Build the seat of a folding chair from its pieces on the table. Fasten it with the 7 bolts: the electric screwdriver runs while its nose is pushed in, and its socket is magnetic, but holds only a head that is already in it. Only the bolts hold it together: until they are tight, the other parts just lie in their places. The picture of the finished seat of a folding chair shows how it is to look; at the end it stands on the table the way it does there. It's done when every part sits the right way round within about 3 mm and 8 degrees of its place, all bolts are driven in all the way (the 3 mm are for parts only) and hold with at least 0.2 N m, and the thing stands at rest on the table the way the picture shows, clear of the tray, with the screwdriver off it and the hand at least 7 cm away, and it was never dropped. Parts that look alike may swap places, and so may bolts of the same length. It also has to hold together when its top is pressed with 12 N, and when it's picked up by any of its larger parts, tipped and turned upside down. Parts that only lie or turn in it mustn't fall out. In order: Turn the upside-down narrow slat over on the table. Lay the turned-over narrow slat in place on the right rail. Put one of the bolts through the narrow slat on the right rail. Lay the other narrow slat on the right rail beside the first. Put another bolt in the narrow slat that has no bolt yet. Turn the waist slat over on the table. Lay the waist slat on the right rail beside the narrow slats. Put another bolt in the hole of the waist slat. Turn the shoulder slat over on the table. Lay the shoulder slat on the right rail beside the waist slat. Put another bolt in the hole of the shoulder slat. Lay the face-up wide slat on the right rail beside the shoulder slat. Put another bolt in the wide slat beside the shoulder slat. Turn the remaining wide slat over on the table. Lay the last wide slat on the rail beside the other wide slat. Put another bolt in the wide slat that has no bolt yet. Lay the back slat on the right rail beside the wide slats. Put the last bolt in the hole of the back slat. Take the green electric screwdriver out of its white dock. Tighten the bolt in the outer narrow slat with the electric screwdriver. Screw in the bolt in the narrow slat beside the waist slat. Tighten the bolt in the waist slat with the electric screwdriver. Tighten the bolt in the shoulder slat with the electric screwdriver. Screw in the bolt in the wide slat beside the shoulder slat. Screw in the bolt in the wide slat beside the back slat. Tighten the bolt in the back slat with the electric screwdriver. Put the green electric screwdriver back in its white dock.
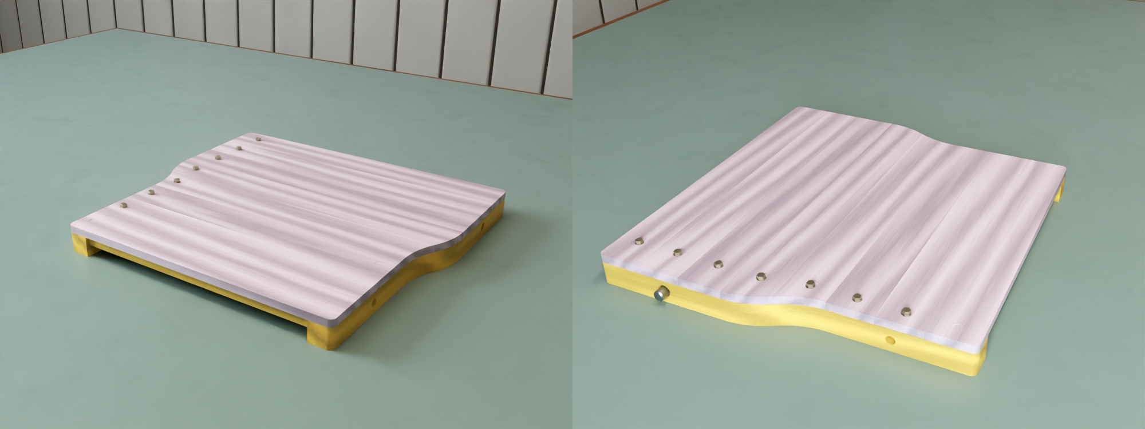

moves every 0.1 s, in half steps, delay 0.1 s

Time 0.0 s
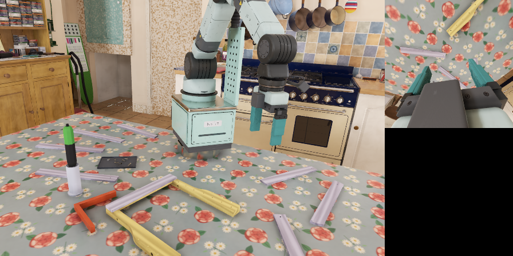C520 R554570431500600501469499595094e530469495

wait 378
R502498498500500498500
R503496496499502496500
R510498489498504488500
R517500482496508477469
R525504474491516466500
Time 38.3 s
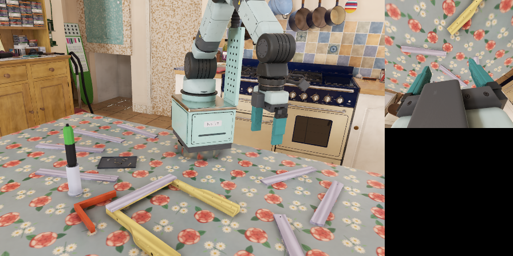C520 R556570429506600500471502596094e528469495

R531510469487522457460
R536520465486530451473
R536528463484536449500
R534530465483542453500
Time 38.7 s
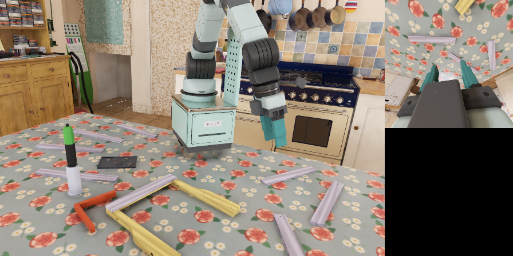C520 R563573422535593488491516598050e517471491

R532534467485550457500
R527536470488556464500
R521540473493560468500
R517542481498562475500
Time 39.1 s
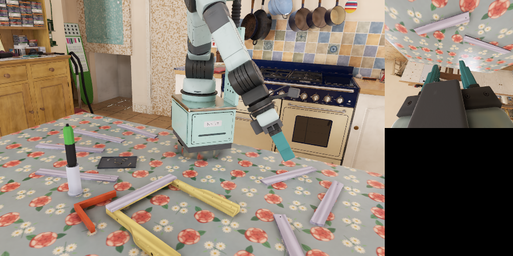C520 R569580416551578463533523592050e502480483

R512544486503564482500
R511546492510564489500
R509552495517564495500e547532471
R508554503524562500500
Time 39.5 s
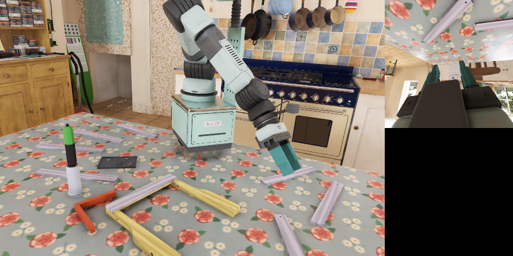C520 R572590413538575445572514568050e500491475

R504556511530560503500
R501556516536556506500e569520487
R501556520541552507500
R498556526548548506500
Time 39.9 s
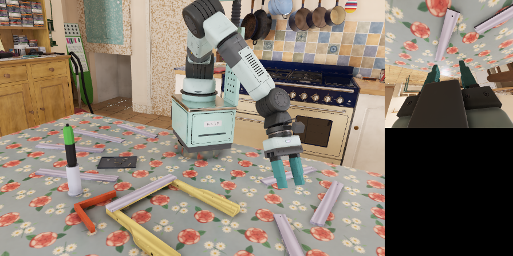C520 R572601415513587453594504534050e514495472

R499560532552544504500
R501560535550534504500
R503560533544526501500
R502554527532520501500
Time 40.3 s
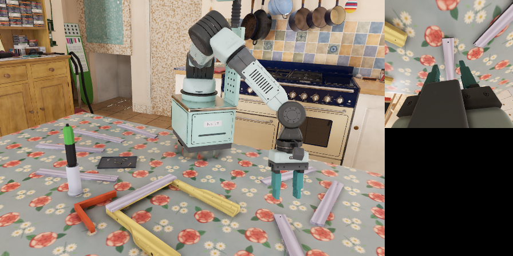C520 R572614421501599485600500506050e516511466

R501548518522514500500
R502536512512508500500
R499524506
R501512504502500500500
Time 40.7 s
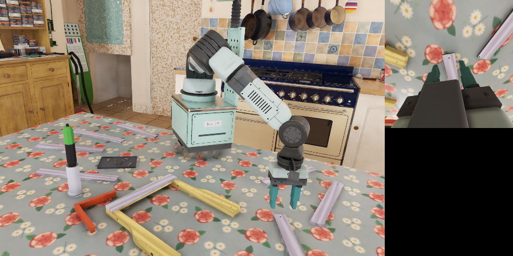C520 R572623425500600499600500497050e517519463

R500504500
hold
hold
hold
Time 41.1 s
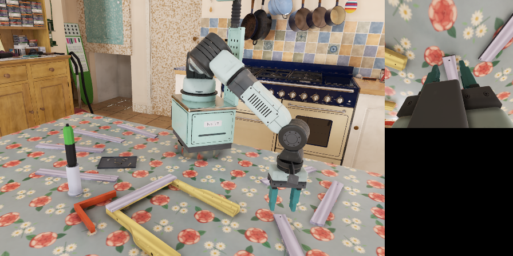C520 R572624425500600500600500497050e517519463

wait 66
R500502500
R502512500
R504524501
R504534501
R502536500
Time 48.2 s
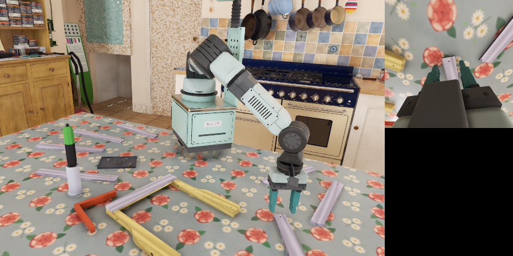C520 R573627425500600500600500497050e518523463

R500528500
R498520500
hold
R500504500
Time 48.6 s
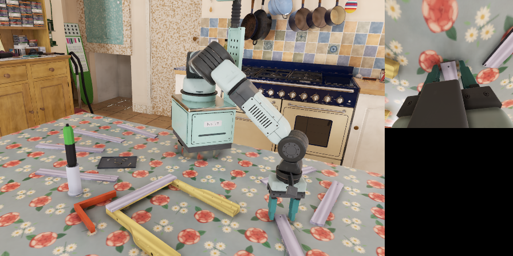C520 R573633425500600500600500497050e519526462

R500504500
R500504500500500500496
hold
hold
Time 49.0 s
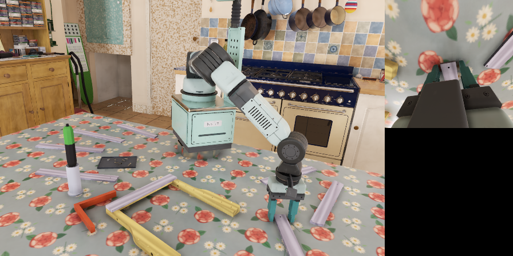C520 R573633425500600500600500497046e519526462

R500500502500500500496
hold
R500500500500500500496
hold
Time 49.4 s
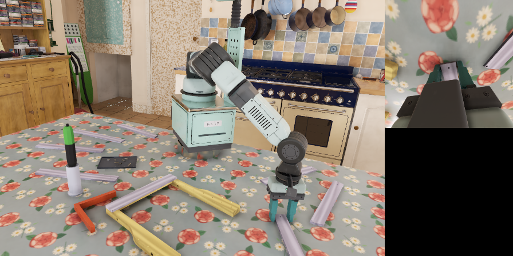C520 R573633425500600500600500497038e519526462

R500500500500500500496
hold
R500500500500500500496
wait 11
R500490500
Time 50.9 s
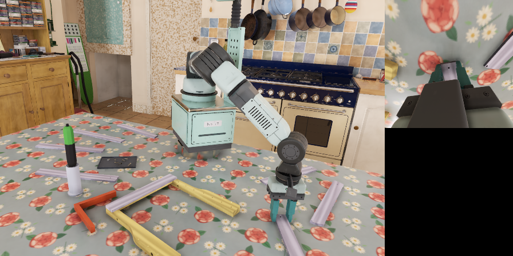C520 R573633425500600500600500497035e519526462

R500478498
R497454495500496500500
R493432493500492500500
R484420483500480500500
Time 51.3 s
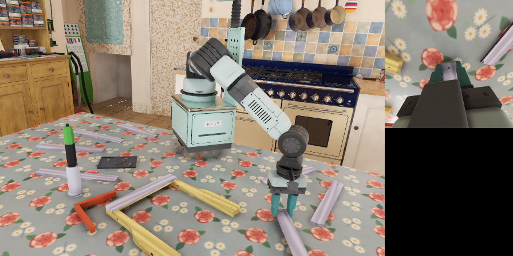C520 R572625424500600500600500500035e517520463

R474416473500466500500
R456424458500446500500
R444436448500430500500
R435446441502422502500
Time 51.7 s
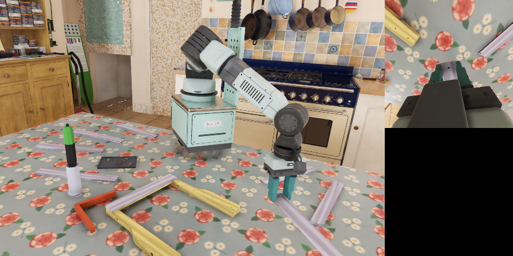C520 R564609417500600500593500536035e508515464

R431448436503416505500
R433454437508416511500
R435456439515420521500
R440458444519424533500
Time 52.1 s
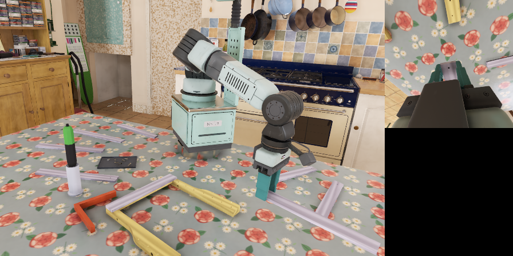C520 R549598403491599505557501582035e507519463

R444454448519430546500
R447448451515434555500
R451436454510438562500
R451424452503438567500
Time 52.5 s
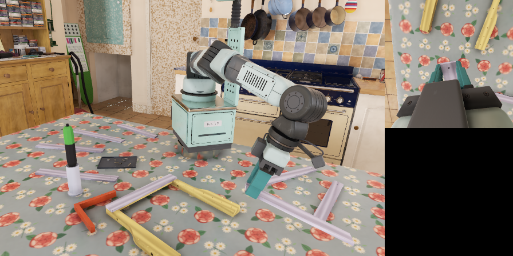C520 R537587393454589503511502599035e528526463

R453414452497438566500
R451410450489440565500
R452414448482440564500
R453426450476442561500
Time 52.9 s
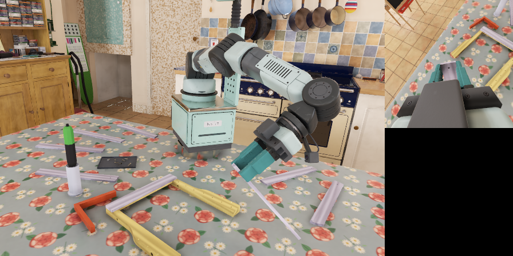C520 R527569383423557471466503594035e529515466

R455436452470444560500
R460454461466452557500
R470472473462464557500
R484492483462476549500
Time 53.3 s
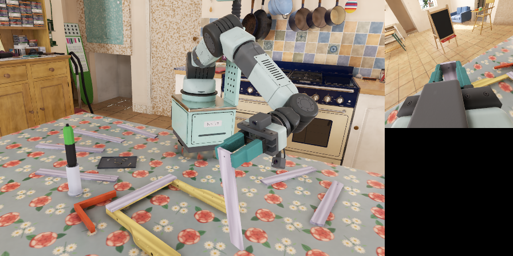C520 R519559375424512436436501577035e526506468

R493512491467486539500
R498528498475494526500
R500540500485498516500
R504542503
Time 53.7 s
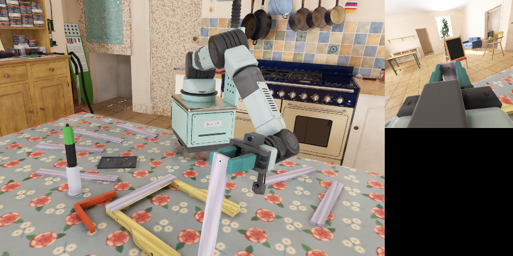C520 R518564373429484432431500572035e530518465

R507538507
R516530517
R526524527
R544520542507500493500
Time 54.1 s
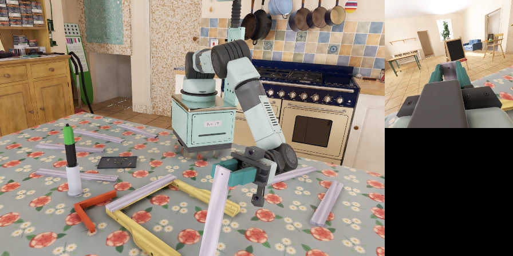C520 R521571377429483432431500572035e533522465

R558520554515500484500
R566530565529502470500
R570538570539502460500
R571546572546502451500
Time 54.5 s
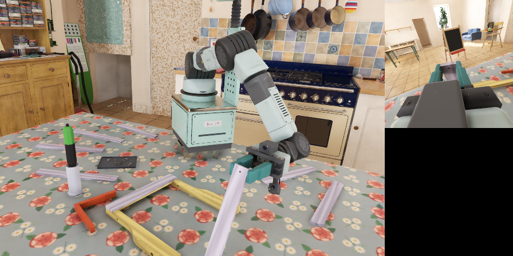C520 R532575387428502431431500572036e535516467

R575556577556500442500
R572566570559500439500
R570578566561500437500e438488492
R567590561563500435500
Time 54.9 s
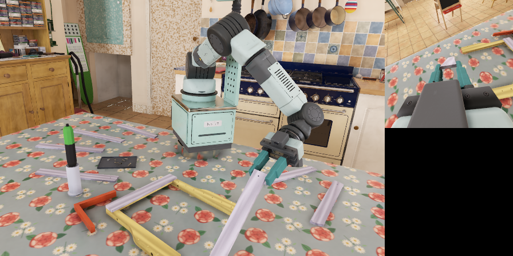C520 R549590404443561445431500572036e526505469

R560596556563500433500
R553598547561500435500
R546602540556500440500
R537604532549500449500
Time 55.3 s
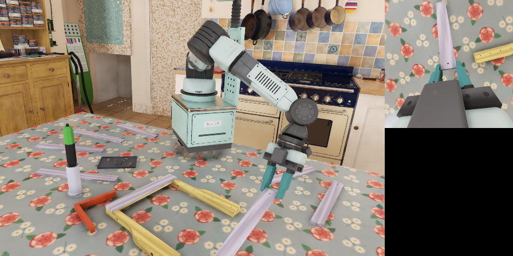C520 R561610415479596480431500572035e512516464

R530602527537500459500
R521590520525500474500
R512576512512500486500
R507550505
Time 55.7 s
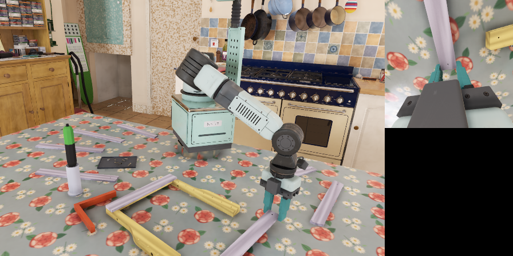C520 R566629419499600499431500572036e507533461

R504530503
R500516502
R498508500
R500504500502502498500
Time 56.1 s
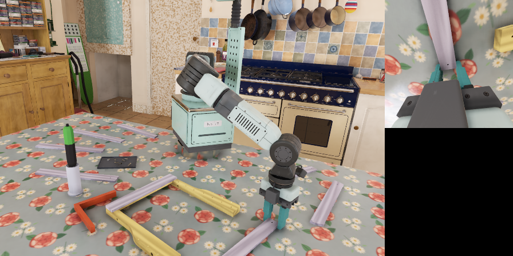C520 R566633420500600499431500572035e508536461

hold
R500500500
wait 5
R500500500500500500515
hold
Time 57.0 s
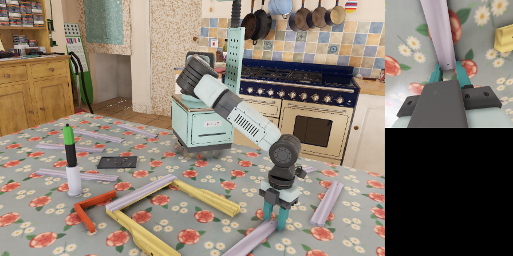C520 R566633420500600500431500572035e508536461

hold
R500500500
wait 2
R500498500
R498494500
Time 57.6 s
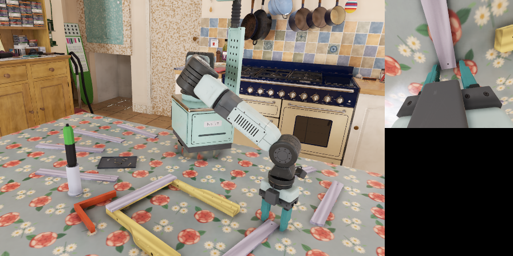C520 R566633420500600500431500572050e507536461

R493490495
R486484488
R477480478
R467474466
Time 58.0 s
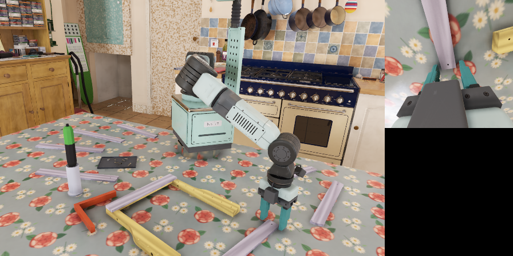C520 R564631418500600500431500572050e506535461

R456474456
R447478449
R447484449
R453488454
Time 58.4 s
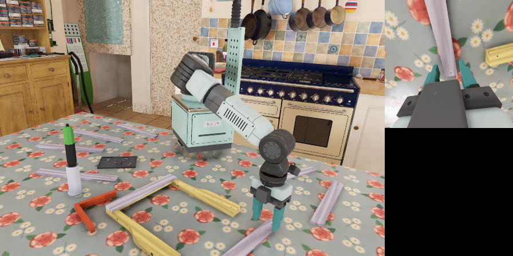C520 R555626409500600500431500572050e502535462

R465490466
R476494476
R486496486
hold
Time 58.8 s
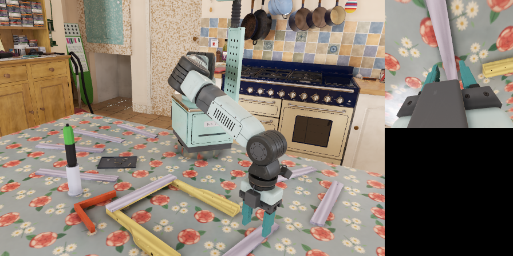C520 R548624402500600500431500572050e501536462

hold
R500500500
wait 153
R500502500
R500512500
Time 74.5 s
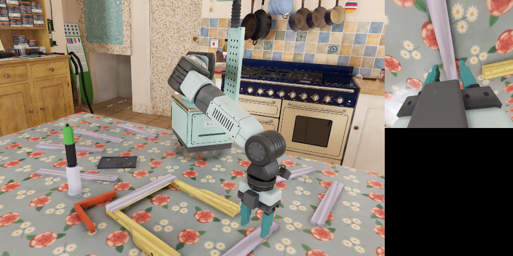C520 R547624402500600500431500572050e501536462

R500522500
R500530500
R500532498
R500526498
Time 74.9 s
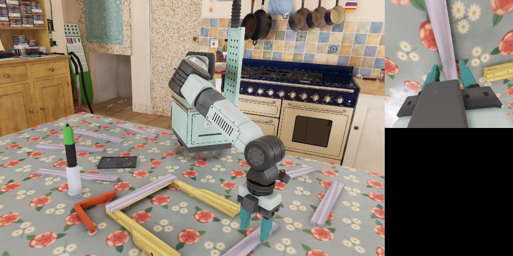C520 R547629401500600500431500572050e502540462

R500518500
R498510500
hold
R498502500
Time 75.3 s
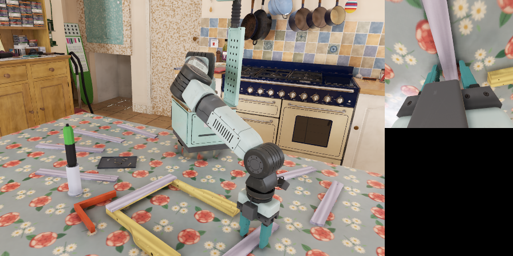C520 R547632401500600500431500572050e503542462

R498502500500500500493
hold
hold
R500500500500500500493
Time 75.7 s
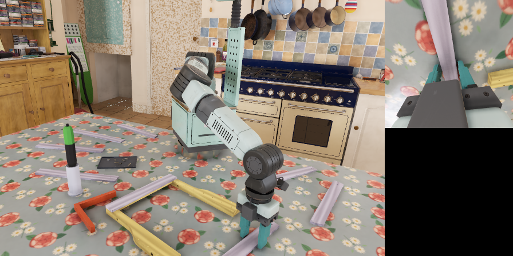C520 R547633401500600500431500572043e503542462

hold
R500500500500500500493
hold
hold
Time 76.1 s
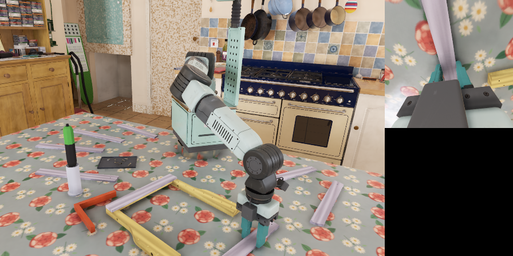C520 R547633401500600500431500572035e503542462

hold
R500500500500500500493
R500500500500500500504
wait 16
R498494502
R493486505
R482476513
R470470522500498500500
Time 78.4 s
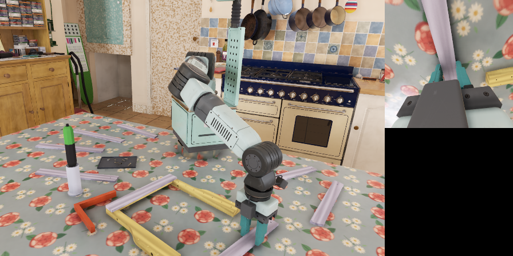C520 R545630403500600500431500572035e499539462

R454464531
R441460539500498500500
R427462549500498500500
R424468555502496500500
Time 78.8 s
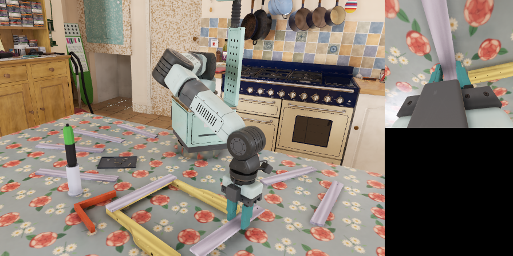C520 R534622411500600499430501571035e485528466

R417472560
R415476561502496500500
R413482561e417466551
R415486559500498500500
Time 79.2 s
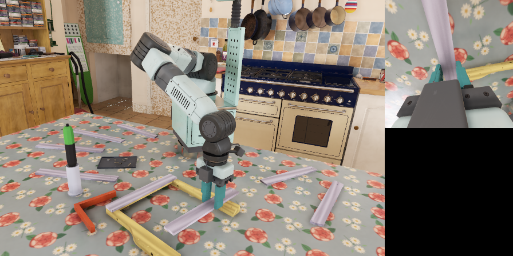C520 R518618422500600499428500570035e471521473

R411488561500498500500
R411490563502496500500
R411498563502496500500
R413504561
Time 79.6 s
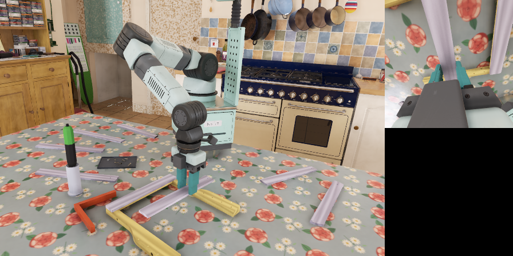C520 R497615436500600499426500568035e452513488

R423514552500498500500
R430520543500496500500
R444524535
R461524526
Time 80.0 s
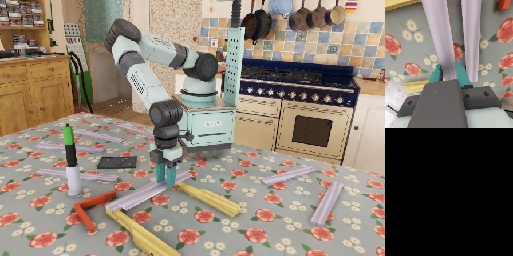C520 R483619446500600499425501566035e443512499

R477520517e484514514
R491514509
R497508504
hold
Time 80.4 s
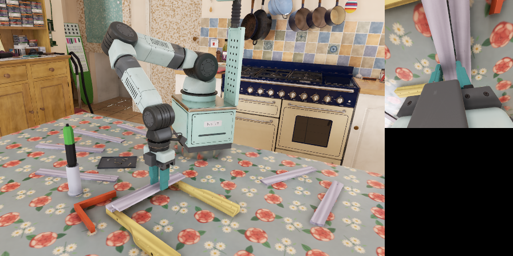C520 R480623449500600500425500566035e441514501

hold
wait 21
R500502500
R500506498
R500514500
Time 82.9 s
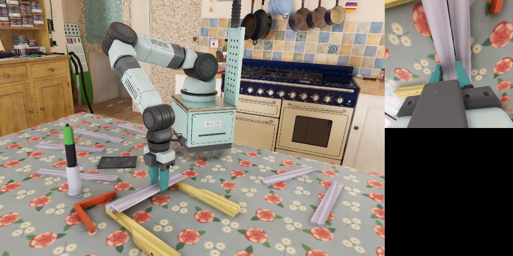C520 R480623448500600500425500566035e441515500

R500518500500498500500
R500516502
R498510502
R498506502
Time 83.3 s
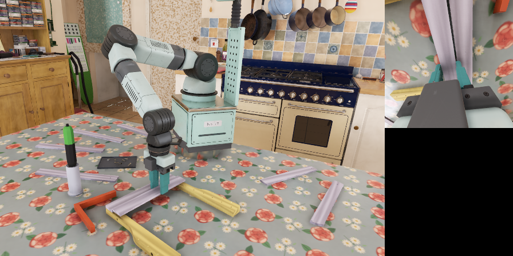C520 R480626449500600500425500566035e441517499

hold
R498502502
R497500504
R497500504
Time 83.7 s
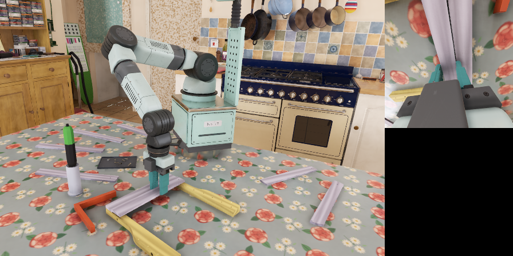C520 R479627449500600500425500566035e441517500

R498500502
R498500502502500502500
R498500502503500505500
R498500500505500507500
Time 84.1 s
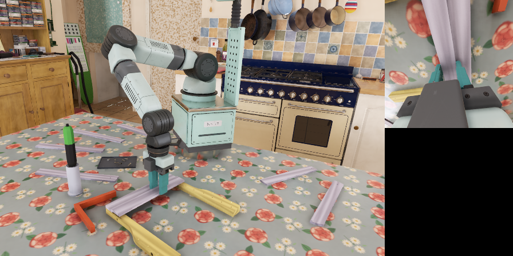C520 R479627449499600501425499566035e441517499

R498502500507500509500
R500502500509500509500
R500502500507500507500
hold
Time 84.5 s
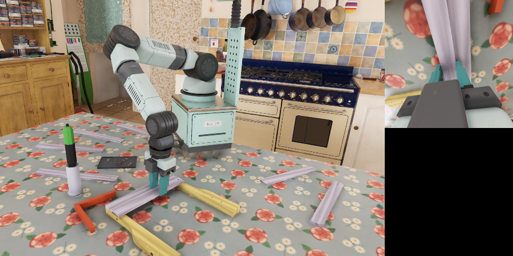C520 R479627449493600506425491566035e444516495

hold
hold
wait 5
R500500500500500502514
R500500500500500502508
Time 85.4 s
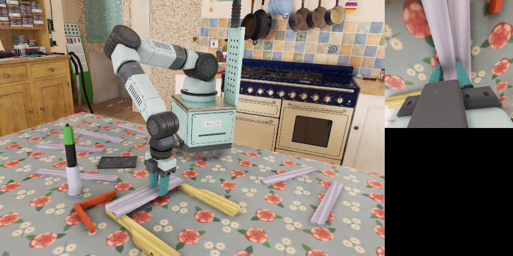C520 R479627449493600506425491566035e445516495

hold
hold
hold
hold
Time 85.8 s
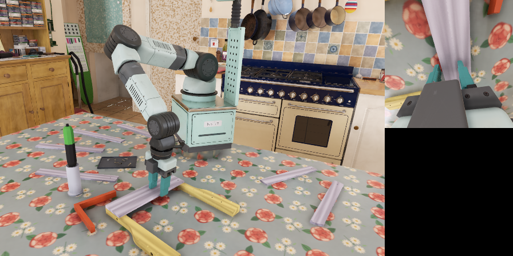C520 R479627449492600506425490566043e445516495

R500498500
R500494500
R500488500498500498500
R502480500495500493500
R502476498491500491500
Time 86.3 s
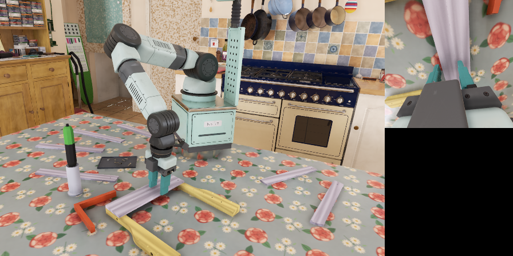C520 R479625449494600504425493566043e444515497

R503478496491500491500
R502484498493500491500
hold
hold
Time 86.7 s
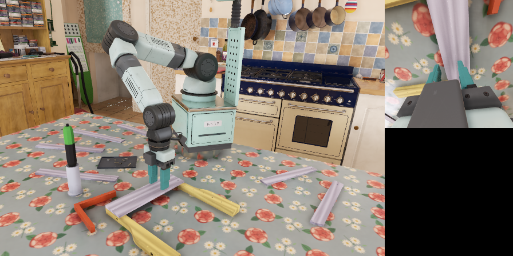C520 R479622449500600500425500566043e441513501

hold
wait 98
R498496500498498500500
R493492503498498502500
R485486508491496505500
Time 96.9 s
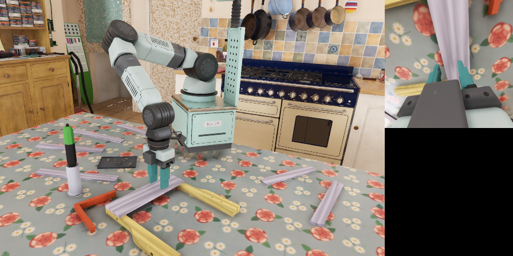C520 R479621449499600499424500565043e441512502

R473484514482490509495
R456480521473482514500e482462550
R447478526467476517494
R438482533462468520500e464478587
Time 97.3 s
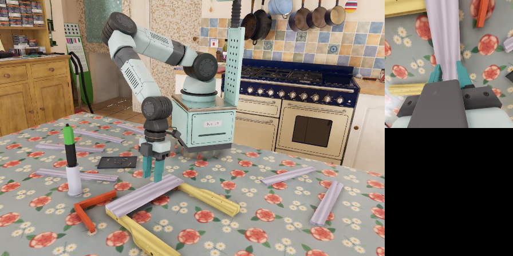C520 R471617453491598480417504556036e438504512

R435486536458458522500
R439490541460450520500
R442494547465446519500e451526638
R445496552473442518500
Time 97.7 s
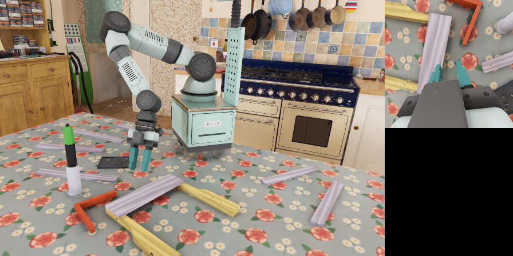C520 R458615462490587451403502523036e428506536

R451498555481438517500
R454502561489434516500
R457506566497434516500
R461508569508436515500
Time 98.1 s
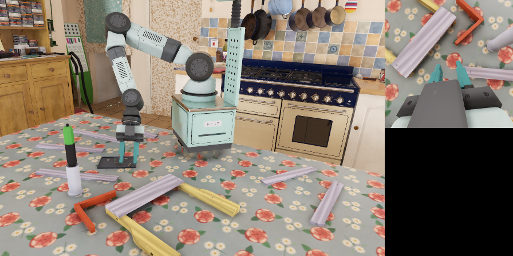C520 R448615475506582442403491477036e428503556

R462512571514438516500
R466514570519438517500
R470516570525442518500
R472518572531444521500
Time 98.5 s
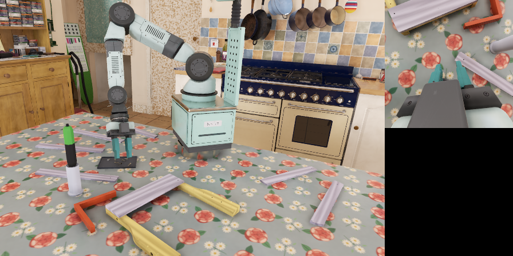C520 R441618490517590459424486436036e433493552

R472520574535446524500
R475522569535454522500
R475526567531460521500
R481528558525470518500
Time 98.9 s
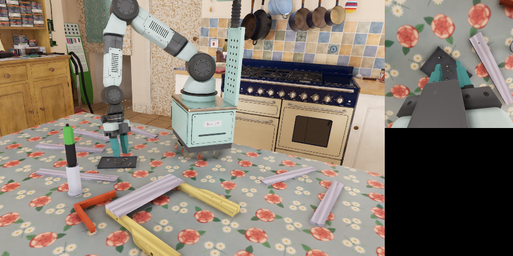C520 R436623505512598487453494412036e439487535

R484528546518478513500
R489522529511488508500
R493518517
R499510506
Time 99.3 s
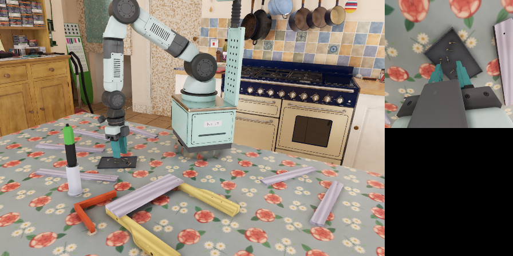C520 R433627513507600497463499407036e440489527

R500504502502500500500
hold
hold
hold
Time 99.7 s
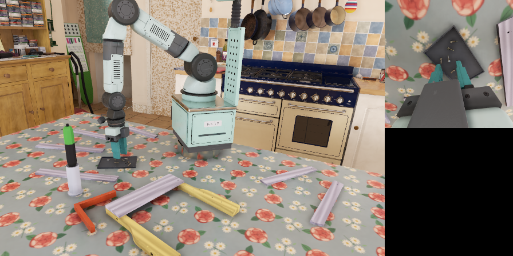C520 R433628513507600497463500407036e440489526

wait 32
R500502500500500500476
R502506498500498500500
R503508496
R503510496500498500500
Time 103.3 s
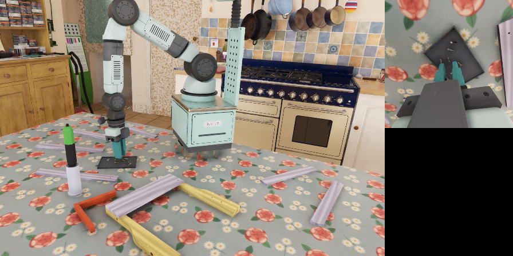C520 R433629513507600498464500407012e439490525

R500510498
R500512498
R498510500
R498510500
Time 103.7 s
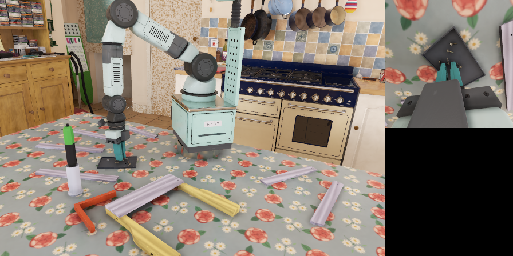C520 R433631512507600498464500407012e438492524

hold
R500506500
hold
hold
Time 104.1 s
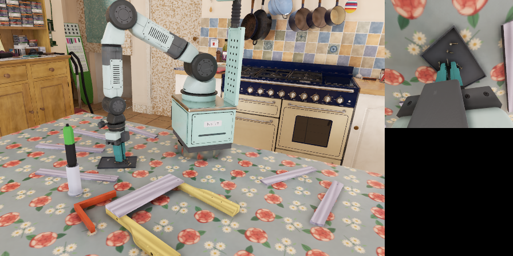C520 R433632512507600498464500407012e438493524

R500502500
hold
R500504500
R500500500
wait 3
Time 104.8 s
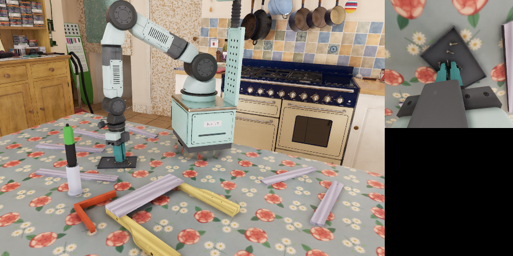C520 R433633512507600498464500407012e438493524

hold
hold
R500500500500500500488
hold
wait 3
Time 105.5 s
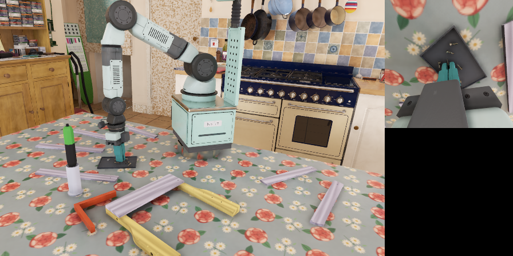C520 R433633512507600498464500407006e438493524

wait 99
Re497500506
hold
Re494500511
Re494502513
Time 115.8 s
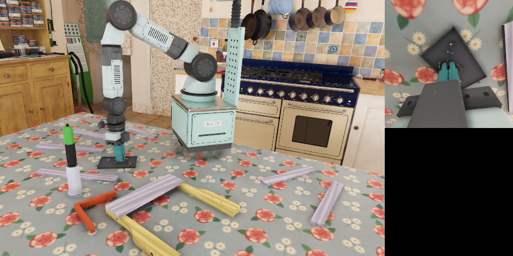C520 R433633512507600498465500407006e437494525

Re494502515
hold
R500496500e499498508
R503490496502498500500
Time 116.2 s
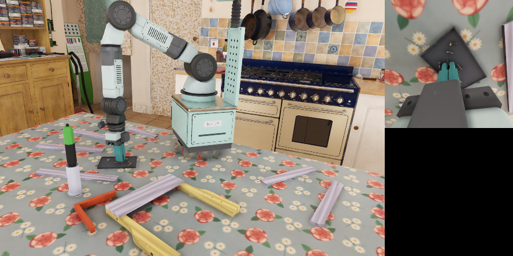C520 R433632512507600498465500407006e436494527

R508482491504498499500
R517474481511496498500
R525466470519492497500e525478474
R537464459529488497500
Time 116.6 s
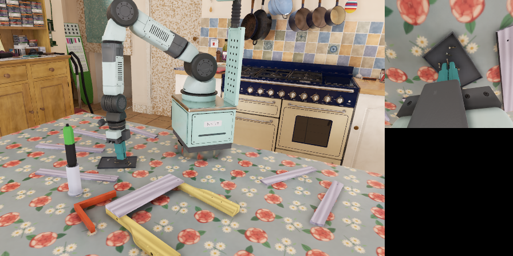C520 R437627508508600506468508406006e440490524

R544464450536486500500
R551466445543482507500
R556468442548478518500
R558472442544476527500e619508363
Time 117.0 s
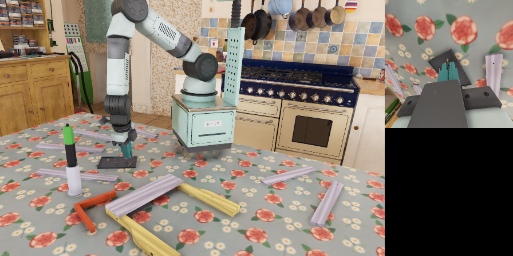C520 R447620497501594535478534409006e454488503

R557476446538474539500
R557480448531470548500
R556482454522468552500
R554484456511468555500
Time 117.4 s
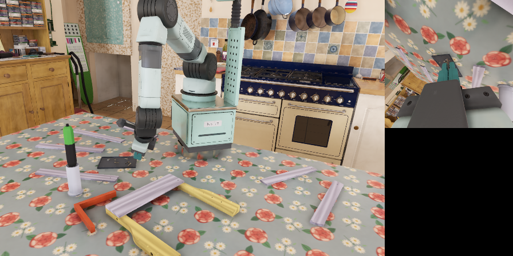C520 R459615487463578551483549414006e484491479

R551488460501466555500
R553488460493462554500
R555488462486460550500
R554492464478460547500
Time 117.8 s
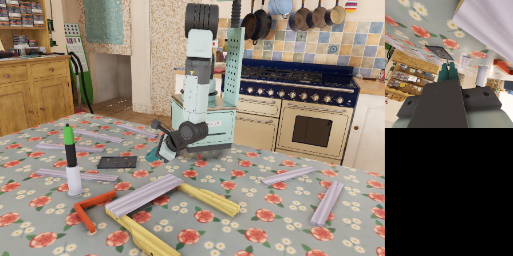C520 R470612478425557534488539409006e517498471

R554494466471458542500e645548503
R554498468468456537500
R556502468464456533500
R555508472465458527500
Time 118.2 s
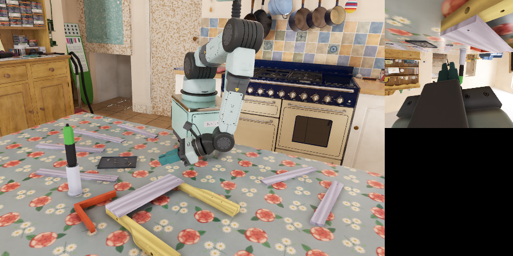C520 R481612471407537497510517402006e547510473

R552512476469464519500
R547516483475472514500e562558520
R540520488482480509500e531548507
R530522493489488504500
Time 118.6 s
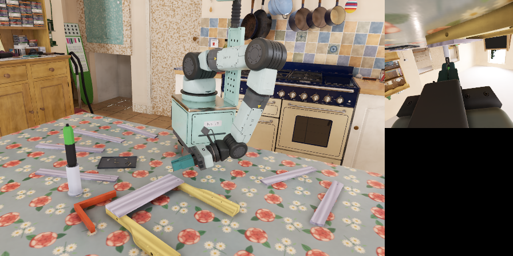C520 R491615467407523471530501405006e562522477

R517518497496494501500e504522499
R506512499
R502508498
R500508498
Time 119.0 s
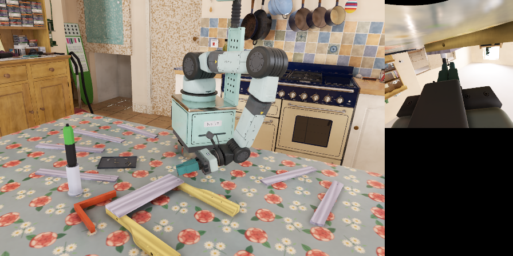C520 R494618467408522468533500406006e562525477

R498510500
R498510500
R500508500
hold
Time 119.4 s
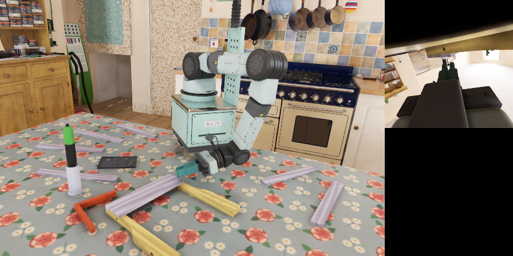C520 R493620467408522468533500405006e562527477

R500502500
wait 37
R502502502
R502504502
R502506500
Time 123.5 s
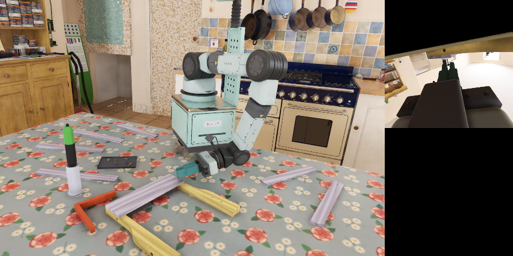C520 R494620467408522468533500405006e562528477

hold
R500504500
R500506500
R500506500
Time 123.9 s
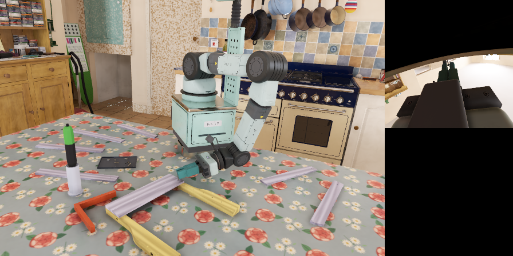C520 R494621467408522468533500405006e562529477

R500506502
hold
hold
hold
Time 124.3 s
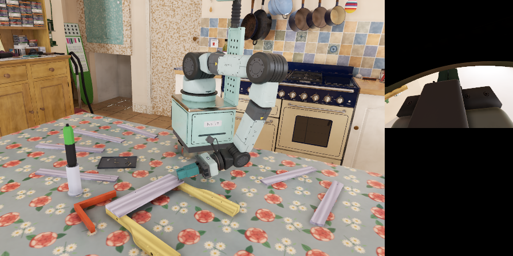C520 R494622467408521468533500406006e563529477

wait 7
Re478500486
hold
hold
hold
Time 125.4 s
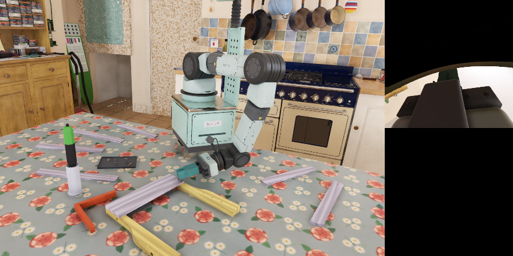C520 R494622467408521468533500406006e560529475

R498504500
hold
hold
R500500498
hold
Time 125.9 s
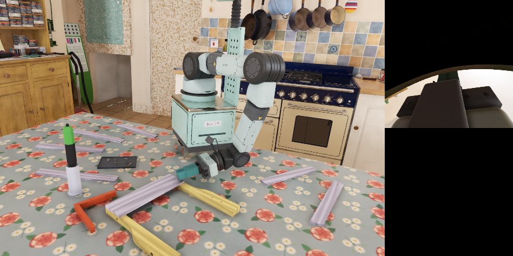C520 R494622466408522468533500405006e560529475

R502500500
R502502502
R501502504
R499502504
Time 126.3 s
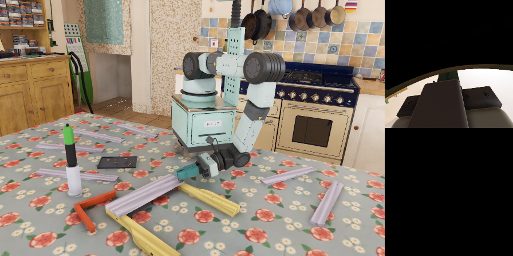C520 R494622467408522468533500405006e560529475

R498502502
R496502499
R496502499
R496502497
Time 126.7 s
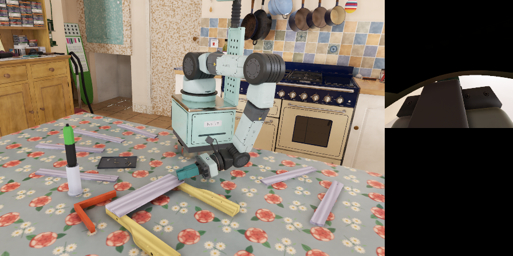C520 R494623467408522468533500406006e560530475

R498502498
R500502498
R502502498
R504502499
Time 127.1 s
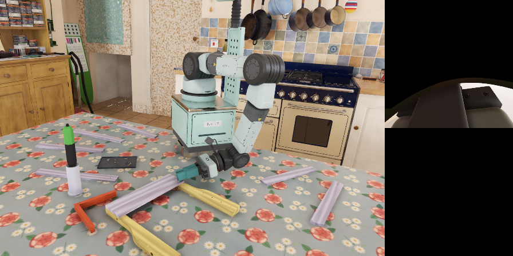C520 R493623467408522468533500405006e560530475

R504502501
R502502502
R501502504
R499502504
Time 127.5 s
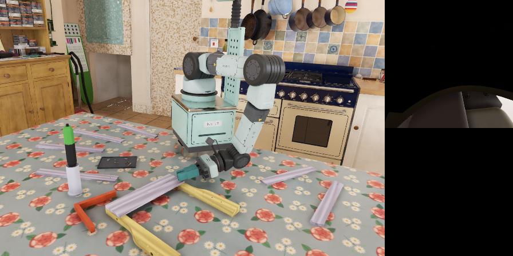C520 R494623467408522468533500405006e560531475

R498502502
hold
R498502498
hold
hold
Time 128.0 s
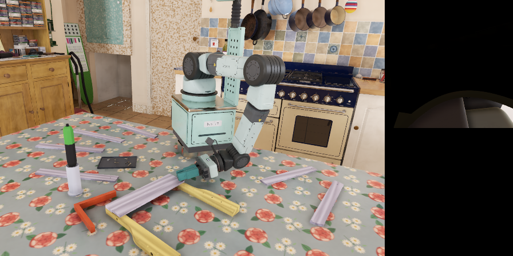C520 R494623467408522468533500405006e560531475

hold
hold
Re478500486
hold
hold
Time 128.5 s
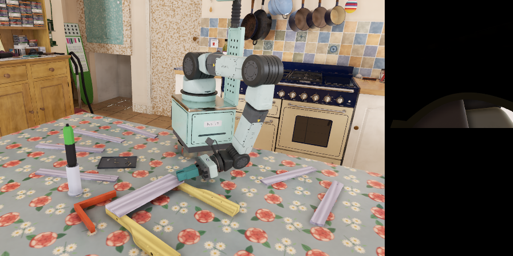C520 R494623467408521468532500405006e557531473

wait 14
R500502500500500500514
R500502500500500500508
hold
hold
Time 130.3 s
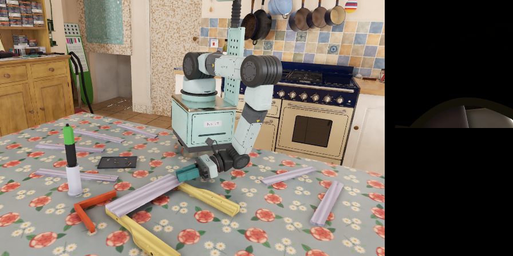C520 R494624467408521468533500405019e557531473

hold
hold
hold
hold
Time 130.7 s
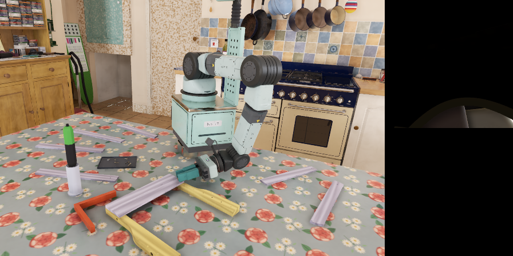C520 R493624467408521468533500405014e557531473

hold
hold
hold
hold
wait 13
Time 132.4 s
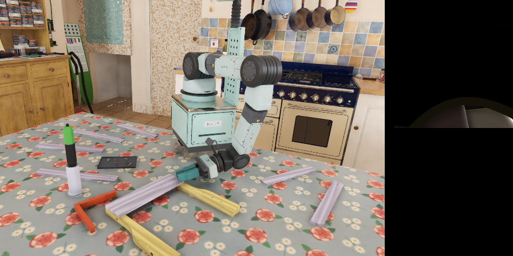C520 R494624467408521468533500405014e557531473

hold
hold
hold
hold
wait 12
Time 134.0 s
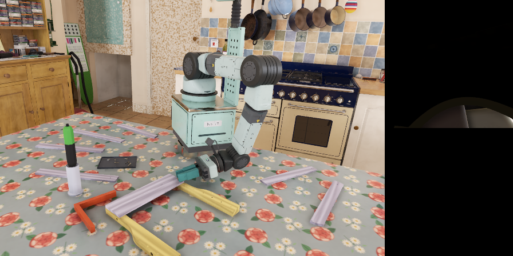C520 R494624467408521468533500405014e557531473

hold
hold
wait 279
R500498500
R500492500
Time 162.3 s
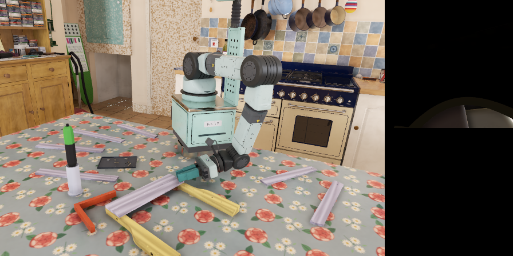C520 R494624467408521468533500405014e557531473

R500486500500500498500
R503478494501500496500
R504468488503500492500
R507456479506500485500
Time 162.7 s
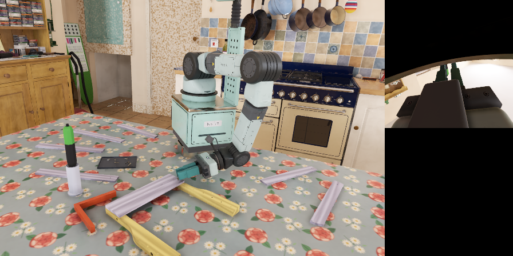C520 R494620466408523468533500405014e556524473

R510446473508500475500
R514436466511500467500
R517430460514500462500
R518426454515500458500
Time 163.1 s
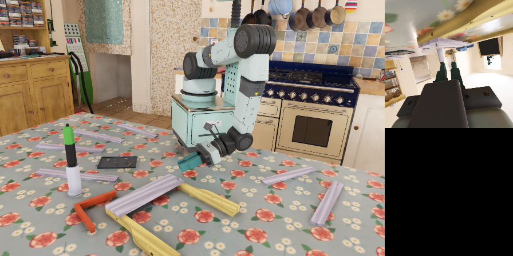C520 R496608460415543470533500406014e544497477

R520426453516500454500
R521428455516500452500
R523428455516502452500
R524428453518500452500
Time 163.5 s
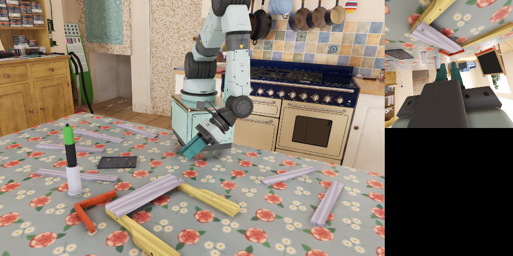C520 R501592450434572477532500405014e524472491

R526428450518500450500
R527430448519500446500
R529430444519500444500
R529436448518500448500
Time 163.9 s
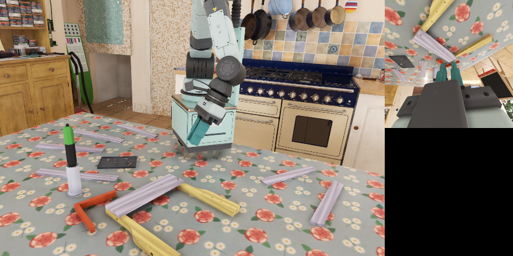C520 R506577440465593488532500405014e506463500

R528448454516498454500
R520464463512498463500
R515476468511500471500
R511490480507500483500
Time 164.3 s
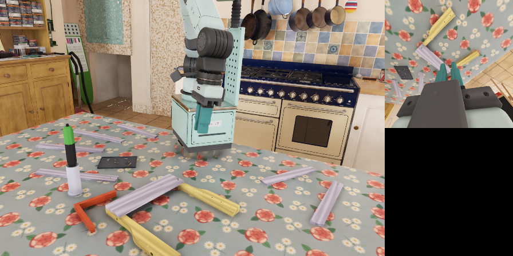C520 R511567431492600497533500406014e496465500

R506500489503500492500
R503502496
hold
hold
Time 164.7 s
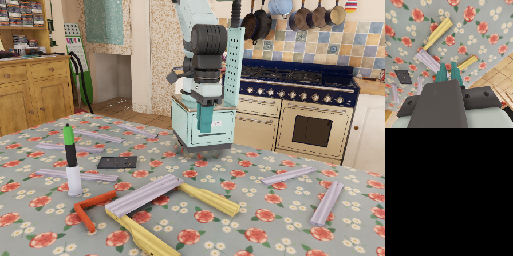C520 R512566428500600500533500406014e493468497

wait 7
R500502500500504500500
R500502500500512500500
R500502500500518500500
R502502502502526500500
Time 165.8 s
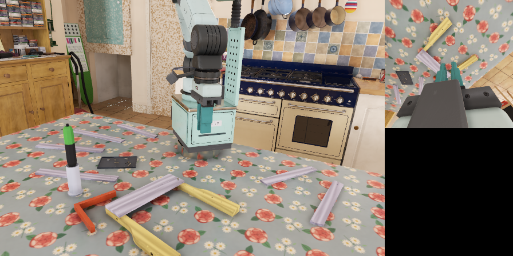C520 R512566428500600500527500404014e494468497

R502502502502534500500
R502504502502540500500
R500504502500548500500
R500504502502554500500
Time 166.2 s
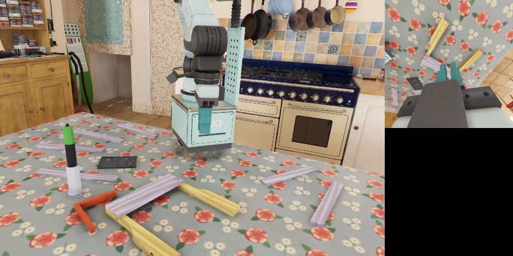C520 R512567429500600501506501400014e495468497

R502502502502560500500e509500497
R502504502502564502500
R502504502502568502500
R500502502502572502500
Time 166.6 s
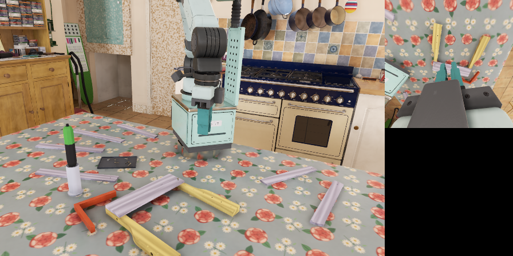C520 R513568429500600502458502409014e499467496

R500502502500578502500
R500502500500578502500
R500502502502580502500
R500500500502584502500e512498500
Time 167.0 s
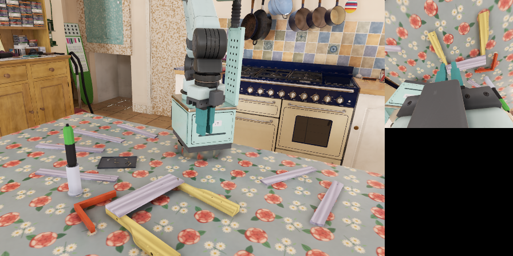C520 R513568430500600503416502446014e503467497

R500498500499582504500
R498498500499580504500
R500498498500578502500
R498498498498578502500
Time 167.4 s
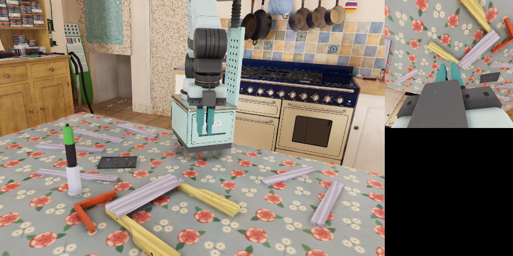C520 R513568430499600503400499503014e507466497

R498496498498574502500
R500496498498570502500
R500496498498566502500
R500496498498558500500e506498503
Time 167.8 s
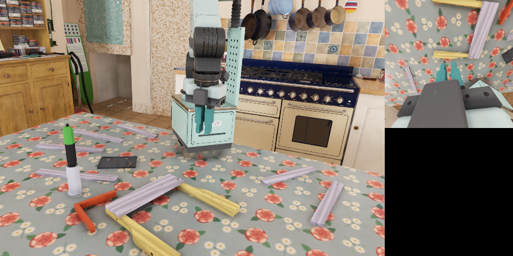C520 R513567429500600502415499553014e510465497

R498496498498552500500
R498496498498546500500
R500496498498540500500
R500496498500532500500
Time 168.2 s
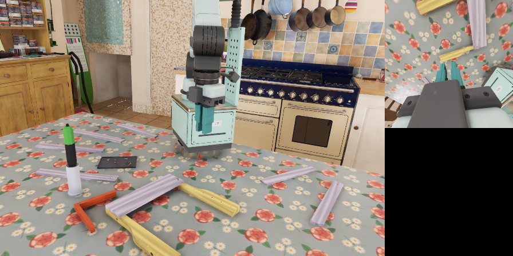C520 R512567429500600500440500580014e512465498

R500498500500524500500
R500498500500516500500
hold
hold
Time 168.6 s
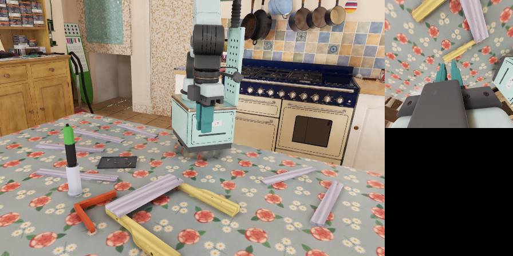C520 R512566429500600500454500589014e513465498

hold
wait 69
R504496501498502500500
R508488501497504495500
R517480505496508489500
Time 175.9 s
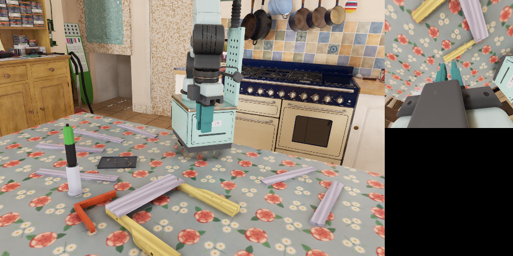C520 R513565429501600499454501589014e513464499

R527474506491512480524
R541468509487520469500
R551466510482526463500
R537476508486520471500e476480535
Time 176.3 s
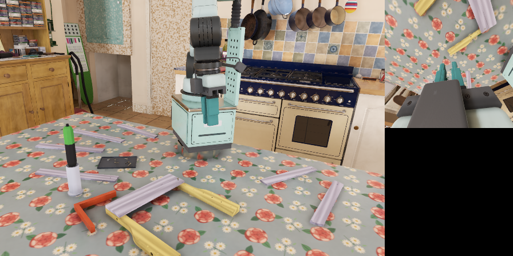C520 R520560430517598491466514593031e509459507

R517488505494510487500e477492517
R504498501
R512496502498508489512e481498507
R536488506490526472500
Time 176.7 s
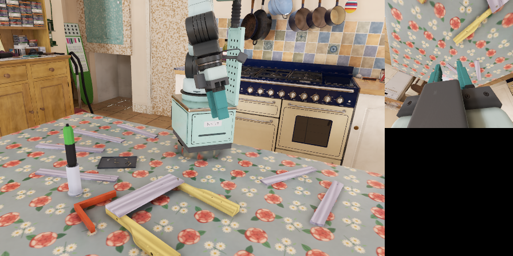C520 R524557431525596485474522594045e505458509

R553482511486544459500
R559488514487554457500
R557496513490560462500
R555502513497562467500
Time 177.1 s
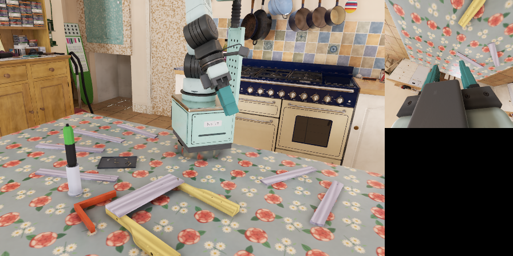C520 R534555433542584466513532594050e503454518

R550510514502562472500
R544520513509560479500
R546532516515562482500e481510481
R545542519521564485500e462524457
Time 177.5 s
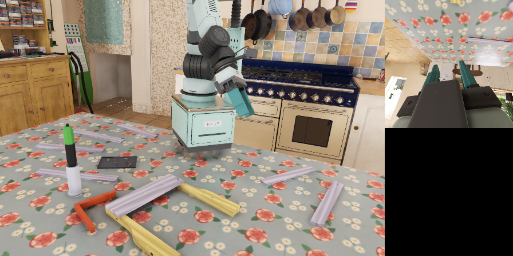C520 R545558436537578450557523579050e502454518

R543550521526564490500e477530444
R547560522533562495500
R545566521537558498500
R544574527542556501500
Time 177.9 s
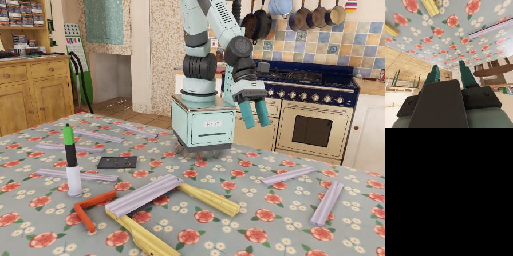C520 R554569440520586454588505548050e501461504

R544578531546554503500
R544582531546548505500
R544584529545542507500
R539578524538532506500
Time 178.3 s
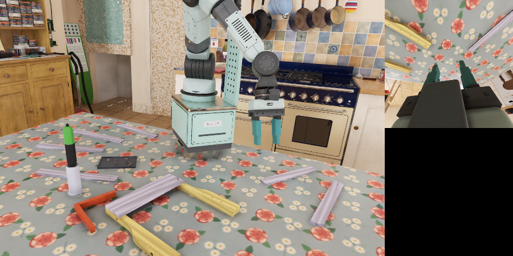C520 R563586446504598479599498512050e508477485

R533574522530524503500
R522562516520514501500
R515548510512508502500
R509532506
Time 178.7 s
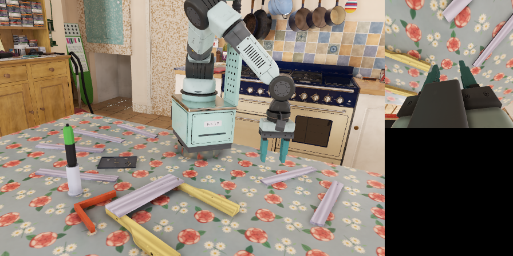C520 R569600450500600499600500496050e513489475

R508520503
R506508503496496499500
R511504508494488499500
R516504517488478500500
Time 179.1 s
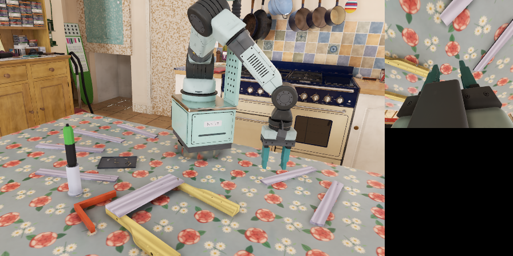C520 R571604451500600499600500497050e515490475

R524508526484470501500
R531512531478458500500
R537516536476448498500
R540516539476442498500e548486518
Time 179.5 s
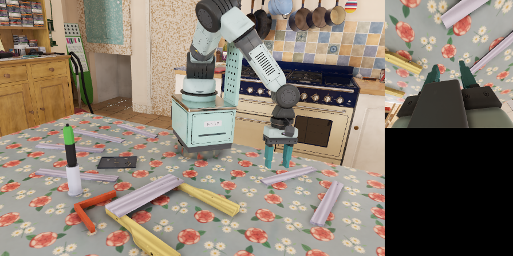C520 R577606457502599486597502523050e525486479

R544516542478438498500
R546516544482434499500
R543518545486434500500
R541520547492434501500
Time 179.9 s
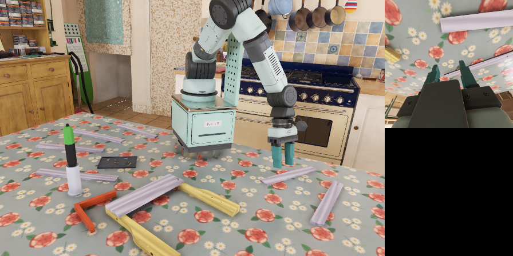C520 R586610466512596475577507563050e533486480

R541520547496434501500
R539520545497434504500
R538520543501434508500
R536520542502436511500
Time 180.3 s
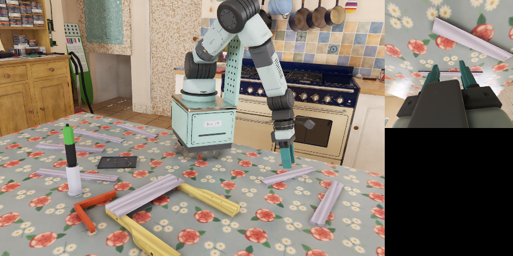C520 R594614476521596480539511592050e540489481

R537520545504436513500
R535522546505438517500e552516515
R535522548507438521500
R531524548506442523500
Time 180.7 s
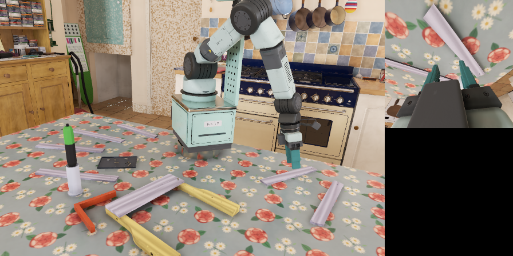C520 R602618485517598492493510599050e551492483

R528520543506450523500
R524520538505460521500
R520516529504470515500
R513512518501482508500
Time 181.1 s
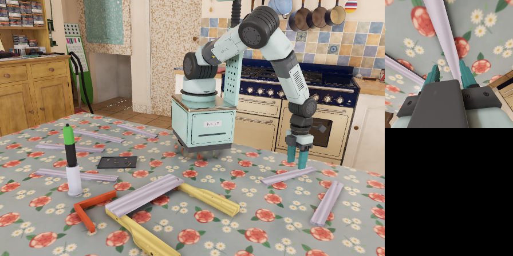C520 R608623494503600499460502591050e556502481

R511506510499492504500
hold
hold
hold
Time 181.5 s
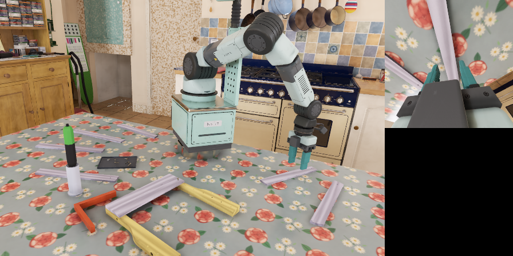C520 R609624496500600499454501589050e558503482

hold
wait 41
R500506500
R500516500
R498528500500498500500
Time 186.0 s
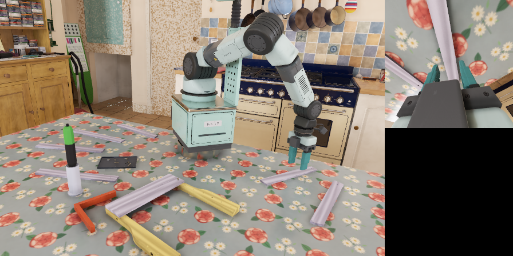C520 R609625495500600499455501589050e559504481

R496534501
R496532501
R500522500
R500514500
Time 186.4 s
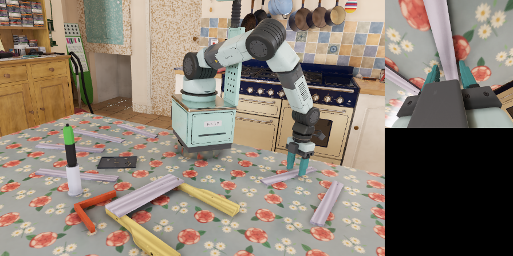C520 R609632496500600499454501589050e561509481

R500506500
R500504500
hold
hold
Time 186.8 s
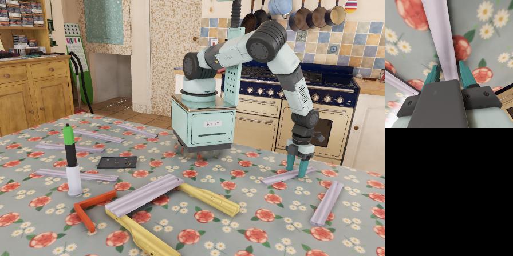C520 R609633496500600499454501589050e561509481

R500500500500500500493
hold
hold
R500500500500500500493
hold
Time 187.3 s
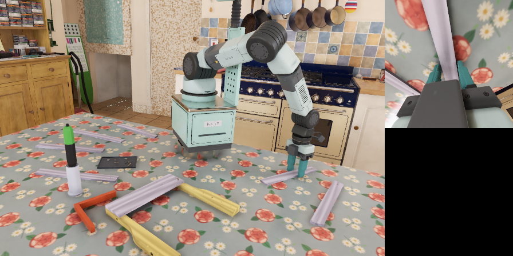C520 R609633496500600499454501589036e561509481

R500500500500500500493
hold
hold
hold
R500500500500500500493
R500500500500500500504
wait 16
R496496497
R492490497
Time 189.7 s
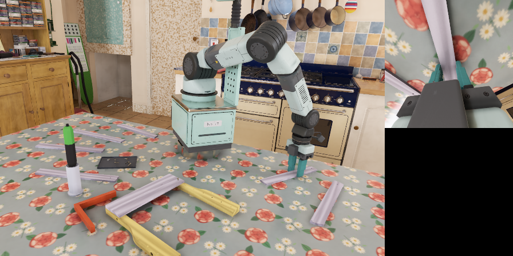C520 R609633496500600499454501589035e561509481

R481482491500498500500
R468474487
R449468480500496500500
R433464473500494500500
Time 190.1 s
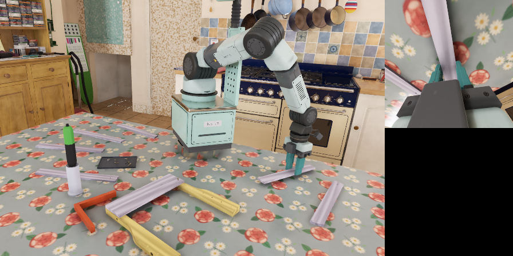C520 R603628493500600499453501588035e555503479

R420466467502494500500
R411470463502492502500
R407476461500492502500
R407480463500492500500
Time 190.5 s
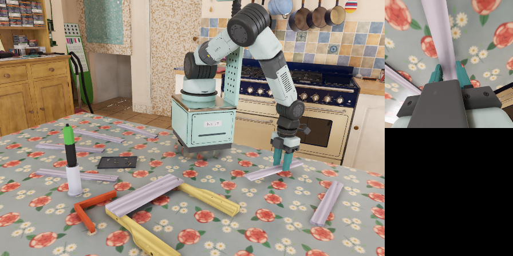C520 R586622486500600500448500585035e539495477

R403482460500492500500
R409486461500492500500e427474500
R411490459500492502500
R413490460500490502500
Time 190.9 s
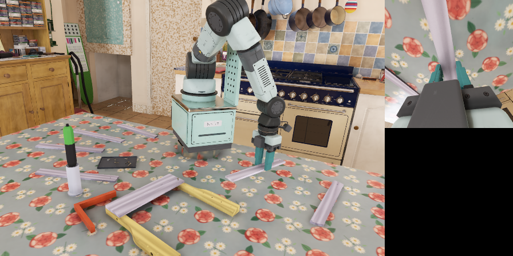C520 R566618478501600499443501582035e523489476

R411490459500490500500
R411490459500492500500
R409492459500492500500
R405494458500492502500
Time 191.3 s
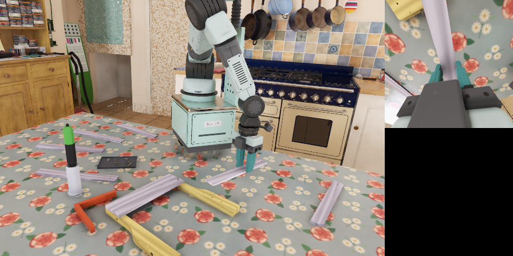C520 R548616469500600499437501578035e505486478

R407496459500492502500
R409498461500492500500
R409498461500492500500
R406500456500492500500
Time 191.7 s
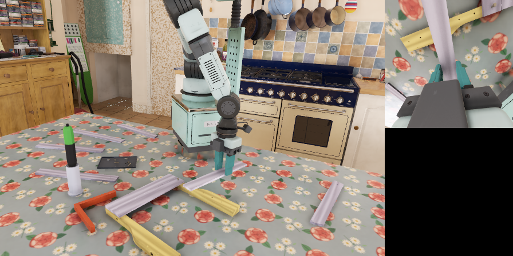C520 R528615461500600499433501574035e488487481

R408500457500492500500
R408502455500490500500
R410504455500490502500
R413508460500492502500
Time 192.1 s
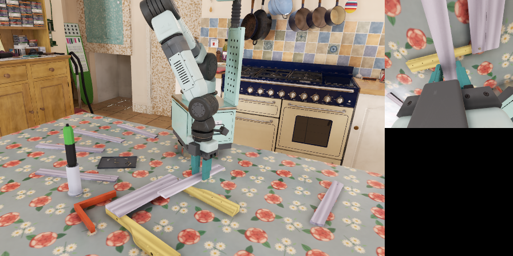C520 R508616452500600500428501570035e472491485

R421514465500494500500e453526513
R426522470500496500500
R441524476
R456522483498498502500
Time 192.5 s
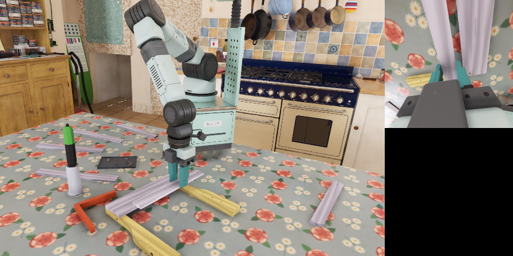C520 R492619445500600500425500567035e463497487

R473518490
R486512496
R494506499500500500500
hold
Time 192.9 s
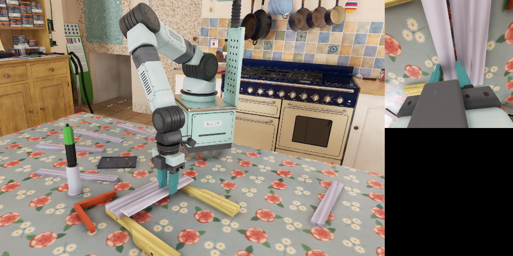C520 R487623443500600499425500566035e461500487

R500500500
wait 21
R500502500
R500506500
R498512500
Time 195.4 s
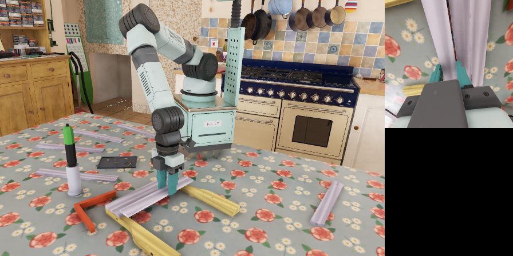C520 R487623443500600499425500566035e461501487

R498516500
R498516502
R500514502
hold
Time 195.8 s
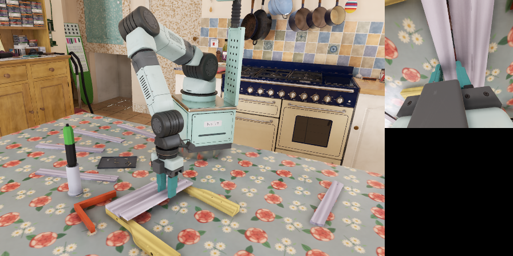C520 R486626443500600499425500566035e461503486

R500504500
R498502502
R495500503
hold
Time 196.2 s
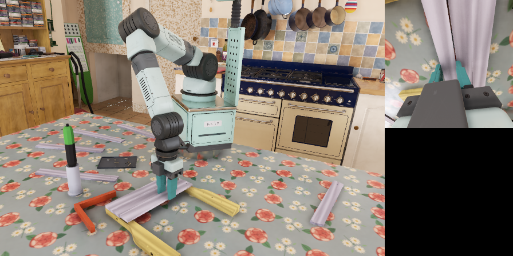C520 R486627443500600499425501566035e461503486

R498500502
hold
R500500502502500502500
R500500500503500505500
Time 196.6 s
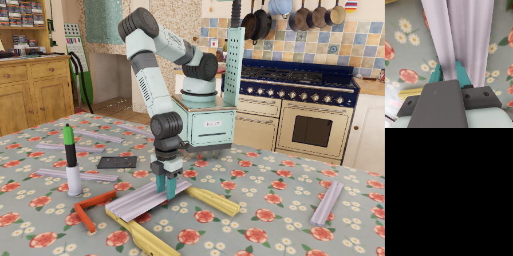C520 R486627444500600499425500566035e461503486

R500500500505500507500
R500500500507500507500
R500500500507500509500
R500502500507500507500
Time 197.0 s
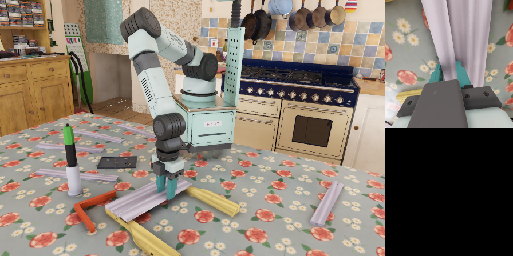C520 R486627444495600503425494566035e463503484

R500502500505500505500
hold
R500500500500500502500
hold
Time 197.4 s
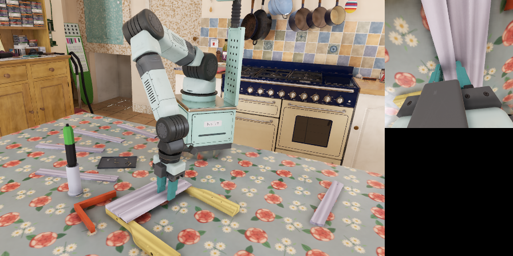C520 R486627444492599506425490566035e465504482

hold
hold
hold
hold
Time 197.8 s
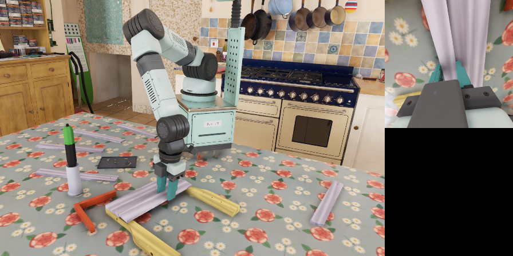C520 R486627444491599506425490566035e465504482

hold
R500500500500500500514
R500500500500500500508
hold
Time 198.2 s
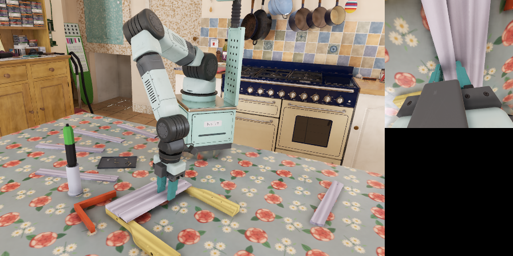C520 R486627444491599506425490566048e465504482

hold
hold
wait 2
R500496500
R500488500498500498500
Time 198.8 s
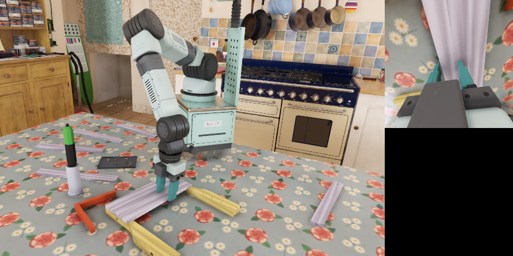C520 R486627444491599506425490566043e465504482

R500478498495500493500
R501474496491500491500
R502478498492500489500
R502484498491500491500
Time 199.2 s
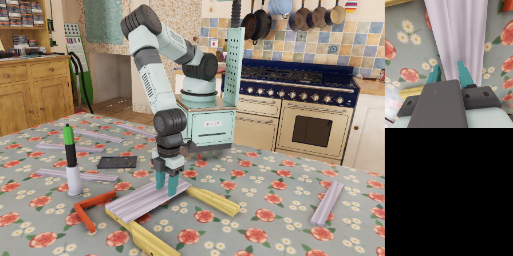C520 R486622443497600501425497566043e462500487

hold
hold
R502500500
hold
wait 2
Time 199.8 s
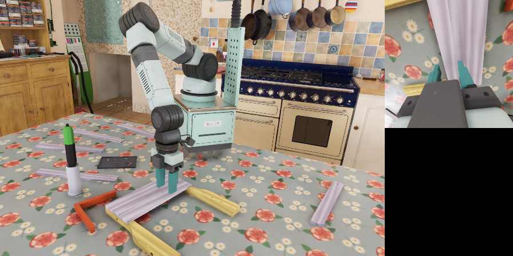C520 R486621443499600499425500566043e461499488

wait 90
R496496501500498500500
R491492503498496502500
R479488507491490505500
R466484511485480508496
R449482514478468511500
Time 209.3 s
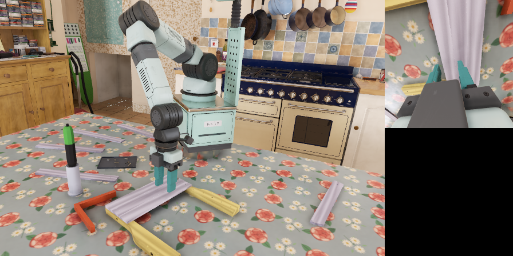C520 R483620444497600494421501562043e460495491

R438480518473460514493
R439484525473456514500
R445490528476454512500e448490558
R447494528478450513500
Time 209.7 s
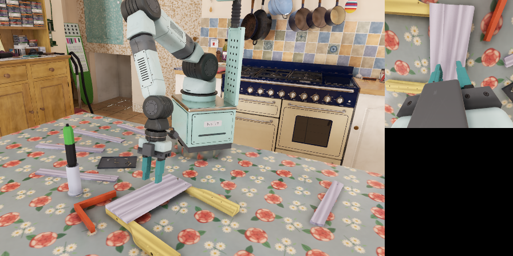C520 R471616448493597475407502536036e457488500

R445494528477446515500
R444492533477438517500
R443496541481434517500
R442500547485432518500
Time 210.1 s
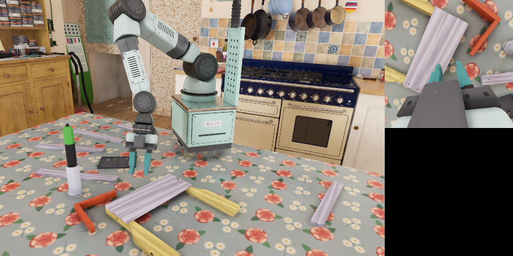C520 R460615456497591458400495496036e441491519

R445502550489430516500
R447504554495430517500
R452506557499432518500
R454508559503432517500
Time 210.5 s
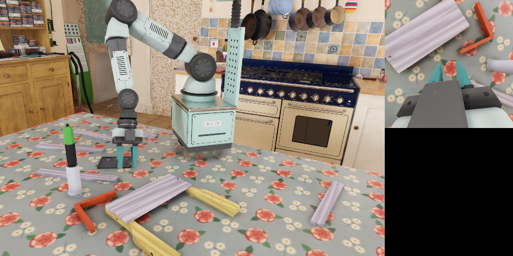C520 R449615466508588454416481449036e435492534

R456510562509432518500
R456512562513434518500
R457514564515434519500
R461516565519436519500e511490480
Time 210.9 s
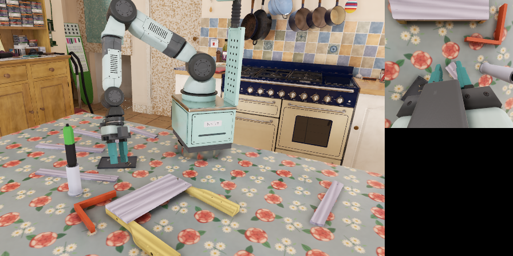C520 R439618480517593466454477414036e435491537

R465518569523436520500
R466520572525438520500
R466524570523448518500e515496456
R470526562520458515500
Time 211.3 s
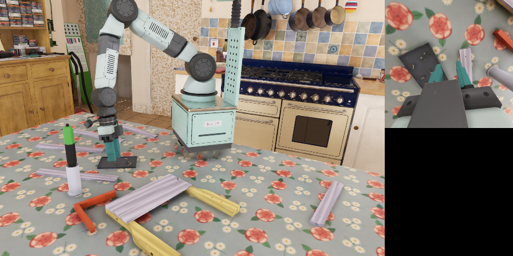C520 R432622494514598489499489401036e438489530

R477526553516468513500
R483524540511480508500
R490520525505488505500
R496514514
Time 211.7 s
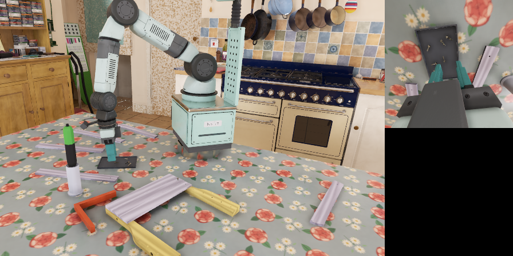C520 R427627505507600501521500402036e438491525

hold
hold
hold
hold
hold
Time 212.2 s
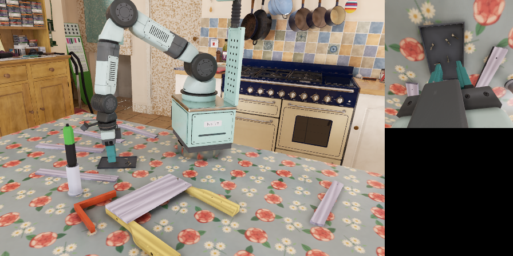C520 R427628506507600501522500402036e438492525

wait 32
R500500500500500500476
R500504498500494500500
R501508496500484500500
R501510496500480500500
R500510498
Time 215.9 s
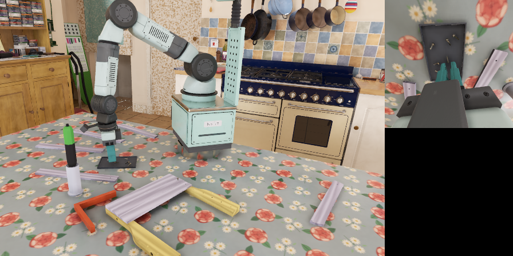C520 R427629505506600502530500405012e438493524

R500512500500496500500
R500510500
R500508500
R500506500
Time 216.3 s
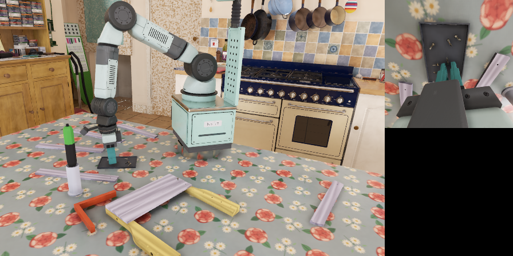C520 R427631505507600502532500405012e437495524

R500506500
R500504500
R500504500
hold
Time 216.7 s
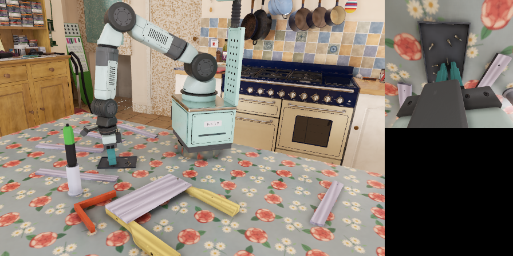C520 R427632505506600502532500405012e437496523

R500504500
R500500500
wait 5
R500500500500500500488
hold
hold
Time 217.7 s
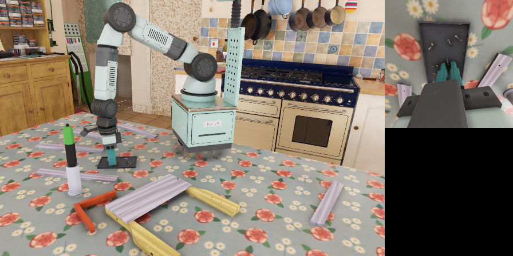C520 R427633505506600502532500405007e437496523

hold
hold
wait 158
Re503500492
Re509498481
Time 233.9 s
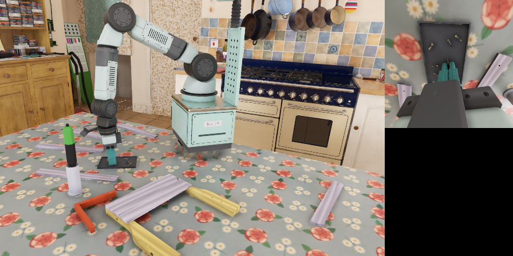C520 R427633505506600502532500405006e437496523

Re512498476
Re512498476
Re512498478
R500500500e511498480
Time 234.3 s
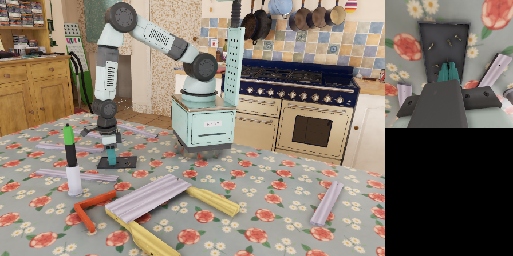C520 R427633505507600502532500405006e439495518

hold
R500498500
R502494498
R506486491500500502500
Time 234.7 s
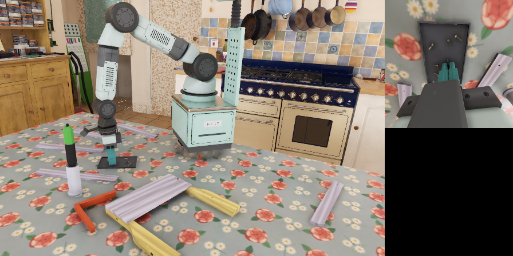C520 R427632505506600502532500405006e440495516

R511478482499500508500
R521470469496500514500
R531466458493500519500
R541466444491500529500
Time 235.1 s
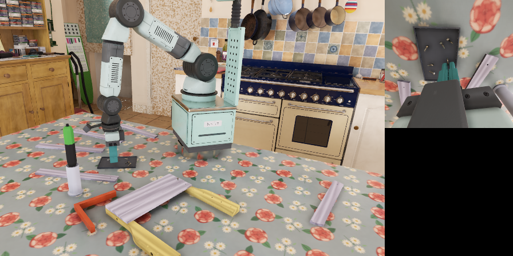C520 R431626499497600499532500405006e449488510

R549468435488500535500e616470399
R558470432488500539500
R559472439486498538500
R564476440485496542500
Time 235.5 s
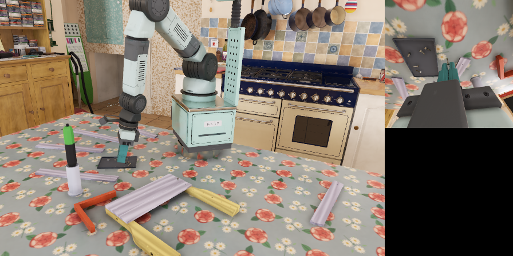C520 R442620486472595490532500405006e476484489

R571478438485492544500e680528414
R572482443483486544500
R575482447481480543500
R583482451479476545500
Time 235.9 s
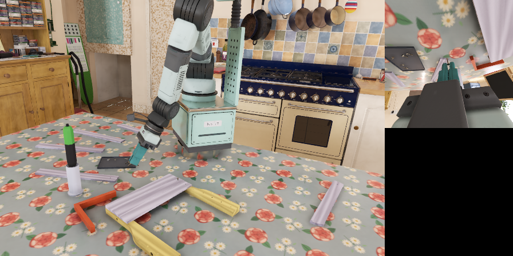C520 R458615473445580475541499409006e513492474

R586484455477472543500e669572485
R594488458475470543500
R593492464473470540500
R594498469472470538500e638600526
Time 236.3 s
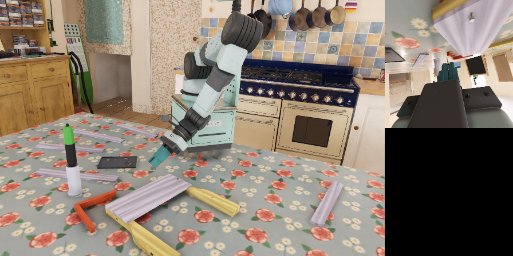C520 R476612465432554450559499419006e547508474

R597506475472470536500e594594521
R592516482475476530500e551584508
R581522489478480521500e522572500
R561524496486486514500e509558495
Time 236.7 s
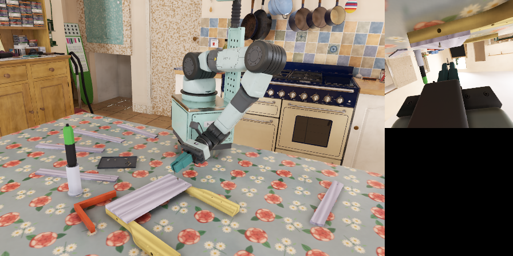C520 R495614461434528430573499431006e561525477

R543524499491492509500
R524520500495496503500e501530496
R510516500
R502512498e487508492
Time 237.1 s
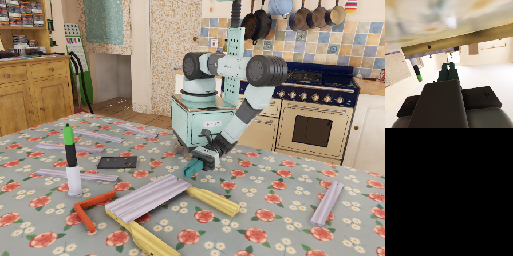C520 R501618460436522427575499434006e562532476

R500508498
R500508500
R500510500
R500510500
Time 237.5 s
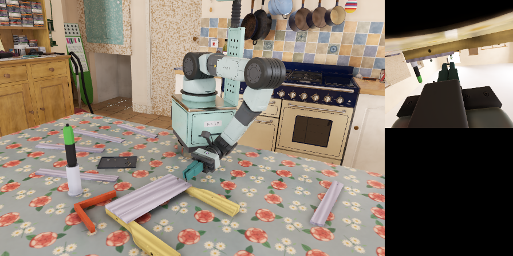C520 R501620460436522427575499434006e561534475

R498506500
hold
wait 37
R500502502
R502504502
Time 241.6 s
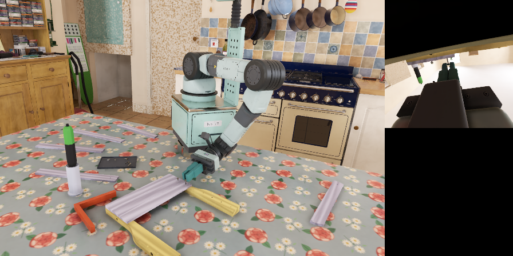C520 R500621460436522427575499434006e561535475

R502504500
R500504500
R500506500
R500508500
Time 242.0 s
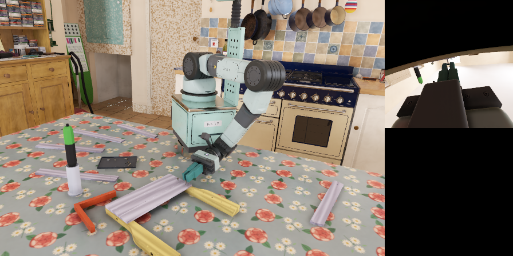C520 R501621460436522426575499434006e561535475

R500506500
hold
hold
hold
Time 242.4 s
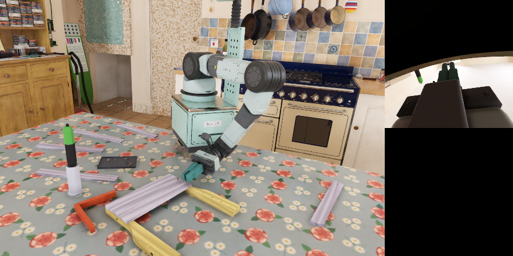C520 R501621461436521426575499434006e561536475

hold
hold
hold
hold
R500504500
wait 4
Re507504505
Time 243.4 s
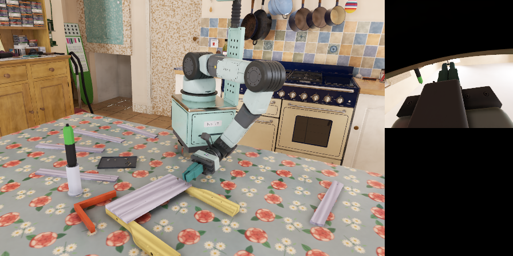C520 R501621461436522426575499434006e561535475

hold
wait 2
R498504500
hold
R498502498
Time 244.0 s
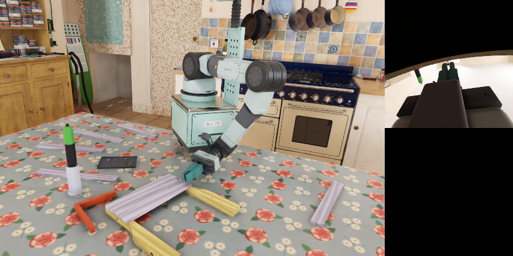C520 R500621460436522426575499434006e562536476

R500500498
R502500498
R504502501
R504502503
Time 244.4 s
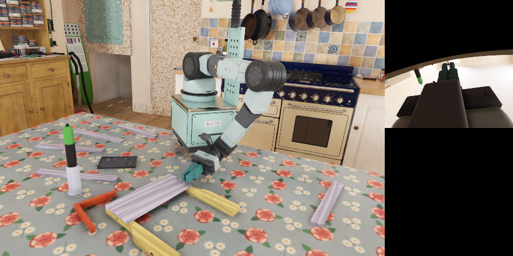C520 R501621460436522427575499434006e562535476

R499502504
R497502504
R498502502
R498502500
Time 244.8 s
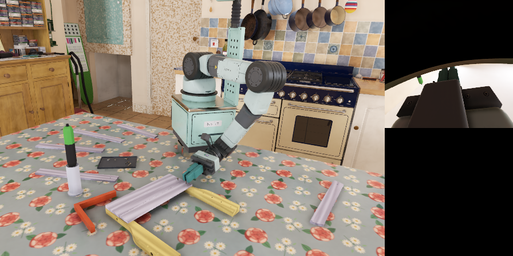C520 R501622461436522426575499434006e562536476

R496502497
R496502497
R498502498
R500502498
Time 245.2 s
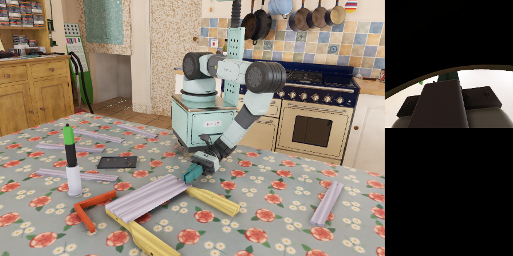C520 R500622460436522426575499434006e562536476

R502502498
R504502501
hold
R502502502
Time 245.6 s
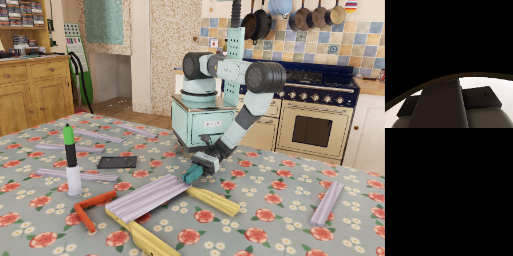C520 R501623460436522427575499434006e562537476

R501502504
R499502504
R498502502
R498504500
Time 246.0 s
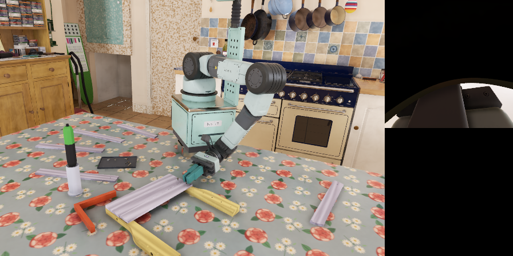C520 R501623461436522426575499434006e563537476

R498504498
hold
hold
hold
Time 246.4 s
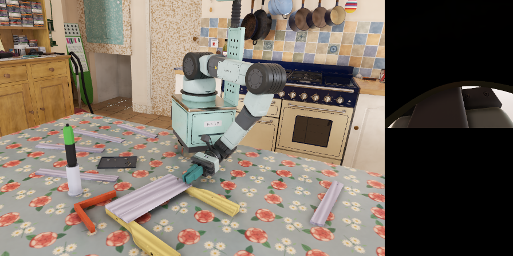C520 R501623461436522426575499434006e562537476

hold
hold
hold
hold
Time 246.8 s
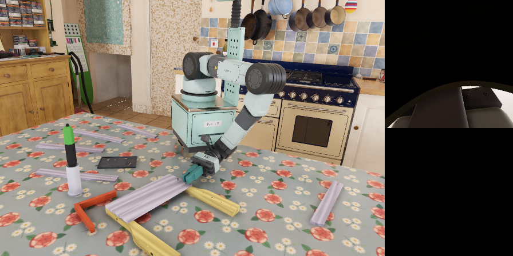C520 R501623461436522426575499434006e562537476

R500504500502500500514
R500504500502500500508
R500502500500500500500
hold
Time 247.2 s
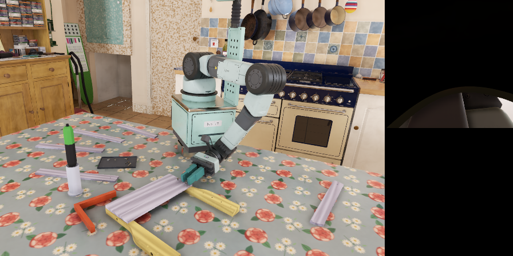C520 R501623461436522427575500434019e563538476

hold
R500498500
R500496500
R500494500
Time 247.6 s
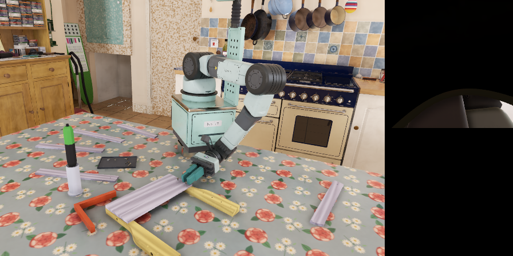C520 R501623461436522427575500434014e563537476

R500494500
hold
R500498498
hold
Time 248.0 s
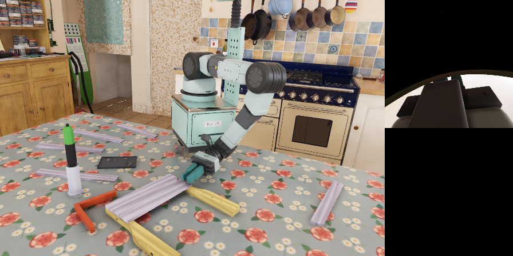C520 R501622461436522427575500434014e563536476

hold
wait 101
R500498502
R500496502
R498492502500502498500
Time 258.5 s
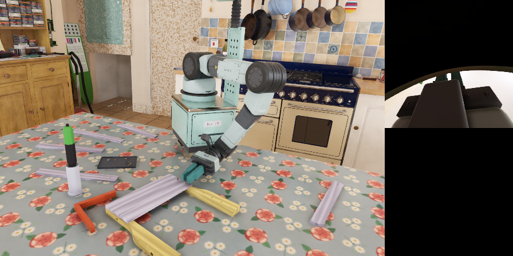C520 R501622461436522427575500434014e563536476

R493490503499502496500
R483488505498508489500
R472486510495516483500
R459486514492526472500
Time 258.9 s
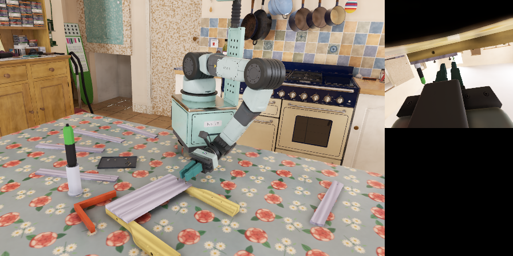C520 R498620462434524429572495431014e561533475

R446488520490534464515
R437490524486540459500
R433494528483546455532
R430496531479548452500
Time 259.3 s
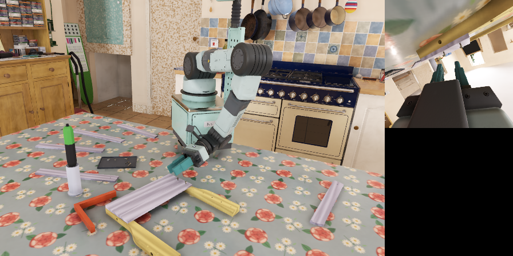C520 R485617467425540447543468415043e543519469

R428498535479548454500
R420498542479552456500e369442493
R416498545476552458500
R415498549476550462500
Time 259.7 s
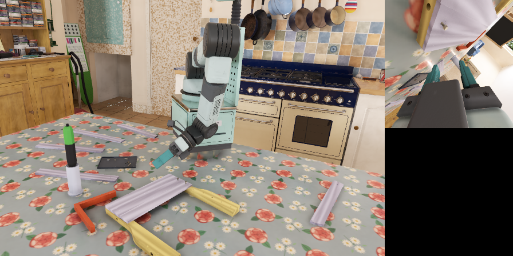C520 R469617475425557467497447415050e516506467

R412498555477550466500
R413498559477550468500
R419498562477546470500e364460551
R420498570476546472500
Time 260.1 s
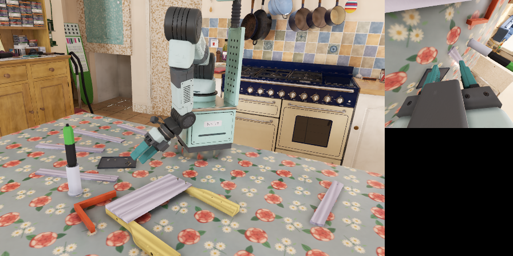C520 R451617487431570481456439434050e488497475

R423502573478544476500
R427504575479542478500
R431504576481540479500e392474590
R437500579481540479500
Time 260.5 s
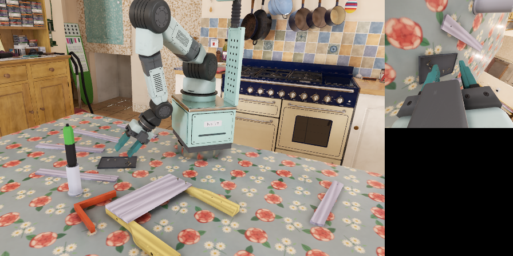C520 R435617503439579490429441461050e464491491

R438498583481542481500
R441498588481542483500
R447500589481540483500
R451500589482540485500
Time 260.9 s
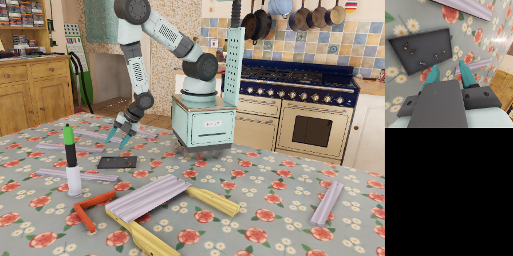C520 R423617521448585495415448494050e448486514

R454500596482542485500
R454500598482544485500
R457498601482544485500e478484626
R464498599482546485500
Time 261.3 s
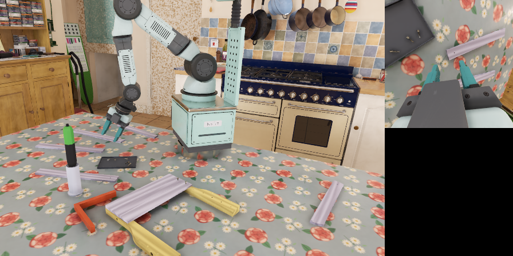C520 R413617542457590499413459527050e441482538

R470498598482548487500
R474500601482552487500
R478500602482552487500
R481500602482556485500
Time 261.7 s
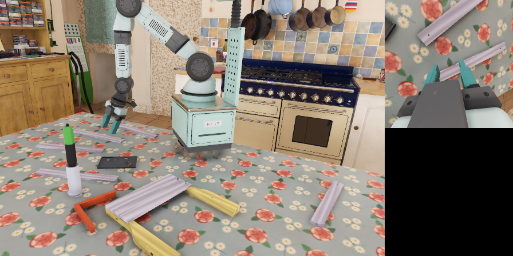C520 R408617563466594501426473562050e441481562

R486502599482558487500
R490502600484560487500
R494502602484562485500
R497502593484564485500
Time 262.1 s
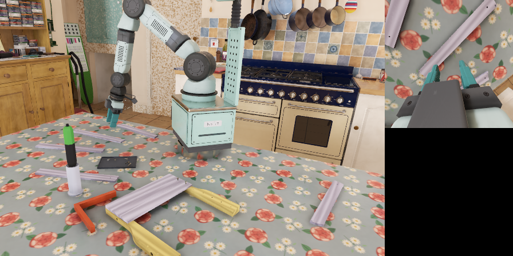C520 R406617584477597501458489590050e445482580

R500504587486568488500
R503504580490568486500
R504506574490566486500
R507506570492566487500
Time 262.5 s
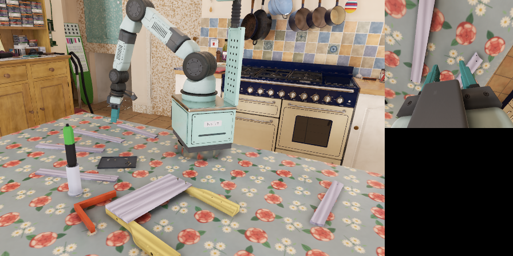C520 R406618601487599501506500600050e445486586

R510506566494566487500
R510510562494562487500e479528495
R510516560496554489500
R509520546497540491500
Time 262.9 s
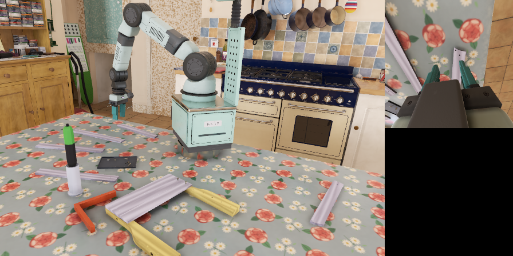C520 R408620613496600500545502589050e442489586

R508520538499528494500
R504516525501516496500
R501514516
hold
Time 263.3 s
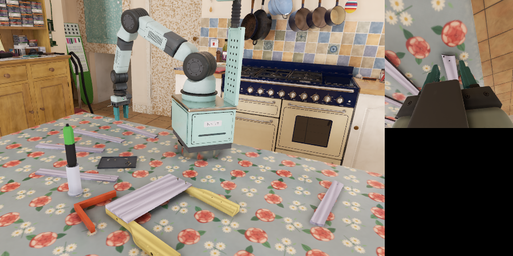C520 R409624620500600500560500580050e439496588

hold
R500500500
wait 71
R500502500
R500512500
R500522500
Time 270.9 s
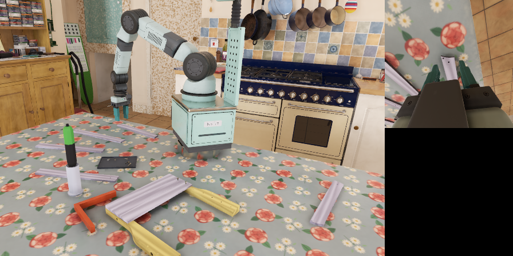C520 R409624621500600500560500580050e438497589

R500532498
R498538498
R498530500
R498518502
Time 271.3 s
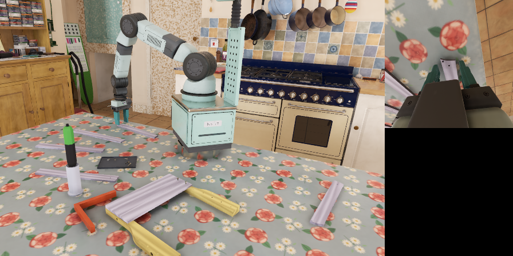C520 R409630620500600500560500580050e437501590

R500510500
hold
R502504500
R500502500500500500496
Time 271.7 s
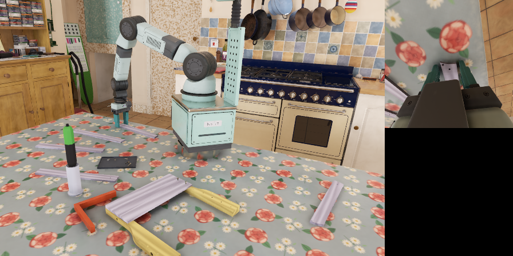C520 R409633620500600500560500580050e436503591

R500502500
hold
hold
hold
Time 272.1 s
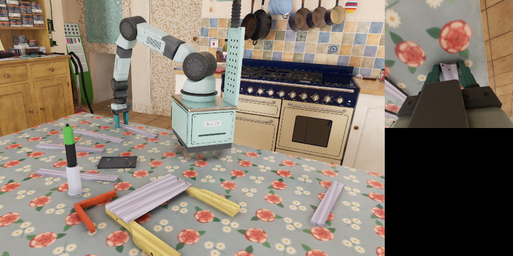C520 R409634620500600500560500580049e436504591

R500500500500500500496
hold
R500500500500500500496
hold
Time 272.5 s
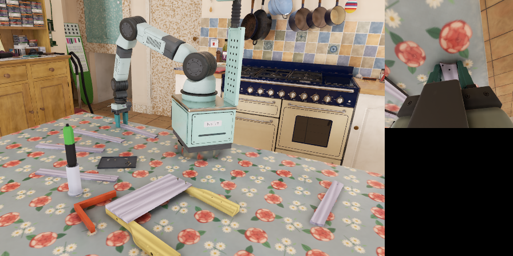C520 R409634620500600500560500580038e436504591

R500500500500500500496
hold
R500500500500500500496
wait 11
R500498500
R500488500
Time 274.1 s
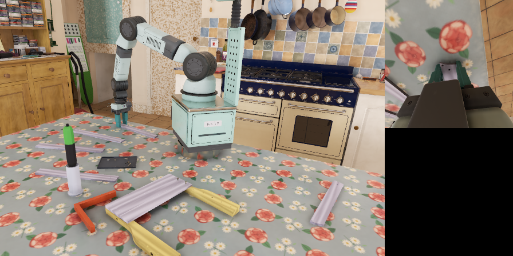C520 R409634620500600500560500580036e436504591

R500470500502500502500
R500444500505500507500
R496420499510500514500
R492402499513498520500
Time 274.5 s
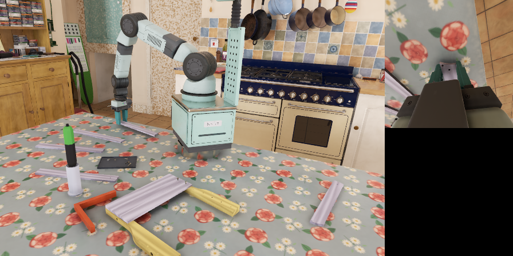C520 R409625621496600503560500580036e441493589

R488394498518494525500
R482386501523492532500
R472384499526488539500
R462388498528486543500
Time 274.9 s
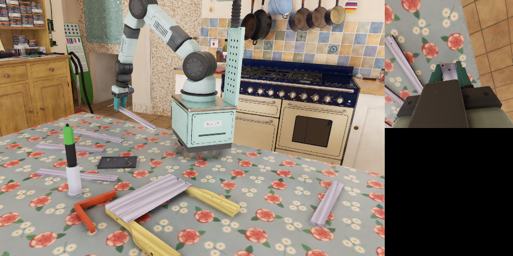C520 R406603620475595517557500582036e455474585

R454384497529484549500
R450386496530482553500
R448386496531480560500
R442394493530478568500
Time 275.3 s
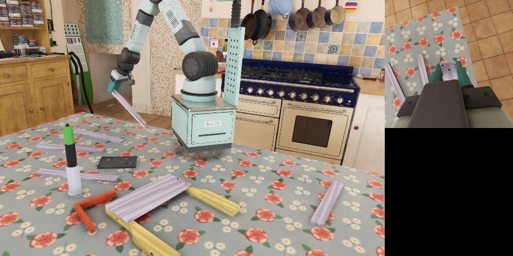C520 R396578620441574531546500589036e474465592

R439404488529476574500
R435422488528476577500
R437440488526476579500
R443468489518476574500
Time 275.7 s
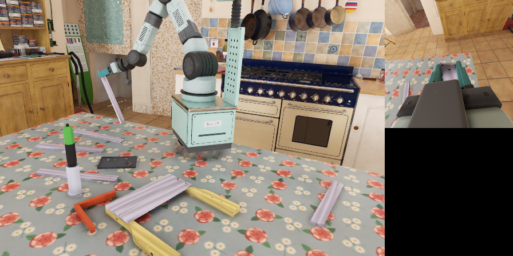C520 R383559618408527529530500595036e475474607

R451494492514478563500
R462522498509482544500
R470540499506486527500
R480548499502492512500
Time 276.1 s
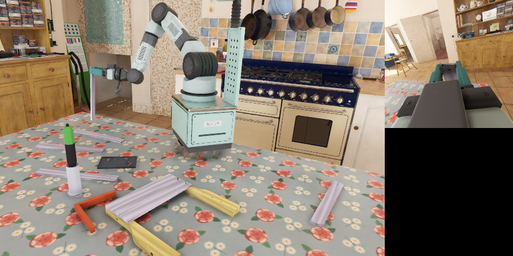C520 R374558616402487516516500599036e466496620

R490546498501494504500
R504540499
R519532497
R539524494499500496500
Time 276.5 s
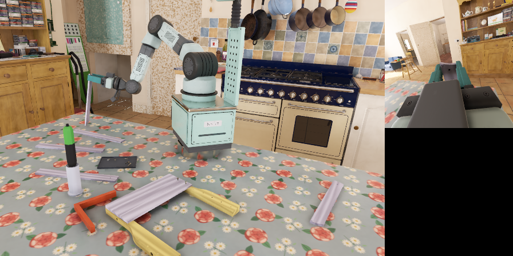C520 R373567616402482512512500599036e463504623

R558526493498500488500
R576532492496500475500e538466506
R587536488494500461500
R598540485492498446500
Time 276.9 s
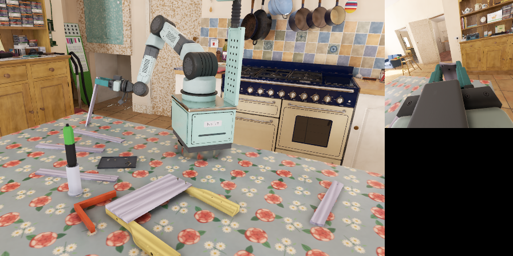C520 R386571614401492513513500599036e470498624

R604546486492498434500
R605558489490500423500
R607570491489500417500
R603580492490500413500
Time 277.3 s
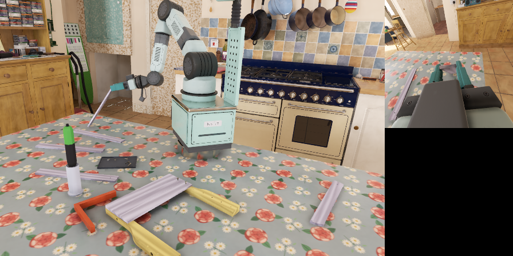C520 R407581611408538511512500599036e479477613

R599586492490502409500
R589594490489502407500
R577598490490500411500
R566604490491500416500
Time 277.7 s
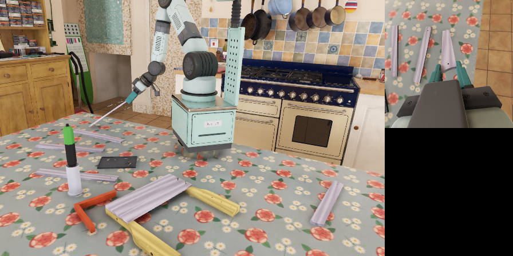C520 R426600610448585506512500599036e474471602

R556606491492500426500
R543600495493500442500
R533594495495500459500
R523578496498500475500
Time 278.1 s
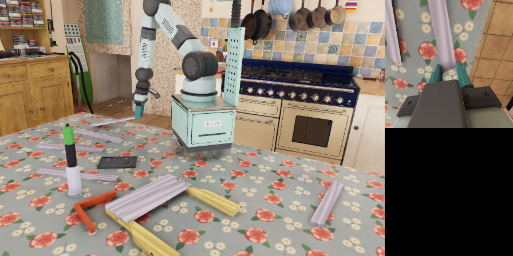C520 R437621608492600500512501599036e455485601

R514558498500500490500
R508540499
R504524501
R502512500
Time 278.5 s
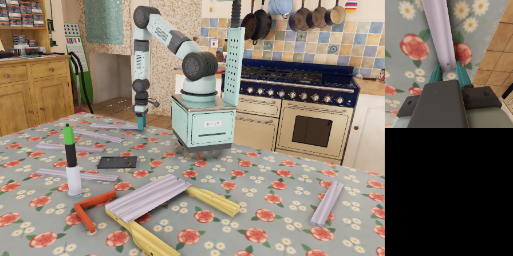C520 R440633608499600500512500599036e449493602

R500504500500500498500
hold
hold
hold
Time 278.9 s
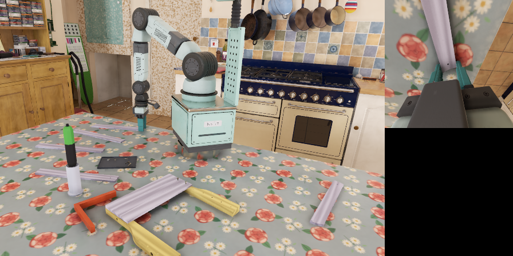C520 R440633608500600500513500599036e449494602

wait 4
R500502500500500500515
hold
hold
hold
R500500498
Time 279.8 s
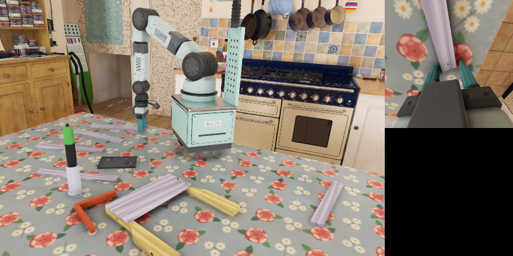C520 R440634608500600500513500599051e449494602

R498496498
R496490499
R486484500
R473480502
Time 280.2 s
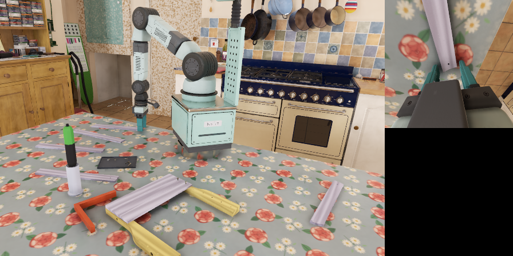C520 R438632608500600500513500599051e449492601

R457476505
R442474507
R428476509
R421482510
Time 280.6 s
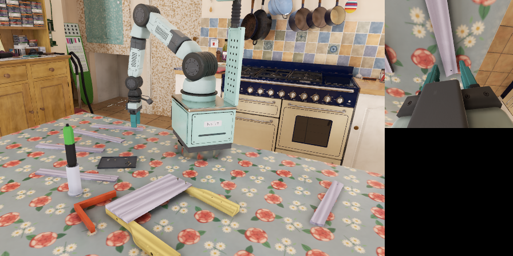C520 R427627609500600500512500599051e450490600

R428486509
R440490507
R459494505
R473496504
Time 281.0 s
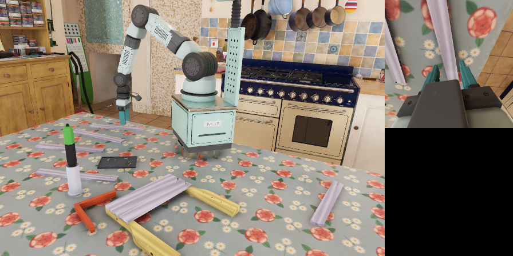C520 R414624610500600500513500599051e448492599

R488498502
hold
R500500500
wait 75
R500502500
R500510500
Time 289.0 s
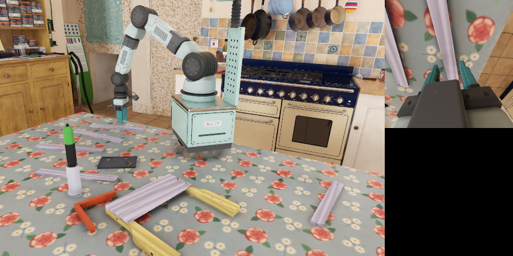C520 R412624611500600500513500599051e448493599

R502520502
R504530501
R506534501
R504528501
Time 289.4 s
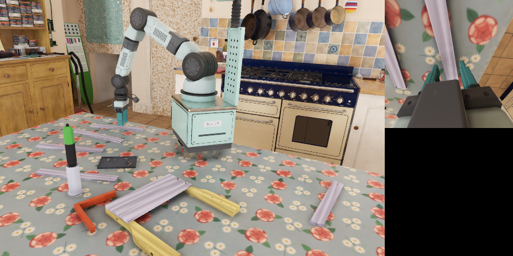C520 R413629611500600500512500599051e445497600

R502518500
R500508500
R500506500
hold
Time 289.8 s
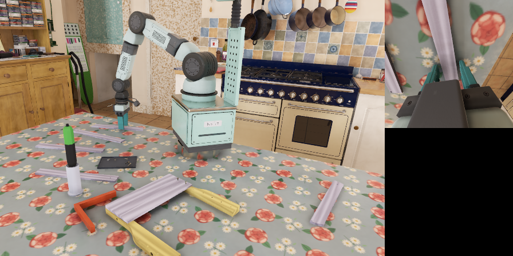C520 R413632611500600500513500599051e444499600

R500502500
R500500500500498500493
hold
R500500500500500500500
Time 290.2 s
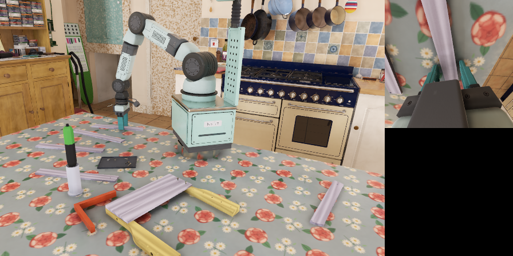C520 R413633611500600500512500599051e444499601

R500500500500500500493
R500500500500500500493
R500500500500500500493
R500500500500500500493
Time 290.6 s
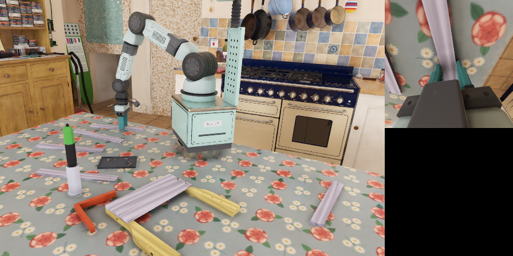C520 R413633611500600500512500599036e444499601

hold
hold
R500500500500500500493
R500500500500500500504
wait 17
R500498500
R501492496
R501484492
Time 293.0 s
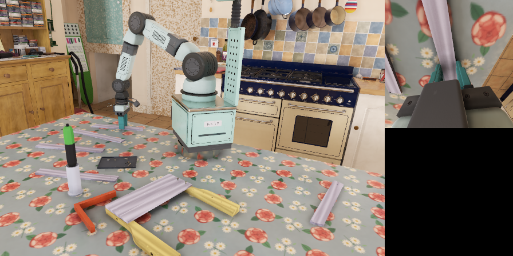C520 R413632611500600500512500599035e444498600

R505470483
R506456473500496500500
R509442459500494500500
R511434447500492500500
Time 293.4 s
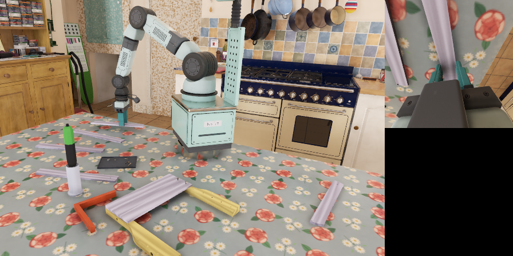C520 R415623605500600500510500600035e447490596

R514428437500490500500
R515430434498488500500
R513432429498486500500
R514432425500486498500
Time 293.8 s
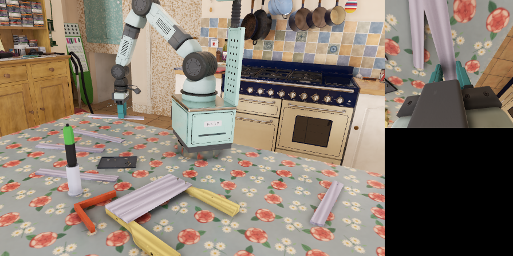C520 R417610593499600500503500600035e451480588

R512434423500486498500
R513436419500486500500
R513440417498486500500
R513444417498486500500
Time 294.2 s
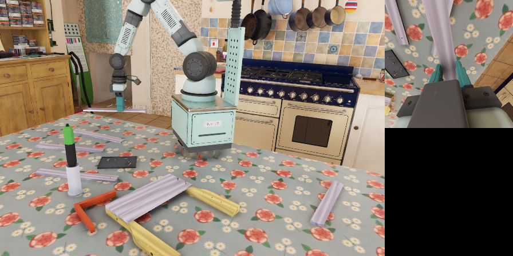C520 R420597577500600500492500600035e459467576

R514444413500486500500
R514448411500488500500
R515450407500488498500
R517454409498486498500
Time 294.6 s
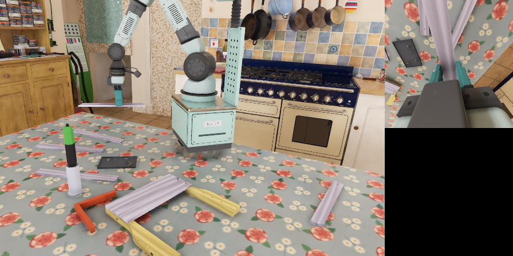C520 R423584556500600501482499598035e469458563

R519456406498486500500
R521460406500488500500
R523462408500488500500
R525462411498488500500
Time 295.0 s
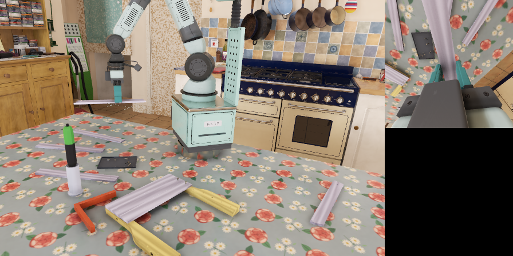C520 R428575536500600501472500596035e477454554

R526464413498488500500
R528466411500488500500
R531468410500488500500
R531472408500488500500
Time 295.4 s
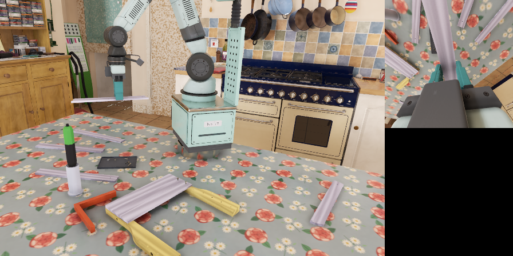C520 R434568518500600500464500593035e483452549

R535476408498488500500
R537476407498488500500
R539478409500488500500e497502479
R540482405500488500500
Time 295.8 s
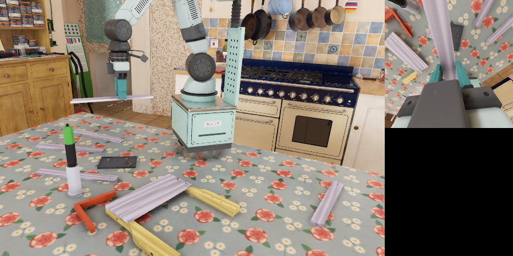C520 R441563498500600500456500590035e485451544

R543484408500488500500
R545484412498488500500
R549486411498488500500
R551490411500488498500
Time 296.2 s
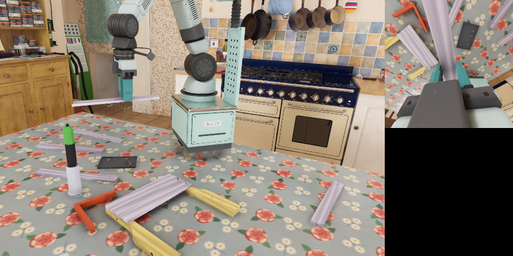C520 R451559479500600500448500586035e483453537

R549494411500488500500
R549500411500486500500
R548508417498486500500
R551518421498486500500
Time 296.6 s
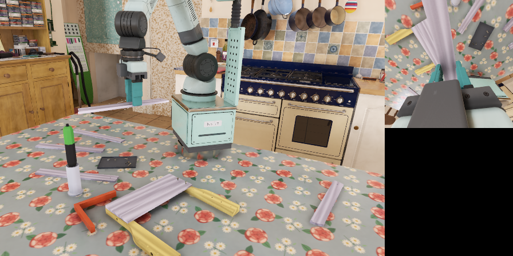C520 R461559461500600500440500580035e479457527

R554532428498486500500
R553544438500488500500
R553560446500488500500
R554570454500488500500
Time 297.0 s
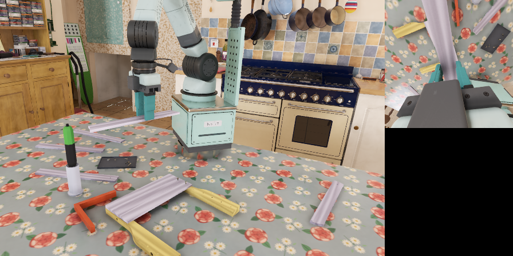C520 R472568447500600501433500574035e477463514

R550580464498490500500
R543582471498490500500e491544442
R540588478498490500500
R537590484500492500500
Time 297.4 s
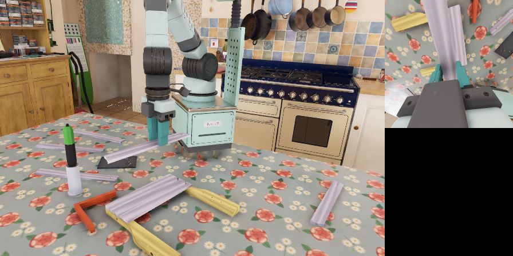C520 R482586440500600500428500569035e475473501

R534590489500494500500
R530586491500494500500
R528584492
R524574492
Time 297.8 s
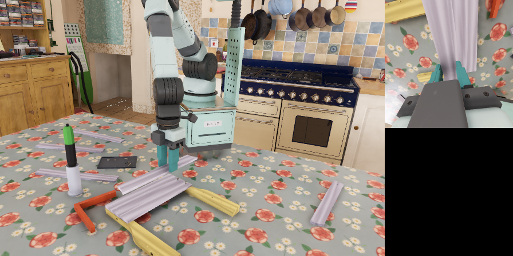C520 R489604438500600501425500566035e477483489

R521572493498498500500
R515564494
R513556496
R509542497e505530479
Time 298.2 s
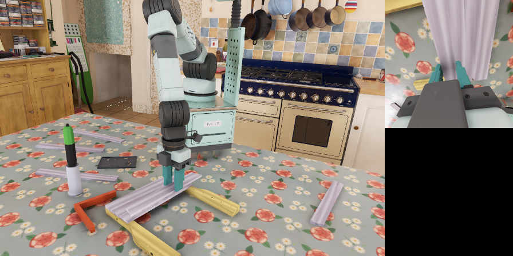C520 R492618437500600500424500566035e480492481

R506528499
R504516501
hold
hold
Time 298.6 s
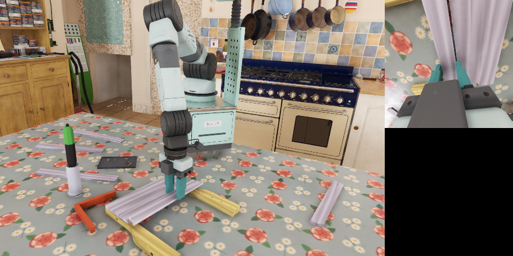C520 R493623437500600500424500565035e481495479

R498500500
hold
R500500500
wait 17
R500502500
R500506500
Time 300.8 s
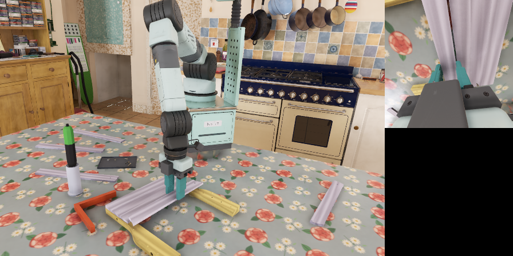C520 R493623437500600500424500565035e481495479

R500512500500500502500
R500516502
R500516500
R500512500
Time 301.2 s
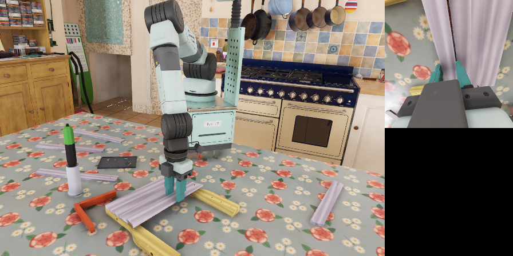C520 R493625437499600500424500565035e482496477

R498506500
R498504502
R498502502
R497500504
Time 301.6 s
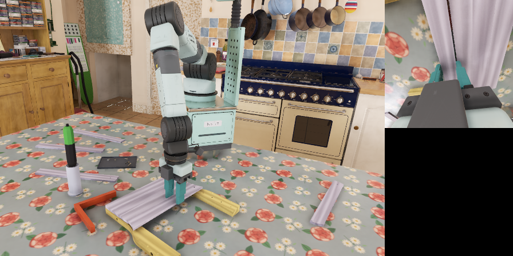C520 R493627437500600500424500565035e482498477

R497500504
hold
R498500502
R498500502504500503500
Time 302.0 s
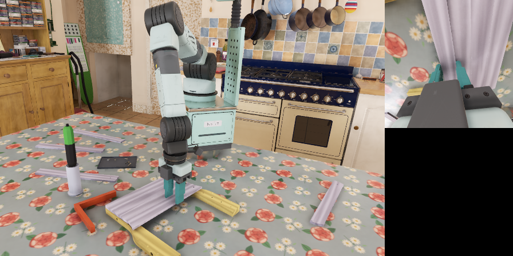C520 R493627438499600500424500565035e482497477

R498500500505500507500
R500502500507500509500
R500502500509500509500
R500502500507500507500
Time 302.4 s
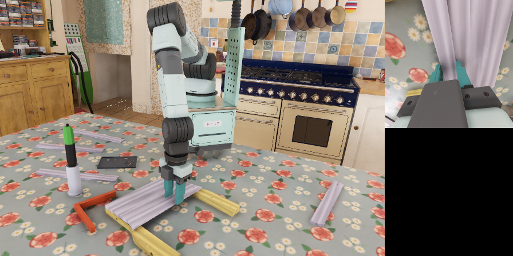C520 R492627438495600504425494566035e485498475

R500502500503500505500
hold
hold
R498500502
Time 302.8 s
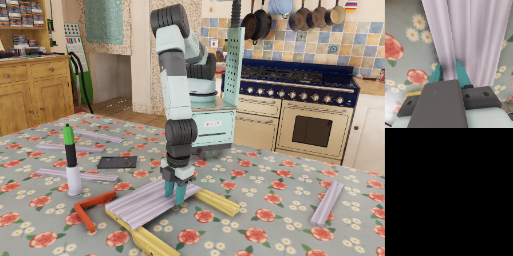C520 R493627438493600506425490566035e486499474

hold
hold
hold
hold
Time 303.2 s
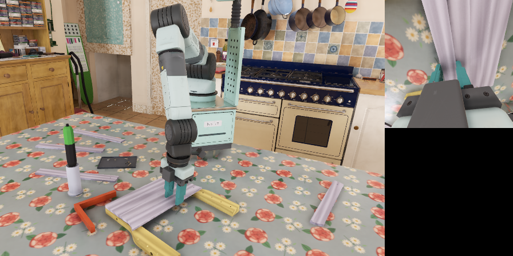C520 R492627438493600506425491565035e486499474

R500500500502500502514
R500500500502500502508
hold
R500500500
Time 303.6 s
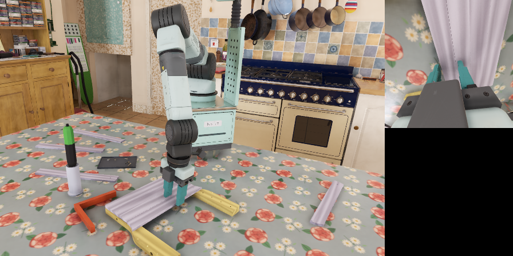C520 R492627438492599507425489565043e487499474

hold
R500496500
R502490500498500498500
R502480498495500493500
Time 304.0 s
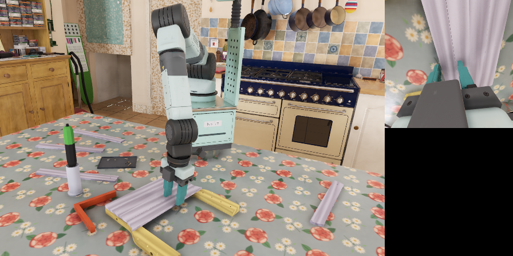C520 R492626438492599506425490565043e486498475

R502474498491500491500
R502476498491500491500
R502482498491500491500
hold
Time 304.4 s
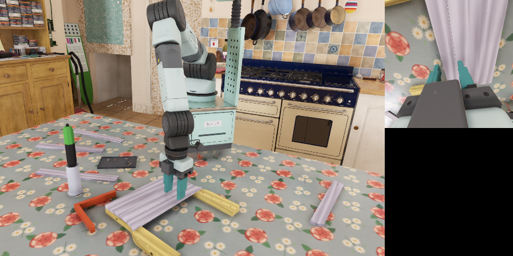C520 R493622437499600500425499566043e482494479

hold
hold
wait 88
R500498500
R497494504
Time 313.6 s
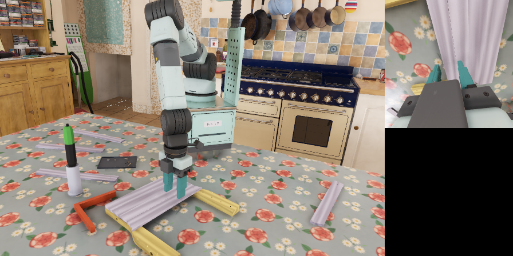C520 R493622437500600500425500566043e482493479

R492490509500504500500
R480486521500514500500
R470482534500526500493
R456480548500538502500
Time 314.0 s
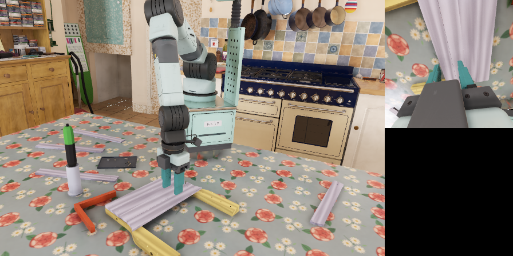C520 R489619442499600500432500573043e481489482

R446482560500548502500
R436488571498560502500
R433494578498566502500e480472533
R430498582500568502500
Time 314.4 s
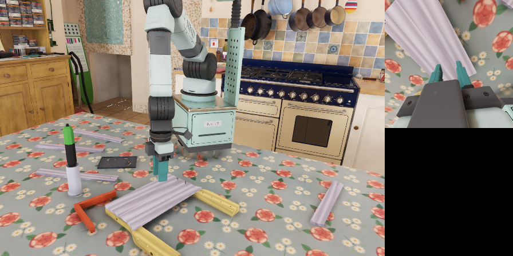C520 R477616456498600499466500594036e478482489

R428500580502566502500
R429502578502566502500
R426504579500568502500
R429508578500566502500
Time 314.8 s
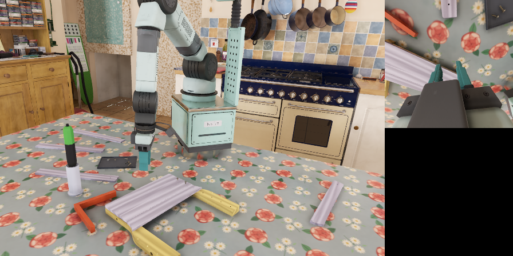C520 R462616473496600500515500599036e473480495

R430510580502568502500
R430514580502568502500
R433516576502566502500
R433520576502566502500
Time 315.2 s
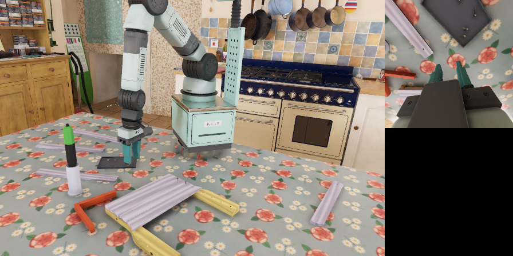C520 R447619489496600503560500580036e463481501

R436522573502562502500
R440526569502554502500
R448528560502542500500
R458530550502530500500
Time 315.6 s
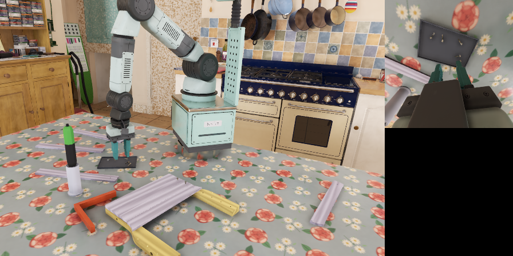C520 R435624504497600506586500550036e452486507

R465526539500520500500
R480518523500510502500
R488512512
hold
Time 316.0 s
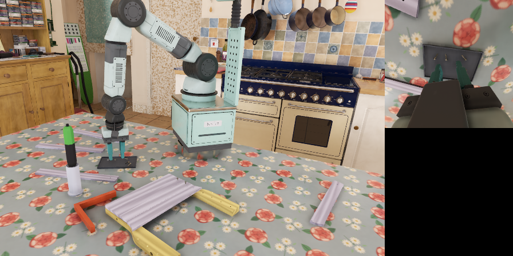C520 R430629509497600506591500542036e447490510

R498502502500500500500
hold
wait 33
R498502500500504500476
R496504499500508500500
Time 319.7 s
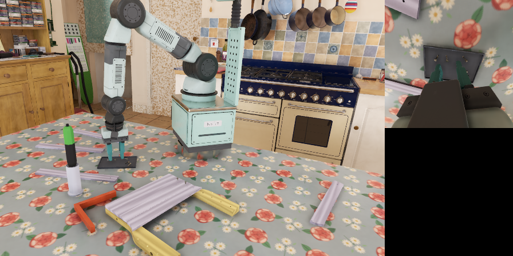C520 R429629510497600506591500541036e447490510

R494508499500512500500
R496510501
R498510502
R500508500
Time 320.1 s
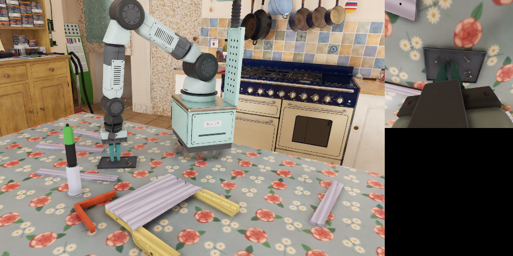C520 R428631510497600506593500536012e446492510

R500506498
R500506498
hold
R500504500
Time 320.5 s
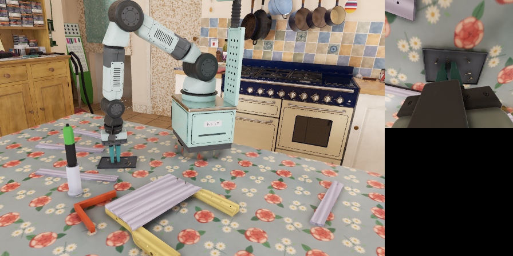C520 R428632509497600506593500536012e445493509

R500504500
R500504500
hold
R500500500
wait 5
R500500500500500500488
R500500502
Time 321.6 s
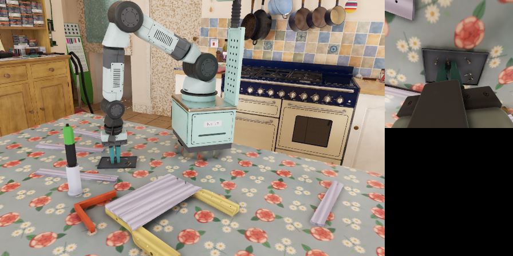C520 R428633509497600506593500536012e445494509

hold
hold
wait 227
R500498500
R502494498
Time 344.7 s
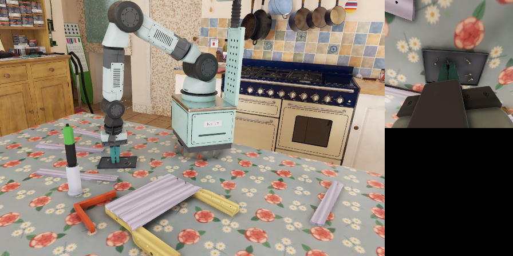C520 R428632510497600506593500536006e445494510

R507488497502494498500
R513482492505486497500
R522474487507474495500
R529470484509464493500
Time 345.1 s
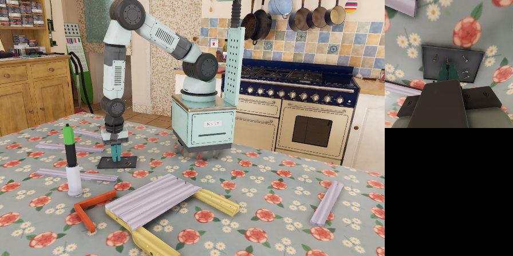C520 R431629508499600509589497545006e449490508

R537472482512452490500
R542474478514442488500
R544480479516436488500
R542484478518432489500
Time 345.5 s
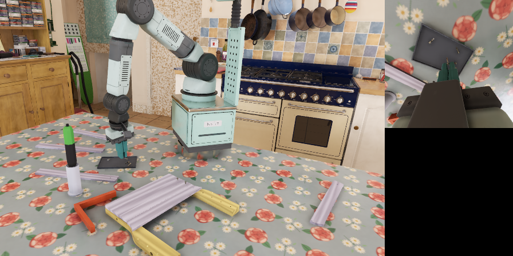C520 R438624504501599517568487572006e455487503

R540486480518434489500
R538488480518436487500
R539488482520436487500e535500473
R540490480520434489500
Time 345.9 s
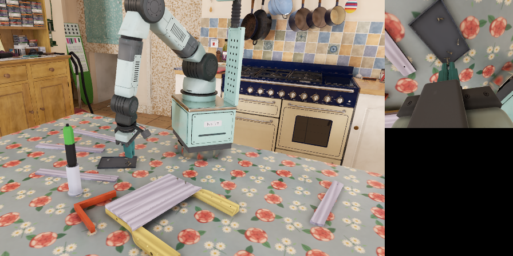C520 R448621500497595531519470593006e466486494

R537488482520436489500
R537488482522436489500
R536490479524434490500
R536490479524436490500
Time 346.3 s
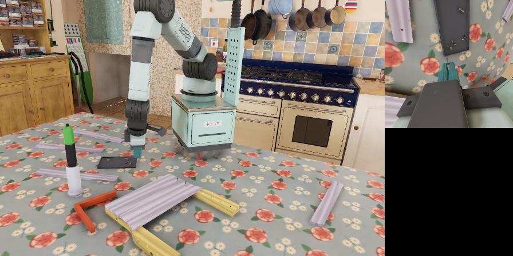C520 R456618496486590542472456585006e475486487

R536490477526436490500
R536492475526436492500
R536492475525438494500
R537492474528436492500
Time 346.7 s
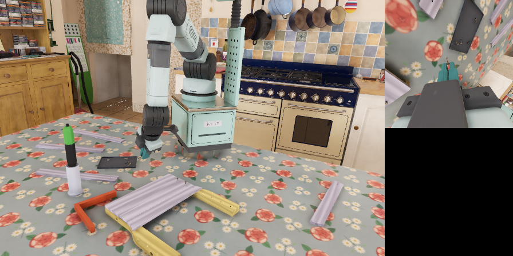C520 R463616491470583548436446554006e486488481

R534492475529438495500e545518475
R532492475531438497500
R535494473531438497500
R535496471533440499500
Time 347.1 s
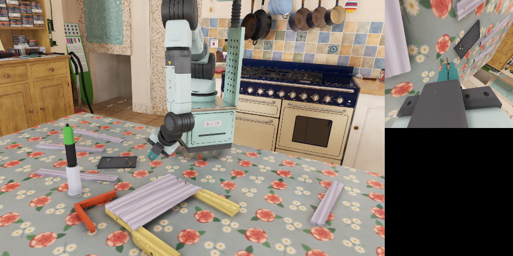C520 R470614485451573547419441507006e496492475

R535494471534440501500
R535492469534438501500
R533492469534440503500
R535494469536440506500
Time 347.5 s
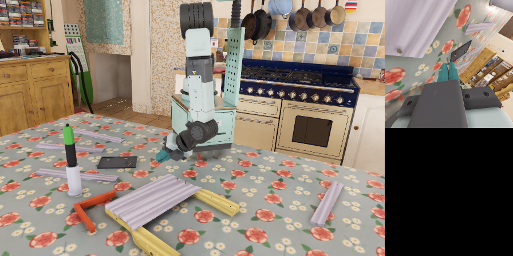C520 R478613479431562538428445458006e509497471

R537496470535442508500
R540496466537440510500
R540496466534442514500
R544496465536442516500
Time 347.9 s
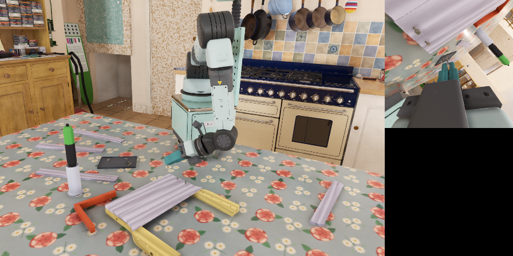C520 R486612472414548519459458419006e523504469

R542498464536444518500
R541500462535444520500
R543502462535446524500
R545504461530450525500
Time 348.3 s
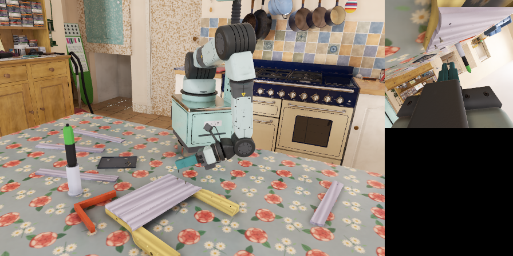C520 R495612464406533493500479402006e538512469

R545510463527454523500
R544516467521462518500
R539520474516474515500
R529520480511484510500
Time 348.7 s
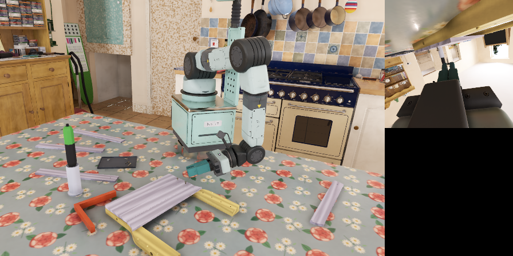C520 R504615457407523471529497404006e549520471

R520518487505490505500
R511514494
R505510497
R500508498
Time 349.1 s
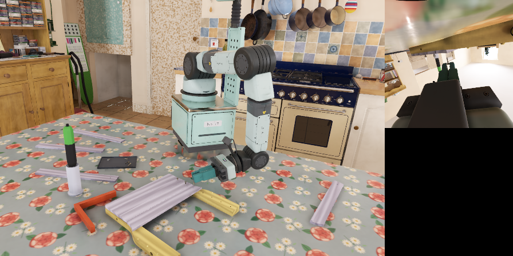C520 R507618455408522468533500406006e551524471

R498508500
R498510500
R500510500
R500506500
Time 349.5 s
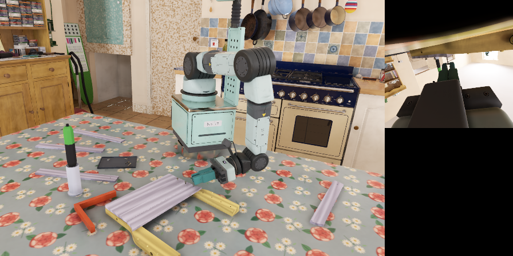C520 R507620455408522468533500406006e551526471

hold
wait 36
R500502500
R500504502
R500504502
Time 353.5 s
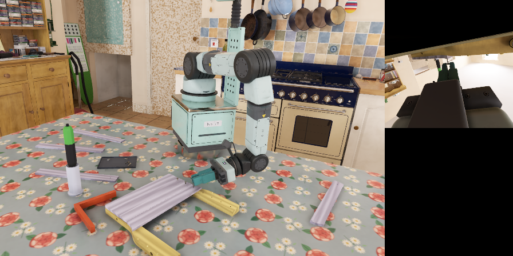C520 R507620455408522468533500406006e551527471

R500504502
R500506500
R500506500
hold
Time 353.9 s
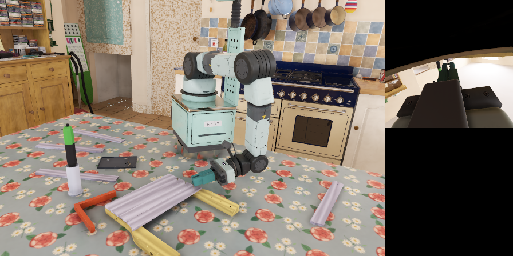C520 R507621455408522468533500406006e551528471

R500504502
hold
R502506500
R502506500
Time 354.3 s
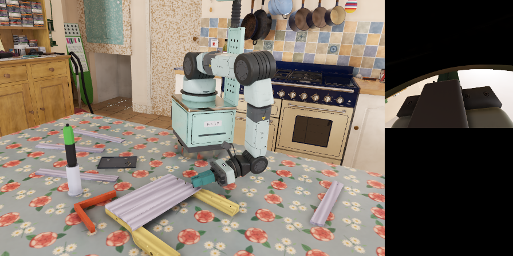C520 R507622455408522468533500406006e552529470

hold
R500504502
R500506502
hold
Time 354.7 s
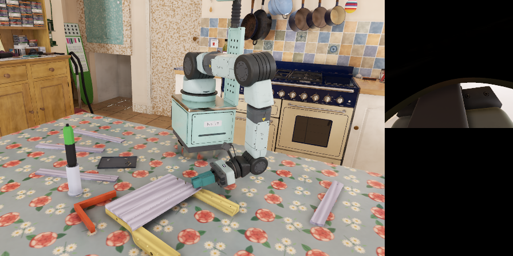C520 R507623455408521468533500406006e552529470

R502506502
hold
hold
hold
Re515498506
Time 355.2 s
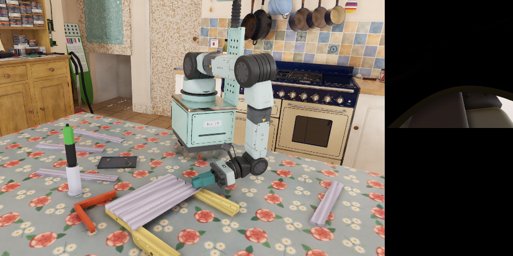C520 R507623455408520468533500406006e552530471

hold
hold
R502506502500500498514
R502506502502500498508
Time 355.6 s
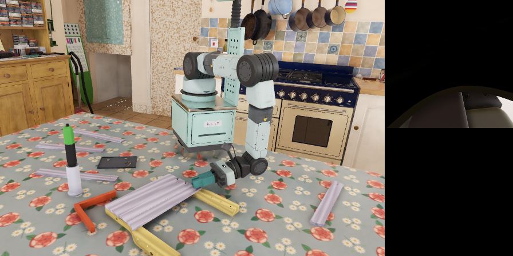C520 R507623455408520468533500406006e554530472

hold
hold
hold
R498498500
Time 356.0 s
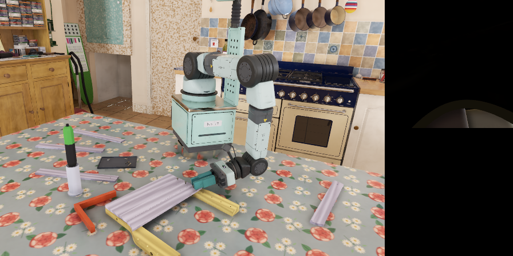C520 R507624455408521468533500406014e554530472

R500496500
R500494498
R500494500
hold
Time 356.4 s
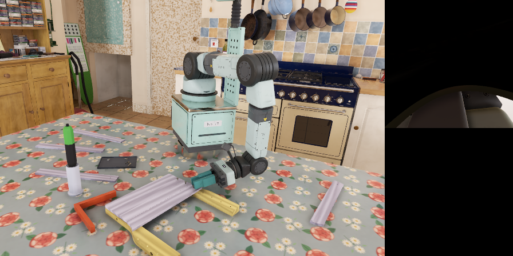C520 R507623455408521468533500406014e554529472

hold
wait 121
R500498500
R502494498
R505490497500500498500
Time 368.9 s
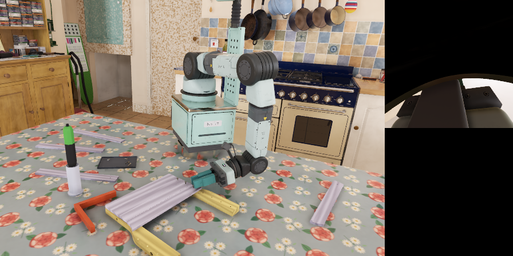C520 R507622455408521468533500406014e554528472

R513486494501498496500
R526484488504494490500
R544482481507488483528
R563480474510482475500
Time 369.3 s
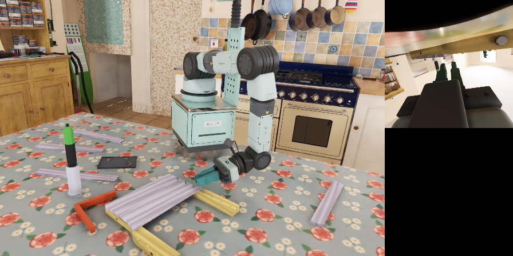C520 R512619453411529465537500407014e554521473

R578482466515476470536
R591488462520472465500
R598492459522470463500
R606494458526468462500
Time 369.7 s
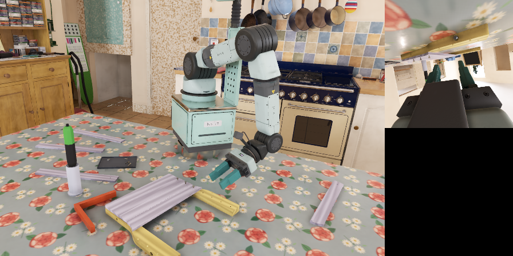C520 R531616445429553454554501416050e550506476

R608496461528468462500
R605498462530470464500
R605500462532472465500
R605502462532476465500
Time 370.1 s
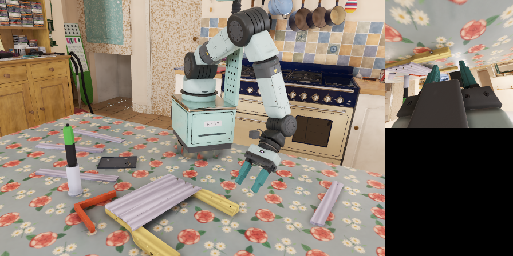C520 R553615437456578456571501430050e542498476

R603504466534480467500
R602508468535486469500
R602510472535492469500
R601514474535496469500
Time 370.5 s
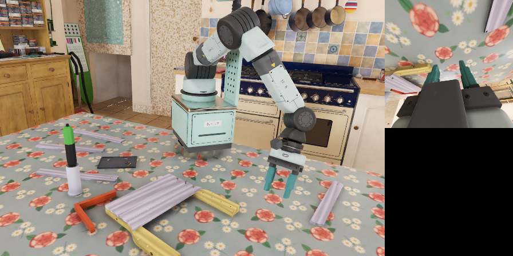C520 R574616430479594474579500438050e535503472

R599516474535498471500
R591522474530500477500
R578524478523500481500
R559524485516500488500
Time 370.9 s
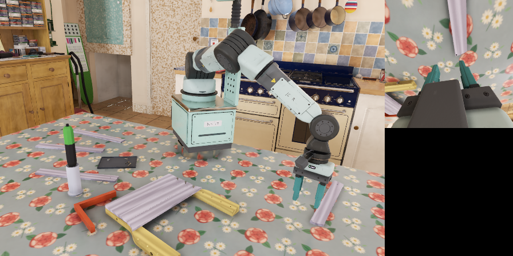C520 R593620425496600495579500439050e537521466

R542522491509500491500
R525518494505500495500
R511512496
R504506499
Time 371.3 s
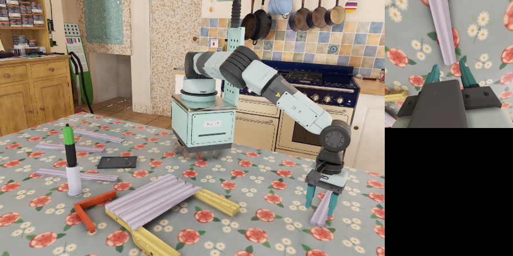C520 R600624423500600500579500439050e540529466

hold
hold
R500500500
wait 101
R500502500
R500510500
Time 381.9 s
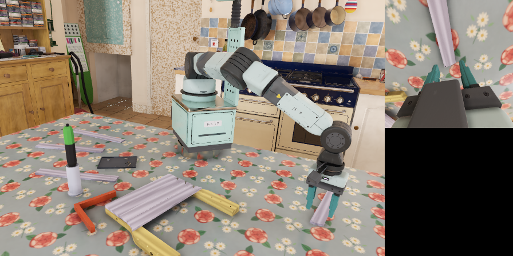C520 R600624423500600500579500439050e541529466

R500520500
R500530500
R500538500
R502532498
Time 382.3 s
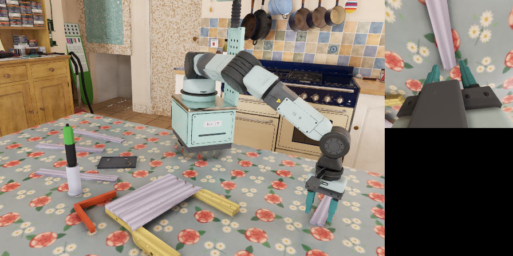C520 R600630423500600500579500439050e542533466

R502524498
R500512498
R498508500
R500504500
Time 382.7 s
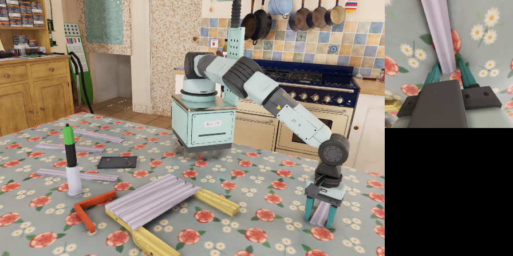C520 R600633423500600500579500439050e543536466

hold
hold
R500500500500500500496
hold
hold
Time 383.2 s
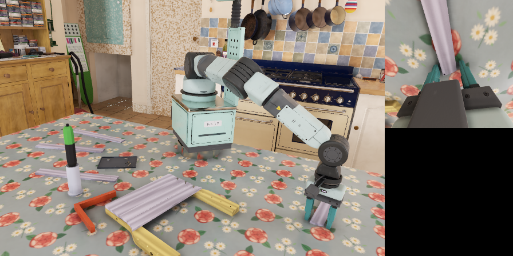C520 R600633423500600500579500439049e543536466

R500500500500500500496
hold
R500500500500500500496
hold
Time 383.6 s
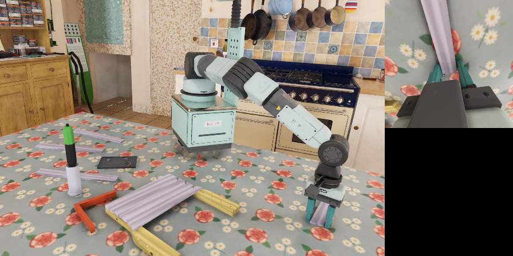C520 R600633423500600500579500439038e543536466

R500500500500500500496
hold
R500500500500500500496
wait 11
R500496500
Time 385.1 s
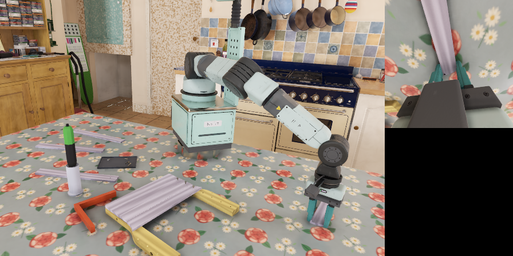C520 R600633423500600500579500439035e543536466

R500490500
R498476500500500502500
R496462497498500502500e490474498
R497442495493500505500
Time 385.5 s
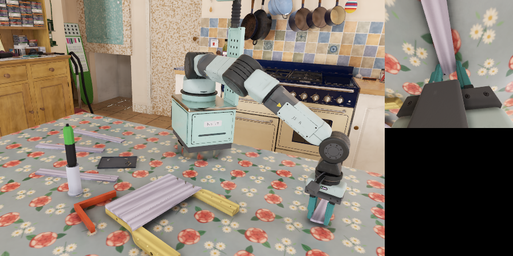C520 R600629423499600499579500439035e542532466

R495426495491500507500
R493410491488500510500
R490404486486500514500
R492404487481500515500
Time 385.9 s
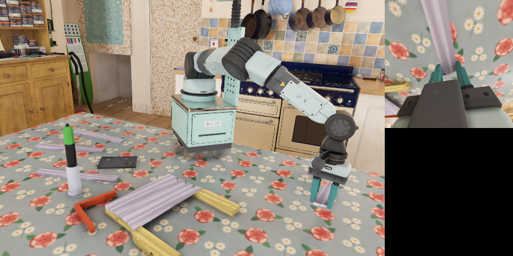C520 R598611421492599490579500439035e542518468

R492400489479500515500
R490398486479500517500
R490394484479500519500e512440528
R490396484477500519500
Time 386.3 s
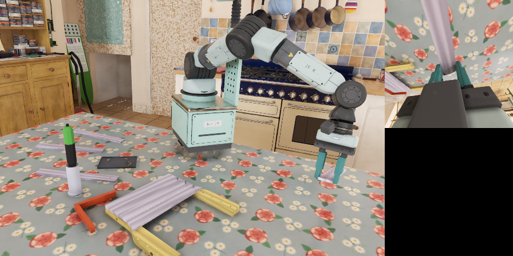C520 R596590418480595474580500439035e545504474

R488398484475500518500
R488400484472500520500
R484396483470502523500
R482396483468502525500
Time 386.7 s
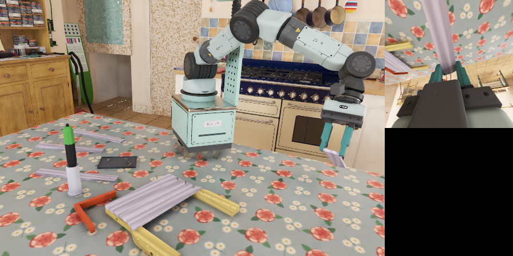C520 R593568414467584457579500439035e548493482

R481398481465500527500
R481404477463500530500
R482410475456500533500
R482426475452500537500e526502514
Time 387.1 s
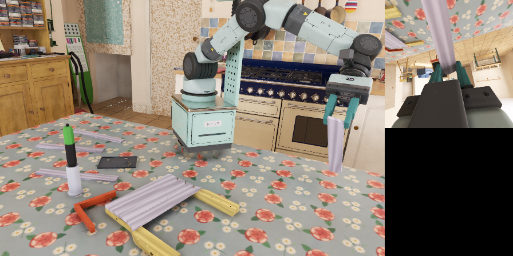C520 R589548410451560437579500439035e554487489

R482442473449500540500e517522495
R482468473449500540500e519540481
R482492475449500538500e520556475
R483514479452500537500e521568469
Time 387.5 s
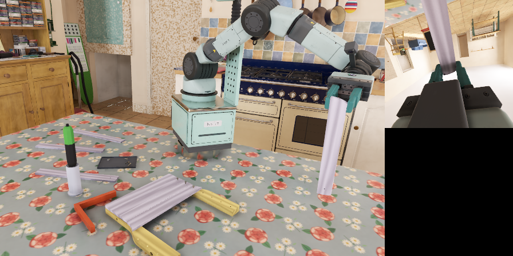C520 R586539405441523423579500439035e556491488

R487532482458500534500e522580467
R492540487468500525500e517576472
R494544489477500519500
R495536493486500510500
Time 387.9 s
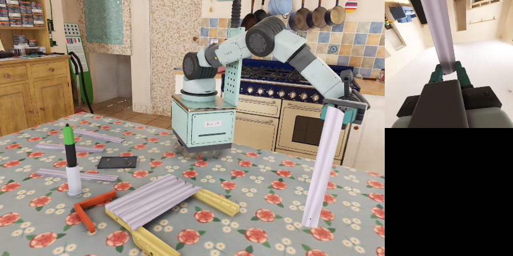C520 R584546401440486422579500439035e561508481

R497526495
R497516495
R498514498
R498522500
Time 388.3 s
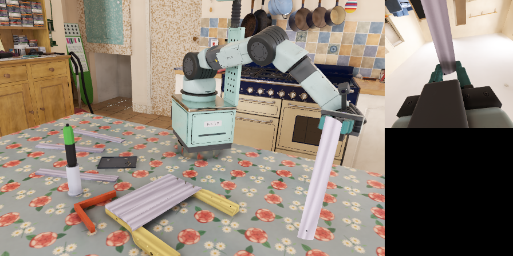C520 R583551400440483422579500439035e563512481

R498530500e499526492
R500540500
R500544502
R505540507e503534492
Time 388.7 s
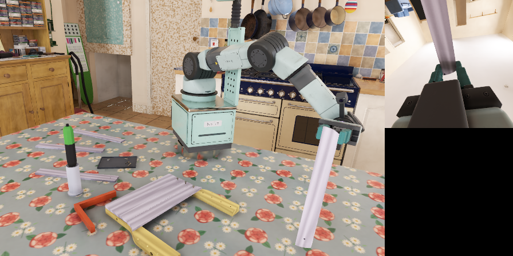C520 R583558401440483422579500439035e563518479

R510532514
R516524525e503522496
R528524541507500497500e500516498
R536530552518500489500e500506498
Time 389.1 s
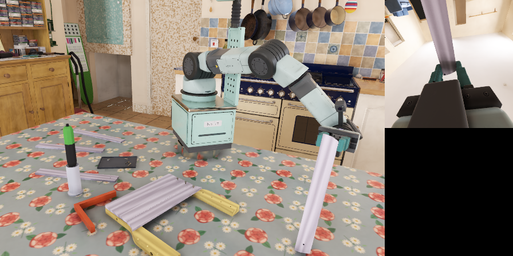C520 R586562404440481422579499439035e564522479

R547532562530500478500
R554534567546500467500
R559536572558500457500
R559538574565500450500e488442510
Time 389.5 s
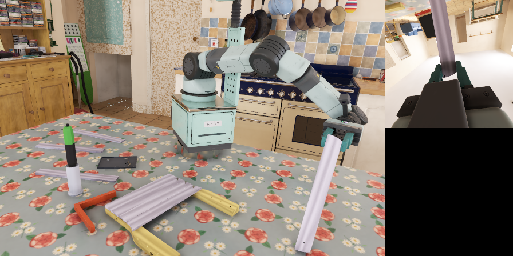C520 R596569417440511421579500439035e564520480

R557542574569500448500e481442507
R553548571572500445500
R546554568571500447500
R544560564569500446500
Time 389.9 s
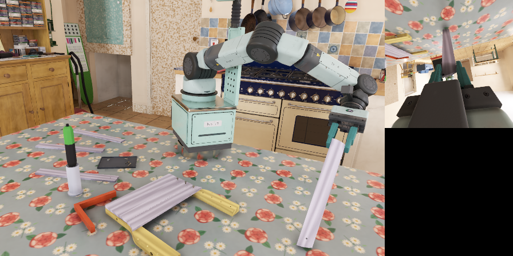C520 R608579434458572445579500439035e558509478

R545564560569500446500
R540568553565502452500e439552454
R536572550556500456500
R535584548546500465500
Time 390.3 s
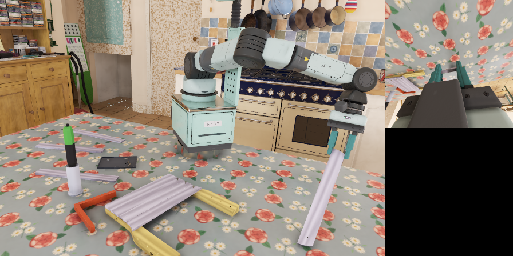C520 R618593446488598484579500439036e546518470

R533590544532500477500
R528594537516500488500e507570493
R523600534507500495500
R518598529
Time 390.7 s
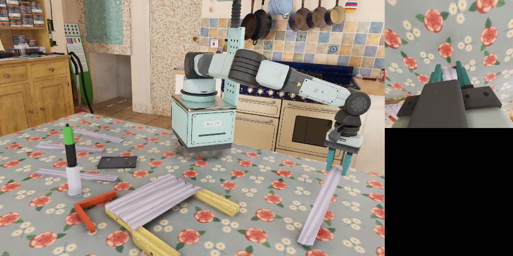C520 R624613455499600499580500439036e547532468

R513590522
R512578516
R508564511e513544506
R507542505500502498500
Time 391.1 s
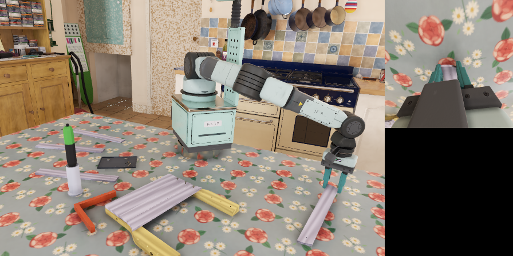C520 R626629458499600499580500439035e551542470

R504526503
R504514501
R502508500
hold
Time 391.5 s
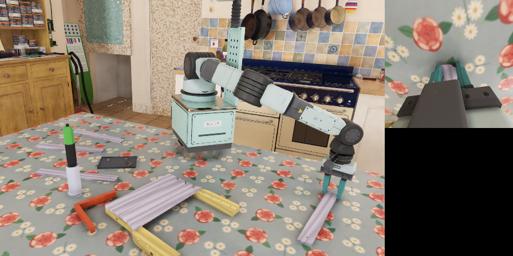C520 R627633458500600499579500439035e552544470

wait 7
R500500500500500500515
hold
hold
hold
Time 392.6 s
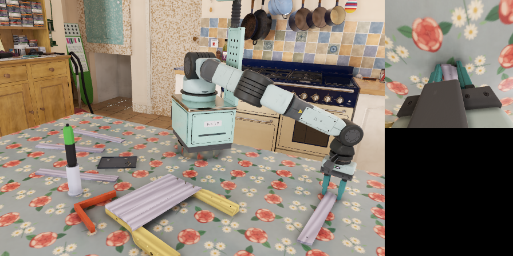C520 R627633458500600499579500439050e552545470

hold
R500496500
R498492498
R492488489
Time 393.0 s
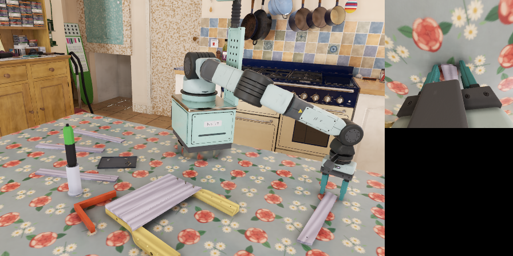C520 R627632458500600499579500439050e552544470

R485484479
R475482466
R465482454
R455484442
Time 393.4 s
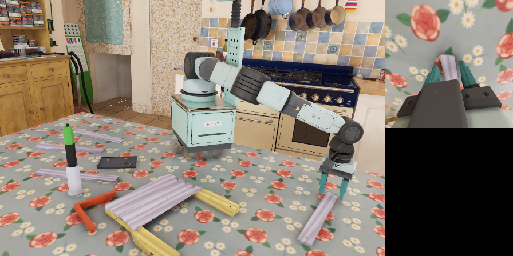C520 R622629452500600499579500439050e548542468

R450484433e458498483
R447486427
R449488429
R447490429500500500500
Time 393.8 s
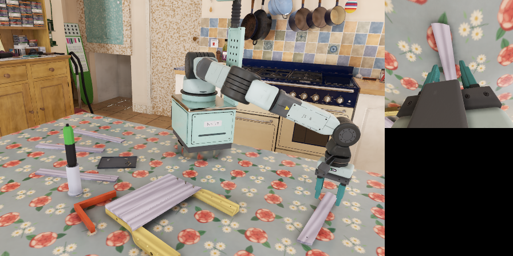C520 R611626437500600500579500439050e539541465

R450492435
R456494444
R467496456
R477496468e488510498
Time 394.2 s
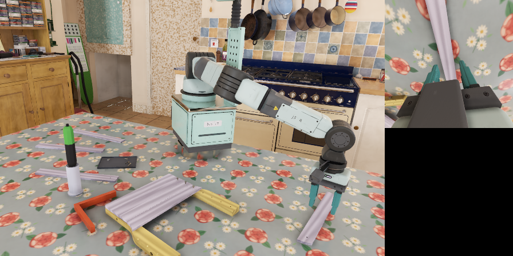C520 R602624425500600500579500439050e535541464

R485498481
R491498491
hold
hold
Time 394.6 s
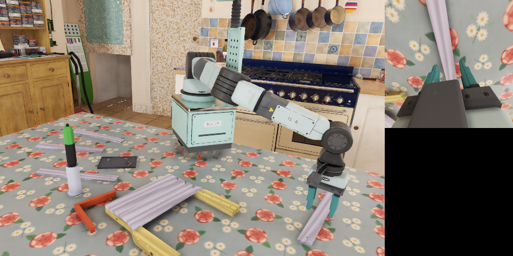C520 R600624423500600500579500439050e533542464

hold
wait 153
R500506502
R499514504
R501524506500502500500
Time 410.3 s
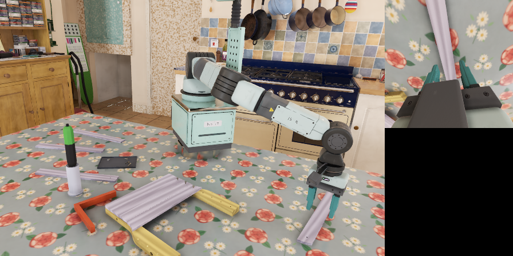C520 R600625423500600500579500439050e533542464

R503532507
R503534507
R500524502
R500514500
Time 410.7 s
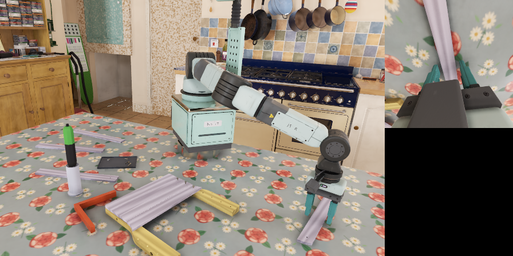C520 R600631424500600500579500438050e534545464

R500508500
R500506500
hold
hold
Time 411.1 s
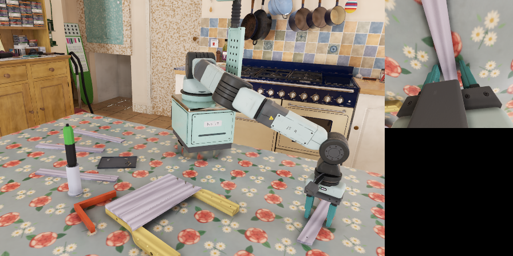C520 R600633424500600500579500438050e535546464

R500500500500500500493
hold
hold
R500500500500500500493
hold
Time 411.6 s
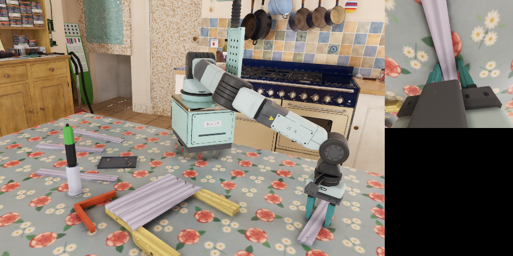C520 R600633424500600500579500438037e535546464

R500500500500500500493
hold
hold
hold
R500500500500500500493
R500500500500500500504
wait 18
R498496500500502500500
R494492499
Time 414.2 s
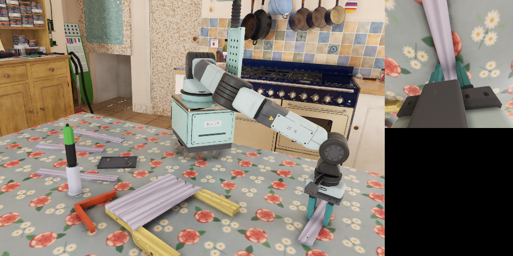C520 R600633424500600500579500438035e535546464

R484482497500510500500
R473474494500518500500
R457468491500530500500
R445468489502542500500e443474489
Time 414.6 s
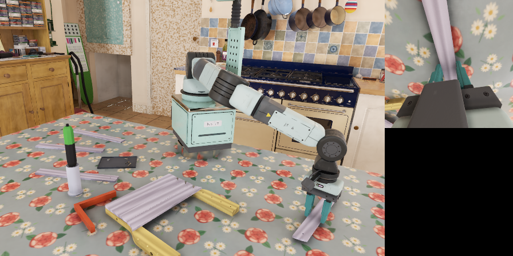C520 R596628423500600499572500431035e528542463

R435468488502554500500
R429472487502562500500
R429478487500564500500
R427482486500566500500e438478498
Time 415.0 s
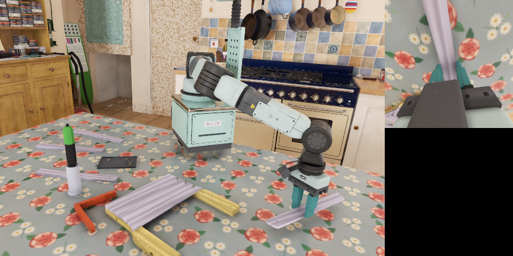C520 R584623421500600500545500410035e519537461

R429484489500566500500
R429484490500566500500
R426486492502566500500
R430488495502566500500e444480507
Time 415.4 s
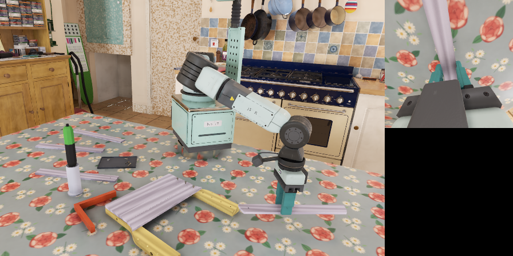C520 R567619418500600499491499400035e503530462

R429490499500566500500
R431492501500566500500
R431492503500566500500
R428494505502568500500e447482516
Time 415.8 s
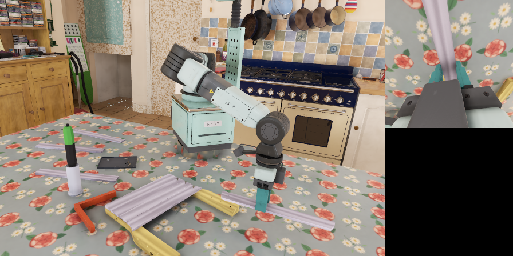C520 R552617418500600500446500416035e492525465

R430496507502568500500
R432498509500566500500
R431494511500566500500
R433494512500566500500e452478523
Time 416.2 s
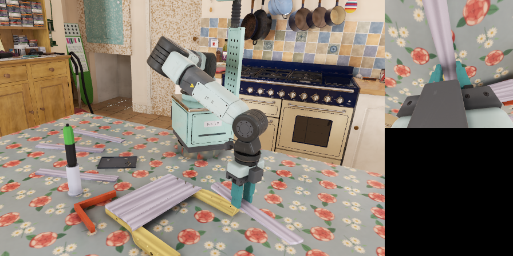C520 R537616420500600500413500451035e481520469

R433494513500568500500
R435498516500568500500
R435500516500568500500
R436500518500566500500e464480525
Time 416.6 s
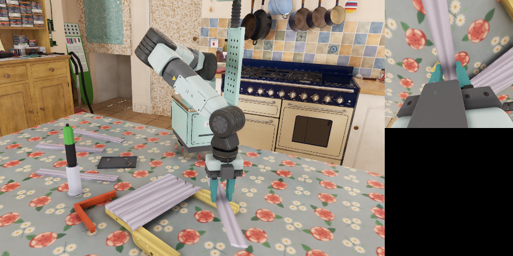C520 R523615423500600500400500498035e473515473

R434502520502566500500
R438506522500564500500
R442512523500558500500
R450518520500548500500e472496520
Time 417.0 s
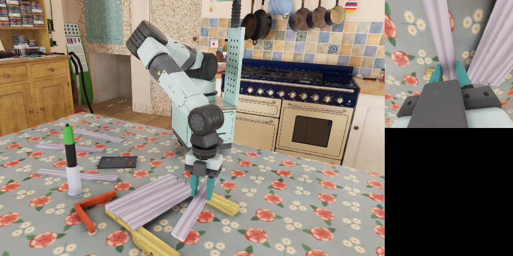C520 R510616427500600500410500544035e466511479

R455522517500536500500
R465522515500524500500
R476520510500514500500
R487516506
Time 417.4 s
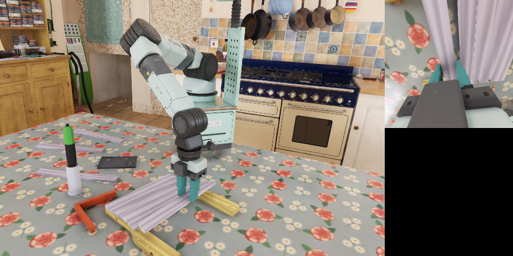C520 R502621431500600500424500565035e462512481

R493510503
hold
hold
hold
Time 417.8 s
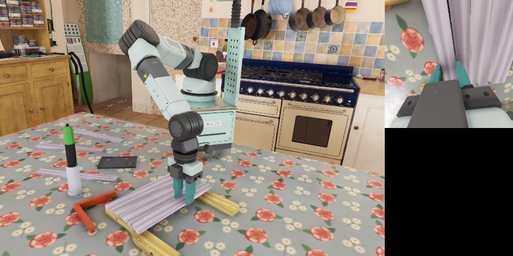C520 R500623431500600500424500565035e461512481

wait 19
R500504500
R498510500
R498516502
R498518502
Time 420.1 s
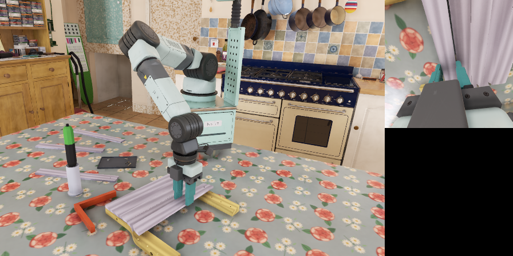C520 R500624431500600500424500565035e461514481

R500514500
R500508500
R498504502
hold
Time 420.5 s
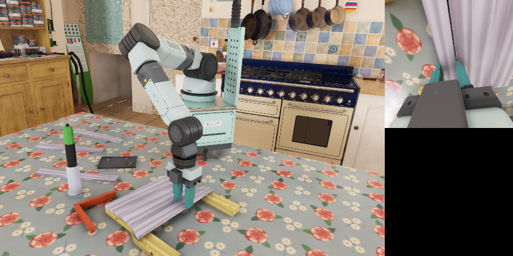C520 R500627432500600500424500565035e462515480

R497500504
R497500504
hold
R498500502
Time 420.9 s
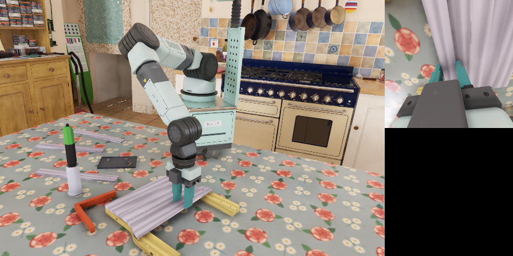C520 R499627432500600500424500565035e461515481

R498500500502500502500
R498500500505500505500
R498502500507500509500
R500502502507500509500
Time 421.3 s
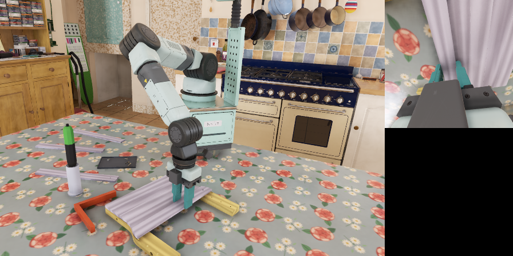C520 R499627432497600503425496566035e463515479

R500500502505500507500
R498500500503500505500
hold
hold
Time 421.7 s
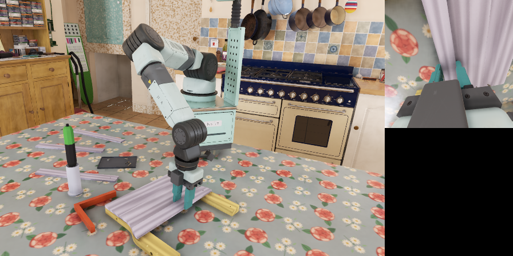C520 R499627432493600505425492565035e465515478

R500500502
hold
hold
hold
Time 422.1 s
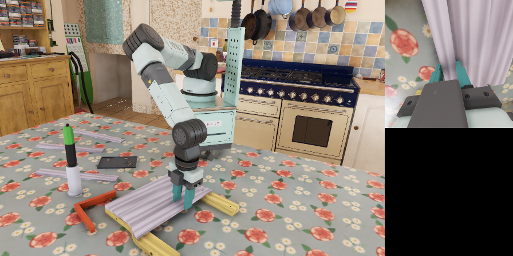C520 R499627432493600505425492565035e465515478

hold
R500500500502500500514
R500500500502500500508
hold
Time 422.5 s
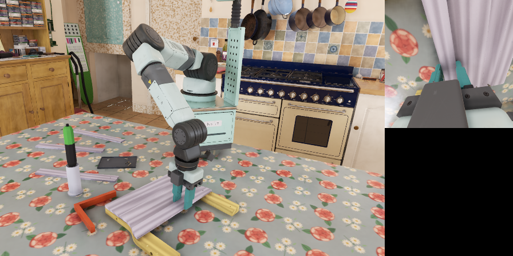C520 R499627432493600506425491565037e465515478

hold
hold
R500496500
R500488500498500500500
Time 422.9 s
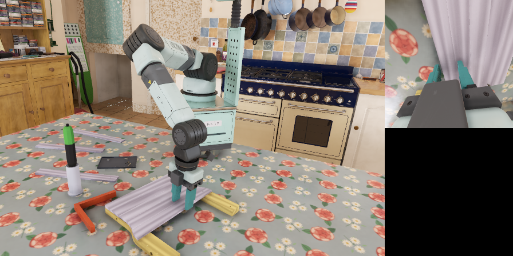C520 R499627432493600506425491565043e465515478

R502478500495500495500
R502474500493498491500e476484521
R502476498493500491500
R502484498495500493500
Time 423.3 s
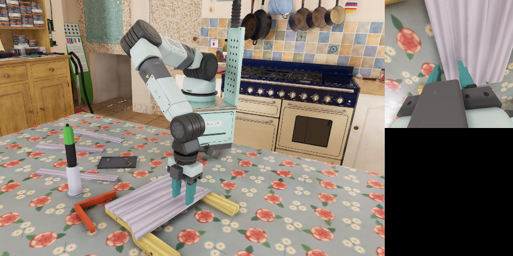C520 R499622432498600502424497565043e462512481

R502492498
R500496500498500498500
hold
R500500500
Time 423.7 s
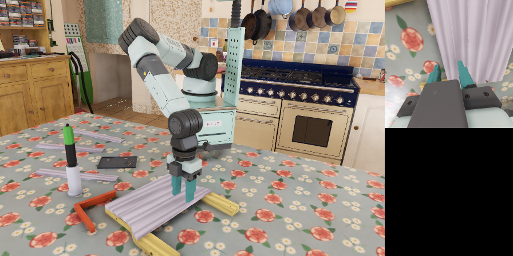C520 R500621432500600500424500565043e461511482

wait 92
R498498500
R491494503500502500500
R483490505500508500500
R468486509500518502500
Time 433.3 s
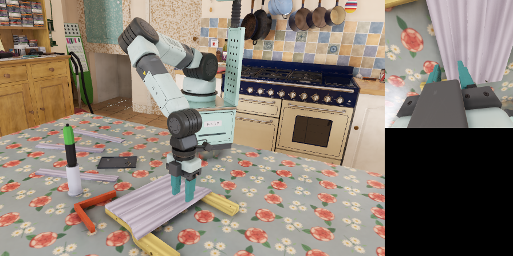C520 R499620432500600500425500566043e460510483

R449484514500528502497
R433482524500542500507e465476539
R420482532500554500490
R409488538500564502496
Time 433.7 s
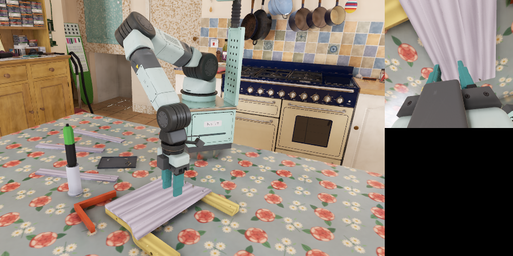C520 R487617436499600500443500583040e454504491

R404494543500568502500
R405498547500570502500e467476551
R411500552500570502500
R413500559500572502500
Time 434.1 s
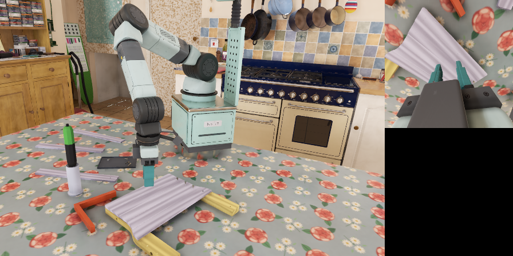C520 R468615445498600500489500599036e448499501

R415500563500572502500
R422502566502570502500e481480545
R426506571502570502500
R431508574502572502500
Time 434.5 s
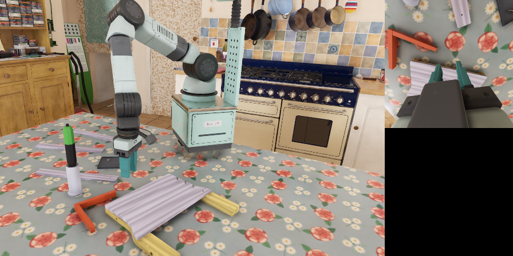C520 R450616459497600502541500591036e444494511

R438510573502570502500
R437510577502572502500e485488540
R443512578502570500500
R446512580502570500500e496488526
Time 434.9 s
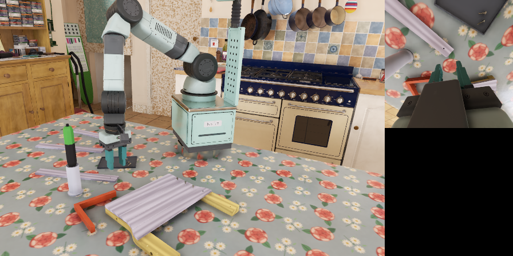C520 R437618475497600504581500559036e441491519

R450514583502570500500e509482506
R454516582502568500500e511486498
R456520584502564500500e502496500
R461526579502556502500
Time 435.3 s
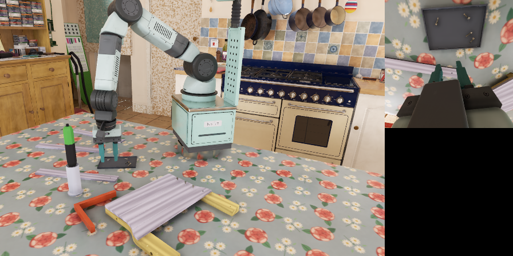C520 R427621493500600506599499511036e442489520

R469528566502542502500e490514500
R477528555502530500500
R484524538500518500500e490516496
R492518523500510500500
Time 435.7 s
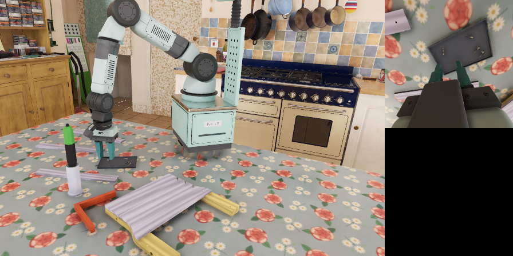C520 R421626505501600507599500485036e440491521

R496510510
hold
R500502502
hold
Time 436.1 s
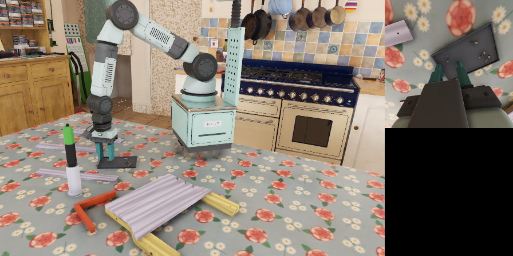C520 R420629508502600506598500480036e440493520

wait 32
R500500500500500500476
R498502502500508500500
R497506504500516500500e502506486
R499510504500514500500
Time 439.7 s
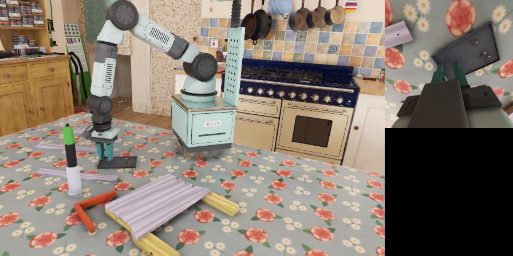C520 R420630508502600506597500475013e440494519

R500512500
R500510500
R500508500
R500506502
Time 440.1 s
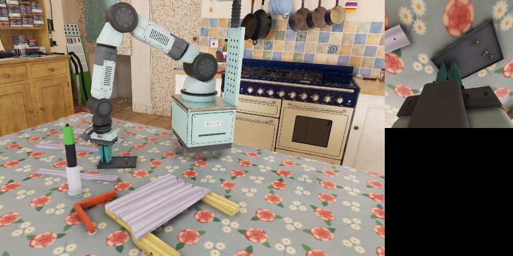C520 R420632509502600506596500472012e439495518

R500506502
R500504500
R500504500
hold
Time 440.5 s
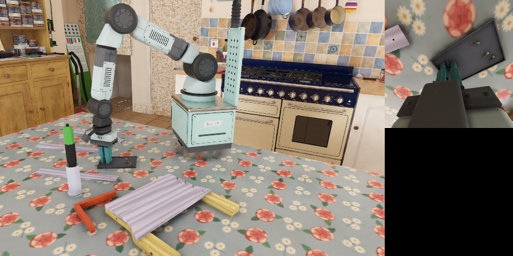C520 R420633509502600506596500472012e439496518

R500500500
hold
hold
hold
hold
hold
R500500500500500500488
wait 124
R500498500
R500496500
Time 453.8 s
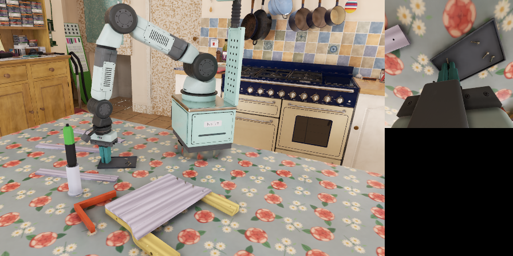C520 R420633509502600506596500472006e439496518

R502494498
R509488495500496498500
R518480489501492496500
R533470481502484490500
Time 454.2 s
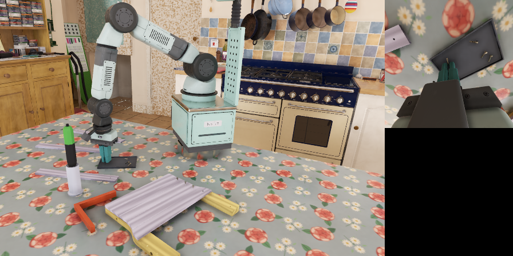C520 R421631508503600506597499474006e440493518

R547466473500476486500
R562464465499466480500
R576466458498458475500
R583470451497452471500
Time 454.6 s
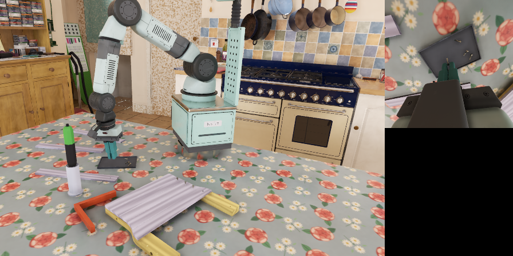C520 R430624503511599508599490490006e443489519

R588476447493450466500
R588480447490450464500e477520517
R587482449488450464500
R587484449484450463500
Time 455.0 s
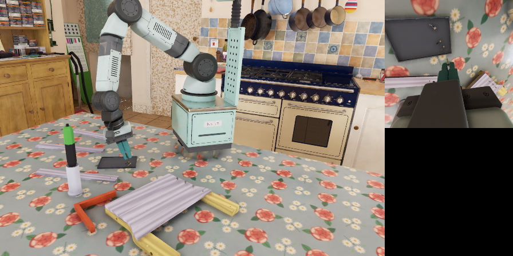C520 R450618491532594511589466530006e440491521

R589488448480450460500
R591488448478452460500
R591488450476454460500e468566499
R589488450472456459500
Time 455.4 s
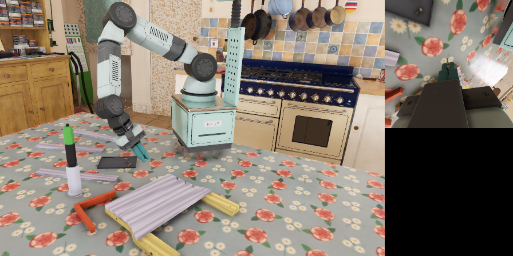C520 R469615480552584513560452564006e435502520

R583490451470460459500
R583490451470462459500
R583492453468464458500
R585494451465466456500e485604481
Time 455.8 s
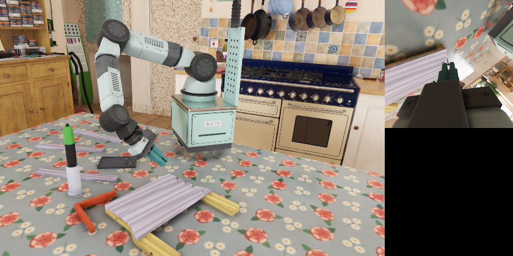C520 R487613470571569516523456587006e430519517

R585496451463470455500
R581500452462472457500
R576504454462476459500
R569510459467480464500
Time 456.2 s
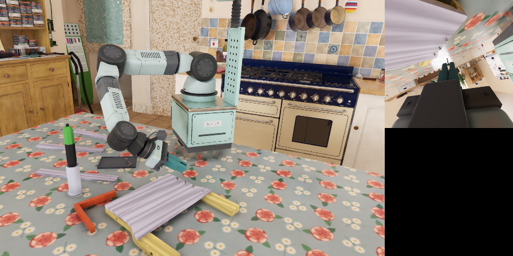C520 R504613459586548518491480598006e430542512

R560516465476486474500e523584473
R547520473483492481500
R531520481490496488500
R520516487495498495500
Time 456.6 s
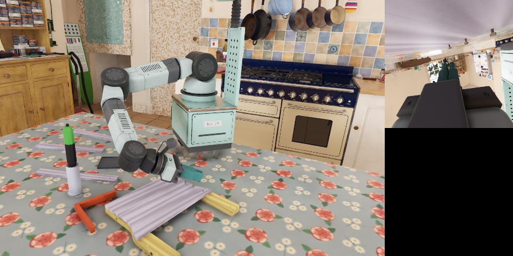C520 R515616453592535519480499598006e435556506

R511512494
R502508498
R500508500
R500508500
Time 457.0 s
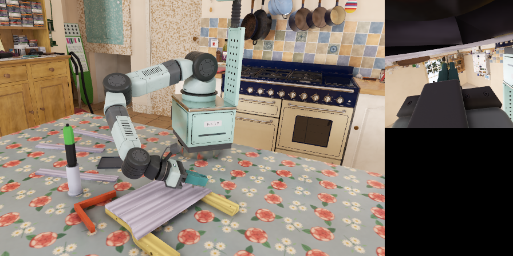C520 R517618451592534519480500598006e436558505

R500510500
R500510500
R500508500
hold
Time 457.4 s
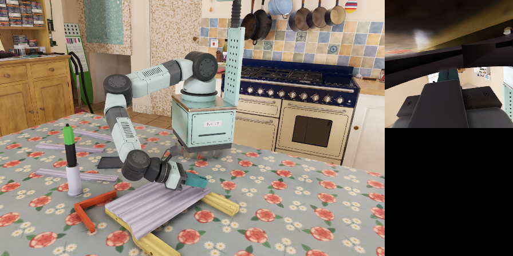C520 R517620451592534519480500598006e437559505

hold
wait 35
R500502498
R498504498
hold
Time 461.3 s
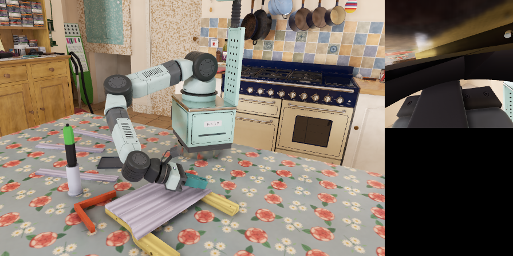C520 R517621451592534519480500598006e437559505

R500504500
R502504500
R500506500
R500506500
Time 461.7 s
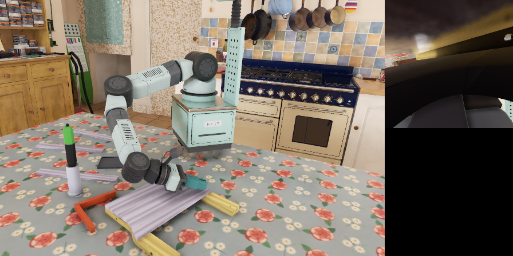C520 R517621451592534519480500598006e437560505

hold
hold
hold
hold
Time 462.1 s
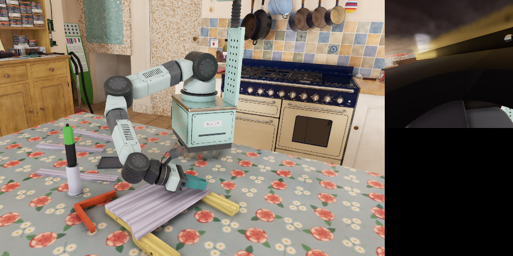C520 R517621451592534519480500598006e437560505

hold
hold
hold
hold
hold
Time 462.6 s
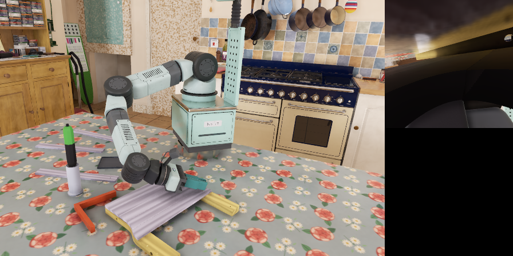C520 R517621451592534519480500598006e437560505

hold
hold
Re521420447
hold
hold
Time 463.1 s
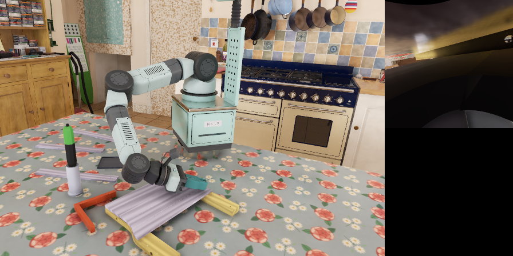C520 R517622451592534519480500598006e440550498

hold
hold
R498500500
hold
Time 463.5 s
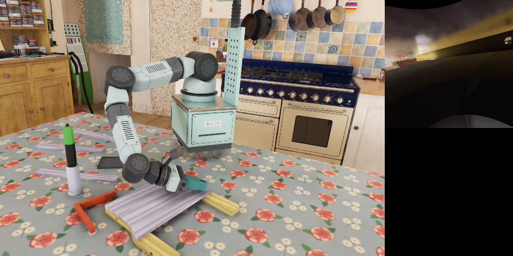C520 R517622451592534519480500598006e440550498

R498502498
R500502498
R502502498
hold
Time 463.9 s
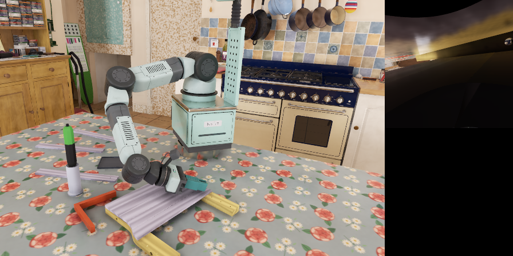C520 R517623451592534519480500598006e440550498

hold
R500500502
R499502504
R497502504
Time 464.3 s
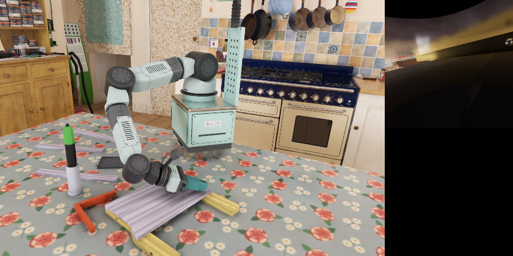C520 R517623451592534519480500598006e440550498

R496500499
hold
R498502498
R501502496
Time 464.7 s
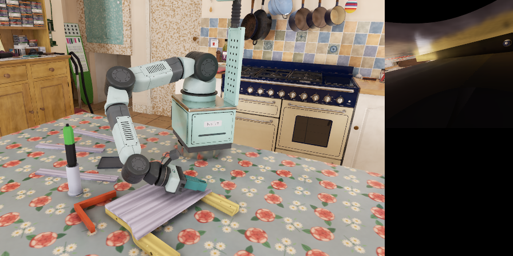C520 R517623451592534519480500598006e440550498

R501502496
R503502496
R502502498
R502500502
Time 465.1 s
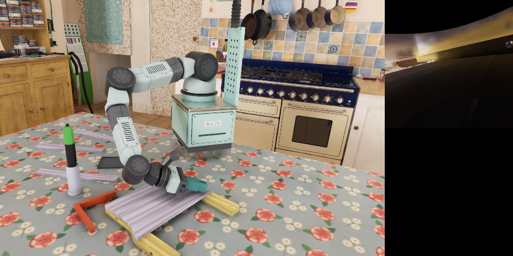C520 R518623451592534519480500598006e440551497

R501500504
R499502504
R497502504
hold
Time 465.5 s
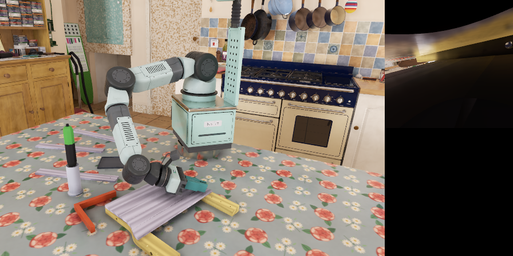C520 R517623451592534519480500598006e440551498

R500500500
R500500498
hold
hold
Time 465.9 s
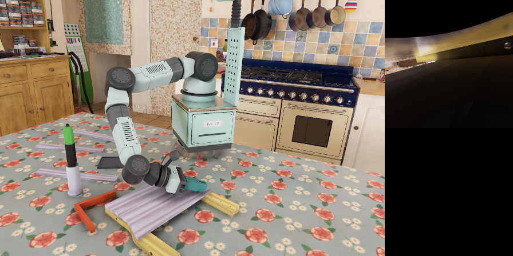C520 R517623451592534519480500598006e440551498

hold
hold
Re544428440
hold
hold
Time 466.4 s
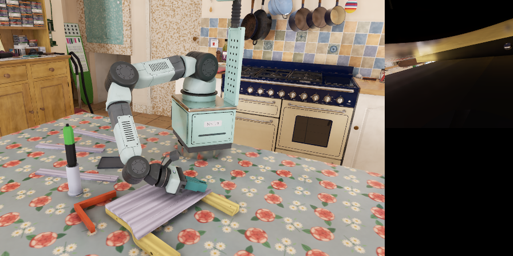C520 R517623451592534519480500598006e445542490

R500504500
hold
R500504500
hold
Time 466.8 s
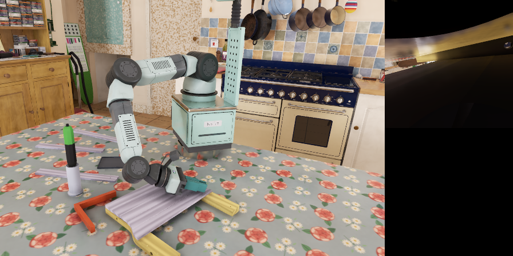C520 R517623451592534519479500598006e446542490

hold
hold
hold
hold
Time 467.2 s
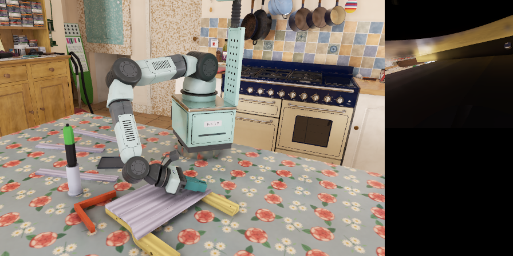C520 R517623451592534519480500598006e445542490

hold
hold
hold
Re510490487
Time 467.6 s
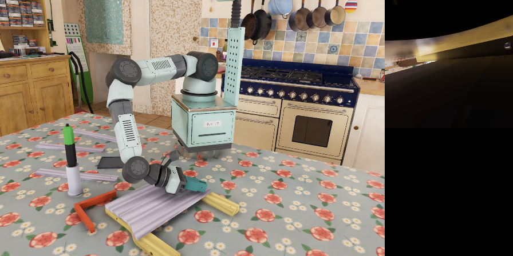C520 R517623451592534519480500598006e445542490

hold
hold
R500506500500500502514
R500506500500500502508
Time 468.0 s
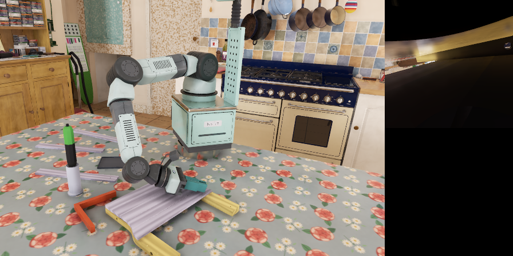C520 R517623451592534519480500598006e447541489

hold
R502502500
hold
R500498500
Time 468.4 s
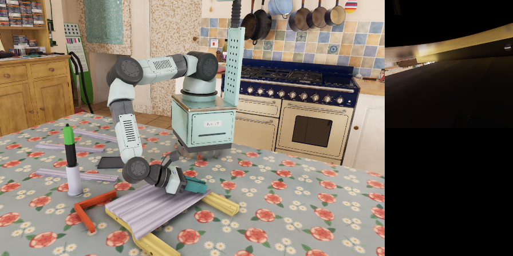C520 R517624451592534519480500598014e447541489

R500496500
R500494500
hold
hold
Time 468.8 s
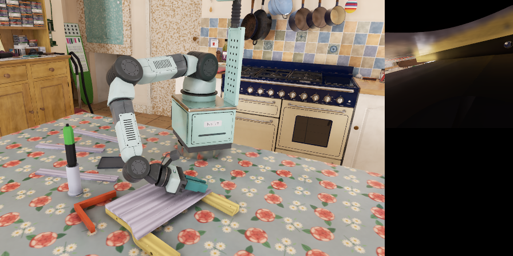C520 R517623451592534519480500598014e447540489

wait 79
R500498500
R500496500
R498494500
R495492503
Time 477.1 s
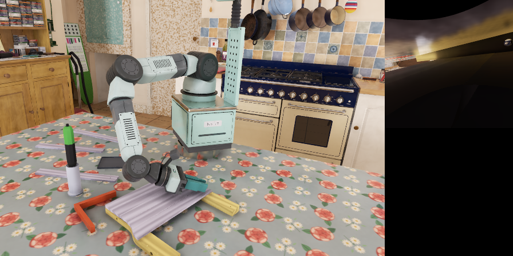C520 R517622451592534519480500598014e447539489

R486488510499500504500
R473484518499502508500
R457482528496504514500
R441486539496506522500
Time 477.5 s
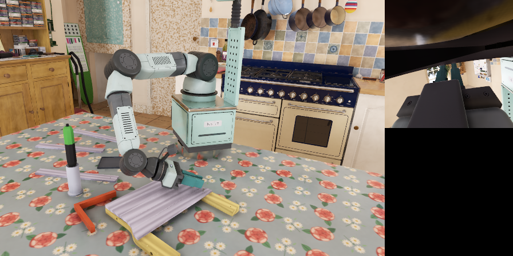C520 R512619455590540517481500598014e443532493

R426490545496508528532
R415492549495508534500
R412494553496510538532
R412494555496510538500
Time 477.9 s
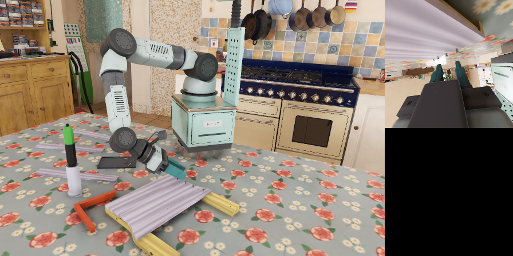C520 R495618465579560510488500599047e440514503

R408496556496510538500
R406500554498510540500
R406502554498510540500
R404502555500510540500
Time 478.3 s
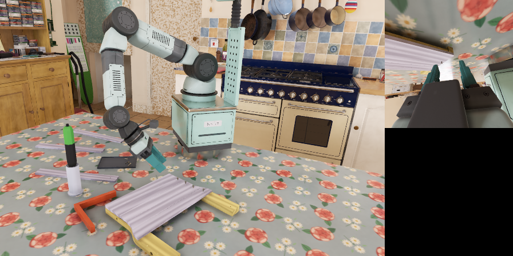C520 R476617476560580502496500600050e441498512

R404500557500510540500
R402500557500510540500
R404498557502510539500
R406498558504510539500
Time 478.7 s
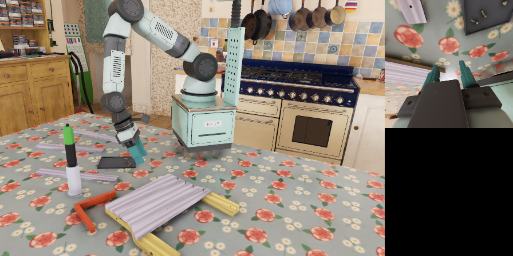C520 R458617487538593499502500600050e444489517

R406498558504510539500
R408500558502508535500
R406500558503508531500
R408498558502506525500
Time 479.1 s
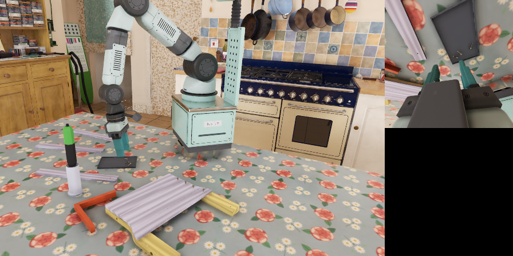C520 R438617499512599499509500600050e448482519

R410498556501504518500
R410500556502504511500
R414502553501502506500
R412504555
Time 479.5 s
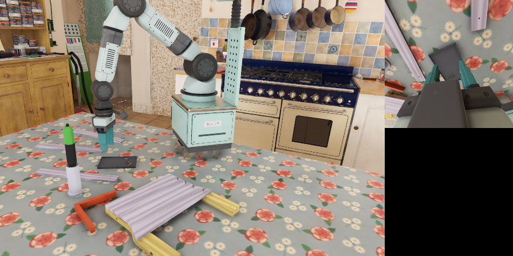C520 R417617513501600500513500599050e444483527

R412504559
R416506557e465528555
R415506559
R416508557
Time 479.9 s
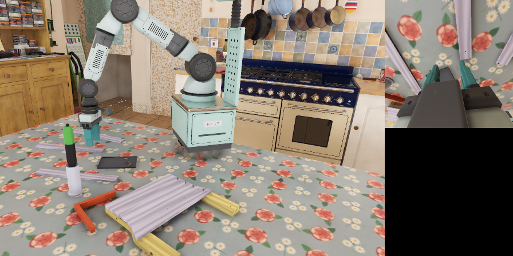C520 R399618525500600500513500599050e437489539

R418512554
R423516550
R434518542
R450518532
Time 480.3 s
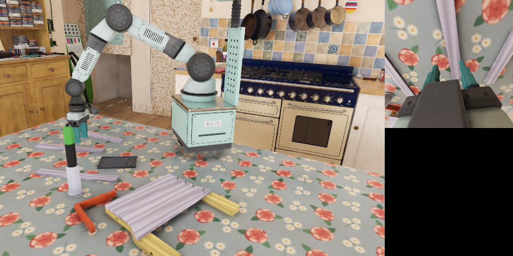C520 R383621536501600500513500599050e430497547

R466516523
R479514515
R491508507
hold
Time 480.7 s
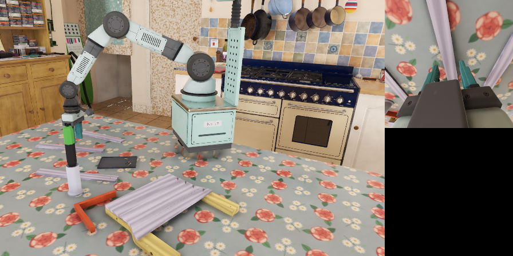C520 R378624539501600500513500599050e428502550

hold
R500500500
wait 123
R500504500
R500512498
R501522496
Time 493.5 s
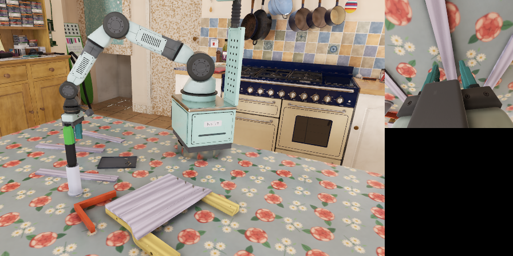C520 R378625539500600500513500599050e428503549

R501532496
R500534498
R500526500
R498514500
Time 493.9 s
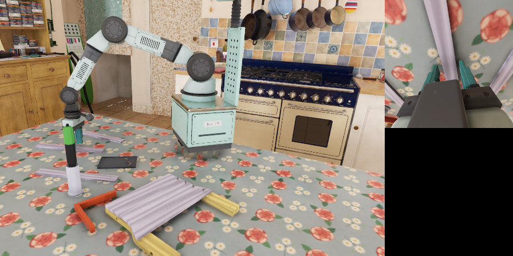C520 R378631539500600500513500599050e426508549

R500508500
R500506500
R500504500
R498502498
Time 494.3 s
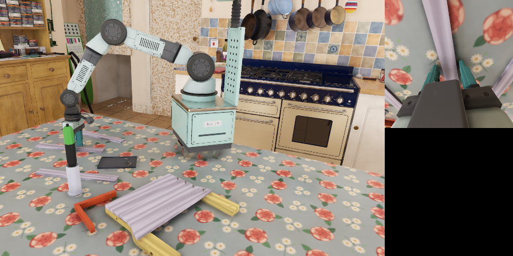C520 R378633539500600500513500599050e426509549

R500500498502500500493
hold
hold
R500500502500500500493
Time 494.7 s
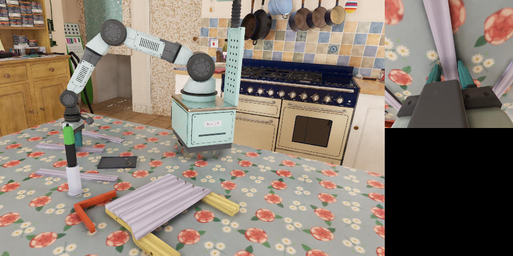C520 R377633538500600500513500599043e426509548

hold
R500502500500500500493
hold
R500500500500500500493
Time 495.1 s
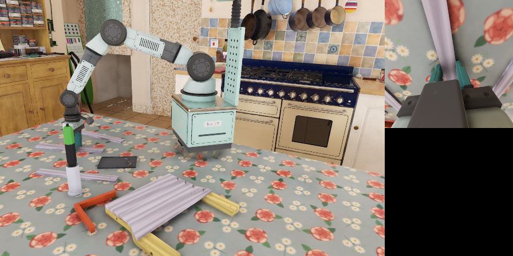C520 R377633538500600500513500599035e426509548

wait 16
R500498500
R504492499
R509482495
R514468490
R523454485500498500500e518454503
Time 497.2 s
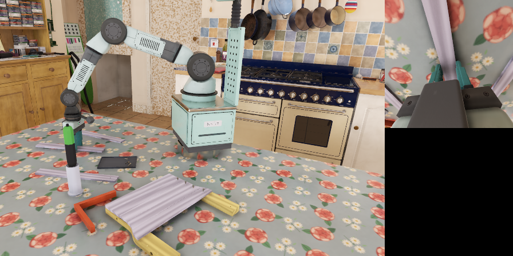C520 R379630538500600500513500599035e427505547

R533438481500496500500
R542428478500494500500
R549422471500492498500
R554420468500490498500
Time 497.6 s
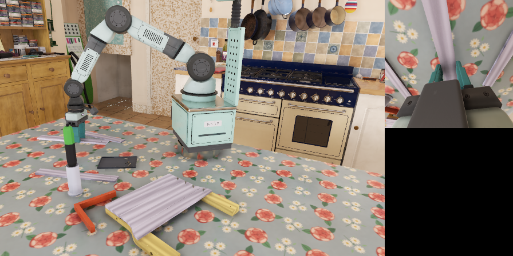C520 R386617534499600501509500600035e434490546

R554420466498490500500
R556422465498490500500
R558424465500490498500
R561422461500488498500
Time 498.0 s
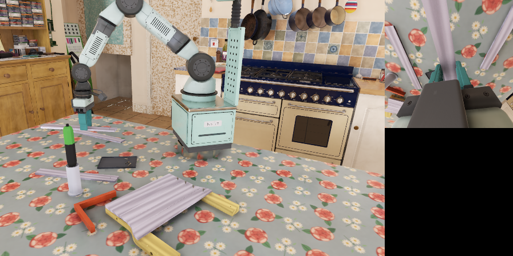C520 R398600526500600500502500600035e447475544

R563422462500488498500
R565426462500488498500
R565428464500488500500
R565432464500488500500
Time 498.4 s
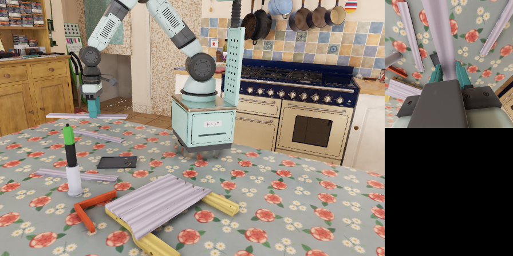C520 R411584518500600500493500600035e462463542

R567434460500486500500
R572438457500484498500
R575442451500484498500
R573450449500484500500
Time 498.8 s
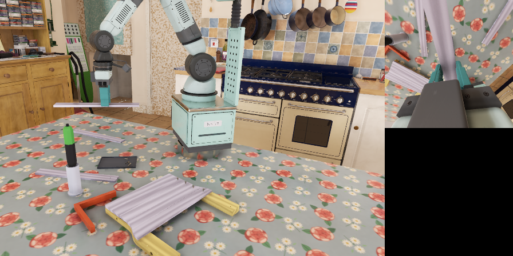C520 R426570510500600500483500598035e477454542

R575456447500482500500
R578464446500482498500
R576476441500482498500
R575486435498480500500
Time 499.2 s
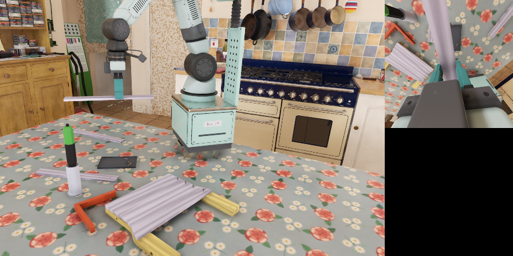C520 R440562500500600501472499596035e487451541

R572500433498480500500
R572512431500480500500
R568524430500480498500
R568532428500480498500
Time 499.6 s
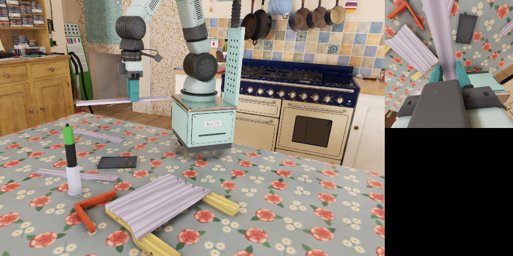C520 R457562484500600501457499590035e490451536

R566540428498482500500
R562546431498482500500
R560552433500482500500
R558556432500484500500
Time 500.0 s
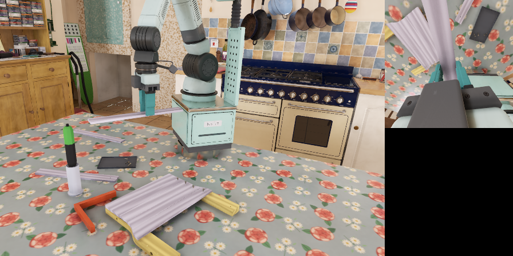C520 R471571469500600500445500583035e485456523

R556560432498486500500
R554562432498486500500
R551564433498486500500
R551564435500486500500
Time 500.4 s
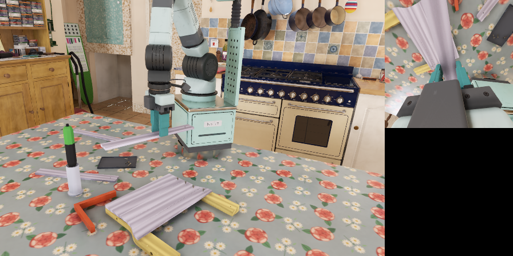C520 R482584455500600500436500577035e483465506

R550562441500486500500e506552426
R554566442498486500500
R552568442498488500500
R548566443498490500500
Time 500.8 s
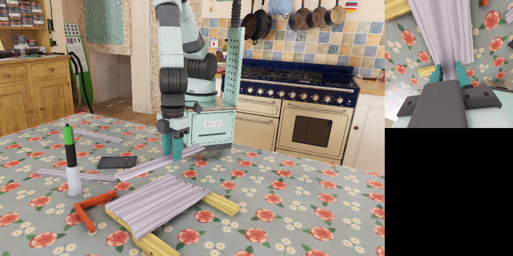C520 R493598442500600500429500570035e485477490

R546568443500492500500
R541566448500494502500
R536564455498496502500
R530556464498496500500
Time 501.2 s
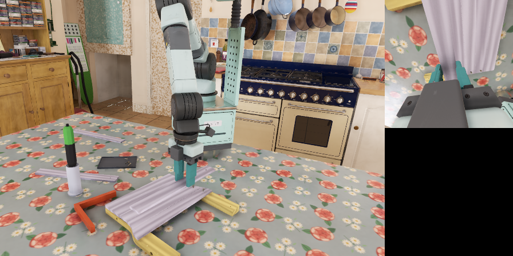C520 R502612431500600501425499566035e491490478

R523548473
R515534482
R508524489
R505514493
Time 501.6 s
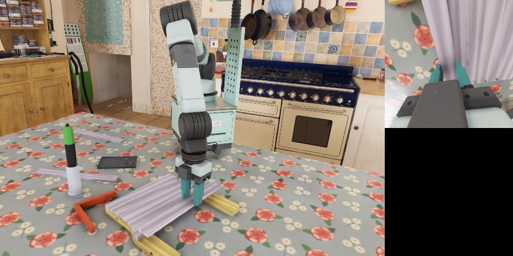C520 R507621426500600500424500565035e493498473

hold
hold
R500500500
Re494502501
hold
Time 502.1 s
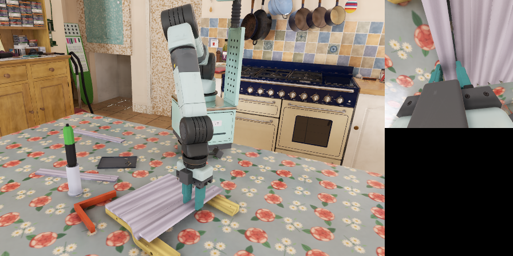C520 R507623425500600500424500565035e493499472

hold
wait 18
R500502502
R500508502
R500514502
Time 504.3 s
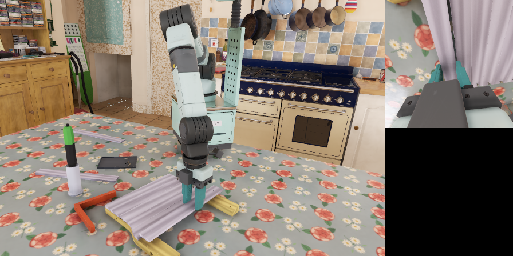C520 R507623425500600500424500565035e493499472

R500516500
R498514502
R498510502
R498506502
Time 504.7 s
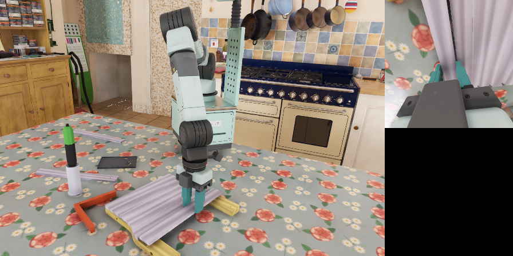C520 R507626426500600500424500565035e493501471

R498502502
R495500503
R495498503
hold
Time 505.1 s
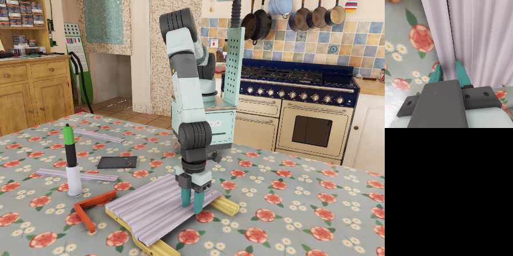C520 R506627426500600500424500565035e492501471

hold
R498502500500500502500
R498502500501500504500
R500502500505498505500
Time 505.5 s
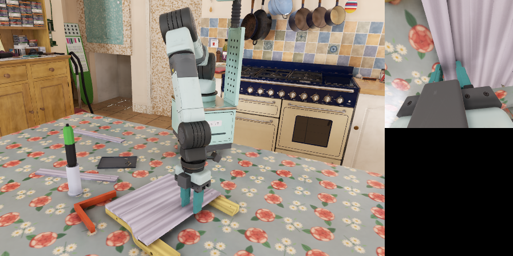C520 R506627426499600500425500566035e493501471

R500502500505498507500
R500502500507500507500
R500500500507500509500
R500500500505498507500
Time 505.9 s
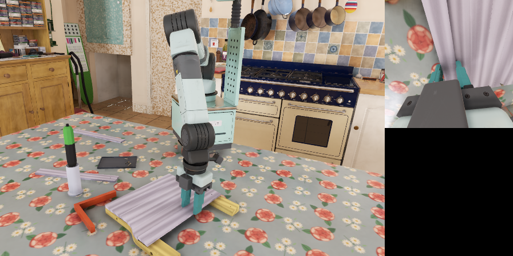C520 R506627426495600505425493565035e497503470

R500500500503498505500
hold
hold
hold
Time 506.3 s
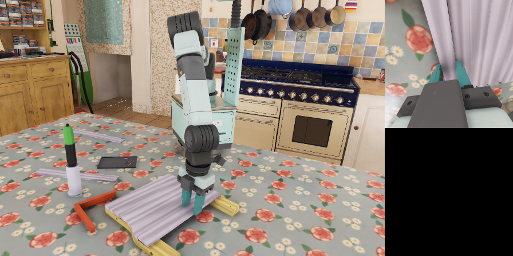C520 R506627426492599506425490565035e498503469

hold
hold
hold
hold
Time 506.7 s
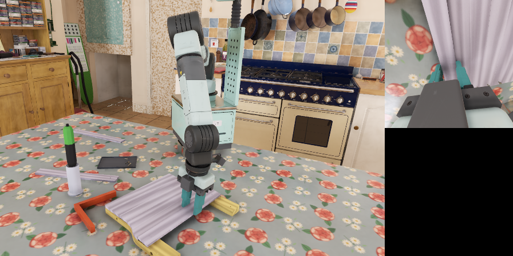C520 R506627426492599506425490565035e498503469

hold
R500500500500500500514
R500500500500500500508
hold
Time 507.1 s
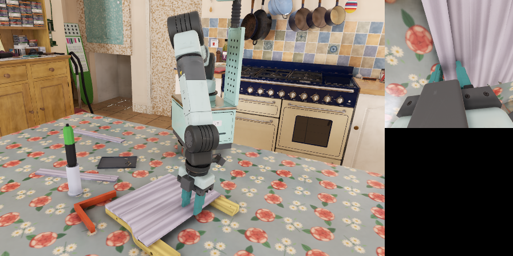C520 R506627426492599507425490565035e498503469

hold
hold
R500494500
R500488500498500498500
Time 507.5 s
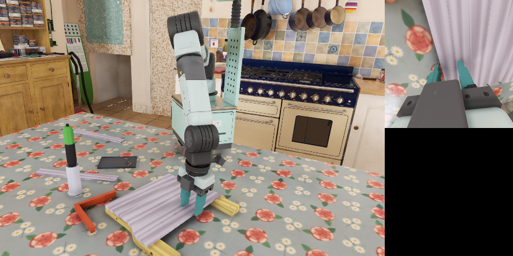C520 R506627426492599506425490565043e498503469

R500480500495500493500
R502474500491500491500
R504478499491500491500
R502484498493500491500
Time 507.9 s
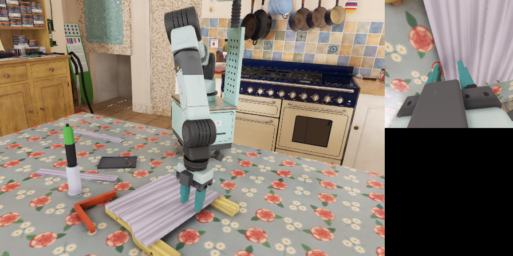C520 R506623426497600502424496565043e494498472

hold
R500498500498500498500
hold
hold
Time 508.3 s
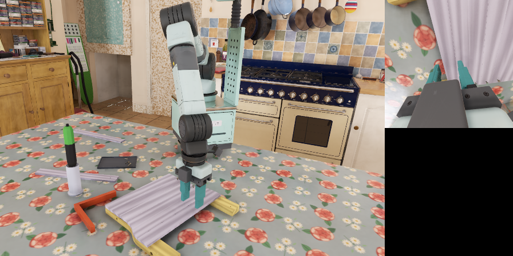C520 R506621426500600500424500565043e493498473

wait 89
R498498502
R495492505500504500500
R490488513500510500500
R480484521500518500500
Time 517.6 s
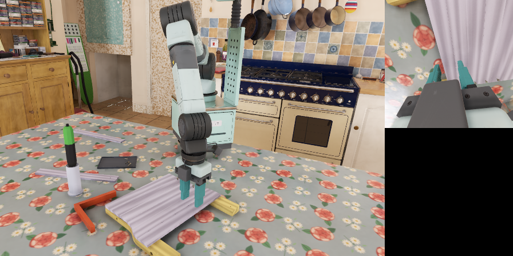C520 R506620427500600500426500568043e492496474

R470484536500532500503
R460484546500544502500
R455484553500554502493
R452486559500562502493
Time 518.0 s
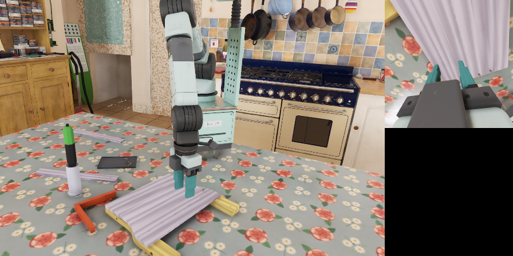C520 R498617436499600499450500587042e492488479

R450492561500566500494
R448496560500570500500
R448500560500568502500
R451500563502568502500
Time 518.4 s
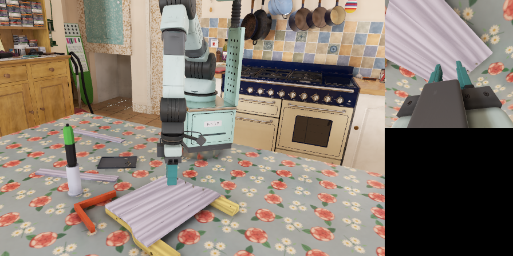C520 R487616449498600500497500600036e491483483

R451500565502568502500
R451502563500568502500
R449502565502568502500
R451502563502568500500
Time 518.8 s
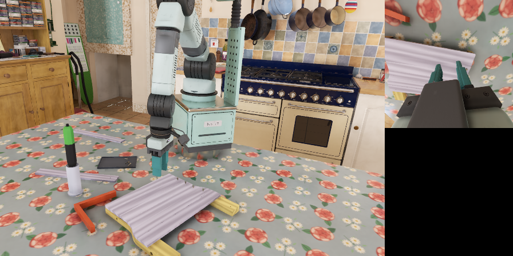C520 R477616462497600501546500589036e488480486

R451504565502568500500
R451506565502570502500
R453506563502568502500
R453508563502568500500
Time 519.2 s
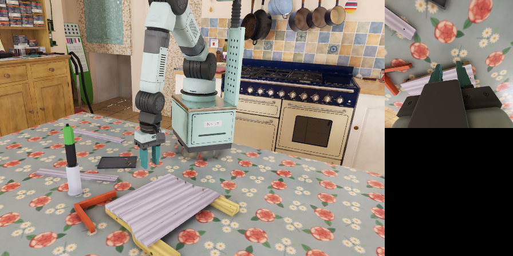C520 R468617474498600503580500560036e483479489

R452508561502568500500
R452508561502568500500
R451508563502568500500
R449510563502568500500
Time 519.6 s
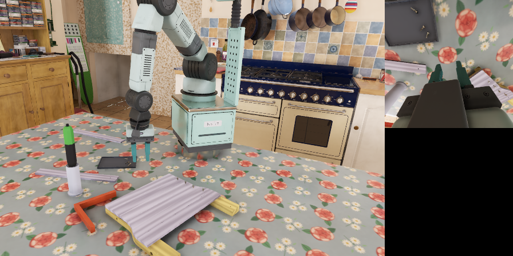C520 R456619489500600505600499508036e471480495

R448514560502568500500e439510537
R447518562502566500500
R450520561502562500500
R454524559502554500500
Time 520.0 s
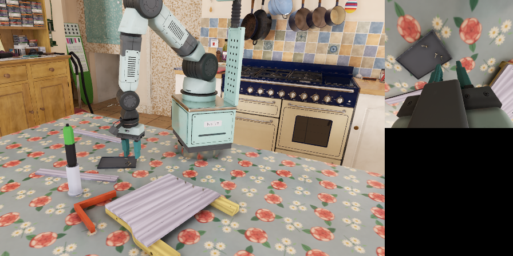C520 R446622502503600506592500461036e459483503

R457526552500542500500
R467528543500528500500
R475522530500518500500
R487516518
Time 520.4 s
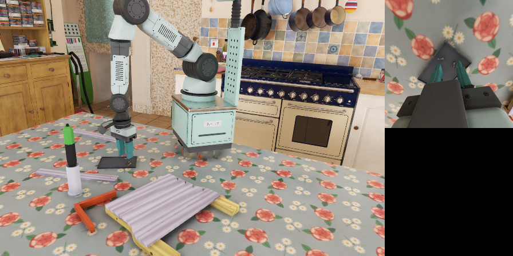C520 R438627511505600505580499441036e449488510

R493510507
hold
hold
hold
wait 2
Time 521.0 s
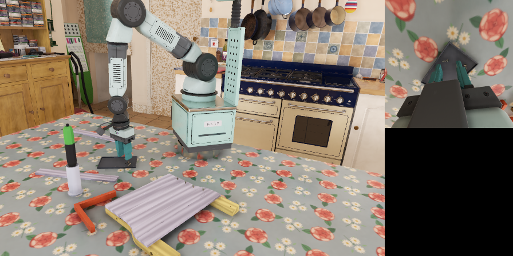C520 R438629512504600505580500440036e447489511

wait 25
R502498500500496500500
R502496502500492500500
R502496502500482500500
R502496502500472500500
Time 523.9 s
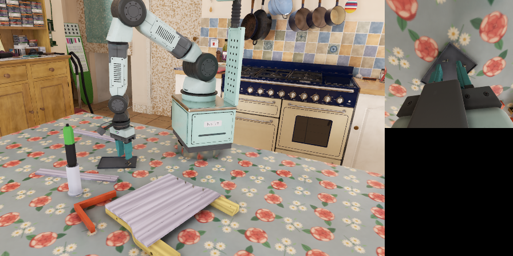C520 R438628513504600505584500446036e448489511

R504496501500460500500
R506496501500448500500
R506498501500442500500
R504498503500438500500
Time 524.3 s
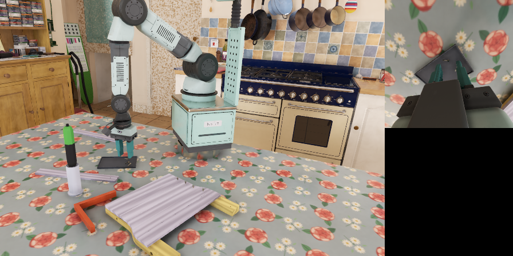C520 R439627513502600506597500478036e449488510

R504498503500438500500
R506498503500438500500
R506498501500438500500
R504500501500438500500
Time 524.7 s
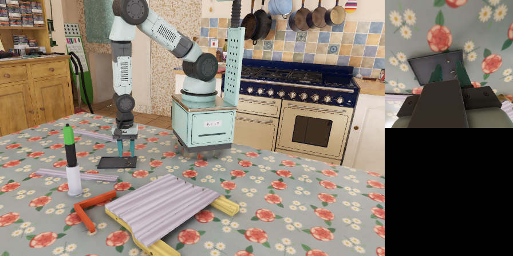C520 R440627513499600507597500523036e450487509

R504500501500438500500
R506502501500438500500
R506502501500440500500
R504504501500444500500
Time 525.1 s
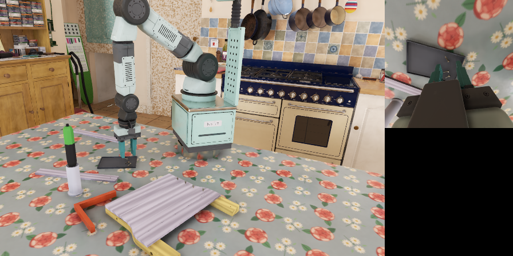C520 R441627514496600505577500564036e451487508

R504504501500452500500
R504504501500462500500
R504504501500476500500
R502504500500486500500
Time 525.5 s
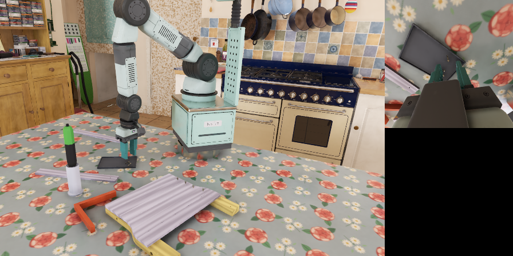C520 R442628514495600504556500583036e451488506

hold
R500502500500498500500
hold
hold
hold
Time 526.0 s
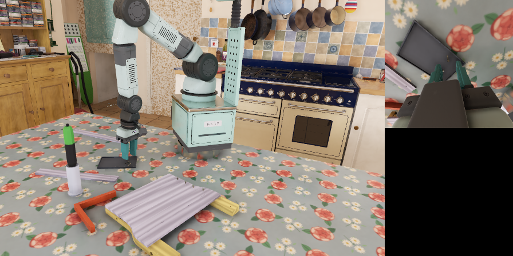C520 R442629514494600504554500584036e451489506

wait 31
R500500500500500500476
R498504502500502500500
R495506503500504502500
R495510503
R498510502500502500500e500512490
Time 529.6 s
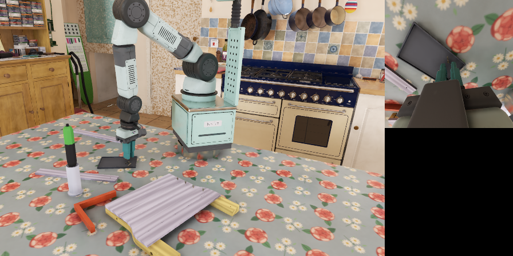C520 R441630514494600504555500583012e450490506

R498510500
R500508500
R500506500
R500506500
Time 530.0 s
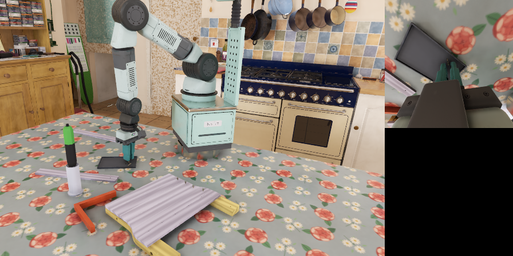C520 R441632514494600504555500583012e450492504

hold
R500504500
hold
R500502500
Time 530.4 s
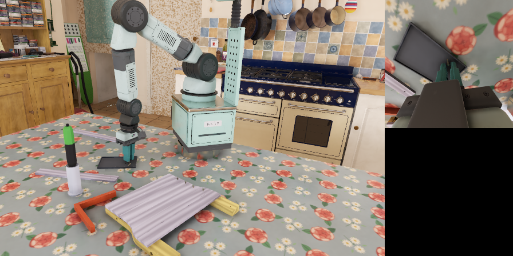C520 R441633514494600504555500583012e450493504

R500502500
hold
R500500500
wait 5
R500500500500500500488
hold
hold
hold
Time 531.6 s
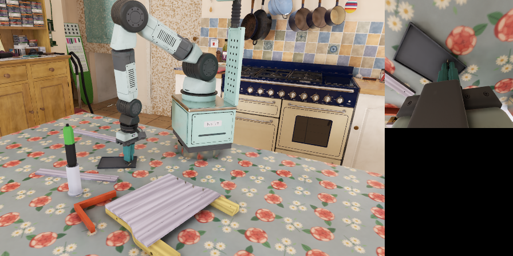C520 R441633514494600504555500583006e450493504

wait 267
R502498500
R502496500
R505490495500496500500
R512482488500492500500
R524474476500486500500
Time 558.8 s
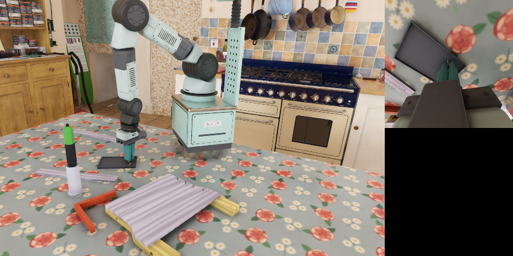C520 R442630513494600503553500585006e452491503

R538468464500476500500
R550464451500464500500
R562466441500456500500
R570470432500450498500
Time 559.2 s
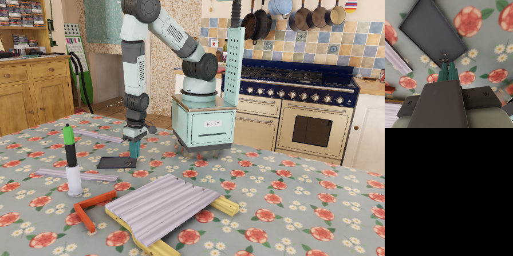C520 R452623503493600502532500595006e464484497

R574476429500444498500
R576482429501442494500
R578486434502444488500
R575488437504446478500
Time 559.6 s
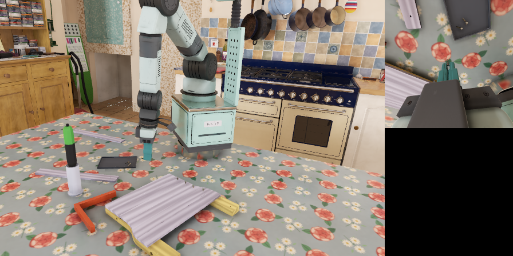C520 R466619490495600501496499600006e476480492

R574490441507450471500
R572490443512454461500
R572490443518458454500
R574490441522466449500e390590519
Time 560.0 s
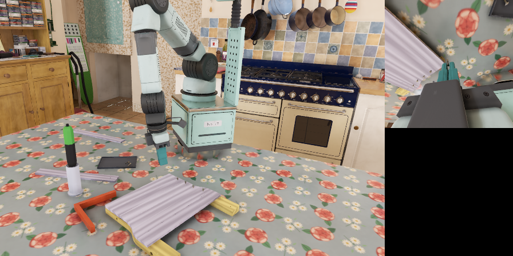C520 R484617476520597512457498590006e461484499

R581490440527476444500
R585490441530484442500
R587490441532492442500
R589492437536496443500
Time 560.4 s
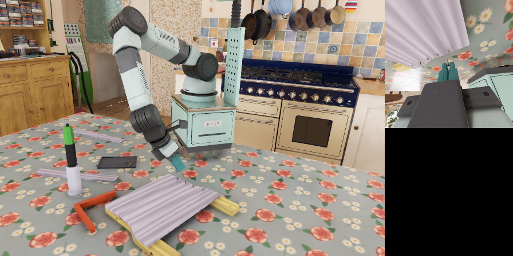C520 R501615464552578535444500583006e449509494

R590494433537498445500
R581502438532500451500
R570512444527502460500
R556518454521502471500
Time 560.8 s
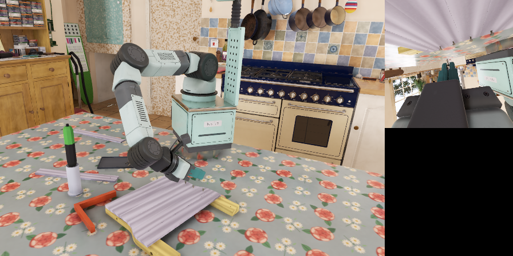C520 R517614451574545550443500582006e455536481

R542520466513502482500
R526520478508502491500
R512518488503502496500
R505512495
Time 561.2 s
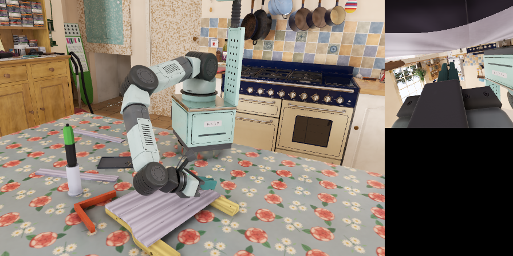C520 R524618446577535553444500583006e461546477

R500508498
R500508500
R498510500
R500510500
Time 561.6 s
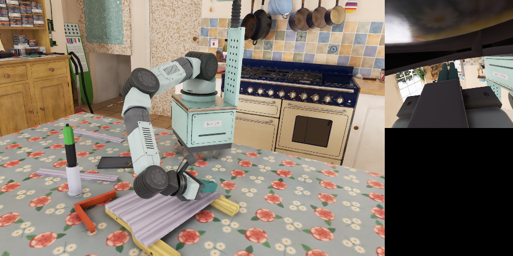C520 R524620446578535552444500583006e462549477

R500508500
hold
R500502500
hold
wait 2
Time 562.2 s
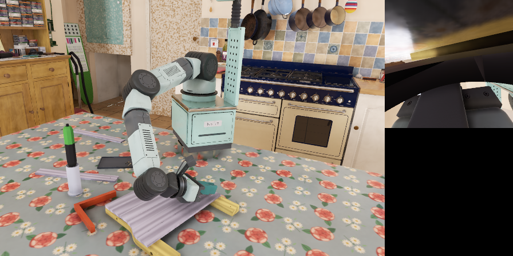C520 R524621446578535552444500583006e462550477

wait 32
R500504500
R500506500
R500506500
R500504500
R500506500
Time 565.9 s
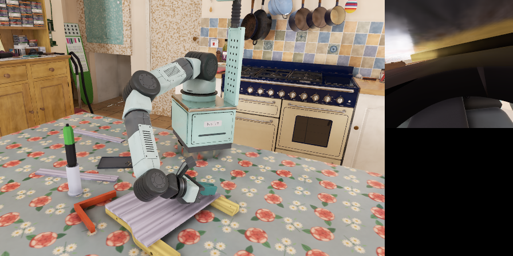C520 R524622446578535552444500583006e463550477

hold
hold
hold
hold
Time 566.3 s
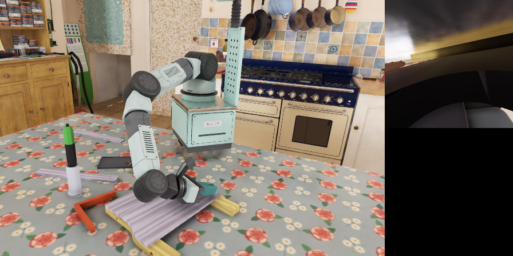C520 R524622445578534552444500583006e463551477

hold
hold
R500504500
hold
hold
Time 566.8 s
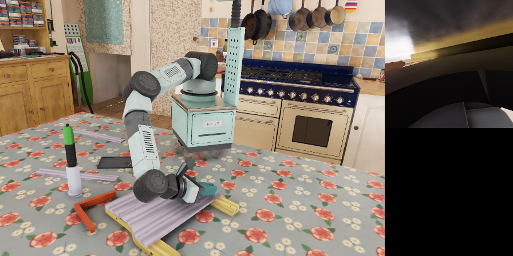C520 R524622446578535552444500583006e463551477

hold
hold
hold
hold
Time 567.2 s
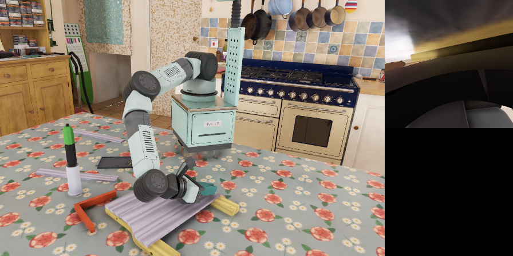C520 R524622446578535552444500583006e463551477

Re528472480
hold
hold
hold
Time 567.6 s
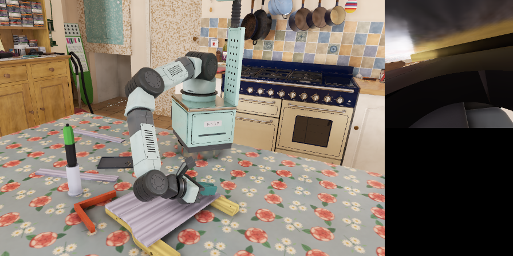C520 R524622446578535552444500583006e466547474

hold
hold
hold
R500502498
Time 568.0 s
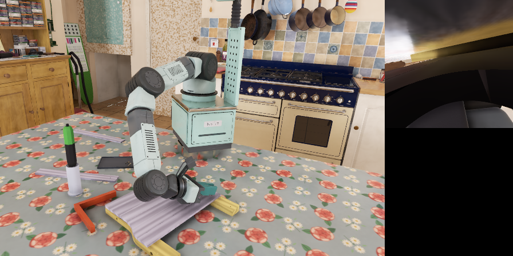C520 R524622446578535552444500583006e466547474

R502502498
hold
R502502500
R502502502
hold
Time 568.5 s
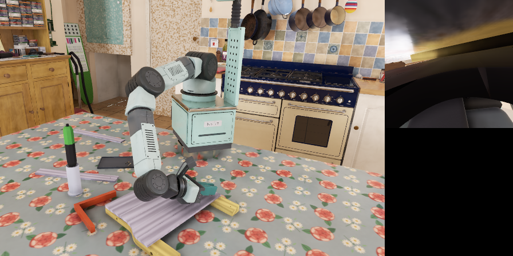C520 R524622446578535552444500583006e466546474

R500502502
R498500502
R496500499
R498502498
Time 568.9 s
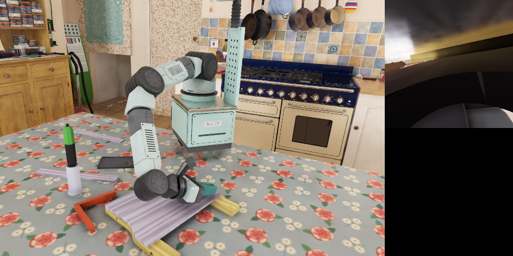C520 R524622446578535552444500583006e466546474

hold
R501502496
hold
R503502496
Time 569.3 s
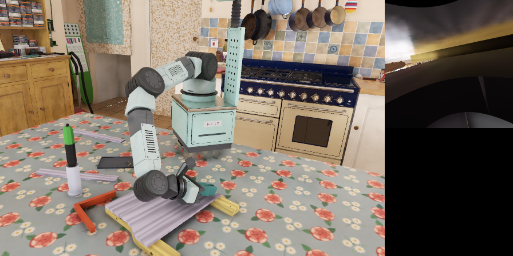C520 R524622446578535553444500583006e466547474

R502502498
R502500500
R502500502
R499502504
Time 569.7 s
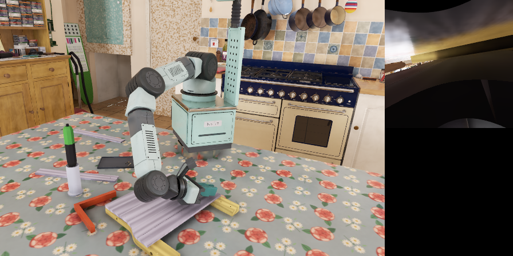C520 R524623446578535552444500583006e466547474

hold
R500502500
hold
hold
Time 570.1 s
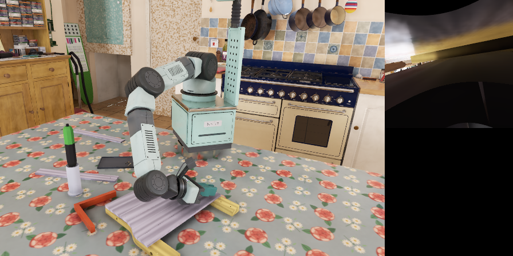C520 R524623446578535552444500583006e466547474

hold
hold
hold
Re536474477
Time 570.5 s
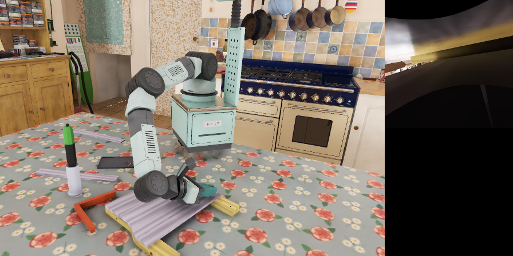C520 R524623446578535552444500583006e466547474

hold
hold
hold
hold
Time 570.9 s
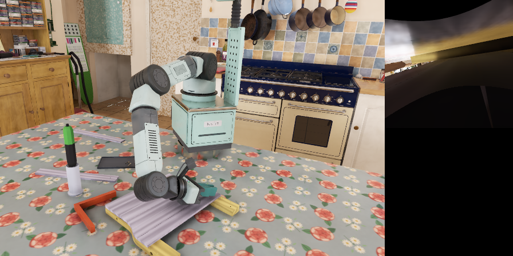C520 R524623446578535552444500583006e471544471

R500502500
R500504500
R500506500
hold
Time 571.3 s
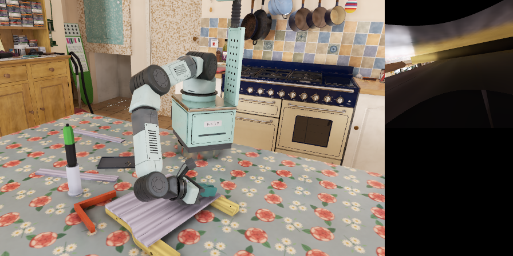C520 R524623446578535552444500583006e471544471

R500504500
hold
hold
hold
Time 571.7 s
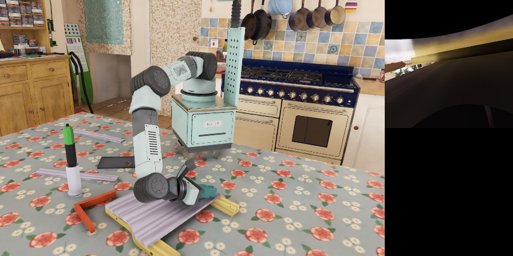C520 R524624446578535552444500583006e471545471

hold
hold
hold
hold
R500504500500500500514
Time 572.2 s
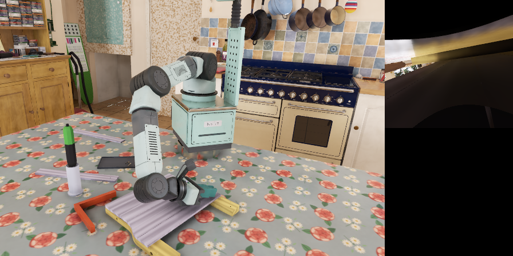C520 R524624446578535552444500583006e471545471

R500504500500500500508
hold
hold
hold
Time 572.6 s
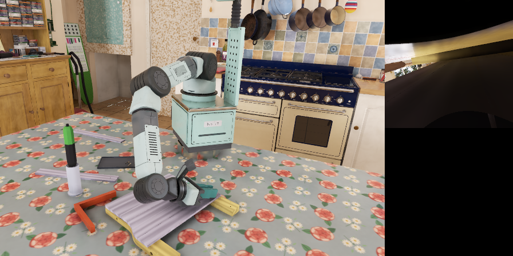C520 R524624445578534552444500583014e471545471

hold
hold
hold
hold
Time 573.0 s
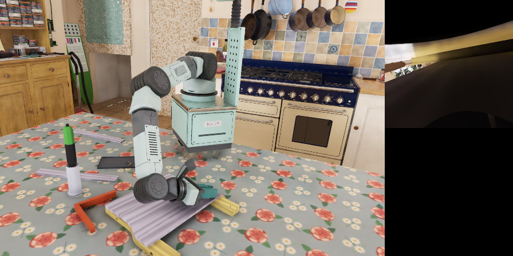C520 R524624445578534552444500583014e471545471

hold
hold
hold
hold
hold
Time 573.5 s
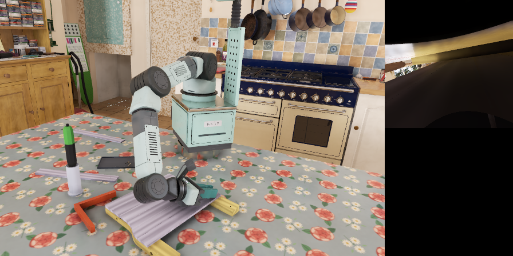C520 R524624445578534552444500583014e471545471

hold
hold
hold
hold
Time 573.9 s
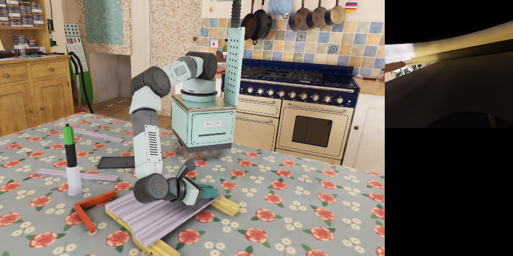C520 R524624445578534552444500583014e471545471

hold
hold
hold
hold
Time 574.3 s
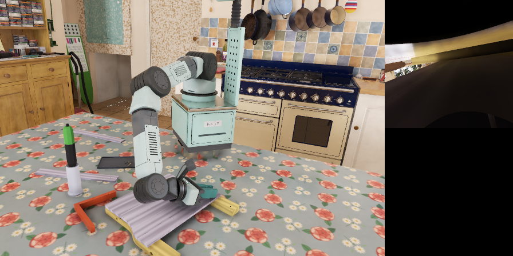C520 R524624445578534552444500583014e471545471

hold
hold
hold
hold
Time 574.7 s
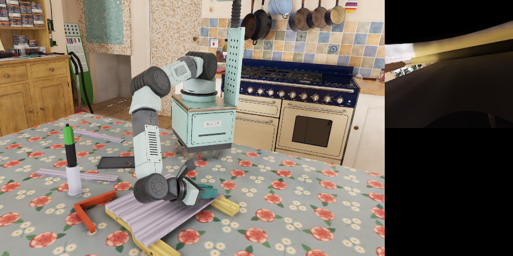C520 R524624445578534552444500583014e471545471

hold
hold
hold
hold
hold
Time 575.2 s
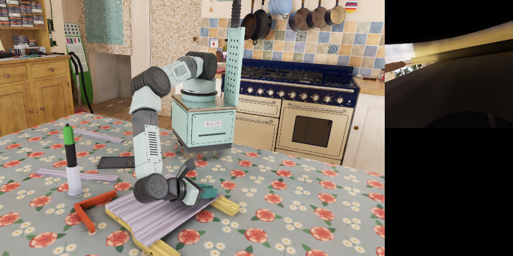C520 R524624445578534552444500583014e471545471

hold
hold
hold
hold
hold
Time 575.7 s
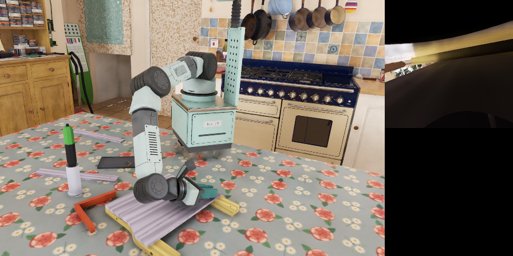C520 R524624445578534552444500583014e471545471

hold
hold
hold
hold
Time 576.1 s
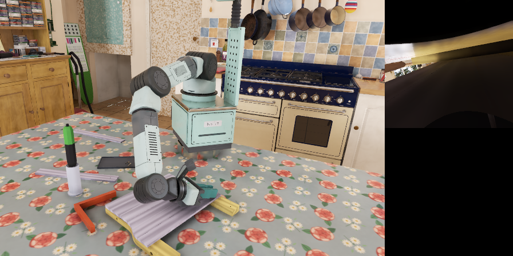C520 R524624445578534552444500583014e471545471

hold
hold
hold
hold
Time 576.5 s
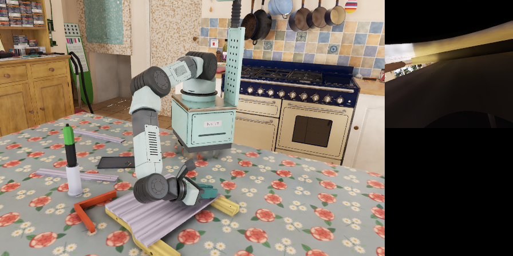C520 R524624445578534552444500583014e471545471

hold
hold
hold
hold
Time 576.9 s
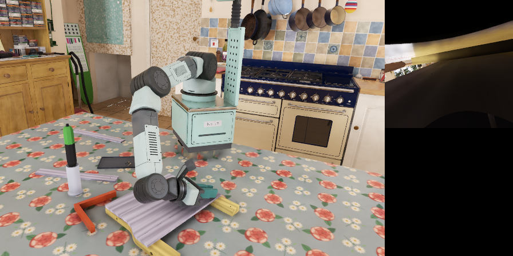C520 R524624445578534552444500583014e471545471

hold
hold
hold
hold
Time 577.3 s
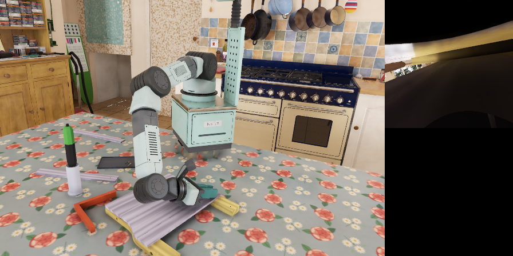C520 R524624445578534552444500583014e471545471

hold
hold
hold
hold
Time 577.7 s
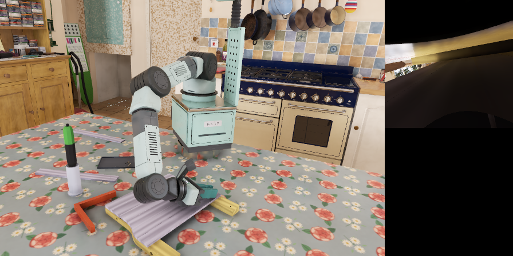C520 R524624445578534552444500583014e471545471

hold
hold
hold
hold
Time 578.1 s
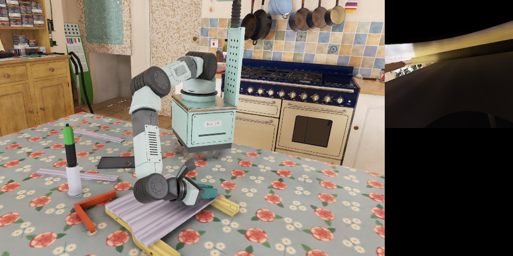C520 R524624445578534552444500583014e471545471

hold
hold
hold
hold
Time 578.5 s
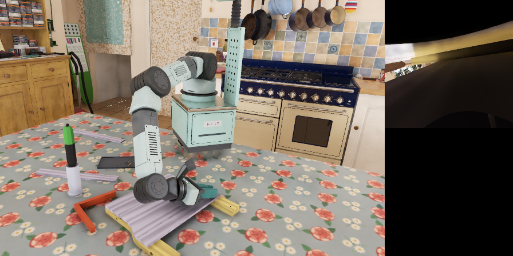C520 R524624445578534552444500583014e471545471

hold
hold
hold
hold
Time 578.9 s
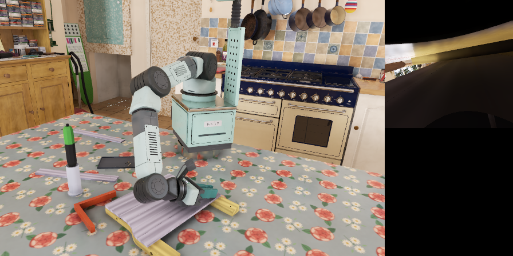C520 R524624445578534552444500583014e471545471

hold
hold
hold
hold
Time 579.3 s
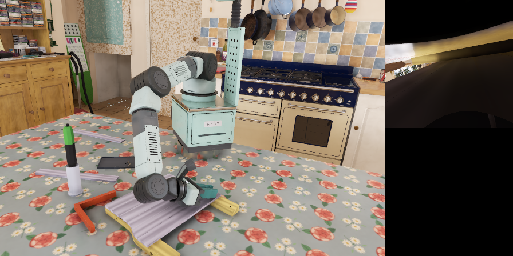C520 R524624445578534552444500583014e471545471

hold
hold
hold
hold
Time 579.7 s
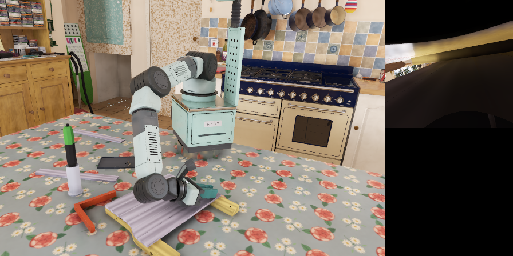C520 R524624445578534552444500583014e471545471

hold
hold
hold
hold
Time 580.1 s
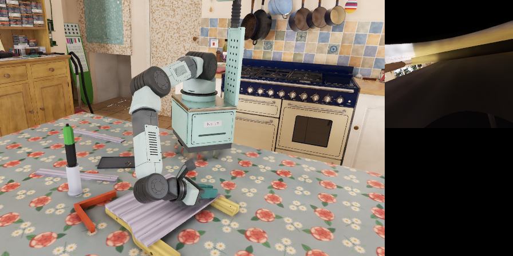C520 R524624445578534552444500583014e471545471

hold
hold
hold
hold
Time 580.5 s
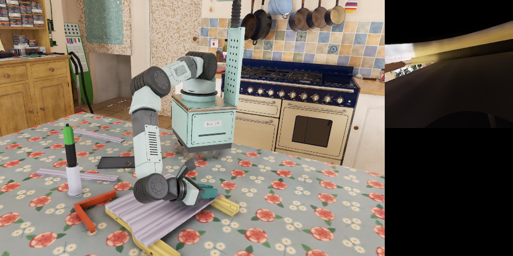C520 R524624445578534552444500583014e471545471

hold
hold
hold
hold
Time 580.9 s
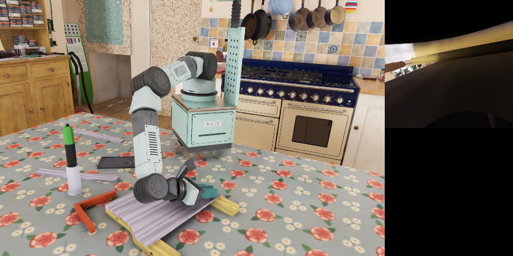C520 R524624445578534552444500583014e471545471

hold
hold
hold
hold
hold
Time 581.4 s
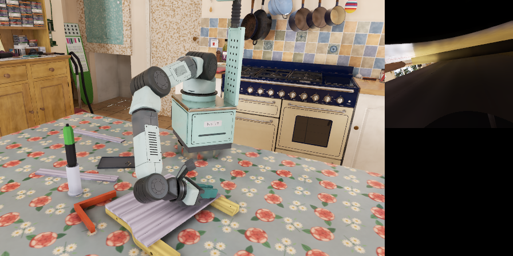C520 R524624445578534552444500583014e471545471

hold
hold
hold
hold
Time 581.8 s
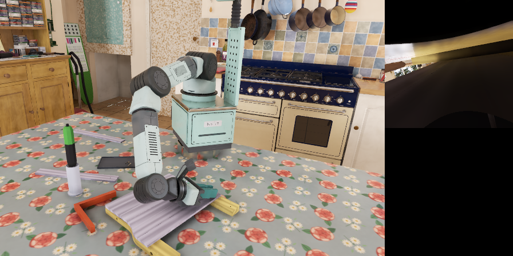C520 R524624445578534552444500583014e471545471

hold
hold
hold
hold
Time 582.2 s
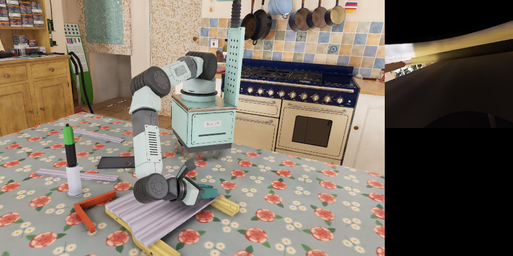C520 R524624445578534552444500583014e471545471

hold
hold
hold
hold
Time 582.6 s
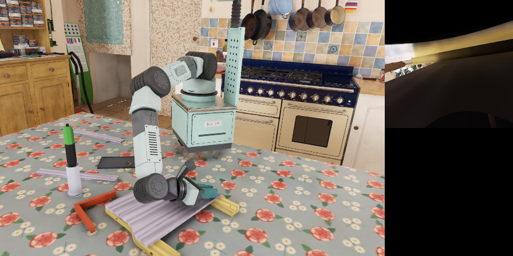C520 R524624445578534552444500583014e471545471

hold
hold
hold
hold
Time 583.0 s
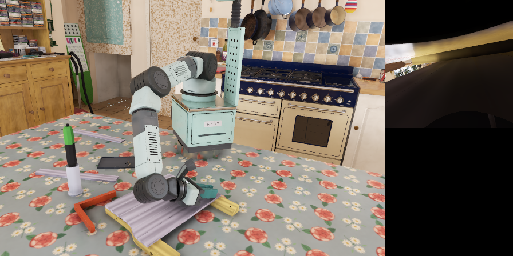C520 R524624445578534552444500583014e471545471

hold
hold
hold
hold
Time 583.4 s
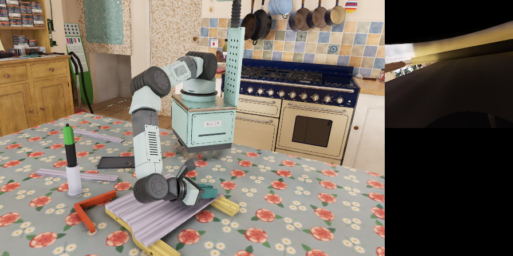C520 R524624445578534552444500583014e471545471

hold
hold
hold
hold
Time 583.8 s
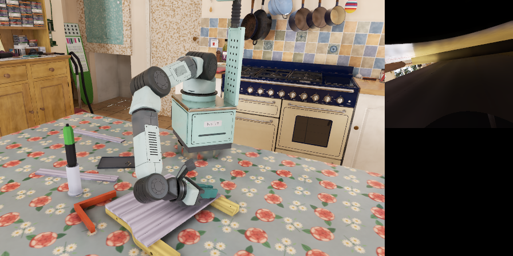C520 R524624445578534552444500583014e471545471

hold
hold
hold
hold
hold
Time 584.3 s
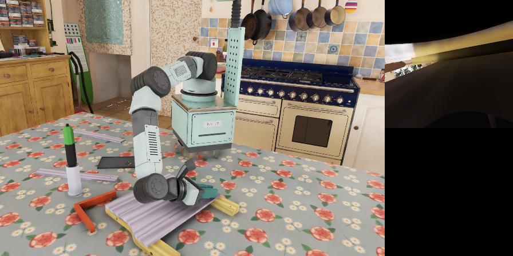C520 R524624445578534552444500583014e471545471

hold
hold
hold
hold
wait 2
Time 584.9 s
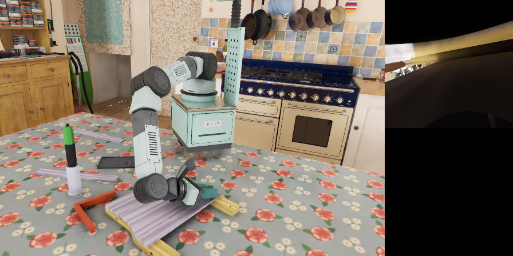C520 R524624445578534552444500583014e471545471

hold
hold
hold
hold
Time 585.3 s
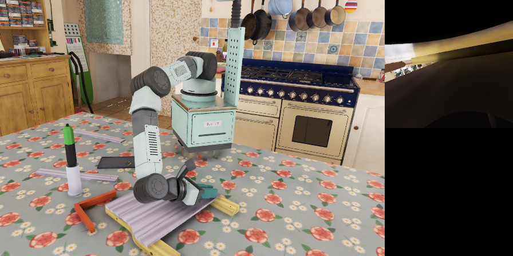C520 R524624445578534552444500583014e471545471

hold
hold
hold
hold
hold
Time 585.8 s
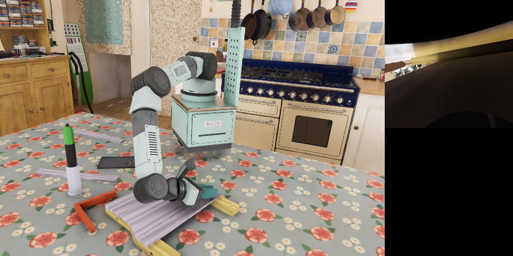C520 R524624445578534552444500583014e471545471

hold
hold
hold
R500500500
R500498502
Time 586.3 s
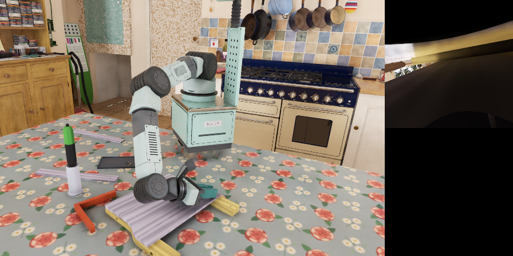C520 R524624445578534552444500583014e471545471

R500492502
R494488501
R484484501497502504500
R468484507497506508500
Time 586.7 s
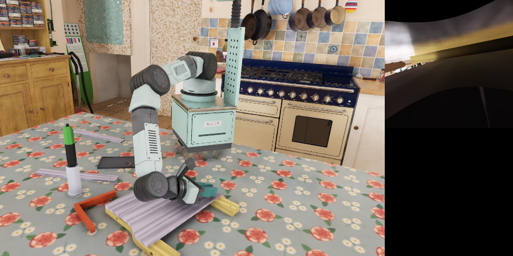C520 R523622446578535552444500583014e469542472

R451488514494510511500
R434490522492514515506
R421492528489520518500
R408492532488524524531
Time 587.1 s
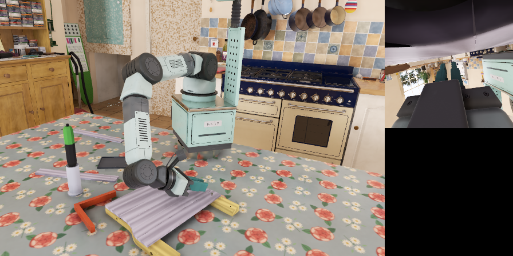C520 R514620449578543546450500586019e463534476

R407492538487526528500
R408494542489526531500
R405496547489528533500
R409496550491528533500
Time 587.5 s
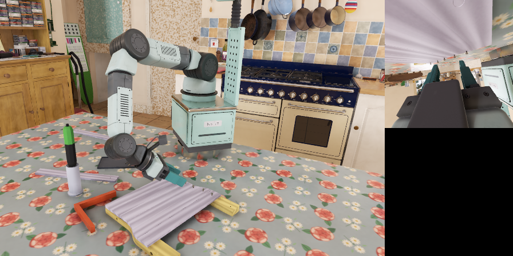C520 R492618458573564524469499595050e450512492

R411496552492528535500
R412498555494528536500
R413500561496530536500
R415500565500530538500
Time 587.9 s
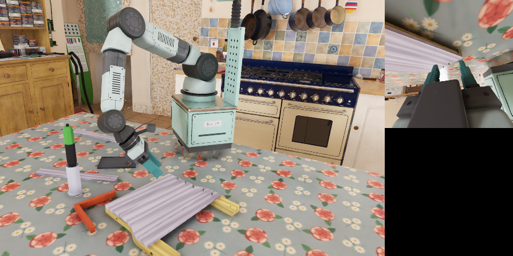C520 R474618469558581506490500600050e447497504

R418500568502530539500
R418500570502532539500
R419500572504532537500
R421498576508532538500
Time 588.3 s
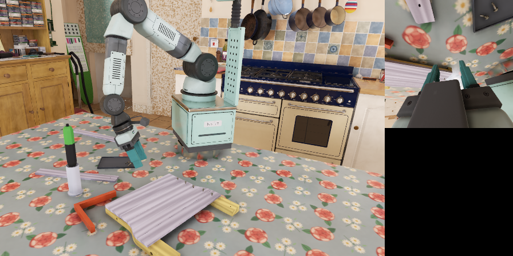C520 R456618484534594496514500599050e449486513

R424498581508530536500
R430498584509526532500
R435500587508522526500
R441500592507516521500
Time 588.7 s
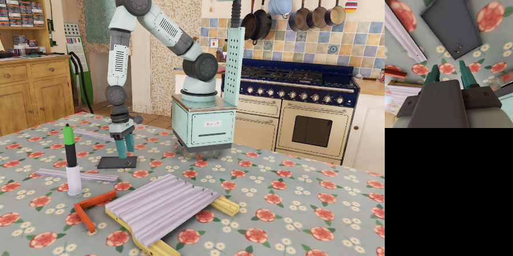C520 R441618501510599497534500594050e451480517

R446498597506510515500
R452498598505506507500
R456500598504504503500
R463502593
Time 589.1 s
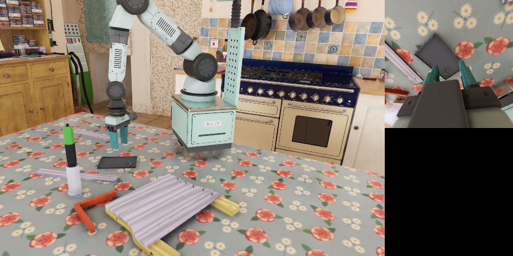C520 R430618521501600500541500591050e446479529

R469502594500500502500
R472502597
R476506599
R478512596
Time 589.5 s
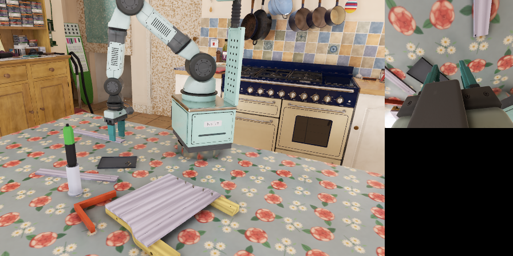C520 R424618539500600500541501591050e443480541

R485516591
R492516578
R496516562
R499516546
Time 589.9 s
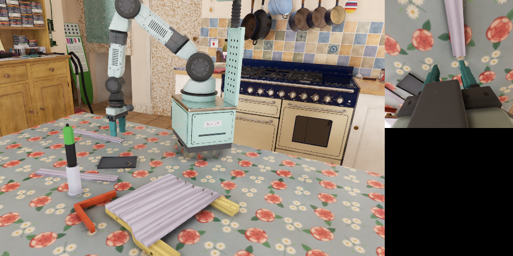C520 R420621559500600500541500591050e439483560

R499514528
R500510514
hold
hold
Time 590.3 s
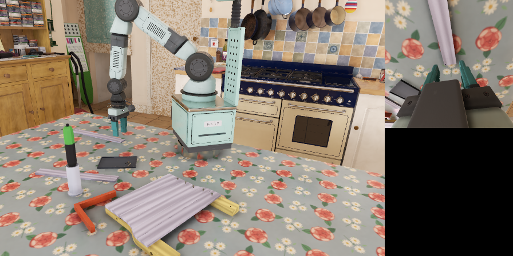C520 R420624564500600500541500591050e438485563

R500500500
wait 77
R500504500
R500512500
R500524502
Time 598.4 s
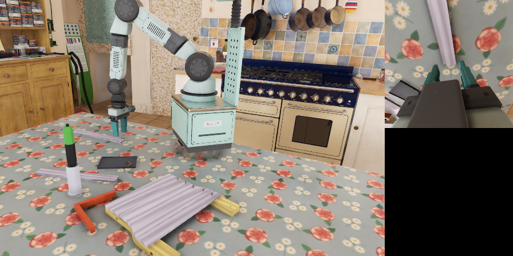C520 R420624565500600500541500591050e437486563

R502534502
R502536500
R502528500
R500520502
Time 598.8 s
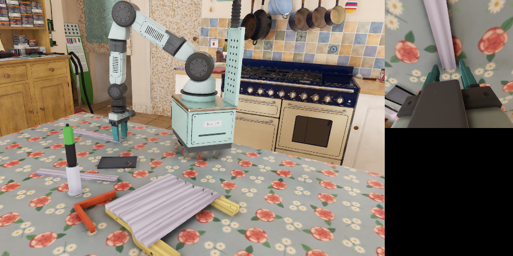C520 R421631565500600500541500591050e434492563

R498512502
hold
R500504500
R500502500500500500496
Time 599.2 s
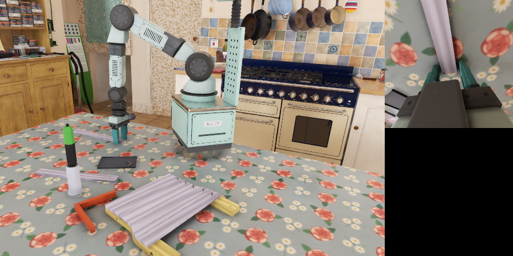C520 R420633565500600500541500591050e433494564

hold
hold
R500500500500500500506
R502500500500500500506
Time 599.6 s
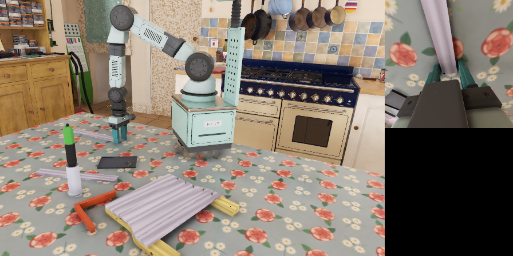C520 R420634565500600500541500591045e433494564

R502500500500500500506
R500500500500500500506
R500500500500500500506
R500500500500500500506
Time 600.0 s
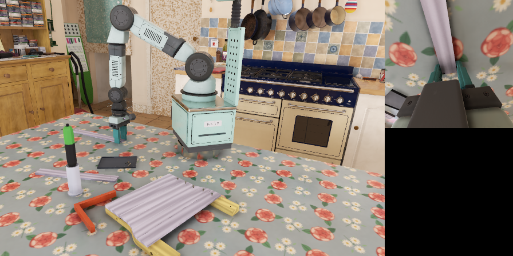C520 R420634565500600500541500591038e433494564

R500500500500500500506
R500500500500500500506
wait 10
R500498500
R498488498500500498500
R498470498499500496500
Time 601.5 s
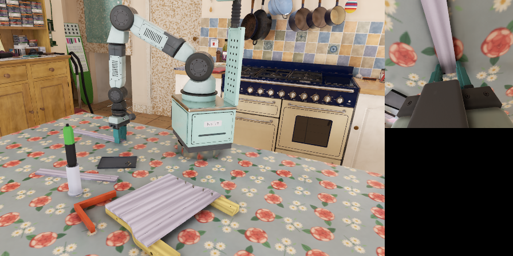C520 R421633565500600500541500591035e433493564

R498444498497502491500
R500420498494504487500
R497398493491506480500
R494388489486510475500
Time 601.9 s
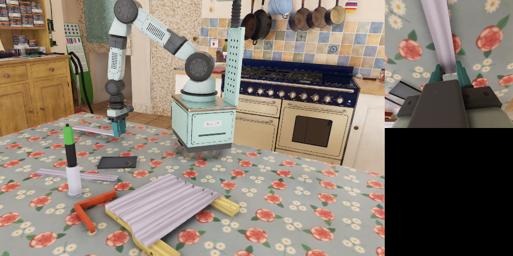C520 R420623564506600497542500591035e438485564

R487382478483516469500
R483382467479522464500
R481388456476528462500
R480388450470534461500
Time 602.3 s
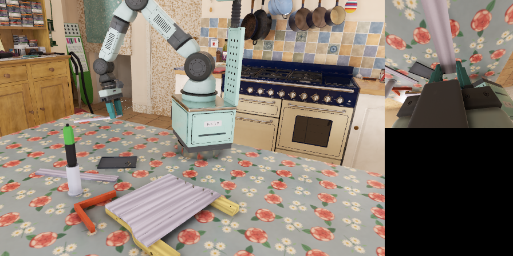C520 R418599560525595484552500585035e448474567

R477390444466538462500
R473388439460540461500
R474394437454542460500
R472396433448546461500
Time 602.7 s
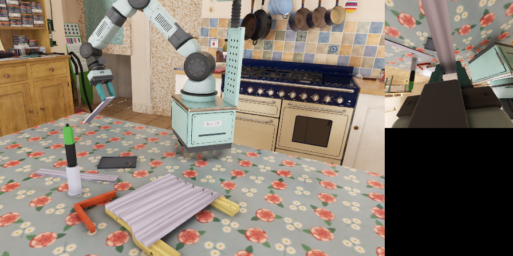C520 R413572547543575450575501566035e449475572

R469402428441550464500
R467414426436552467500e500520549
R466432424431552473500
R467452428432552479500
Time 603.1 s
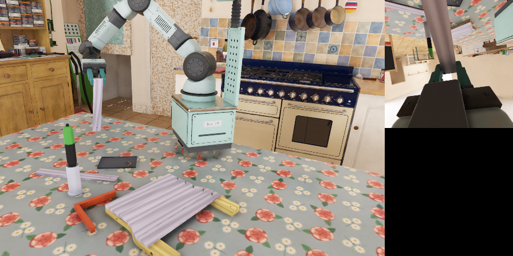C520 R407553532532535412594502535035e448479581

R468476432435550486500
R469498438443548489500
R472520447459540493500
R478534458474532498500
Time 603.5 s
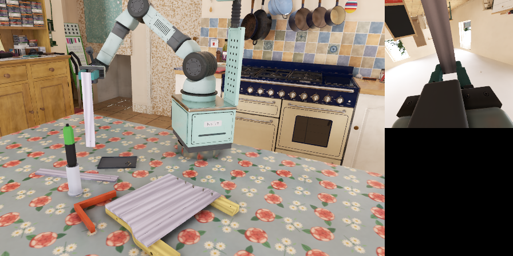C520 R401549519501491400600501501035e444488588

R485542469488524500500
R491546480494518499500
R497540495498510500500
R498534510500506500500
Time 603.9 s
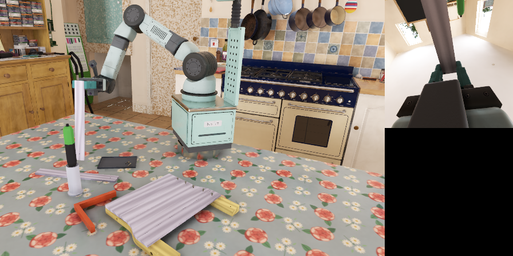C520 R398557513486482403599500485035e439497590

R503526531502502498500
R510522550506500499500
R513522571515500496500
R513526585527500494500
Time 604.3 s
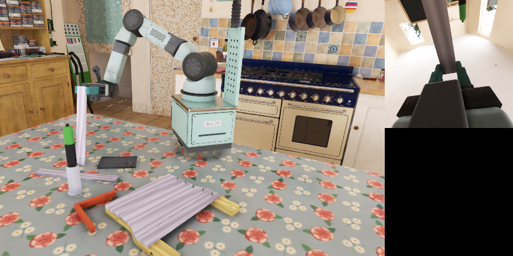C520 R399562521484484403599501484036e441497594

R515532596542500493500
R516538604554500491500
R517548606564498490500
R518558604571498489500
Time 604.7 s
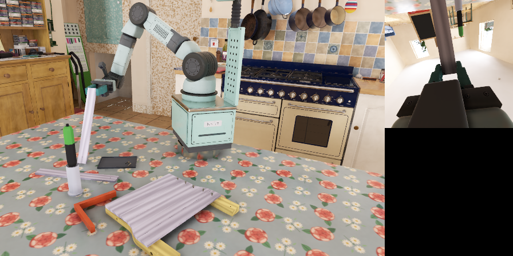C520 R402569541484515403599500483036e449486594

R516570604577500488500
R512578601579500486500
R513590595581500487500
R515596583581500487500
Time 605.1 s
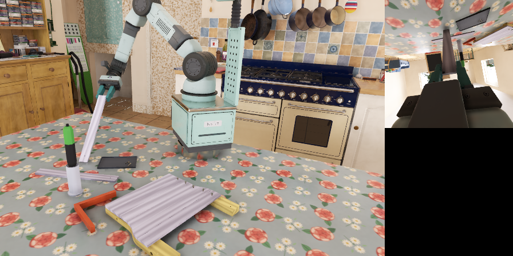C520 R405584563488565425599500484036e452477585

R515604573581500487500
R513610567579500486500
R511610556571500489500
R509608546560498491500
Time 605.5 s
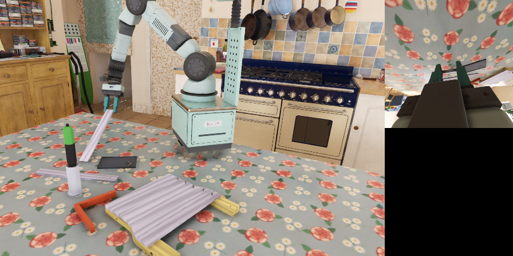C520 R408606578495595471599500483035e443481571

R506604535544498493500
R504592525529500495500
R504574515517500497500
R503556507
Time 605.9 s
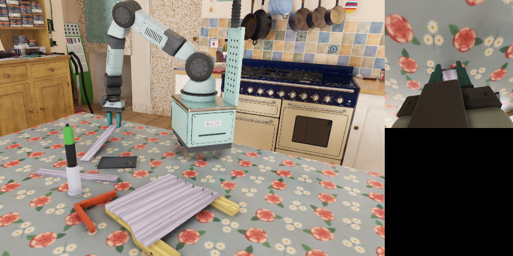C520 R409626585500600498599500484036e433494563

R502536502
R500522500
R498510500
R500504500
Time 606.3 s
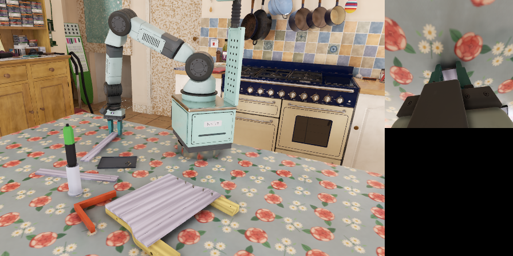C520 R409633586500600500599500484036e431498565

hold
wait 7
R500500500500500500515
hold
hold
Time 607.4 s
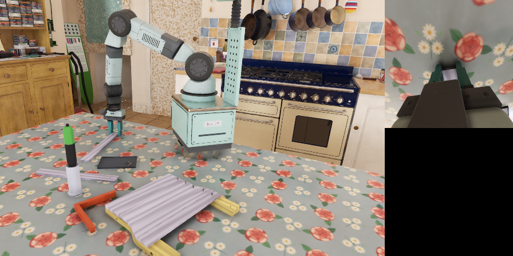C520 R409633586500600500599500484035e431498565

hold
R500498500
R500494498
R499490492
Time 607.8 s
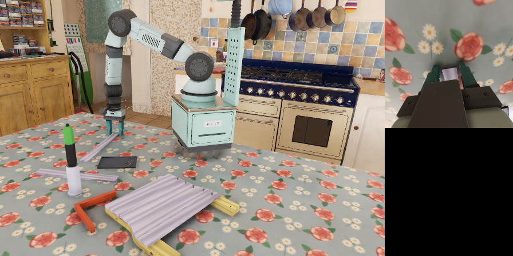C520 R409633586500600500599500484050e431498565

R497486481
R494482465
R492480448
R488484433
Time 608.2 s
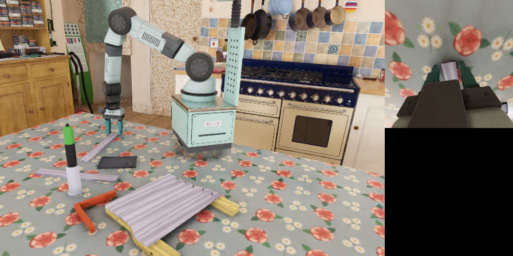C520 R408630580500600500599500484050e432495559

R484486421
R484488412
R484488408
R484488408
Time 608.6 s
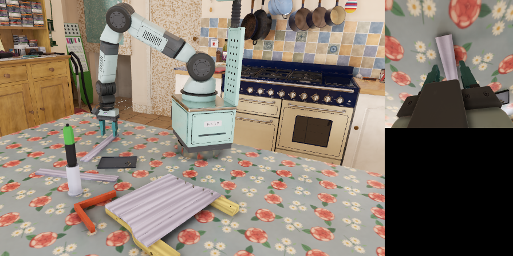C520 R406627564500600500599500484050e433493543

R485490415
R488492423
R490494436
R492496448
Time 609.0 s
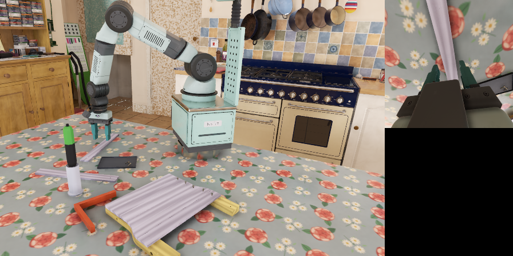C520 R403625548500600500599500484050e435493532

R494498465
R497498483
hold
hold
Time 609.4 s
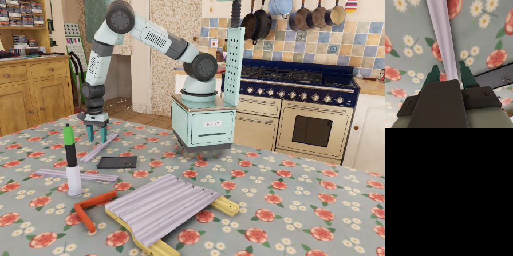C520 R402624540500600500599500484050e437494525

R500500500
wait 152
R500506500
R500516500
R502526500
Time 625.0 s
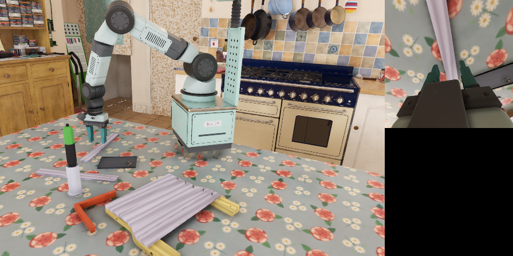C520 R402626540500600500599500484050e436495525

R502534502
R502530500
R500520500
R500512500
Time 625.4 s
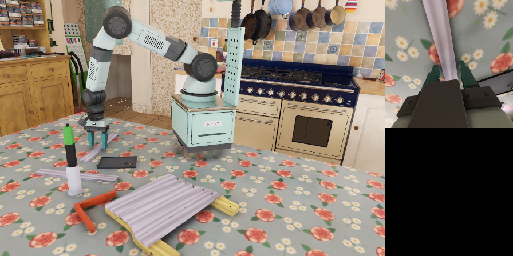C520 R402631540500600500599500484050e434499527

R500508500
hold
R500502500
R500502500500500500493
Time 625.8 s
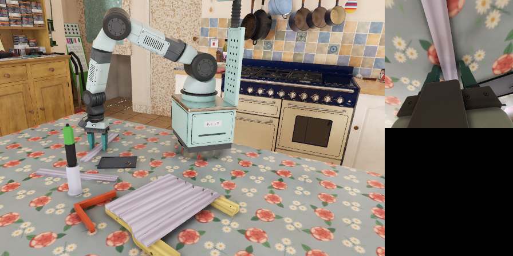C520 R402633540500600500599500484050e433500527

hold
hold
R500500500500500500493
hold
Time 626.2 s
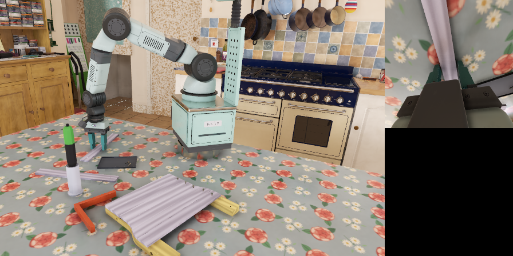C520 R402633540500600500599500484038e433500527

R500500500500500500493
hold
hold
R500500500500500500493
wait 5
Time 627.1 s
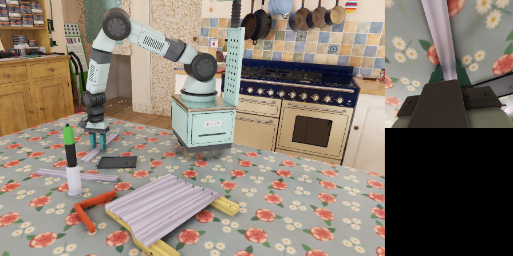C520 R402633540500600500599500484035e433500527

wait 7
R500498500
R503494496
R508488491500498500500
R517480482500492500500
R527472470500486500500
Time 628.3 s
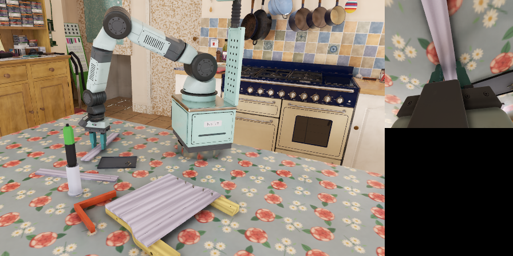C520 R404630538500600499599500486035e435497526

R539470458500478500500
R549470447500470500500
R559472439500462500500
R566474430500454500500
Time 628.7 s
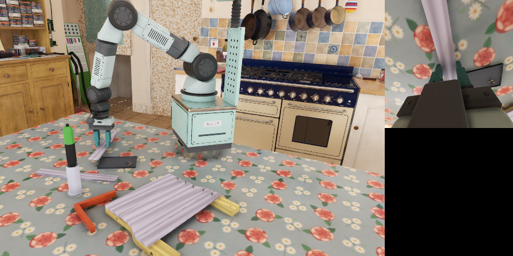C520 R414624528500600499600500507035e442489522

R568480428500452500500
R567484426500452498500
R569486426500452498500
R568488428500452500500
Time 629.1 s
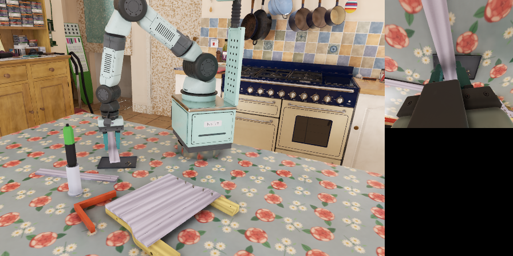C520 R428620512500600500591500541035e450483514

R570490428500452500500
R569492426500452500500
R567492426500452500500
R569490426500450500500
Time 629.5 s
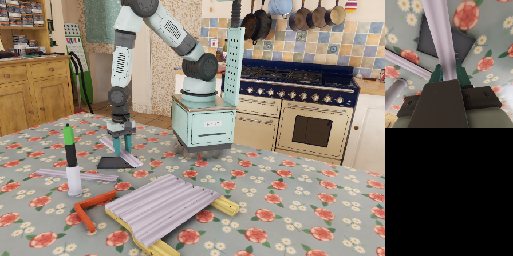C520 R442619497500600500571500570035e461481504

R569490424500450500500
R569490424500450500500
R569492424500452500500
R569494426500452498500
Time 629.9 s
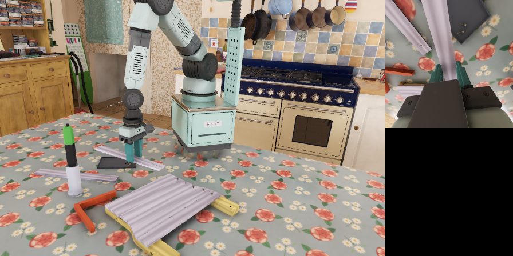C520 R455617483500600500546500589035e471479496

R569494424500450498500
R570494420500450500500
R569494422498452500500
R569496426498452500500
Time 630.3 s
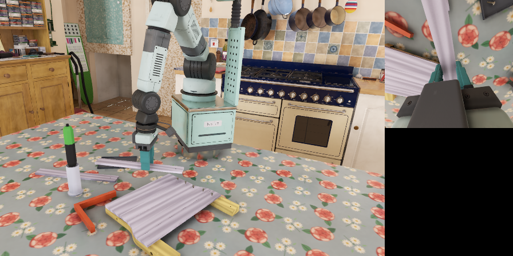C520 R471615465500600500507500600035e489480486

R569498426500452500500
R569498424500450500500
R566500428500452500500
R569502426498452500500
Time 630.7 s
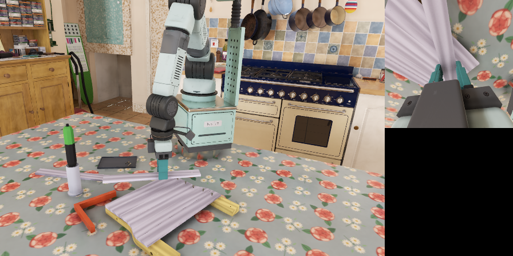C520 R486615449500600500471500596035e501483481

R568502428498452500500
R569504426500450500500
R567508426500454500500
R566512430500460500500
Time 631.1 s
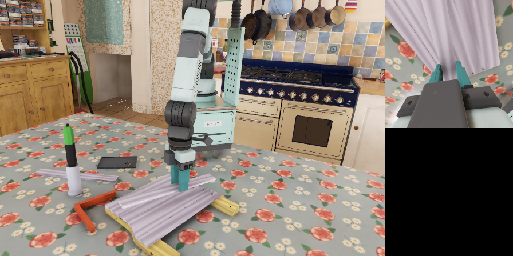C520 R498616436500600500443500582035e508487477

R561516435498466500500
R549518445498476500500
R539520458500486500500
R529520468500492500500
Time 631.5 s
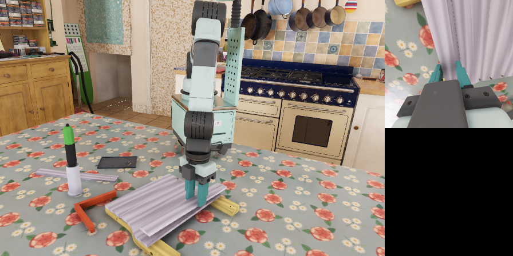C520 R510619423500600500426500567035e514495472

R519516481
R512512490
hold
hold
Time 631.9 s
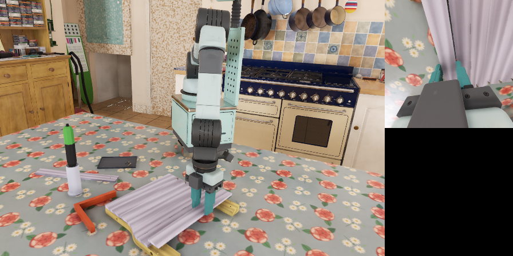C520 R514623419500600500425500566035e517500470

hold
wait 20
R500504500
R500508500
R498512500
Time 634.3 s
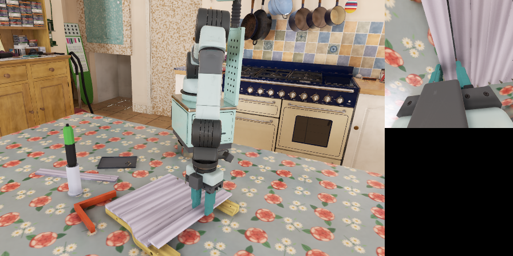C520 R514623419500600500425500566035e517501469

R498516502
R498516502
R500512502
R498506502
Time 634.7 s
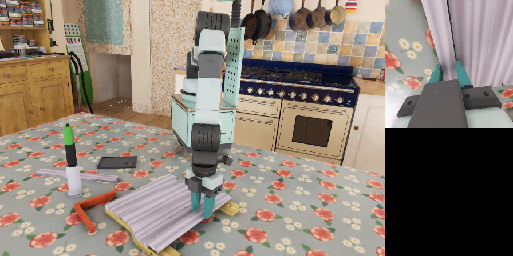C520 R513626419500600500425500566035e517503469

hold
R497500504
R497500504
hold
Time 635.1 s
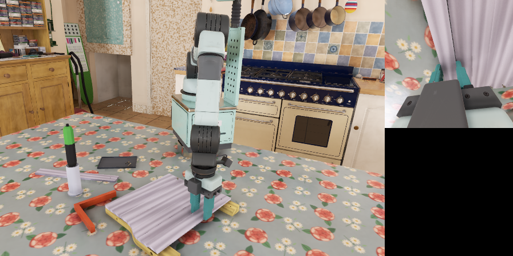C520 R513627420500600500425500566035e516503469

R498500502
R498500502500498502500
R498500502501500504500
R498502502505500507500
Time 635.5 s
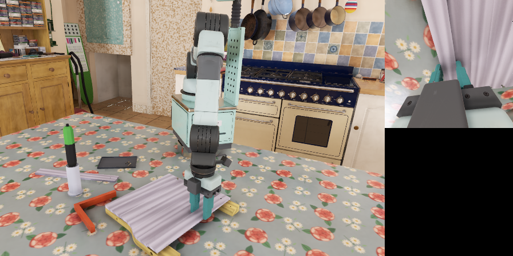C520 R513627420500600500425500566035e517503469

R498502502507500507500
R498502502507500509500
R498502502507500509500
R500504502507498509500
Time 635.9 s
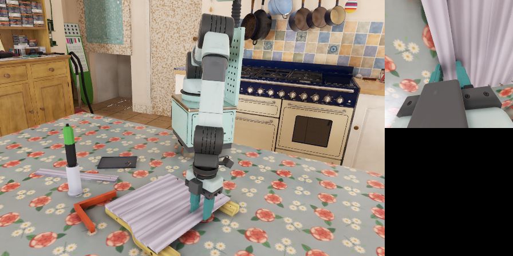C520 R513627420494600504425493566035e521505468

R500502502505498507500
hold
hold
R498502500502500500500
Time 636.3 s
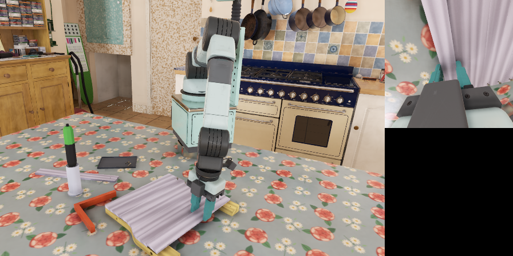C520 R513627420491599507425489565035e523506468

R498504500502500500504
hold
hold
hold
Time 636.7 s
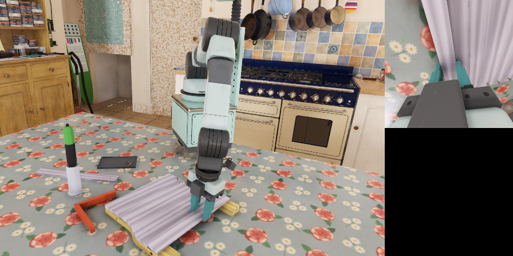C520 R512627420491599508425488565035e523506468

hold
hold
hold
hold
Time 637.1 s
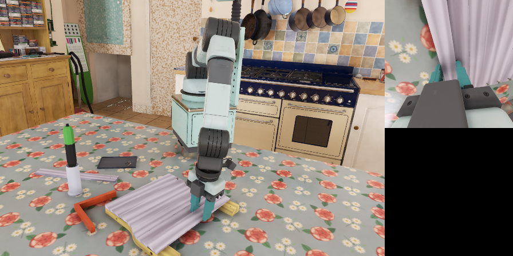C520 R512627420491599508425488565035e523506468

hold
hold
hold
R500502500498500500514
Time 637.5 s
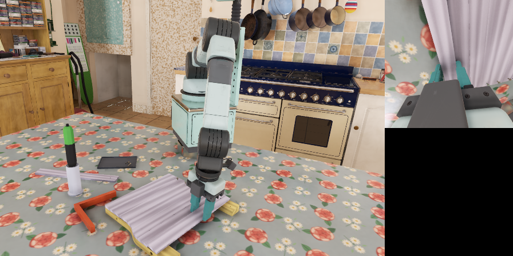C520 R512627420491599508425488565035e523506468

R500502500498500500508
hold
hold
R500500500
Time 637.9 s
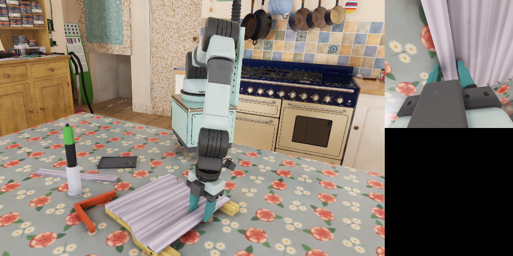C520 R512627420491599508425488565043e523506468

R500498500
R500492500
R502484498497500495500
R505476497491500491500
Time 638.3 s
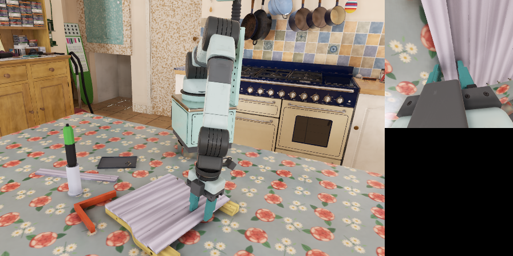C520 R513626420492599507425490565043e522505468

R503474496490500488500
R503478496490500488500
R500486498493500493500
hold
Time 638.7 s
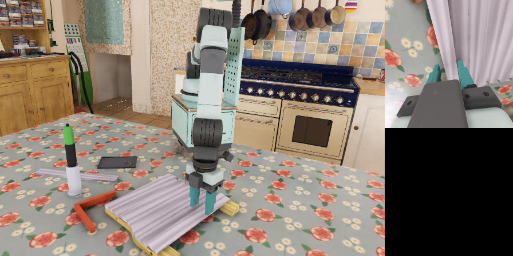C520 R513621420499600500425500566043e517499470

hold
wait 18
R500500500500500500493
R500502500
R500504500
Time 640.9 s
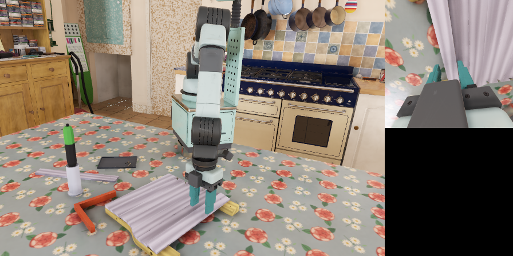C520 R513621420499600500425500566036e517499470

R498508502500500498493
R498510502
R498510502500500500493
R500510500
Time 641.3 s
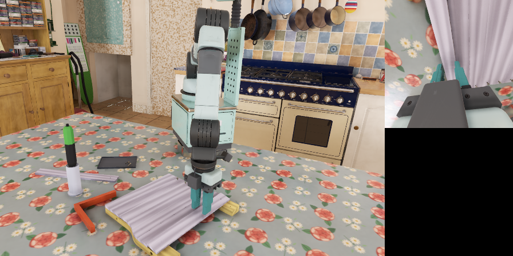C520 R513623420500600500425500566022e516500470

R500506500500500500493
R500504500
R500502500500500500494
hold
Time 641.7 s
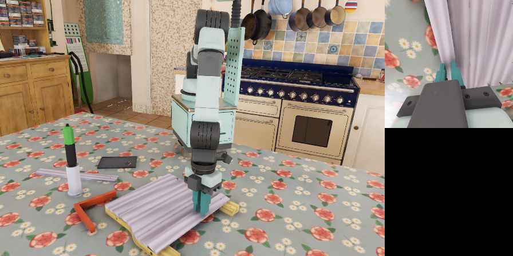C520 R513624420500600500425500566008e516501469

R500500500500500500497
hold
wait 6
R500502500
R498504500
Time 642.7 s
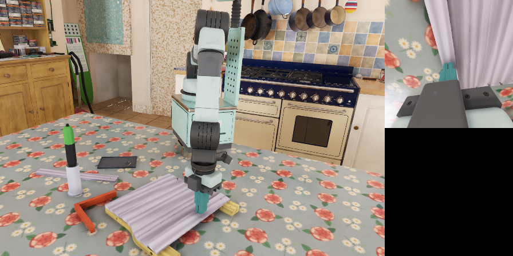C520 R513625420500600500425500566001e516501469

R498504500
R500504500
R502504500
R500504500
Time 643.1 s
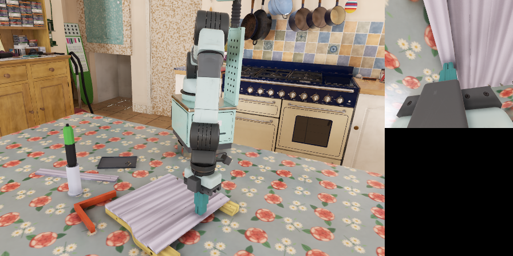C520 R513625420500600500425500566001e516502469

R500504500
R500504500
R500504500
R502504498
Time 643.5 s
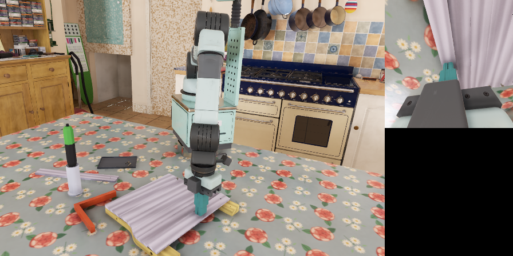C520 R513626420500600500425500566001e516502469

hold
hold
R502504500
R502504498
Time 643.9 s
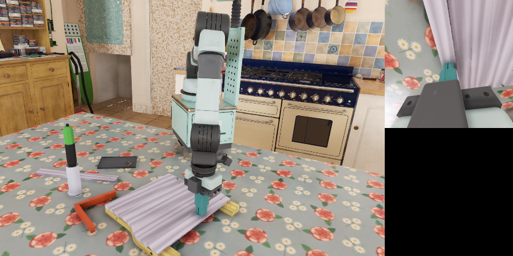C520 R513626420500600500425500566001e517502469

hold
hold
R500500500
R500502500
R500504500
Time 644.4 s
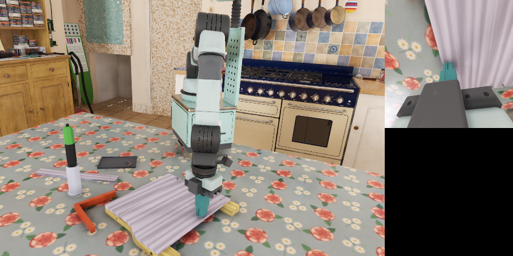C520 R513627419500600500425500566001e517503468

R500504500
R498504502
R495504503
R495504505
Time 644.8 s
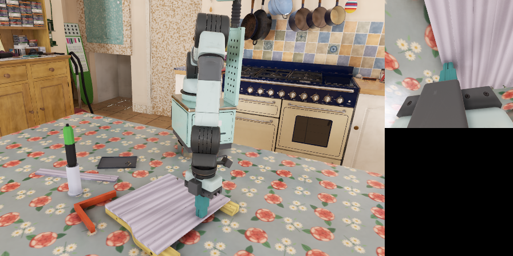C520 R513627419500600500425500566000e516503468

hold
hold
hold
R495506503
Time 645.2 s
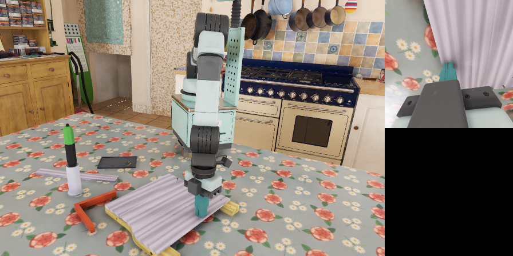C520 R513627420500600500425501566000e516503468

hold
R495504503
R497504506
hold
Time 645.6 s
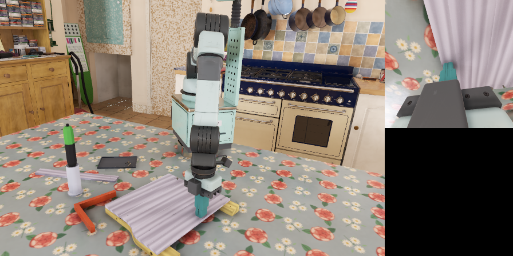C520 R513627420500600500425500566000e516503468

R497504504
hold
hold
hold
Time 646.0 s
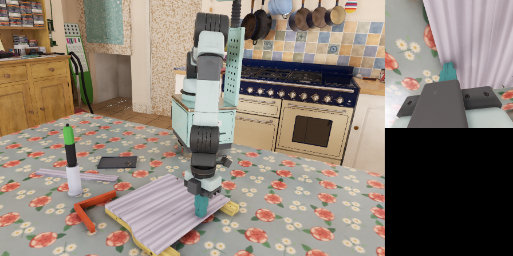C520 R513627420500600500425500566000e516503468

hold
hold
Re488502498
hold
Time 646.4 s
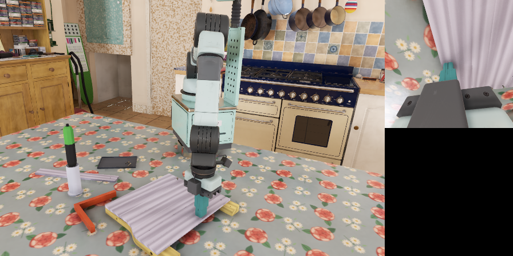C520 R513627420500600500425500566000e515503468

hold
hold
R500500502
R500494502500500500507
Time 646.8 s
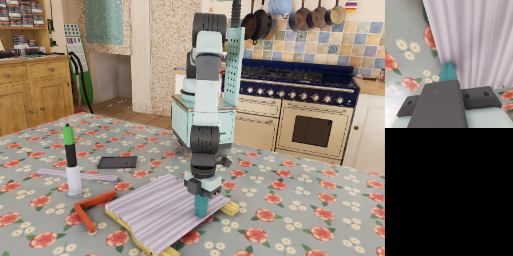C520 R513627420500600500425500566001e515503468

R500486500
R500478498500500500535
R500474500
R500476500500500500524
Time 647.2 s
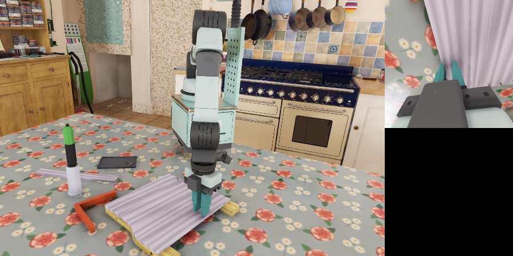C520 R513623420500600500425500566033e515500470

R498484500
R498492500
R500496500
hold
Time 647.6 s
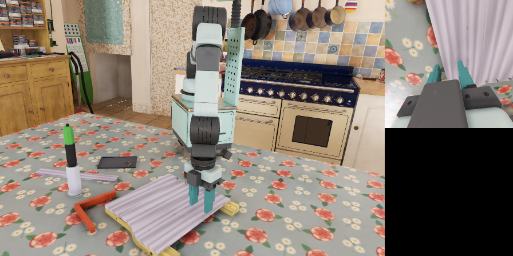C520 R513621420500600500425500566042e514498471

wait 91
R498498502
R495494505
R490490513
R480486523500498500500
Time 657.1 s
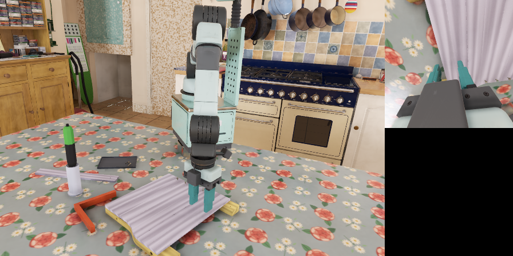C520 R512620421500600500425500566042e514496471

R470482538500496502497
R459480552500496502507
R451482563500496502497
R444486570500496500500
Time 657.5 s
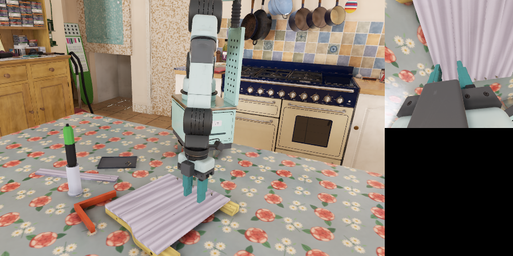C520 R505616430499600499423500564039e509489476

R445492574500494500500
R441496578498494502500
R441500580498494502500
R439502577500494502500
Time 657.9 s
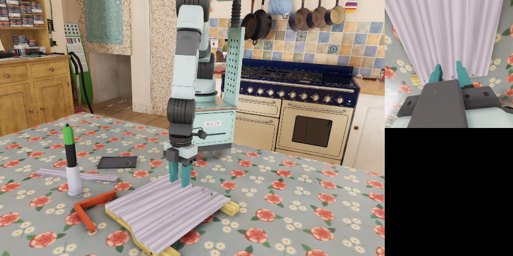C520 R493615445499600498420500561036e499482482

R439502577500494502500
R439504577
R441506576500496500500
R439508577500494502500
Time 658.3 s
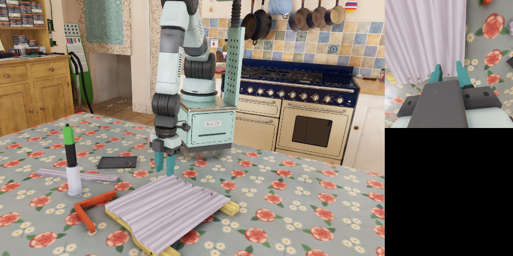C520 R480616462498600497418500558036e488479488

R439510577498494502500
R441512578498494502500
R441512576500494502500
R441514578500494502500
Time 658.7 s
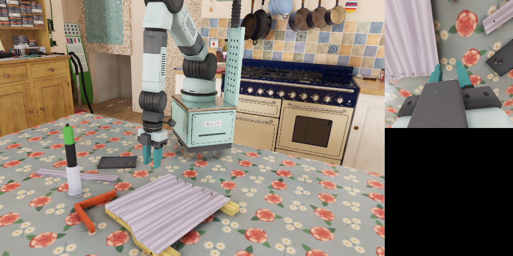C520 R468618478497600495416500554036e475479494

R441514576500494500500
R443516574498496500500
R446520570498496502500
R448526569500496502500
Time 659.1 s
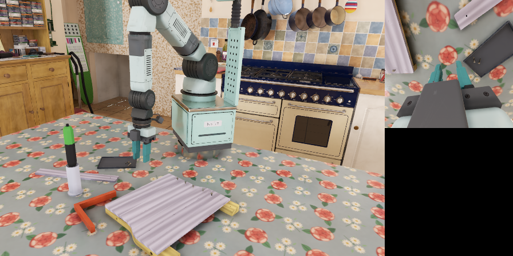C520 R456621494497600494414501551036e461482502

R454530557
R464528545500498500500
R477522531
R487516518
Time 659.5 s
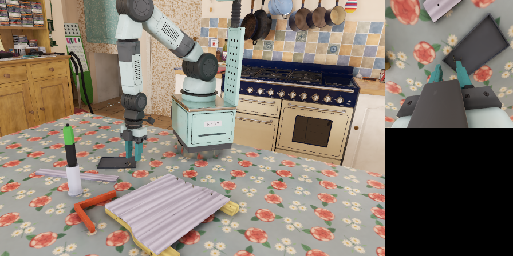C520 R447627505497600494413500549036e451487508

R492510509
hold
R500502500
hold
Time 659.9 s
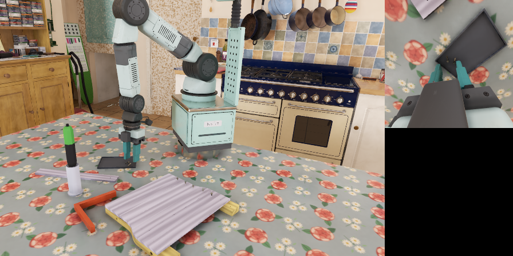C520 R446629507497600494413500549036e450488508

hold
hold
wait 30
R500500498502498500493
R501502494504498499500
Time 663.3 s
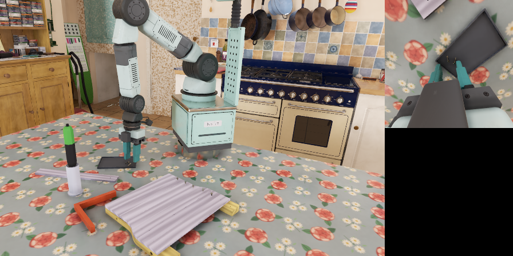C520 R446629506497600495412500548031e450488507

R499502492507498497493
R499502492507496495500
R499502492507496495493
hold
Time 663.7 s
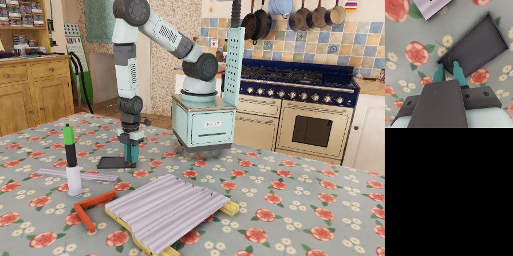C520 R446629505500600499411500546017e451489506

R500504500502500500493
R502506500
R502506500500500500497
hold
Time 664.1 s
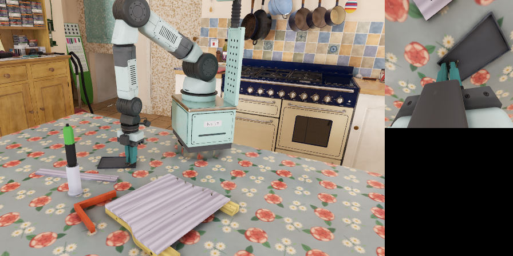C520 R446630505500600500411500546004e451490505

R500502500500500500497
R500502500
R498504500
hold
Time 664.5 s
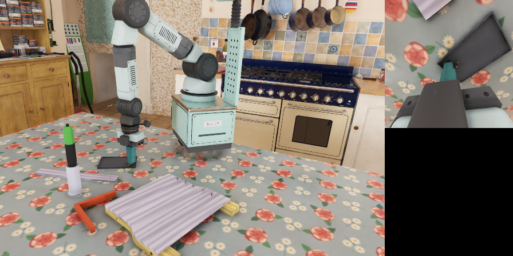C520 R446631505500600500411500546000e451490505

R500504500
hold
R500504498
R500500500
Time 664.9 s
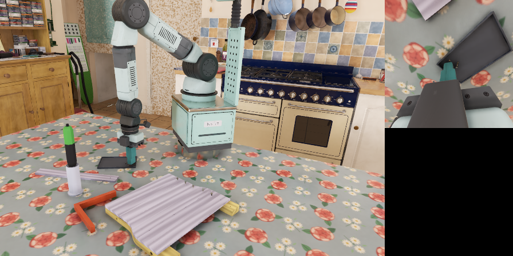C520 R446631505500600500411500546000e451491505

hold
hold
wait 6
R498500498
R496502497
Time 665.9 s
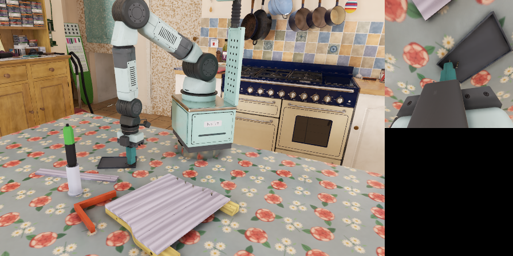C520 R446631505500600500411500546000e451491505

R492502499
R486502500
R480502499
R476502500
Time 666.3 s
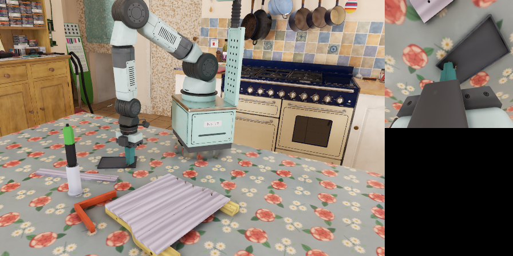C520 R444631504500600500411500546000e450491506

R476502500
R476502500
R476502500
R475502502
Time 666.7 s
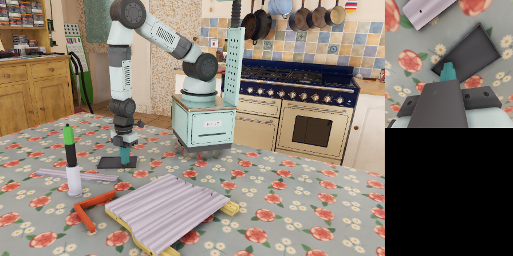C520 R439631504500600500411500546000e447491509

R475502502
R478500500
R478500500
R478502500
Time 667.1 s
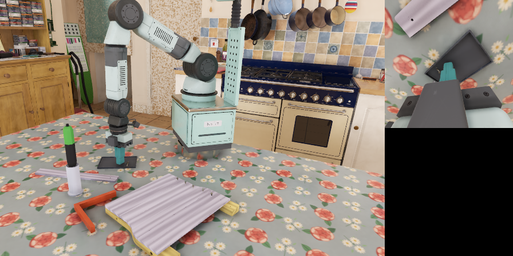C520 R434631504500600500411500546000e444492513

R480502501
R486500500
R490500500
hold
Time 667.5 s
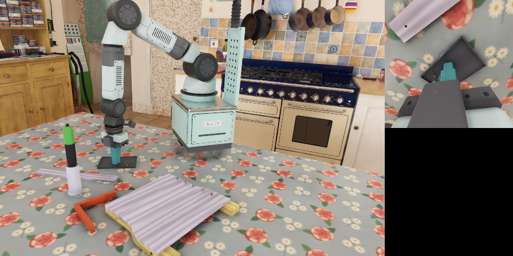C520 R430632505500600500411500546000e442493515

hold
hold
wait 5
R500496500
R504492501498500500526
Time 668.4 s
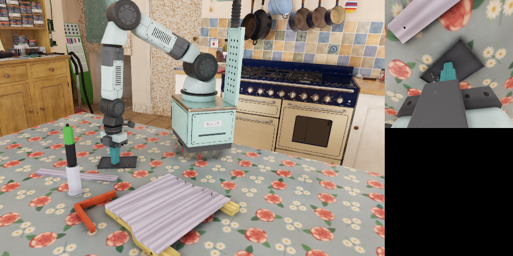C520 R430631505500600500411500546000e442493515

R514488502495500503500
R522486504493500505536
R522488504491500505500
R517494505493500503500
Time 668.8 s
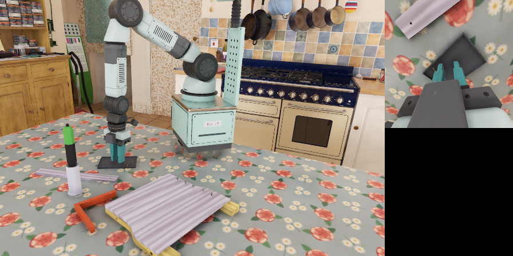C520 R433629505497600495411500546036e445489515

hold
hold
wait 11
R502498500
R504498501500504500500
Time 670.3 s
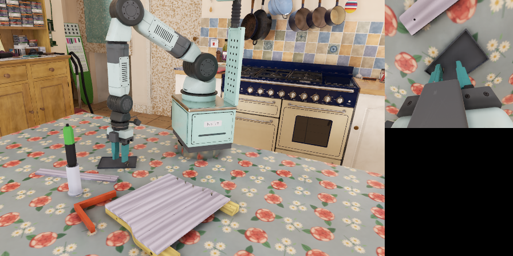C520 R435629506497600494411500546036e445489515

R508496501500510500500
R514496504500518500500
R521496507500528500500
R528498513500538500500
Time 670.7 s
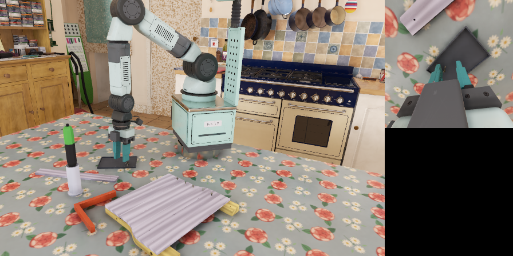C520 R437628506496600495416500554036e447488513

R530500513500540500500
R526502512500538500500
R523504510500530500500
R515506506500520500500
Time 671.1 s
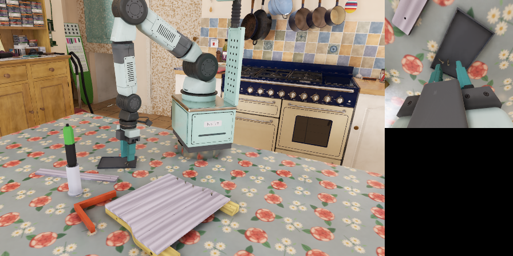C520 R443628509495600496434500575036e449488510

R510504504500512500500
hold
hold
hold
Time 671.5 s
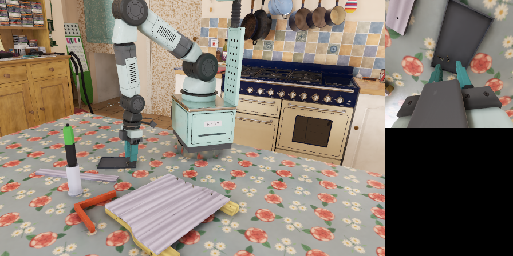C520 R444629509494600496440500580036e449488509

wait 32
R500500500500500500476
R498504500500498500500
R496508499500494500500
R494510499500492500500
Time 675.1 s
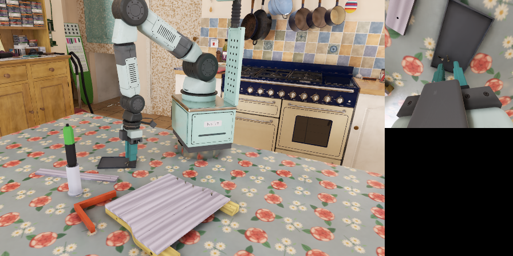C520 R444629509494600496439500579012e448489509

R496510499
R498508500
R500508500
R500508498
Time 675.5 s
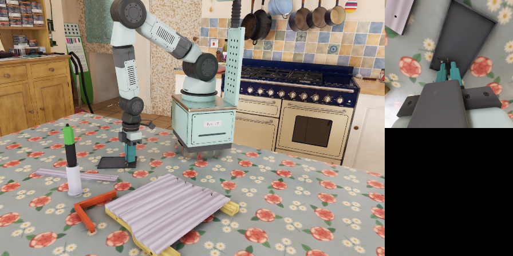C520 R443631509495600496437500578012e447491509

R500506498
R500504500
R500502500
R500502500
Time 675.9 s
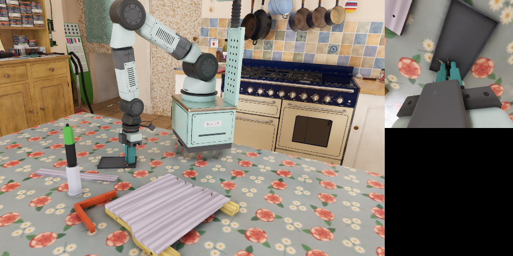C520 R444632509495600496437500578012e447492508

R500502500
R500504500
hold
R500500500
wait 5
R500500500500500500488
hold
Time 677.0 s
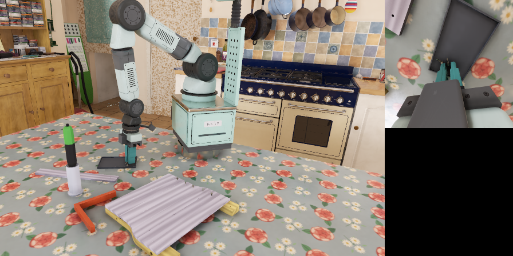C520 R444633509495600496437500578012e447492508

hold
hold
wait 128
R500496498
R503490496
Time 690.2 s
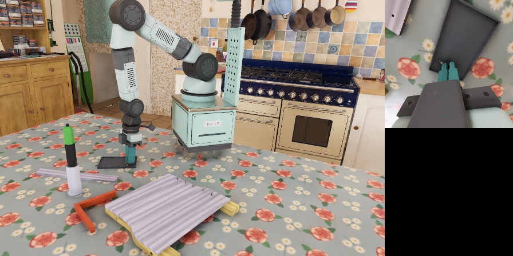C520 R444632509495600496437500578006e447492508

R509484491
R521476483500504500500
R535470471500508500500
R549466459500510500500
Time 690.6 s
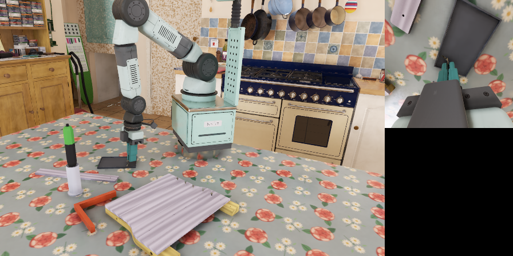C520 R447628506494600496438500579006e450489507

R561466449500512500500
R570468442500514500500
R573472437500516498500
R576476433501518496500
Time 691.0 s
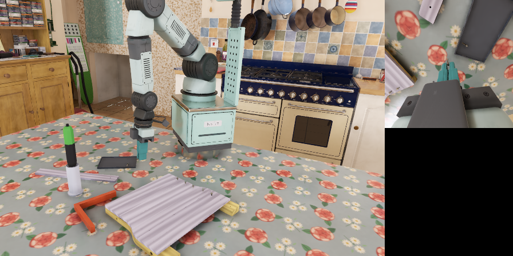C520 R462621494494600497447500585006e468481497

R576482433503518492500
R580486434506518485500
R582488434510518473500
R585488435514518462500
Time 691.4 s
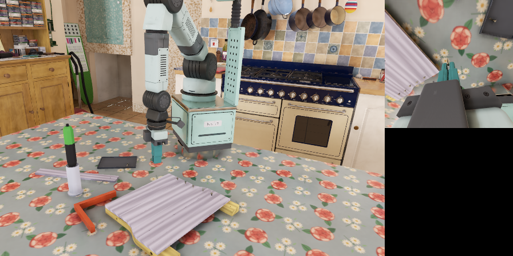C520 R478617480505600502459500591006e481478491

R589490437518518452500
R591490438519518444500
R594490434520518438500
R590488433516518436500
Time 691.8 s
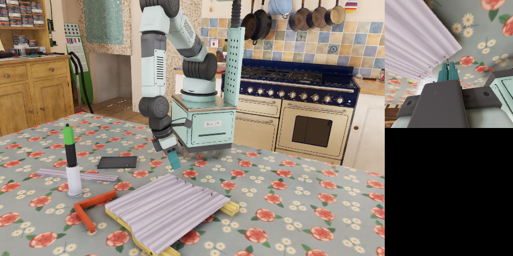C520 R498615466542590512472500596006e474486488

R590488431515518434500
R588490431512518435500
R586492431511518435500
R577498435508518440500
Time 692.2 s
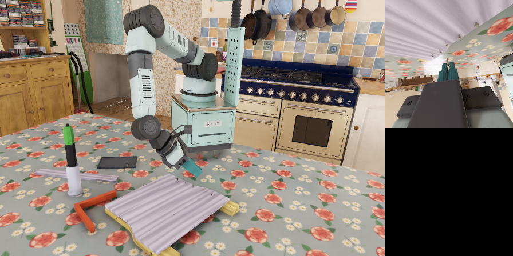C520 R517613452579560513484500599006e463506483

R566508442506514452500
R557518448504512462500
R543522458502508474500
R529522472500506486500
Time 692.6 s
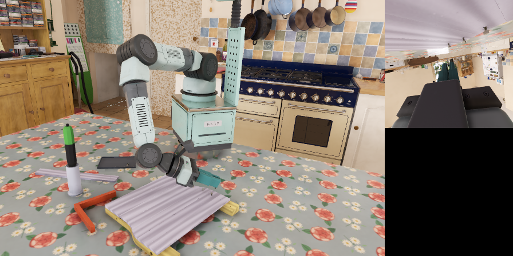C520 R529615441593536508492500600006e460526479

R517518484
R507514493
R501510496500500500500
R500508500
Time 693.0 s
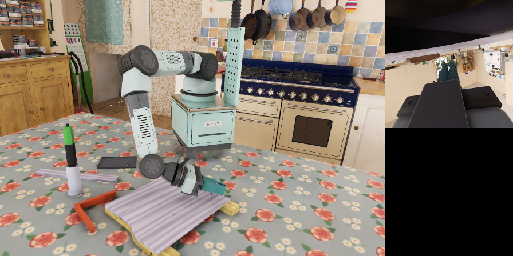C520 R531618439594533507493500600006e461531478

R500508500
R500510500
R500510500
R500506500
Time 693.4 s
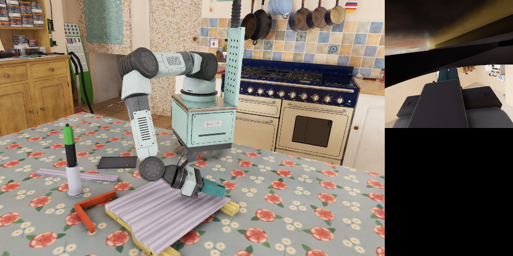C520 R531620439594533507493500600006e461532477

hold
hold
R500500500
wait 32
R500502500
R500504502
R500506502
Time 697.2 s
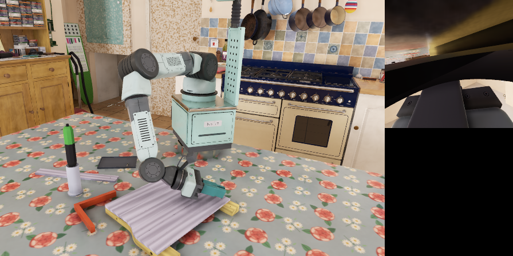C520 R531620439594533507493500600006e461533477

R500506502
R500506500
R500506500
R500506500
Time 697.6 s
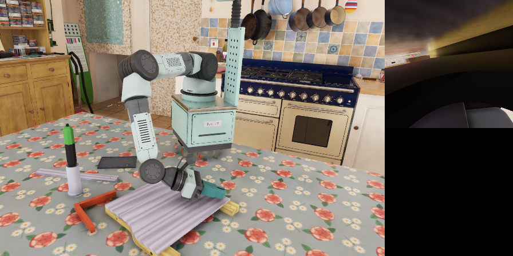C520 R531622439594533507493500600006e461534477

R500506500
R500504500
R500504500
R500504500
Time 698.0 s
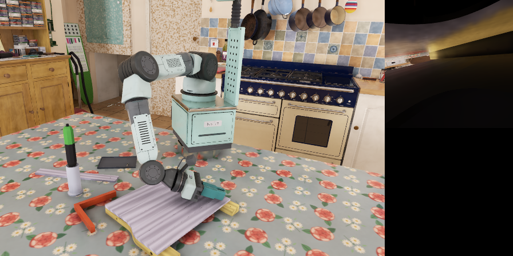C520 R531623439594533507493500600006e461535477

R500506500
R500506500
hold
R502504500
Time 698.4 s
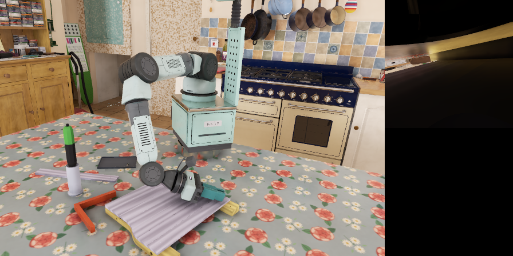C520 R531624439594533507493500600006e461536477

hold
hold
hold
hold
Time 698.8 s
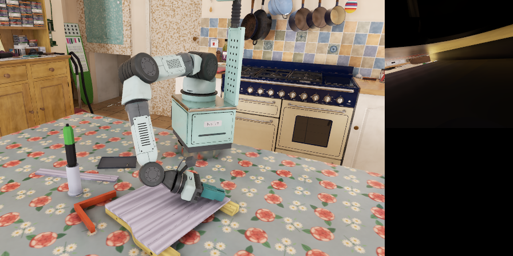C520 R531624439594533507493500600006e461536477

hold
hold
hold
R502504500500500502515
R502504500500500502508
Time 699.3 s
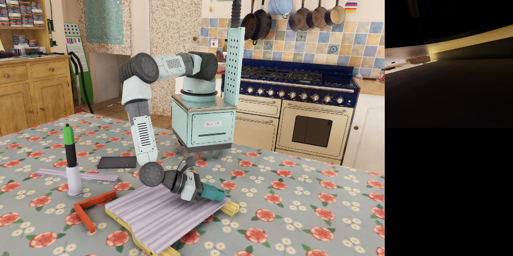C520 R531624439594533507493500600006e461536477

hold
hold
R500502500
hold
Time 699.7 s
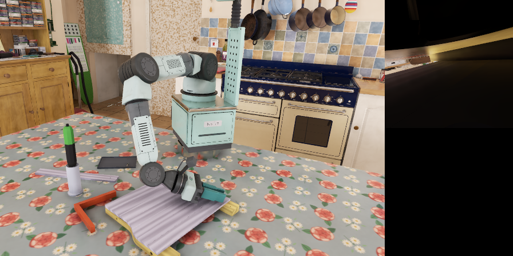C520 R531624439594534507493500600014e461536477

hold
R498500500
R500498500
hold
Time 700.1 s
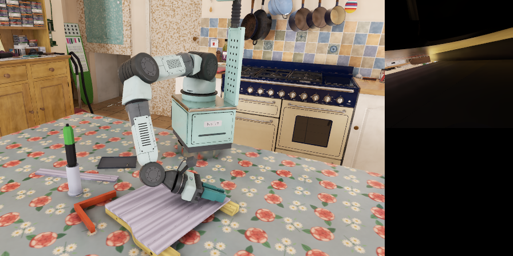C520 R531624439594534507493500600014e461535477

R500496500
hold
hold
hold
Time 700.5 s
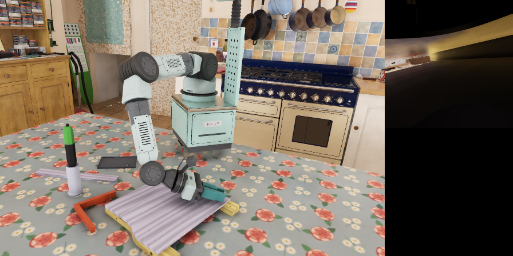C520 R531623439594534507493500600014e461535477

hold
hold
hold
hold
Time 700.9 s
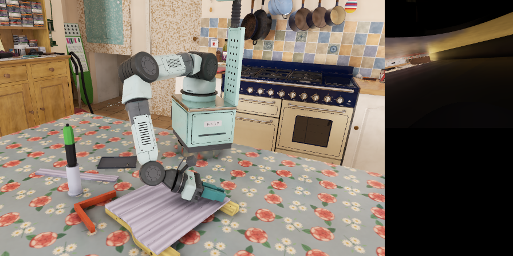C520 R531623439594534507493500600014e461535477

hold
hold
hold
hold
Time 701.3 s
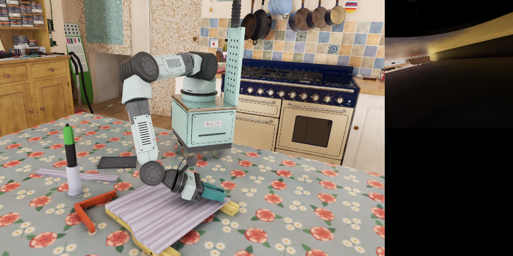C520 R531623439594534507493500600014e461535477

hold
hold
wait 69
R500498500
R500496500
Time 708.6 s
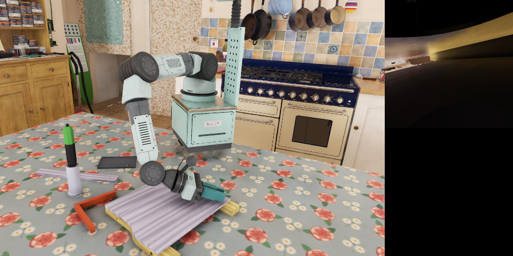C520 R531623439594534507493500600014e461535477

R496492501
R493488503
R482484511
R469480519500500498507
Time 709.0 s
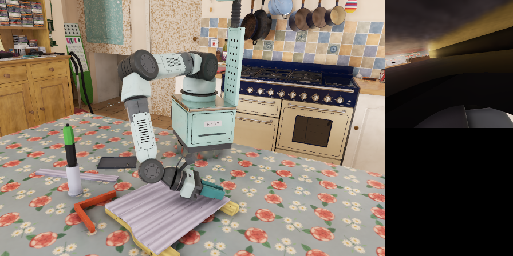C520 R529621440594534507493500600014e460532478

R447478528
R434478534500500500536
R423482540
R416484545
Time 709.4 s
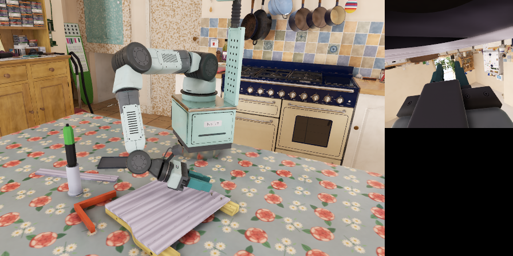C520 R516616447594534506493501600044e452527484

R409486548
R407488550
R411492548501500506500
R407492548500502512500
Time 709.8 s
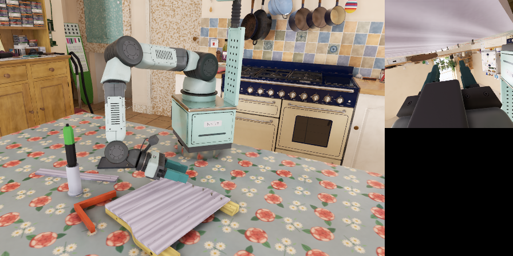C520 R497614457593535506494500600050e445522493

R409496546499502520500
R406498546499504530500
R402502543499506542500
R400508541500508551500
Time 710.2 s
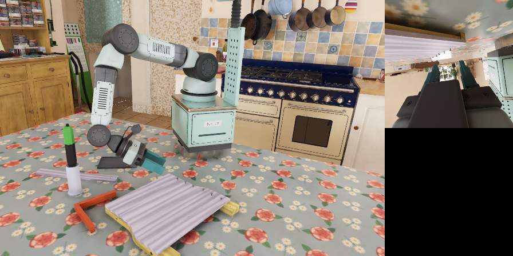C520 R477614467584554502497500600050e442510501

R392512541499508557500
R388512541501508559500
R391512537503510559500
R391512533502510561500
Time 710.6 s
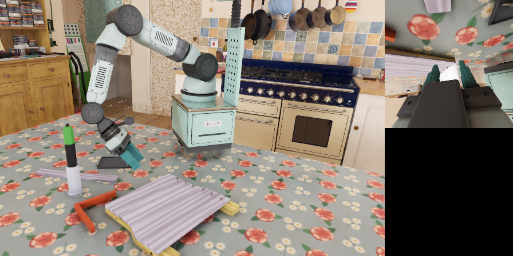C520 R454616475555584498504500600050e446495506

R392512527503508559500
R389510523505508556500
R392512515505508547500
R395514507503506541500
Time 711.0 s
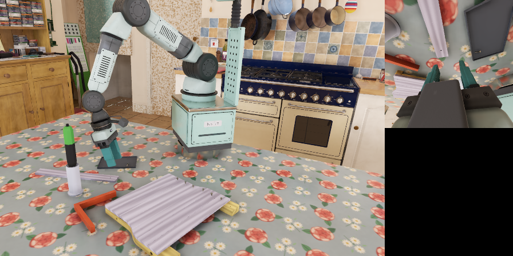C520 R434618480523597498510500600050e451489505

R403516500503504533500
R412516492502502523500
R435518491502502512500
R450518494503502507500
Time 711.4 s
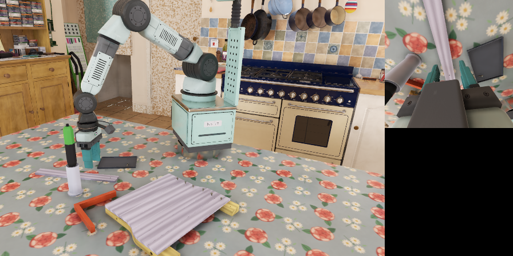C520 R413622480502600499513500599050e451494501

R466514495
R481510495500500502500
R490508496
hold
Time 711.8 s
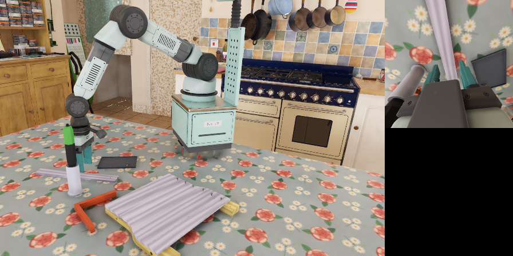C520 R408624479500600500513500599050e449498500

hold
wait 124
R500502500
R500512500
R498524500
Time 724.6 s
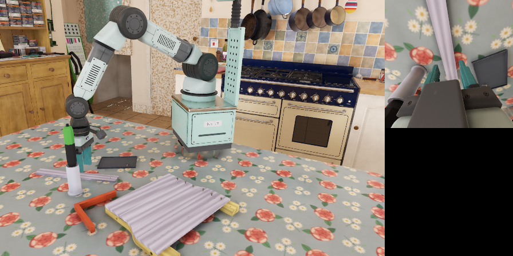C520 R408625479500600500513500599050e449499500

R500532500
R500532500
R500526502
R498514500
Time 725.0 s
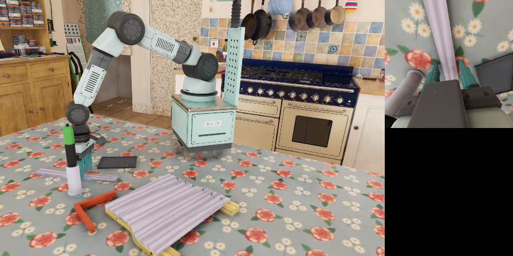C520 R408631479500600500513500599050e447504499

R498508500
hold
R500502500
R500502500500500500493
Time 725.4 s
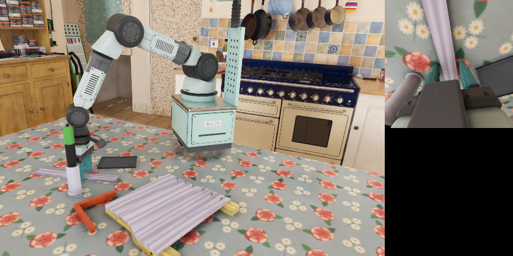C520 R408632479500600500513500599050e447505498

hold
hold
R500498500500500500493
hold
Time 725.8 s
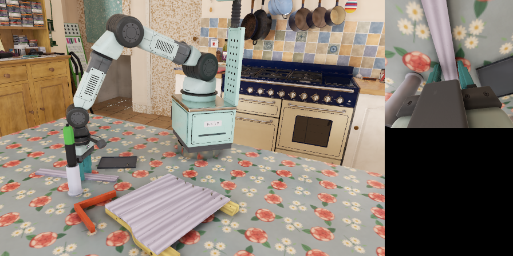C520 R408633479500600500513500599037e446505498

R500500500500500500493
hold
R500500500500500500493
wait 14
R502498500
R508494501
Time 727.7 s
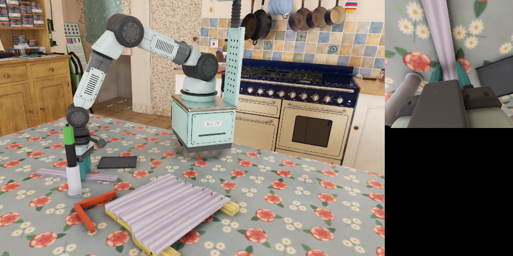C520 R408633479500600500513500599035e447505498

R517488505500498500500
R533482509
R550478514500496500500
R568474519500494500500
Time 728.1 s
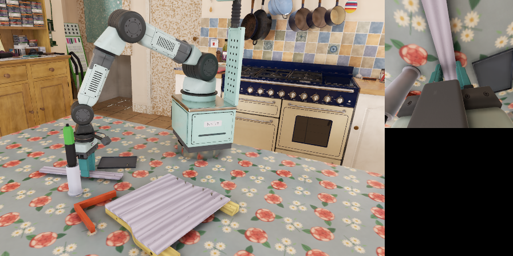C520 R414629481500600500511500599035e449499499

R579476523500492500500
R588478520500490500500
R593480513500488500500
R595482503500484498500
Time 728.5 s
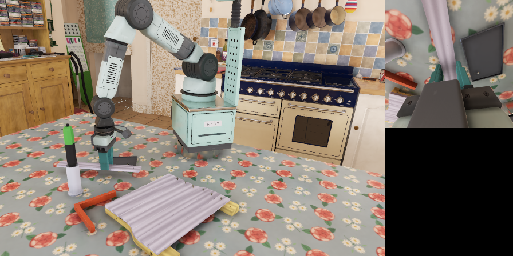C520 R433624485499600499504501600035e456489500

R595480489500480498500
R591480474500476500500
R589480462502474500500
R587482453502472500500
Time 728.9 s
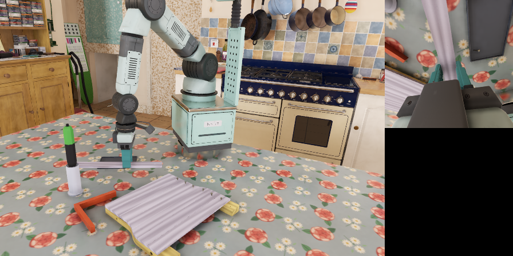C520 R452620480500600500487500599035e468483495

R582484446500472498500
R577486439500472498500
R575488435500472500500
R573488435500474500500
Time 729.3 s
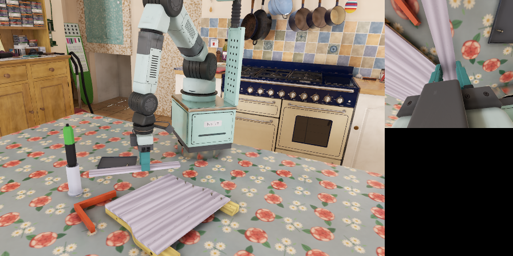C520 R469617468500600500467500594035e483481488

R572490429498474500500
R573494427498474500500
R569496426500476500500
R569498424500476500500
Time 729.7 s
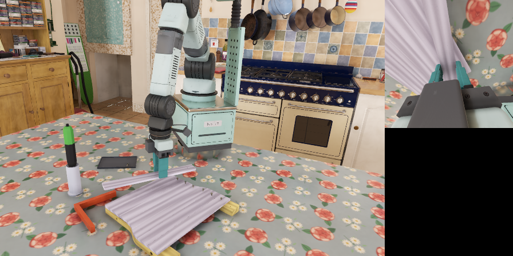C520 R482616454500600500452500588035e493481484

R567498424500478500500
R567500424498478500500
R567502422498478500500
R567504426500480500500
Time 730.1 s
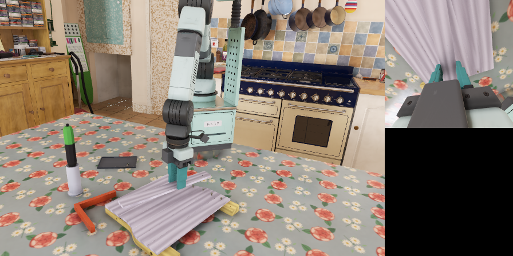C520 R498616436500600500437500577035e507487477

R568506430500482500500
R568508432498482500500
R563512437498484500500
R558516442500488500500
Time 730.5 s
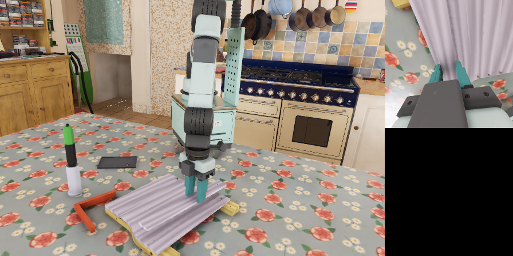C520 R512617422500600500427500569035e516495472

R546520453500492500500
R534520465
R524518478498498500500
R514512488
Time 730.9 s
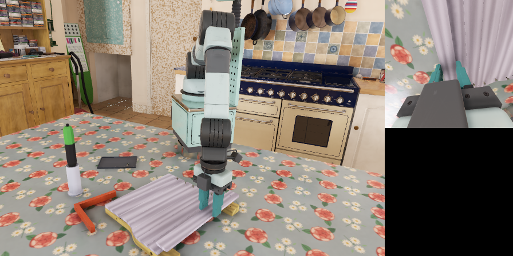C520 R520621414500600500425500566035e521502469

R505508493
hold
R500502500
hold
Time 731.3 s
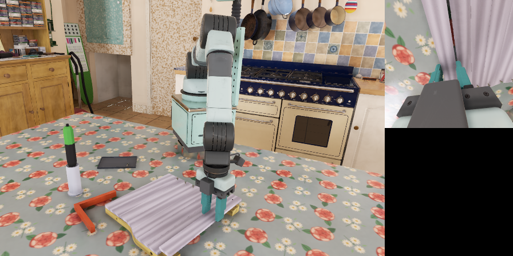C520 R521623413500600499425500566035e521504468

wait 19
R500502500
R500506500
R500510500
R498516500
R498516500
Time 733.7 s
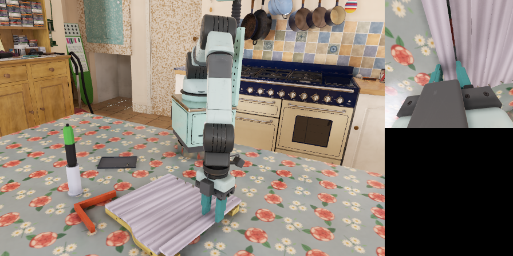C520 R521624413500600500425500566035e521505468

R498512500
R498506502
R497504504
hold
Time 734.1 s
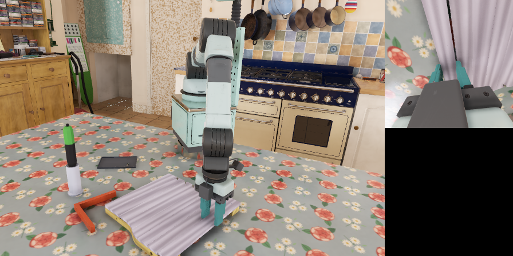C520 R520627414500600499425500566035e521506467

R498500502
R498500502
hold
R500500502502500500500
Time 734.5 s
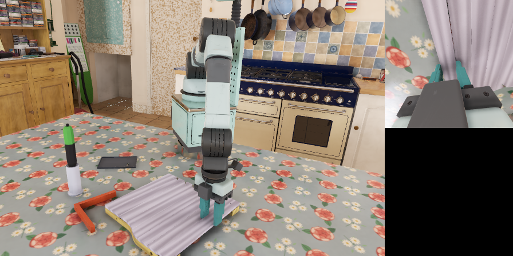C520 R520627414500600499425500566035e520506467

R500500502504500503500
R500500500505500505500
R500502500507500509500
R498504502507500509500
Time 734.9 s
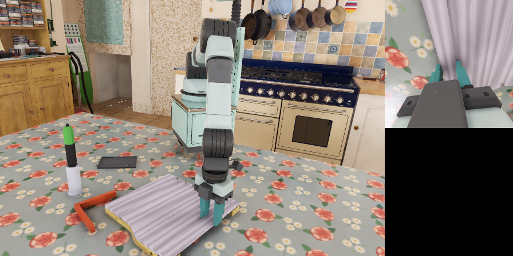C520 R520627414498600502425497566035e523508467

R500502500505500507500
R500500500503498505500
hold
hold
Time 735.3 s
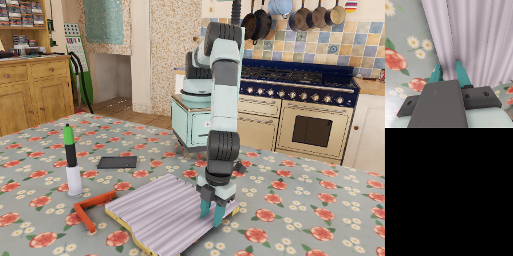C520 R520627414493600506425491565035e525509467

hold
hold
hold
hold
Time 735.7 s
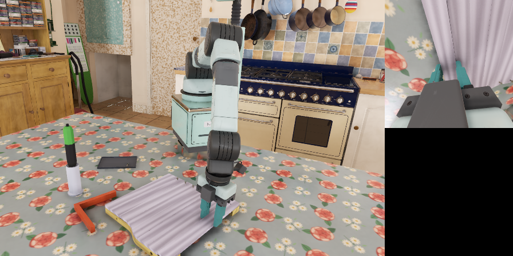C520 R520627414493600506425491565035e525509467

hold
R498500500502500500514
R498500500502500500508
R500500500
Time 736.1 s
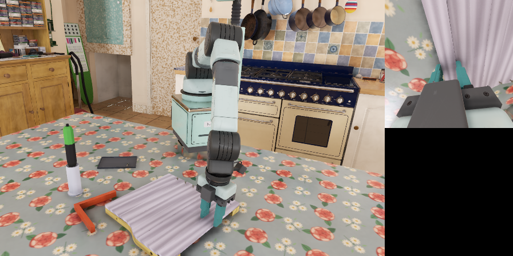C520 R520627414493600506425491565035e525510467

hold
hold
R500496500
R500490500498500498500
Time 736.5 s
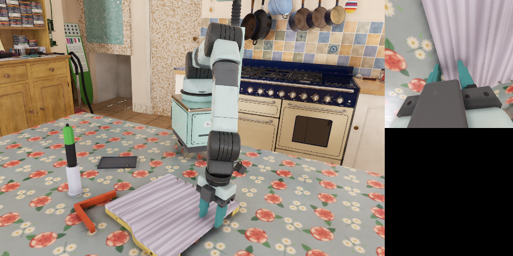C520 R520627414493600506425490565043e525510467

R500480498495500495500
R500474498491500491500
R500474498491500491500
R502482500493500493500
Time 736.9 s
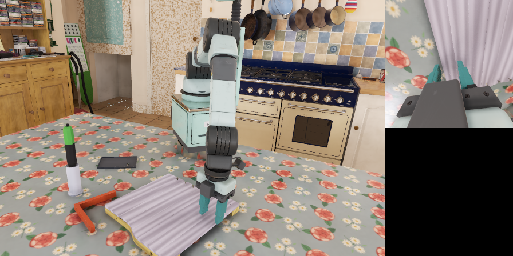C520 R519623414497600502425497566043e522504468

R502490498
R500496498
hold
hold
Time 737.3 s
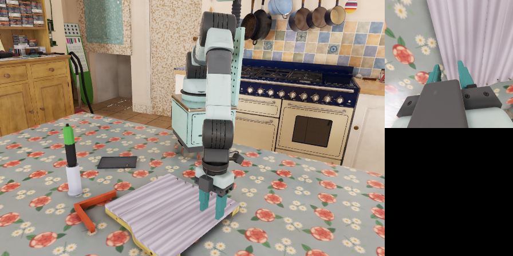C520 R520621414500600500424500566043e521502469

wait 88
R500498502
R497494506500498500500
R490490515500494500500
R478488525500486500500
R463486539500476500503
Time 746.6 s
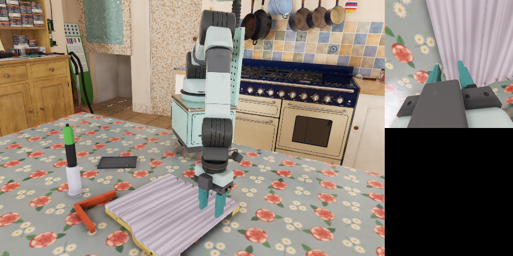C520 R518620416500600500423500563043e519499470

R451484553500468500500
R442486568500458500493
R440490573498450500500
R433494576498446500493
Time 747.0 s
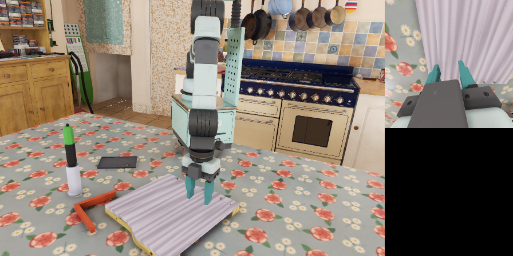C520 R508617428500600499409500541045e508490475

R433496576500446500497
R431498578500444502500
R428500580500444500500
R429502578500444500500
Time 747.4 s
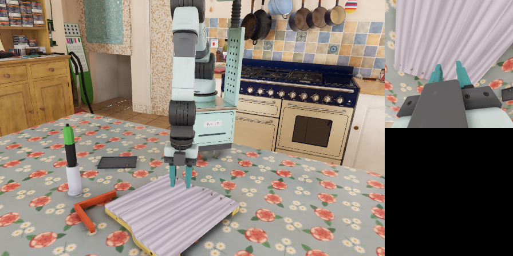C520 R494616444500600498400500501036e494483482

R428504580498444500500
R431502576498444500500
R431502578500444500500
R428504582500444500500
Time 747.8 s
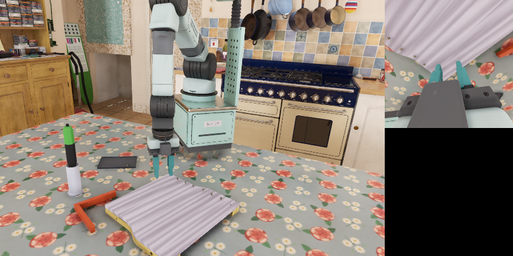C520 R479617460501600497408500461036e478481490

R428504584498444500500
R428504580498446500500
R426506579500444500500
R429510576500444498500
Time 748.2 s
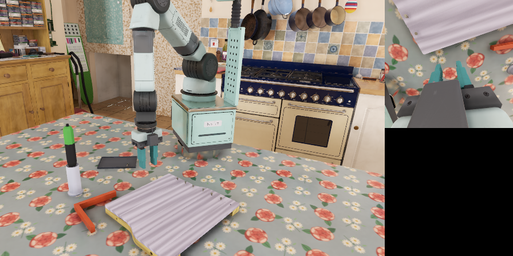C520 R464617478503600496431500428036e462480503

R431510576500444498500
R431510578500444500500
R434512581500444500500
R437516579500446498500
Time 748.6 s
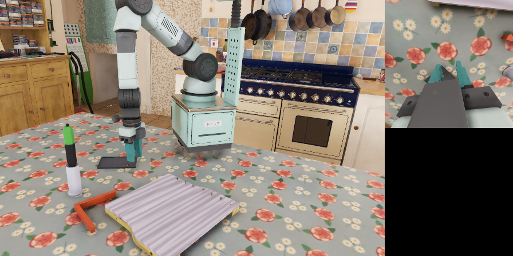C520 R449620494505600498466500406036e447483520

R435516579500448498500
R436518573500454500500
R441522565500462500500
R449526555500470500500
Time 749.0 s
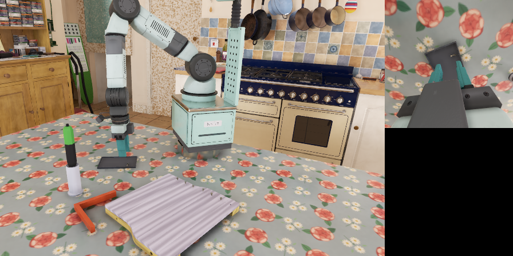C520 R436623510506600500501500400036e436489540

R460524544500480500500
R471520532500488500500
R483514519
R492508511
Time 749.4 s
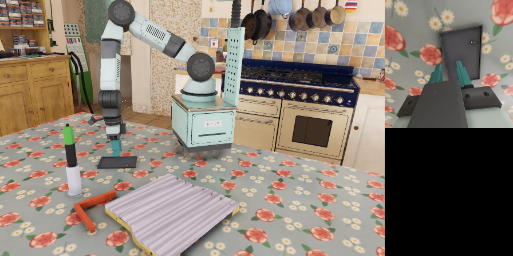C520 R428628518507600501515500401036e432494548

R495504503
hold
R500500500
hold
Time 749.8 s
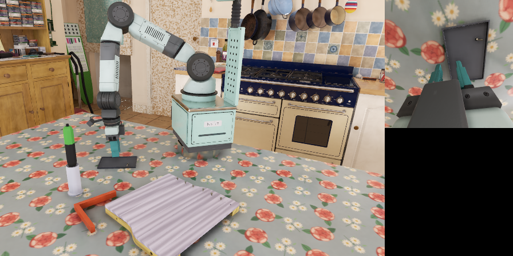C520 R427629519506600501514500401036e432495548

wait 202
R500500498500502500500
R502498498500506500500
R505496497500514500500
R509494493500524500500
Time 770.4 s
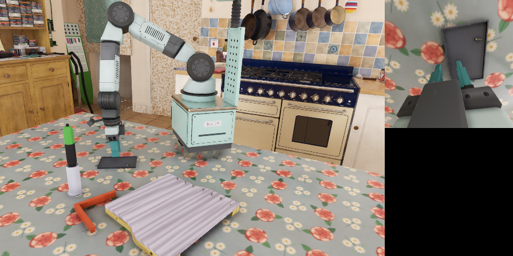C520 R428629519506600501511500401036e432494547

R514494490500536500500
R516496488500550500500
R516498488500558500500
R516498486500562500500
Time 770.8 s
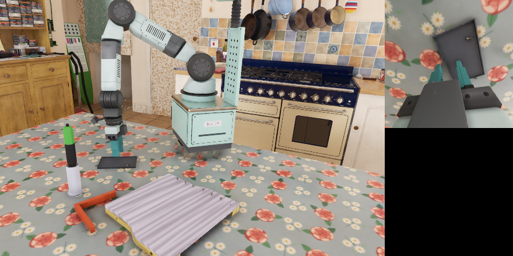C520 R430628517506600499482500402036e435491541

R519498485500564500500
R517498484500566500500
R517498484500564500500
R518500487500566500500
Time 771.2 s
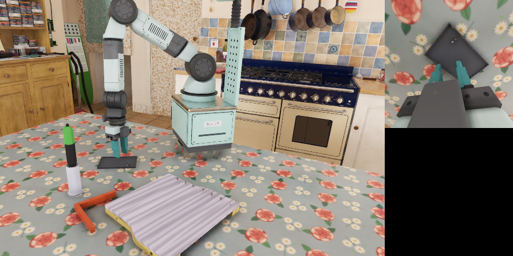C520 R434627514505600496439500421036e439489531

R518500487500566500500
R518500487500566500500
R517500484500566500500
R516500486500564500500
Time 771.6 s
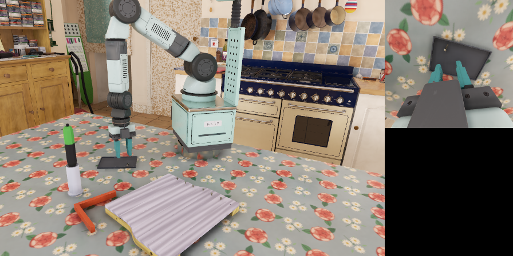C520 R438627511502600494409500458036e443488522

R516502486500564500500
R516504486500562500500
R516504486500554500500
R514504490500544500500
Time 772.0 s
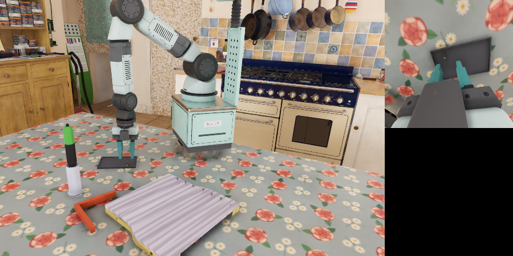C520 R441628508500600493400500503036e446488515

R511504492500532500500
R507504493500520500500
R505504495500510500500
R502502498
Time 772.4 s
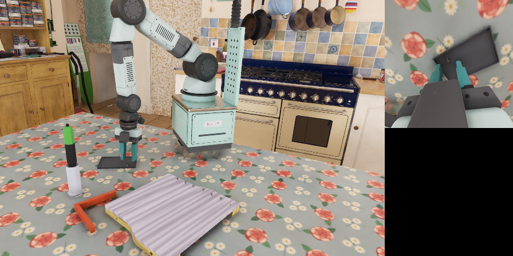C520 R443629506498600494403500524036e447488512

R500500500500502500500
hold
R500500500
hold
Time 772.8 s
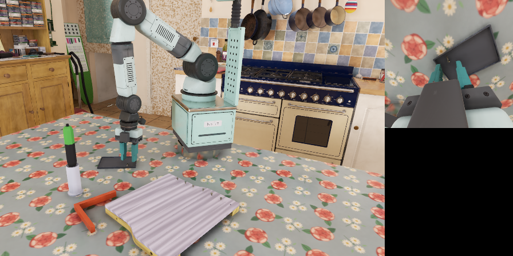C520 R443629506498600494403500525036e447488512

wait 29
R500500500500496500476
R498504500500484500500
R496508501498472500500
R496510501500474498500
R498510500
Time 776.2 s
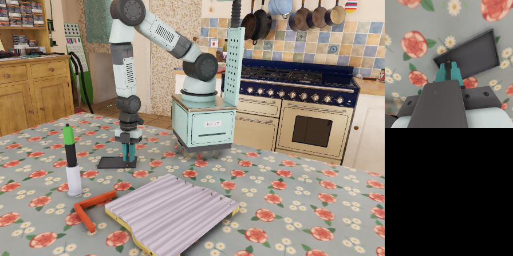C520 R443630507499600493401500512012e445490513

R500510498
R500510500
R500508500
R500506500
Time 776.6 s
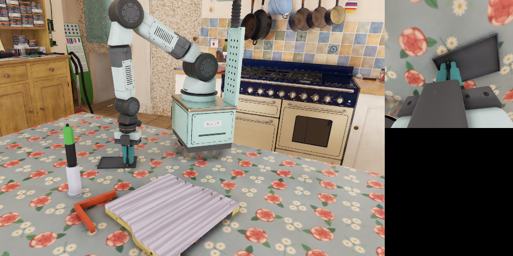C520 R443632506500600494400500509012e445492512

hold
R500502500
R498502500
R498504500
R500500500
hold
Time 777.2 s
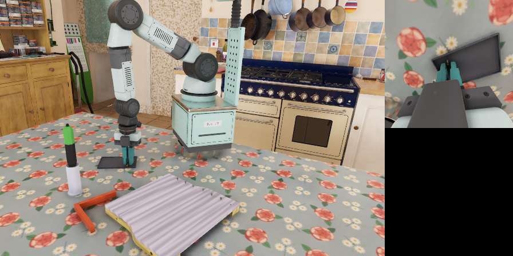C520 R443633506500600494400500509012e445492512

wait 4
R500500500500500500488
hold
hold
hold
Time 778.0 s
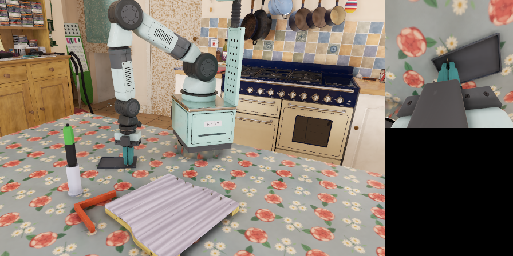C520 R443633506500600494400500509006e445492512

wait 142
Re508500491
hold
R498498500e510500485
R498496500
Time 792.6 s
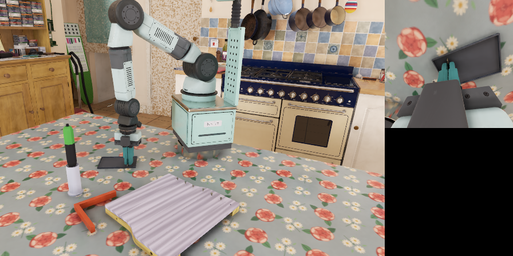C520 R443633506500600494400500510006e446492510

R503494496
R511486494502496500500
R520478487506490501500
R536472477512482500500
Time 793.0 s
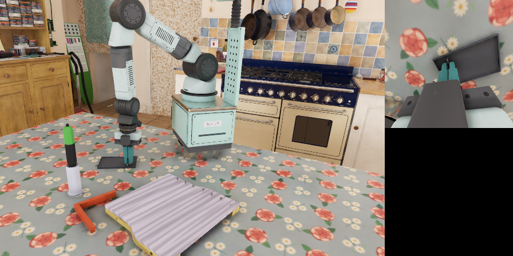C520 R444630505500600495400500507006e450489507

R548470469518474501500
R563468460526464502500
R572468455532458505500
R581472450535452508500
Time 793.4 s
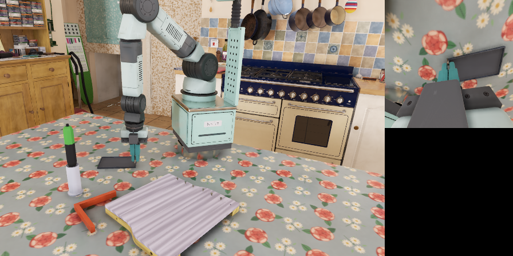C520 R455624498498600509401499486006e468484494

R581478450535450512500
R581480448536446514500
R580482446534446518500
R576484445531450521500
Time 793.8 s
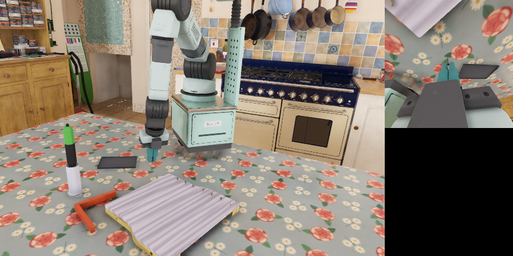C520 R472619487481593531413499450006e496484481

R574486441528448525500
R575488439528448527500
R575488437526448528500
R573488437521448532500
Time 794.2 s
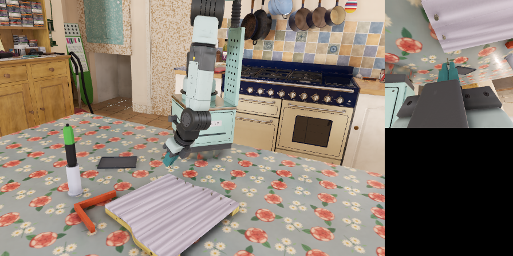C520 R488616475452580537438499421006e522491475

R572488431517448533500
R574488429515446535500
R574490429510446536500
R574492429506446537500
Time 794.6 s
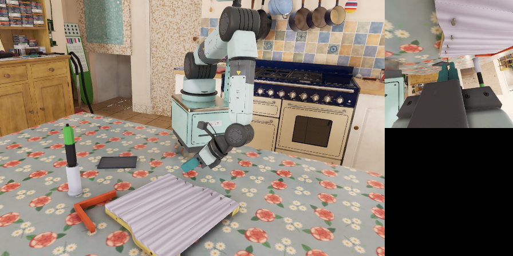C520 R504613460423560521473500404006e546502476

R576492429504448539500
R582496428502448539500e572570516
R582502428499452534500e542570503
R573510437496460528500e521568493
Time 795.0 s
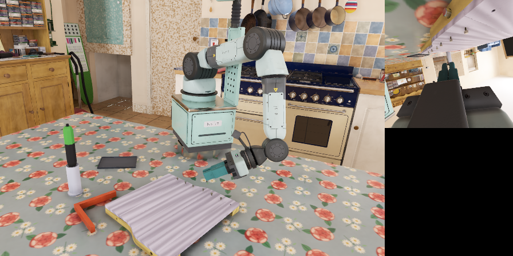C520 R520612445407537491510500400006e561516478

R568516444496466522500e513568492
R549520457497476516500e502560490
R536520467498486510500e496550489
R517518481
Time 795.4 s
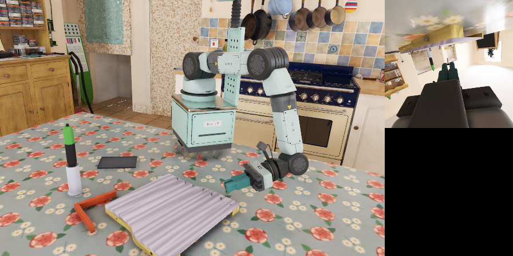C520 R533615435407522470531501405006e563529477

R510516489
R503512496
R500508498
R498508500
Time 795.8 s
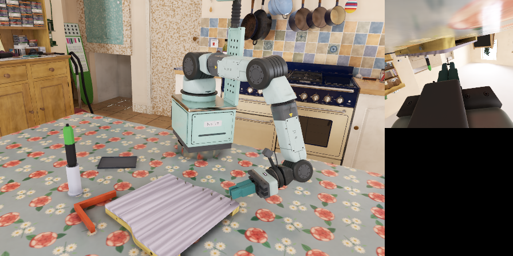C520 R535618433407521469532501405006e563533476

R498510500
R500510500
R500508500
hold
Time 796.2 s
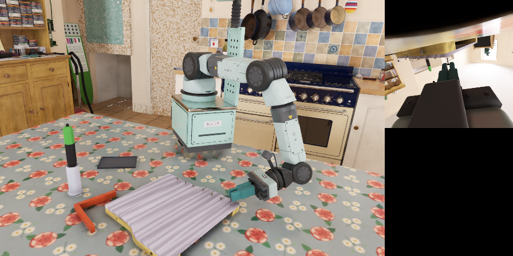C520 R535619432407522469532501405006e563534476

hold
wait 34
R502502500
R502504500
R502506502
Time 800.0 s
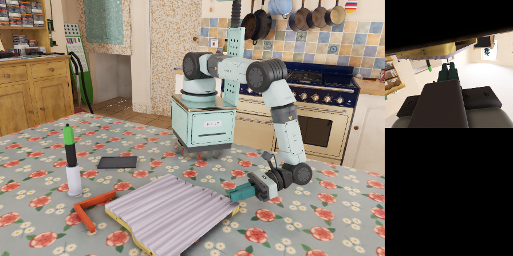C520 R535620433407522469532501405006e563535476

R500506500
R500506500
R500504500
R500504500
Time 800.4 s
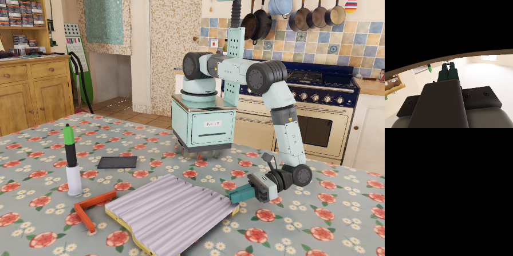C520 R535621433407521469532500405006e563536477

R500506500
hold
hold
hold
hold
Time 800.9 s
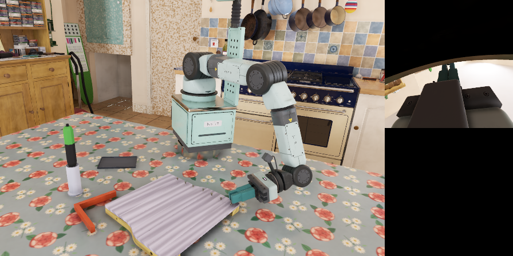C520 R535621433407521469531501405006e563536477

hold
hold
hold
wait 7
R500504500
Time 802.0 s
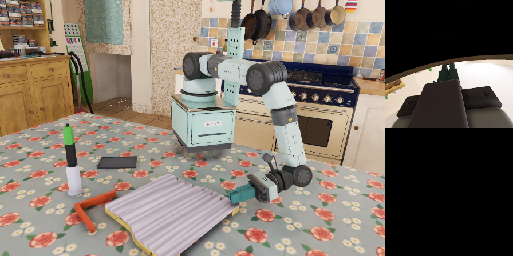C520 R535621433407521469531501405006e563536477

R498504500
R498502500
hold
R500502498
R502502498
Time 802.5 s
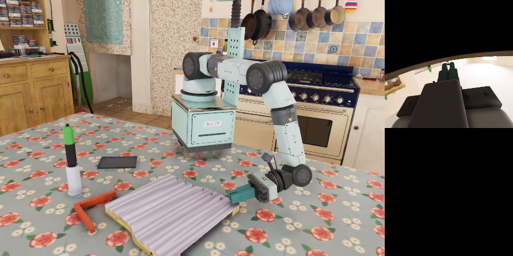C520 R535621433407521469532501405006e563536476

R502502500
R504502503
hold
R502502502
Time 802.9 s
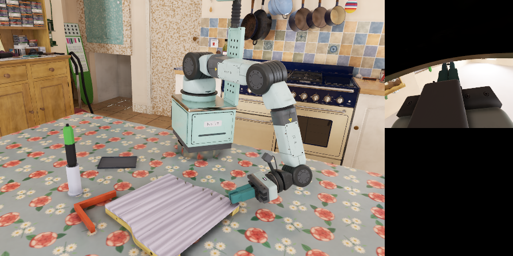C520 R535621433407521469532501405006e563536477

R500502502
R498502502
hold
R498502498
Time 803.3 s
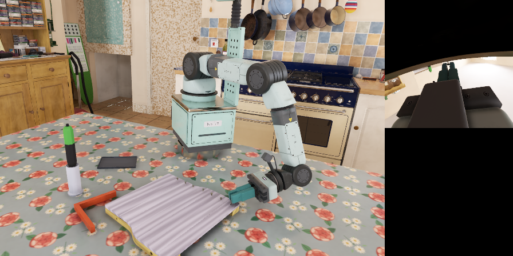C520 R535621433407521469532500405006e563536477

hold
R500500498
R502500498
R504500499
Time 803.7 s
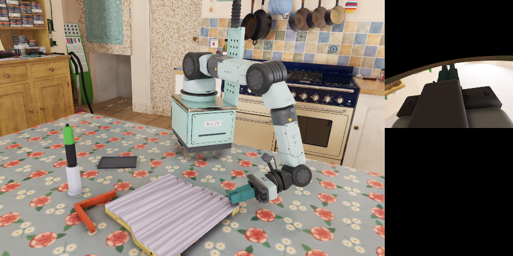C520 R535621433407522470531501405006e563536476

R506502499498498500500
R506502501
R504502503
R501502504
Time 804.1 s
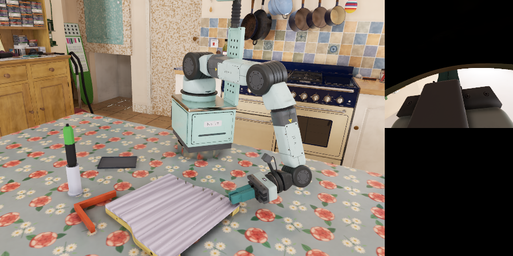C520 R535622433407521469532500405006e563537477

R500502502
hold
R500502500
hold
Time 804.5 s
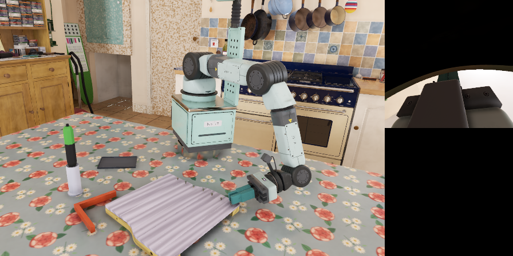C520 R535622433408521468532500405006e563536477

hold
hold
hold
hold
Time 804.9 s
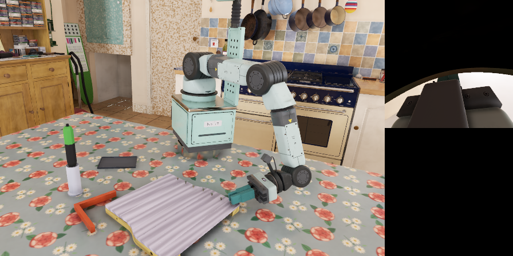C520 R535622433408521469532500405006e563537477

hold
hold
hold
R500502500
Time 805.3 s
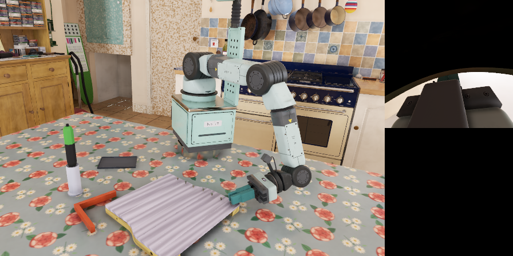C520 R535622433408521469532500405006e563537477

R500504500
R500504500
R500504500
R500506500
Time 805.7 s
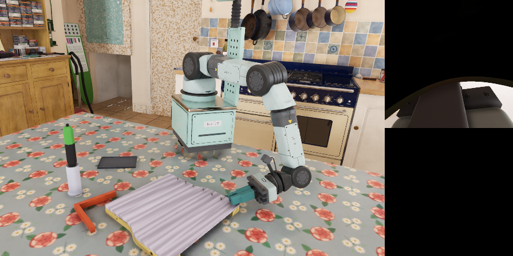C520 R535623433408521469532500405006e563537477

hold
hold
R502502500
hold
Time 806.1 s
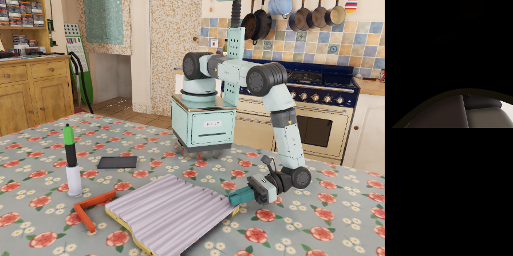C520 R535623433407521469532500405006e563538477

hold
Re507498505
hold
hold
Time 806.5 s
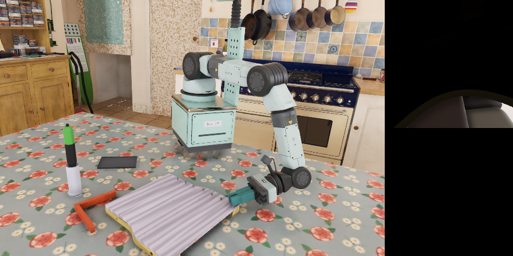C520 R535623433407521469532500405006e564538477

R502502500500500498515
R502502500500500498508
hold
hold
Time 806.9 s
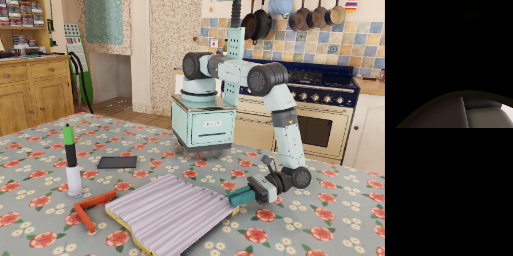C520 R535623433408521469532500405014e564538477

hold
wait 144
R498498500
R498494500
R498488500
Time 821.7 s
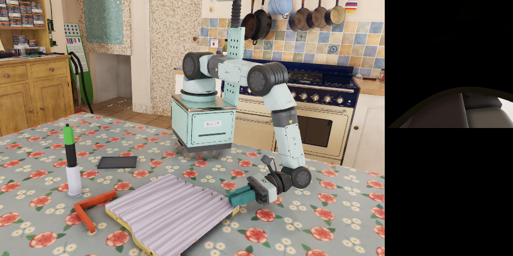C520 R535623433408522469532500405014e564537477

R489480502500504500500
R477474506500508500500
R462466508500514500500
R449462512500522500526
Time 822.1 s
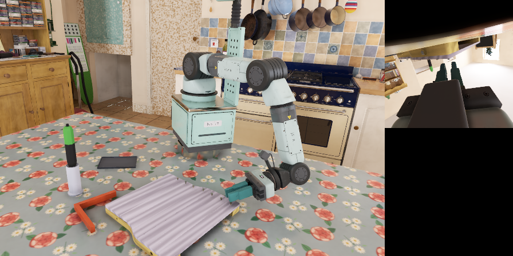C520 R531618434406522474527500404014e562532476

R433454515500532500500
R422448522500540500540
R415448523500544500532
R409450524500548500500
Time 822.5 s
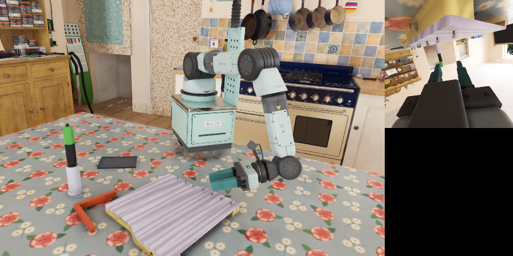C520 R515607438402522499501500400053e551523471

R407452525500548500500
R411454526500548500500
R411454526500548498500
R413454524499548496500
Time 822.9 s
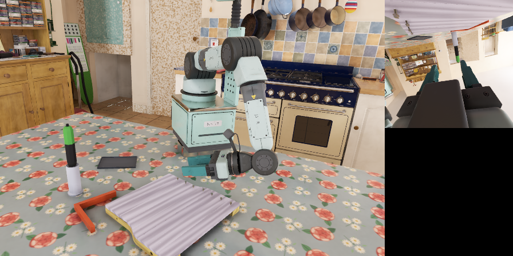C520 R496598443408523533466500406056e535516467

R415456523493548491500
R415458523488548486500
R418462521483548479500
R418464519476548474500
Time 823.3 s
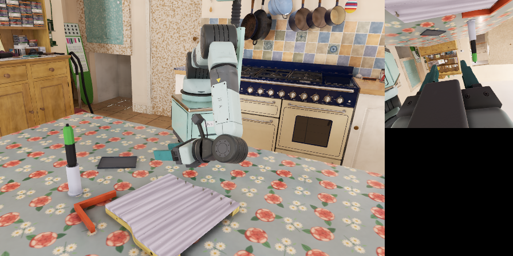C520 R478589448428535559436499423056e516507467

R419468515470544471500
R417470511465538468500
R418474509462530470500
R414470508458524471500
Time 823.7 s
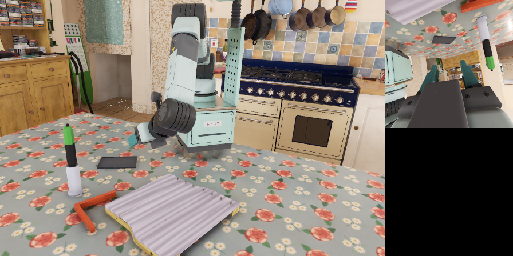C520 R461582451457564564417499445056e495493475

R416470507458516473500
R416468507458508473500
R412466504455504475500
R410468504454502474500
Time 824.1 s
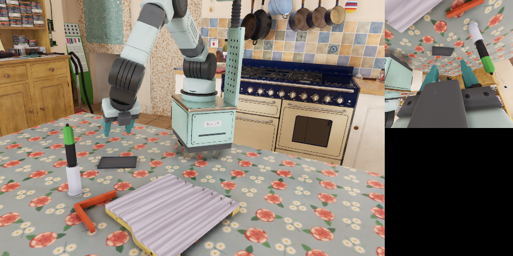C520 R445577452475585546413500451056e483482486

R413470502455500475500
R413470502457500477500
R417476501461500479500
R417484501466500482500
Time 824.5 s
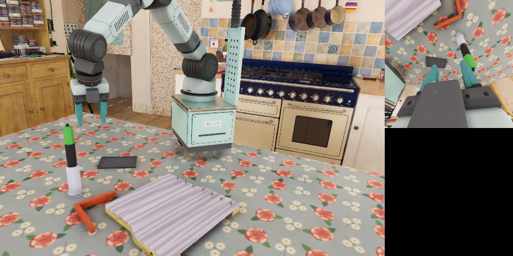C520 R424570453492599514412500452056e467474506

R425490500476500486500
R443496501483500491500
R463502502490500496500
R477504502
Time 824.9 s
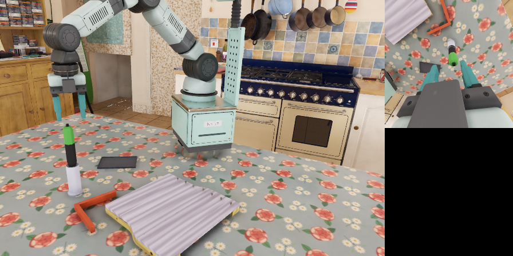C520 R412569453500600500412500452056e458477512

R490504500
R496502499500500500500
hold
R500500500
hold
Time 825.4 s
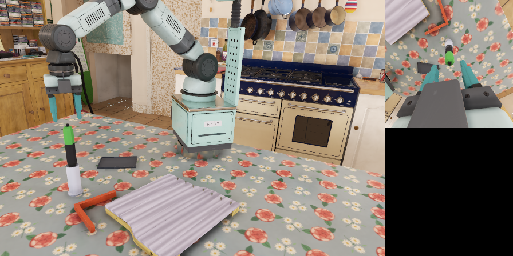C520 R410569453500600500412500452056e457478512

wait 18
R498504500500498500500
R496512499500496500500
R496526501500494500500
R498538502500492500500
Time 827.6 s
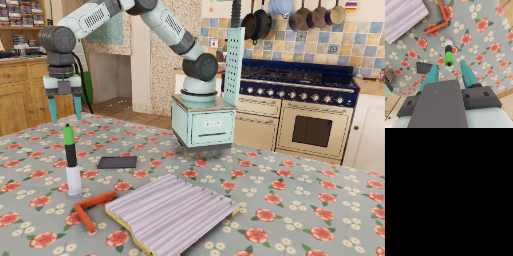C520 R410572453500600500414500450056e456479511

R500552502
R500560500500496500500
R500560500
R500552500
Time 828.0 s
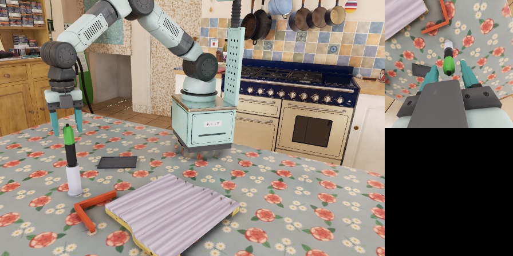C520 R410583453500600500415500447056e453484509

R500538500
R498524500
R498514500
R500508500
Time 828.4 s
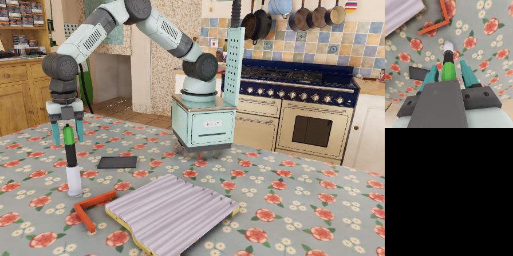C520 R409589453500600500415500447056e451487508

hold
hold
R500500498500500500460
R500500498500500500460
R500500500500500500460
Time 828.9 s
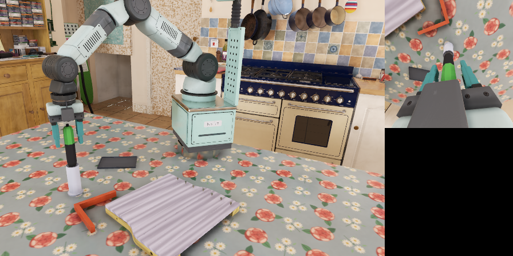C520 R410590453500600500415500447053e451487508

R500500500500500500460
R500500500500500500461
hold
hold
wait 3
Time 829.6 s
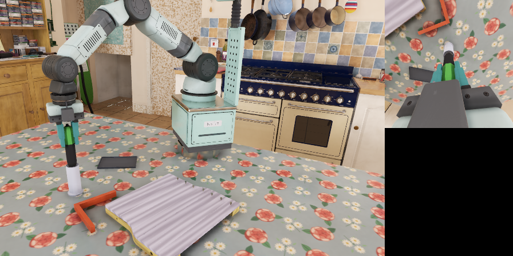C520 R410590453500600501415500447028e451487508

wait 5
R498496500
R498488500
R498472500
R500456500
R502442500
R502432500
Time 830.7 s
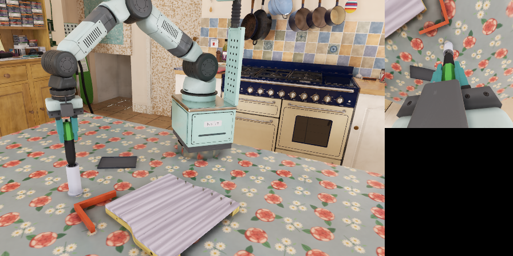C520 R409584453500600500415500447028e453483509

R500426500
R498428502
R498432502
R498440500
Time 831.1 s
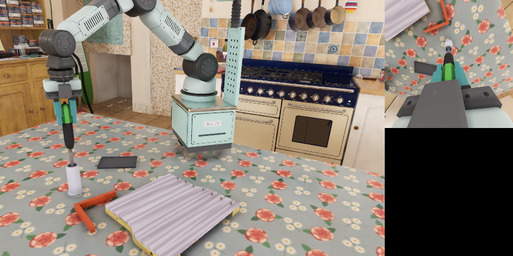C520 R409569453500600500415500447028e456478513

R500454500
R500470500
R500482500
hold
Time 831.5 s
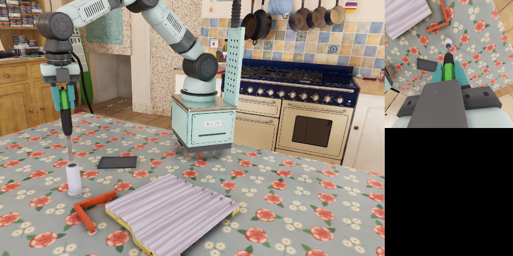C520 R409561453500600500415500447028e458476514

hold
hold
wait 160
R504496501
R510494502
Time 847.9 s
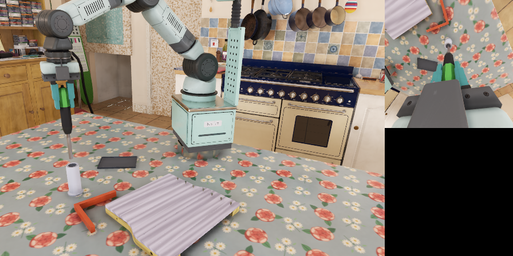C520 R410560453500600500415500447028e458476514

R526494504498496500500
R545494507500492500500
R565494511500488500500
R583498513500482500500
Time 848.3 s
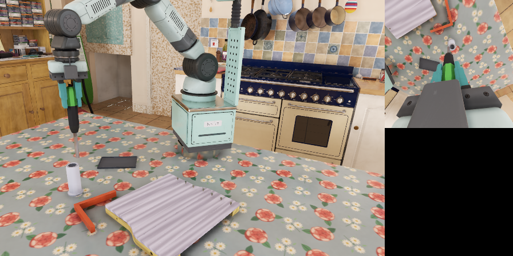C520 R418559455499600500418499442028e463470516

R591504517500480498500
R596508518500478498500
R600514518500478500500
R605520517500478500500
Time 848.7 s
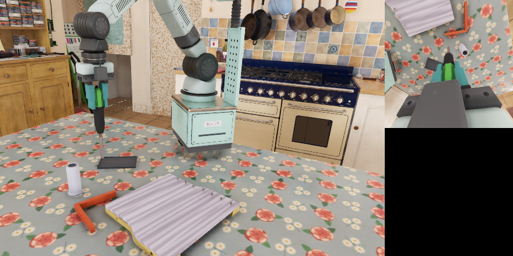C520 R436561458500600499427499432028e470464520

R605522517502478498500
R602522519502476498500
R598524518500478500500
R598524518500478500500
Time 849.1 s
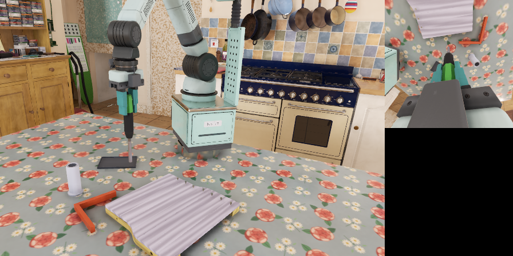C520 R460567462500600500441500419028e481458523

R596526520500478500500
R598528520500478498500
R594532517500480498500
R587534514500482500500
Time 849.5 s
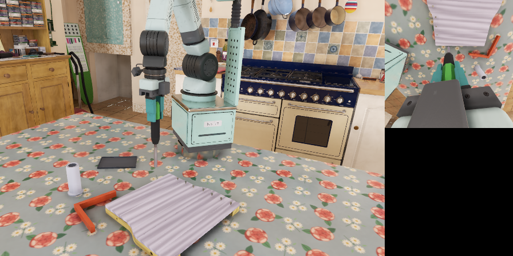C520 R480573466500600500454500411028e487456522

R571534513500486500500
R555530511500490500500
R536522506
R522516502
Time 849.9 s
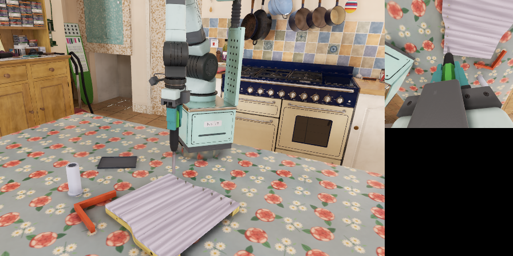C520 R492580468500600500461499408028e490457518

R508508499
hold
hold
R500498500
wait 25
R502500498
R507504495
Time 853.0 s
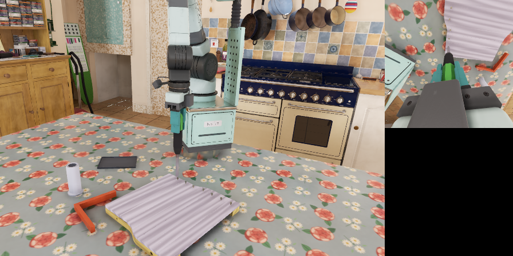C520 R493581468500600500461499408028e490457517

R507508493
R505510495
R500510498
R500510500
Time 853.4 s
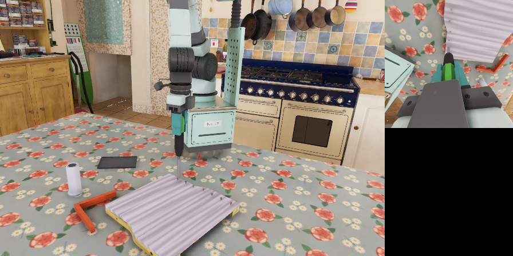C520 R495583467500600500461500408028e490458514

R500508500
R500504500
hold
hold
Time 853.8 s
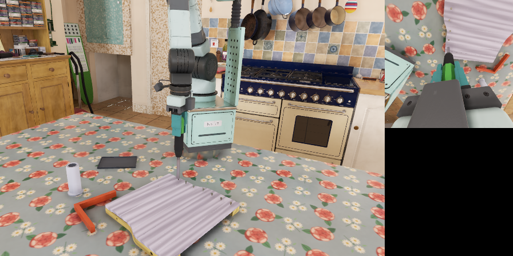C520 R494583467498600500460500408028e490458514

R502506500
R506506499499498496500
hold
R500502500
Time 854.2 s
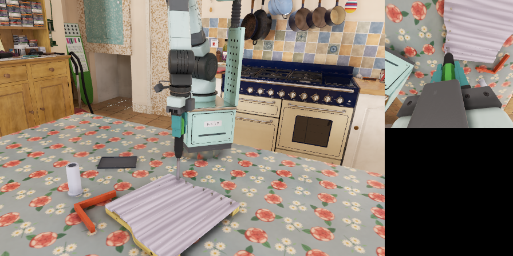C520 R495584467500600500461500408028e490459513

R500504500
R500506500
R500506500
hold
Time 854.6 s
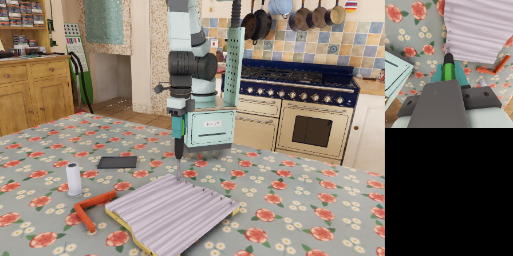C520 R495585467500600500461500408028e489459512

hold
R500504500
hold
R500506500
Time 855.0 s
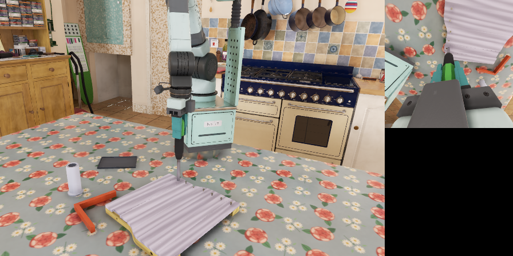C520 R495586466500600500461500408028e489459512

hold
hold
hold
hold
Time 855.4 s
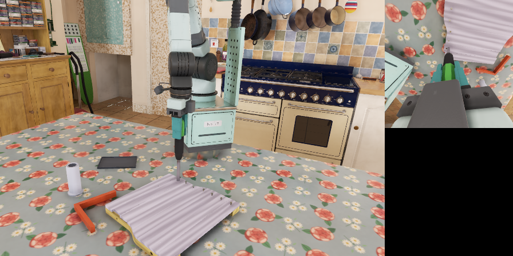C520 R495586466499600500461500408028e489460512

hold
hold
R500506502
hold
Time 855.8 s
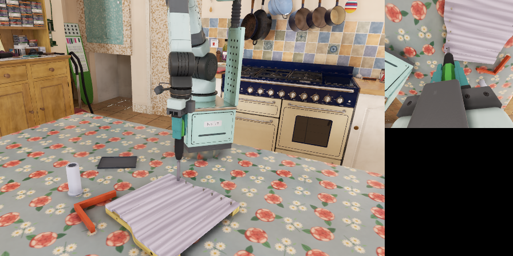C520 R495586466499600500461500408028e489460512

hold
R500504500
hold
R498506500
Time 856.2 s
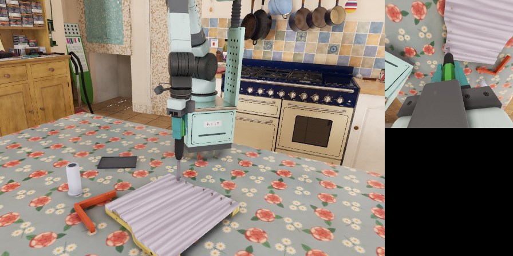C520 R495586467500600500461500408028e489460512

hold
hold
hold
hold
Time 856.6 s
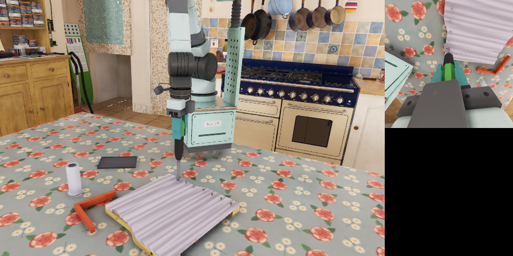C520 R495586466500600500461500408028e489460512

hold
hold
hold
hold
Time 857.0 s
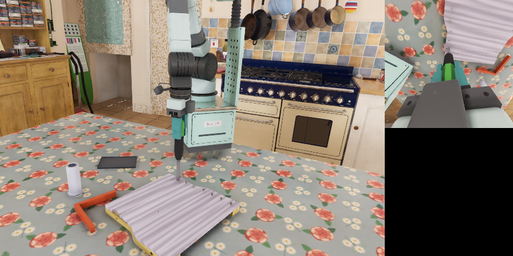C520 R494586467500600500461500408028e489460512

hold
hold
hold
hold
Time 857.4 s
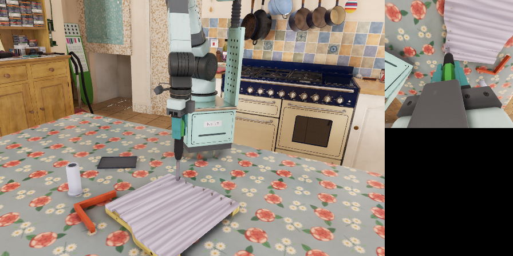C520 R495586466500600500461500408028e489460512

hold
R500506500
hold
hold
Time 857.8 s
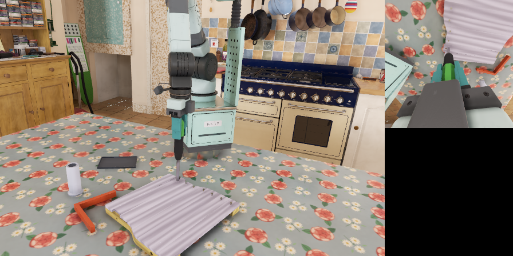C520 R495586466499600500461500408028e489460512

hold
R500506502
hold
Re472510499
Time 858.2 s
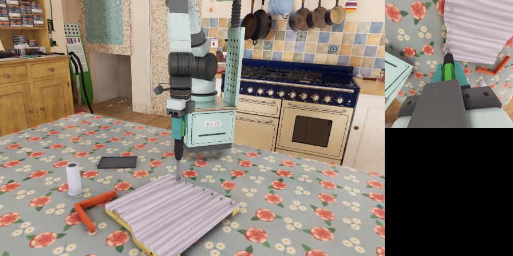C520 R494586466500600500461500408028e489460512

hold
hold
hold
hold
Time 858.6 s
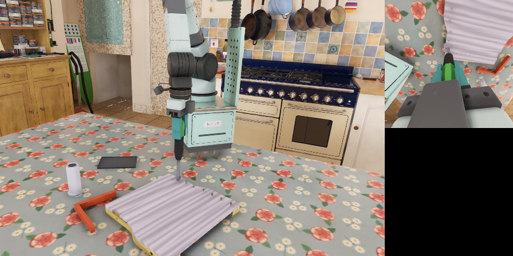C520 R495586467500600500461500408028e486461512

hold
hold
hold
R500504500
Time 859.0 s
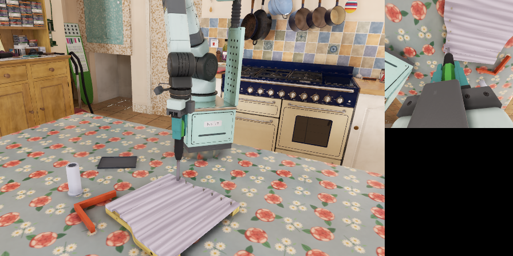C520 R495586466500600500461500408028e486461512

hold
hold
hold
hold
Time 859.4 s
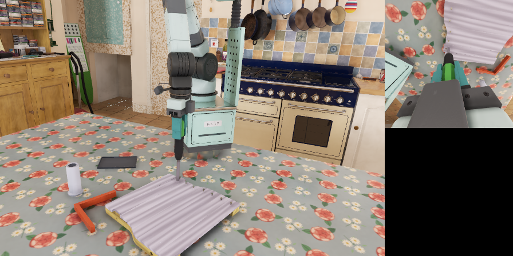C520 R495586466500600500461500408028e486460513

hold
hold
hold
hold
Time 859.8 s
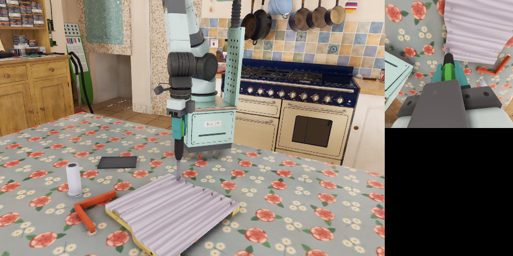C520 R495586466500600500461500408028e486461513

hold
R500504502
R500500502
R500494500
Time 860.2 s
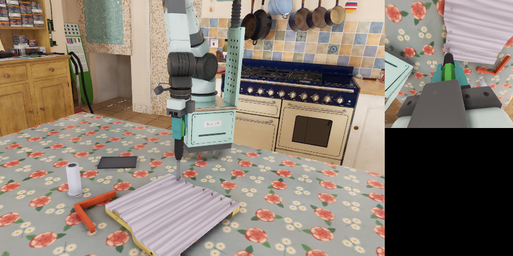C520 R495586467499600500461500408028e486460513

R500488500
R500486500
R500482500
R498484500
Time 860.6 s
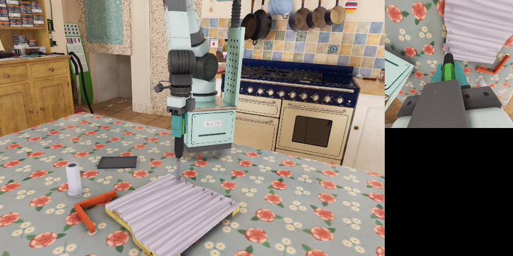C520 R495583467500600500461500408028e486459515

R498488500
R500494500
hold
hold
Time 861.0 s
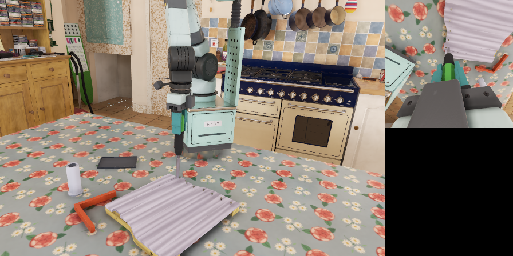C520 R495582467500600500461500408028e487458516

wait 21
R500500500
R502504502
R501510504
R500512502
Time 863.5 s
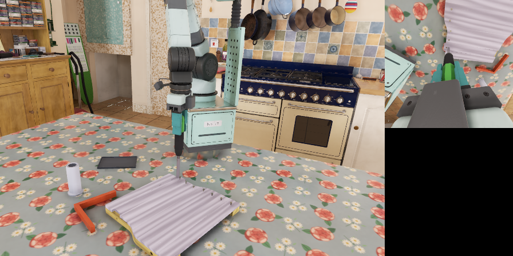C520 R495583467500600500461500408028e487459516

R500510500
R500508500
R500508500
R500508500
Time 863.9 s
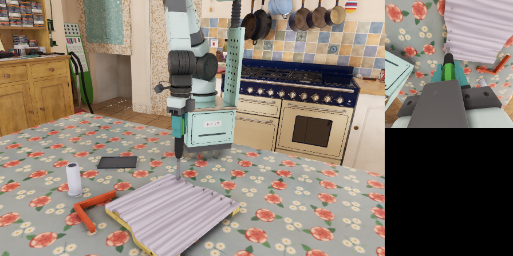C520 R495585467500600500461500408028e486460513

R500508500
hold
hold
hold
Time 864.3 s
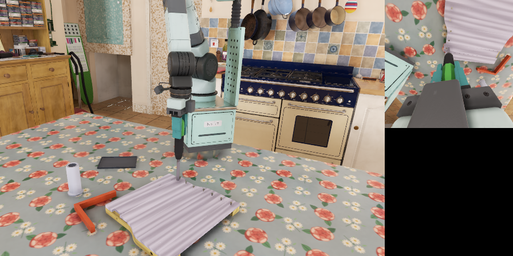C520 R495586467499600500461500408028e486460513

hold
hold
R500506500
hold
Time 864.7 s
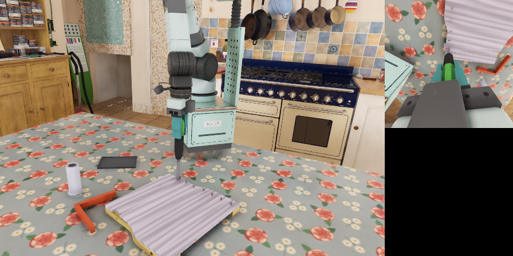C520 R494586467499600500461500408028e486460513

hold
hold
hold
hold
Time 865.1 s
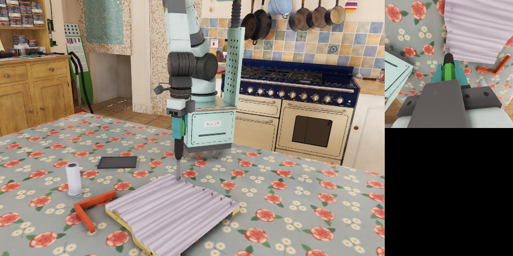C520 R495586467500600500461500408028e486460513

hold
hold
hold
hold
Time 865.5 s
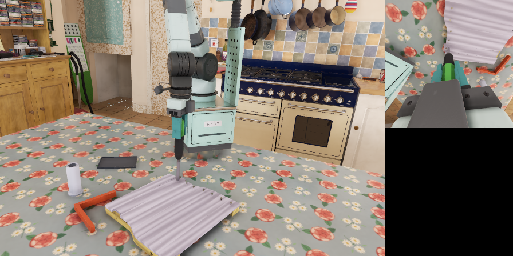C520 R494586467499600500461500408028e486460513

hold
hold
hold
hold
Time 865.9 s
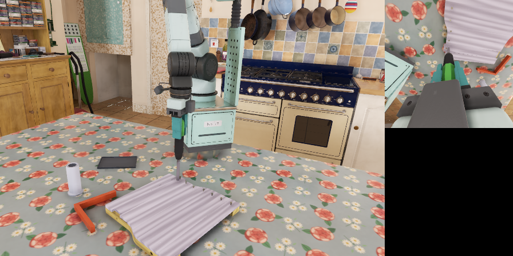C520 R495586467500600500461500408028e486460513

hold
hold
R500506502
hold
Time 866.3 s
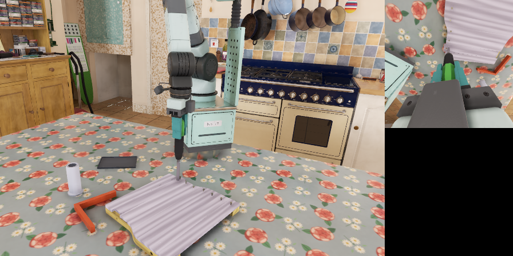C520 R495586467500600500461500408028e486460513

hold
hold
hold
hold
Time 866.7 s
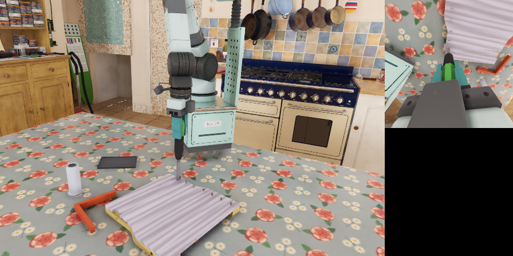C520 R495586467500600500461500408028e486460513

hold
hold
hold
hold
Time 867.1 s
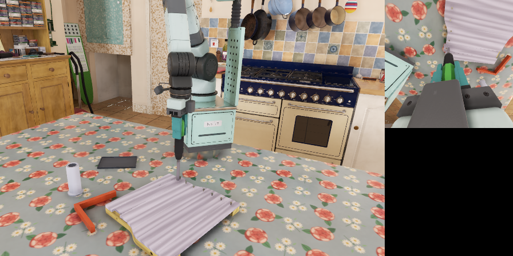C520 R495586467500600500461500408028e486460513

hold
hold
hold
hold
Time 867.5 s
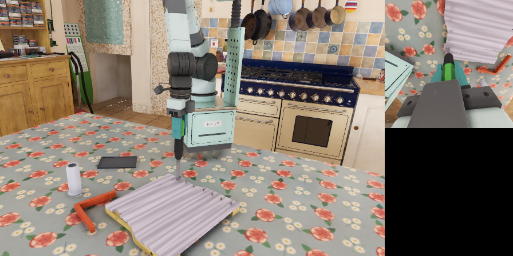C520 R495586467500600500461500408028e486460513

hold
hold
hold
hold
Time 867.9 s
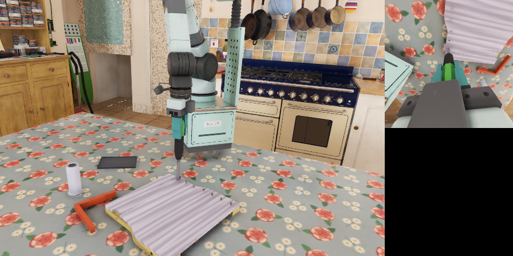C520 R495586467500600500461500408028e486460513

hold
R500506500
hold
hold
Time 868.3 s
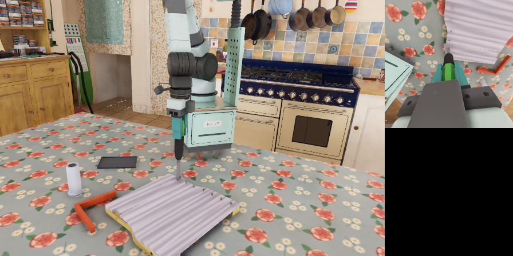C520 R495586467500600500461500408028e486460513

hold
Re490506496
hold
hold
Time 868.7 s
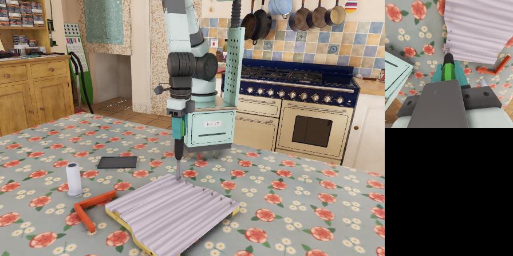C520 R495586467500600500461500408028e484461513

hold
hold
hold
hold
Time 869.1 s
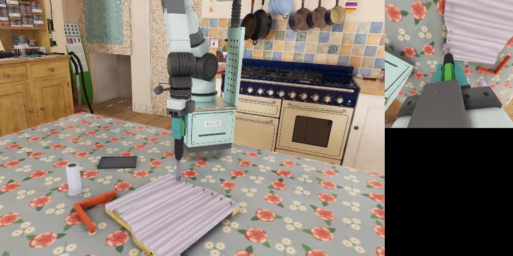C520 R495586467500600500461500408028e484461513

hold
hold
hold
hold
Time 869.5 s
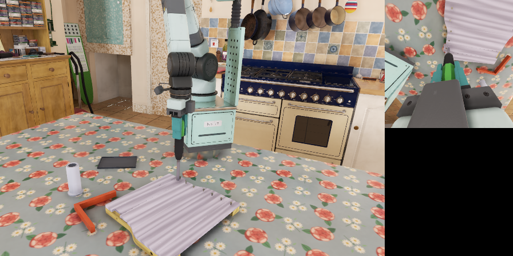C520 R495586467500600500461500408028e484461513

hold
hold
hold
hold
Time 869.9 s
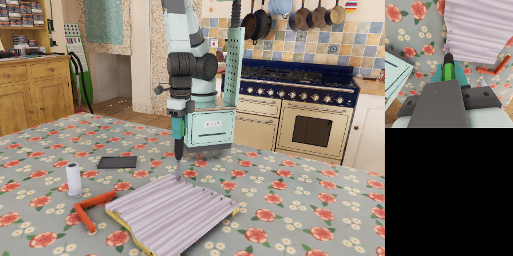C520 R495586467500600500461500408028e484461513

hold
hold
hold
R500502502
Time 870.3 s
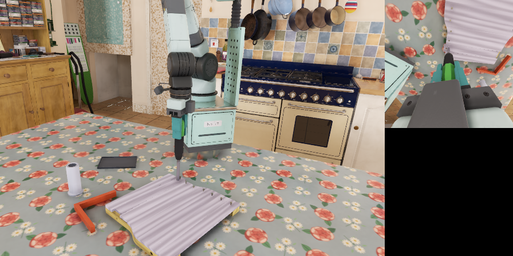C520 R495586467500600500461500408028e484461513

R500498502
R500494500
R500490500
R500484500
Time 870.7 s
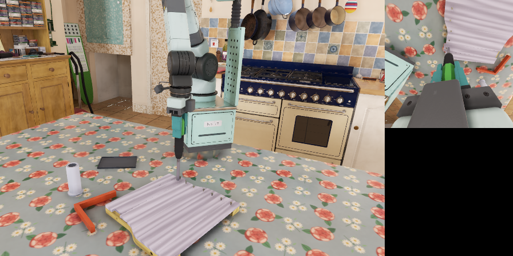C520 R495585467500600500461500408028e485460514

R502480500
R500482498
R500486498
hold
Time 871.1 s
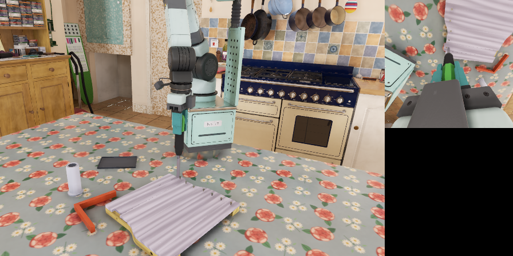C520 R495581467500600500461500408028e486459517

hold
hold
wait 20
R498502500
R498506502
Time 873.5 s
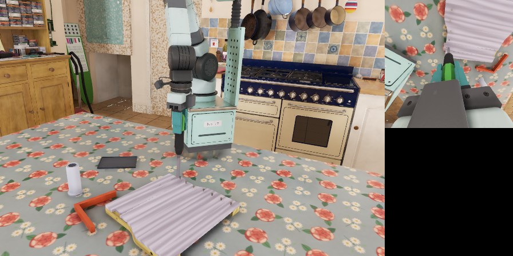C520 R495581467500600500461500408028e485459517

R500510502
R500512500
R500510498
R500508500
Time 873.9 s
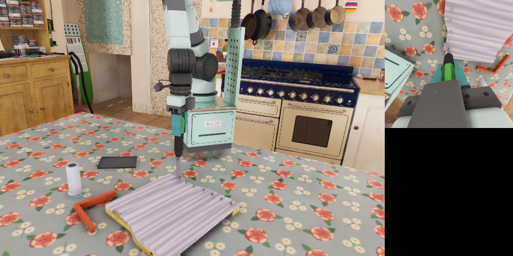C520 R494584467500600500461500408028e485460515

R500506500
R500506500
R500506500
R500508500
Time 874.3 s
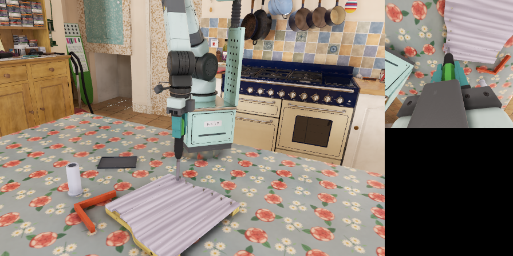C520 R495585467500600500461500408028e485460514

hold
hold
hold
hold
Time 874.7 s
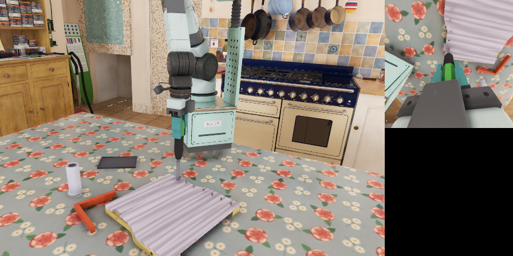C520 R495586467500600500461500408028e484461513

hold
hold
R500506502
hold
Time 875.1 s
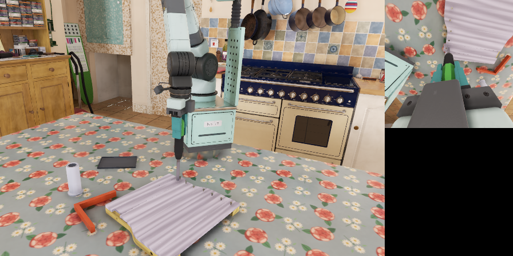C520 R494586467500600500461500408028e484461513

hold
R500504500
hold
hold
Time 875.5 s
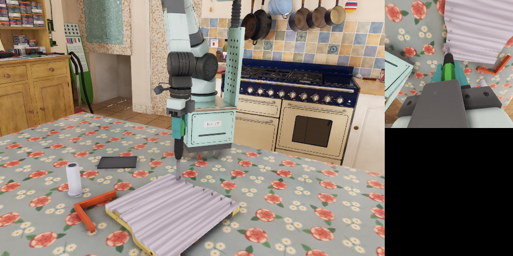C520 R494586467500600500461500408028e484461513

hold
hold
hold
hold
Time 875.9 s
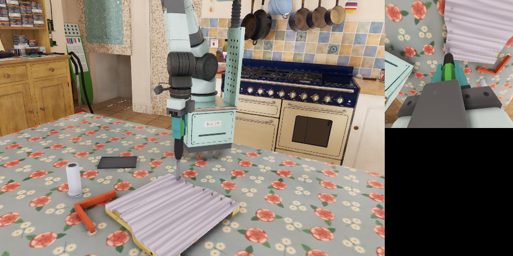C520 R494586467500600500461500408028e484461513

hold
hold
hold
hold
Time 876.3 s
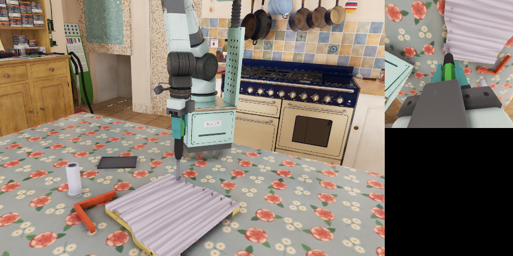C520 R494586467500600500461500408028e484461513

hold
hold
R500506500
hold
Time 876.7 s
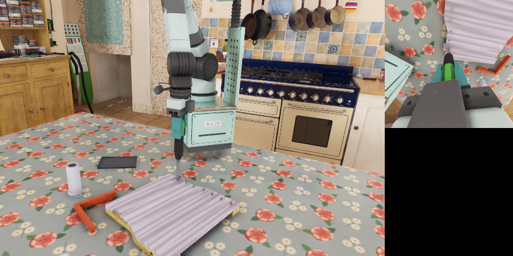C520 R494586467500600500461500408028e484461513

hold
hold
hold
hold
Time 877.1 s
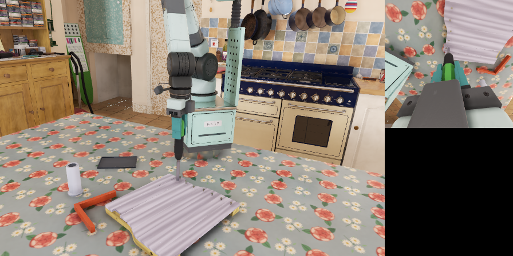C520 R494586467500600500461500408028e484461513

hold
hold
hold
hold
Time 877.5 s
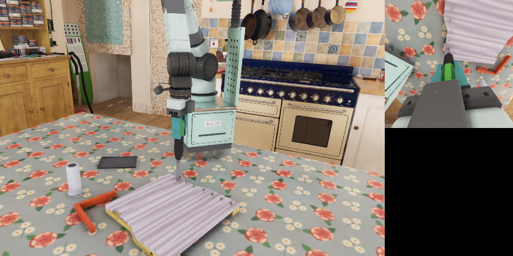C520 R494586467500600500461500408028e484461513

hold
hold
hold
hold
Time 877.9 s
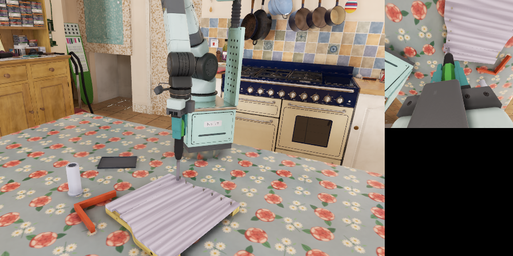C520 R494586467500600500461500408028e484461513

hold
hold
hold
hold
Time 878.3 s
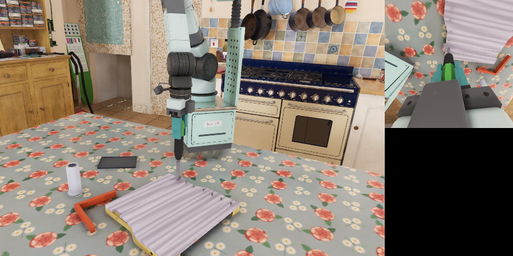C520 R494586467500600500461500408028e484461513

hold
hold
hold
hold
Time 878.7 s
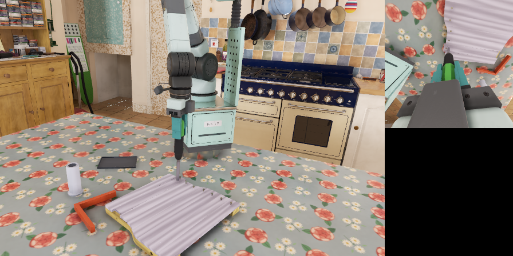C520 R494586467500600500461500408028e484461513

hold
hold
R500504502
R500500500
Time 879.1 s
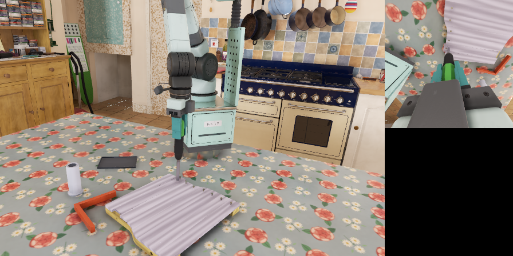C520 R494586467500600500461500408028e484461513

R500494500
R500488500
R500486502
R500482502
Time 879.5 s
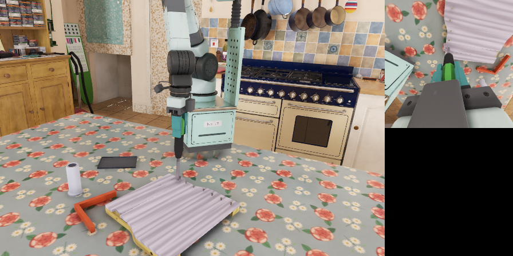C520 R495584467500600500461500408028e485460515

R500484500
R502486498
hold
hold
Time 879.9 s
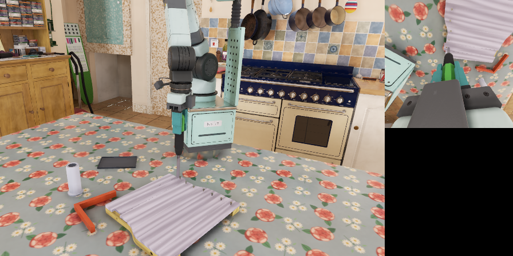C520 R495581467500600500461500408028e486459517

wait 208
R500496500
R498494500
R500492502
R505490507
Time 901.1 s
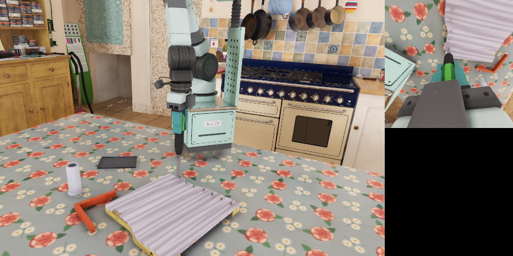C520 R494581467500600500461500408028e486458517

R512490514
R519494521
R522502526
R521512522
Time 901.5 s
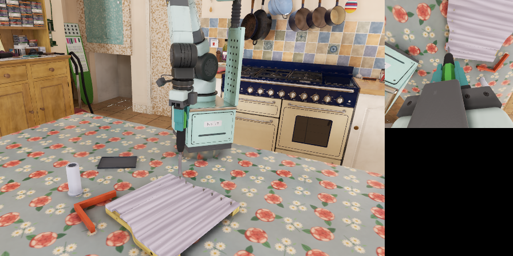C520 R497580470500600500461500408028e488456520

R516520517500500498500
R509528509
R502528502
R498524500
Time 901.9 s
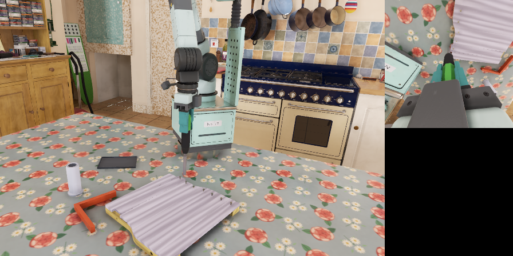C520 R500585473500600500461500408028e488458516

R496514497
R497506495
R495502493
R495500495
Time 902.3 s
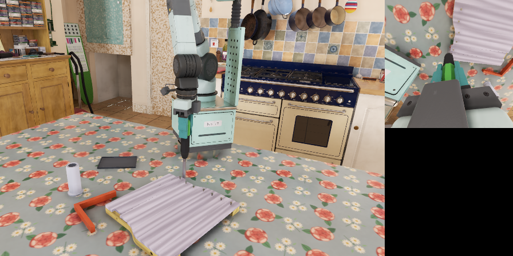C520 R499588473500600500461500408028e487460513

R497500495
R497498495
hold
R496498497
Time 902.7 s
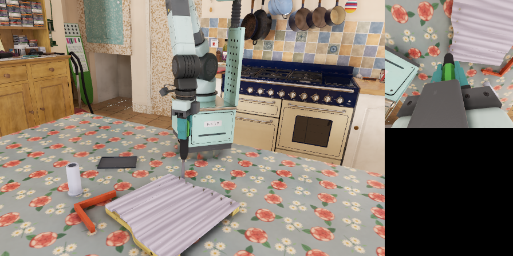C520 R499588472500600500461500408028e487460513

hold
R496498497
R497498495
R497498495
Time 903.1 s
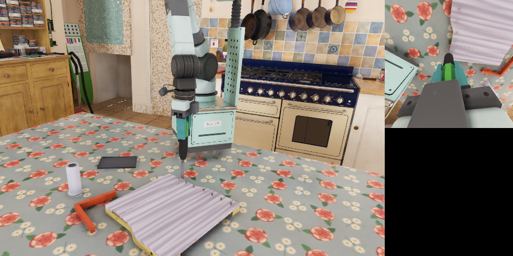C520 R498588471500600500461500408028e486460513

R496498497
R496498497
hold
R499498496
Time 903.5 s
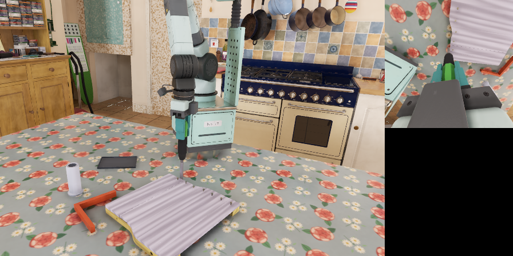C520 R497588471501600500461500408028e486460513

R499498496
hold
hold
hold
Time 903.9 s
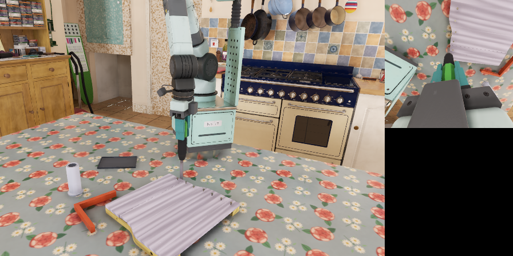C520 R497588470501600501461501408028e485461513

hold
hold
hold
hold
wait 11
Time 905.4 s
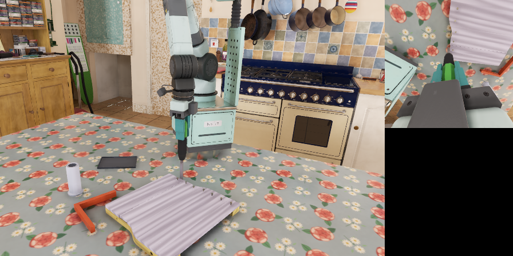C520 R497588470501600501461501408028e485461512

hold
hold
hold
hold
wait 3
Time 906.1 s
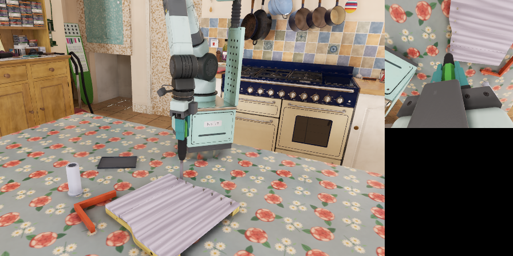C520 R497588470501600501461501408028e485461512

hold
hold
hold
hold
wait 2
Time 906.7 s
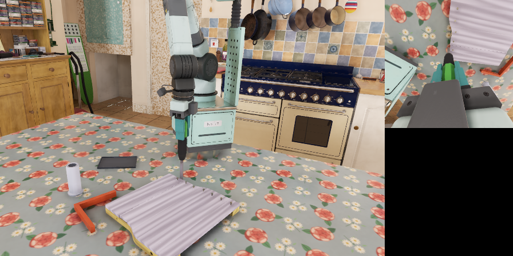C520 R497588470501600501461501408028e485461512

hold
hold
hold
hold
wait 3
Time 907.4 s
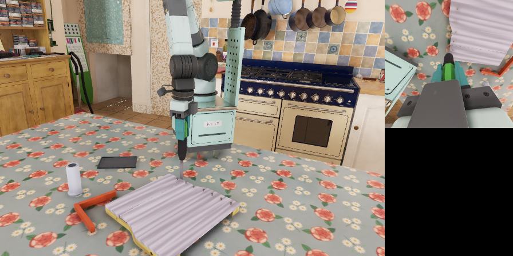C520 R497588470501600501461501408028e485461512

hold
hold
hold
hold
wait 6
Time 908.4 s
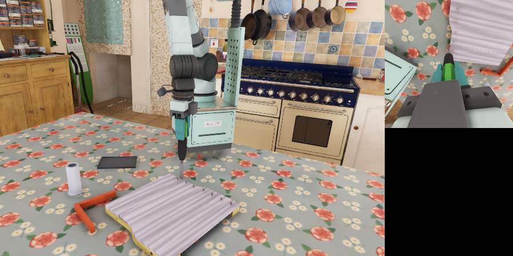C520 R497588470501600501461501408028e485461512

hold
hold
hold
hold
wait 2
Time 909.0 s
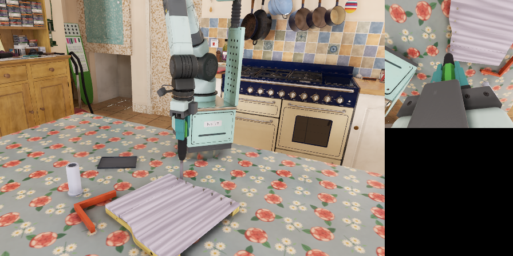C520 R497588470501600501461501408028e485461512

hold
hold
hold
hold
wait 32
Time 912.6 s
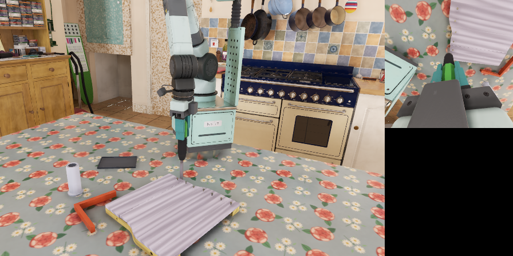C520 R497588470501600501461501408028e485461513

hold
hold
hold
hold
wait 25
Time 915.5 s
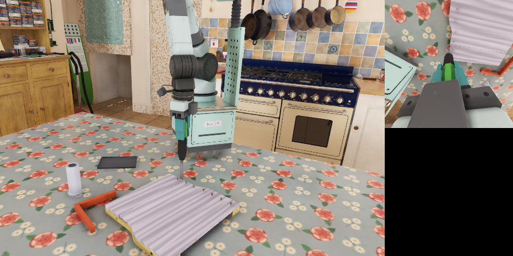C520 R497588470501600501461501408028e485461513

hold
hold
hold
hold
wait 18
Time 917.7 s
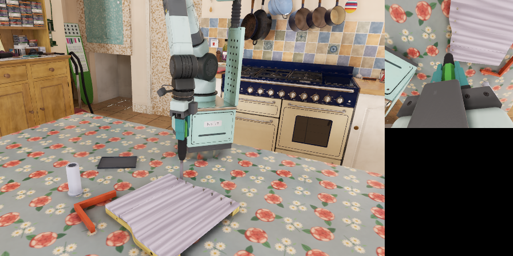C520 R497588470501600501461501408028e485461513

hold
hold
hold
hold
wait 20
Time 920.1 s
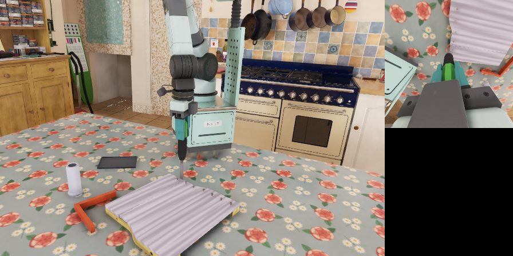C520 R497588470501600501461501408028e485461513

hold
hold
hold
hold
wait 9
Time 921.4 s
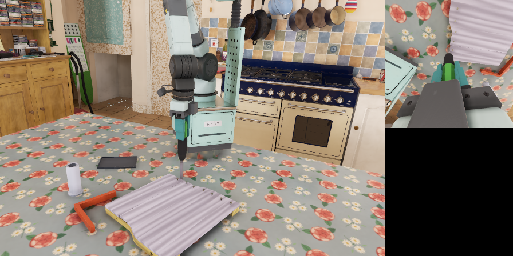C520 R497588470501600501461501408028e485461513

hold
hold
hold
hold
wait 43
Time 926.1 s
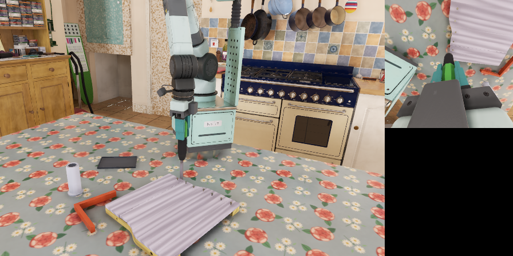C520 R497588470501600501461501408028e485461513

hold
hold
hold
hold
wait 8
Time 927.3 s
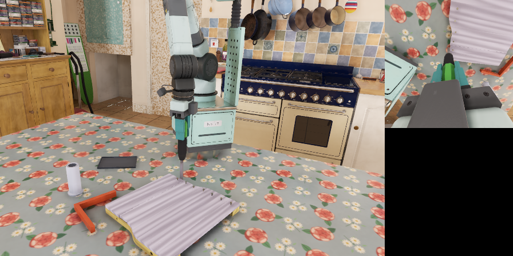C520 R497588470501600501461501408028e485461513

hold
hold
hold
hold
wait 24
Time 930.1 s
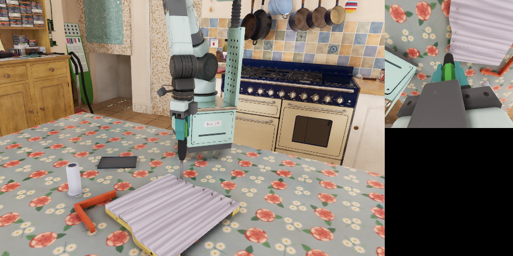C520 R497588470501600501461501408028e485461513

hold
hold
hold
hold
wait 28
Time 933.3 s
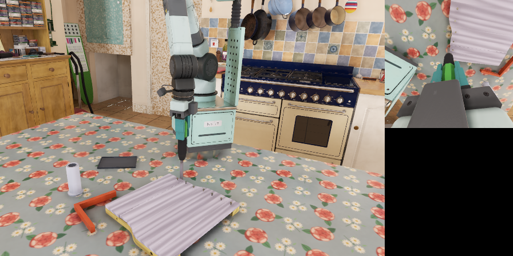C520 R497588470501600501461501408028e485461513

hold
hold
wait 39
R500498500
R502498502
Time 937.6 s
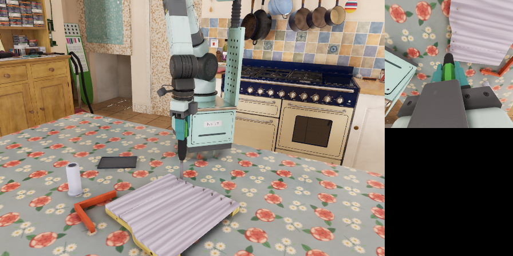C520 R497588470501600501461501408028e485461513

R508498503
R510498504500500502500
R514498500
R517498495
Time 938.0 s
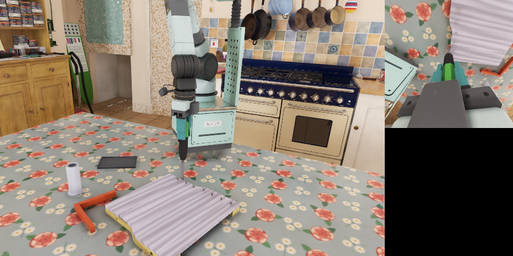C520 R499588471500600500461500408028e487460512

R520498489
R521498483
R519498483
R515498484
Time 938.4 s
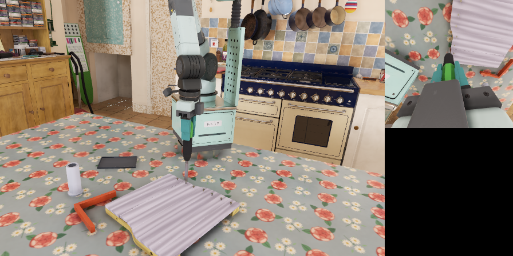C520 R503588468500600500461500408028e489461510

R510498485
R506500489
R503500494
R498498498
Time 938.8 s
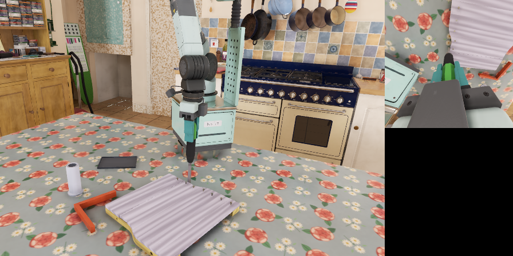C520 R505588465500600500461500408028e489462508

R496498497
hold
R498498498
hold
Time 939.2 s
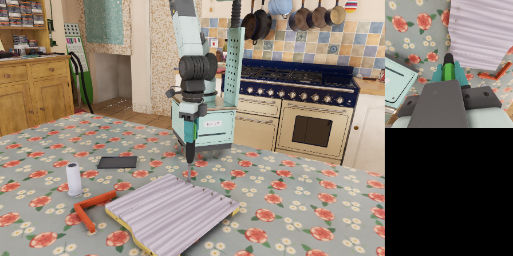C520 R504588465500600500461500408028e489462508

R498498498
R498498498
R498498498
R498498498
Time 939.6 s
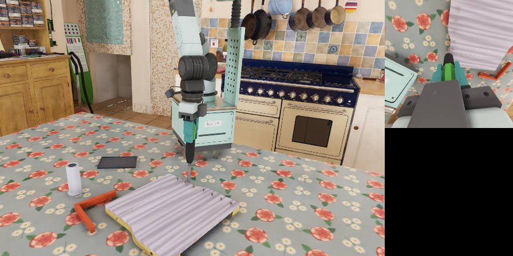C520 R504588465500600500461500408028e488462508

hold
hold
hold
hold
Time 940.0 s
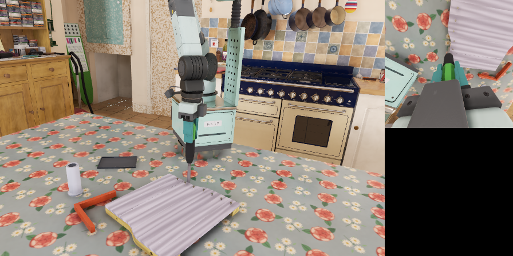C520 R504588464500600501461501408028e488462508

hold
hold
R500498498498500502500
hold
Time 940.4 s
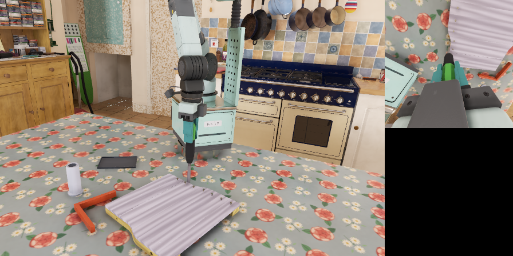C520 R504588464500600501461501408028e488462508

hold
hold
hold
hold
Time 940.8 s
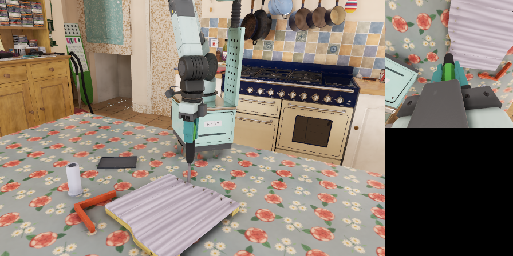C520 R504588464500600501461501408028e488462508

hold
hold
hold
hold
hold
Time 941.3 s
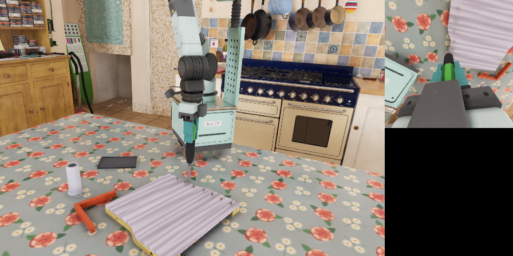C520 R504588464500600501461501408028e488462508

hold
hold
hold
hold
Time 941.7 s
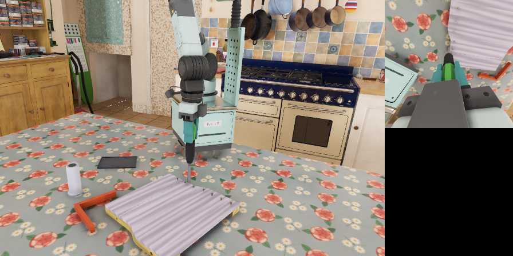C520 R504588464500600501461501408028e488462508

hold
hold
hold
hold
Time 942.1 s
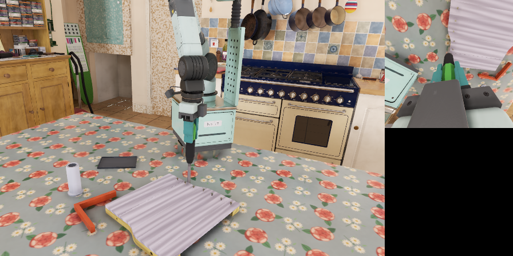C520 R504588464500600501461501408028e488462508

hold
hold
hold
hold
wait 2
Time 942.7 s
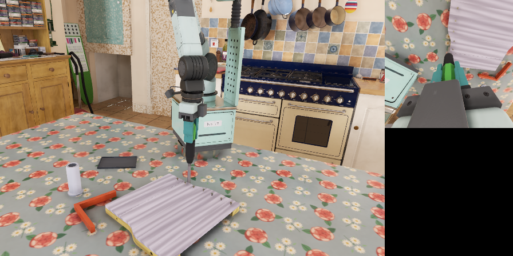C520 R504588464500600501461501408028e488462508

hold
hold
hold
hold
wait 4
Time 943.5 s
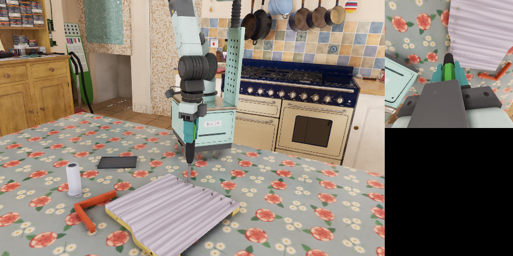C520 R504588464500600501461501408028e488462508

hold
hold
hold
hold
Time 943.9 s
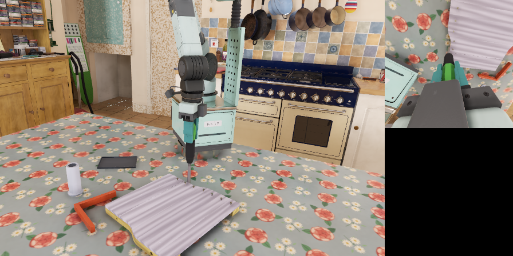C520 R504588464500600501461501408028e488462508

hold
hold
hold
hold
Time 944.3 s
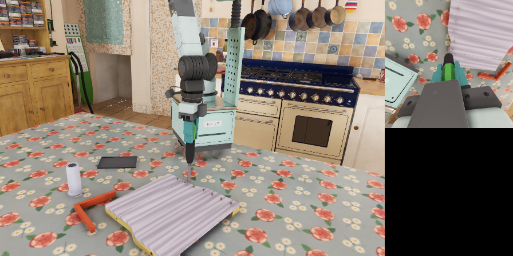C520 R504588464500600501461501408028e488462508

hold
hold
hold
hold
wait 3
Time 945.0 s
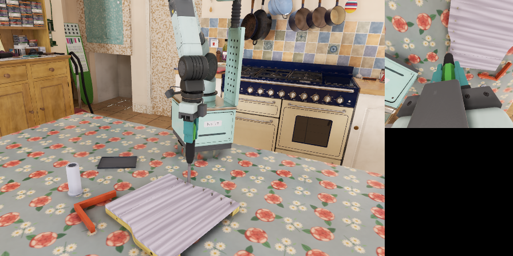C520 R504588464500600501461501408028e488462508

hold
hold
hold
hold
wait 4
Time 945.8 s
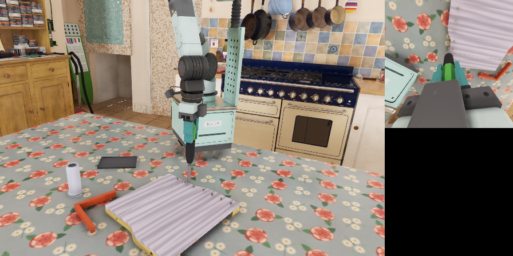C520 R504588464500600501461501408028e488462508

hold
hold
hold
hold
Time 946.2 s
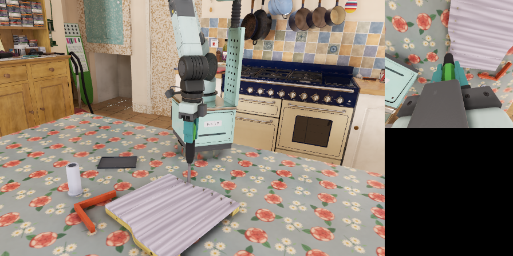C520 R504588464500600501461501408028e488462508

hold
hold
hold
hold
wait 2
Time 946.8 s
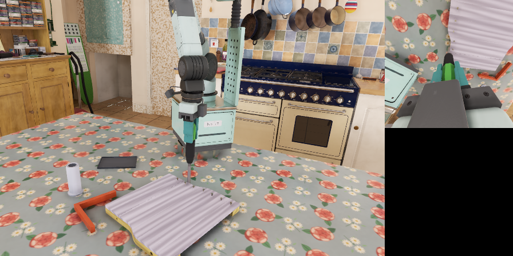C520 R504588464500600501461501408028e488462508

hold
hold
hold
hold
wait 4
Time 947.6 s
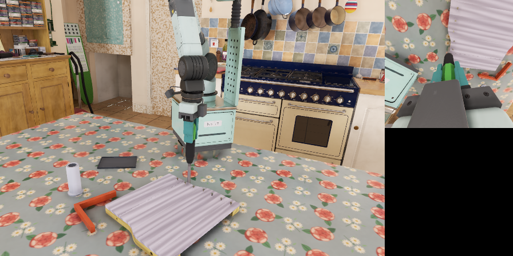C520 R504588464500600501461501408028e488462508

hold
hold
hold
hold
hold
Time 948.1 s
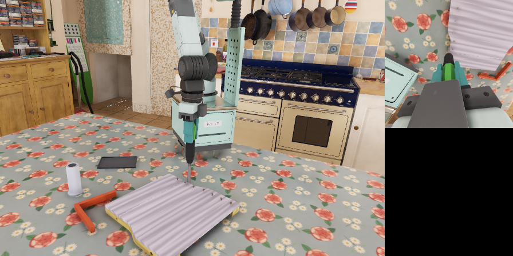C520 R504588464500600501461501408028e488462508

hold
hold
hold
hold
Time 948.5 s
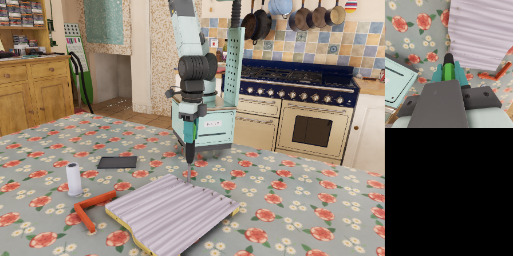C520 R504588464500600501461501408028e488462508

hold
hold
hold
hold
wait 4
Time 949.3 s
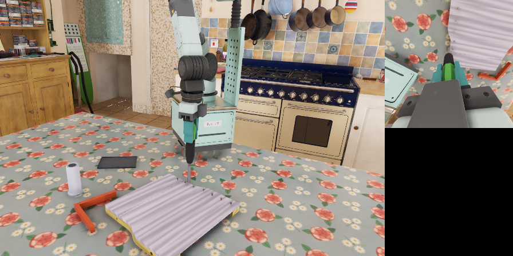C520 R504588464500600501461501408028e488462508

hold
hold
hold
hold
hold
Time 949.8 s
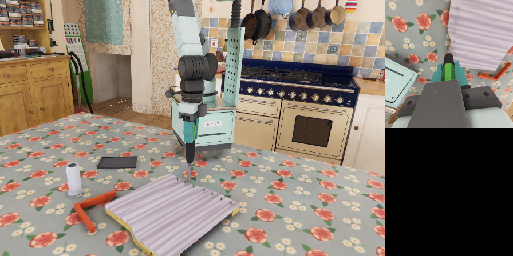C520 R504588464500600501461501408028e488462508

hold
hold
hold
hold
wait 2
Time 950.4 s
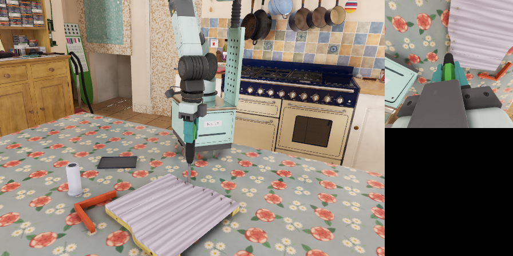C520 R504588464500600501461501408028e488462508

hold
hold
hold
hold
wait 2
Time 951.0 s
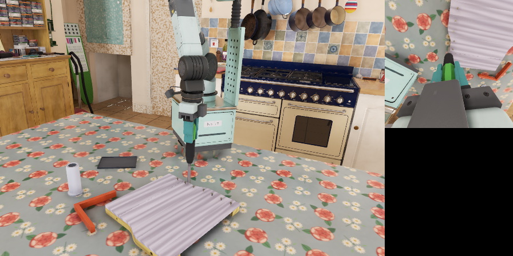C520 R504588464500600501461501408028e488462508

hold
hold
hold
hold
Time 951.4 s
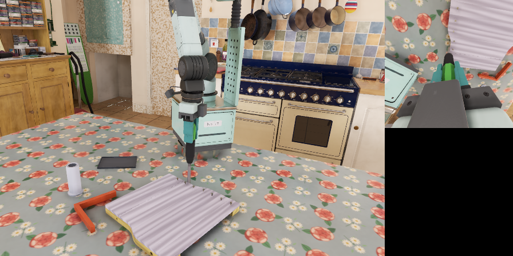C520 R504588464500600501461501408028e488462508

hold
hold
hold
hold
hold
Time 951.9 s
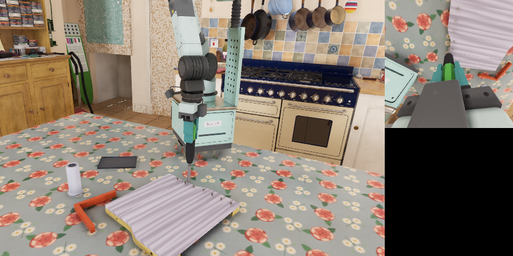C520 R504588464500600501461501408028e488462508

hold
hold
hold
hold
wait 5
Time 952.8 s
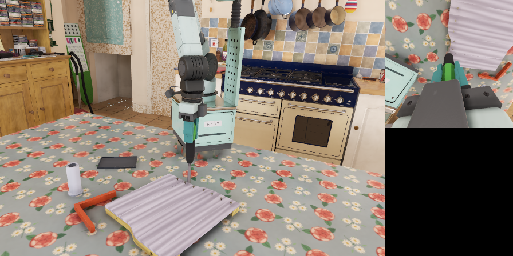C520 R504588464500600501461501408028e488462508

hold
hold
hold
hold
hold
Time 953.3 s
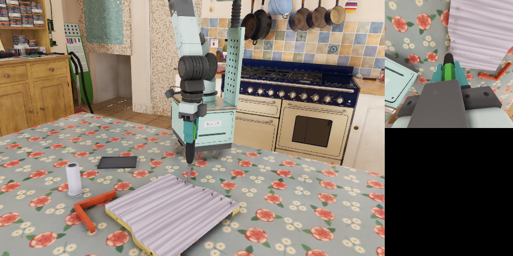C520 R504588464500600501461501408028e488462508

hold
hold
hold
hold
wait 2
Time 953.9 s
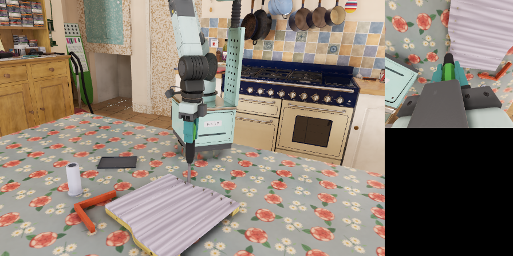C520 R504588464500600501461501408028e488462508

hold
hold
hold
hold
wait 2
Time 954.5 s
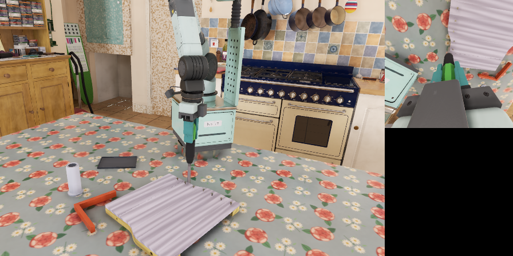C520 R504588464500600501461501408028e488462508

hold
hold
hold
hold
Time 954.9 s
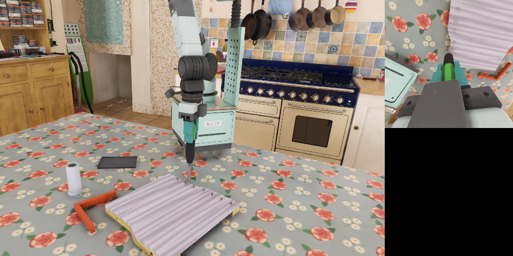C520 R504588464500600501461501408028e488462508

hold
hold
hold
hold
hold
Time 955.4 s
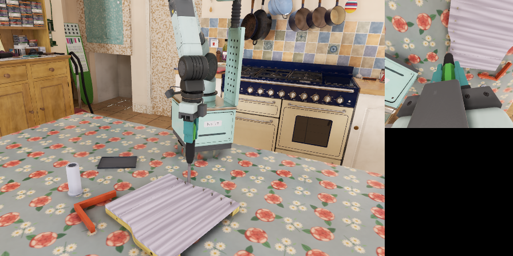C520 R504588464500600501461501408028e488462508

hold
hold
hold
hold
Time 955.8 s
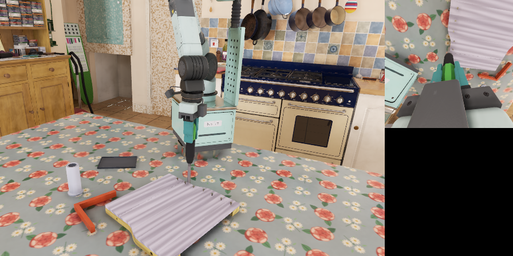C520 R504588464500600501461501408028e488462508

hold
hold
hold
hold
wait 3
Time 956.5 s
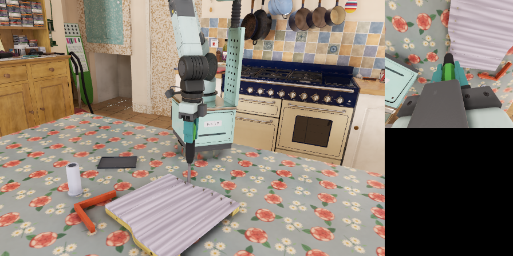C520 R504588464500600501461501408028e488462508

hold
hold
hold
hold
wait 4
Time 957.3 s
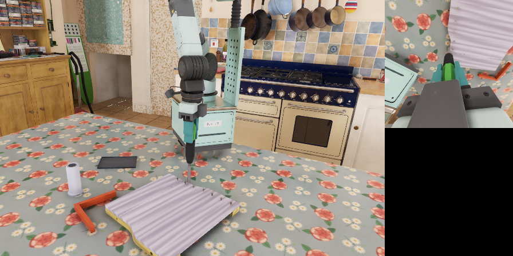C520 R504588464500600501461501408028e488462508

hold
hold
R500496500
R502490502
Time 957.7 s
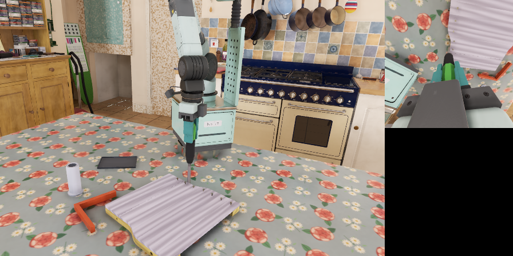C520 R504588464500600501461501408028e488462508

R501482504
R499472504
R497466504
R489468504
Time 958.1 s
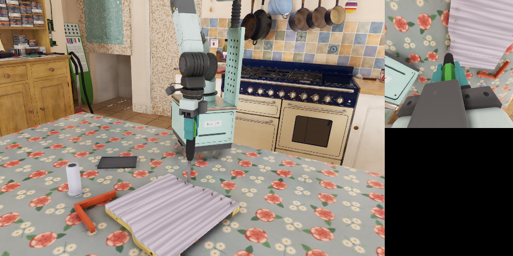C520 R504584465500600500461499408028e489459513

R479476505
R469488505
R465496504
R469498505
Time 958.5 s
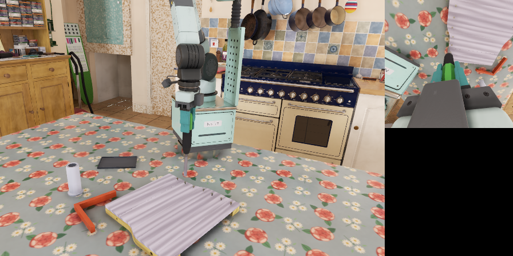C520 R500580466500600500461500408028e488458516

R477498504
R486500502
R492502501
R498502500
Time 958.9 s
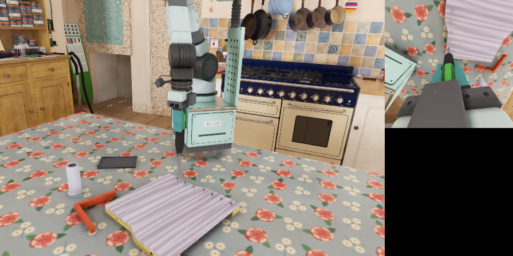C520 R495580467500600500461500408028e486458518

R500502500
hold
hold
hold
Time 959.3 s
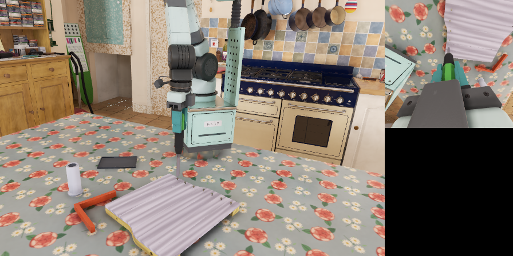C520 R495581467500600500461500408028e486458517

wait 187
R500502502
R500506502
R500510502
R500512500
R500510500
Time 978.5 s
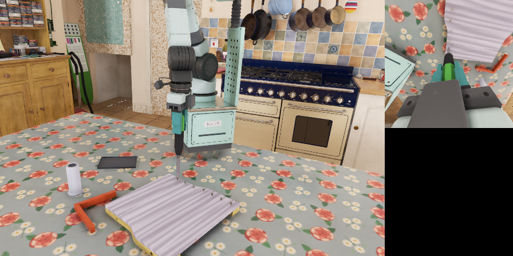C520 R495582467500600500461500408028e485459516

R500506500
R500506500
R500504500
R500504500
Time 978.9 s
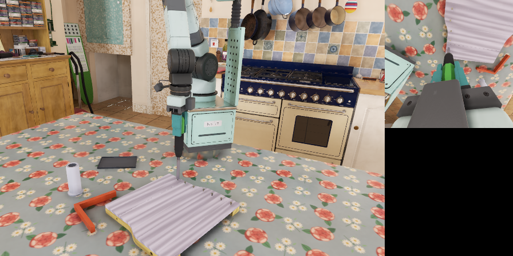C520 R495584467500600500461500408028e485460515

R500504500
hold
hold
R500506500
hold
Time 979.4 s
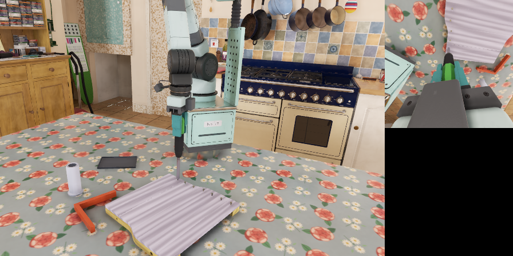C520 R495584467500600500461500408028e485460515

hold
hold
R498504500
hold
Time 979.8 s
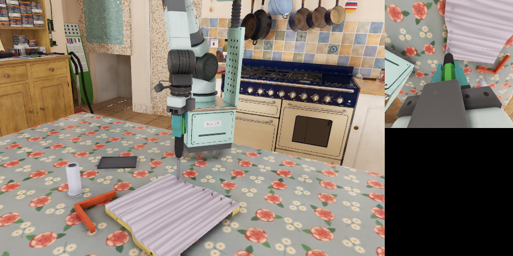C520 R495584467500600500461500408028e485460514

hold
R500506500
hold
hold
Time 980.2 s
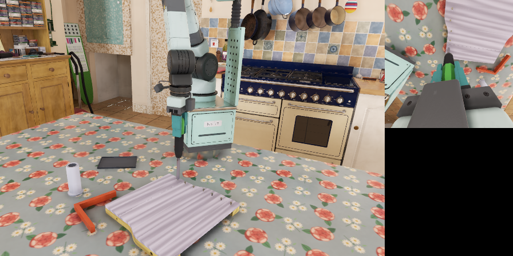C520 R495584467500600500461500408028e485460514

hold
hold
hold
hold
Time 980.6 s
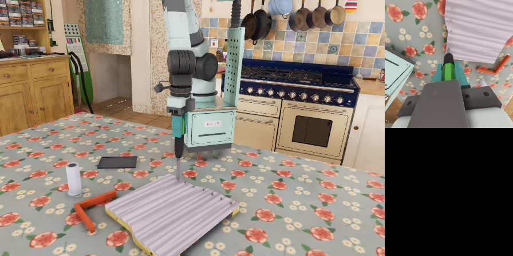C520 R495584467500600500461500408028e485460514

R498506500
hold
hold
R500504500
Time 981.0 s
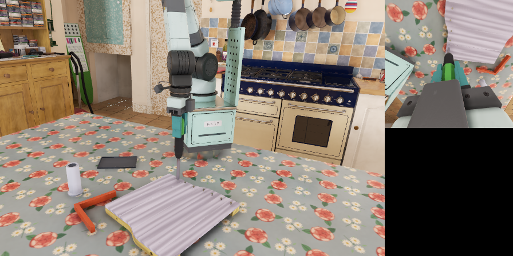C520 R495585467500600500461500408028e484460514

hold
hold
hold
hold
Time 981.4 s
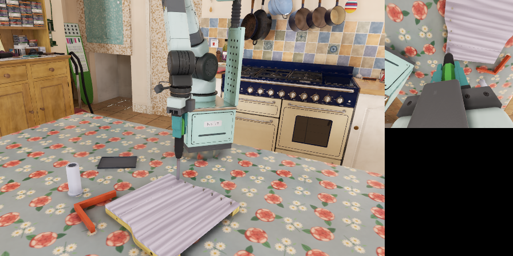C520 R495585467500600500461500408028e485460514

R500506500
hold
hold
hold
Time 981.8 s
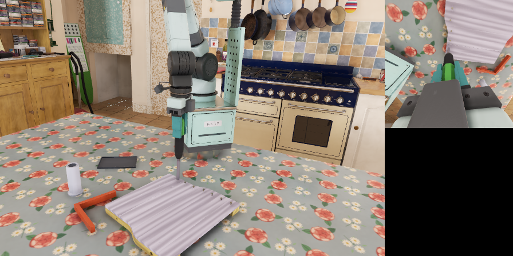C520 R495585467500600500461500408028e485460514

hold
hold
hold
R498506500
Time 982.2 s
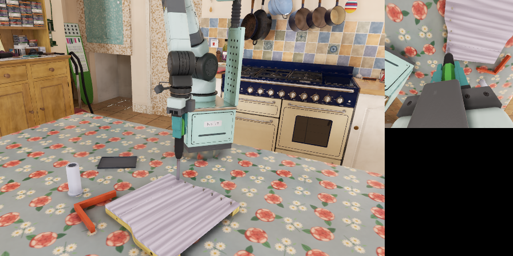C520 R495585467500600500461500408028e485460514

hold
hold
hold
hold
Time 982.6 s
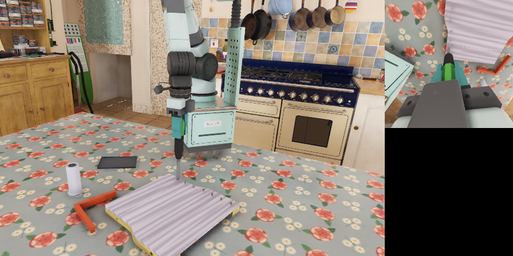C520 R495585467500600500461500408028e484460513

hold
R500504500
hold
hold
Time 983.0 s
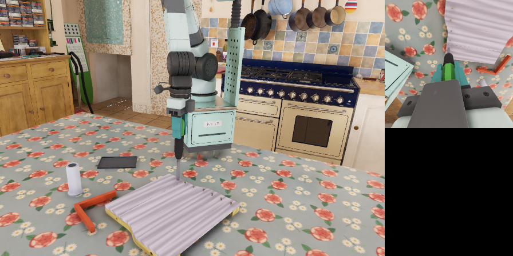C520 R495586467500600500462500408028e484460513

hold
hold
hold
hold
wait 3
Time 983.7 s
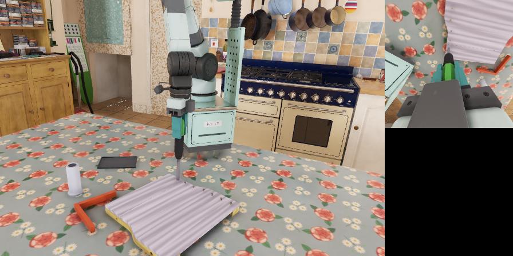C520 R495586467500600500461500408028e485460513

hold
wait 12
R500502500
R500498500498494500500
R500496500498492500500
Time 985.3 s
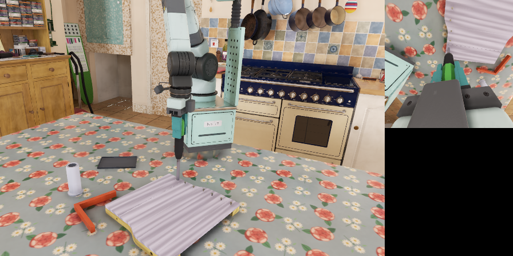C520 R495585467500600500463500407028e484460514

R500498500498494500500
R500490500500496500500
R500472500
R500468500
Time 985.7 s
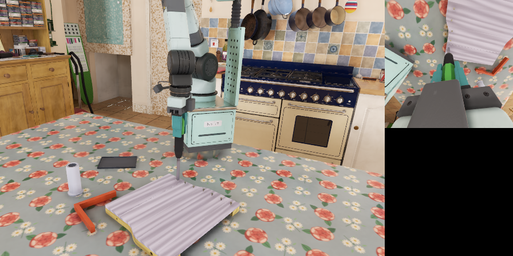C520 R495583467500600500466500406028e485459516

R500482500
hold
hold
hold
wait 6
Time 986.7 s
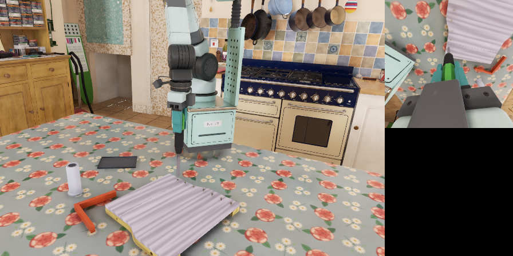C520 R495581467500600500466500406028e485458518

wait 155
R503496496500504500500
R505496493500508500500
R512494488498508500500
R524496479
R528496474500502500500
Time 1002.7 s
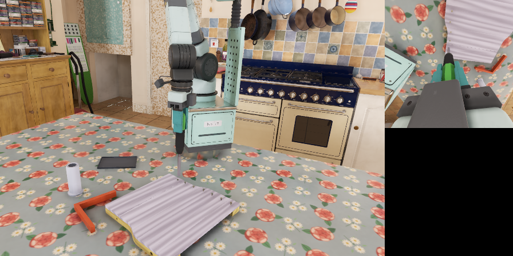C520 R497580465500600499461499408028e487458516

R528496474
R519502483
R509512491
R500516498
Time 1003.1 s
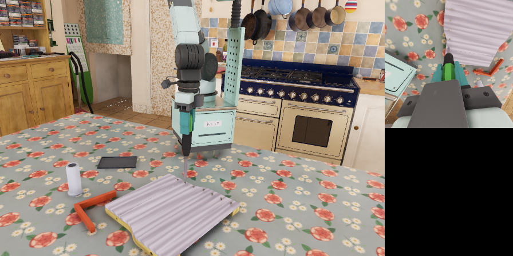C520 R501580461500600500461500408028e487460512

R500512500
R500506500
R500506500
R500506500
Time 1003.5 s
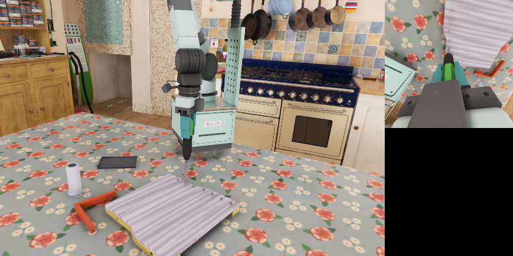C520 R501583461500600500461500408028e487461511

R500506500
hold
hold
R500506500
hold
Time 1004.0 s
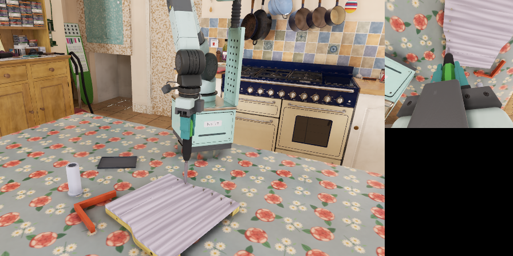C520 R501583461500600500461500408028e487461510

hold
hold
hold
R500504500
R500506500
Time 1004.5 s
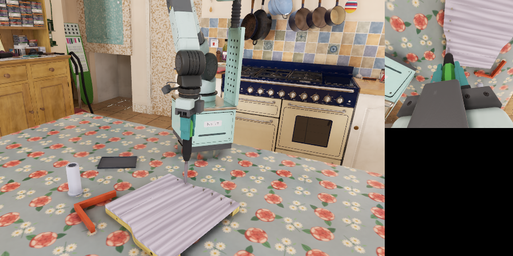C520 R501584461500600500461500408028e487462510

hold
hold
hold
hold
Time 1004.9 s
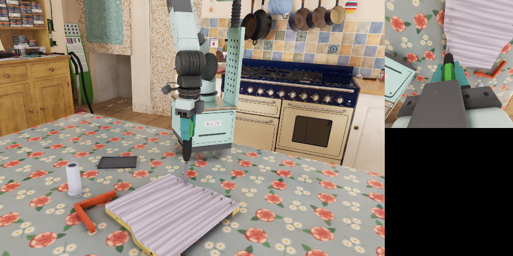C520 R502584461500600501461500408028e487462509

hold
R500506498
hold
hold
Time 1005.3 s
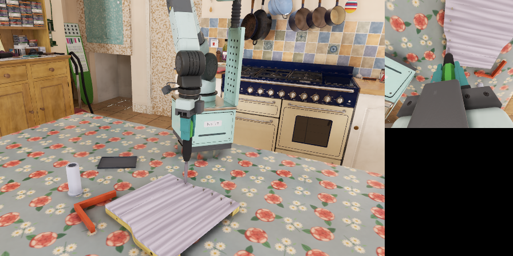C520 R502584461500600501461500408028e487462509

hold
hold
hold
R498506500
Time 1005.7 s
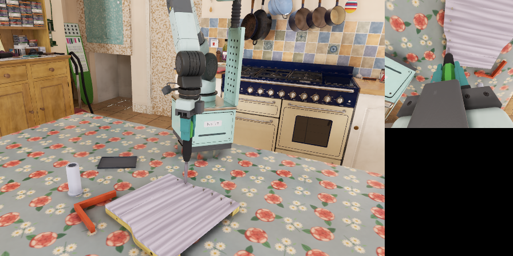C520 R502584461500600501461501408028e487462509

hold
hold
hold
R500504498
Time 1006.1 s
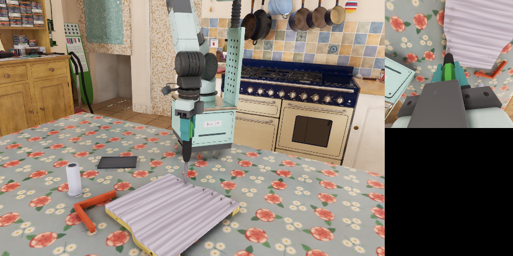C520 R501585461500600501461500408028e487462509

hold
hold
hold
R500506500
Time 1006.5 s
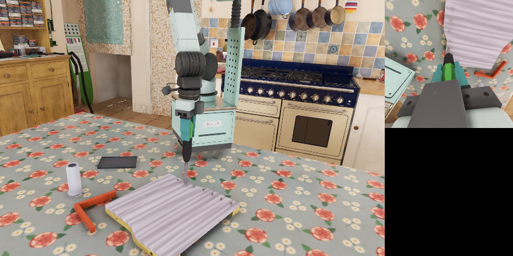C520 R501585461500600501461500408028e487462509

hold
hold
hold
hold
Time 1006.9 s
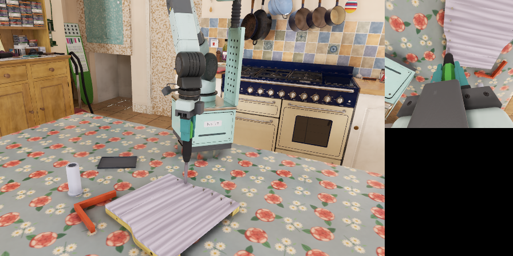C520 R501585461500600500461500408028e487462509

hold
hold
hold
R500506498
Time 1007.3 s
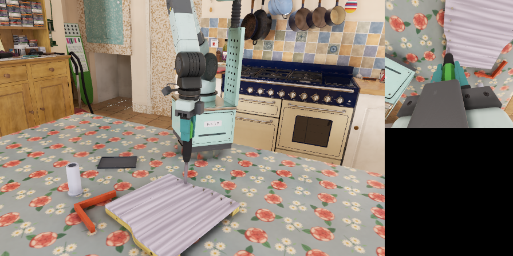C520 R502585461500600500461500408028e487462509

hold
hold
hold
hold
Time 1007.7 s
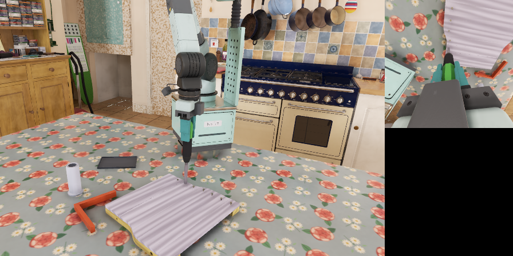C520 R502585461500600501461500408028e487462509

hold
hold
hold
hold
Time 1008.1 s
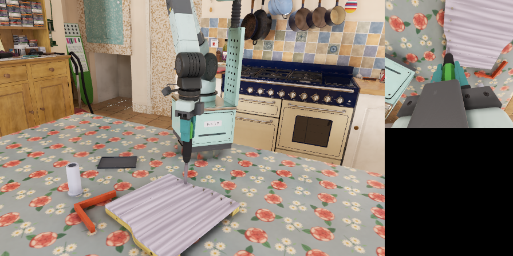C520 R502585461500600501461500408028e487462508

hold
hold
hold
hold
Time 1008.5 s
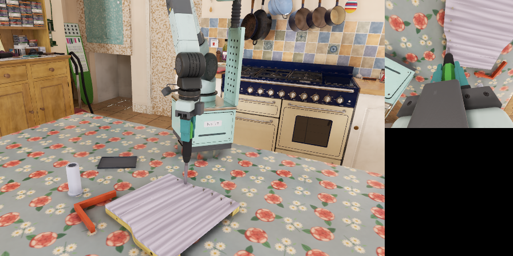C520 R501585461500600501461500408028e487462508

hold
hold
R500504498
hold
R500506498
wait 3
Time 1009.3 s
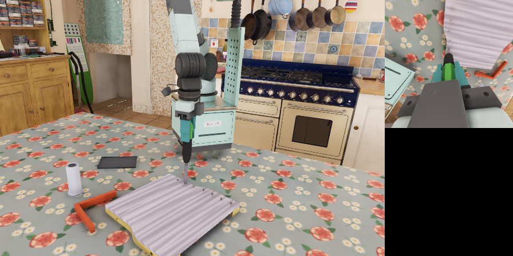C520 R501586461500600501461501408028e487463508

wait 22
R500502500498498500500
R500498500498494500500
R500496498498492500500
R498498498498492500500
R498492498
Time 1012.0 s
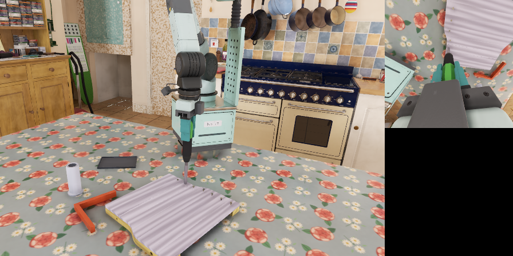C520 R502585461500600501465500406028e486462509

R498474500
R500466500
R500476502
hold
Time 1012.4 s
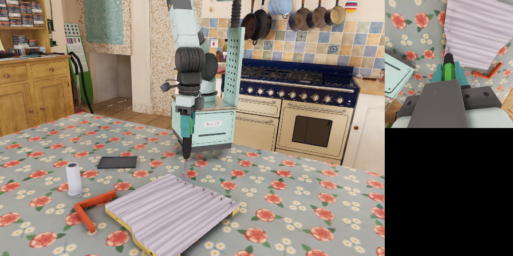C520 R501581461500600500466500406028e487460513

hold
hold
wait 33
R503498496500504500500
R507496495500508500500
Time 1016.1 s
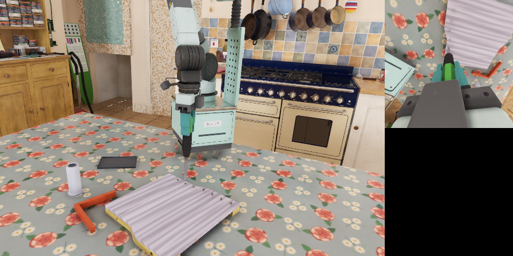C520 R501580461500600500465500406028e487460513

R516494486500508500500
R526494478
R528496474500502500500
R526496478
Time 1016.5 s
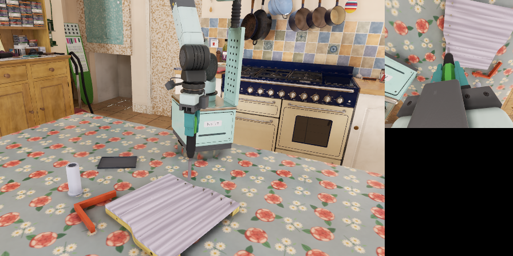C520 R506580457500600500461500408028e489461510

R517504484
R507514493
R502516498
R500512500
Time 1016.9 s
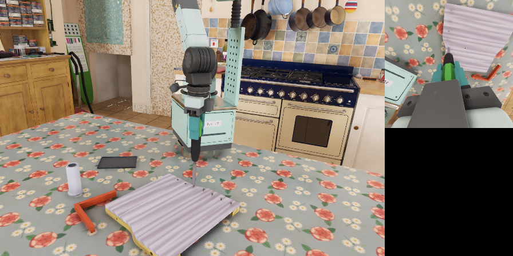C520 R508582455500600500461500408028e489463506

R500508500
R500506502
R500506502
R500508500
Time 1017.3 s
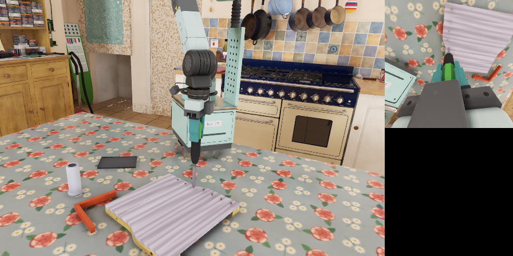C520 R508583455500600500461500408028e489463505

hold
hold
hold
hold
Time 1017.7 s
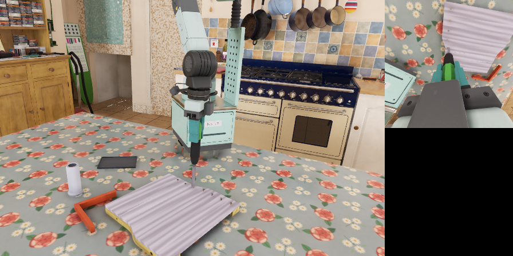C520 R508583455499600500461499408028e490463505

hold
R500506498
R500506498
hold
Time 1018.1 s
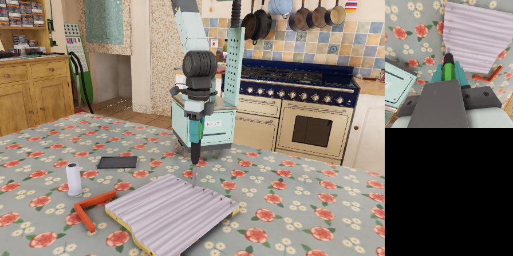C520 R508584455500600501461500408028e489464505

hold
hold
R500504500
R500506500
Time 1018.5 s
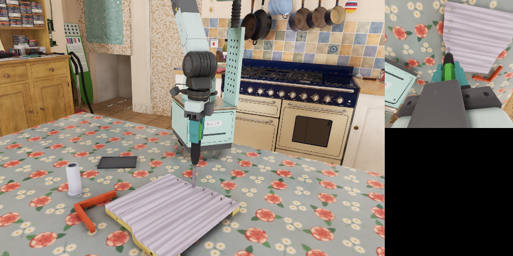C520 R508584455500600501461500408028e489464505

hold
hold
hold
hold
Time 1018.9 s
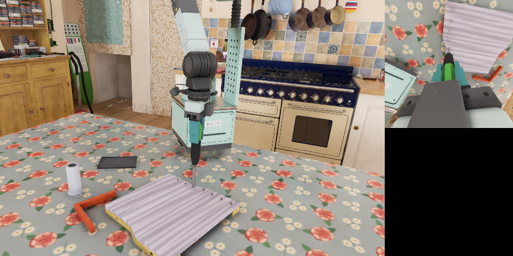C520 R508584455499600500461500408028e489464505

hold
R500506498
hold
hold
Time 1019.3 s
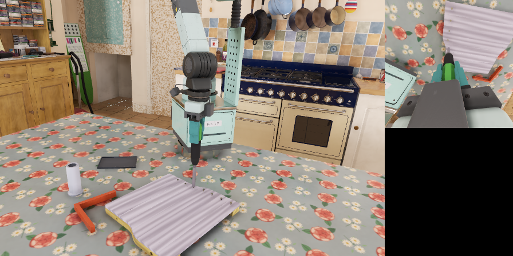C520 R508584455499600501461500408028e489464504

hold
hold
hold
R498506500
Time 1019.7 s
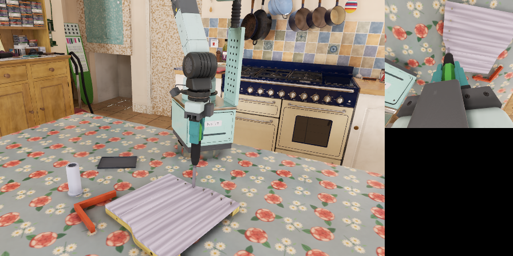C520 R508585455499600501461500408028e489464504

hold
hold
R500504498
hold
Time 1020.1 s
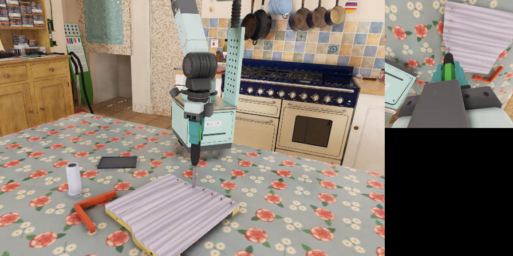C520 R508585455500600501461500408028e489464504

hold
R500506500
hold
hold
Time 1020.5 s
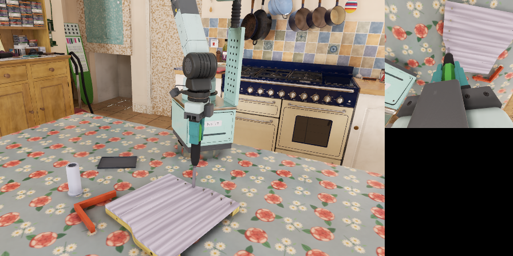C520 R508585455500600501461500408028e489464504

hold
hold
hold
R500506498
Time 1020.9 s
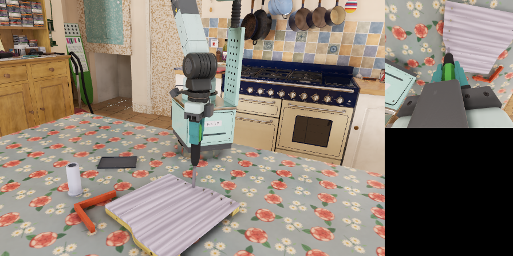C520 R508585455500600500461500408028e489464504

hold
hold
hold
hold
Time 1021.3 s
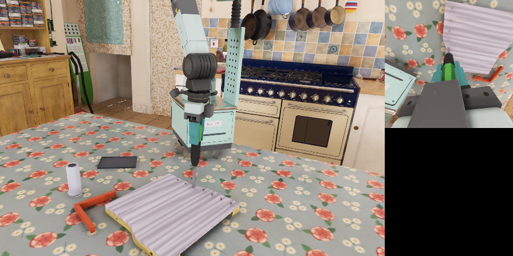C520 R508585455500600501461500408028e489464504

hold
R500506498
hold
hold
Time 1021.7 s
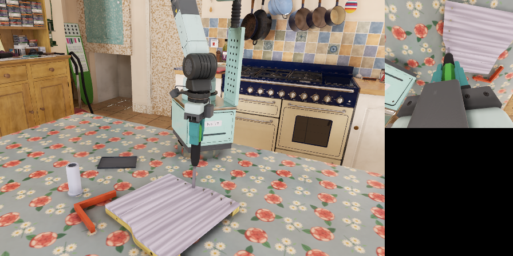C520 R508585455499600501461500408028e489465504

hold
hold
hold
hold
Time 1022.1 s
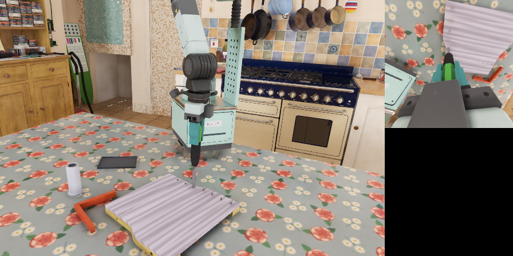C520 R508586455499600501461501408028e489465504

hold
hold
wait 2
R500506500
hold
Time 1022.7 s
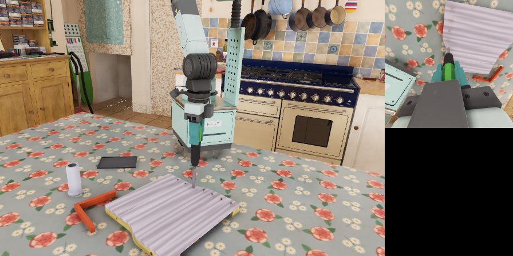C520 R508586455499600501461501408028e489465504

hold
R500504498
hold
hold
hold
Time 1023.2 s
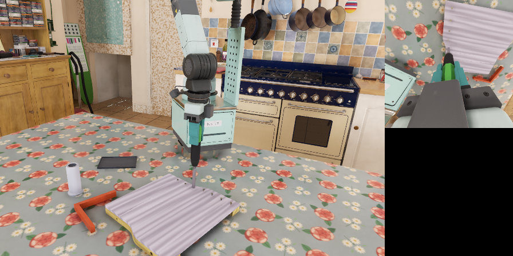C520 R508586455500600501461500408028e489465504

hold
hold
hold
hold
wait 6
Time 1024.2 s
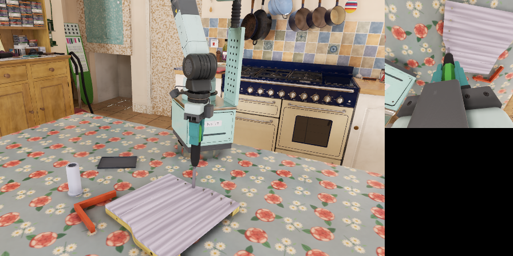C520 R508586455500600501461500408028e489465504

hold
hold
hold
hold
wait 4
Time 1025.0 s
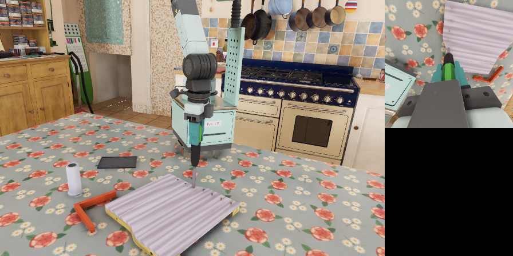C520 R508586455500600501461500408028e489465504

hold
hold
R500504498498498500500
R500500498498494500500
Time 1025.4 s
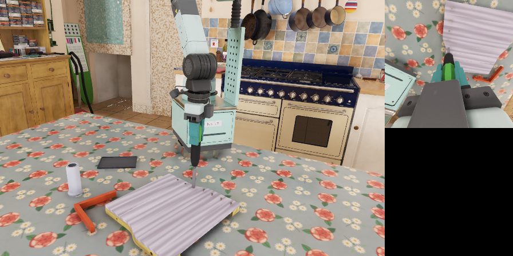C520 R508586455499600501461500408028e489465504

R500498498498492500500
R500498500498494500500
R500492500498496500500
R500478500
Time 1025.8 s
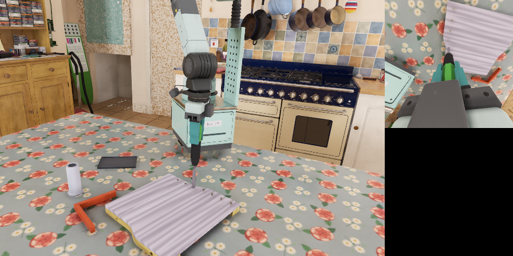C520 R508585455499600500465500406028e489464504

R500468498
R500478500
hold
hold
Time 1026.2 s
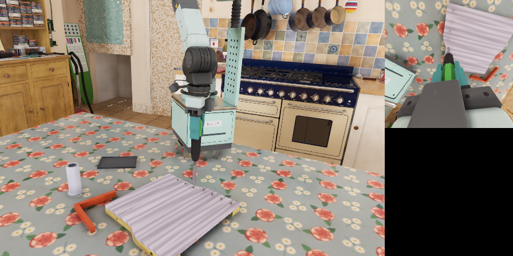C520 R508581455500600500466500406028e489462507

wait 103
R502496498500504500500
R505494497500508500500
R514492490500508500500
R527494482
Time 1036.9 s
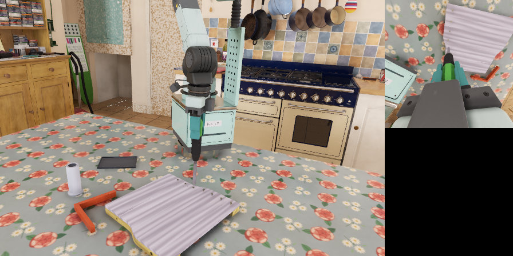C520 R509580454499600500462500407028e490462507

R534496479498502500500
R531498481
R520504487
R509512493
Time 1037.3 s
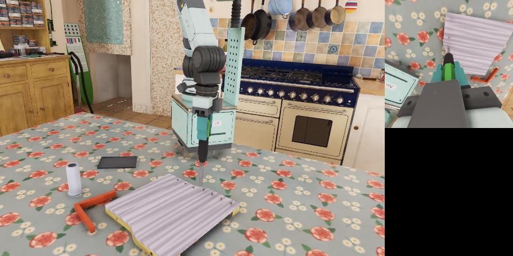C520 R515580450500600499461499408028e493464503

R502514500
R500512502
R500508500
R500506500
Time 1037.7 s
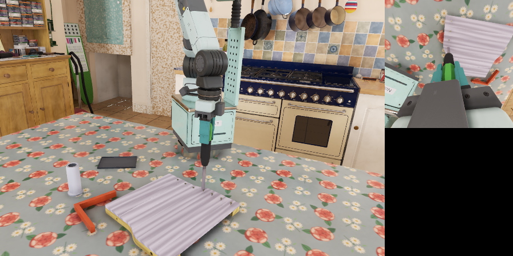C520 R516583450500600499461499408028e493465502

R500506500
R498506500
R496504499
hold
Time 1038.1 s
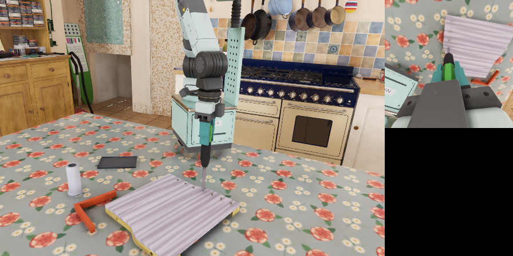C520 R516583450500600500461499408028e492465501

R500506502
R500506500500500498500
hold
hold
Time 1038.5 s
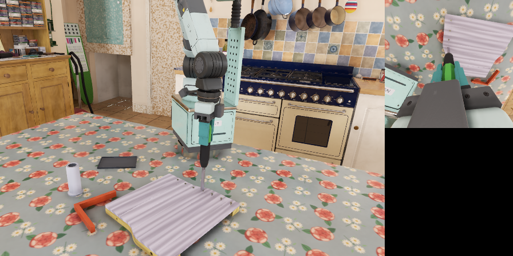C520 R515584450499600500461500408028e492466501

hold
hold
R502506498
R504506499
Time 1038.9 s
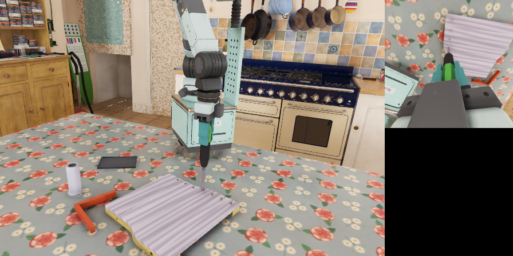C520 R516584450500600502461502408028e492466501

hold
hold
hold
R506506499
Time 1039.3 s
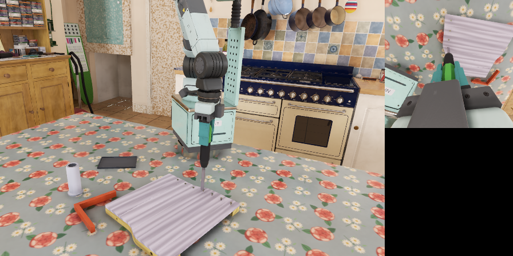C520 R516584450499600501461500408028e493466501

hold
hold
hold
hold
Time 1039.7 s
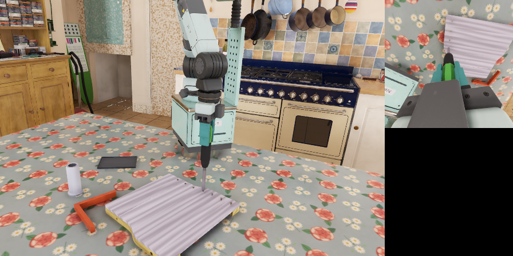C520 R516584450500600500461500408028e492466501

hold
R500506500
hold
hold
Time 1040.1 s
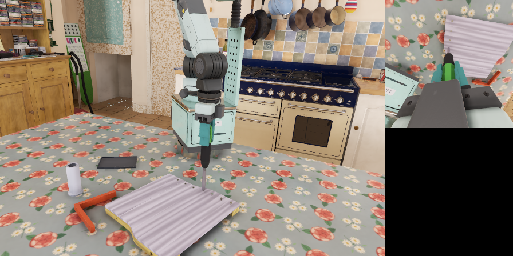C520 R516584450500600500461500408028e492466500

hold
hold
R500506500
hold
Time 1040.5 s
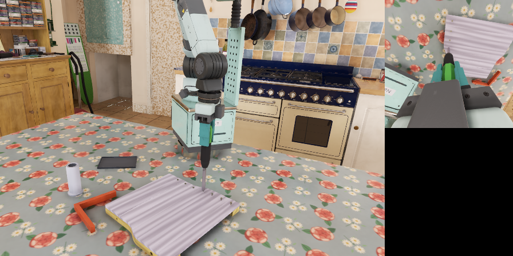C520 R516584450500600500461500408028e492466500

hold
hold
hold
R500506500
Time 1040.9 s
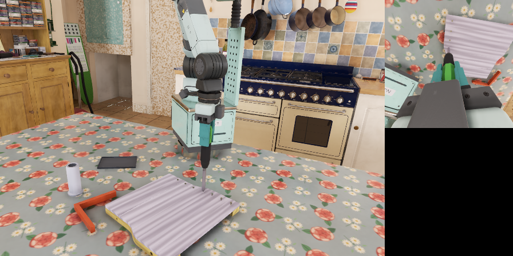C520 R516584450500600500461500408028e492466500

hold
hold
hold
hold
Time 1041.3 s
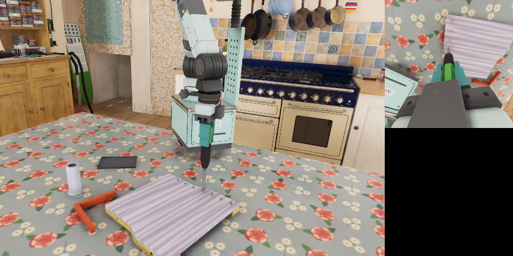C520 R516585450500600500461500408028e492466500

R500506500
hold
hold
hold
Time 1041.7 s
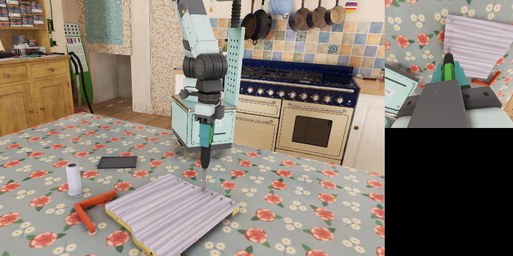C520 R516585450500600500461500408028e492466500

R500506498
hold
hold
hold
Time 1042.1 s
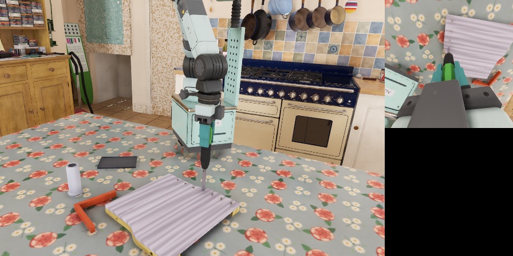C520 R516585450500600501461501408028e492466500

hold
hold
hold
hold
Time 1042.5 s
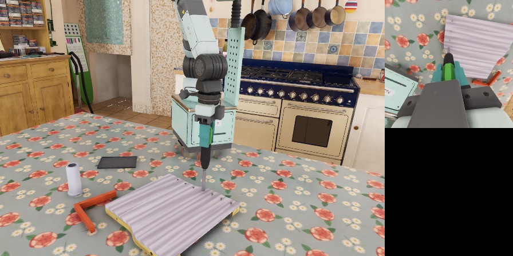C520 R516585450500600501461501408028e492466500

R500504500
hold
hold
hold
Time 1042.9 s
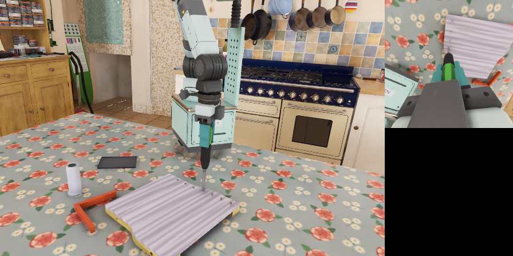C520 R516585450500600500461500408028e492466500

hold
R500506500
hold
hold
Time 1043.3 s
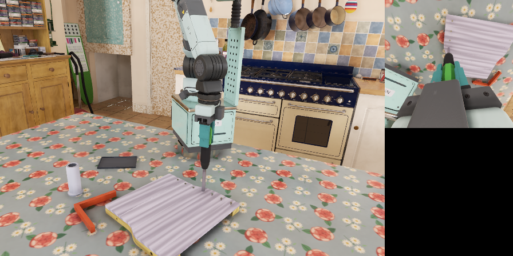C520 R516585450500600500461500408028e492466500

hold
hold
hold
hold
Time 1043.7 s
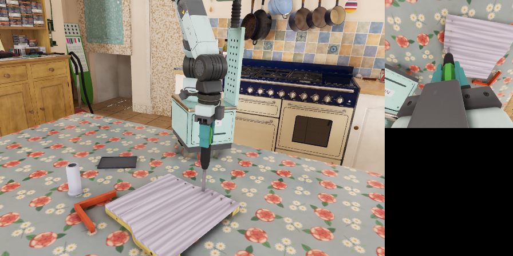C520 R516585450500600500461500408028e492466500

hold
hold
hold
hold
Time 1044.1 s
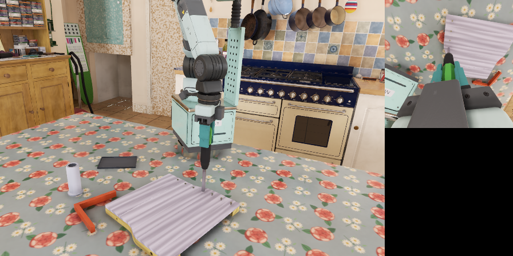C520 R516585450500600500461500408028e492466500

hold
hold
hold
hold
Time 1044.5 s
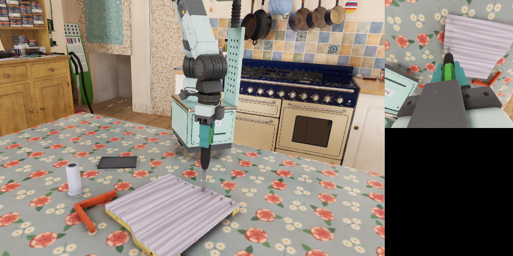C520 R516585450500600500461500408028e492466500

hold
hold
hold
hold
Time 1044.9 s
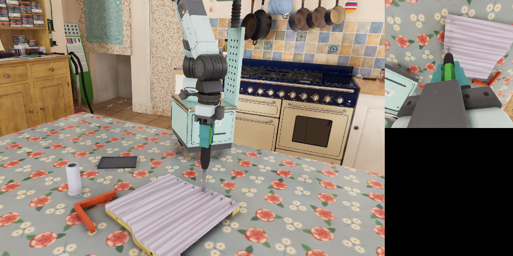C520 R516585450500600500461500408028e492466500

hold
hold
hold
hold
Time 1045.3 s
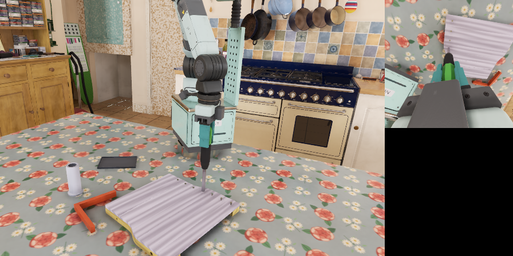C520 R516585450500600500461500408028e492466500

hold
hold
hold
hold
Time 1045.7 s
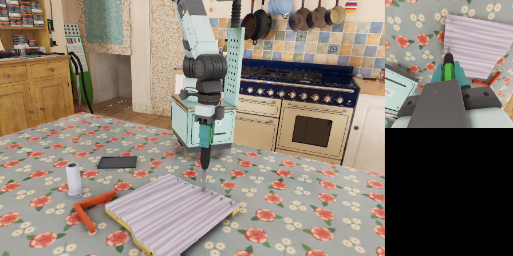C520 R516585450500600500461500408028e492466500

hold
R500504498498498500500
R500500498498494500500
R498498500498492500500
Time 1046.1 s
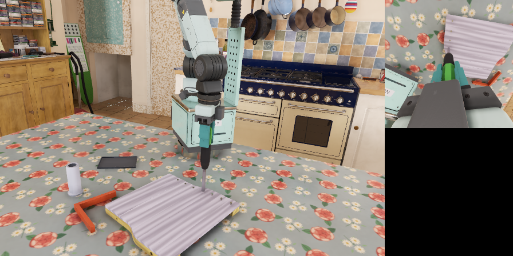C520 R516585450500600501463501407028e492466500

R498498500498494500500
R500494500498496500500
R500476500
R500466500
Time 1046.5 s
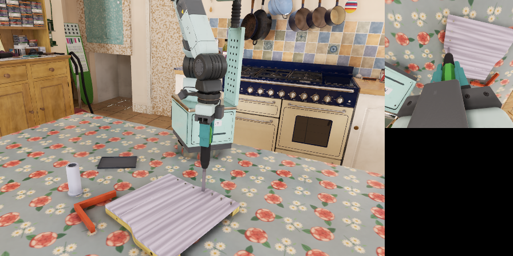C520 R516583450500600500466500406028e492465501

R498476500
hold
R500498500
hold
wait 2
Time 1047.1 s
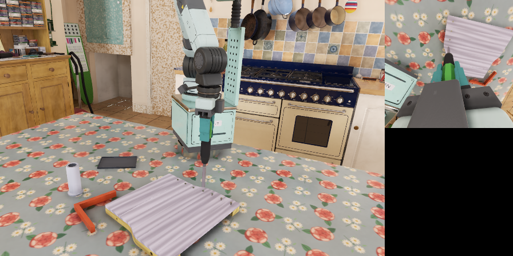C520 R516581450500600500466500406028e492464503

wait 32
R502498498500502500500
R507496495500508500500
R514496488500510502500
R526496478
R531496473500502500500
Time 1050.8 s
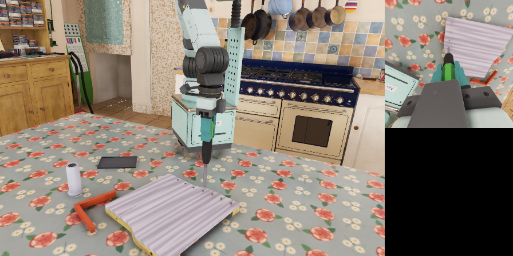C520 R518580449500600500461499408028e494465501

R528498476
R519502483
R509512493
R502516498
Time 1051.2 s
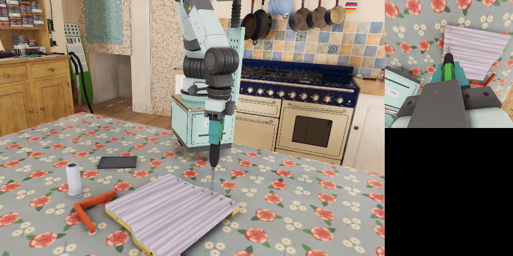C520 R523581444500600500461500408028e495467498

R500514500
R500508500
R500506500
R498508500
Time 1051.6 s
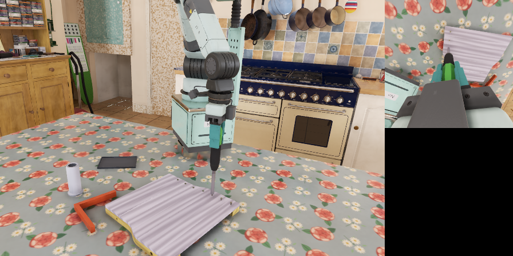C520 R523583444500600500461500408028e496468496

hold
R496504499
R498504500
R500506500
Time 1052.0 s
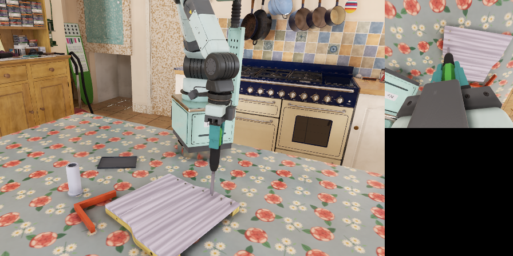C520 R522583444499600500461500408028e496468496

hold
hold
R502506498
hold
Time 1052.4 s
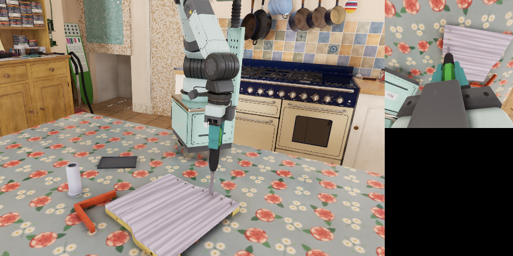C520 R522584444499600501461500408028e495469496

hold
hold
R504506501
hold
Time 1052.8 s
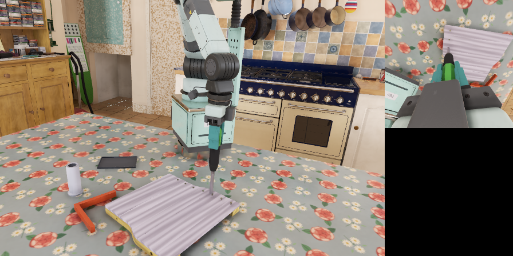C520 R522584444499600501461500408028e495469496

R504504501
hold
R500506500
hold
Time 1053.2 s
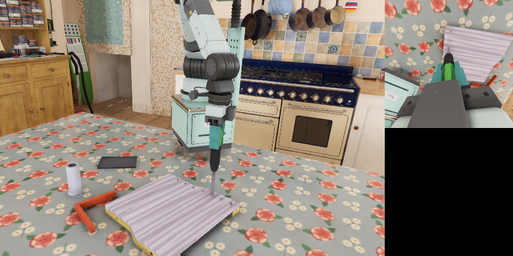C520 R523584444500600500461500408028e495469496

hold
R500506500
hold
hold
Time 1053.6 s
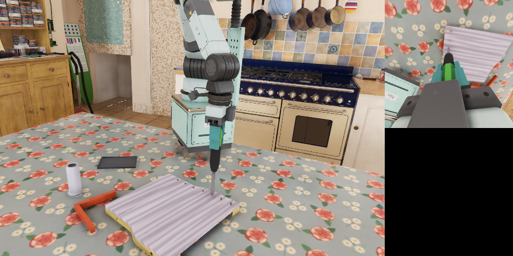C520 R523584444500600501461500408028e495469496

hold
hold
hold
hold
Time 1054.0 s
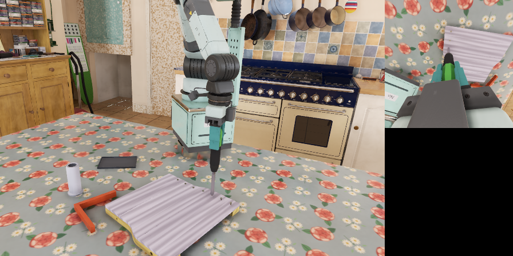C520 R523584444500600500461500408028e495469496

R500506500
hold
hold
hold
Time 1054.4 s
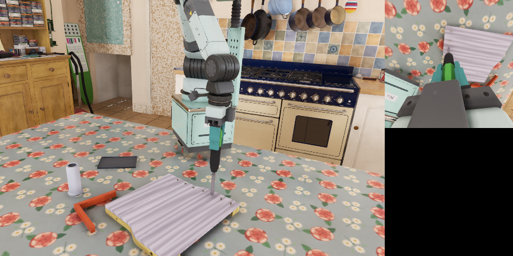C520 R523585444500600500461500408028e495469496

R500506498
hold
hold
R500504500
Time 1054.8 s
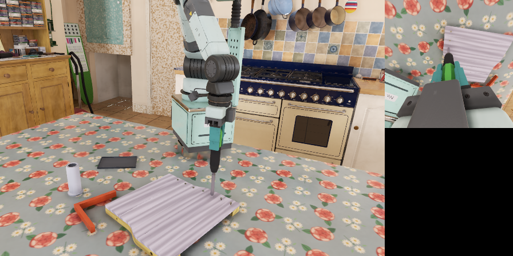C520 R523585444500600501461500408028e495469495

hold
hold
R500506500
hold
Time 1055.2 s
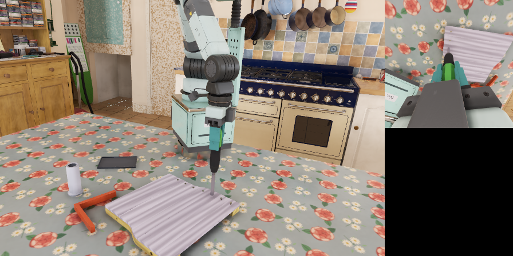C520 R523585444500600500461500408028e495469495

hold
hold
hold
R500506498
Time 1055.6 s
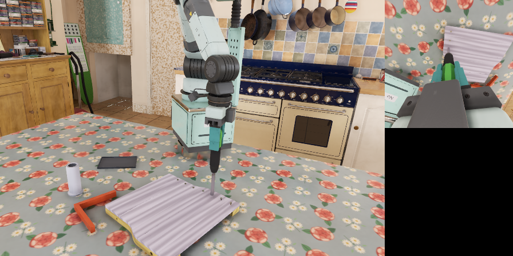C520 R523585444500600500461500408028e495469495

hold
hold
hold
hold
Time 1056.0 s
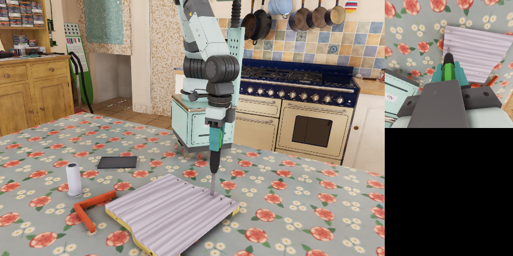C520 R523585444500600501461500408028e495469495

hold
hold
hold
hold
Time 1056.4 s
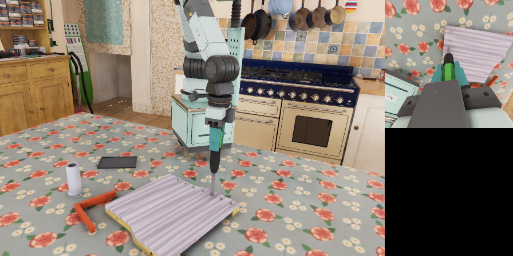C520 R523585444500600501461500408028e495469495

hold
hold
hold
hold
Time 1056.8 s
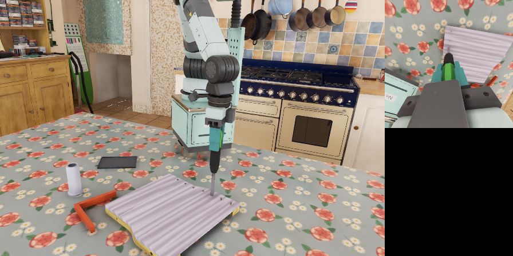C520 R523585444500600501461500408028e495469495

hold
R500506500
hold
hold
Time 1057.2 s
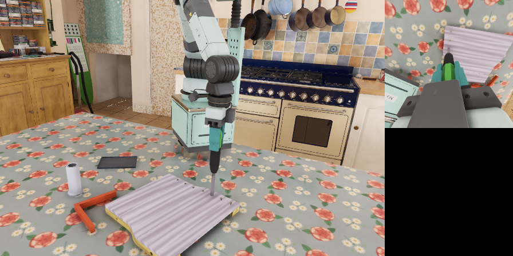C520 R523586444500600500461500408028e495469495

hold
hold
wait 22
R500502498498496500500
R500498498498492500500
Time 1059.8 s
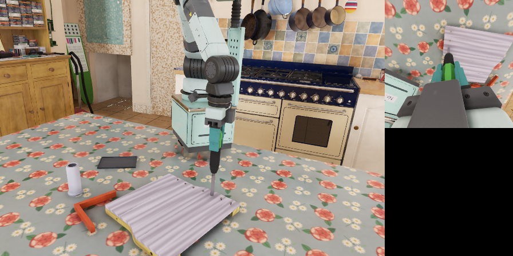C520 R523585444500600500462500408028e495469495

R500498498498492500500
R500498500498494500500
R500486498
R500468498
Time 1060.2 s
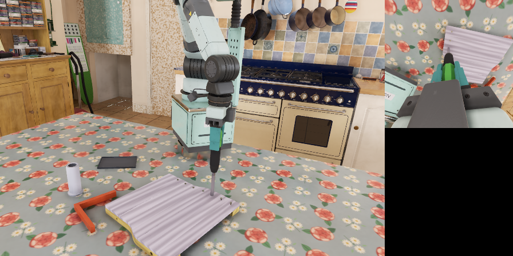C520 R523584444500600500466500406028e495469496

R500468498
R500484500
R500496500
hold
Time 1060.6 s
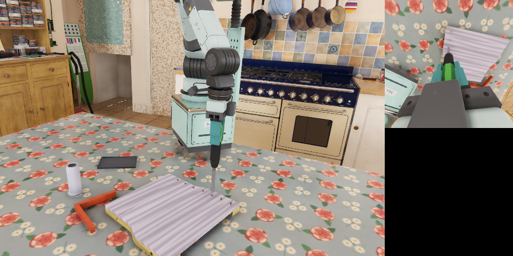C520 R523580444500600500466500406028e495467498

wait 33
R500498500500502500500
R505496497500508500500
R512496490500510500500
R524496479
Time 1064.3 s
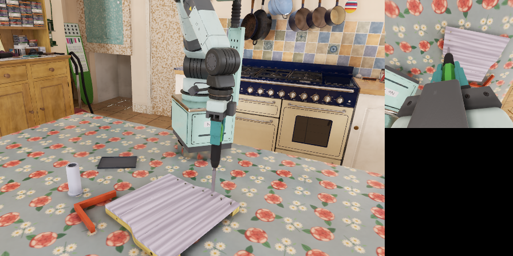C520 R524580443500600500462500408028e496467497

R528496474
R528498476
R519504485
R509512493
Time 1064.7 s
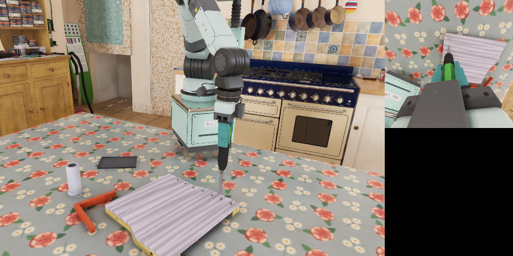C520 R529580439500600500461500408028e498470494

R502516498
R500512500
R500508500
R500508500
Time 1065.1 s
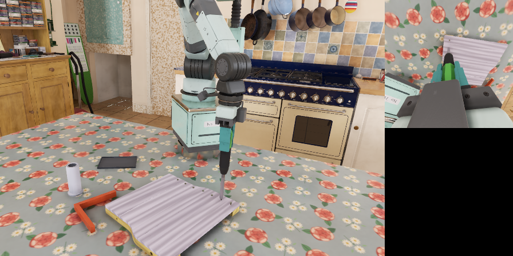C520 R530583438500600500461500408028e498471492

R498508500
R496508499
R496504499
R498504500
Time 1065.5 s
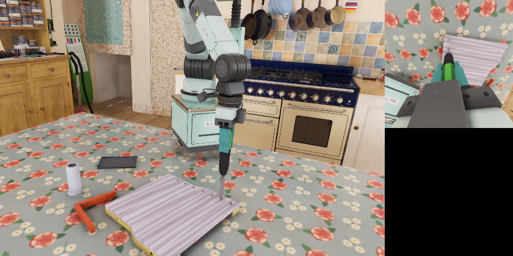C520 R529583438500600500461500408028e498472492

R500506500
hold
hold
hold
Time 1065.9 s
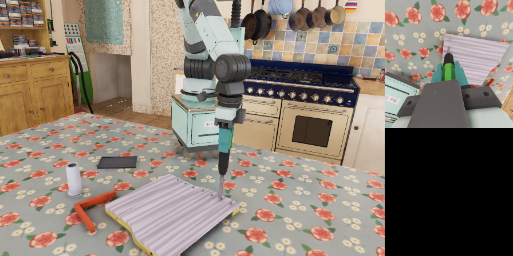C520 R529584439500600502461501408028e498472491

R498506498
hold
R498506500
R500506500
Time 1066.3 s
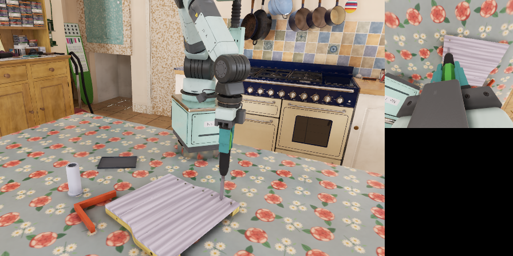C520 R530584438501600500461500408028e498472491

hold
hold
R500506500
hold
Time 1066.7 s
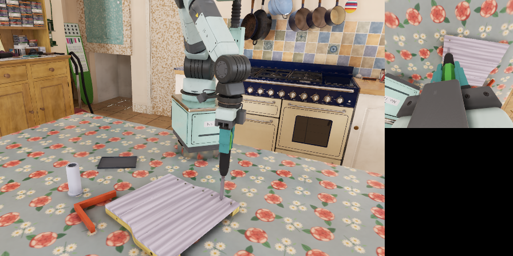C520 R530584438500600500461500408028e498472491

hold
R500506500
hold
hold
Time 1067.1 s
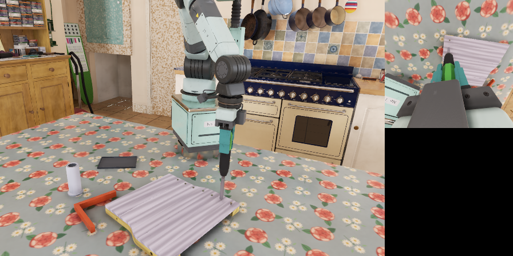C520 R530584438500600500461500408028e498472491

hold
R500506500
hold
R498506500
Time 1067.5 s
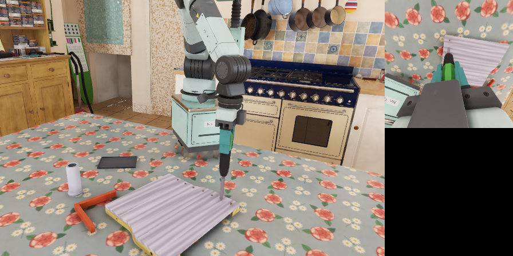C520 R530585438500600500461500408028e499472491

hold
R500506500
R500506500
hold
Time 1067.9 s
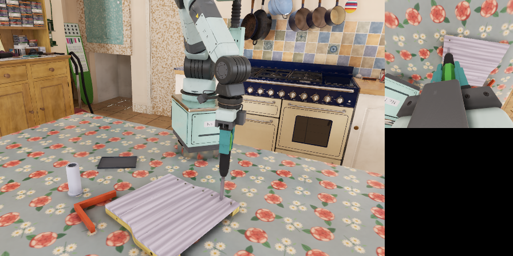C520 R530585438500600500461500408028e499472491

hold
R500506500
hold
hold
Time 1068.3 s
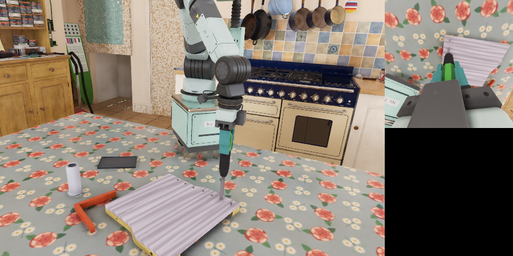C520 R530585438500600500461500408028e499472491

R498506500
hold
R500506500
R500506500
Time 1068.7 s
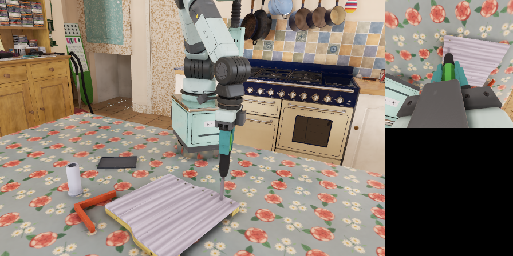C520 R530585438500600500461500408028e498472491

hold
hold
R500506500
hold
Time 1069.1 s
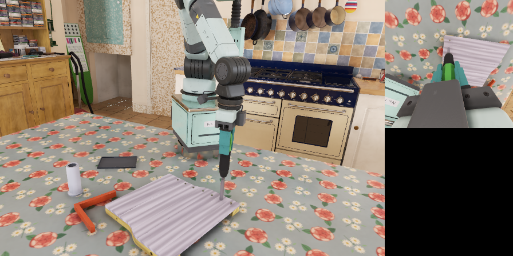C520 R530585438500600500461500408028e498473491

hold
R498506500
hold
hold
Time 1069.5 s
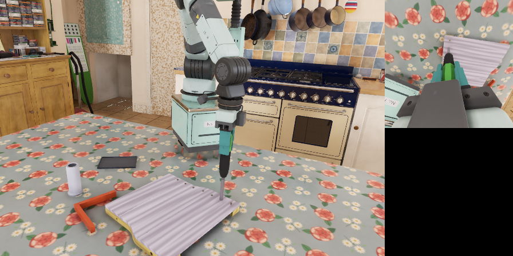C520 R530585438500600500461500408028e498473491

R500506500
hold
hold
hold
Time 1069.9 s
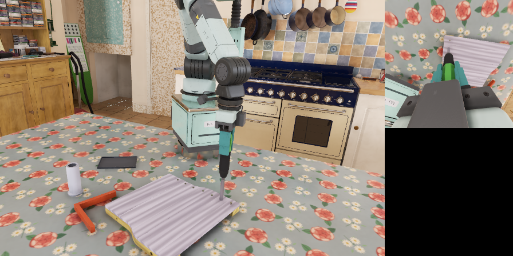C520 R530586438500600500461500408028e499473490

hold
Re510498500
hold
hold
hold
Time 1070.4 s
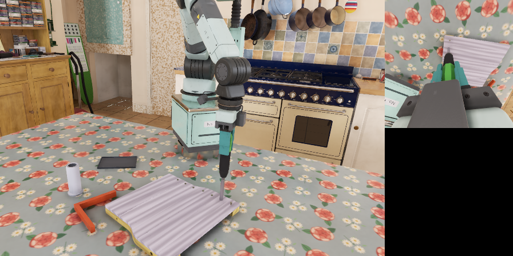C520 R530586438500600500461500408028e500472491

hold
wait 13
R500504500
R500500500498496500500
R498498500498492500500
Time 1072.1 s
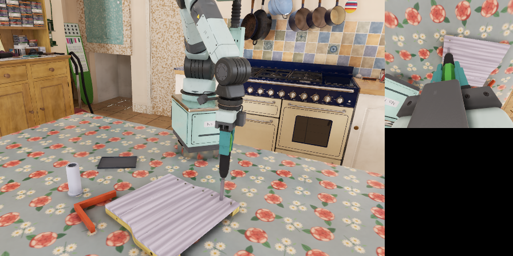C520 R530585438500600500462500408028e500472491

R498500500498492500500
R498496500
R500480498
R500468498
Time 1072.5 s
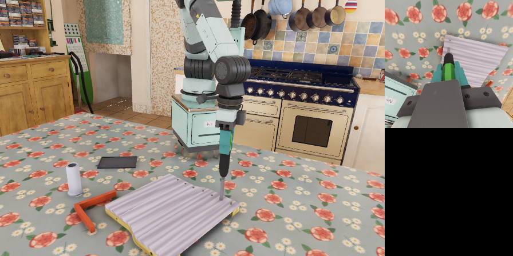C520 R530585439500600500465500406028e499471492

R500474500
R500490500
hold
R500498500
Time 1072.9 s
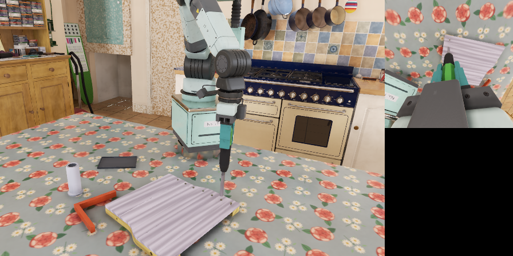C520 R530581438500600499465499406028e499470493

hold
hold
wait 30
R502498498502502500500
R505496495502508500500
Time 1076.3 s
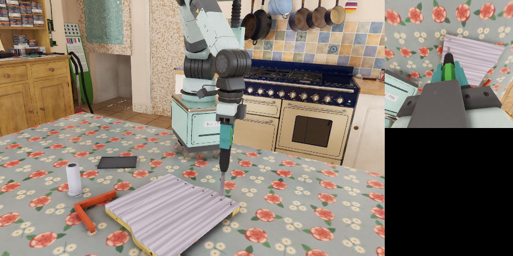C520 R530581438500600500465500406028e499470493

R514496488500510500500
R526496480
R530496475
R526496476
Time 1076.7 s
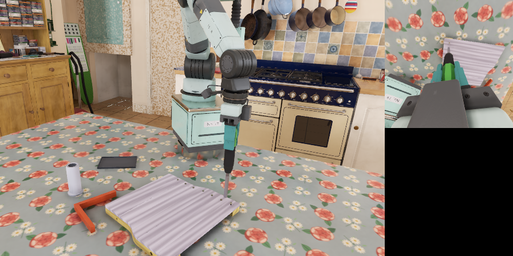C520 R534580434500600500461500408028e502472491

R519504483
R509512491
R502516498
R500514500
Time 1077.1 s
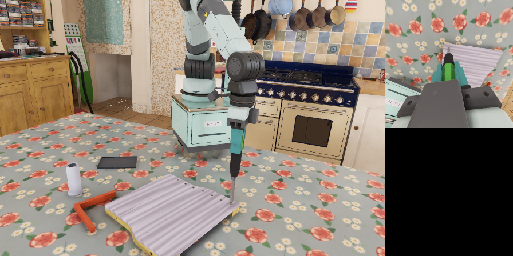C520 R537582432500600500461500408028e503474488

R500510500
R500508500
hold
hold
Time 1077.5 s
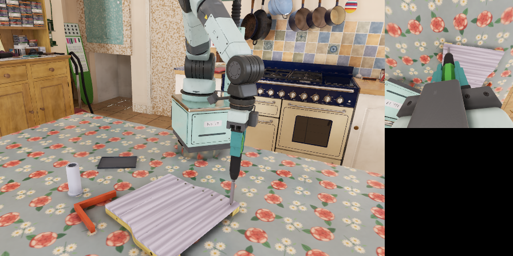C520 R537584432500600500461500408028e503475487

hold
R500506502
hold
hold
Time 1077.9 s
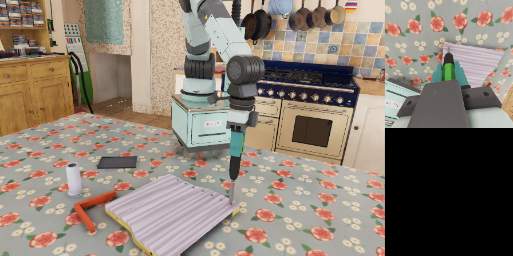C520 R537584432500600501461501408028e503475487

hold
R500504500
R500506500
hold
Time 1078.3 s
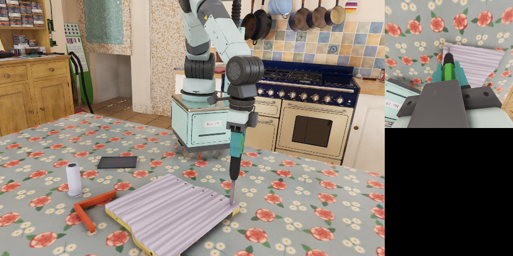C520 R537584432500600500461500408028e503475487

hold
hold
R500506500
hold
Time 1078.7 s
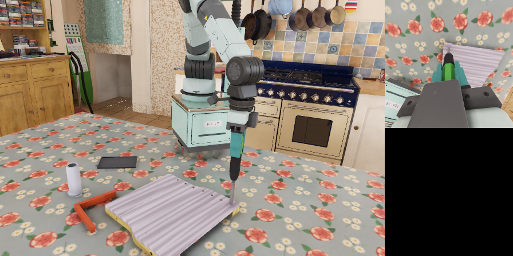C520 R537584432500600500461500408028e503475487

hold
hold
R500506500
hold
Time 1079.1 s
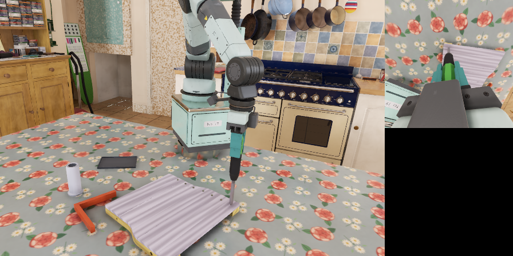C520 R537584432500600500461500408028e503476487

hold
R500506500
hold
hold
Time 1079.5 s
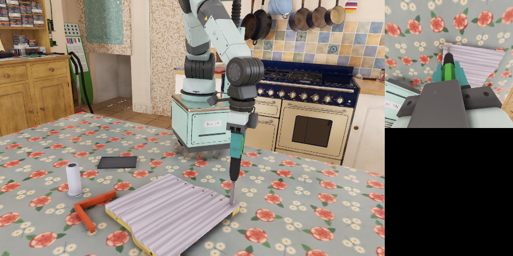C520 R537585432500600501461500408028e503476487

R500506500
hold
hold
R500506500
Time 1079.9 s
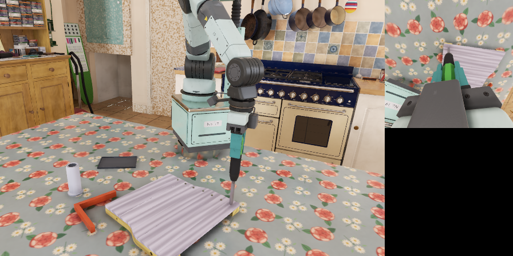C520 R537585432500600501461500408028e503476487

hold
hold
R500506500
hold
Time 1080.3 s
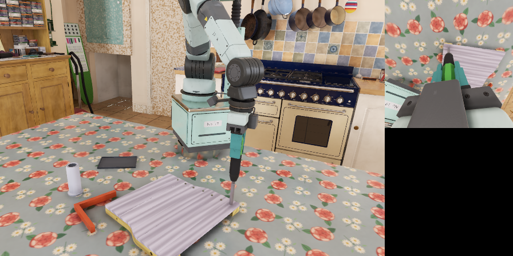C520 R537585432500600501461500408028e503476487

hold
R500506500
hold
hold
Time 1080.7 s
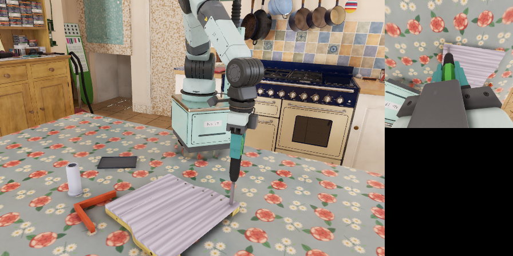C520 R537585432500600501461501408028e503476486

R500506500
hold
R500506500
hold
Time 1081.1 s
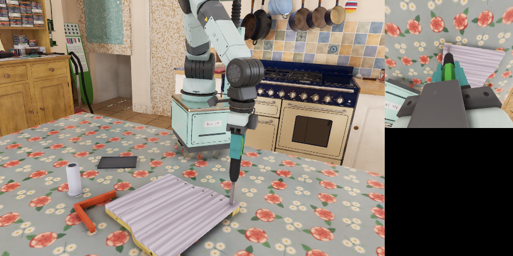C520 R537585432500600501461501408028e503476486

R500506500
hold
R500506500
hold
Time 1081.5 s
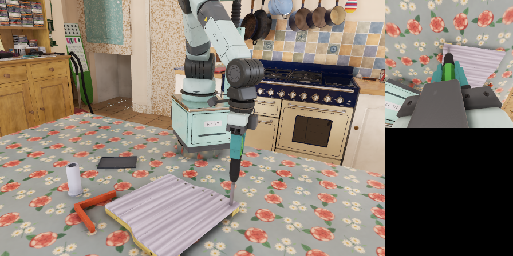C520 R537585432500600501461501408028e503476486

R500506500
hold
R500508500
hold
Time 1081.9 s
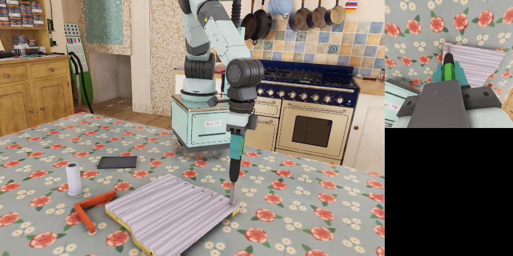C520 R537586432500600501461501408028e503476486

R500506500
hold
hold
hold
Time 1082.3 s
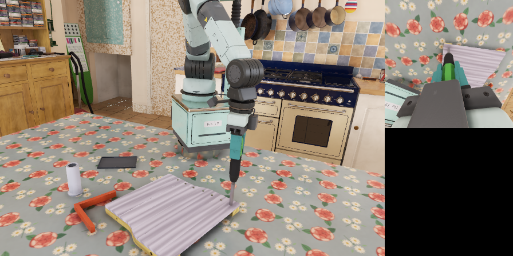C520 R537586432500600501461501408028e503476486

hold
hold
hold
hold
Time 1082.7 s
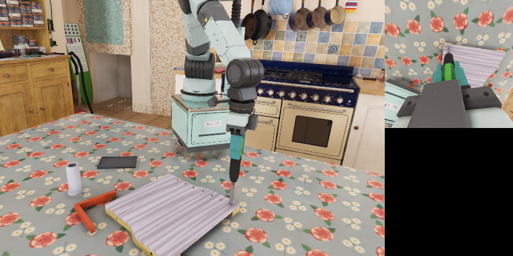C520 R537586432500600501461501408028e503476486

hold
hold
hold
hold
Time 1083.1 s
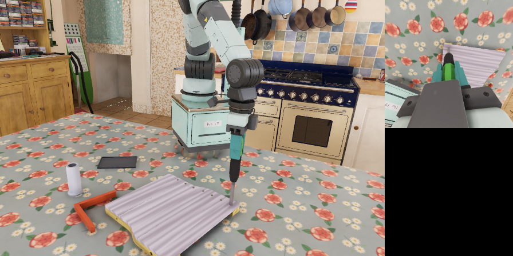C520 R537586432500600501461501408028e503476486

hold
hold
hold
hold
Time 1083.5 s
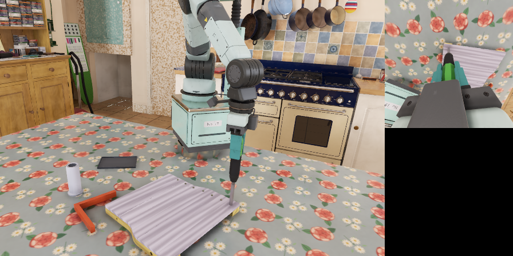C520 R537586432500600501461501408028e503476486

hold
hold
hold
hold
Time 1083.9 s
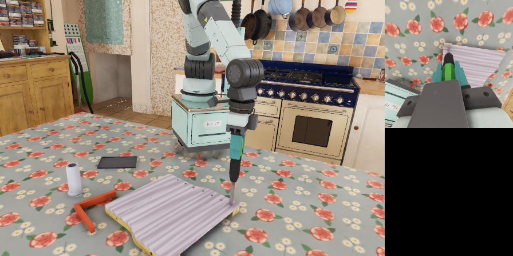C520 R537586432500600501461501408028e503476486

hold
R500504500498496500500
R500500502498492500500
R500500500498492500500
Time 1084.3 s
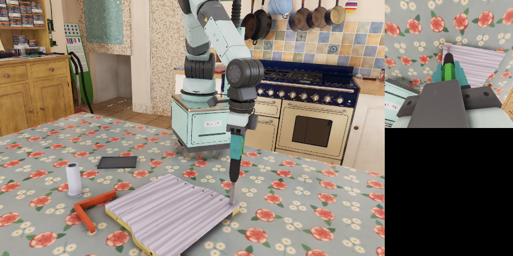C520 R537585432500600500464500407028e503476486

R500500500500494500500
R500488500
R502472500
R502468500
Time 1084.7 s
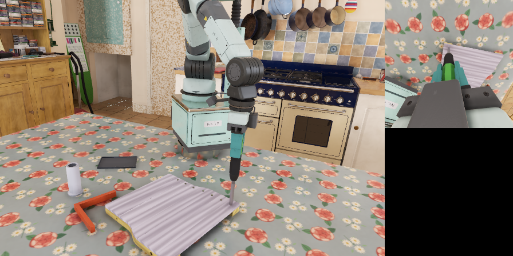C520 R537583432500600500466500406028e503475488

R500482500
hold
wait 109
R498494500
R488490502
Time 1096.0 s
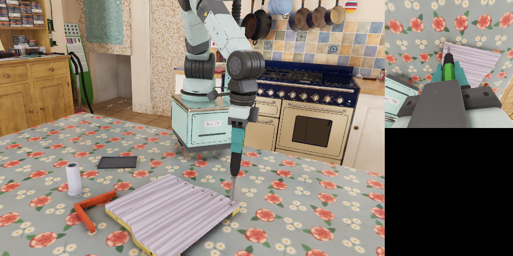C520 R537581432500600500466500406028e502474489

R475484504500502500500
R456480507500506500500
R440478507500508500500
R427478511500512500500
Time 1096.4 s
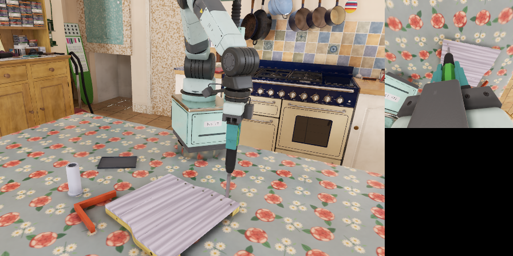C520 R530577433500600500463500407028e498471493

R415478515500514500500
R406478515500514500500
R403478513500514500500
R405478513500516502500
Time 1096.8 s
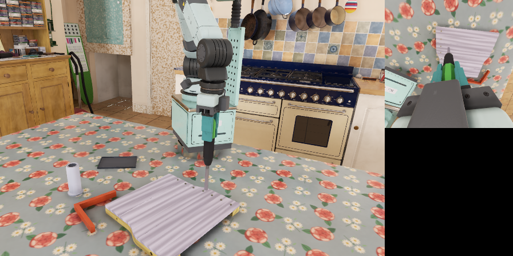C520 R512573436500600500455500411028e490467500

R405478513500516502500
R406480515500514500500
R402480517500516500500
R404482517500516500500
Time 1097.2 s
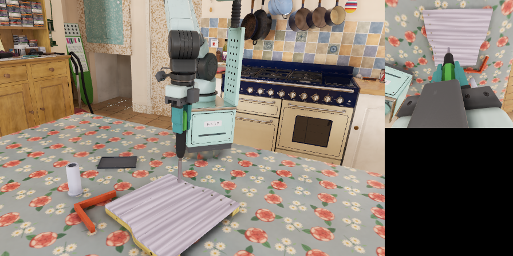C520 R492569439500600500445500416028e484464507

R402482519500516500500
R404482517500516500500
R402482517500516502500
R404484517500514502500
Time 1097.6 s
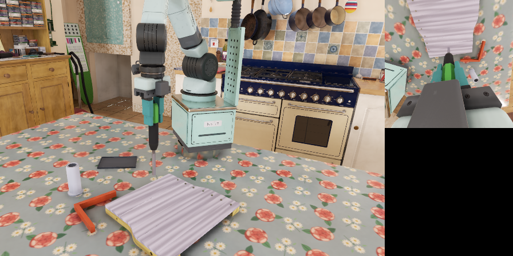C520 R471566443500600500435500424028e477464513

R404486517500516500500
R402486517500516500500
R404486517500516500500
R402488515500516500500
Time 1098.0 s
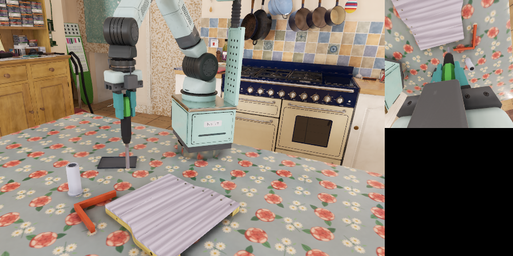C520 R451563447500600500427500431028e471466516

R402490515500516500500
R400490514500514502500
R405490513500514502500
R411494514500514500500
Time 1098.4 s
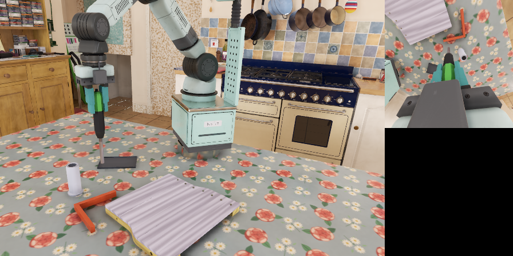C520 R430561450500600500420500440028e463470517

R415496515500512500500
R429500513500508500500
R442502511
R463502506500502502500
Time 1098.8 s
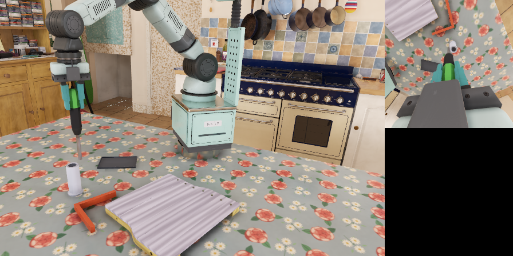C520 R414560453500600500416500446028e456476517

R479502503500502502500
R492508501
R498518502
R500536500
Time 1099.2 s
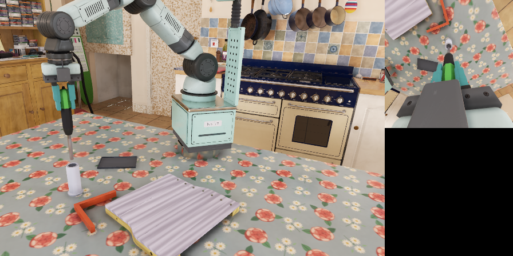C520 R410562454500600500415500447028e455477516

R500552498
R500562498
R500566500
R500562500
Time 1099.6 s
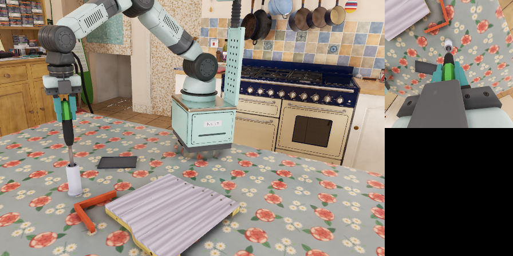C520 R410574453500600500415500447028e452482514

R502554500
R500544500
R500532500
R500522500
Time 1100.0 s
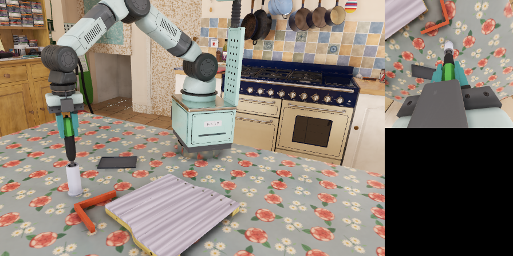C520 R410585453500600500415500447028e449486512

R502518500
R500510500
R500506500
R500506500
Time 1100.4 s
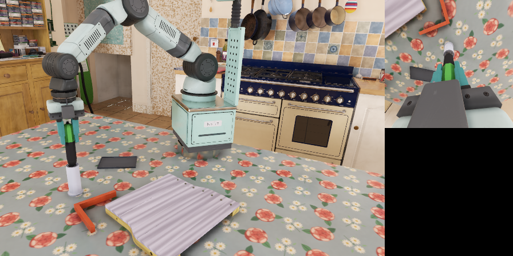C520 R410588453500600500415500447028e449487511

R500506500
R500504500
hold
R500500500
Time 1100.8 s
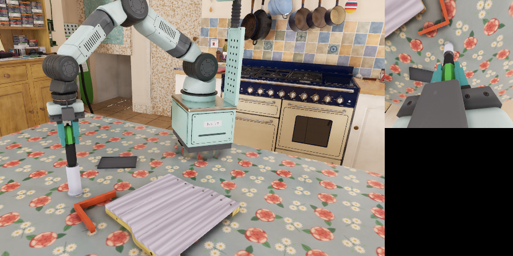C520 R410590453500600500415500447028e448488511

hold
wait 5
R500498500500500500516
R500500500
hold
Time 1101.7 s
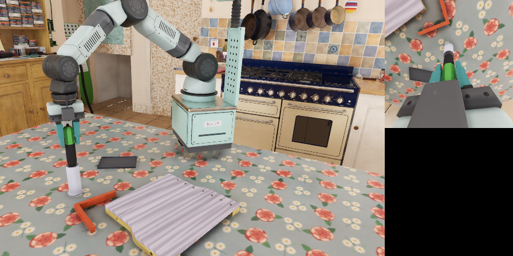C520 R410590453500600500415500447044e448488511

hold
R500502500500500500516
R500496500
R500486500
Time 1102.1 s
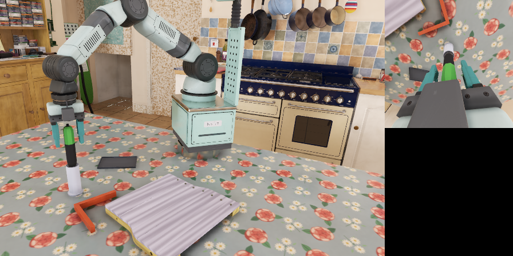C520 R410590453500600500415500447060e448488511

R500468502
R502450502
R500434502
R498422500
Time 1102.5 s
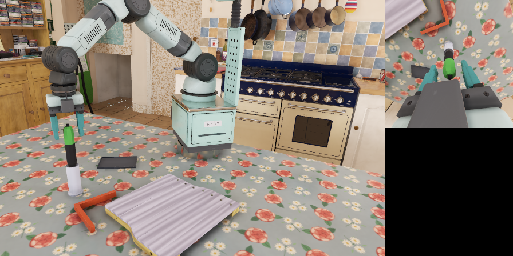C520 R410580453500600500415499447060e451483513

R498420498
R500426498
R500446500
R500462500
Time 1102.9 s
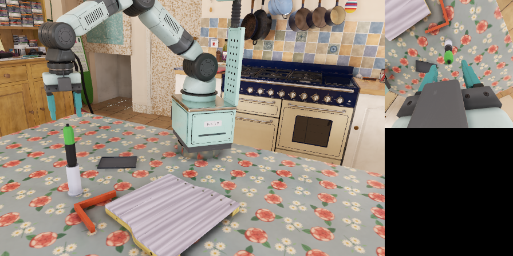C520 R410565453500600499415499447060e454478516

R500482500
hold
R500498500
R500500500
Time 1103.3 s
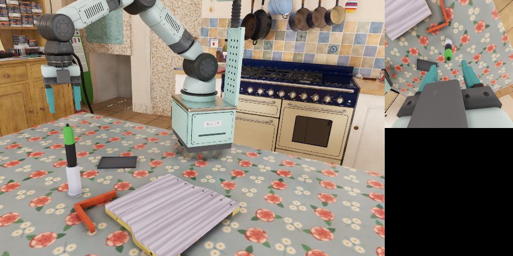C520 R410563453500600500415500447060e455477516

hold
hold
hold
hold
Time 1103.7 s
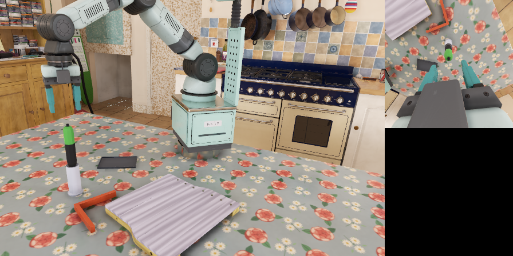C520 R410563453500600500415500447060e455477516

hold
hold
hold
hold
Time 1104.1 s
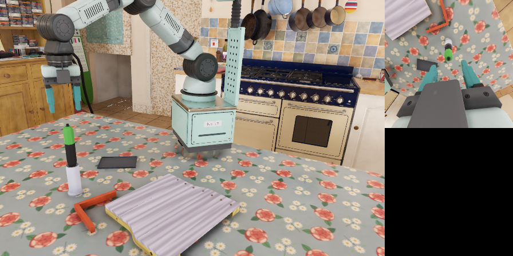C520 R410563453500600500415500447060e455477516

done
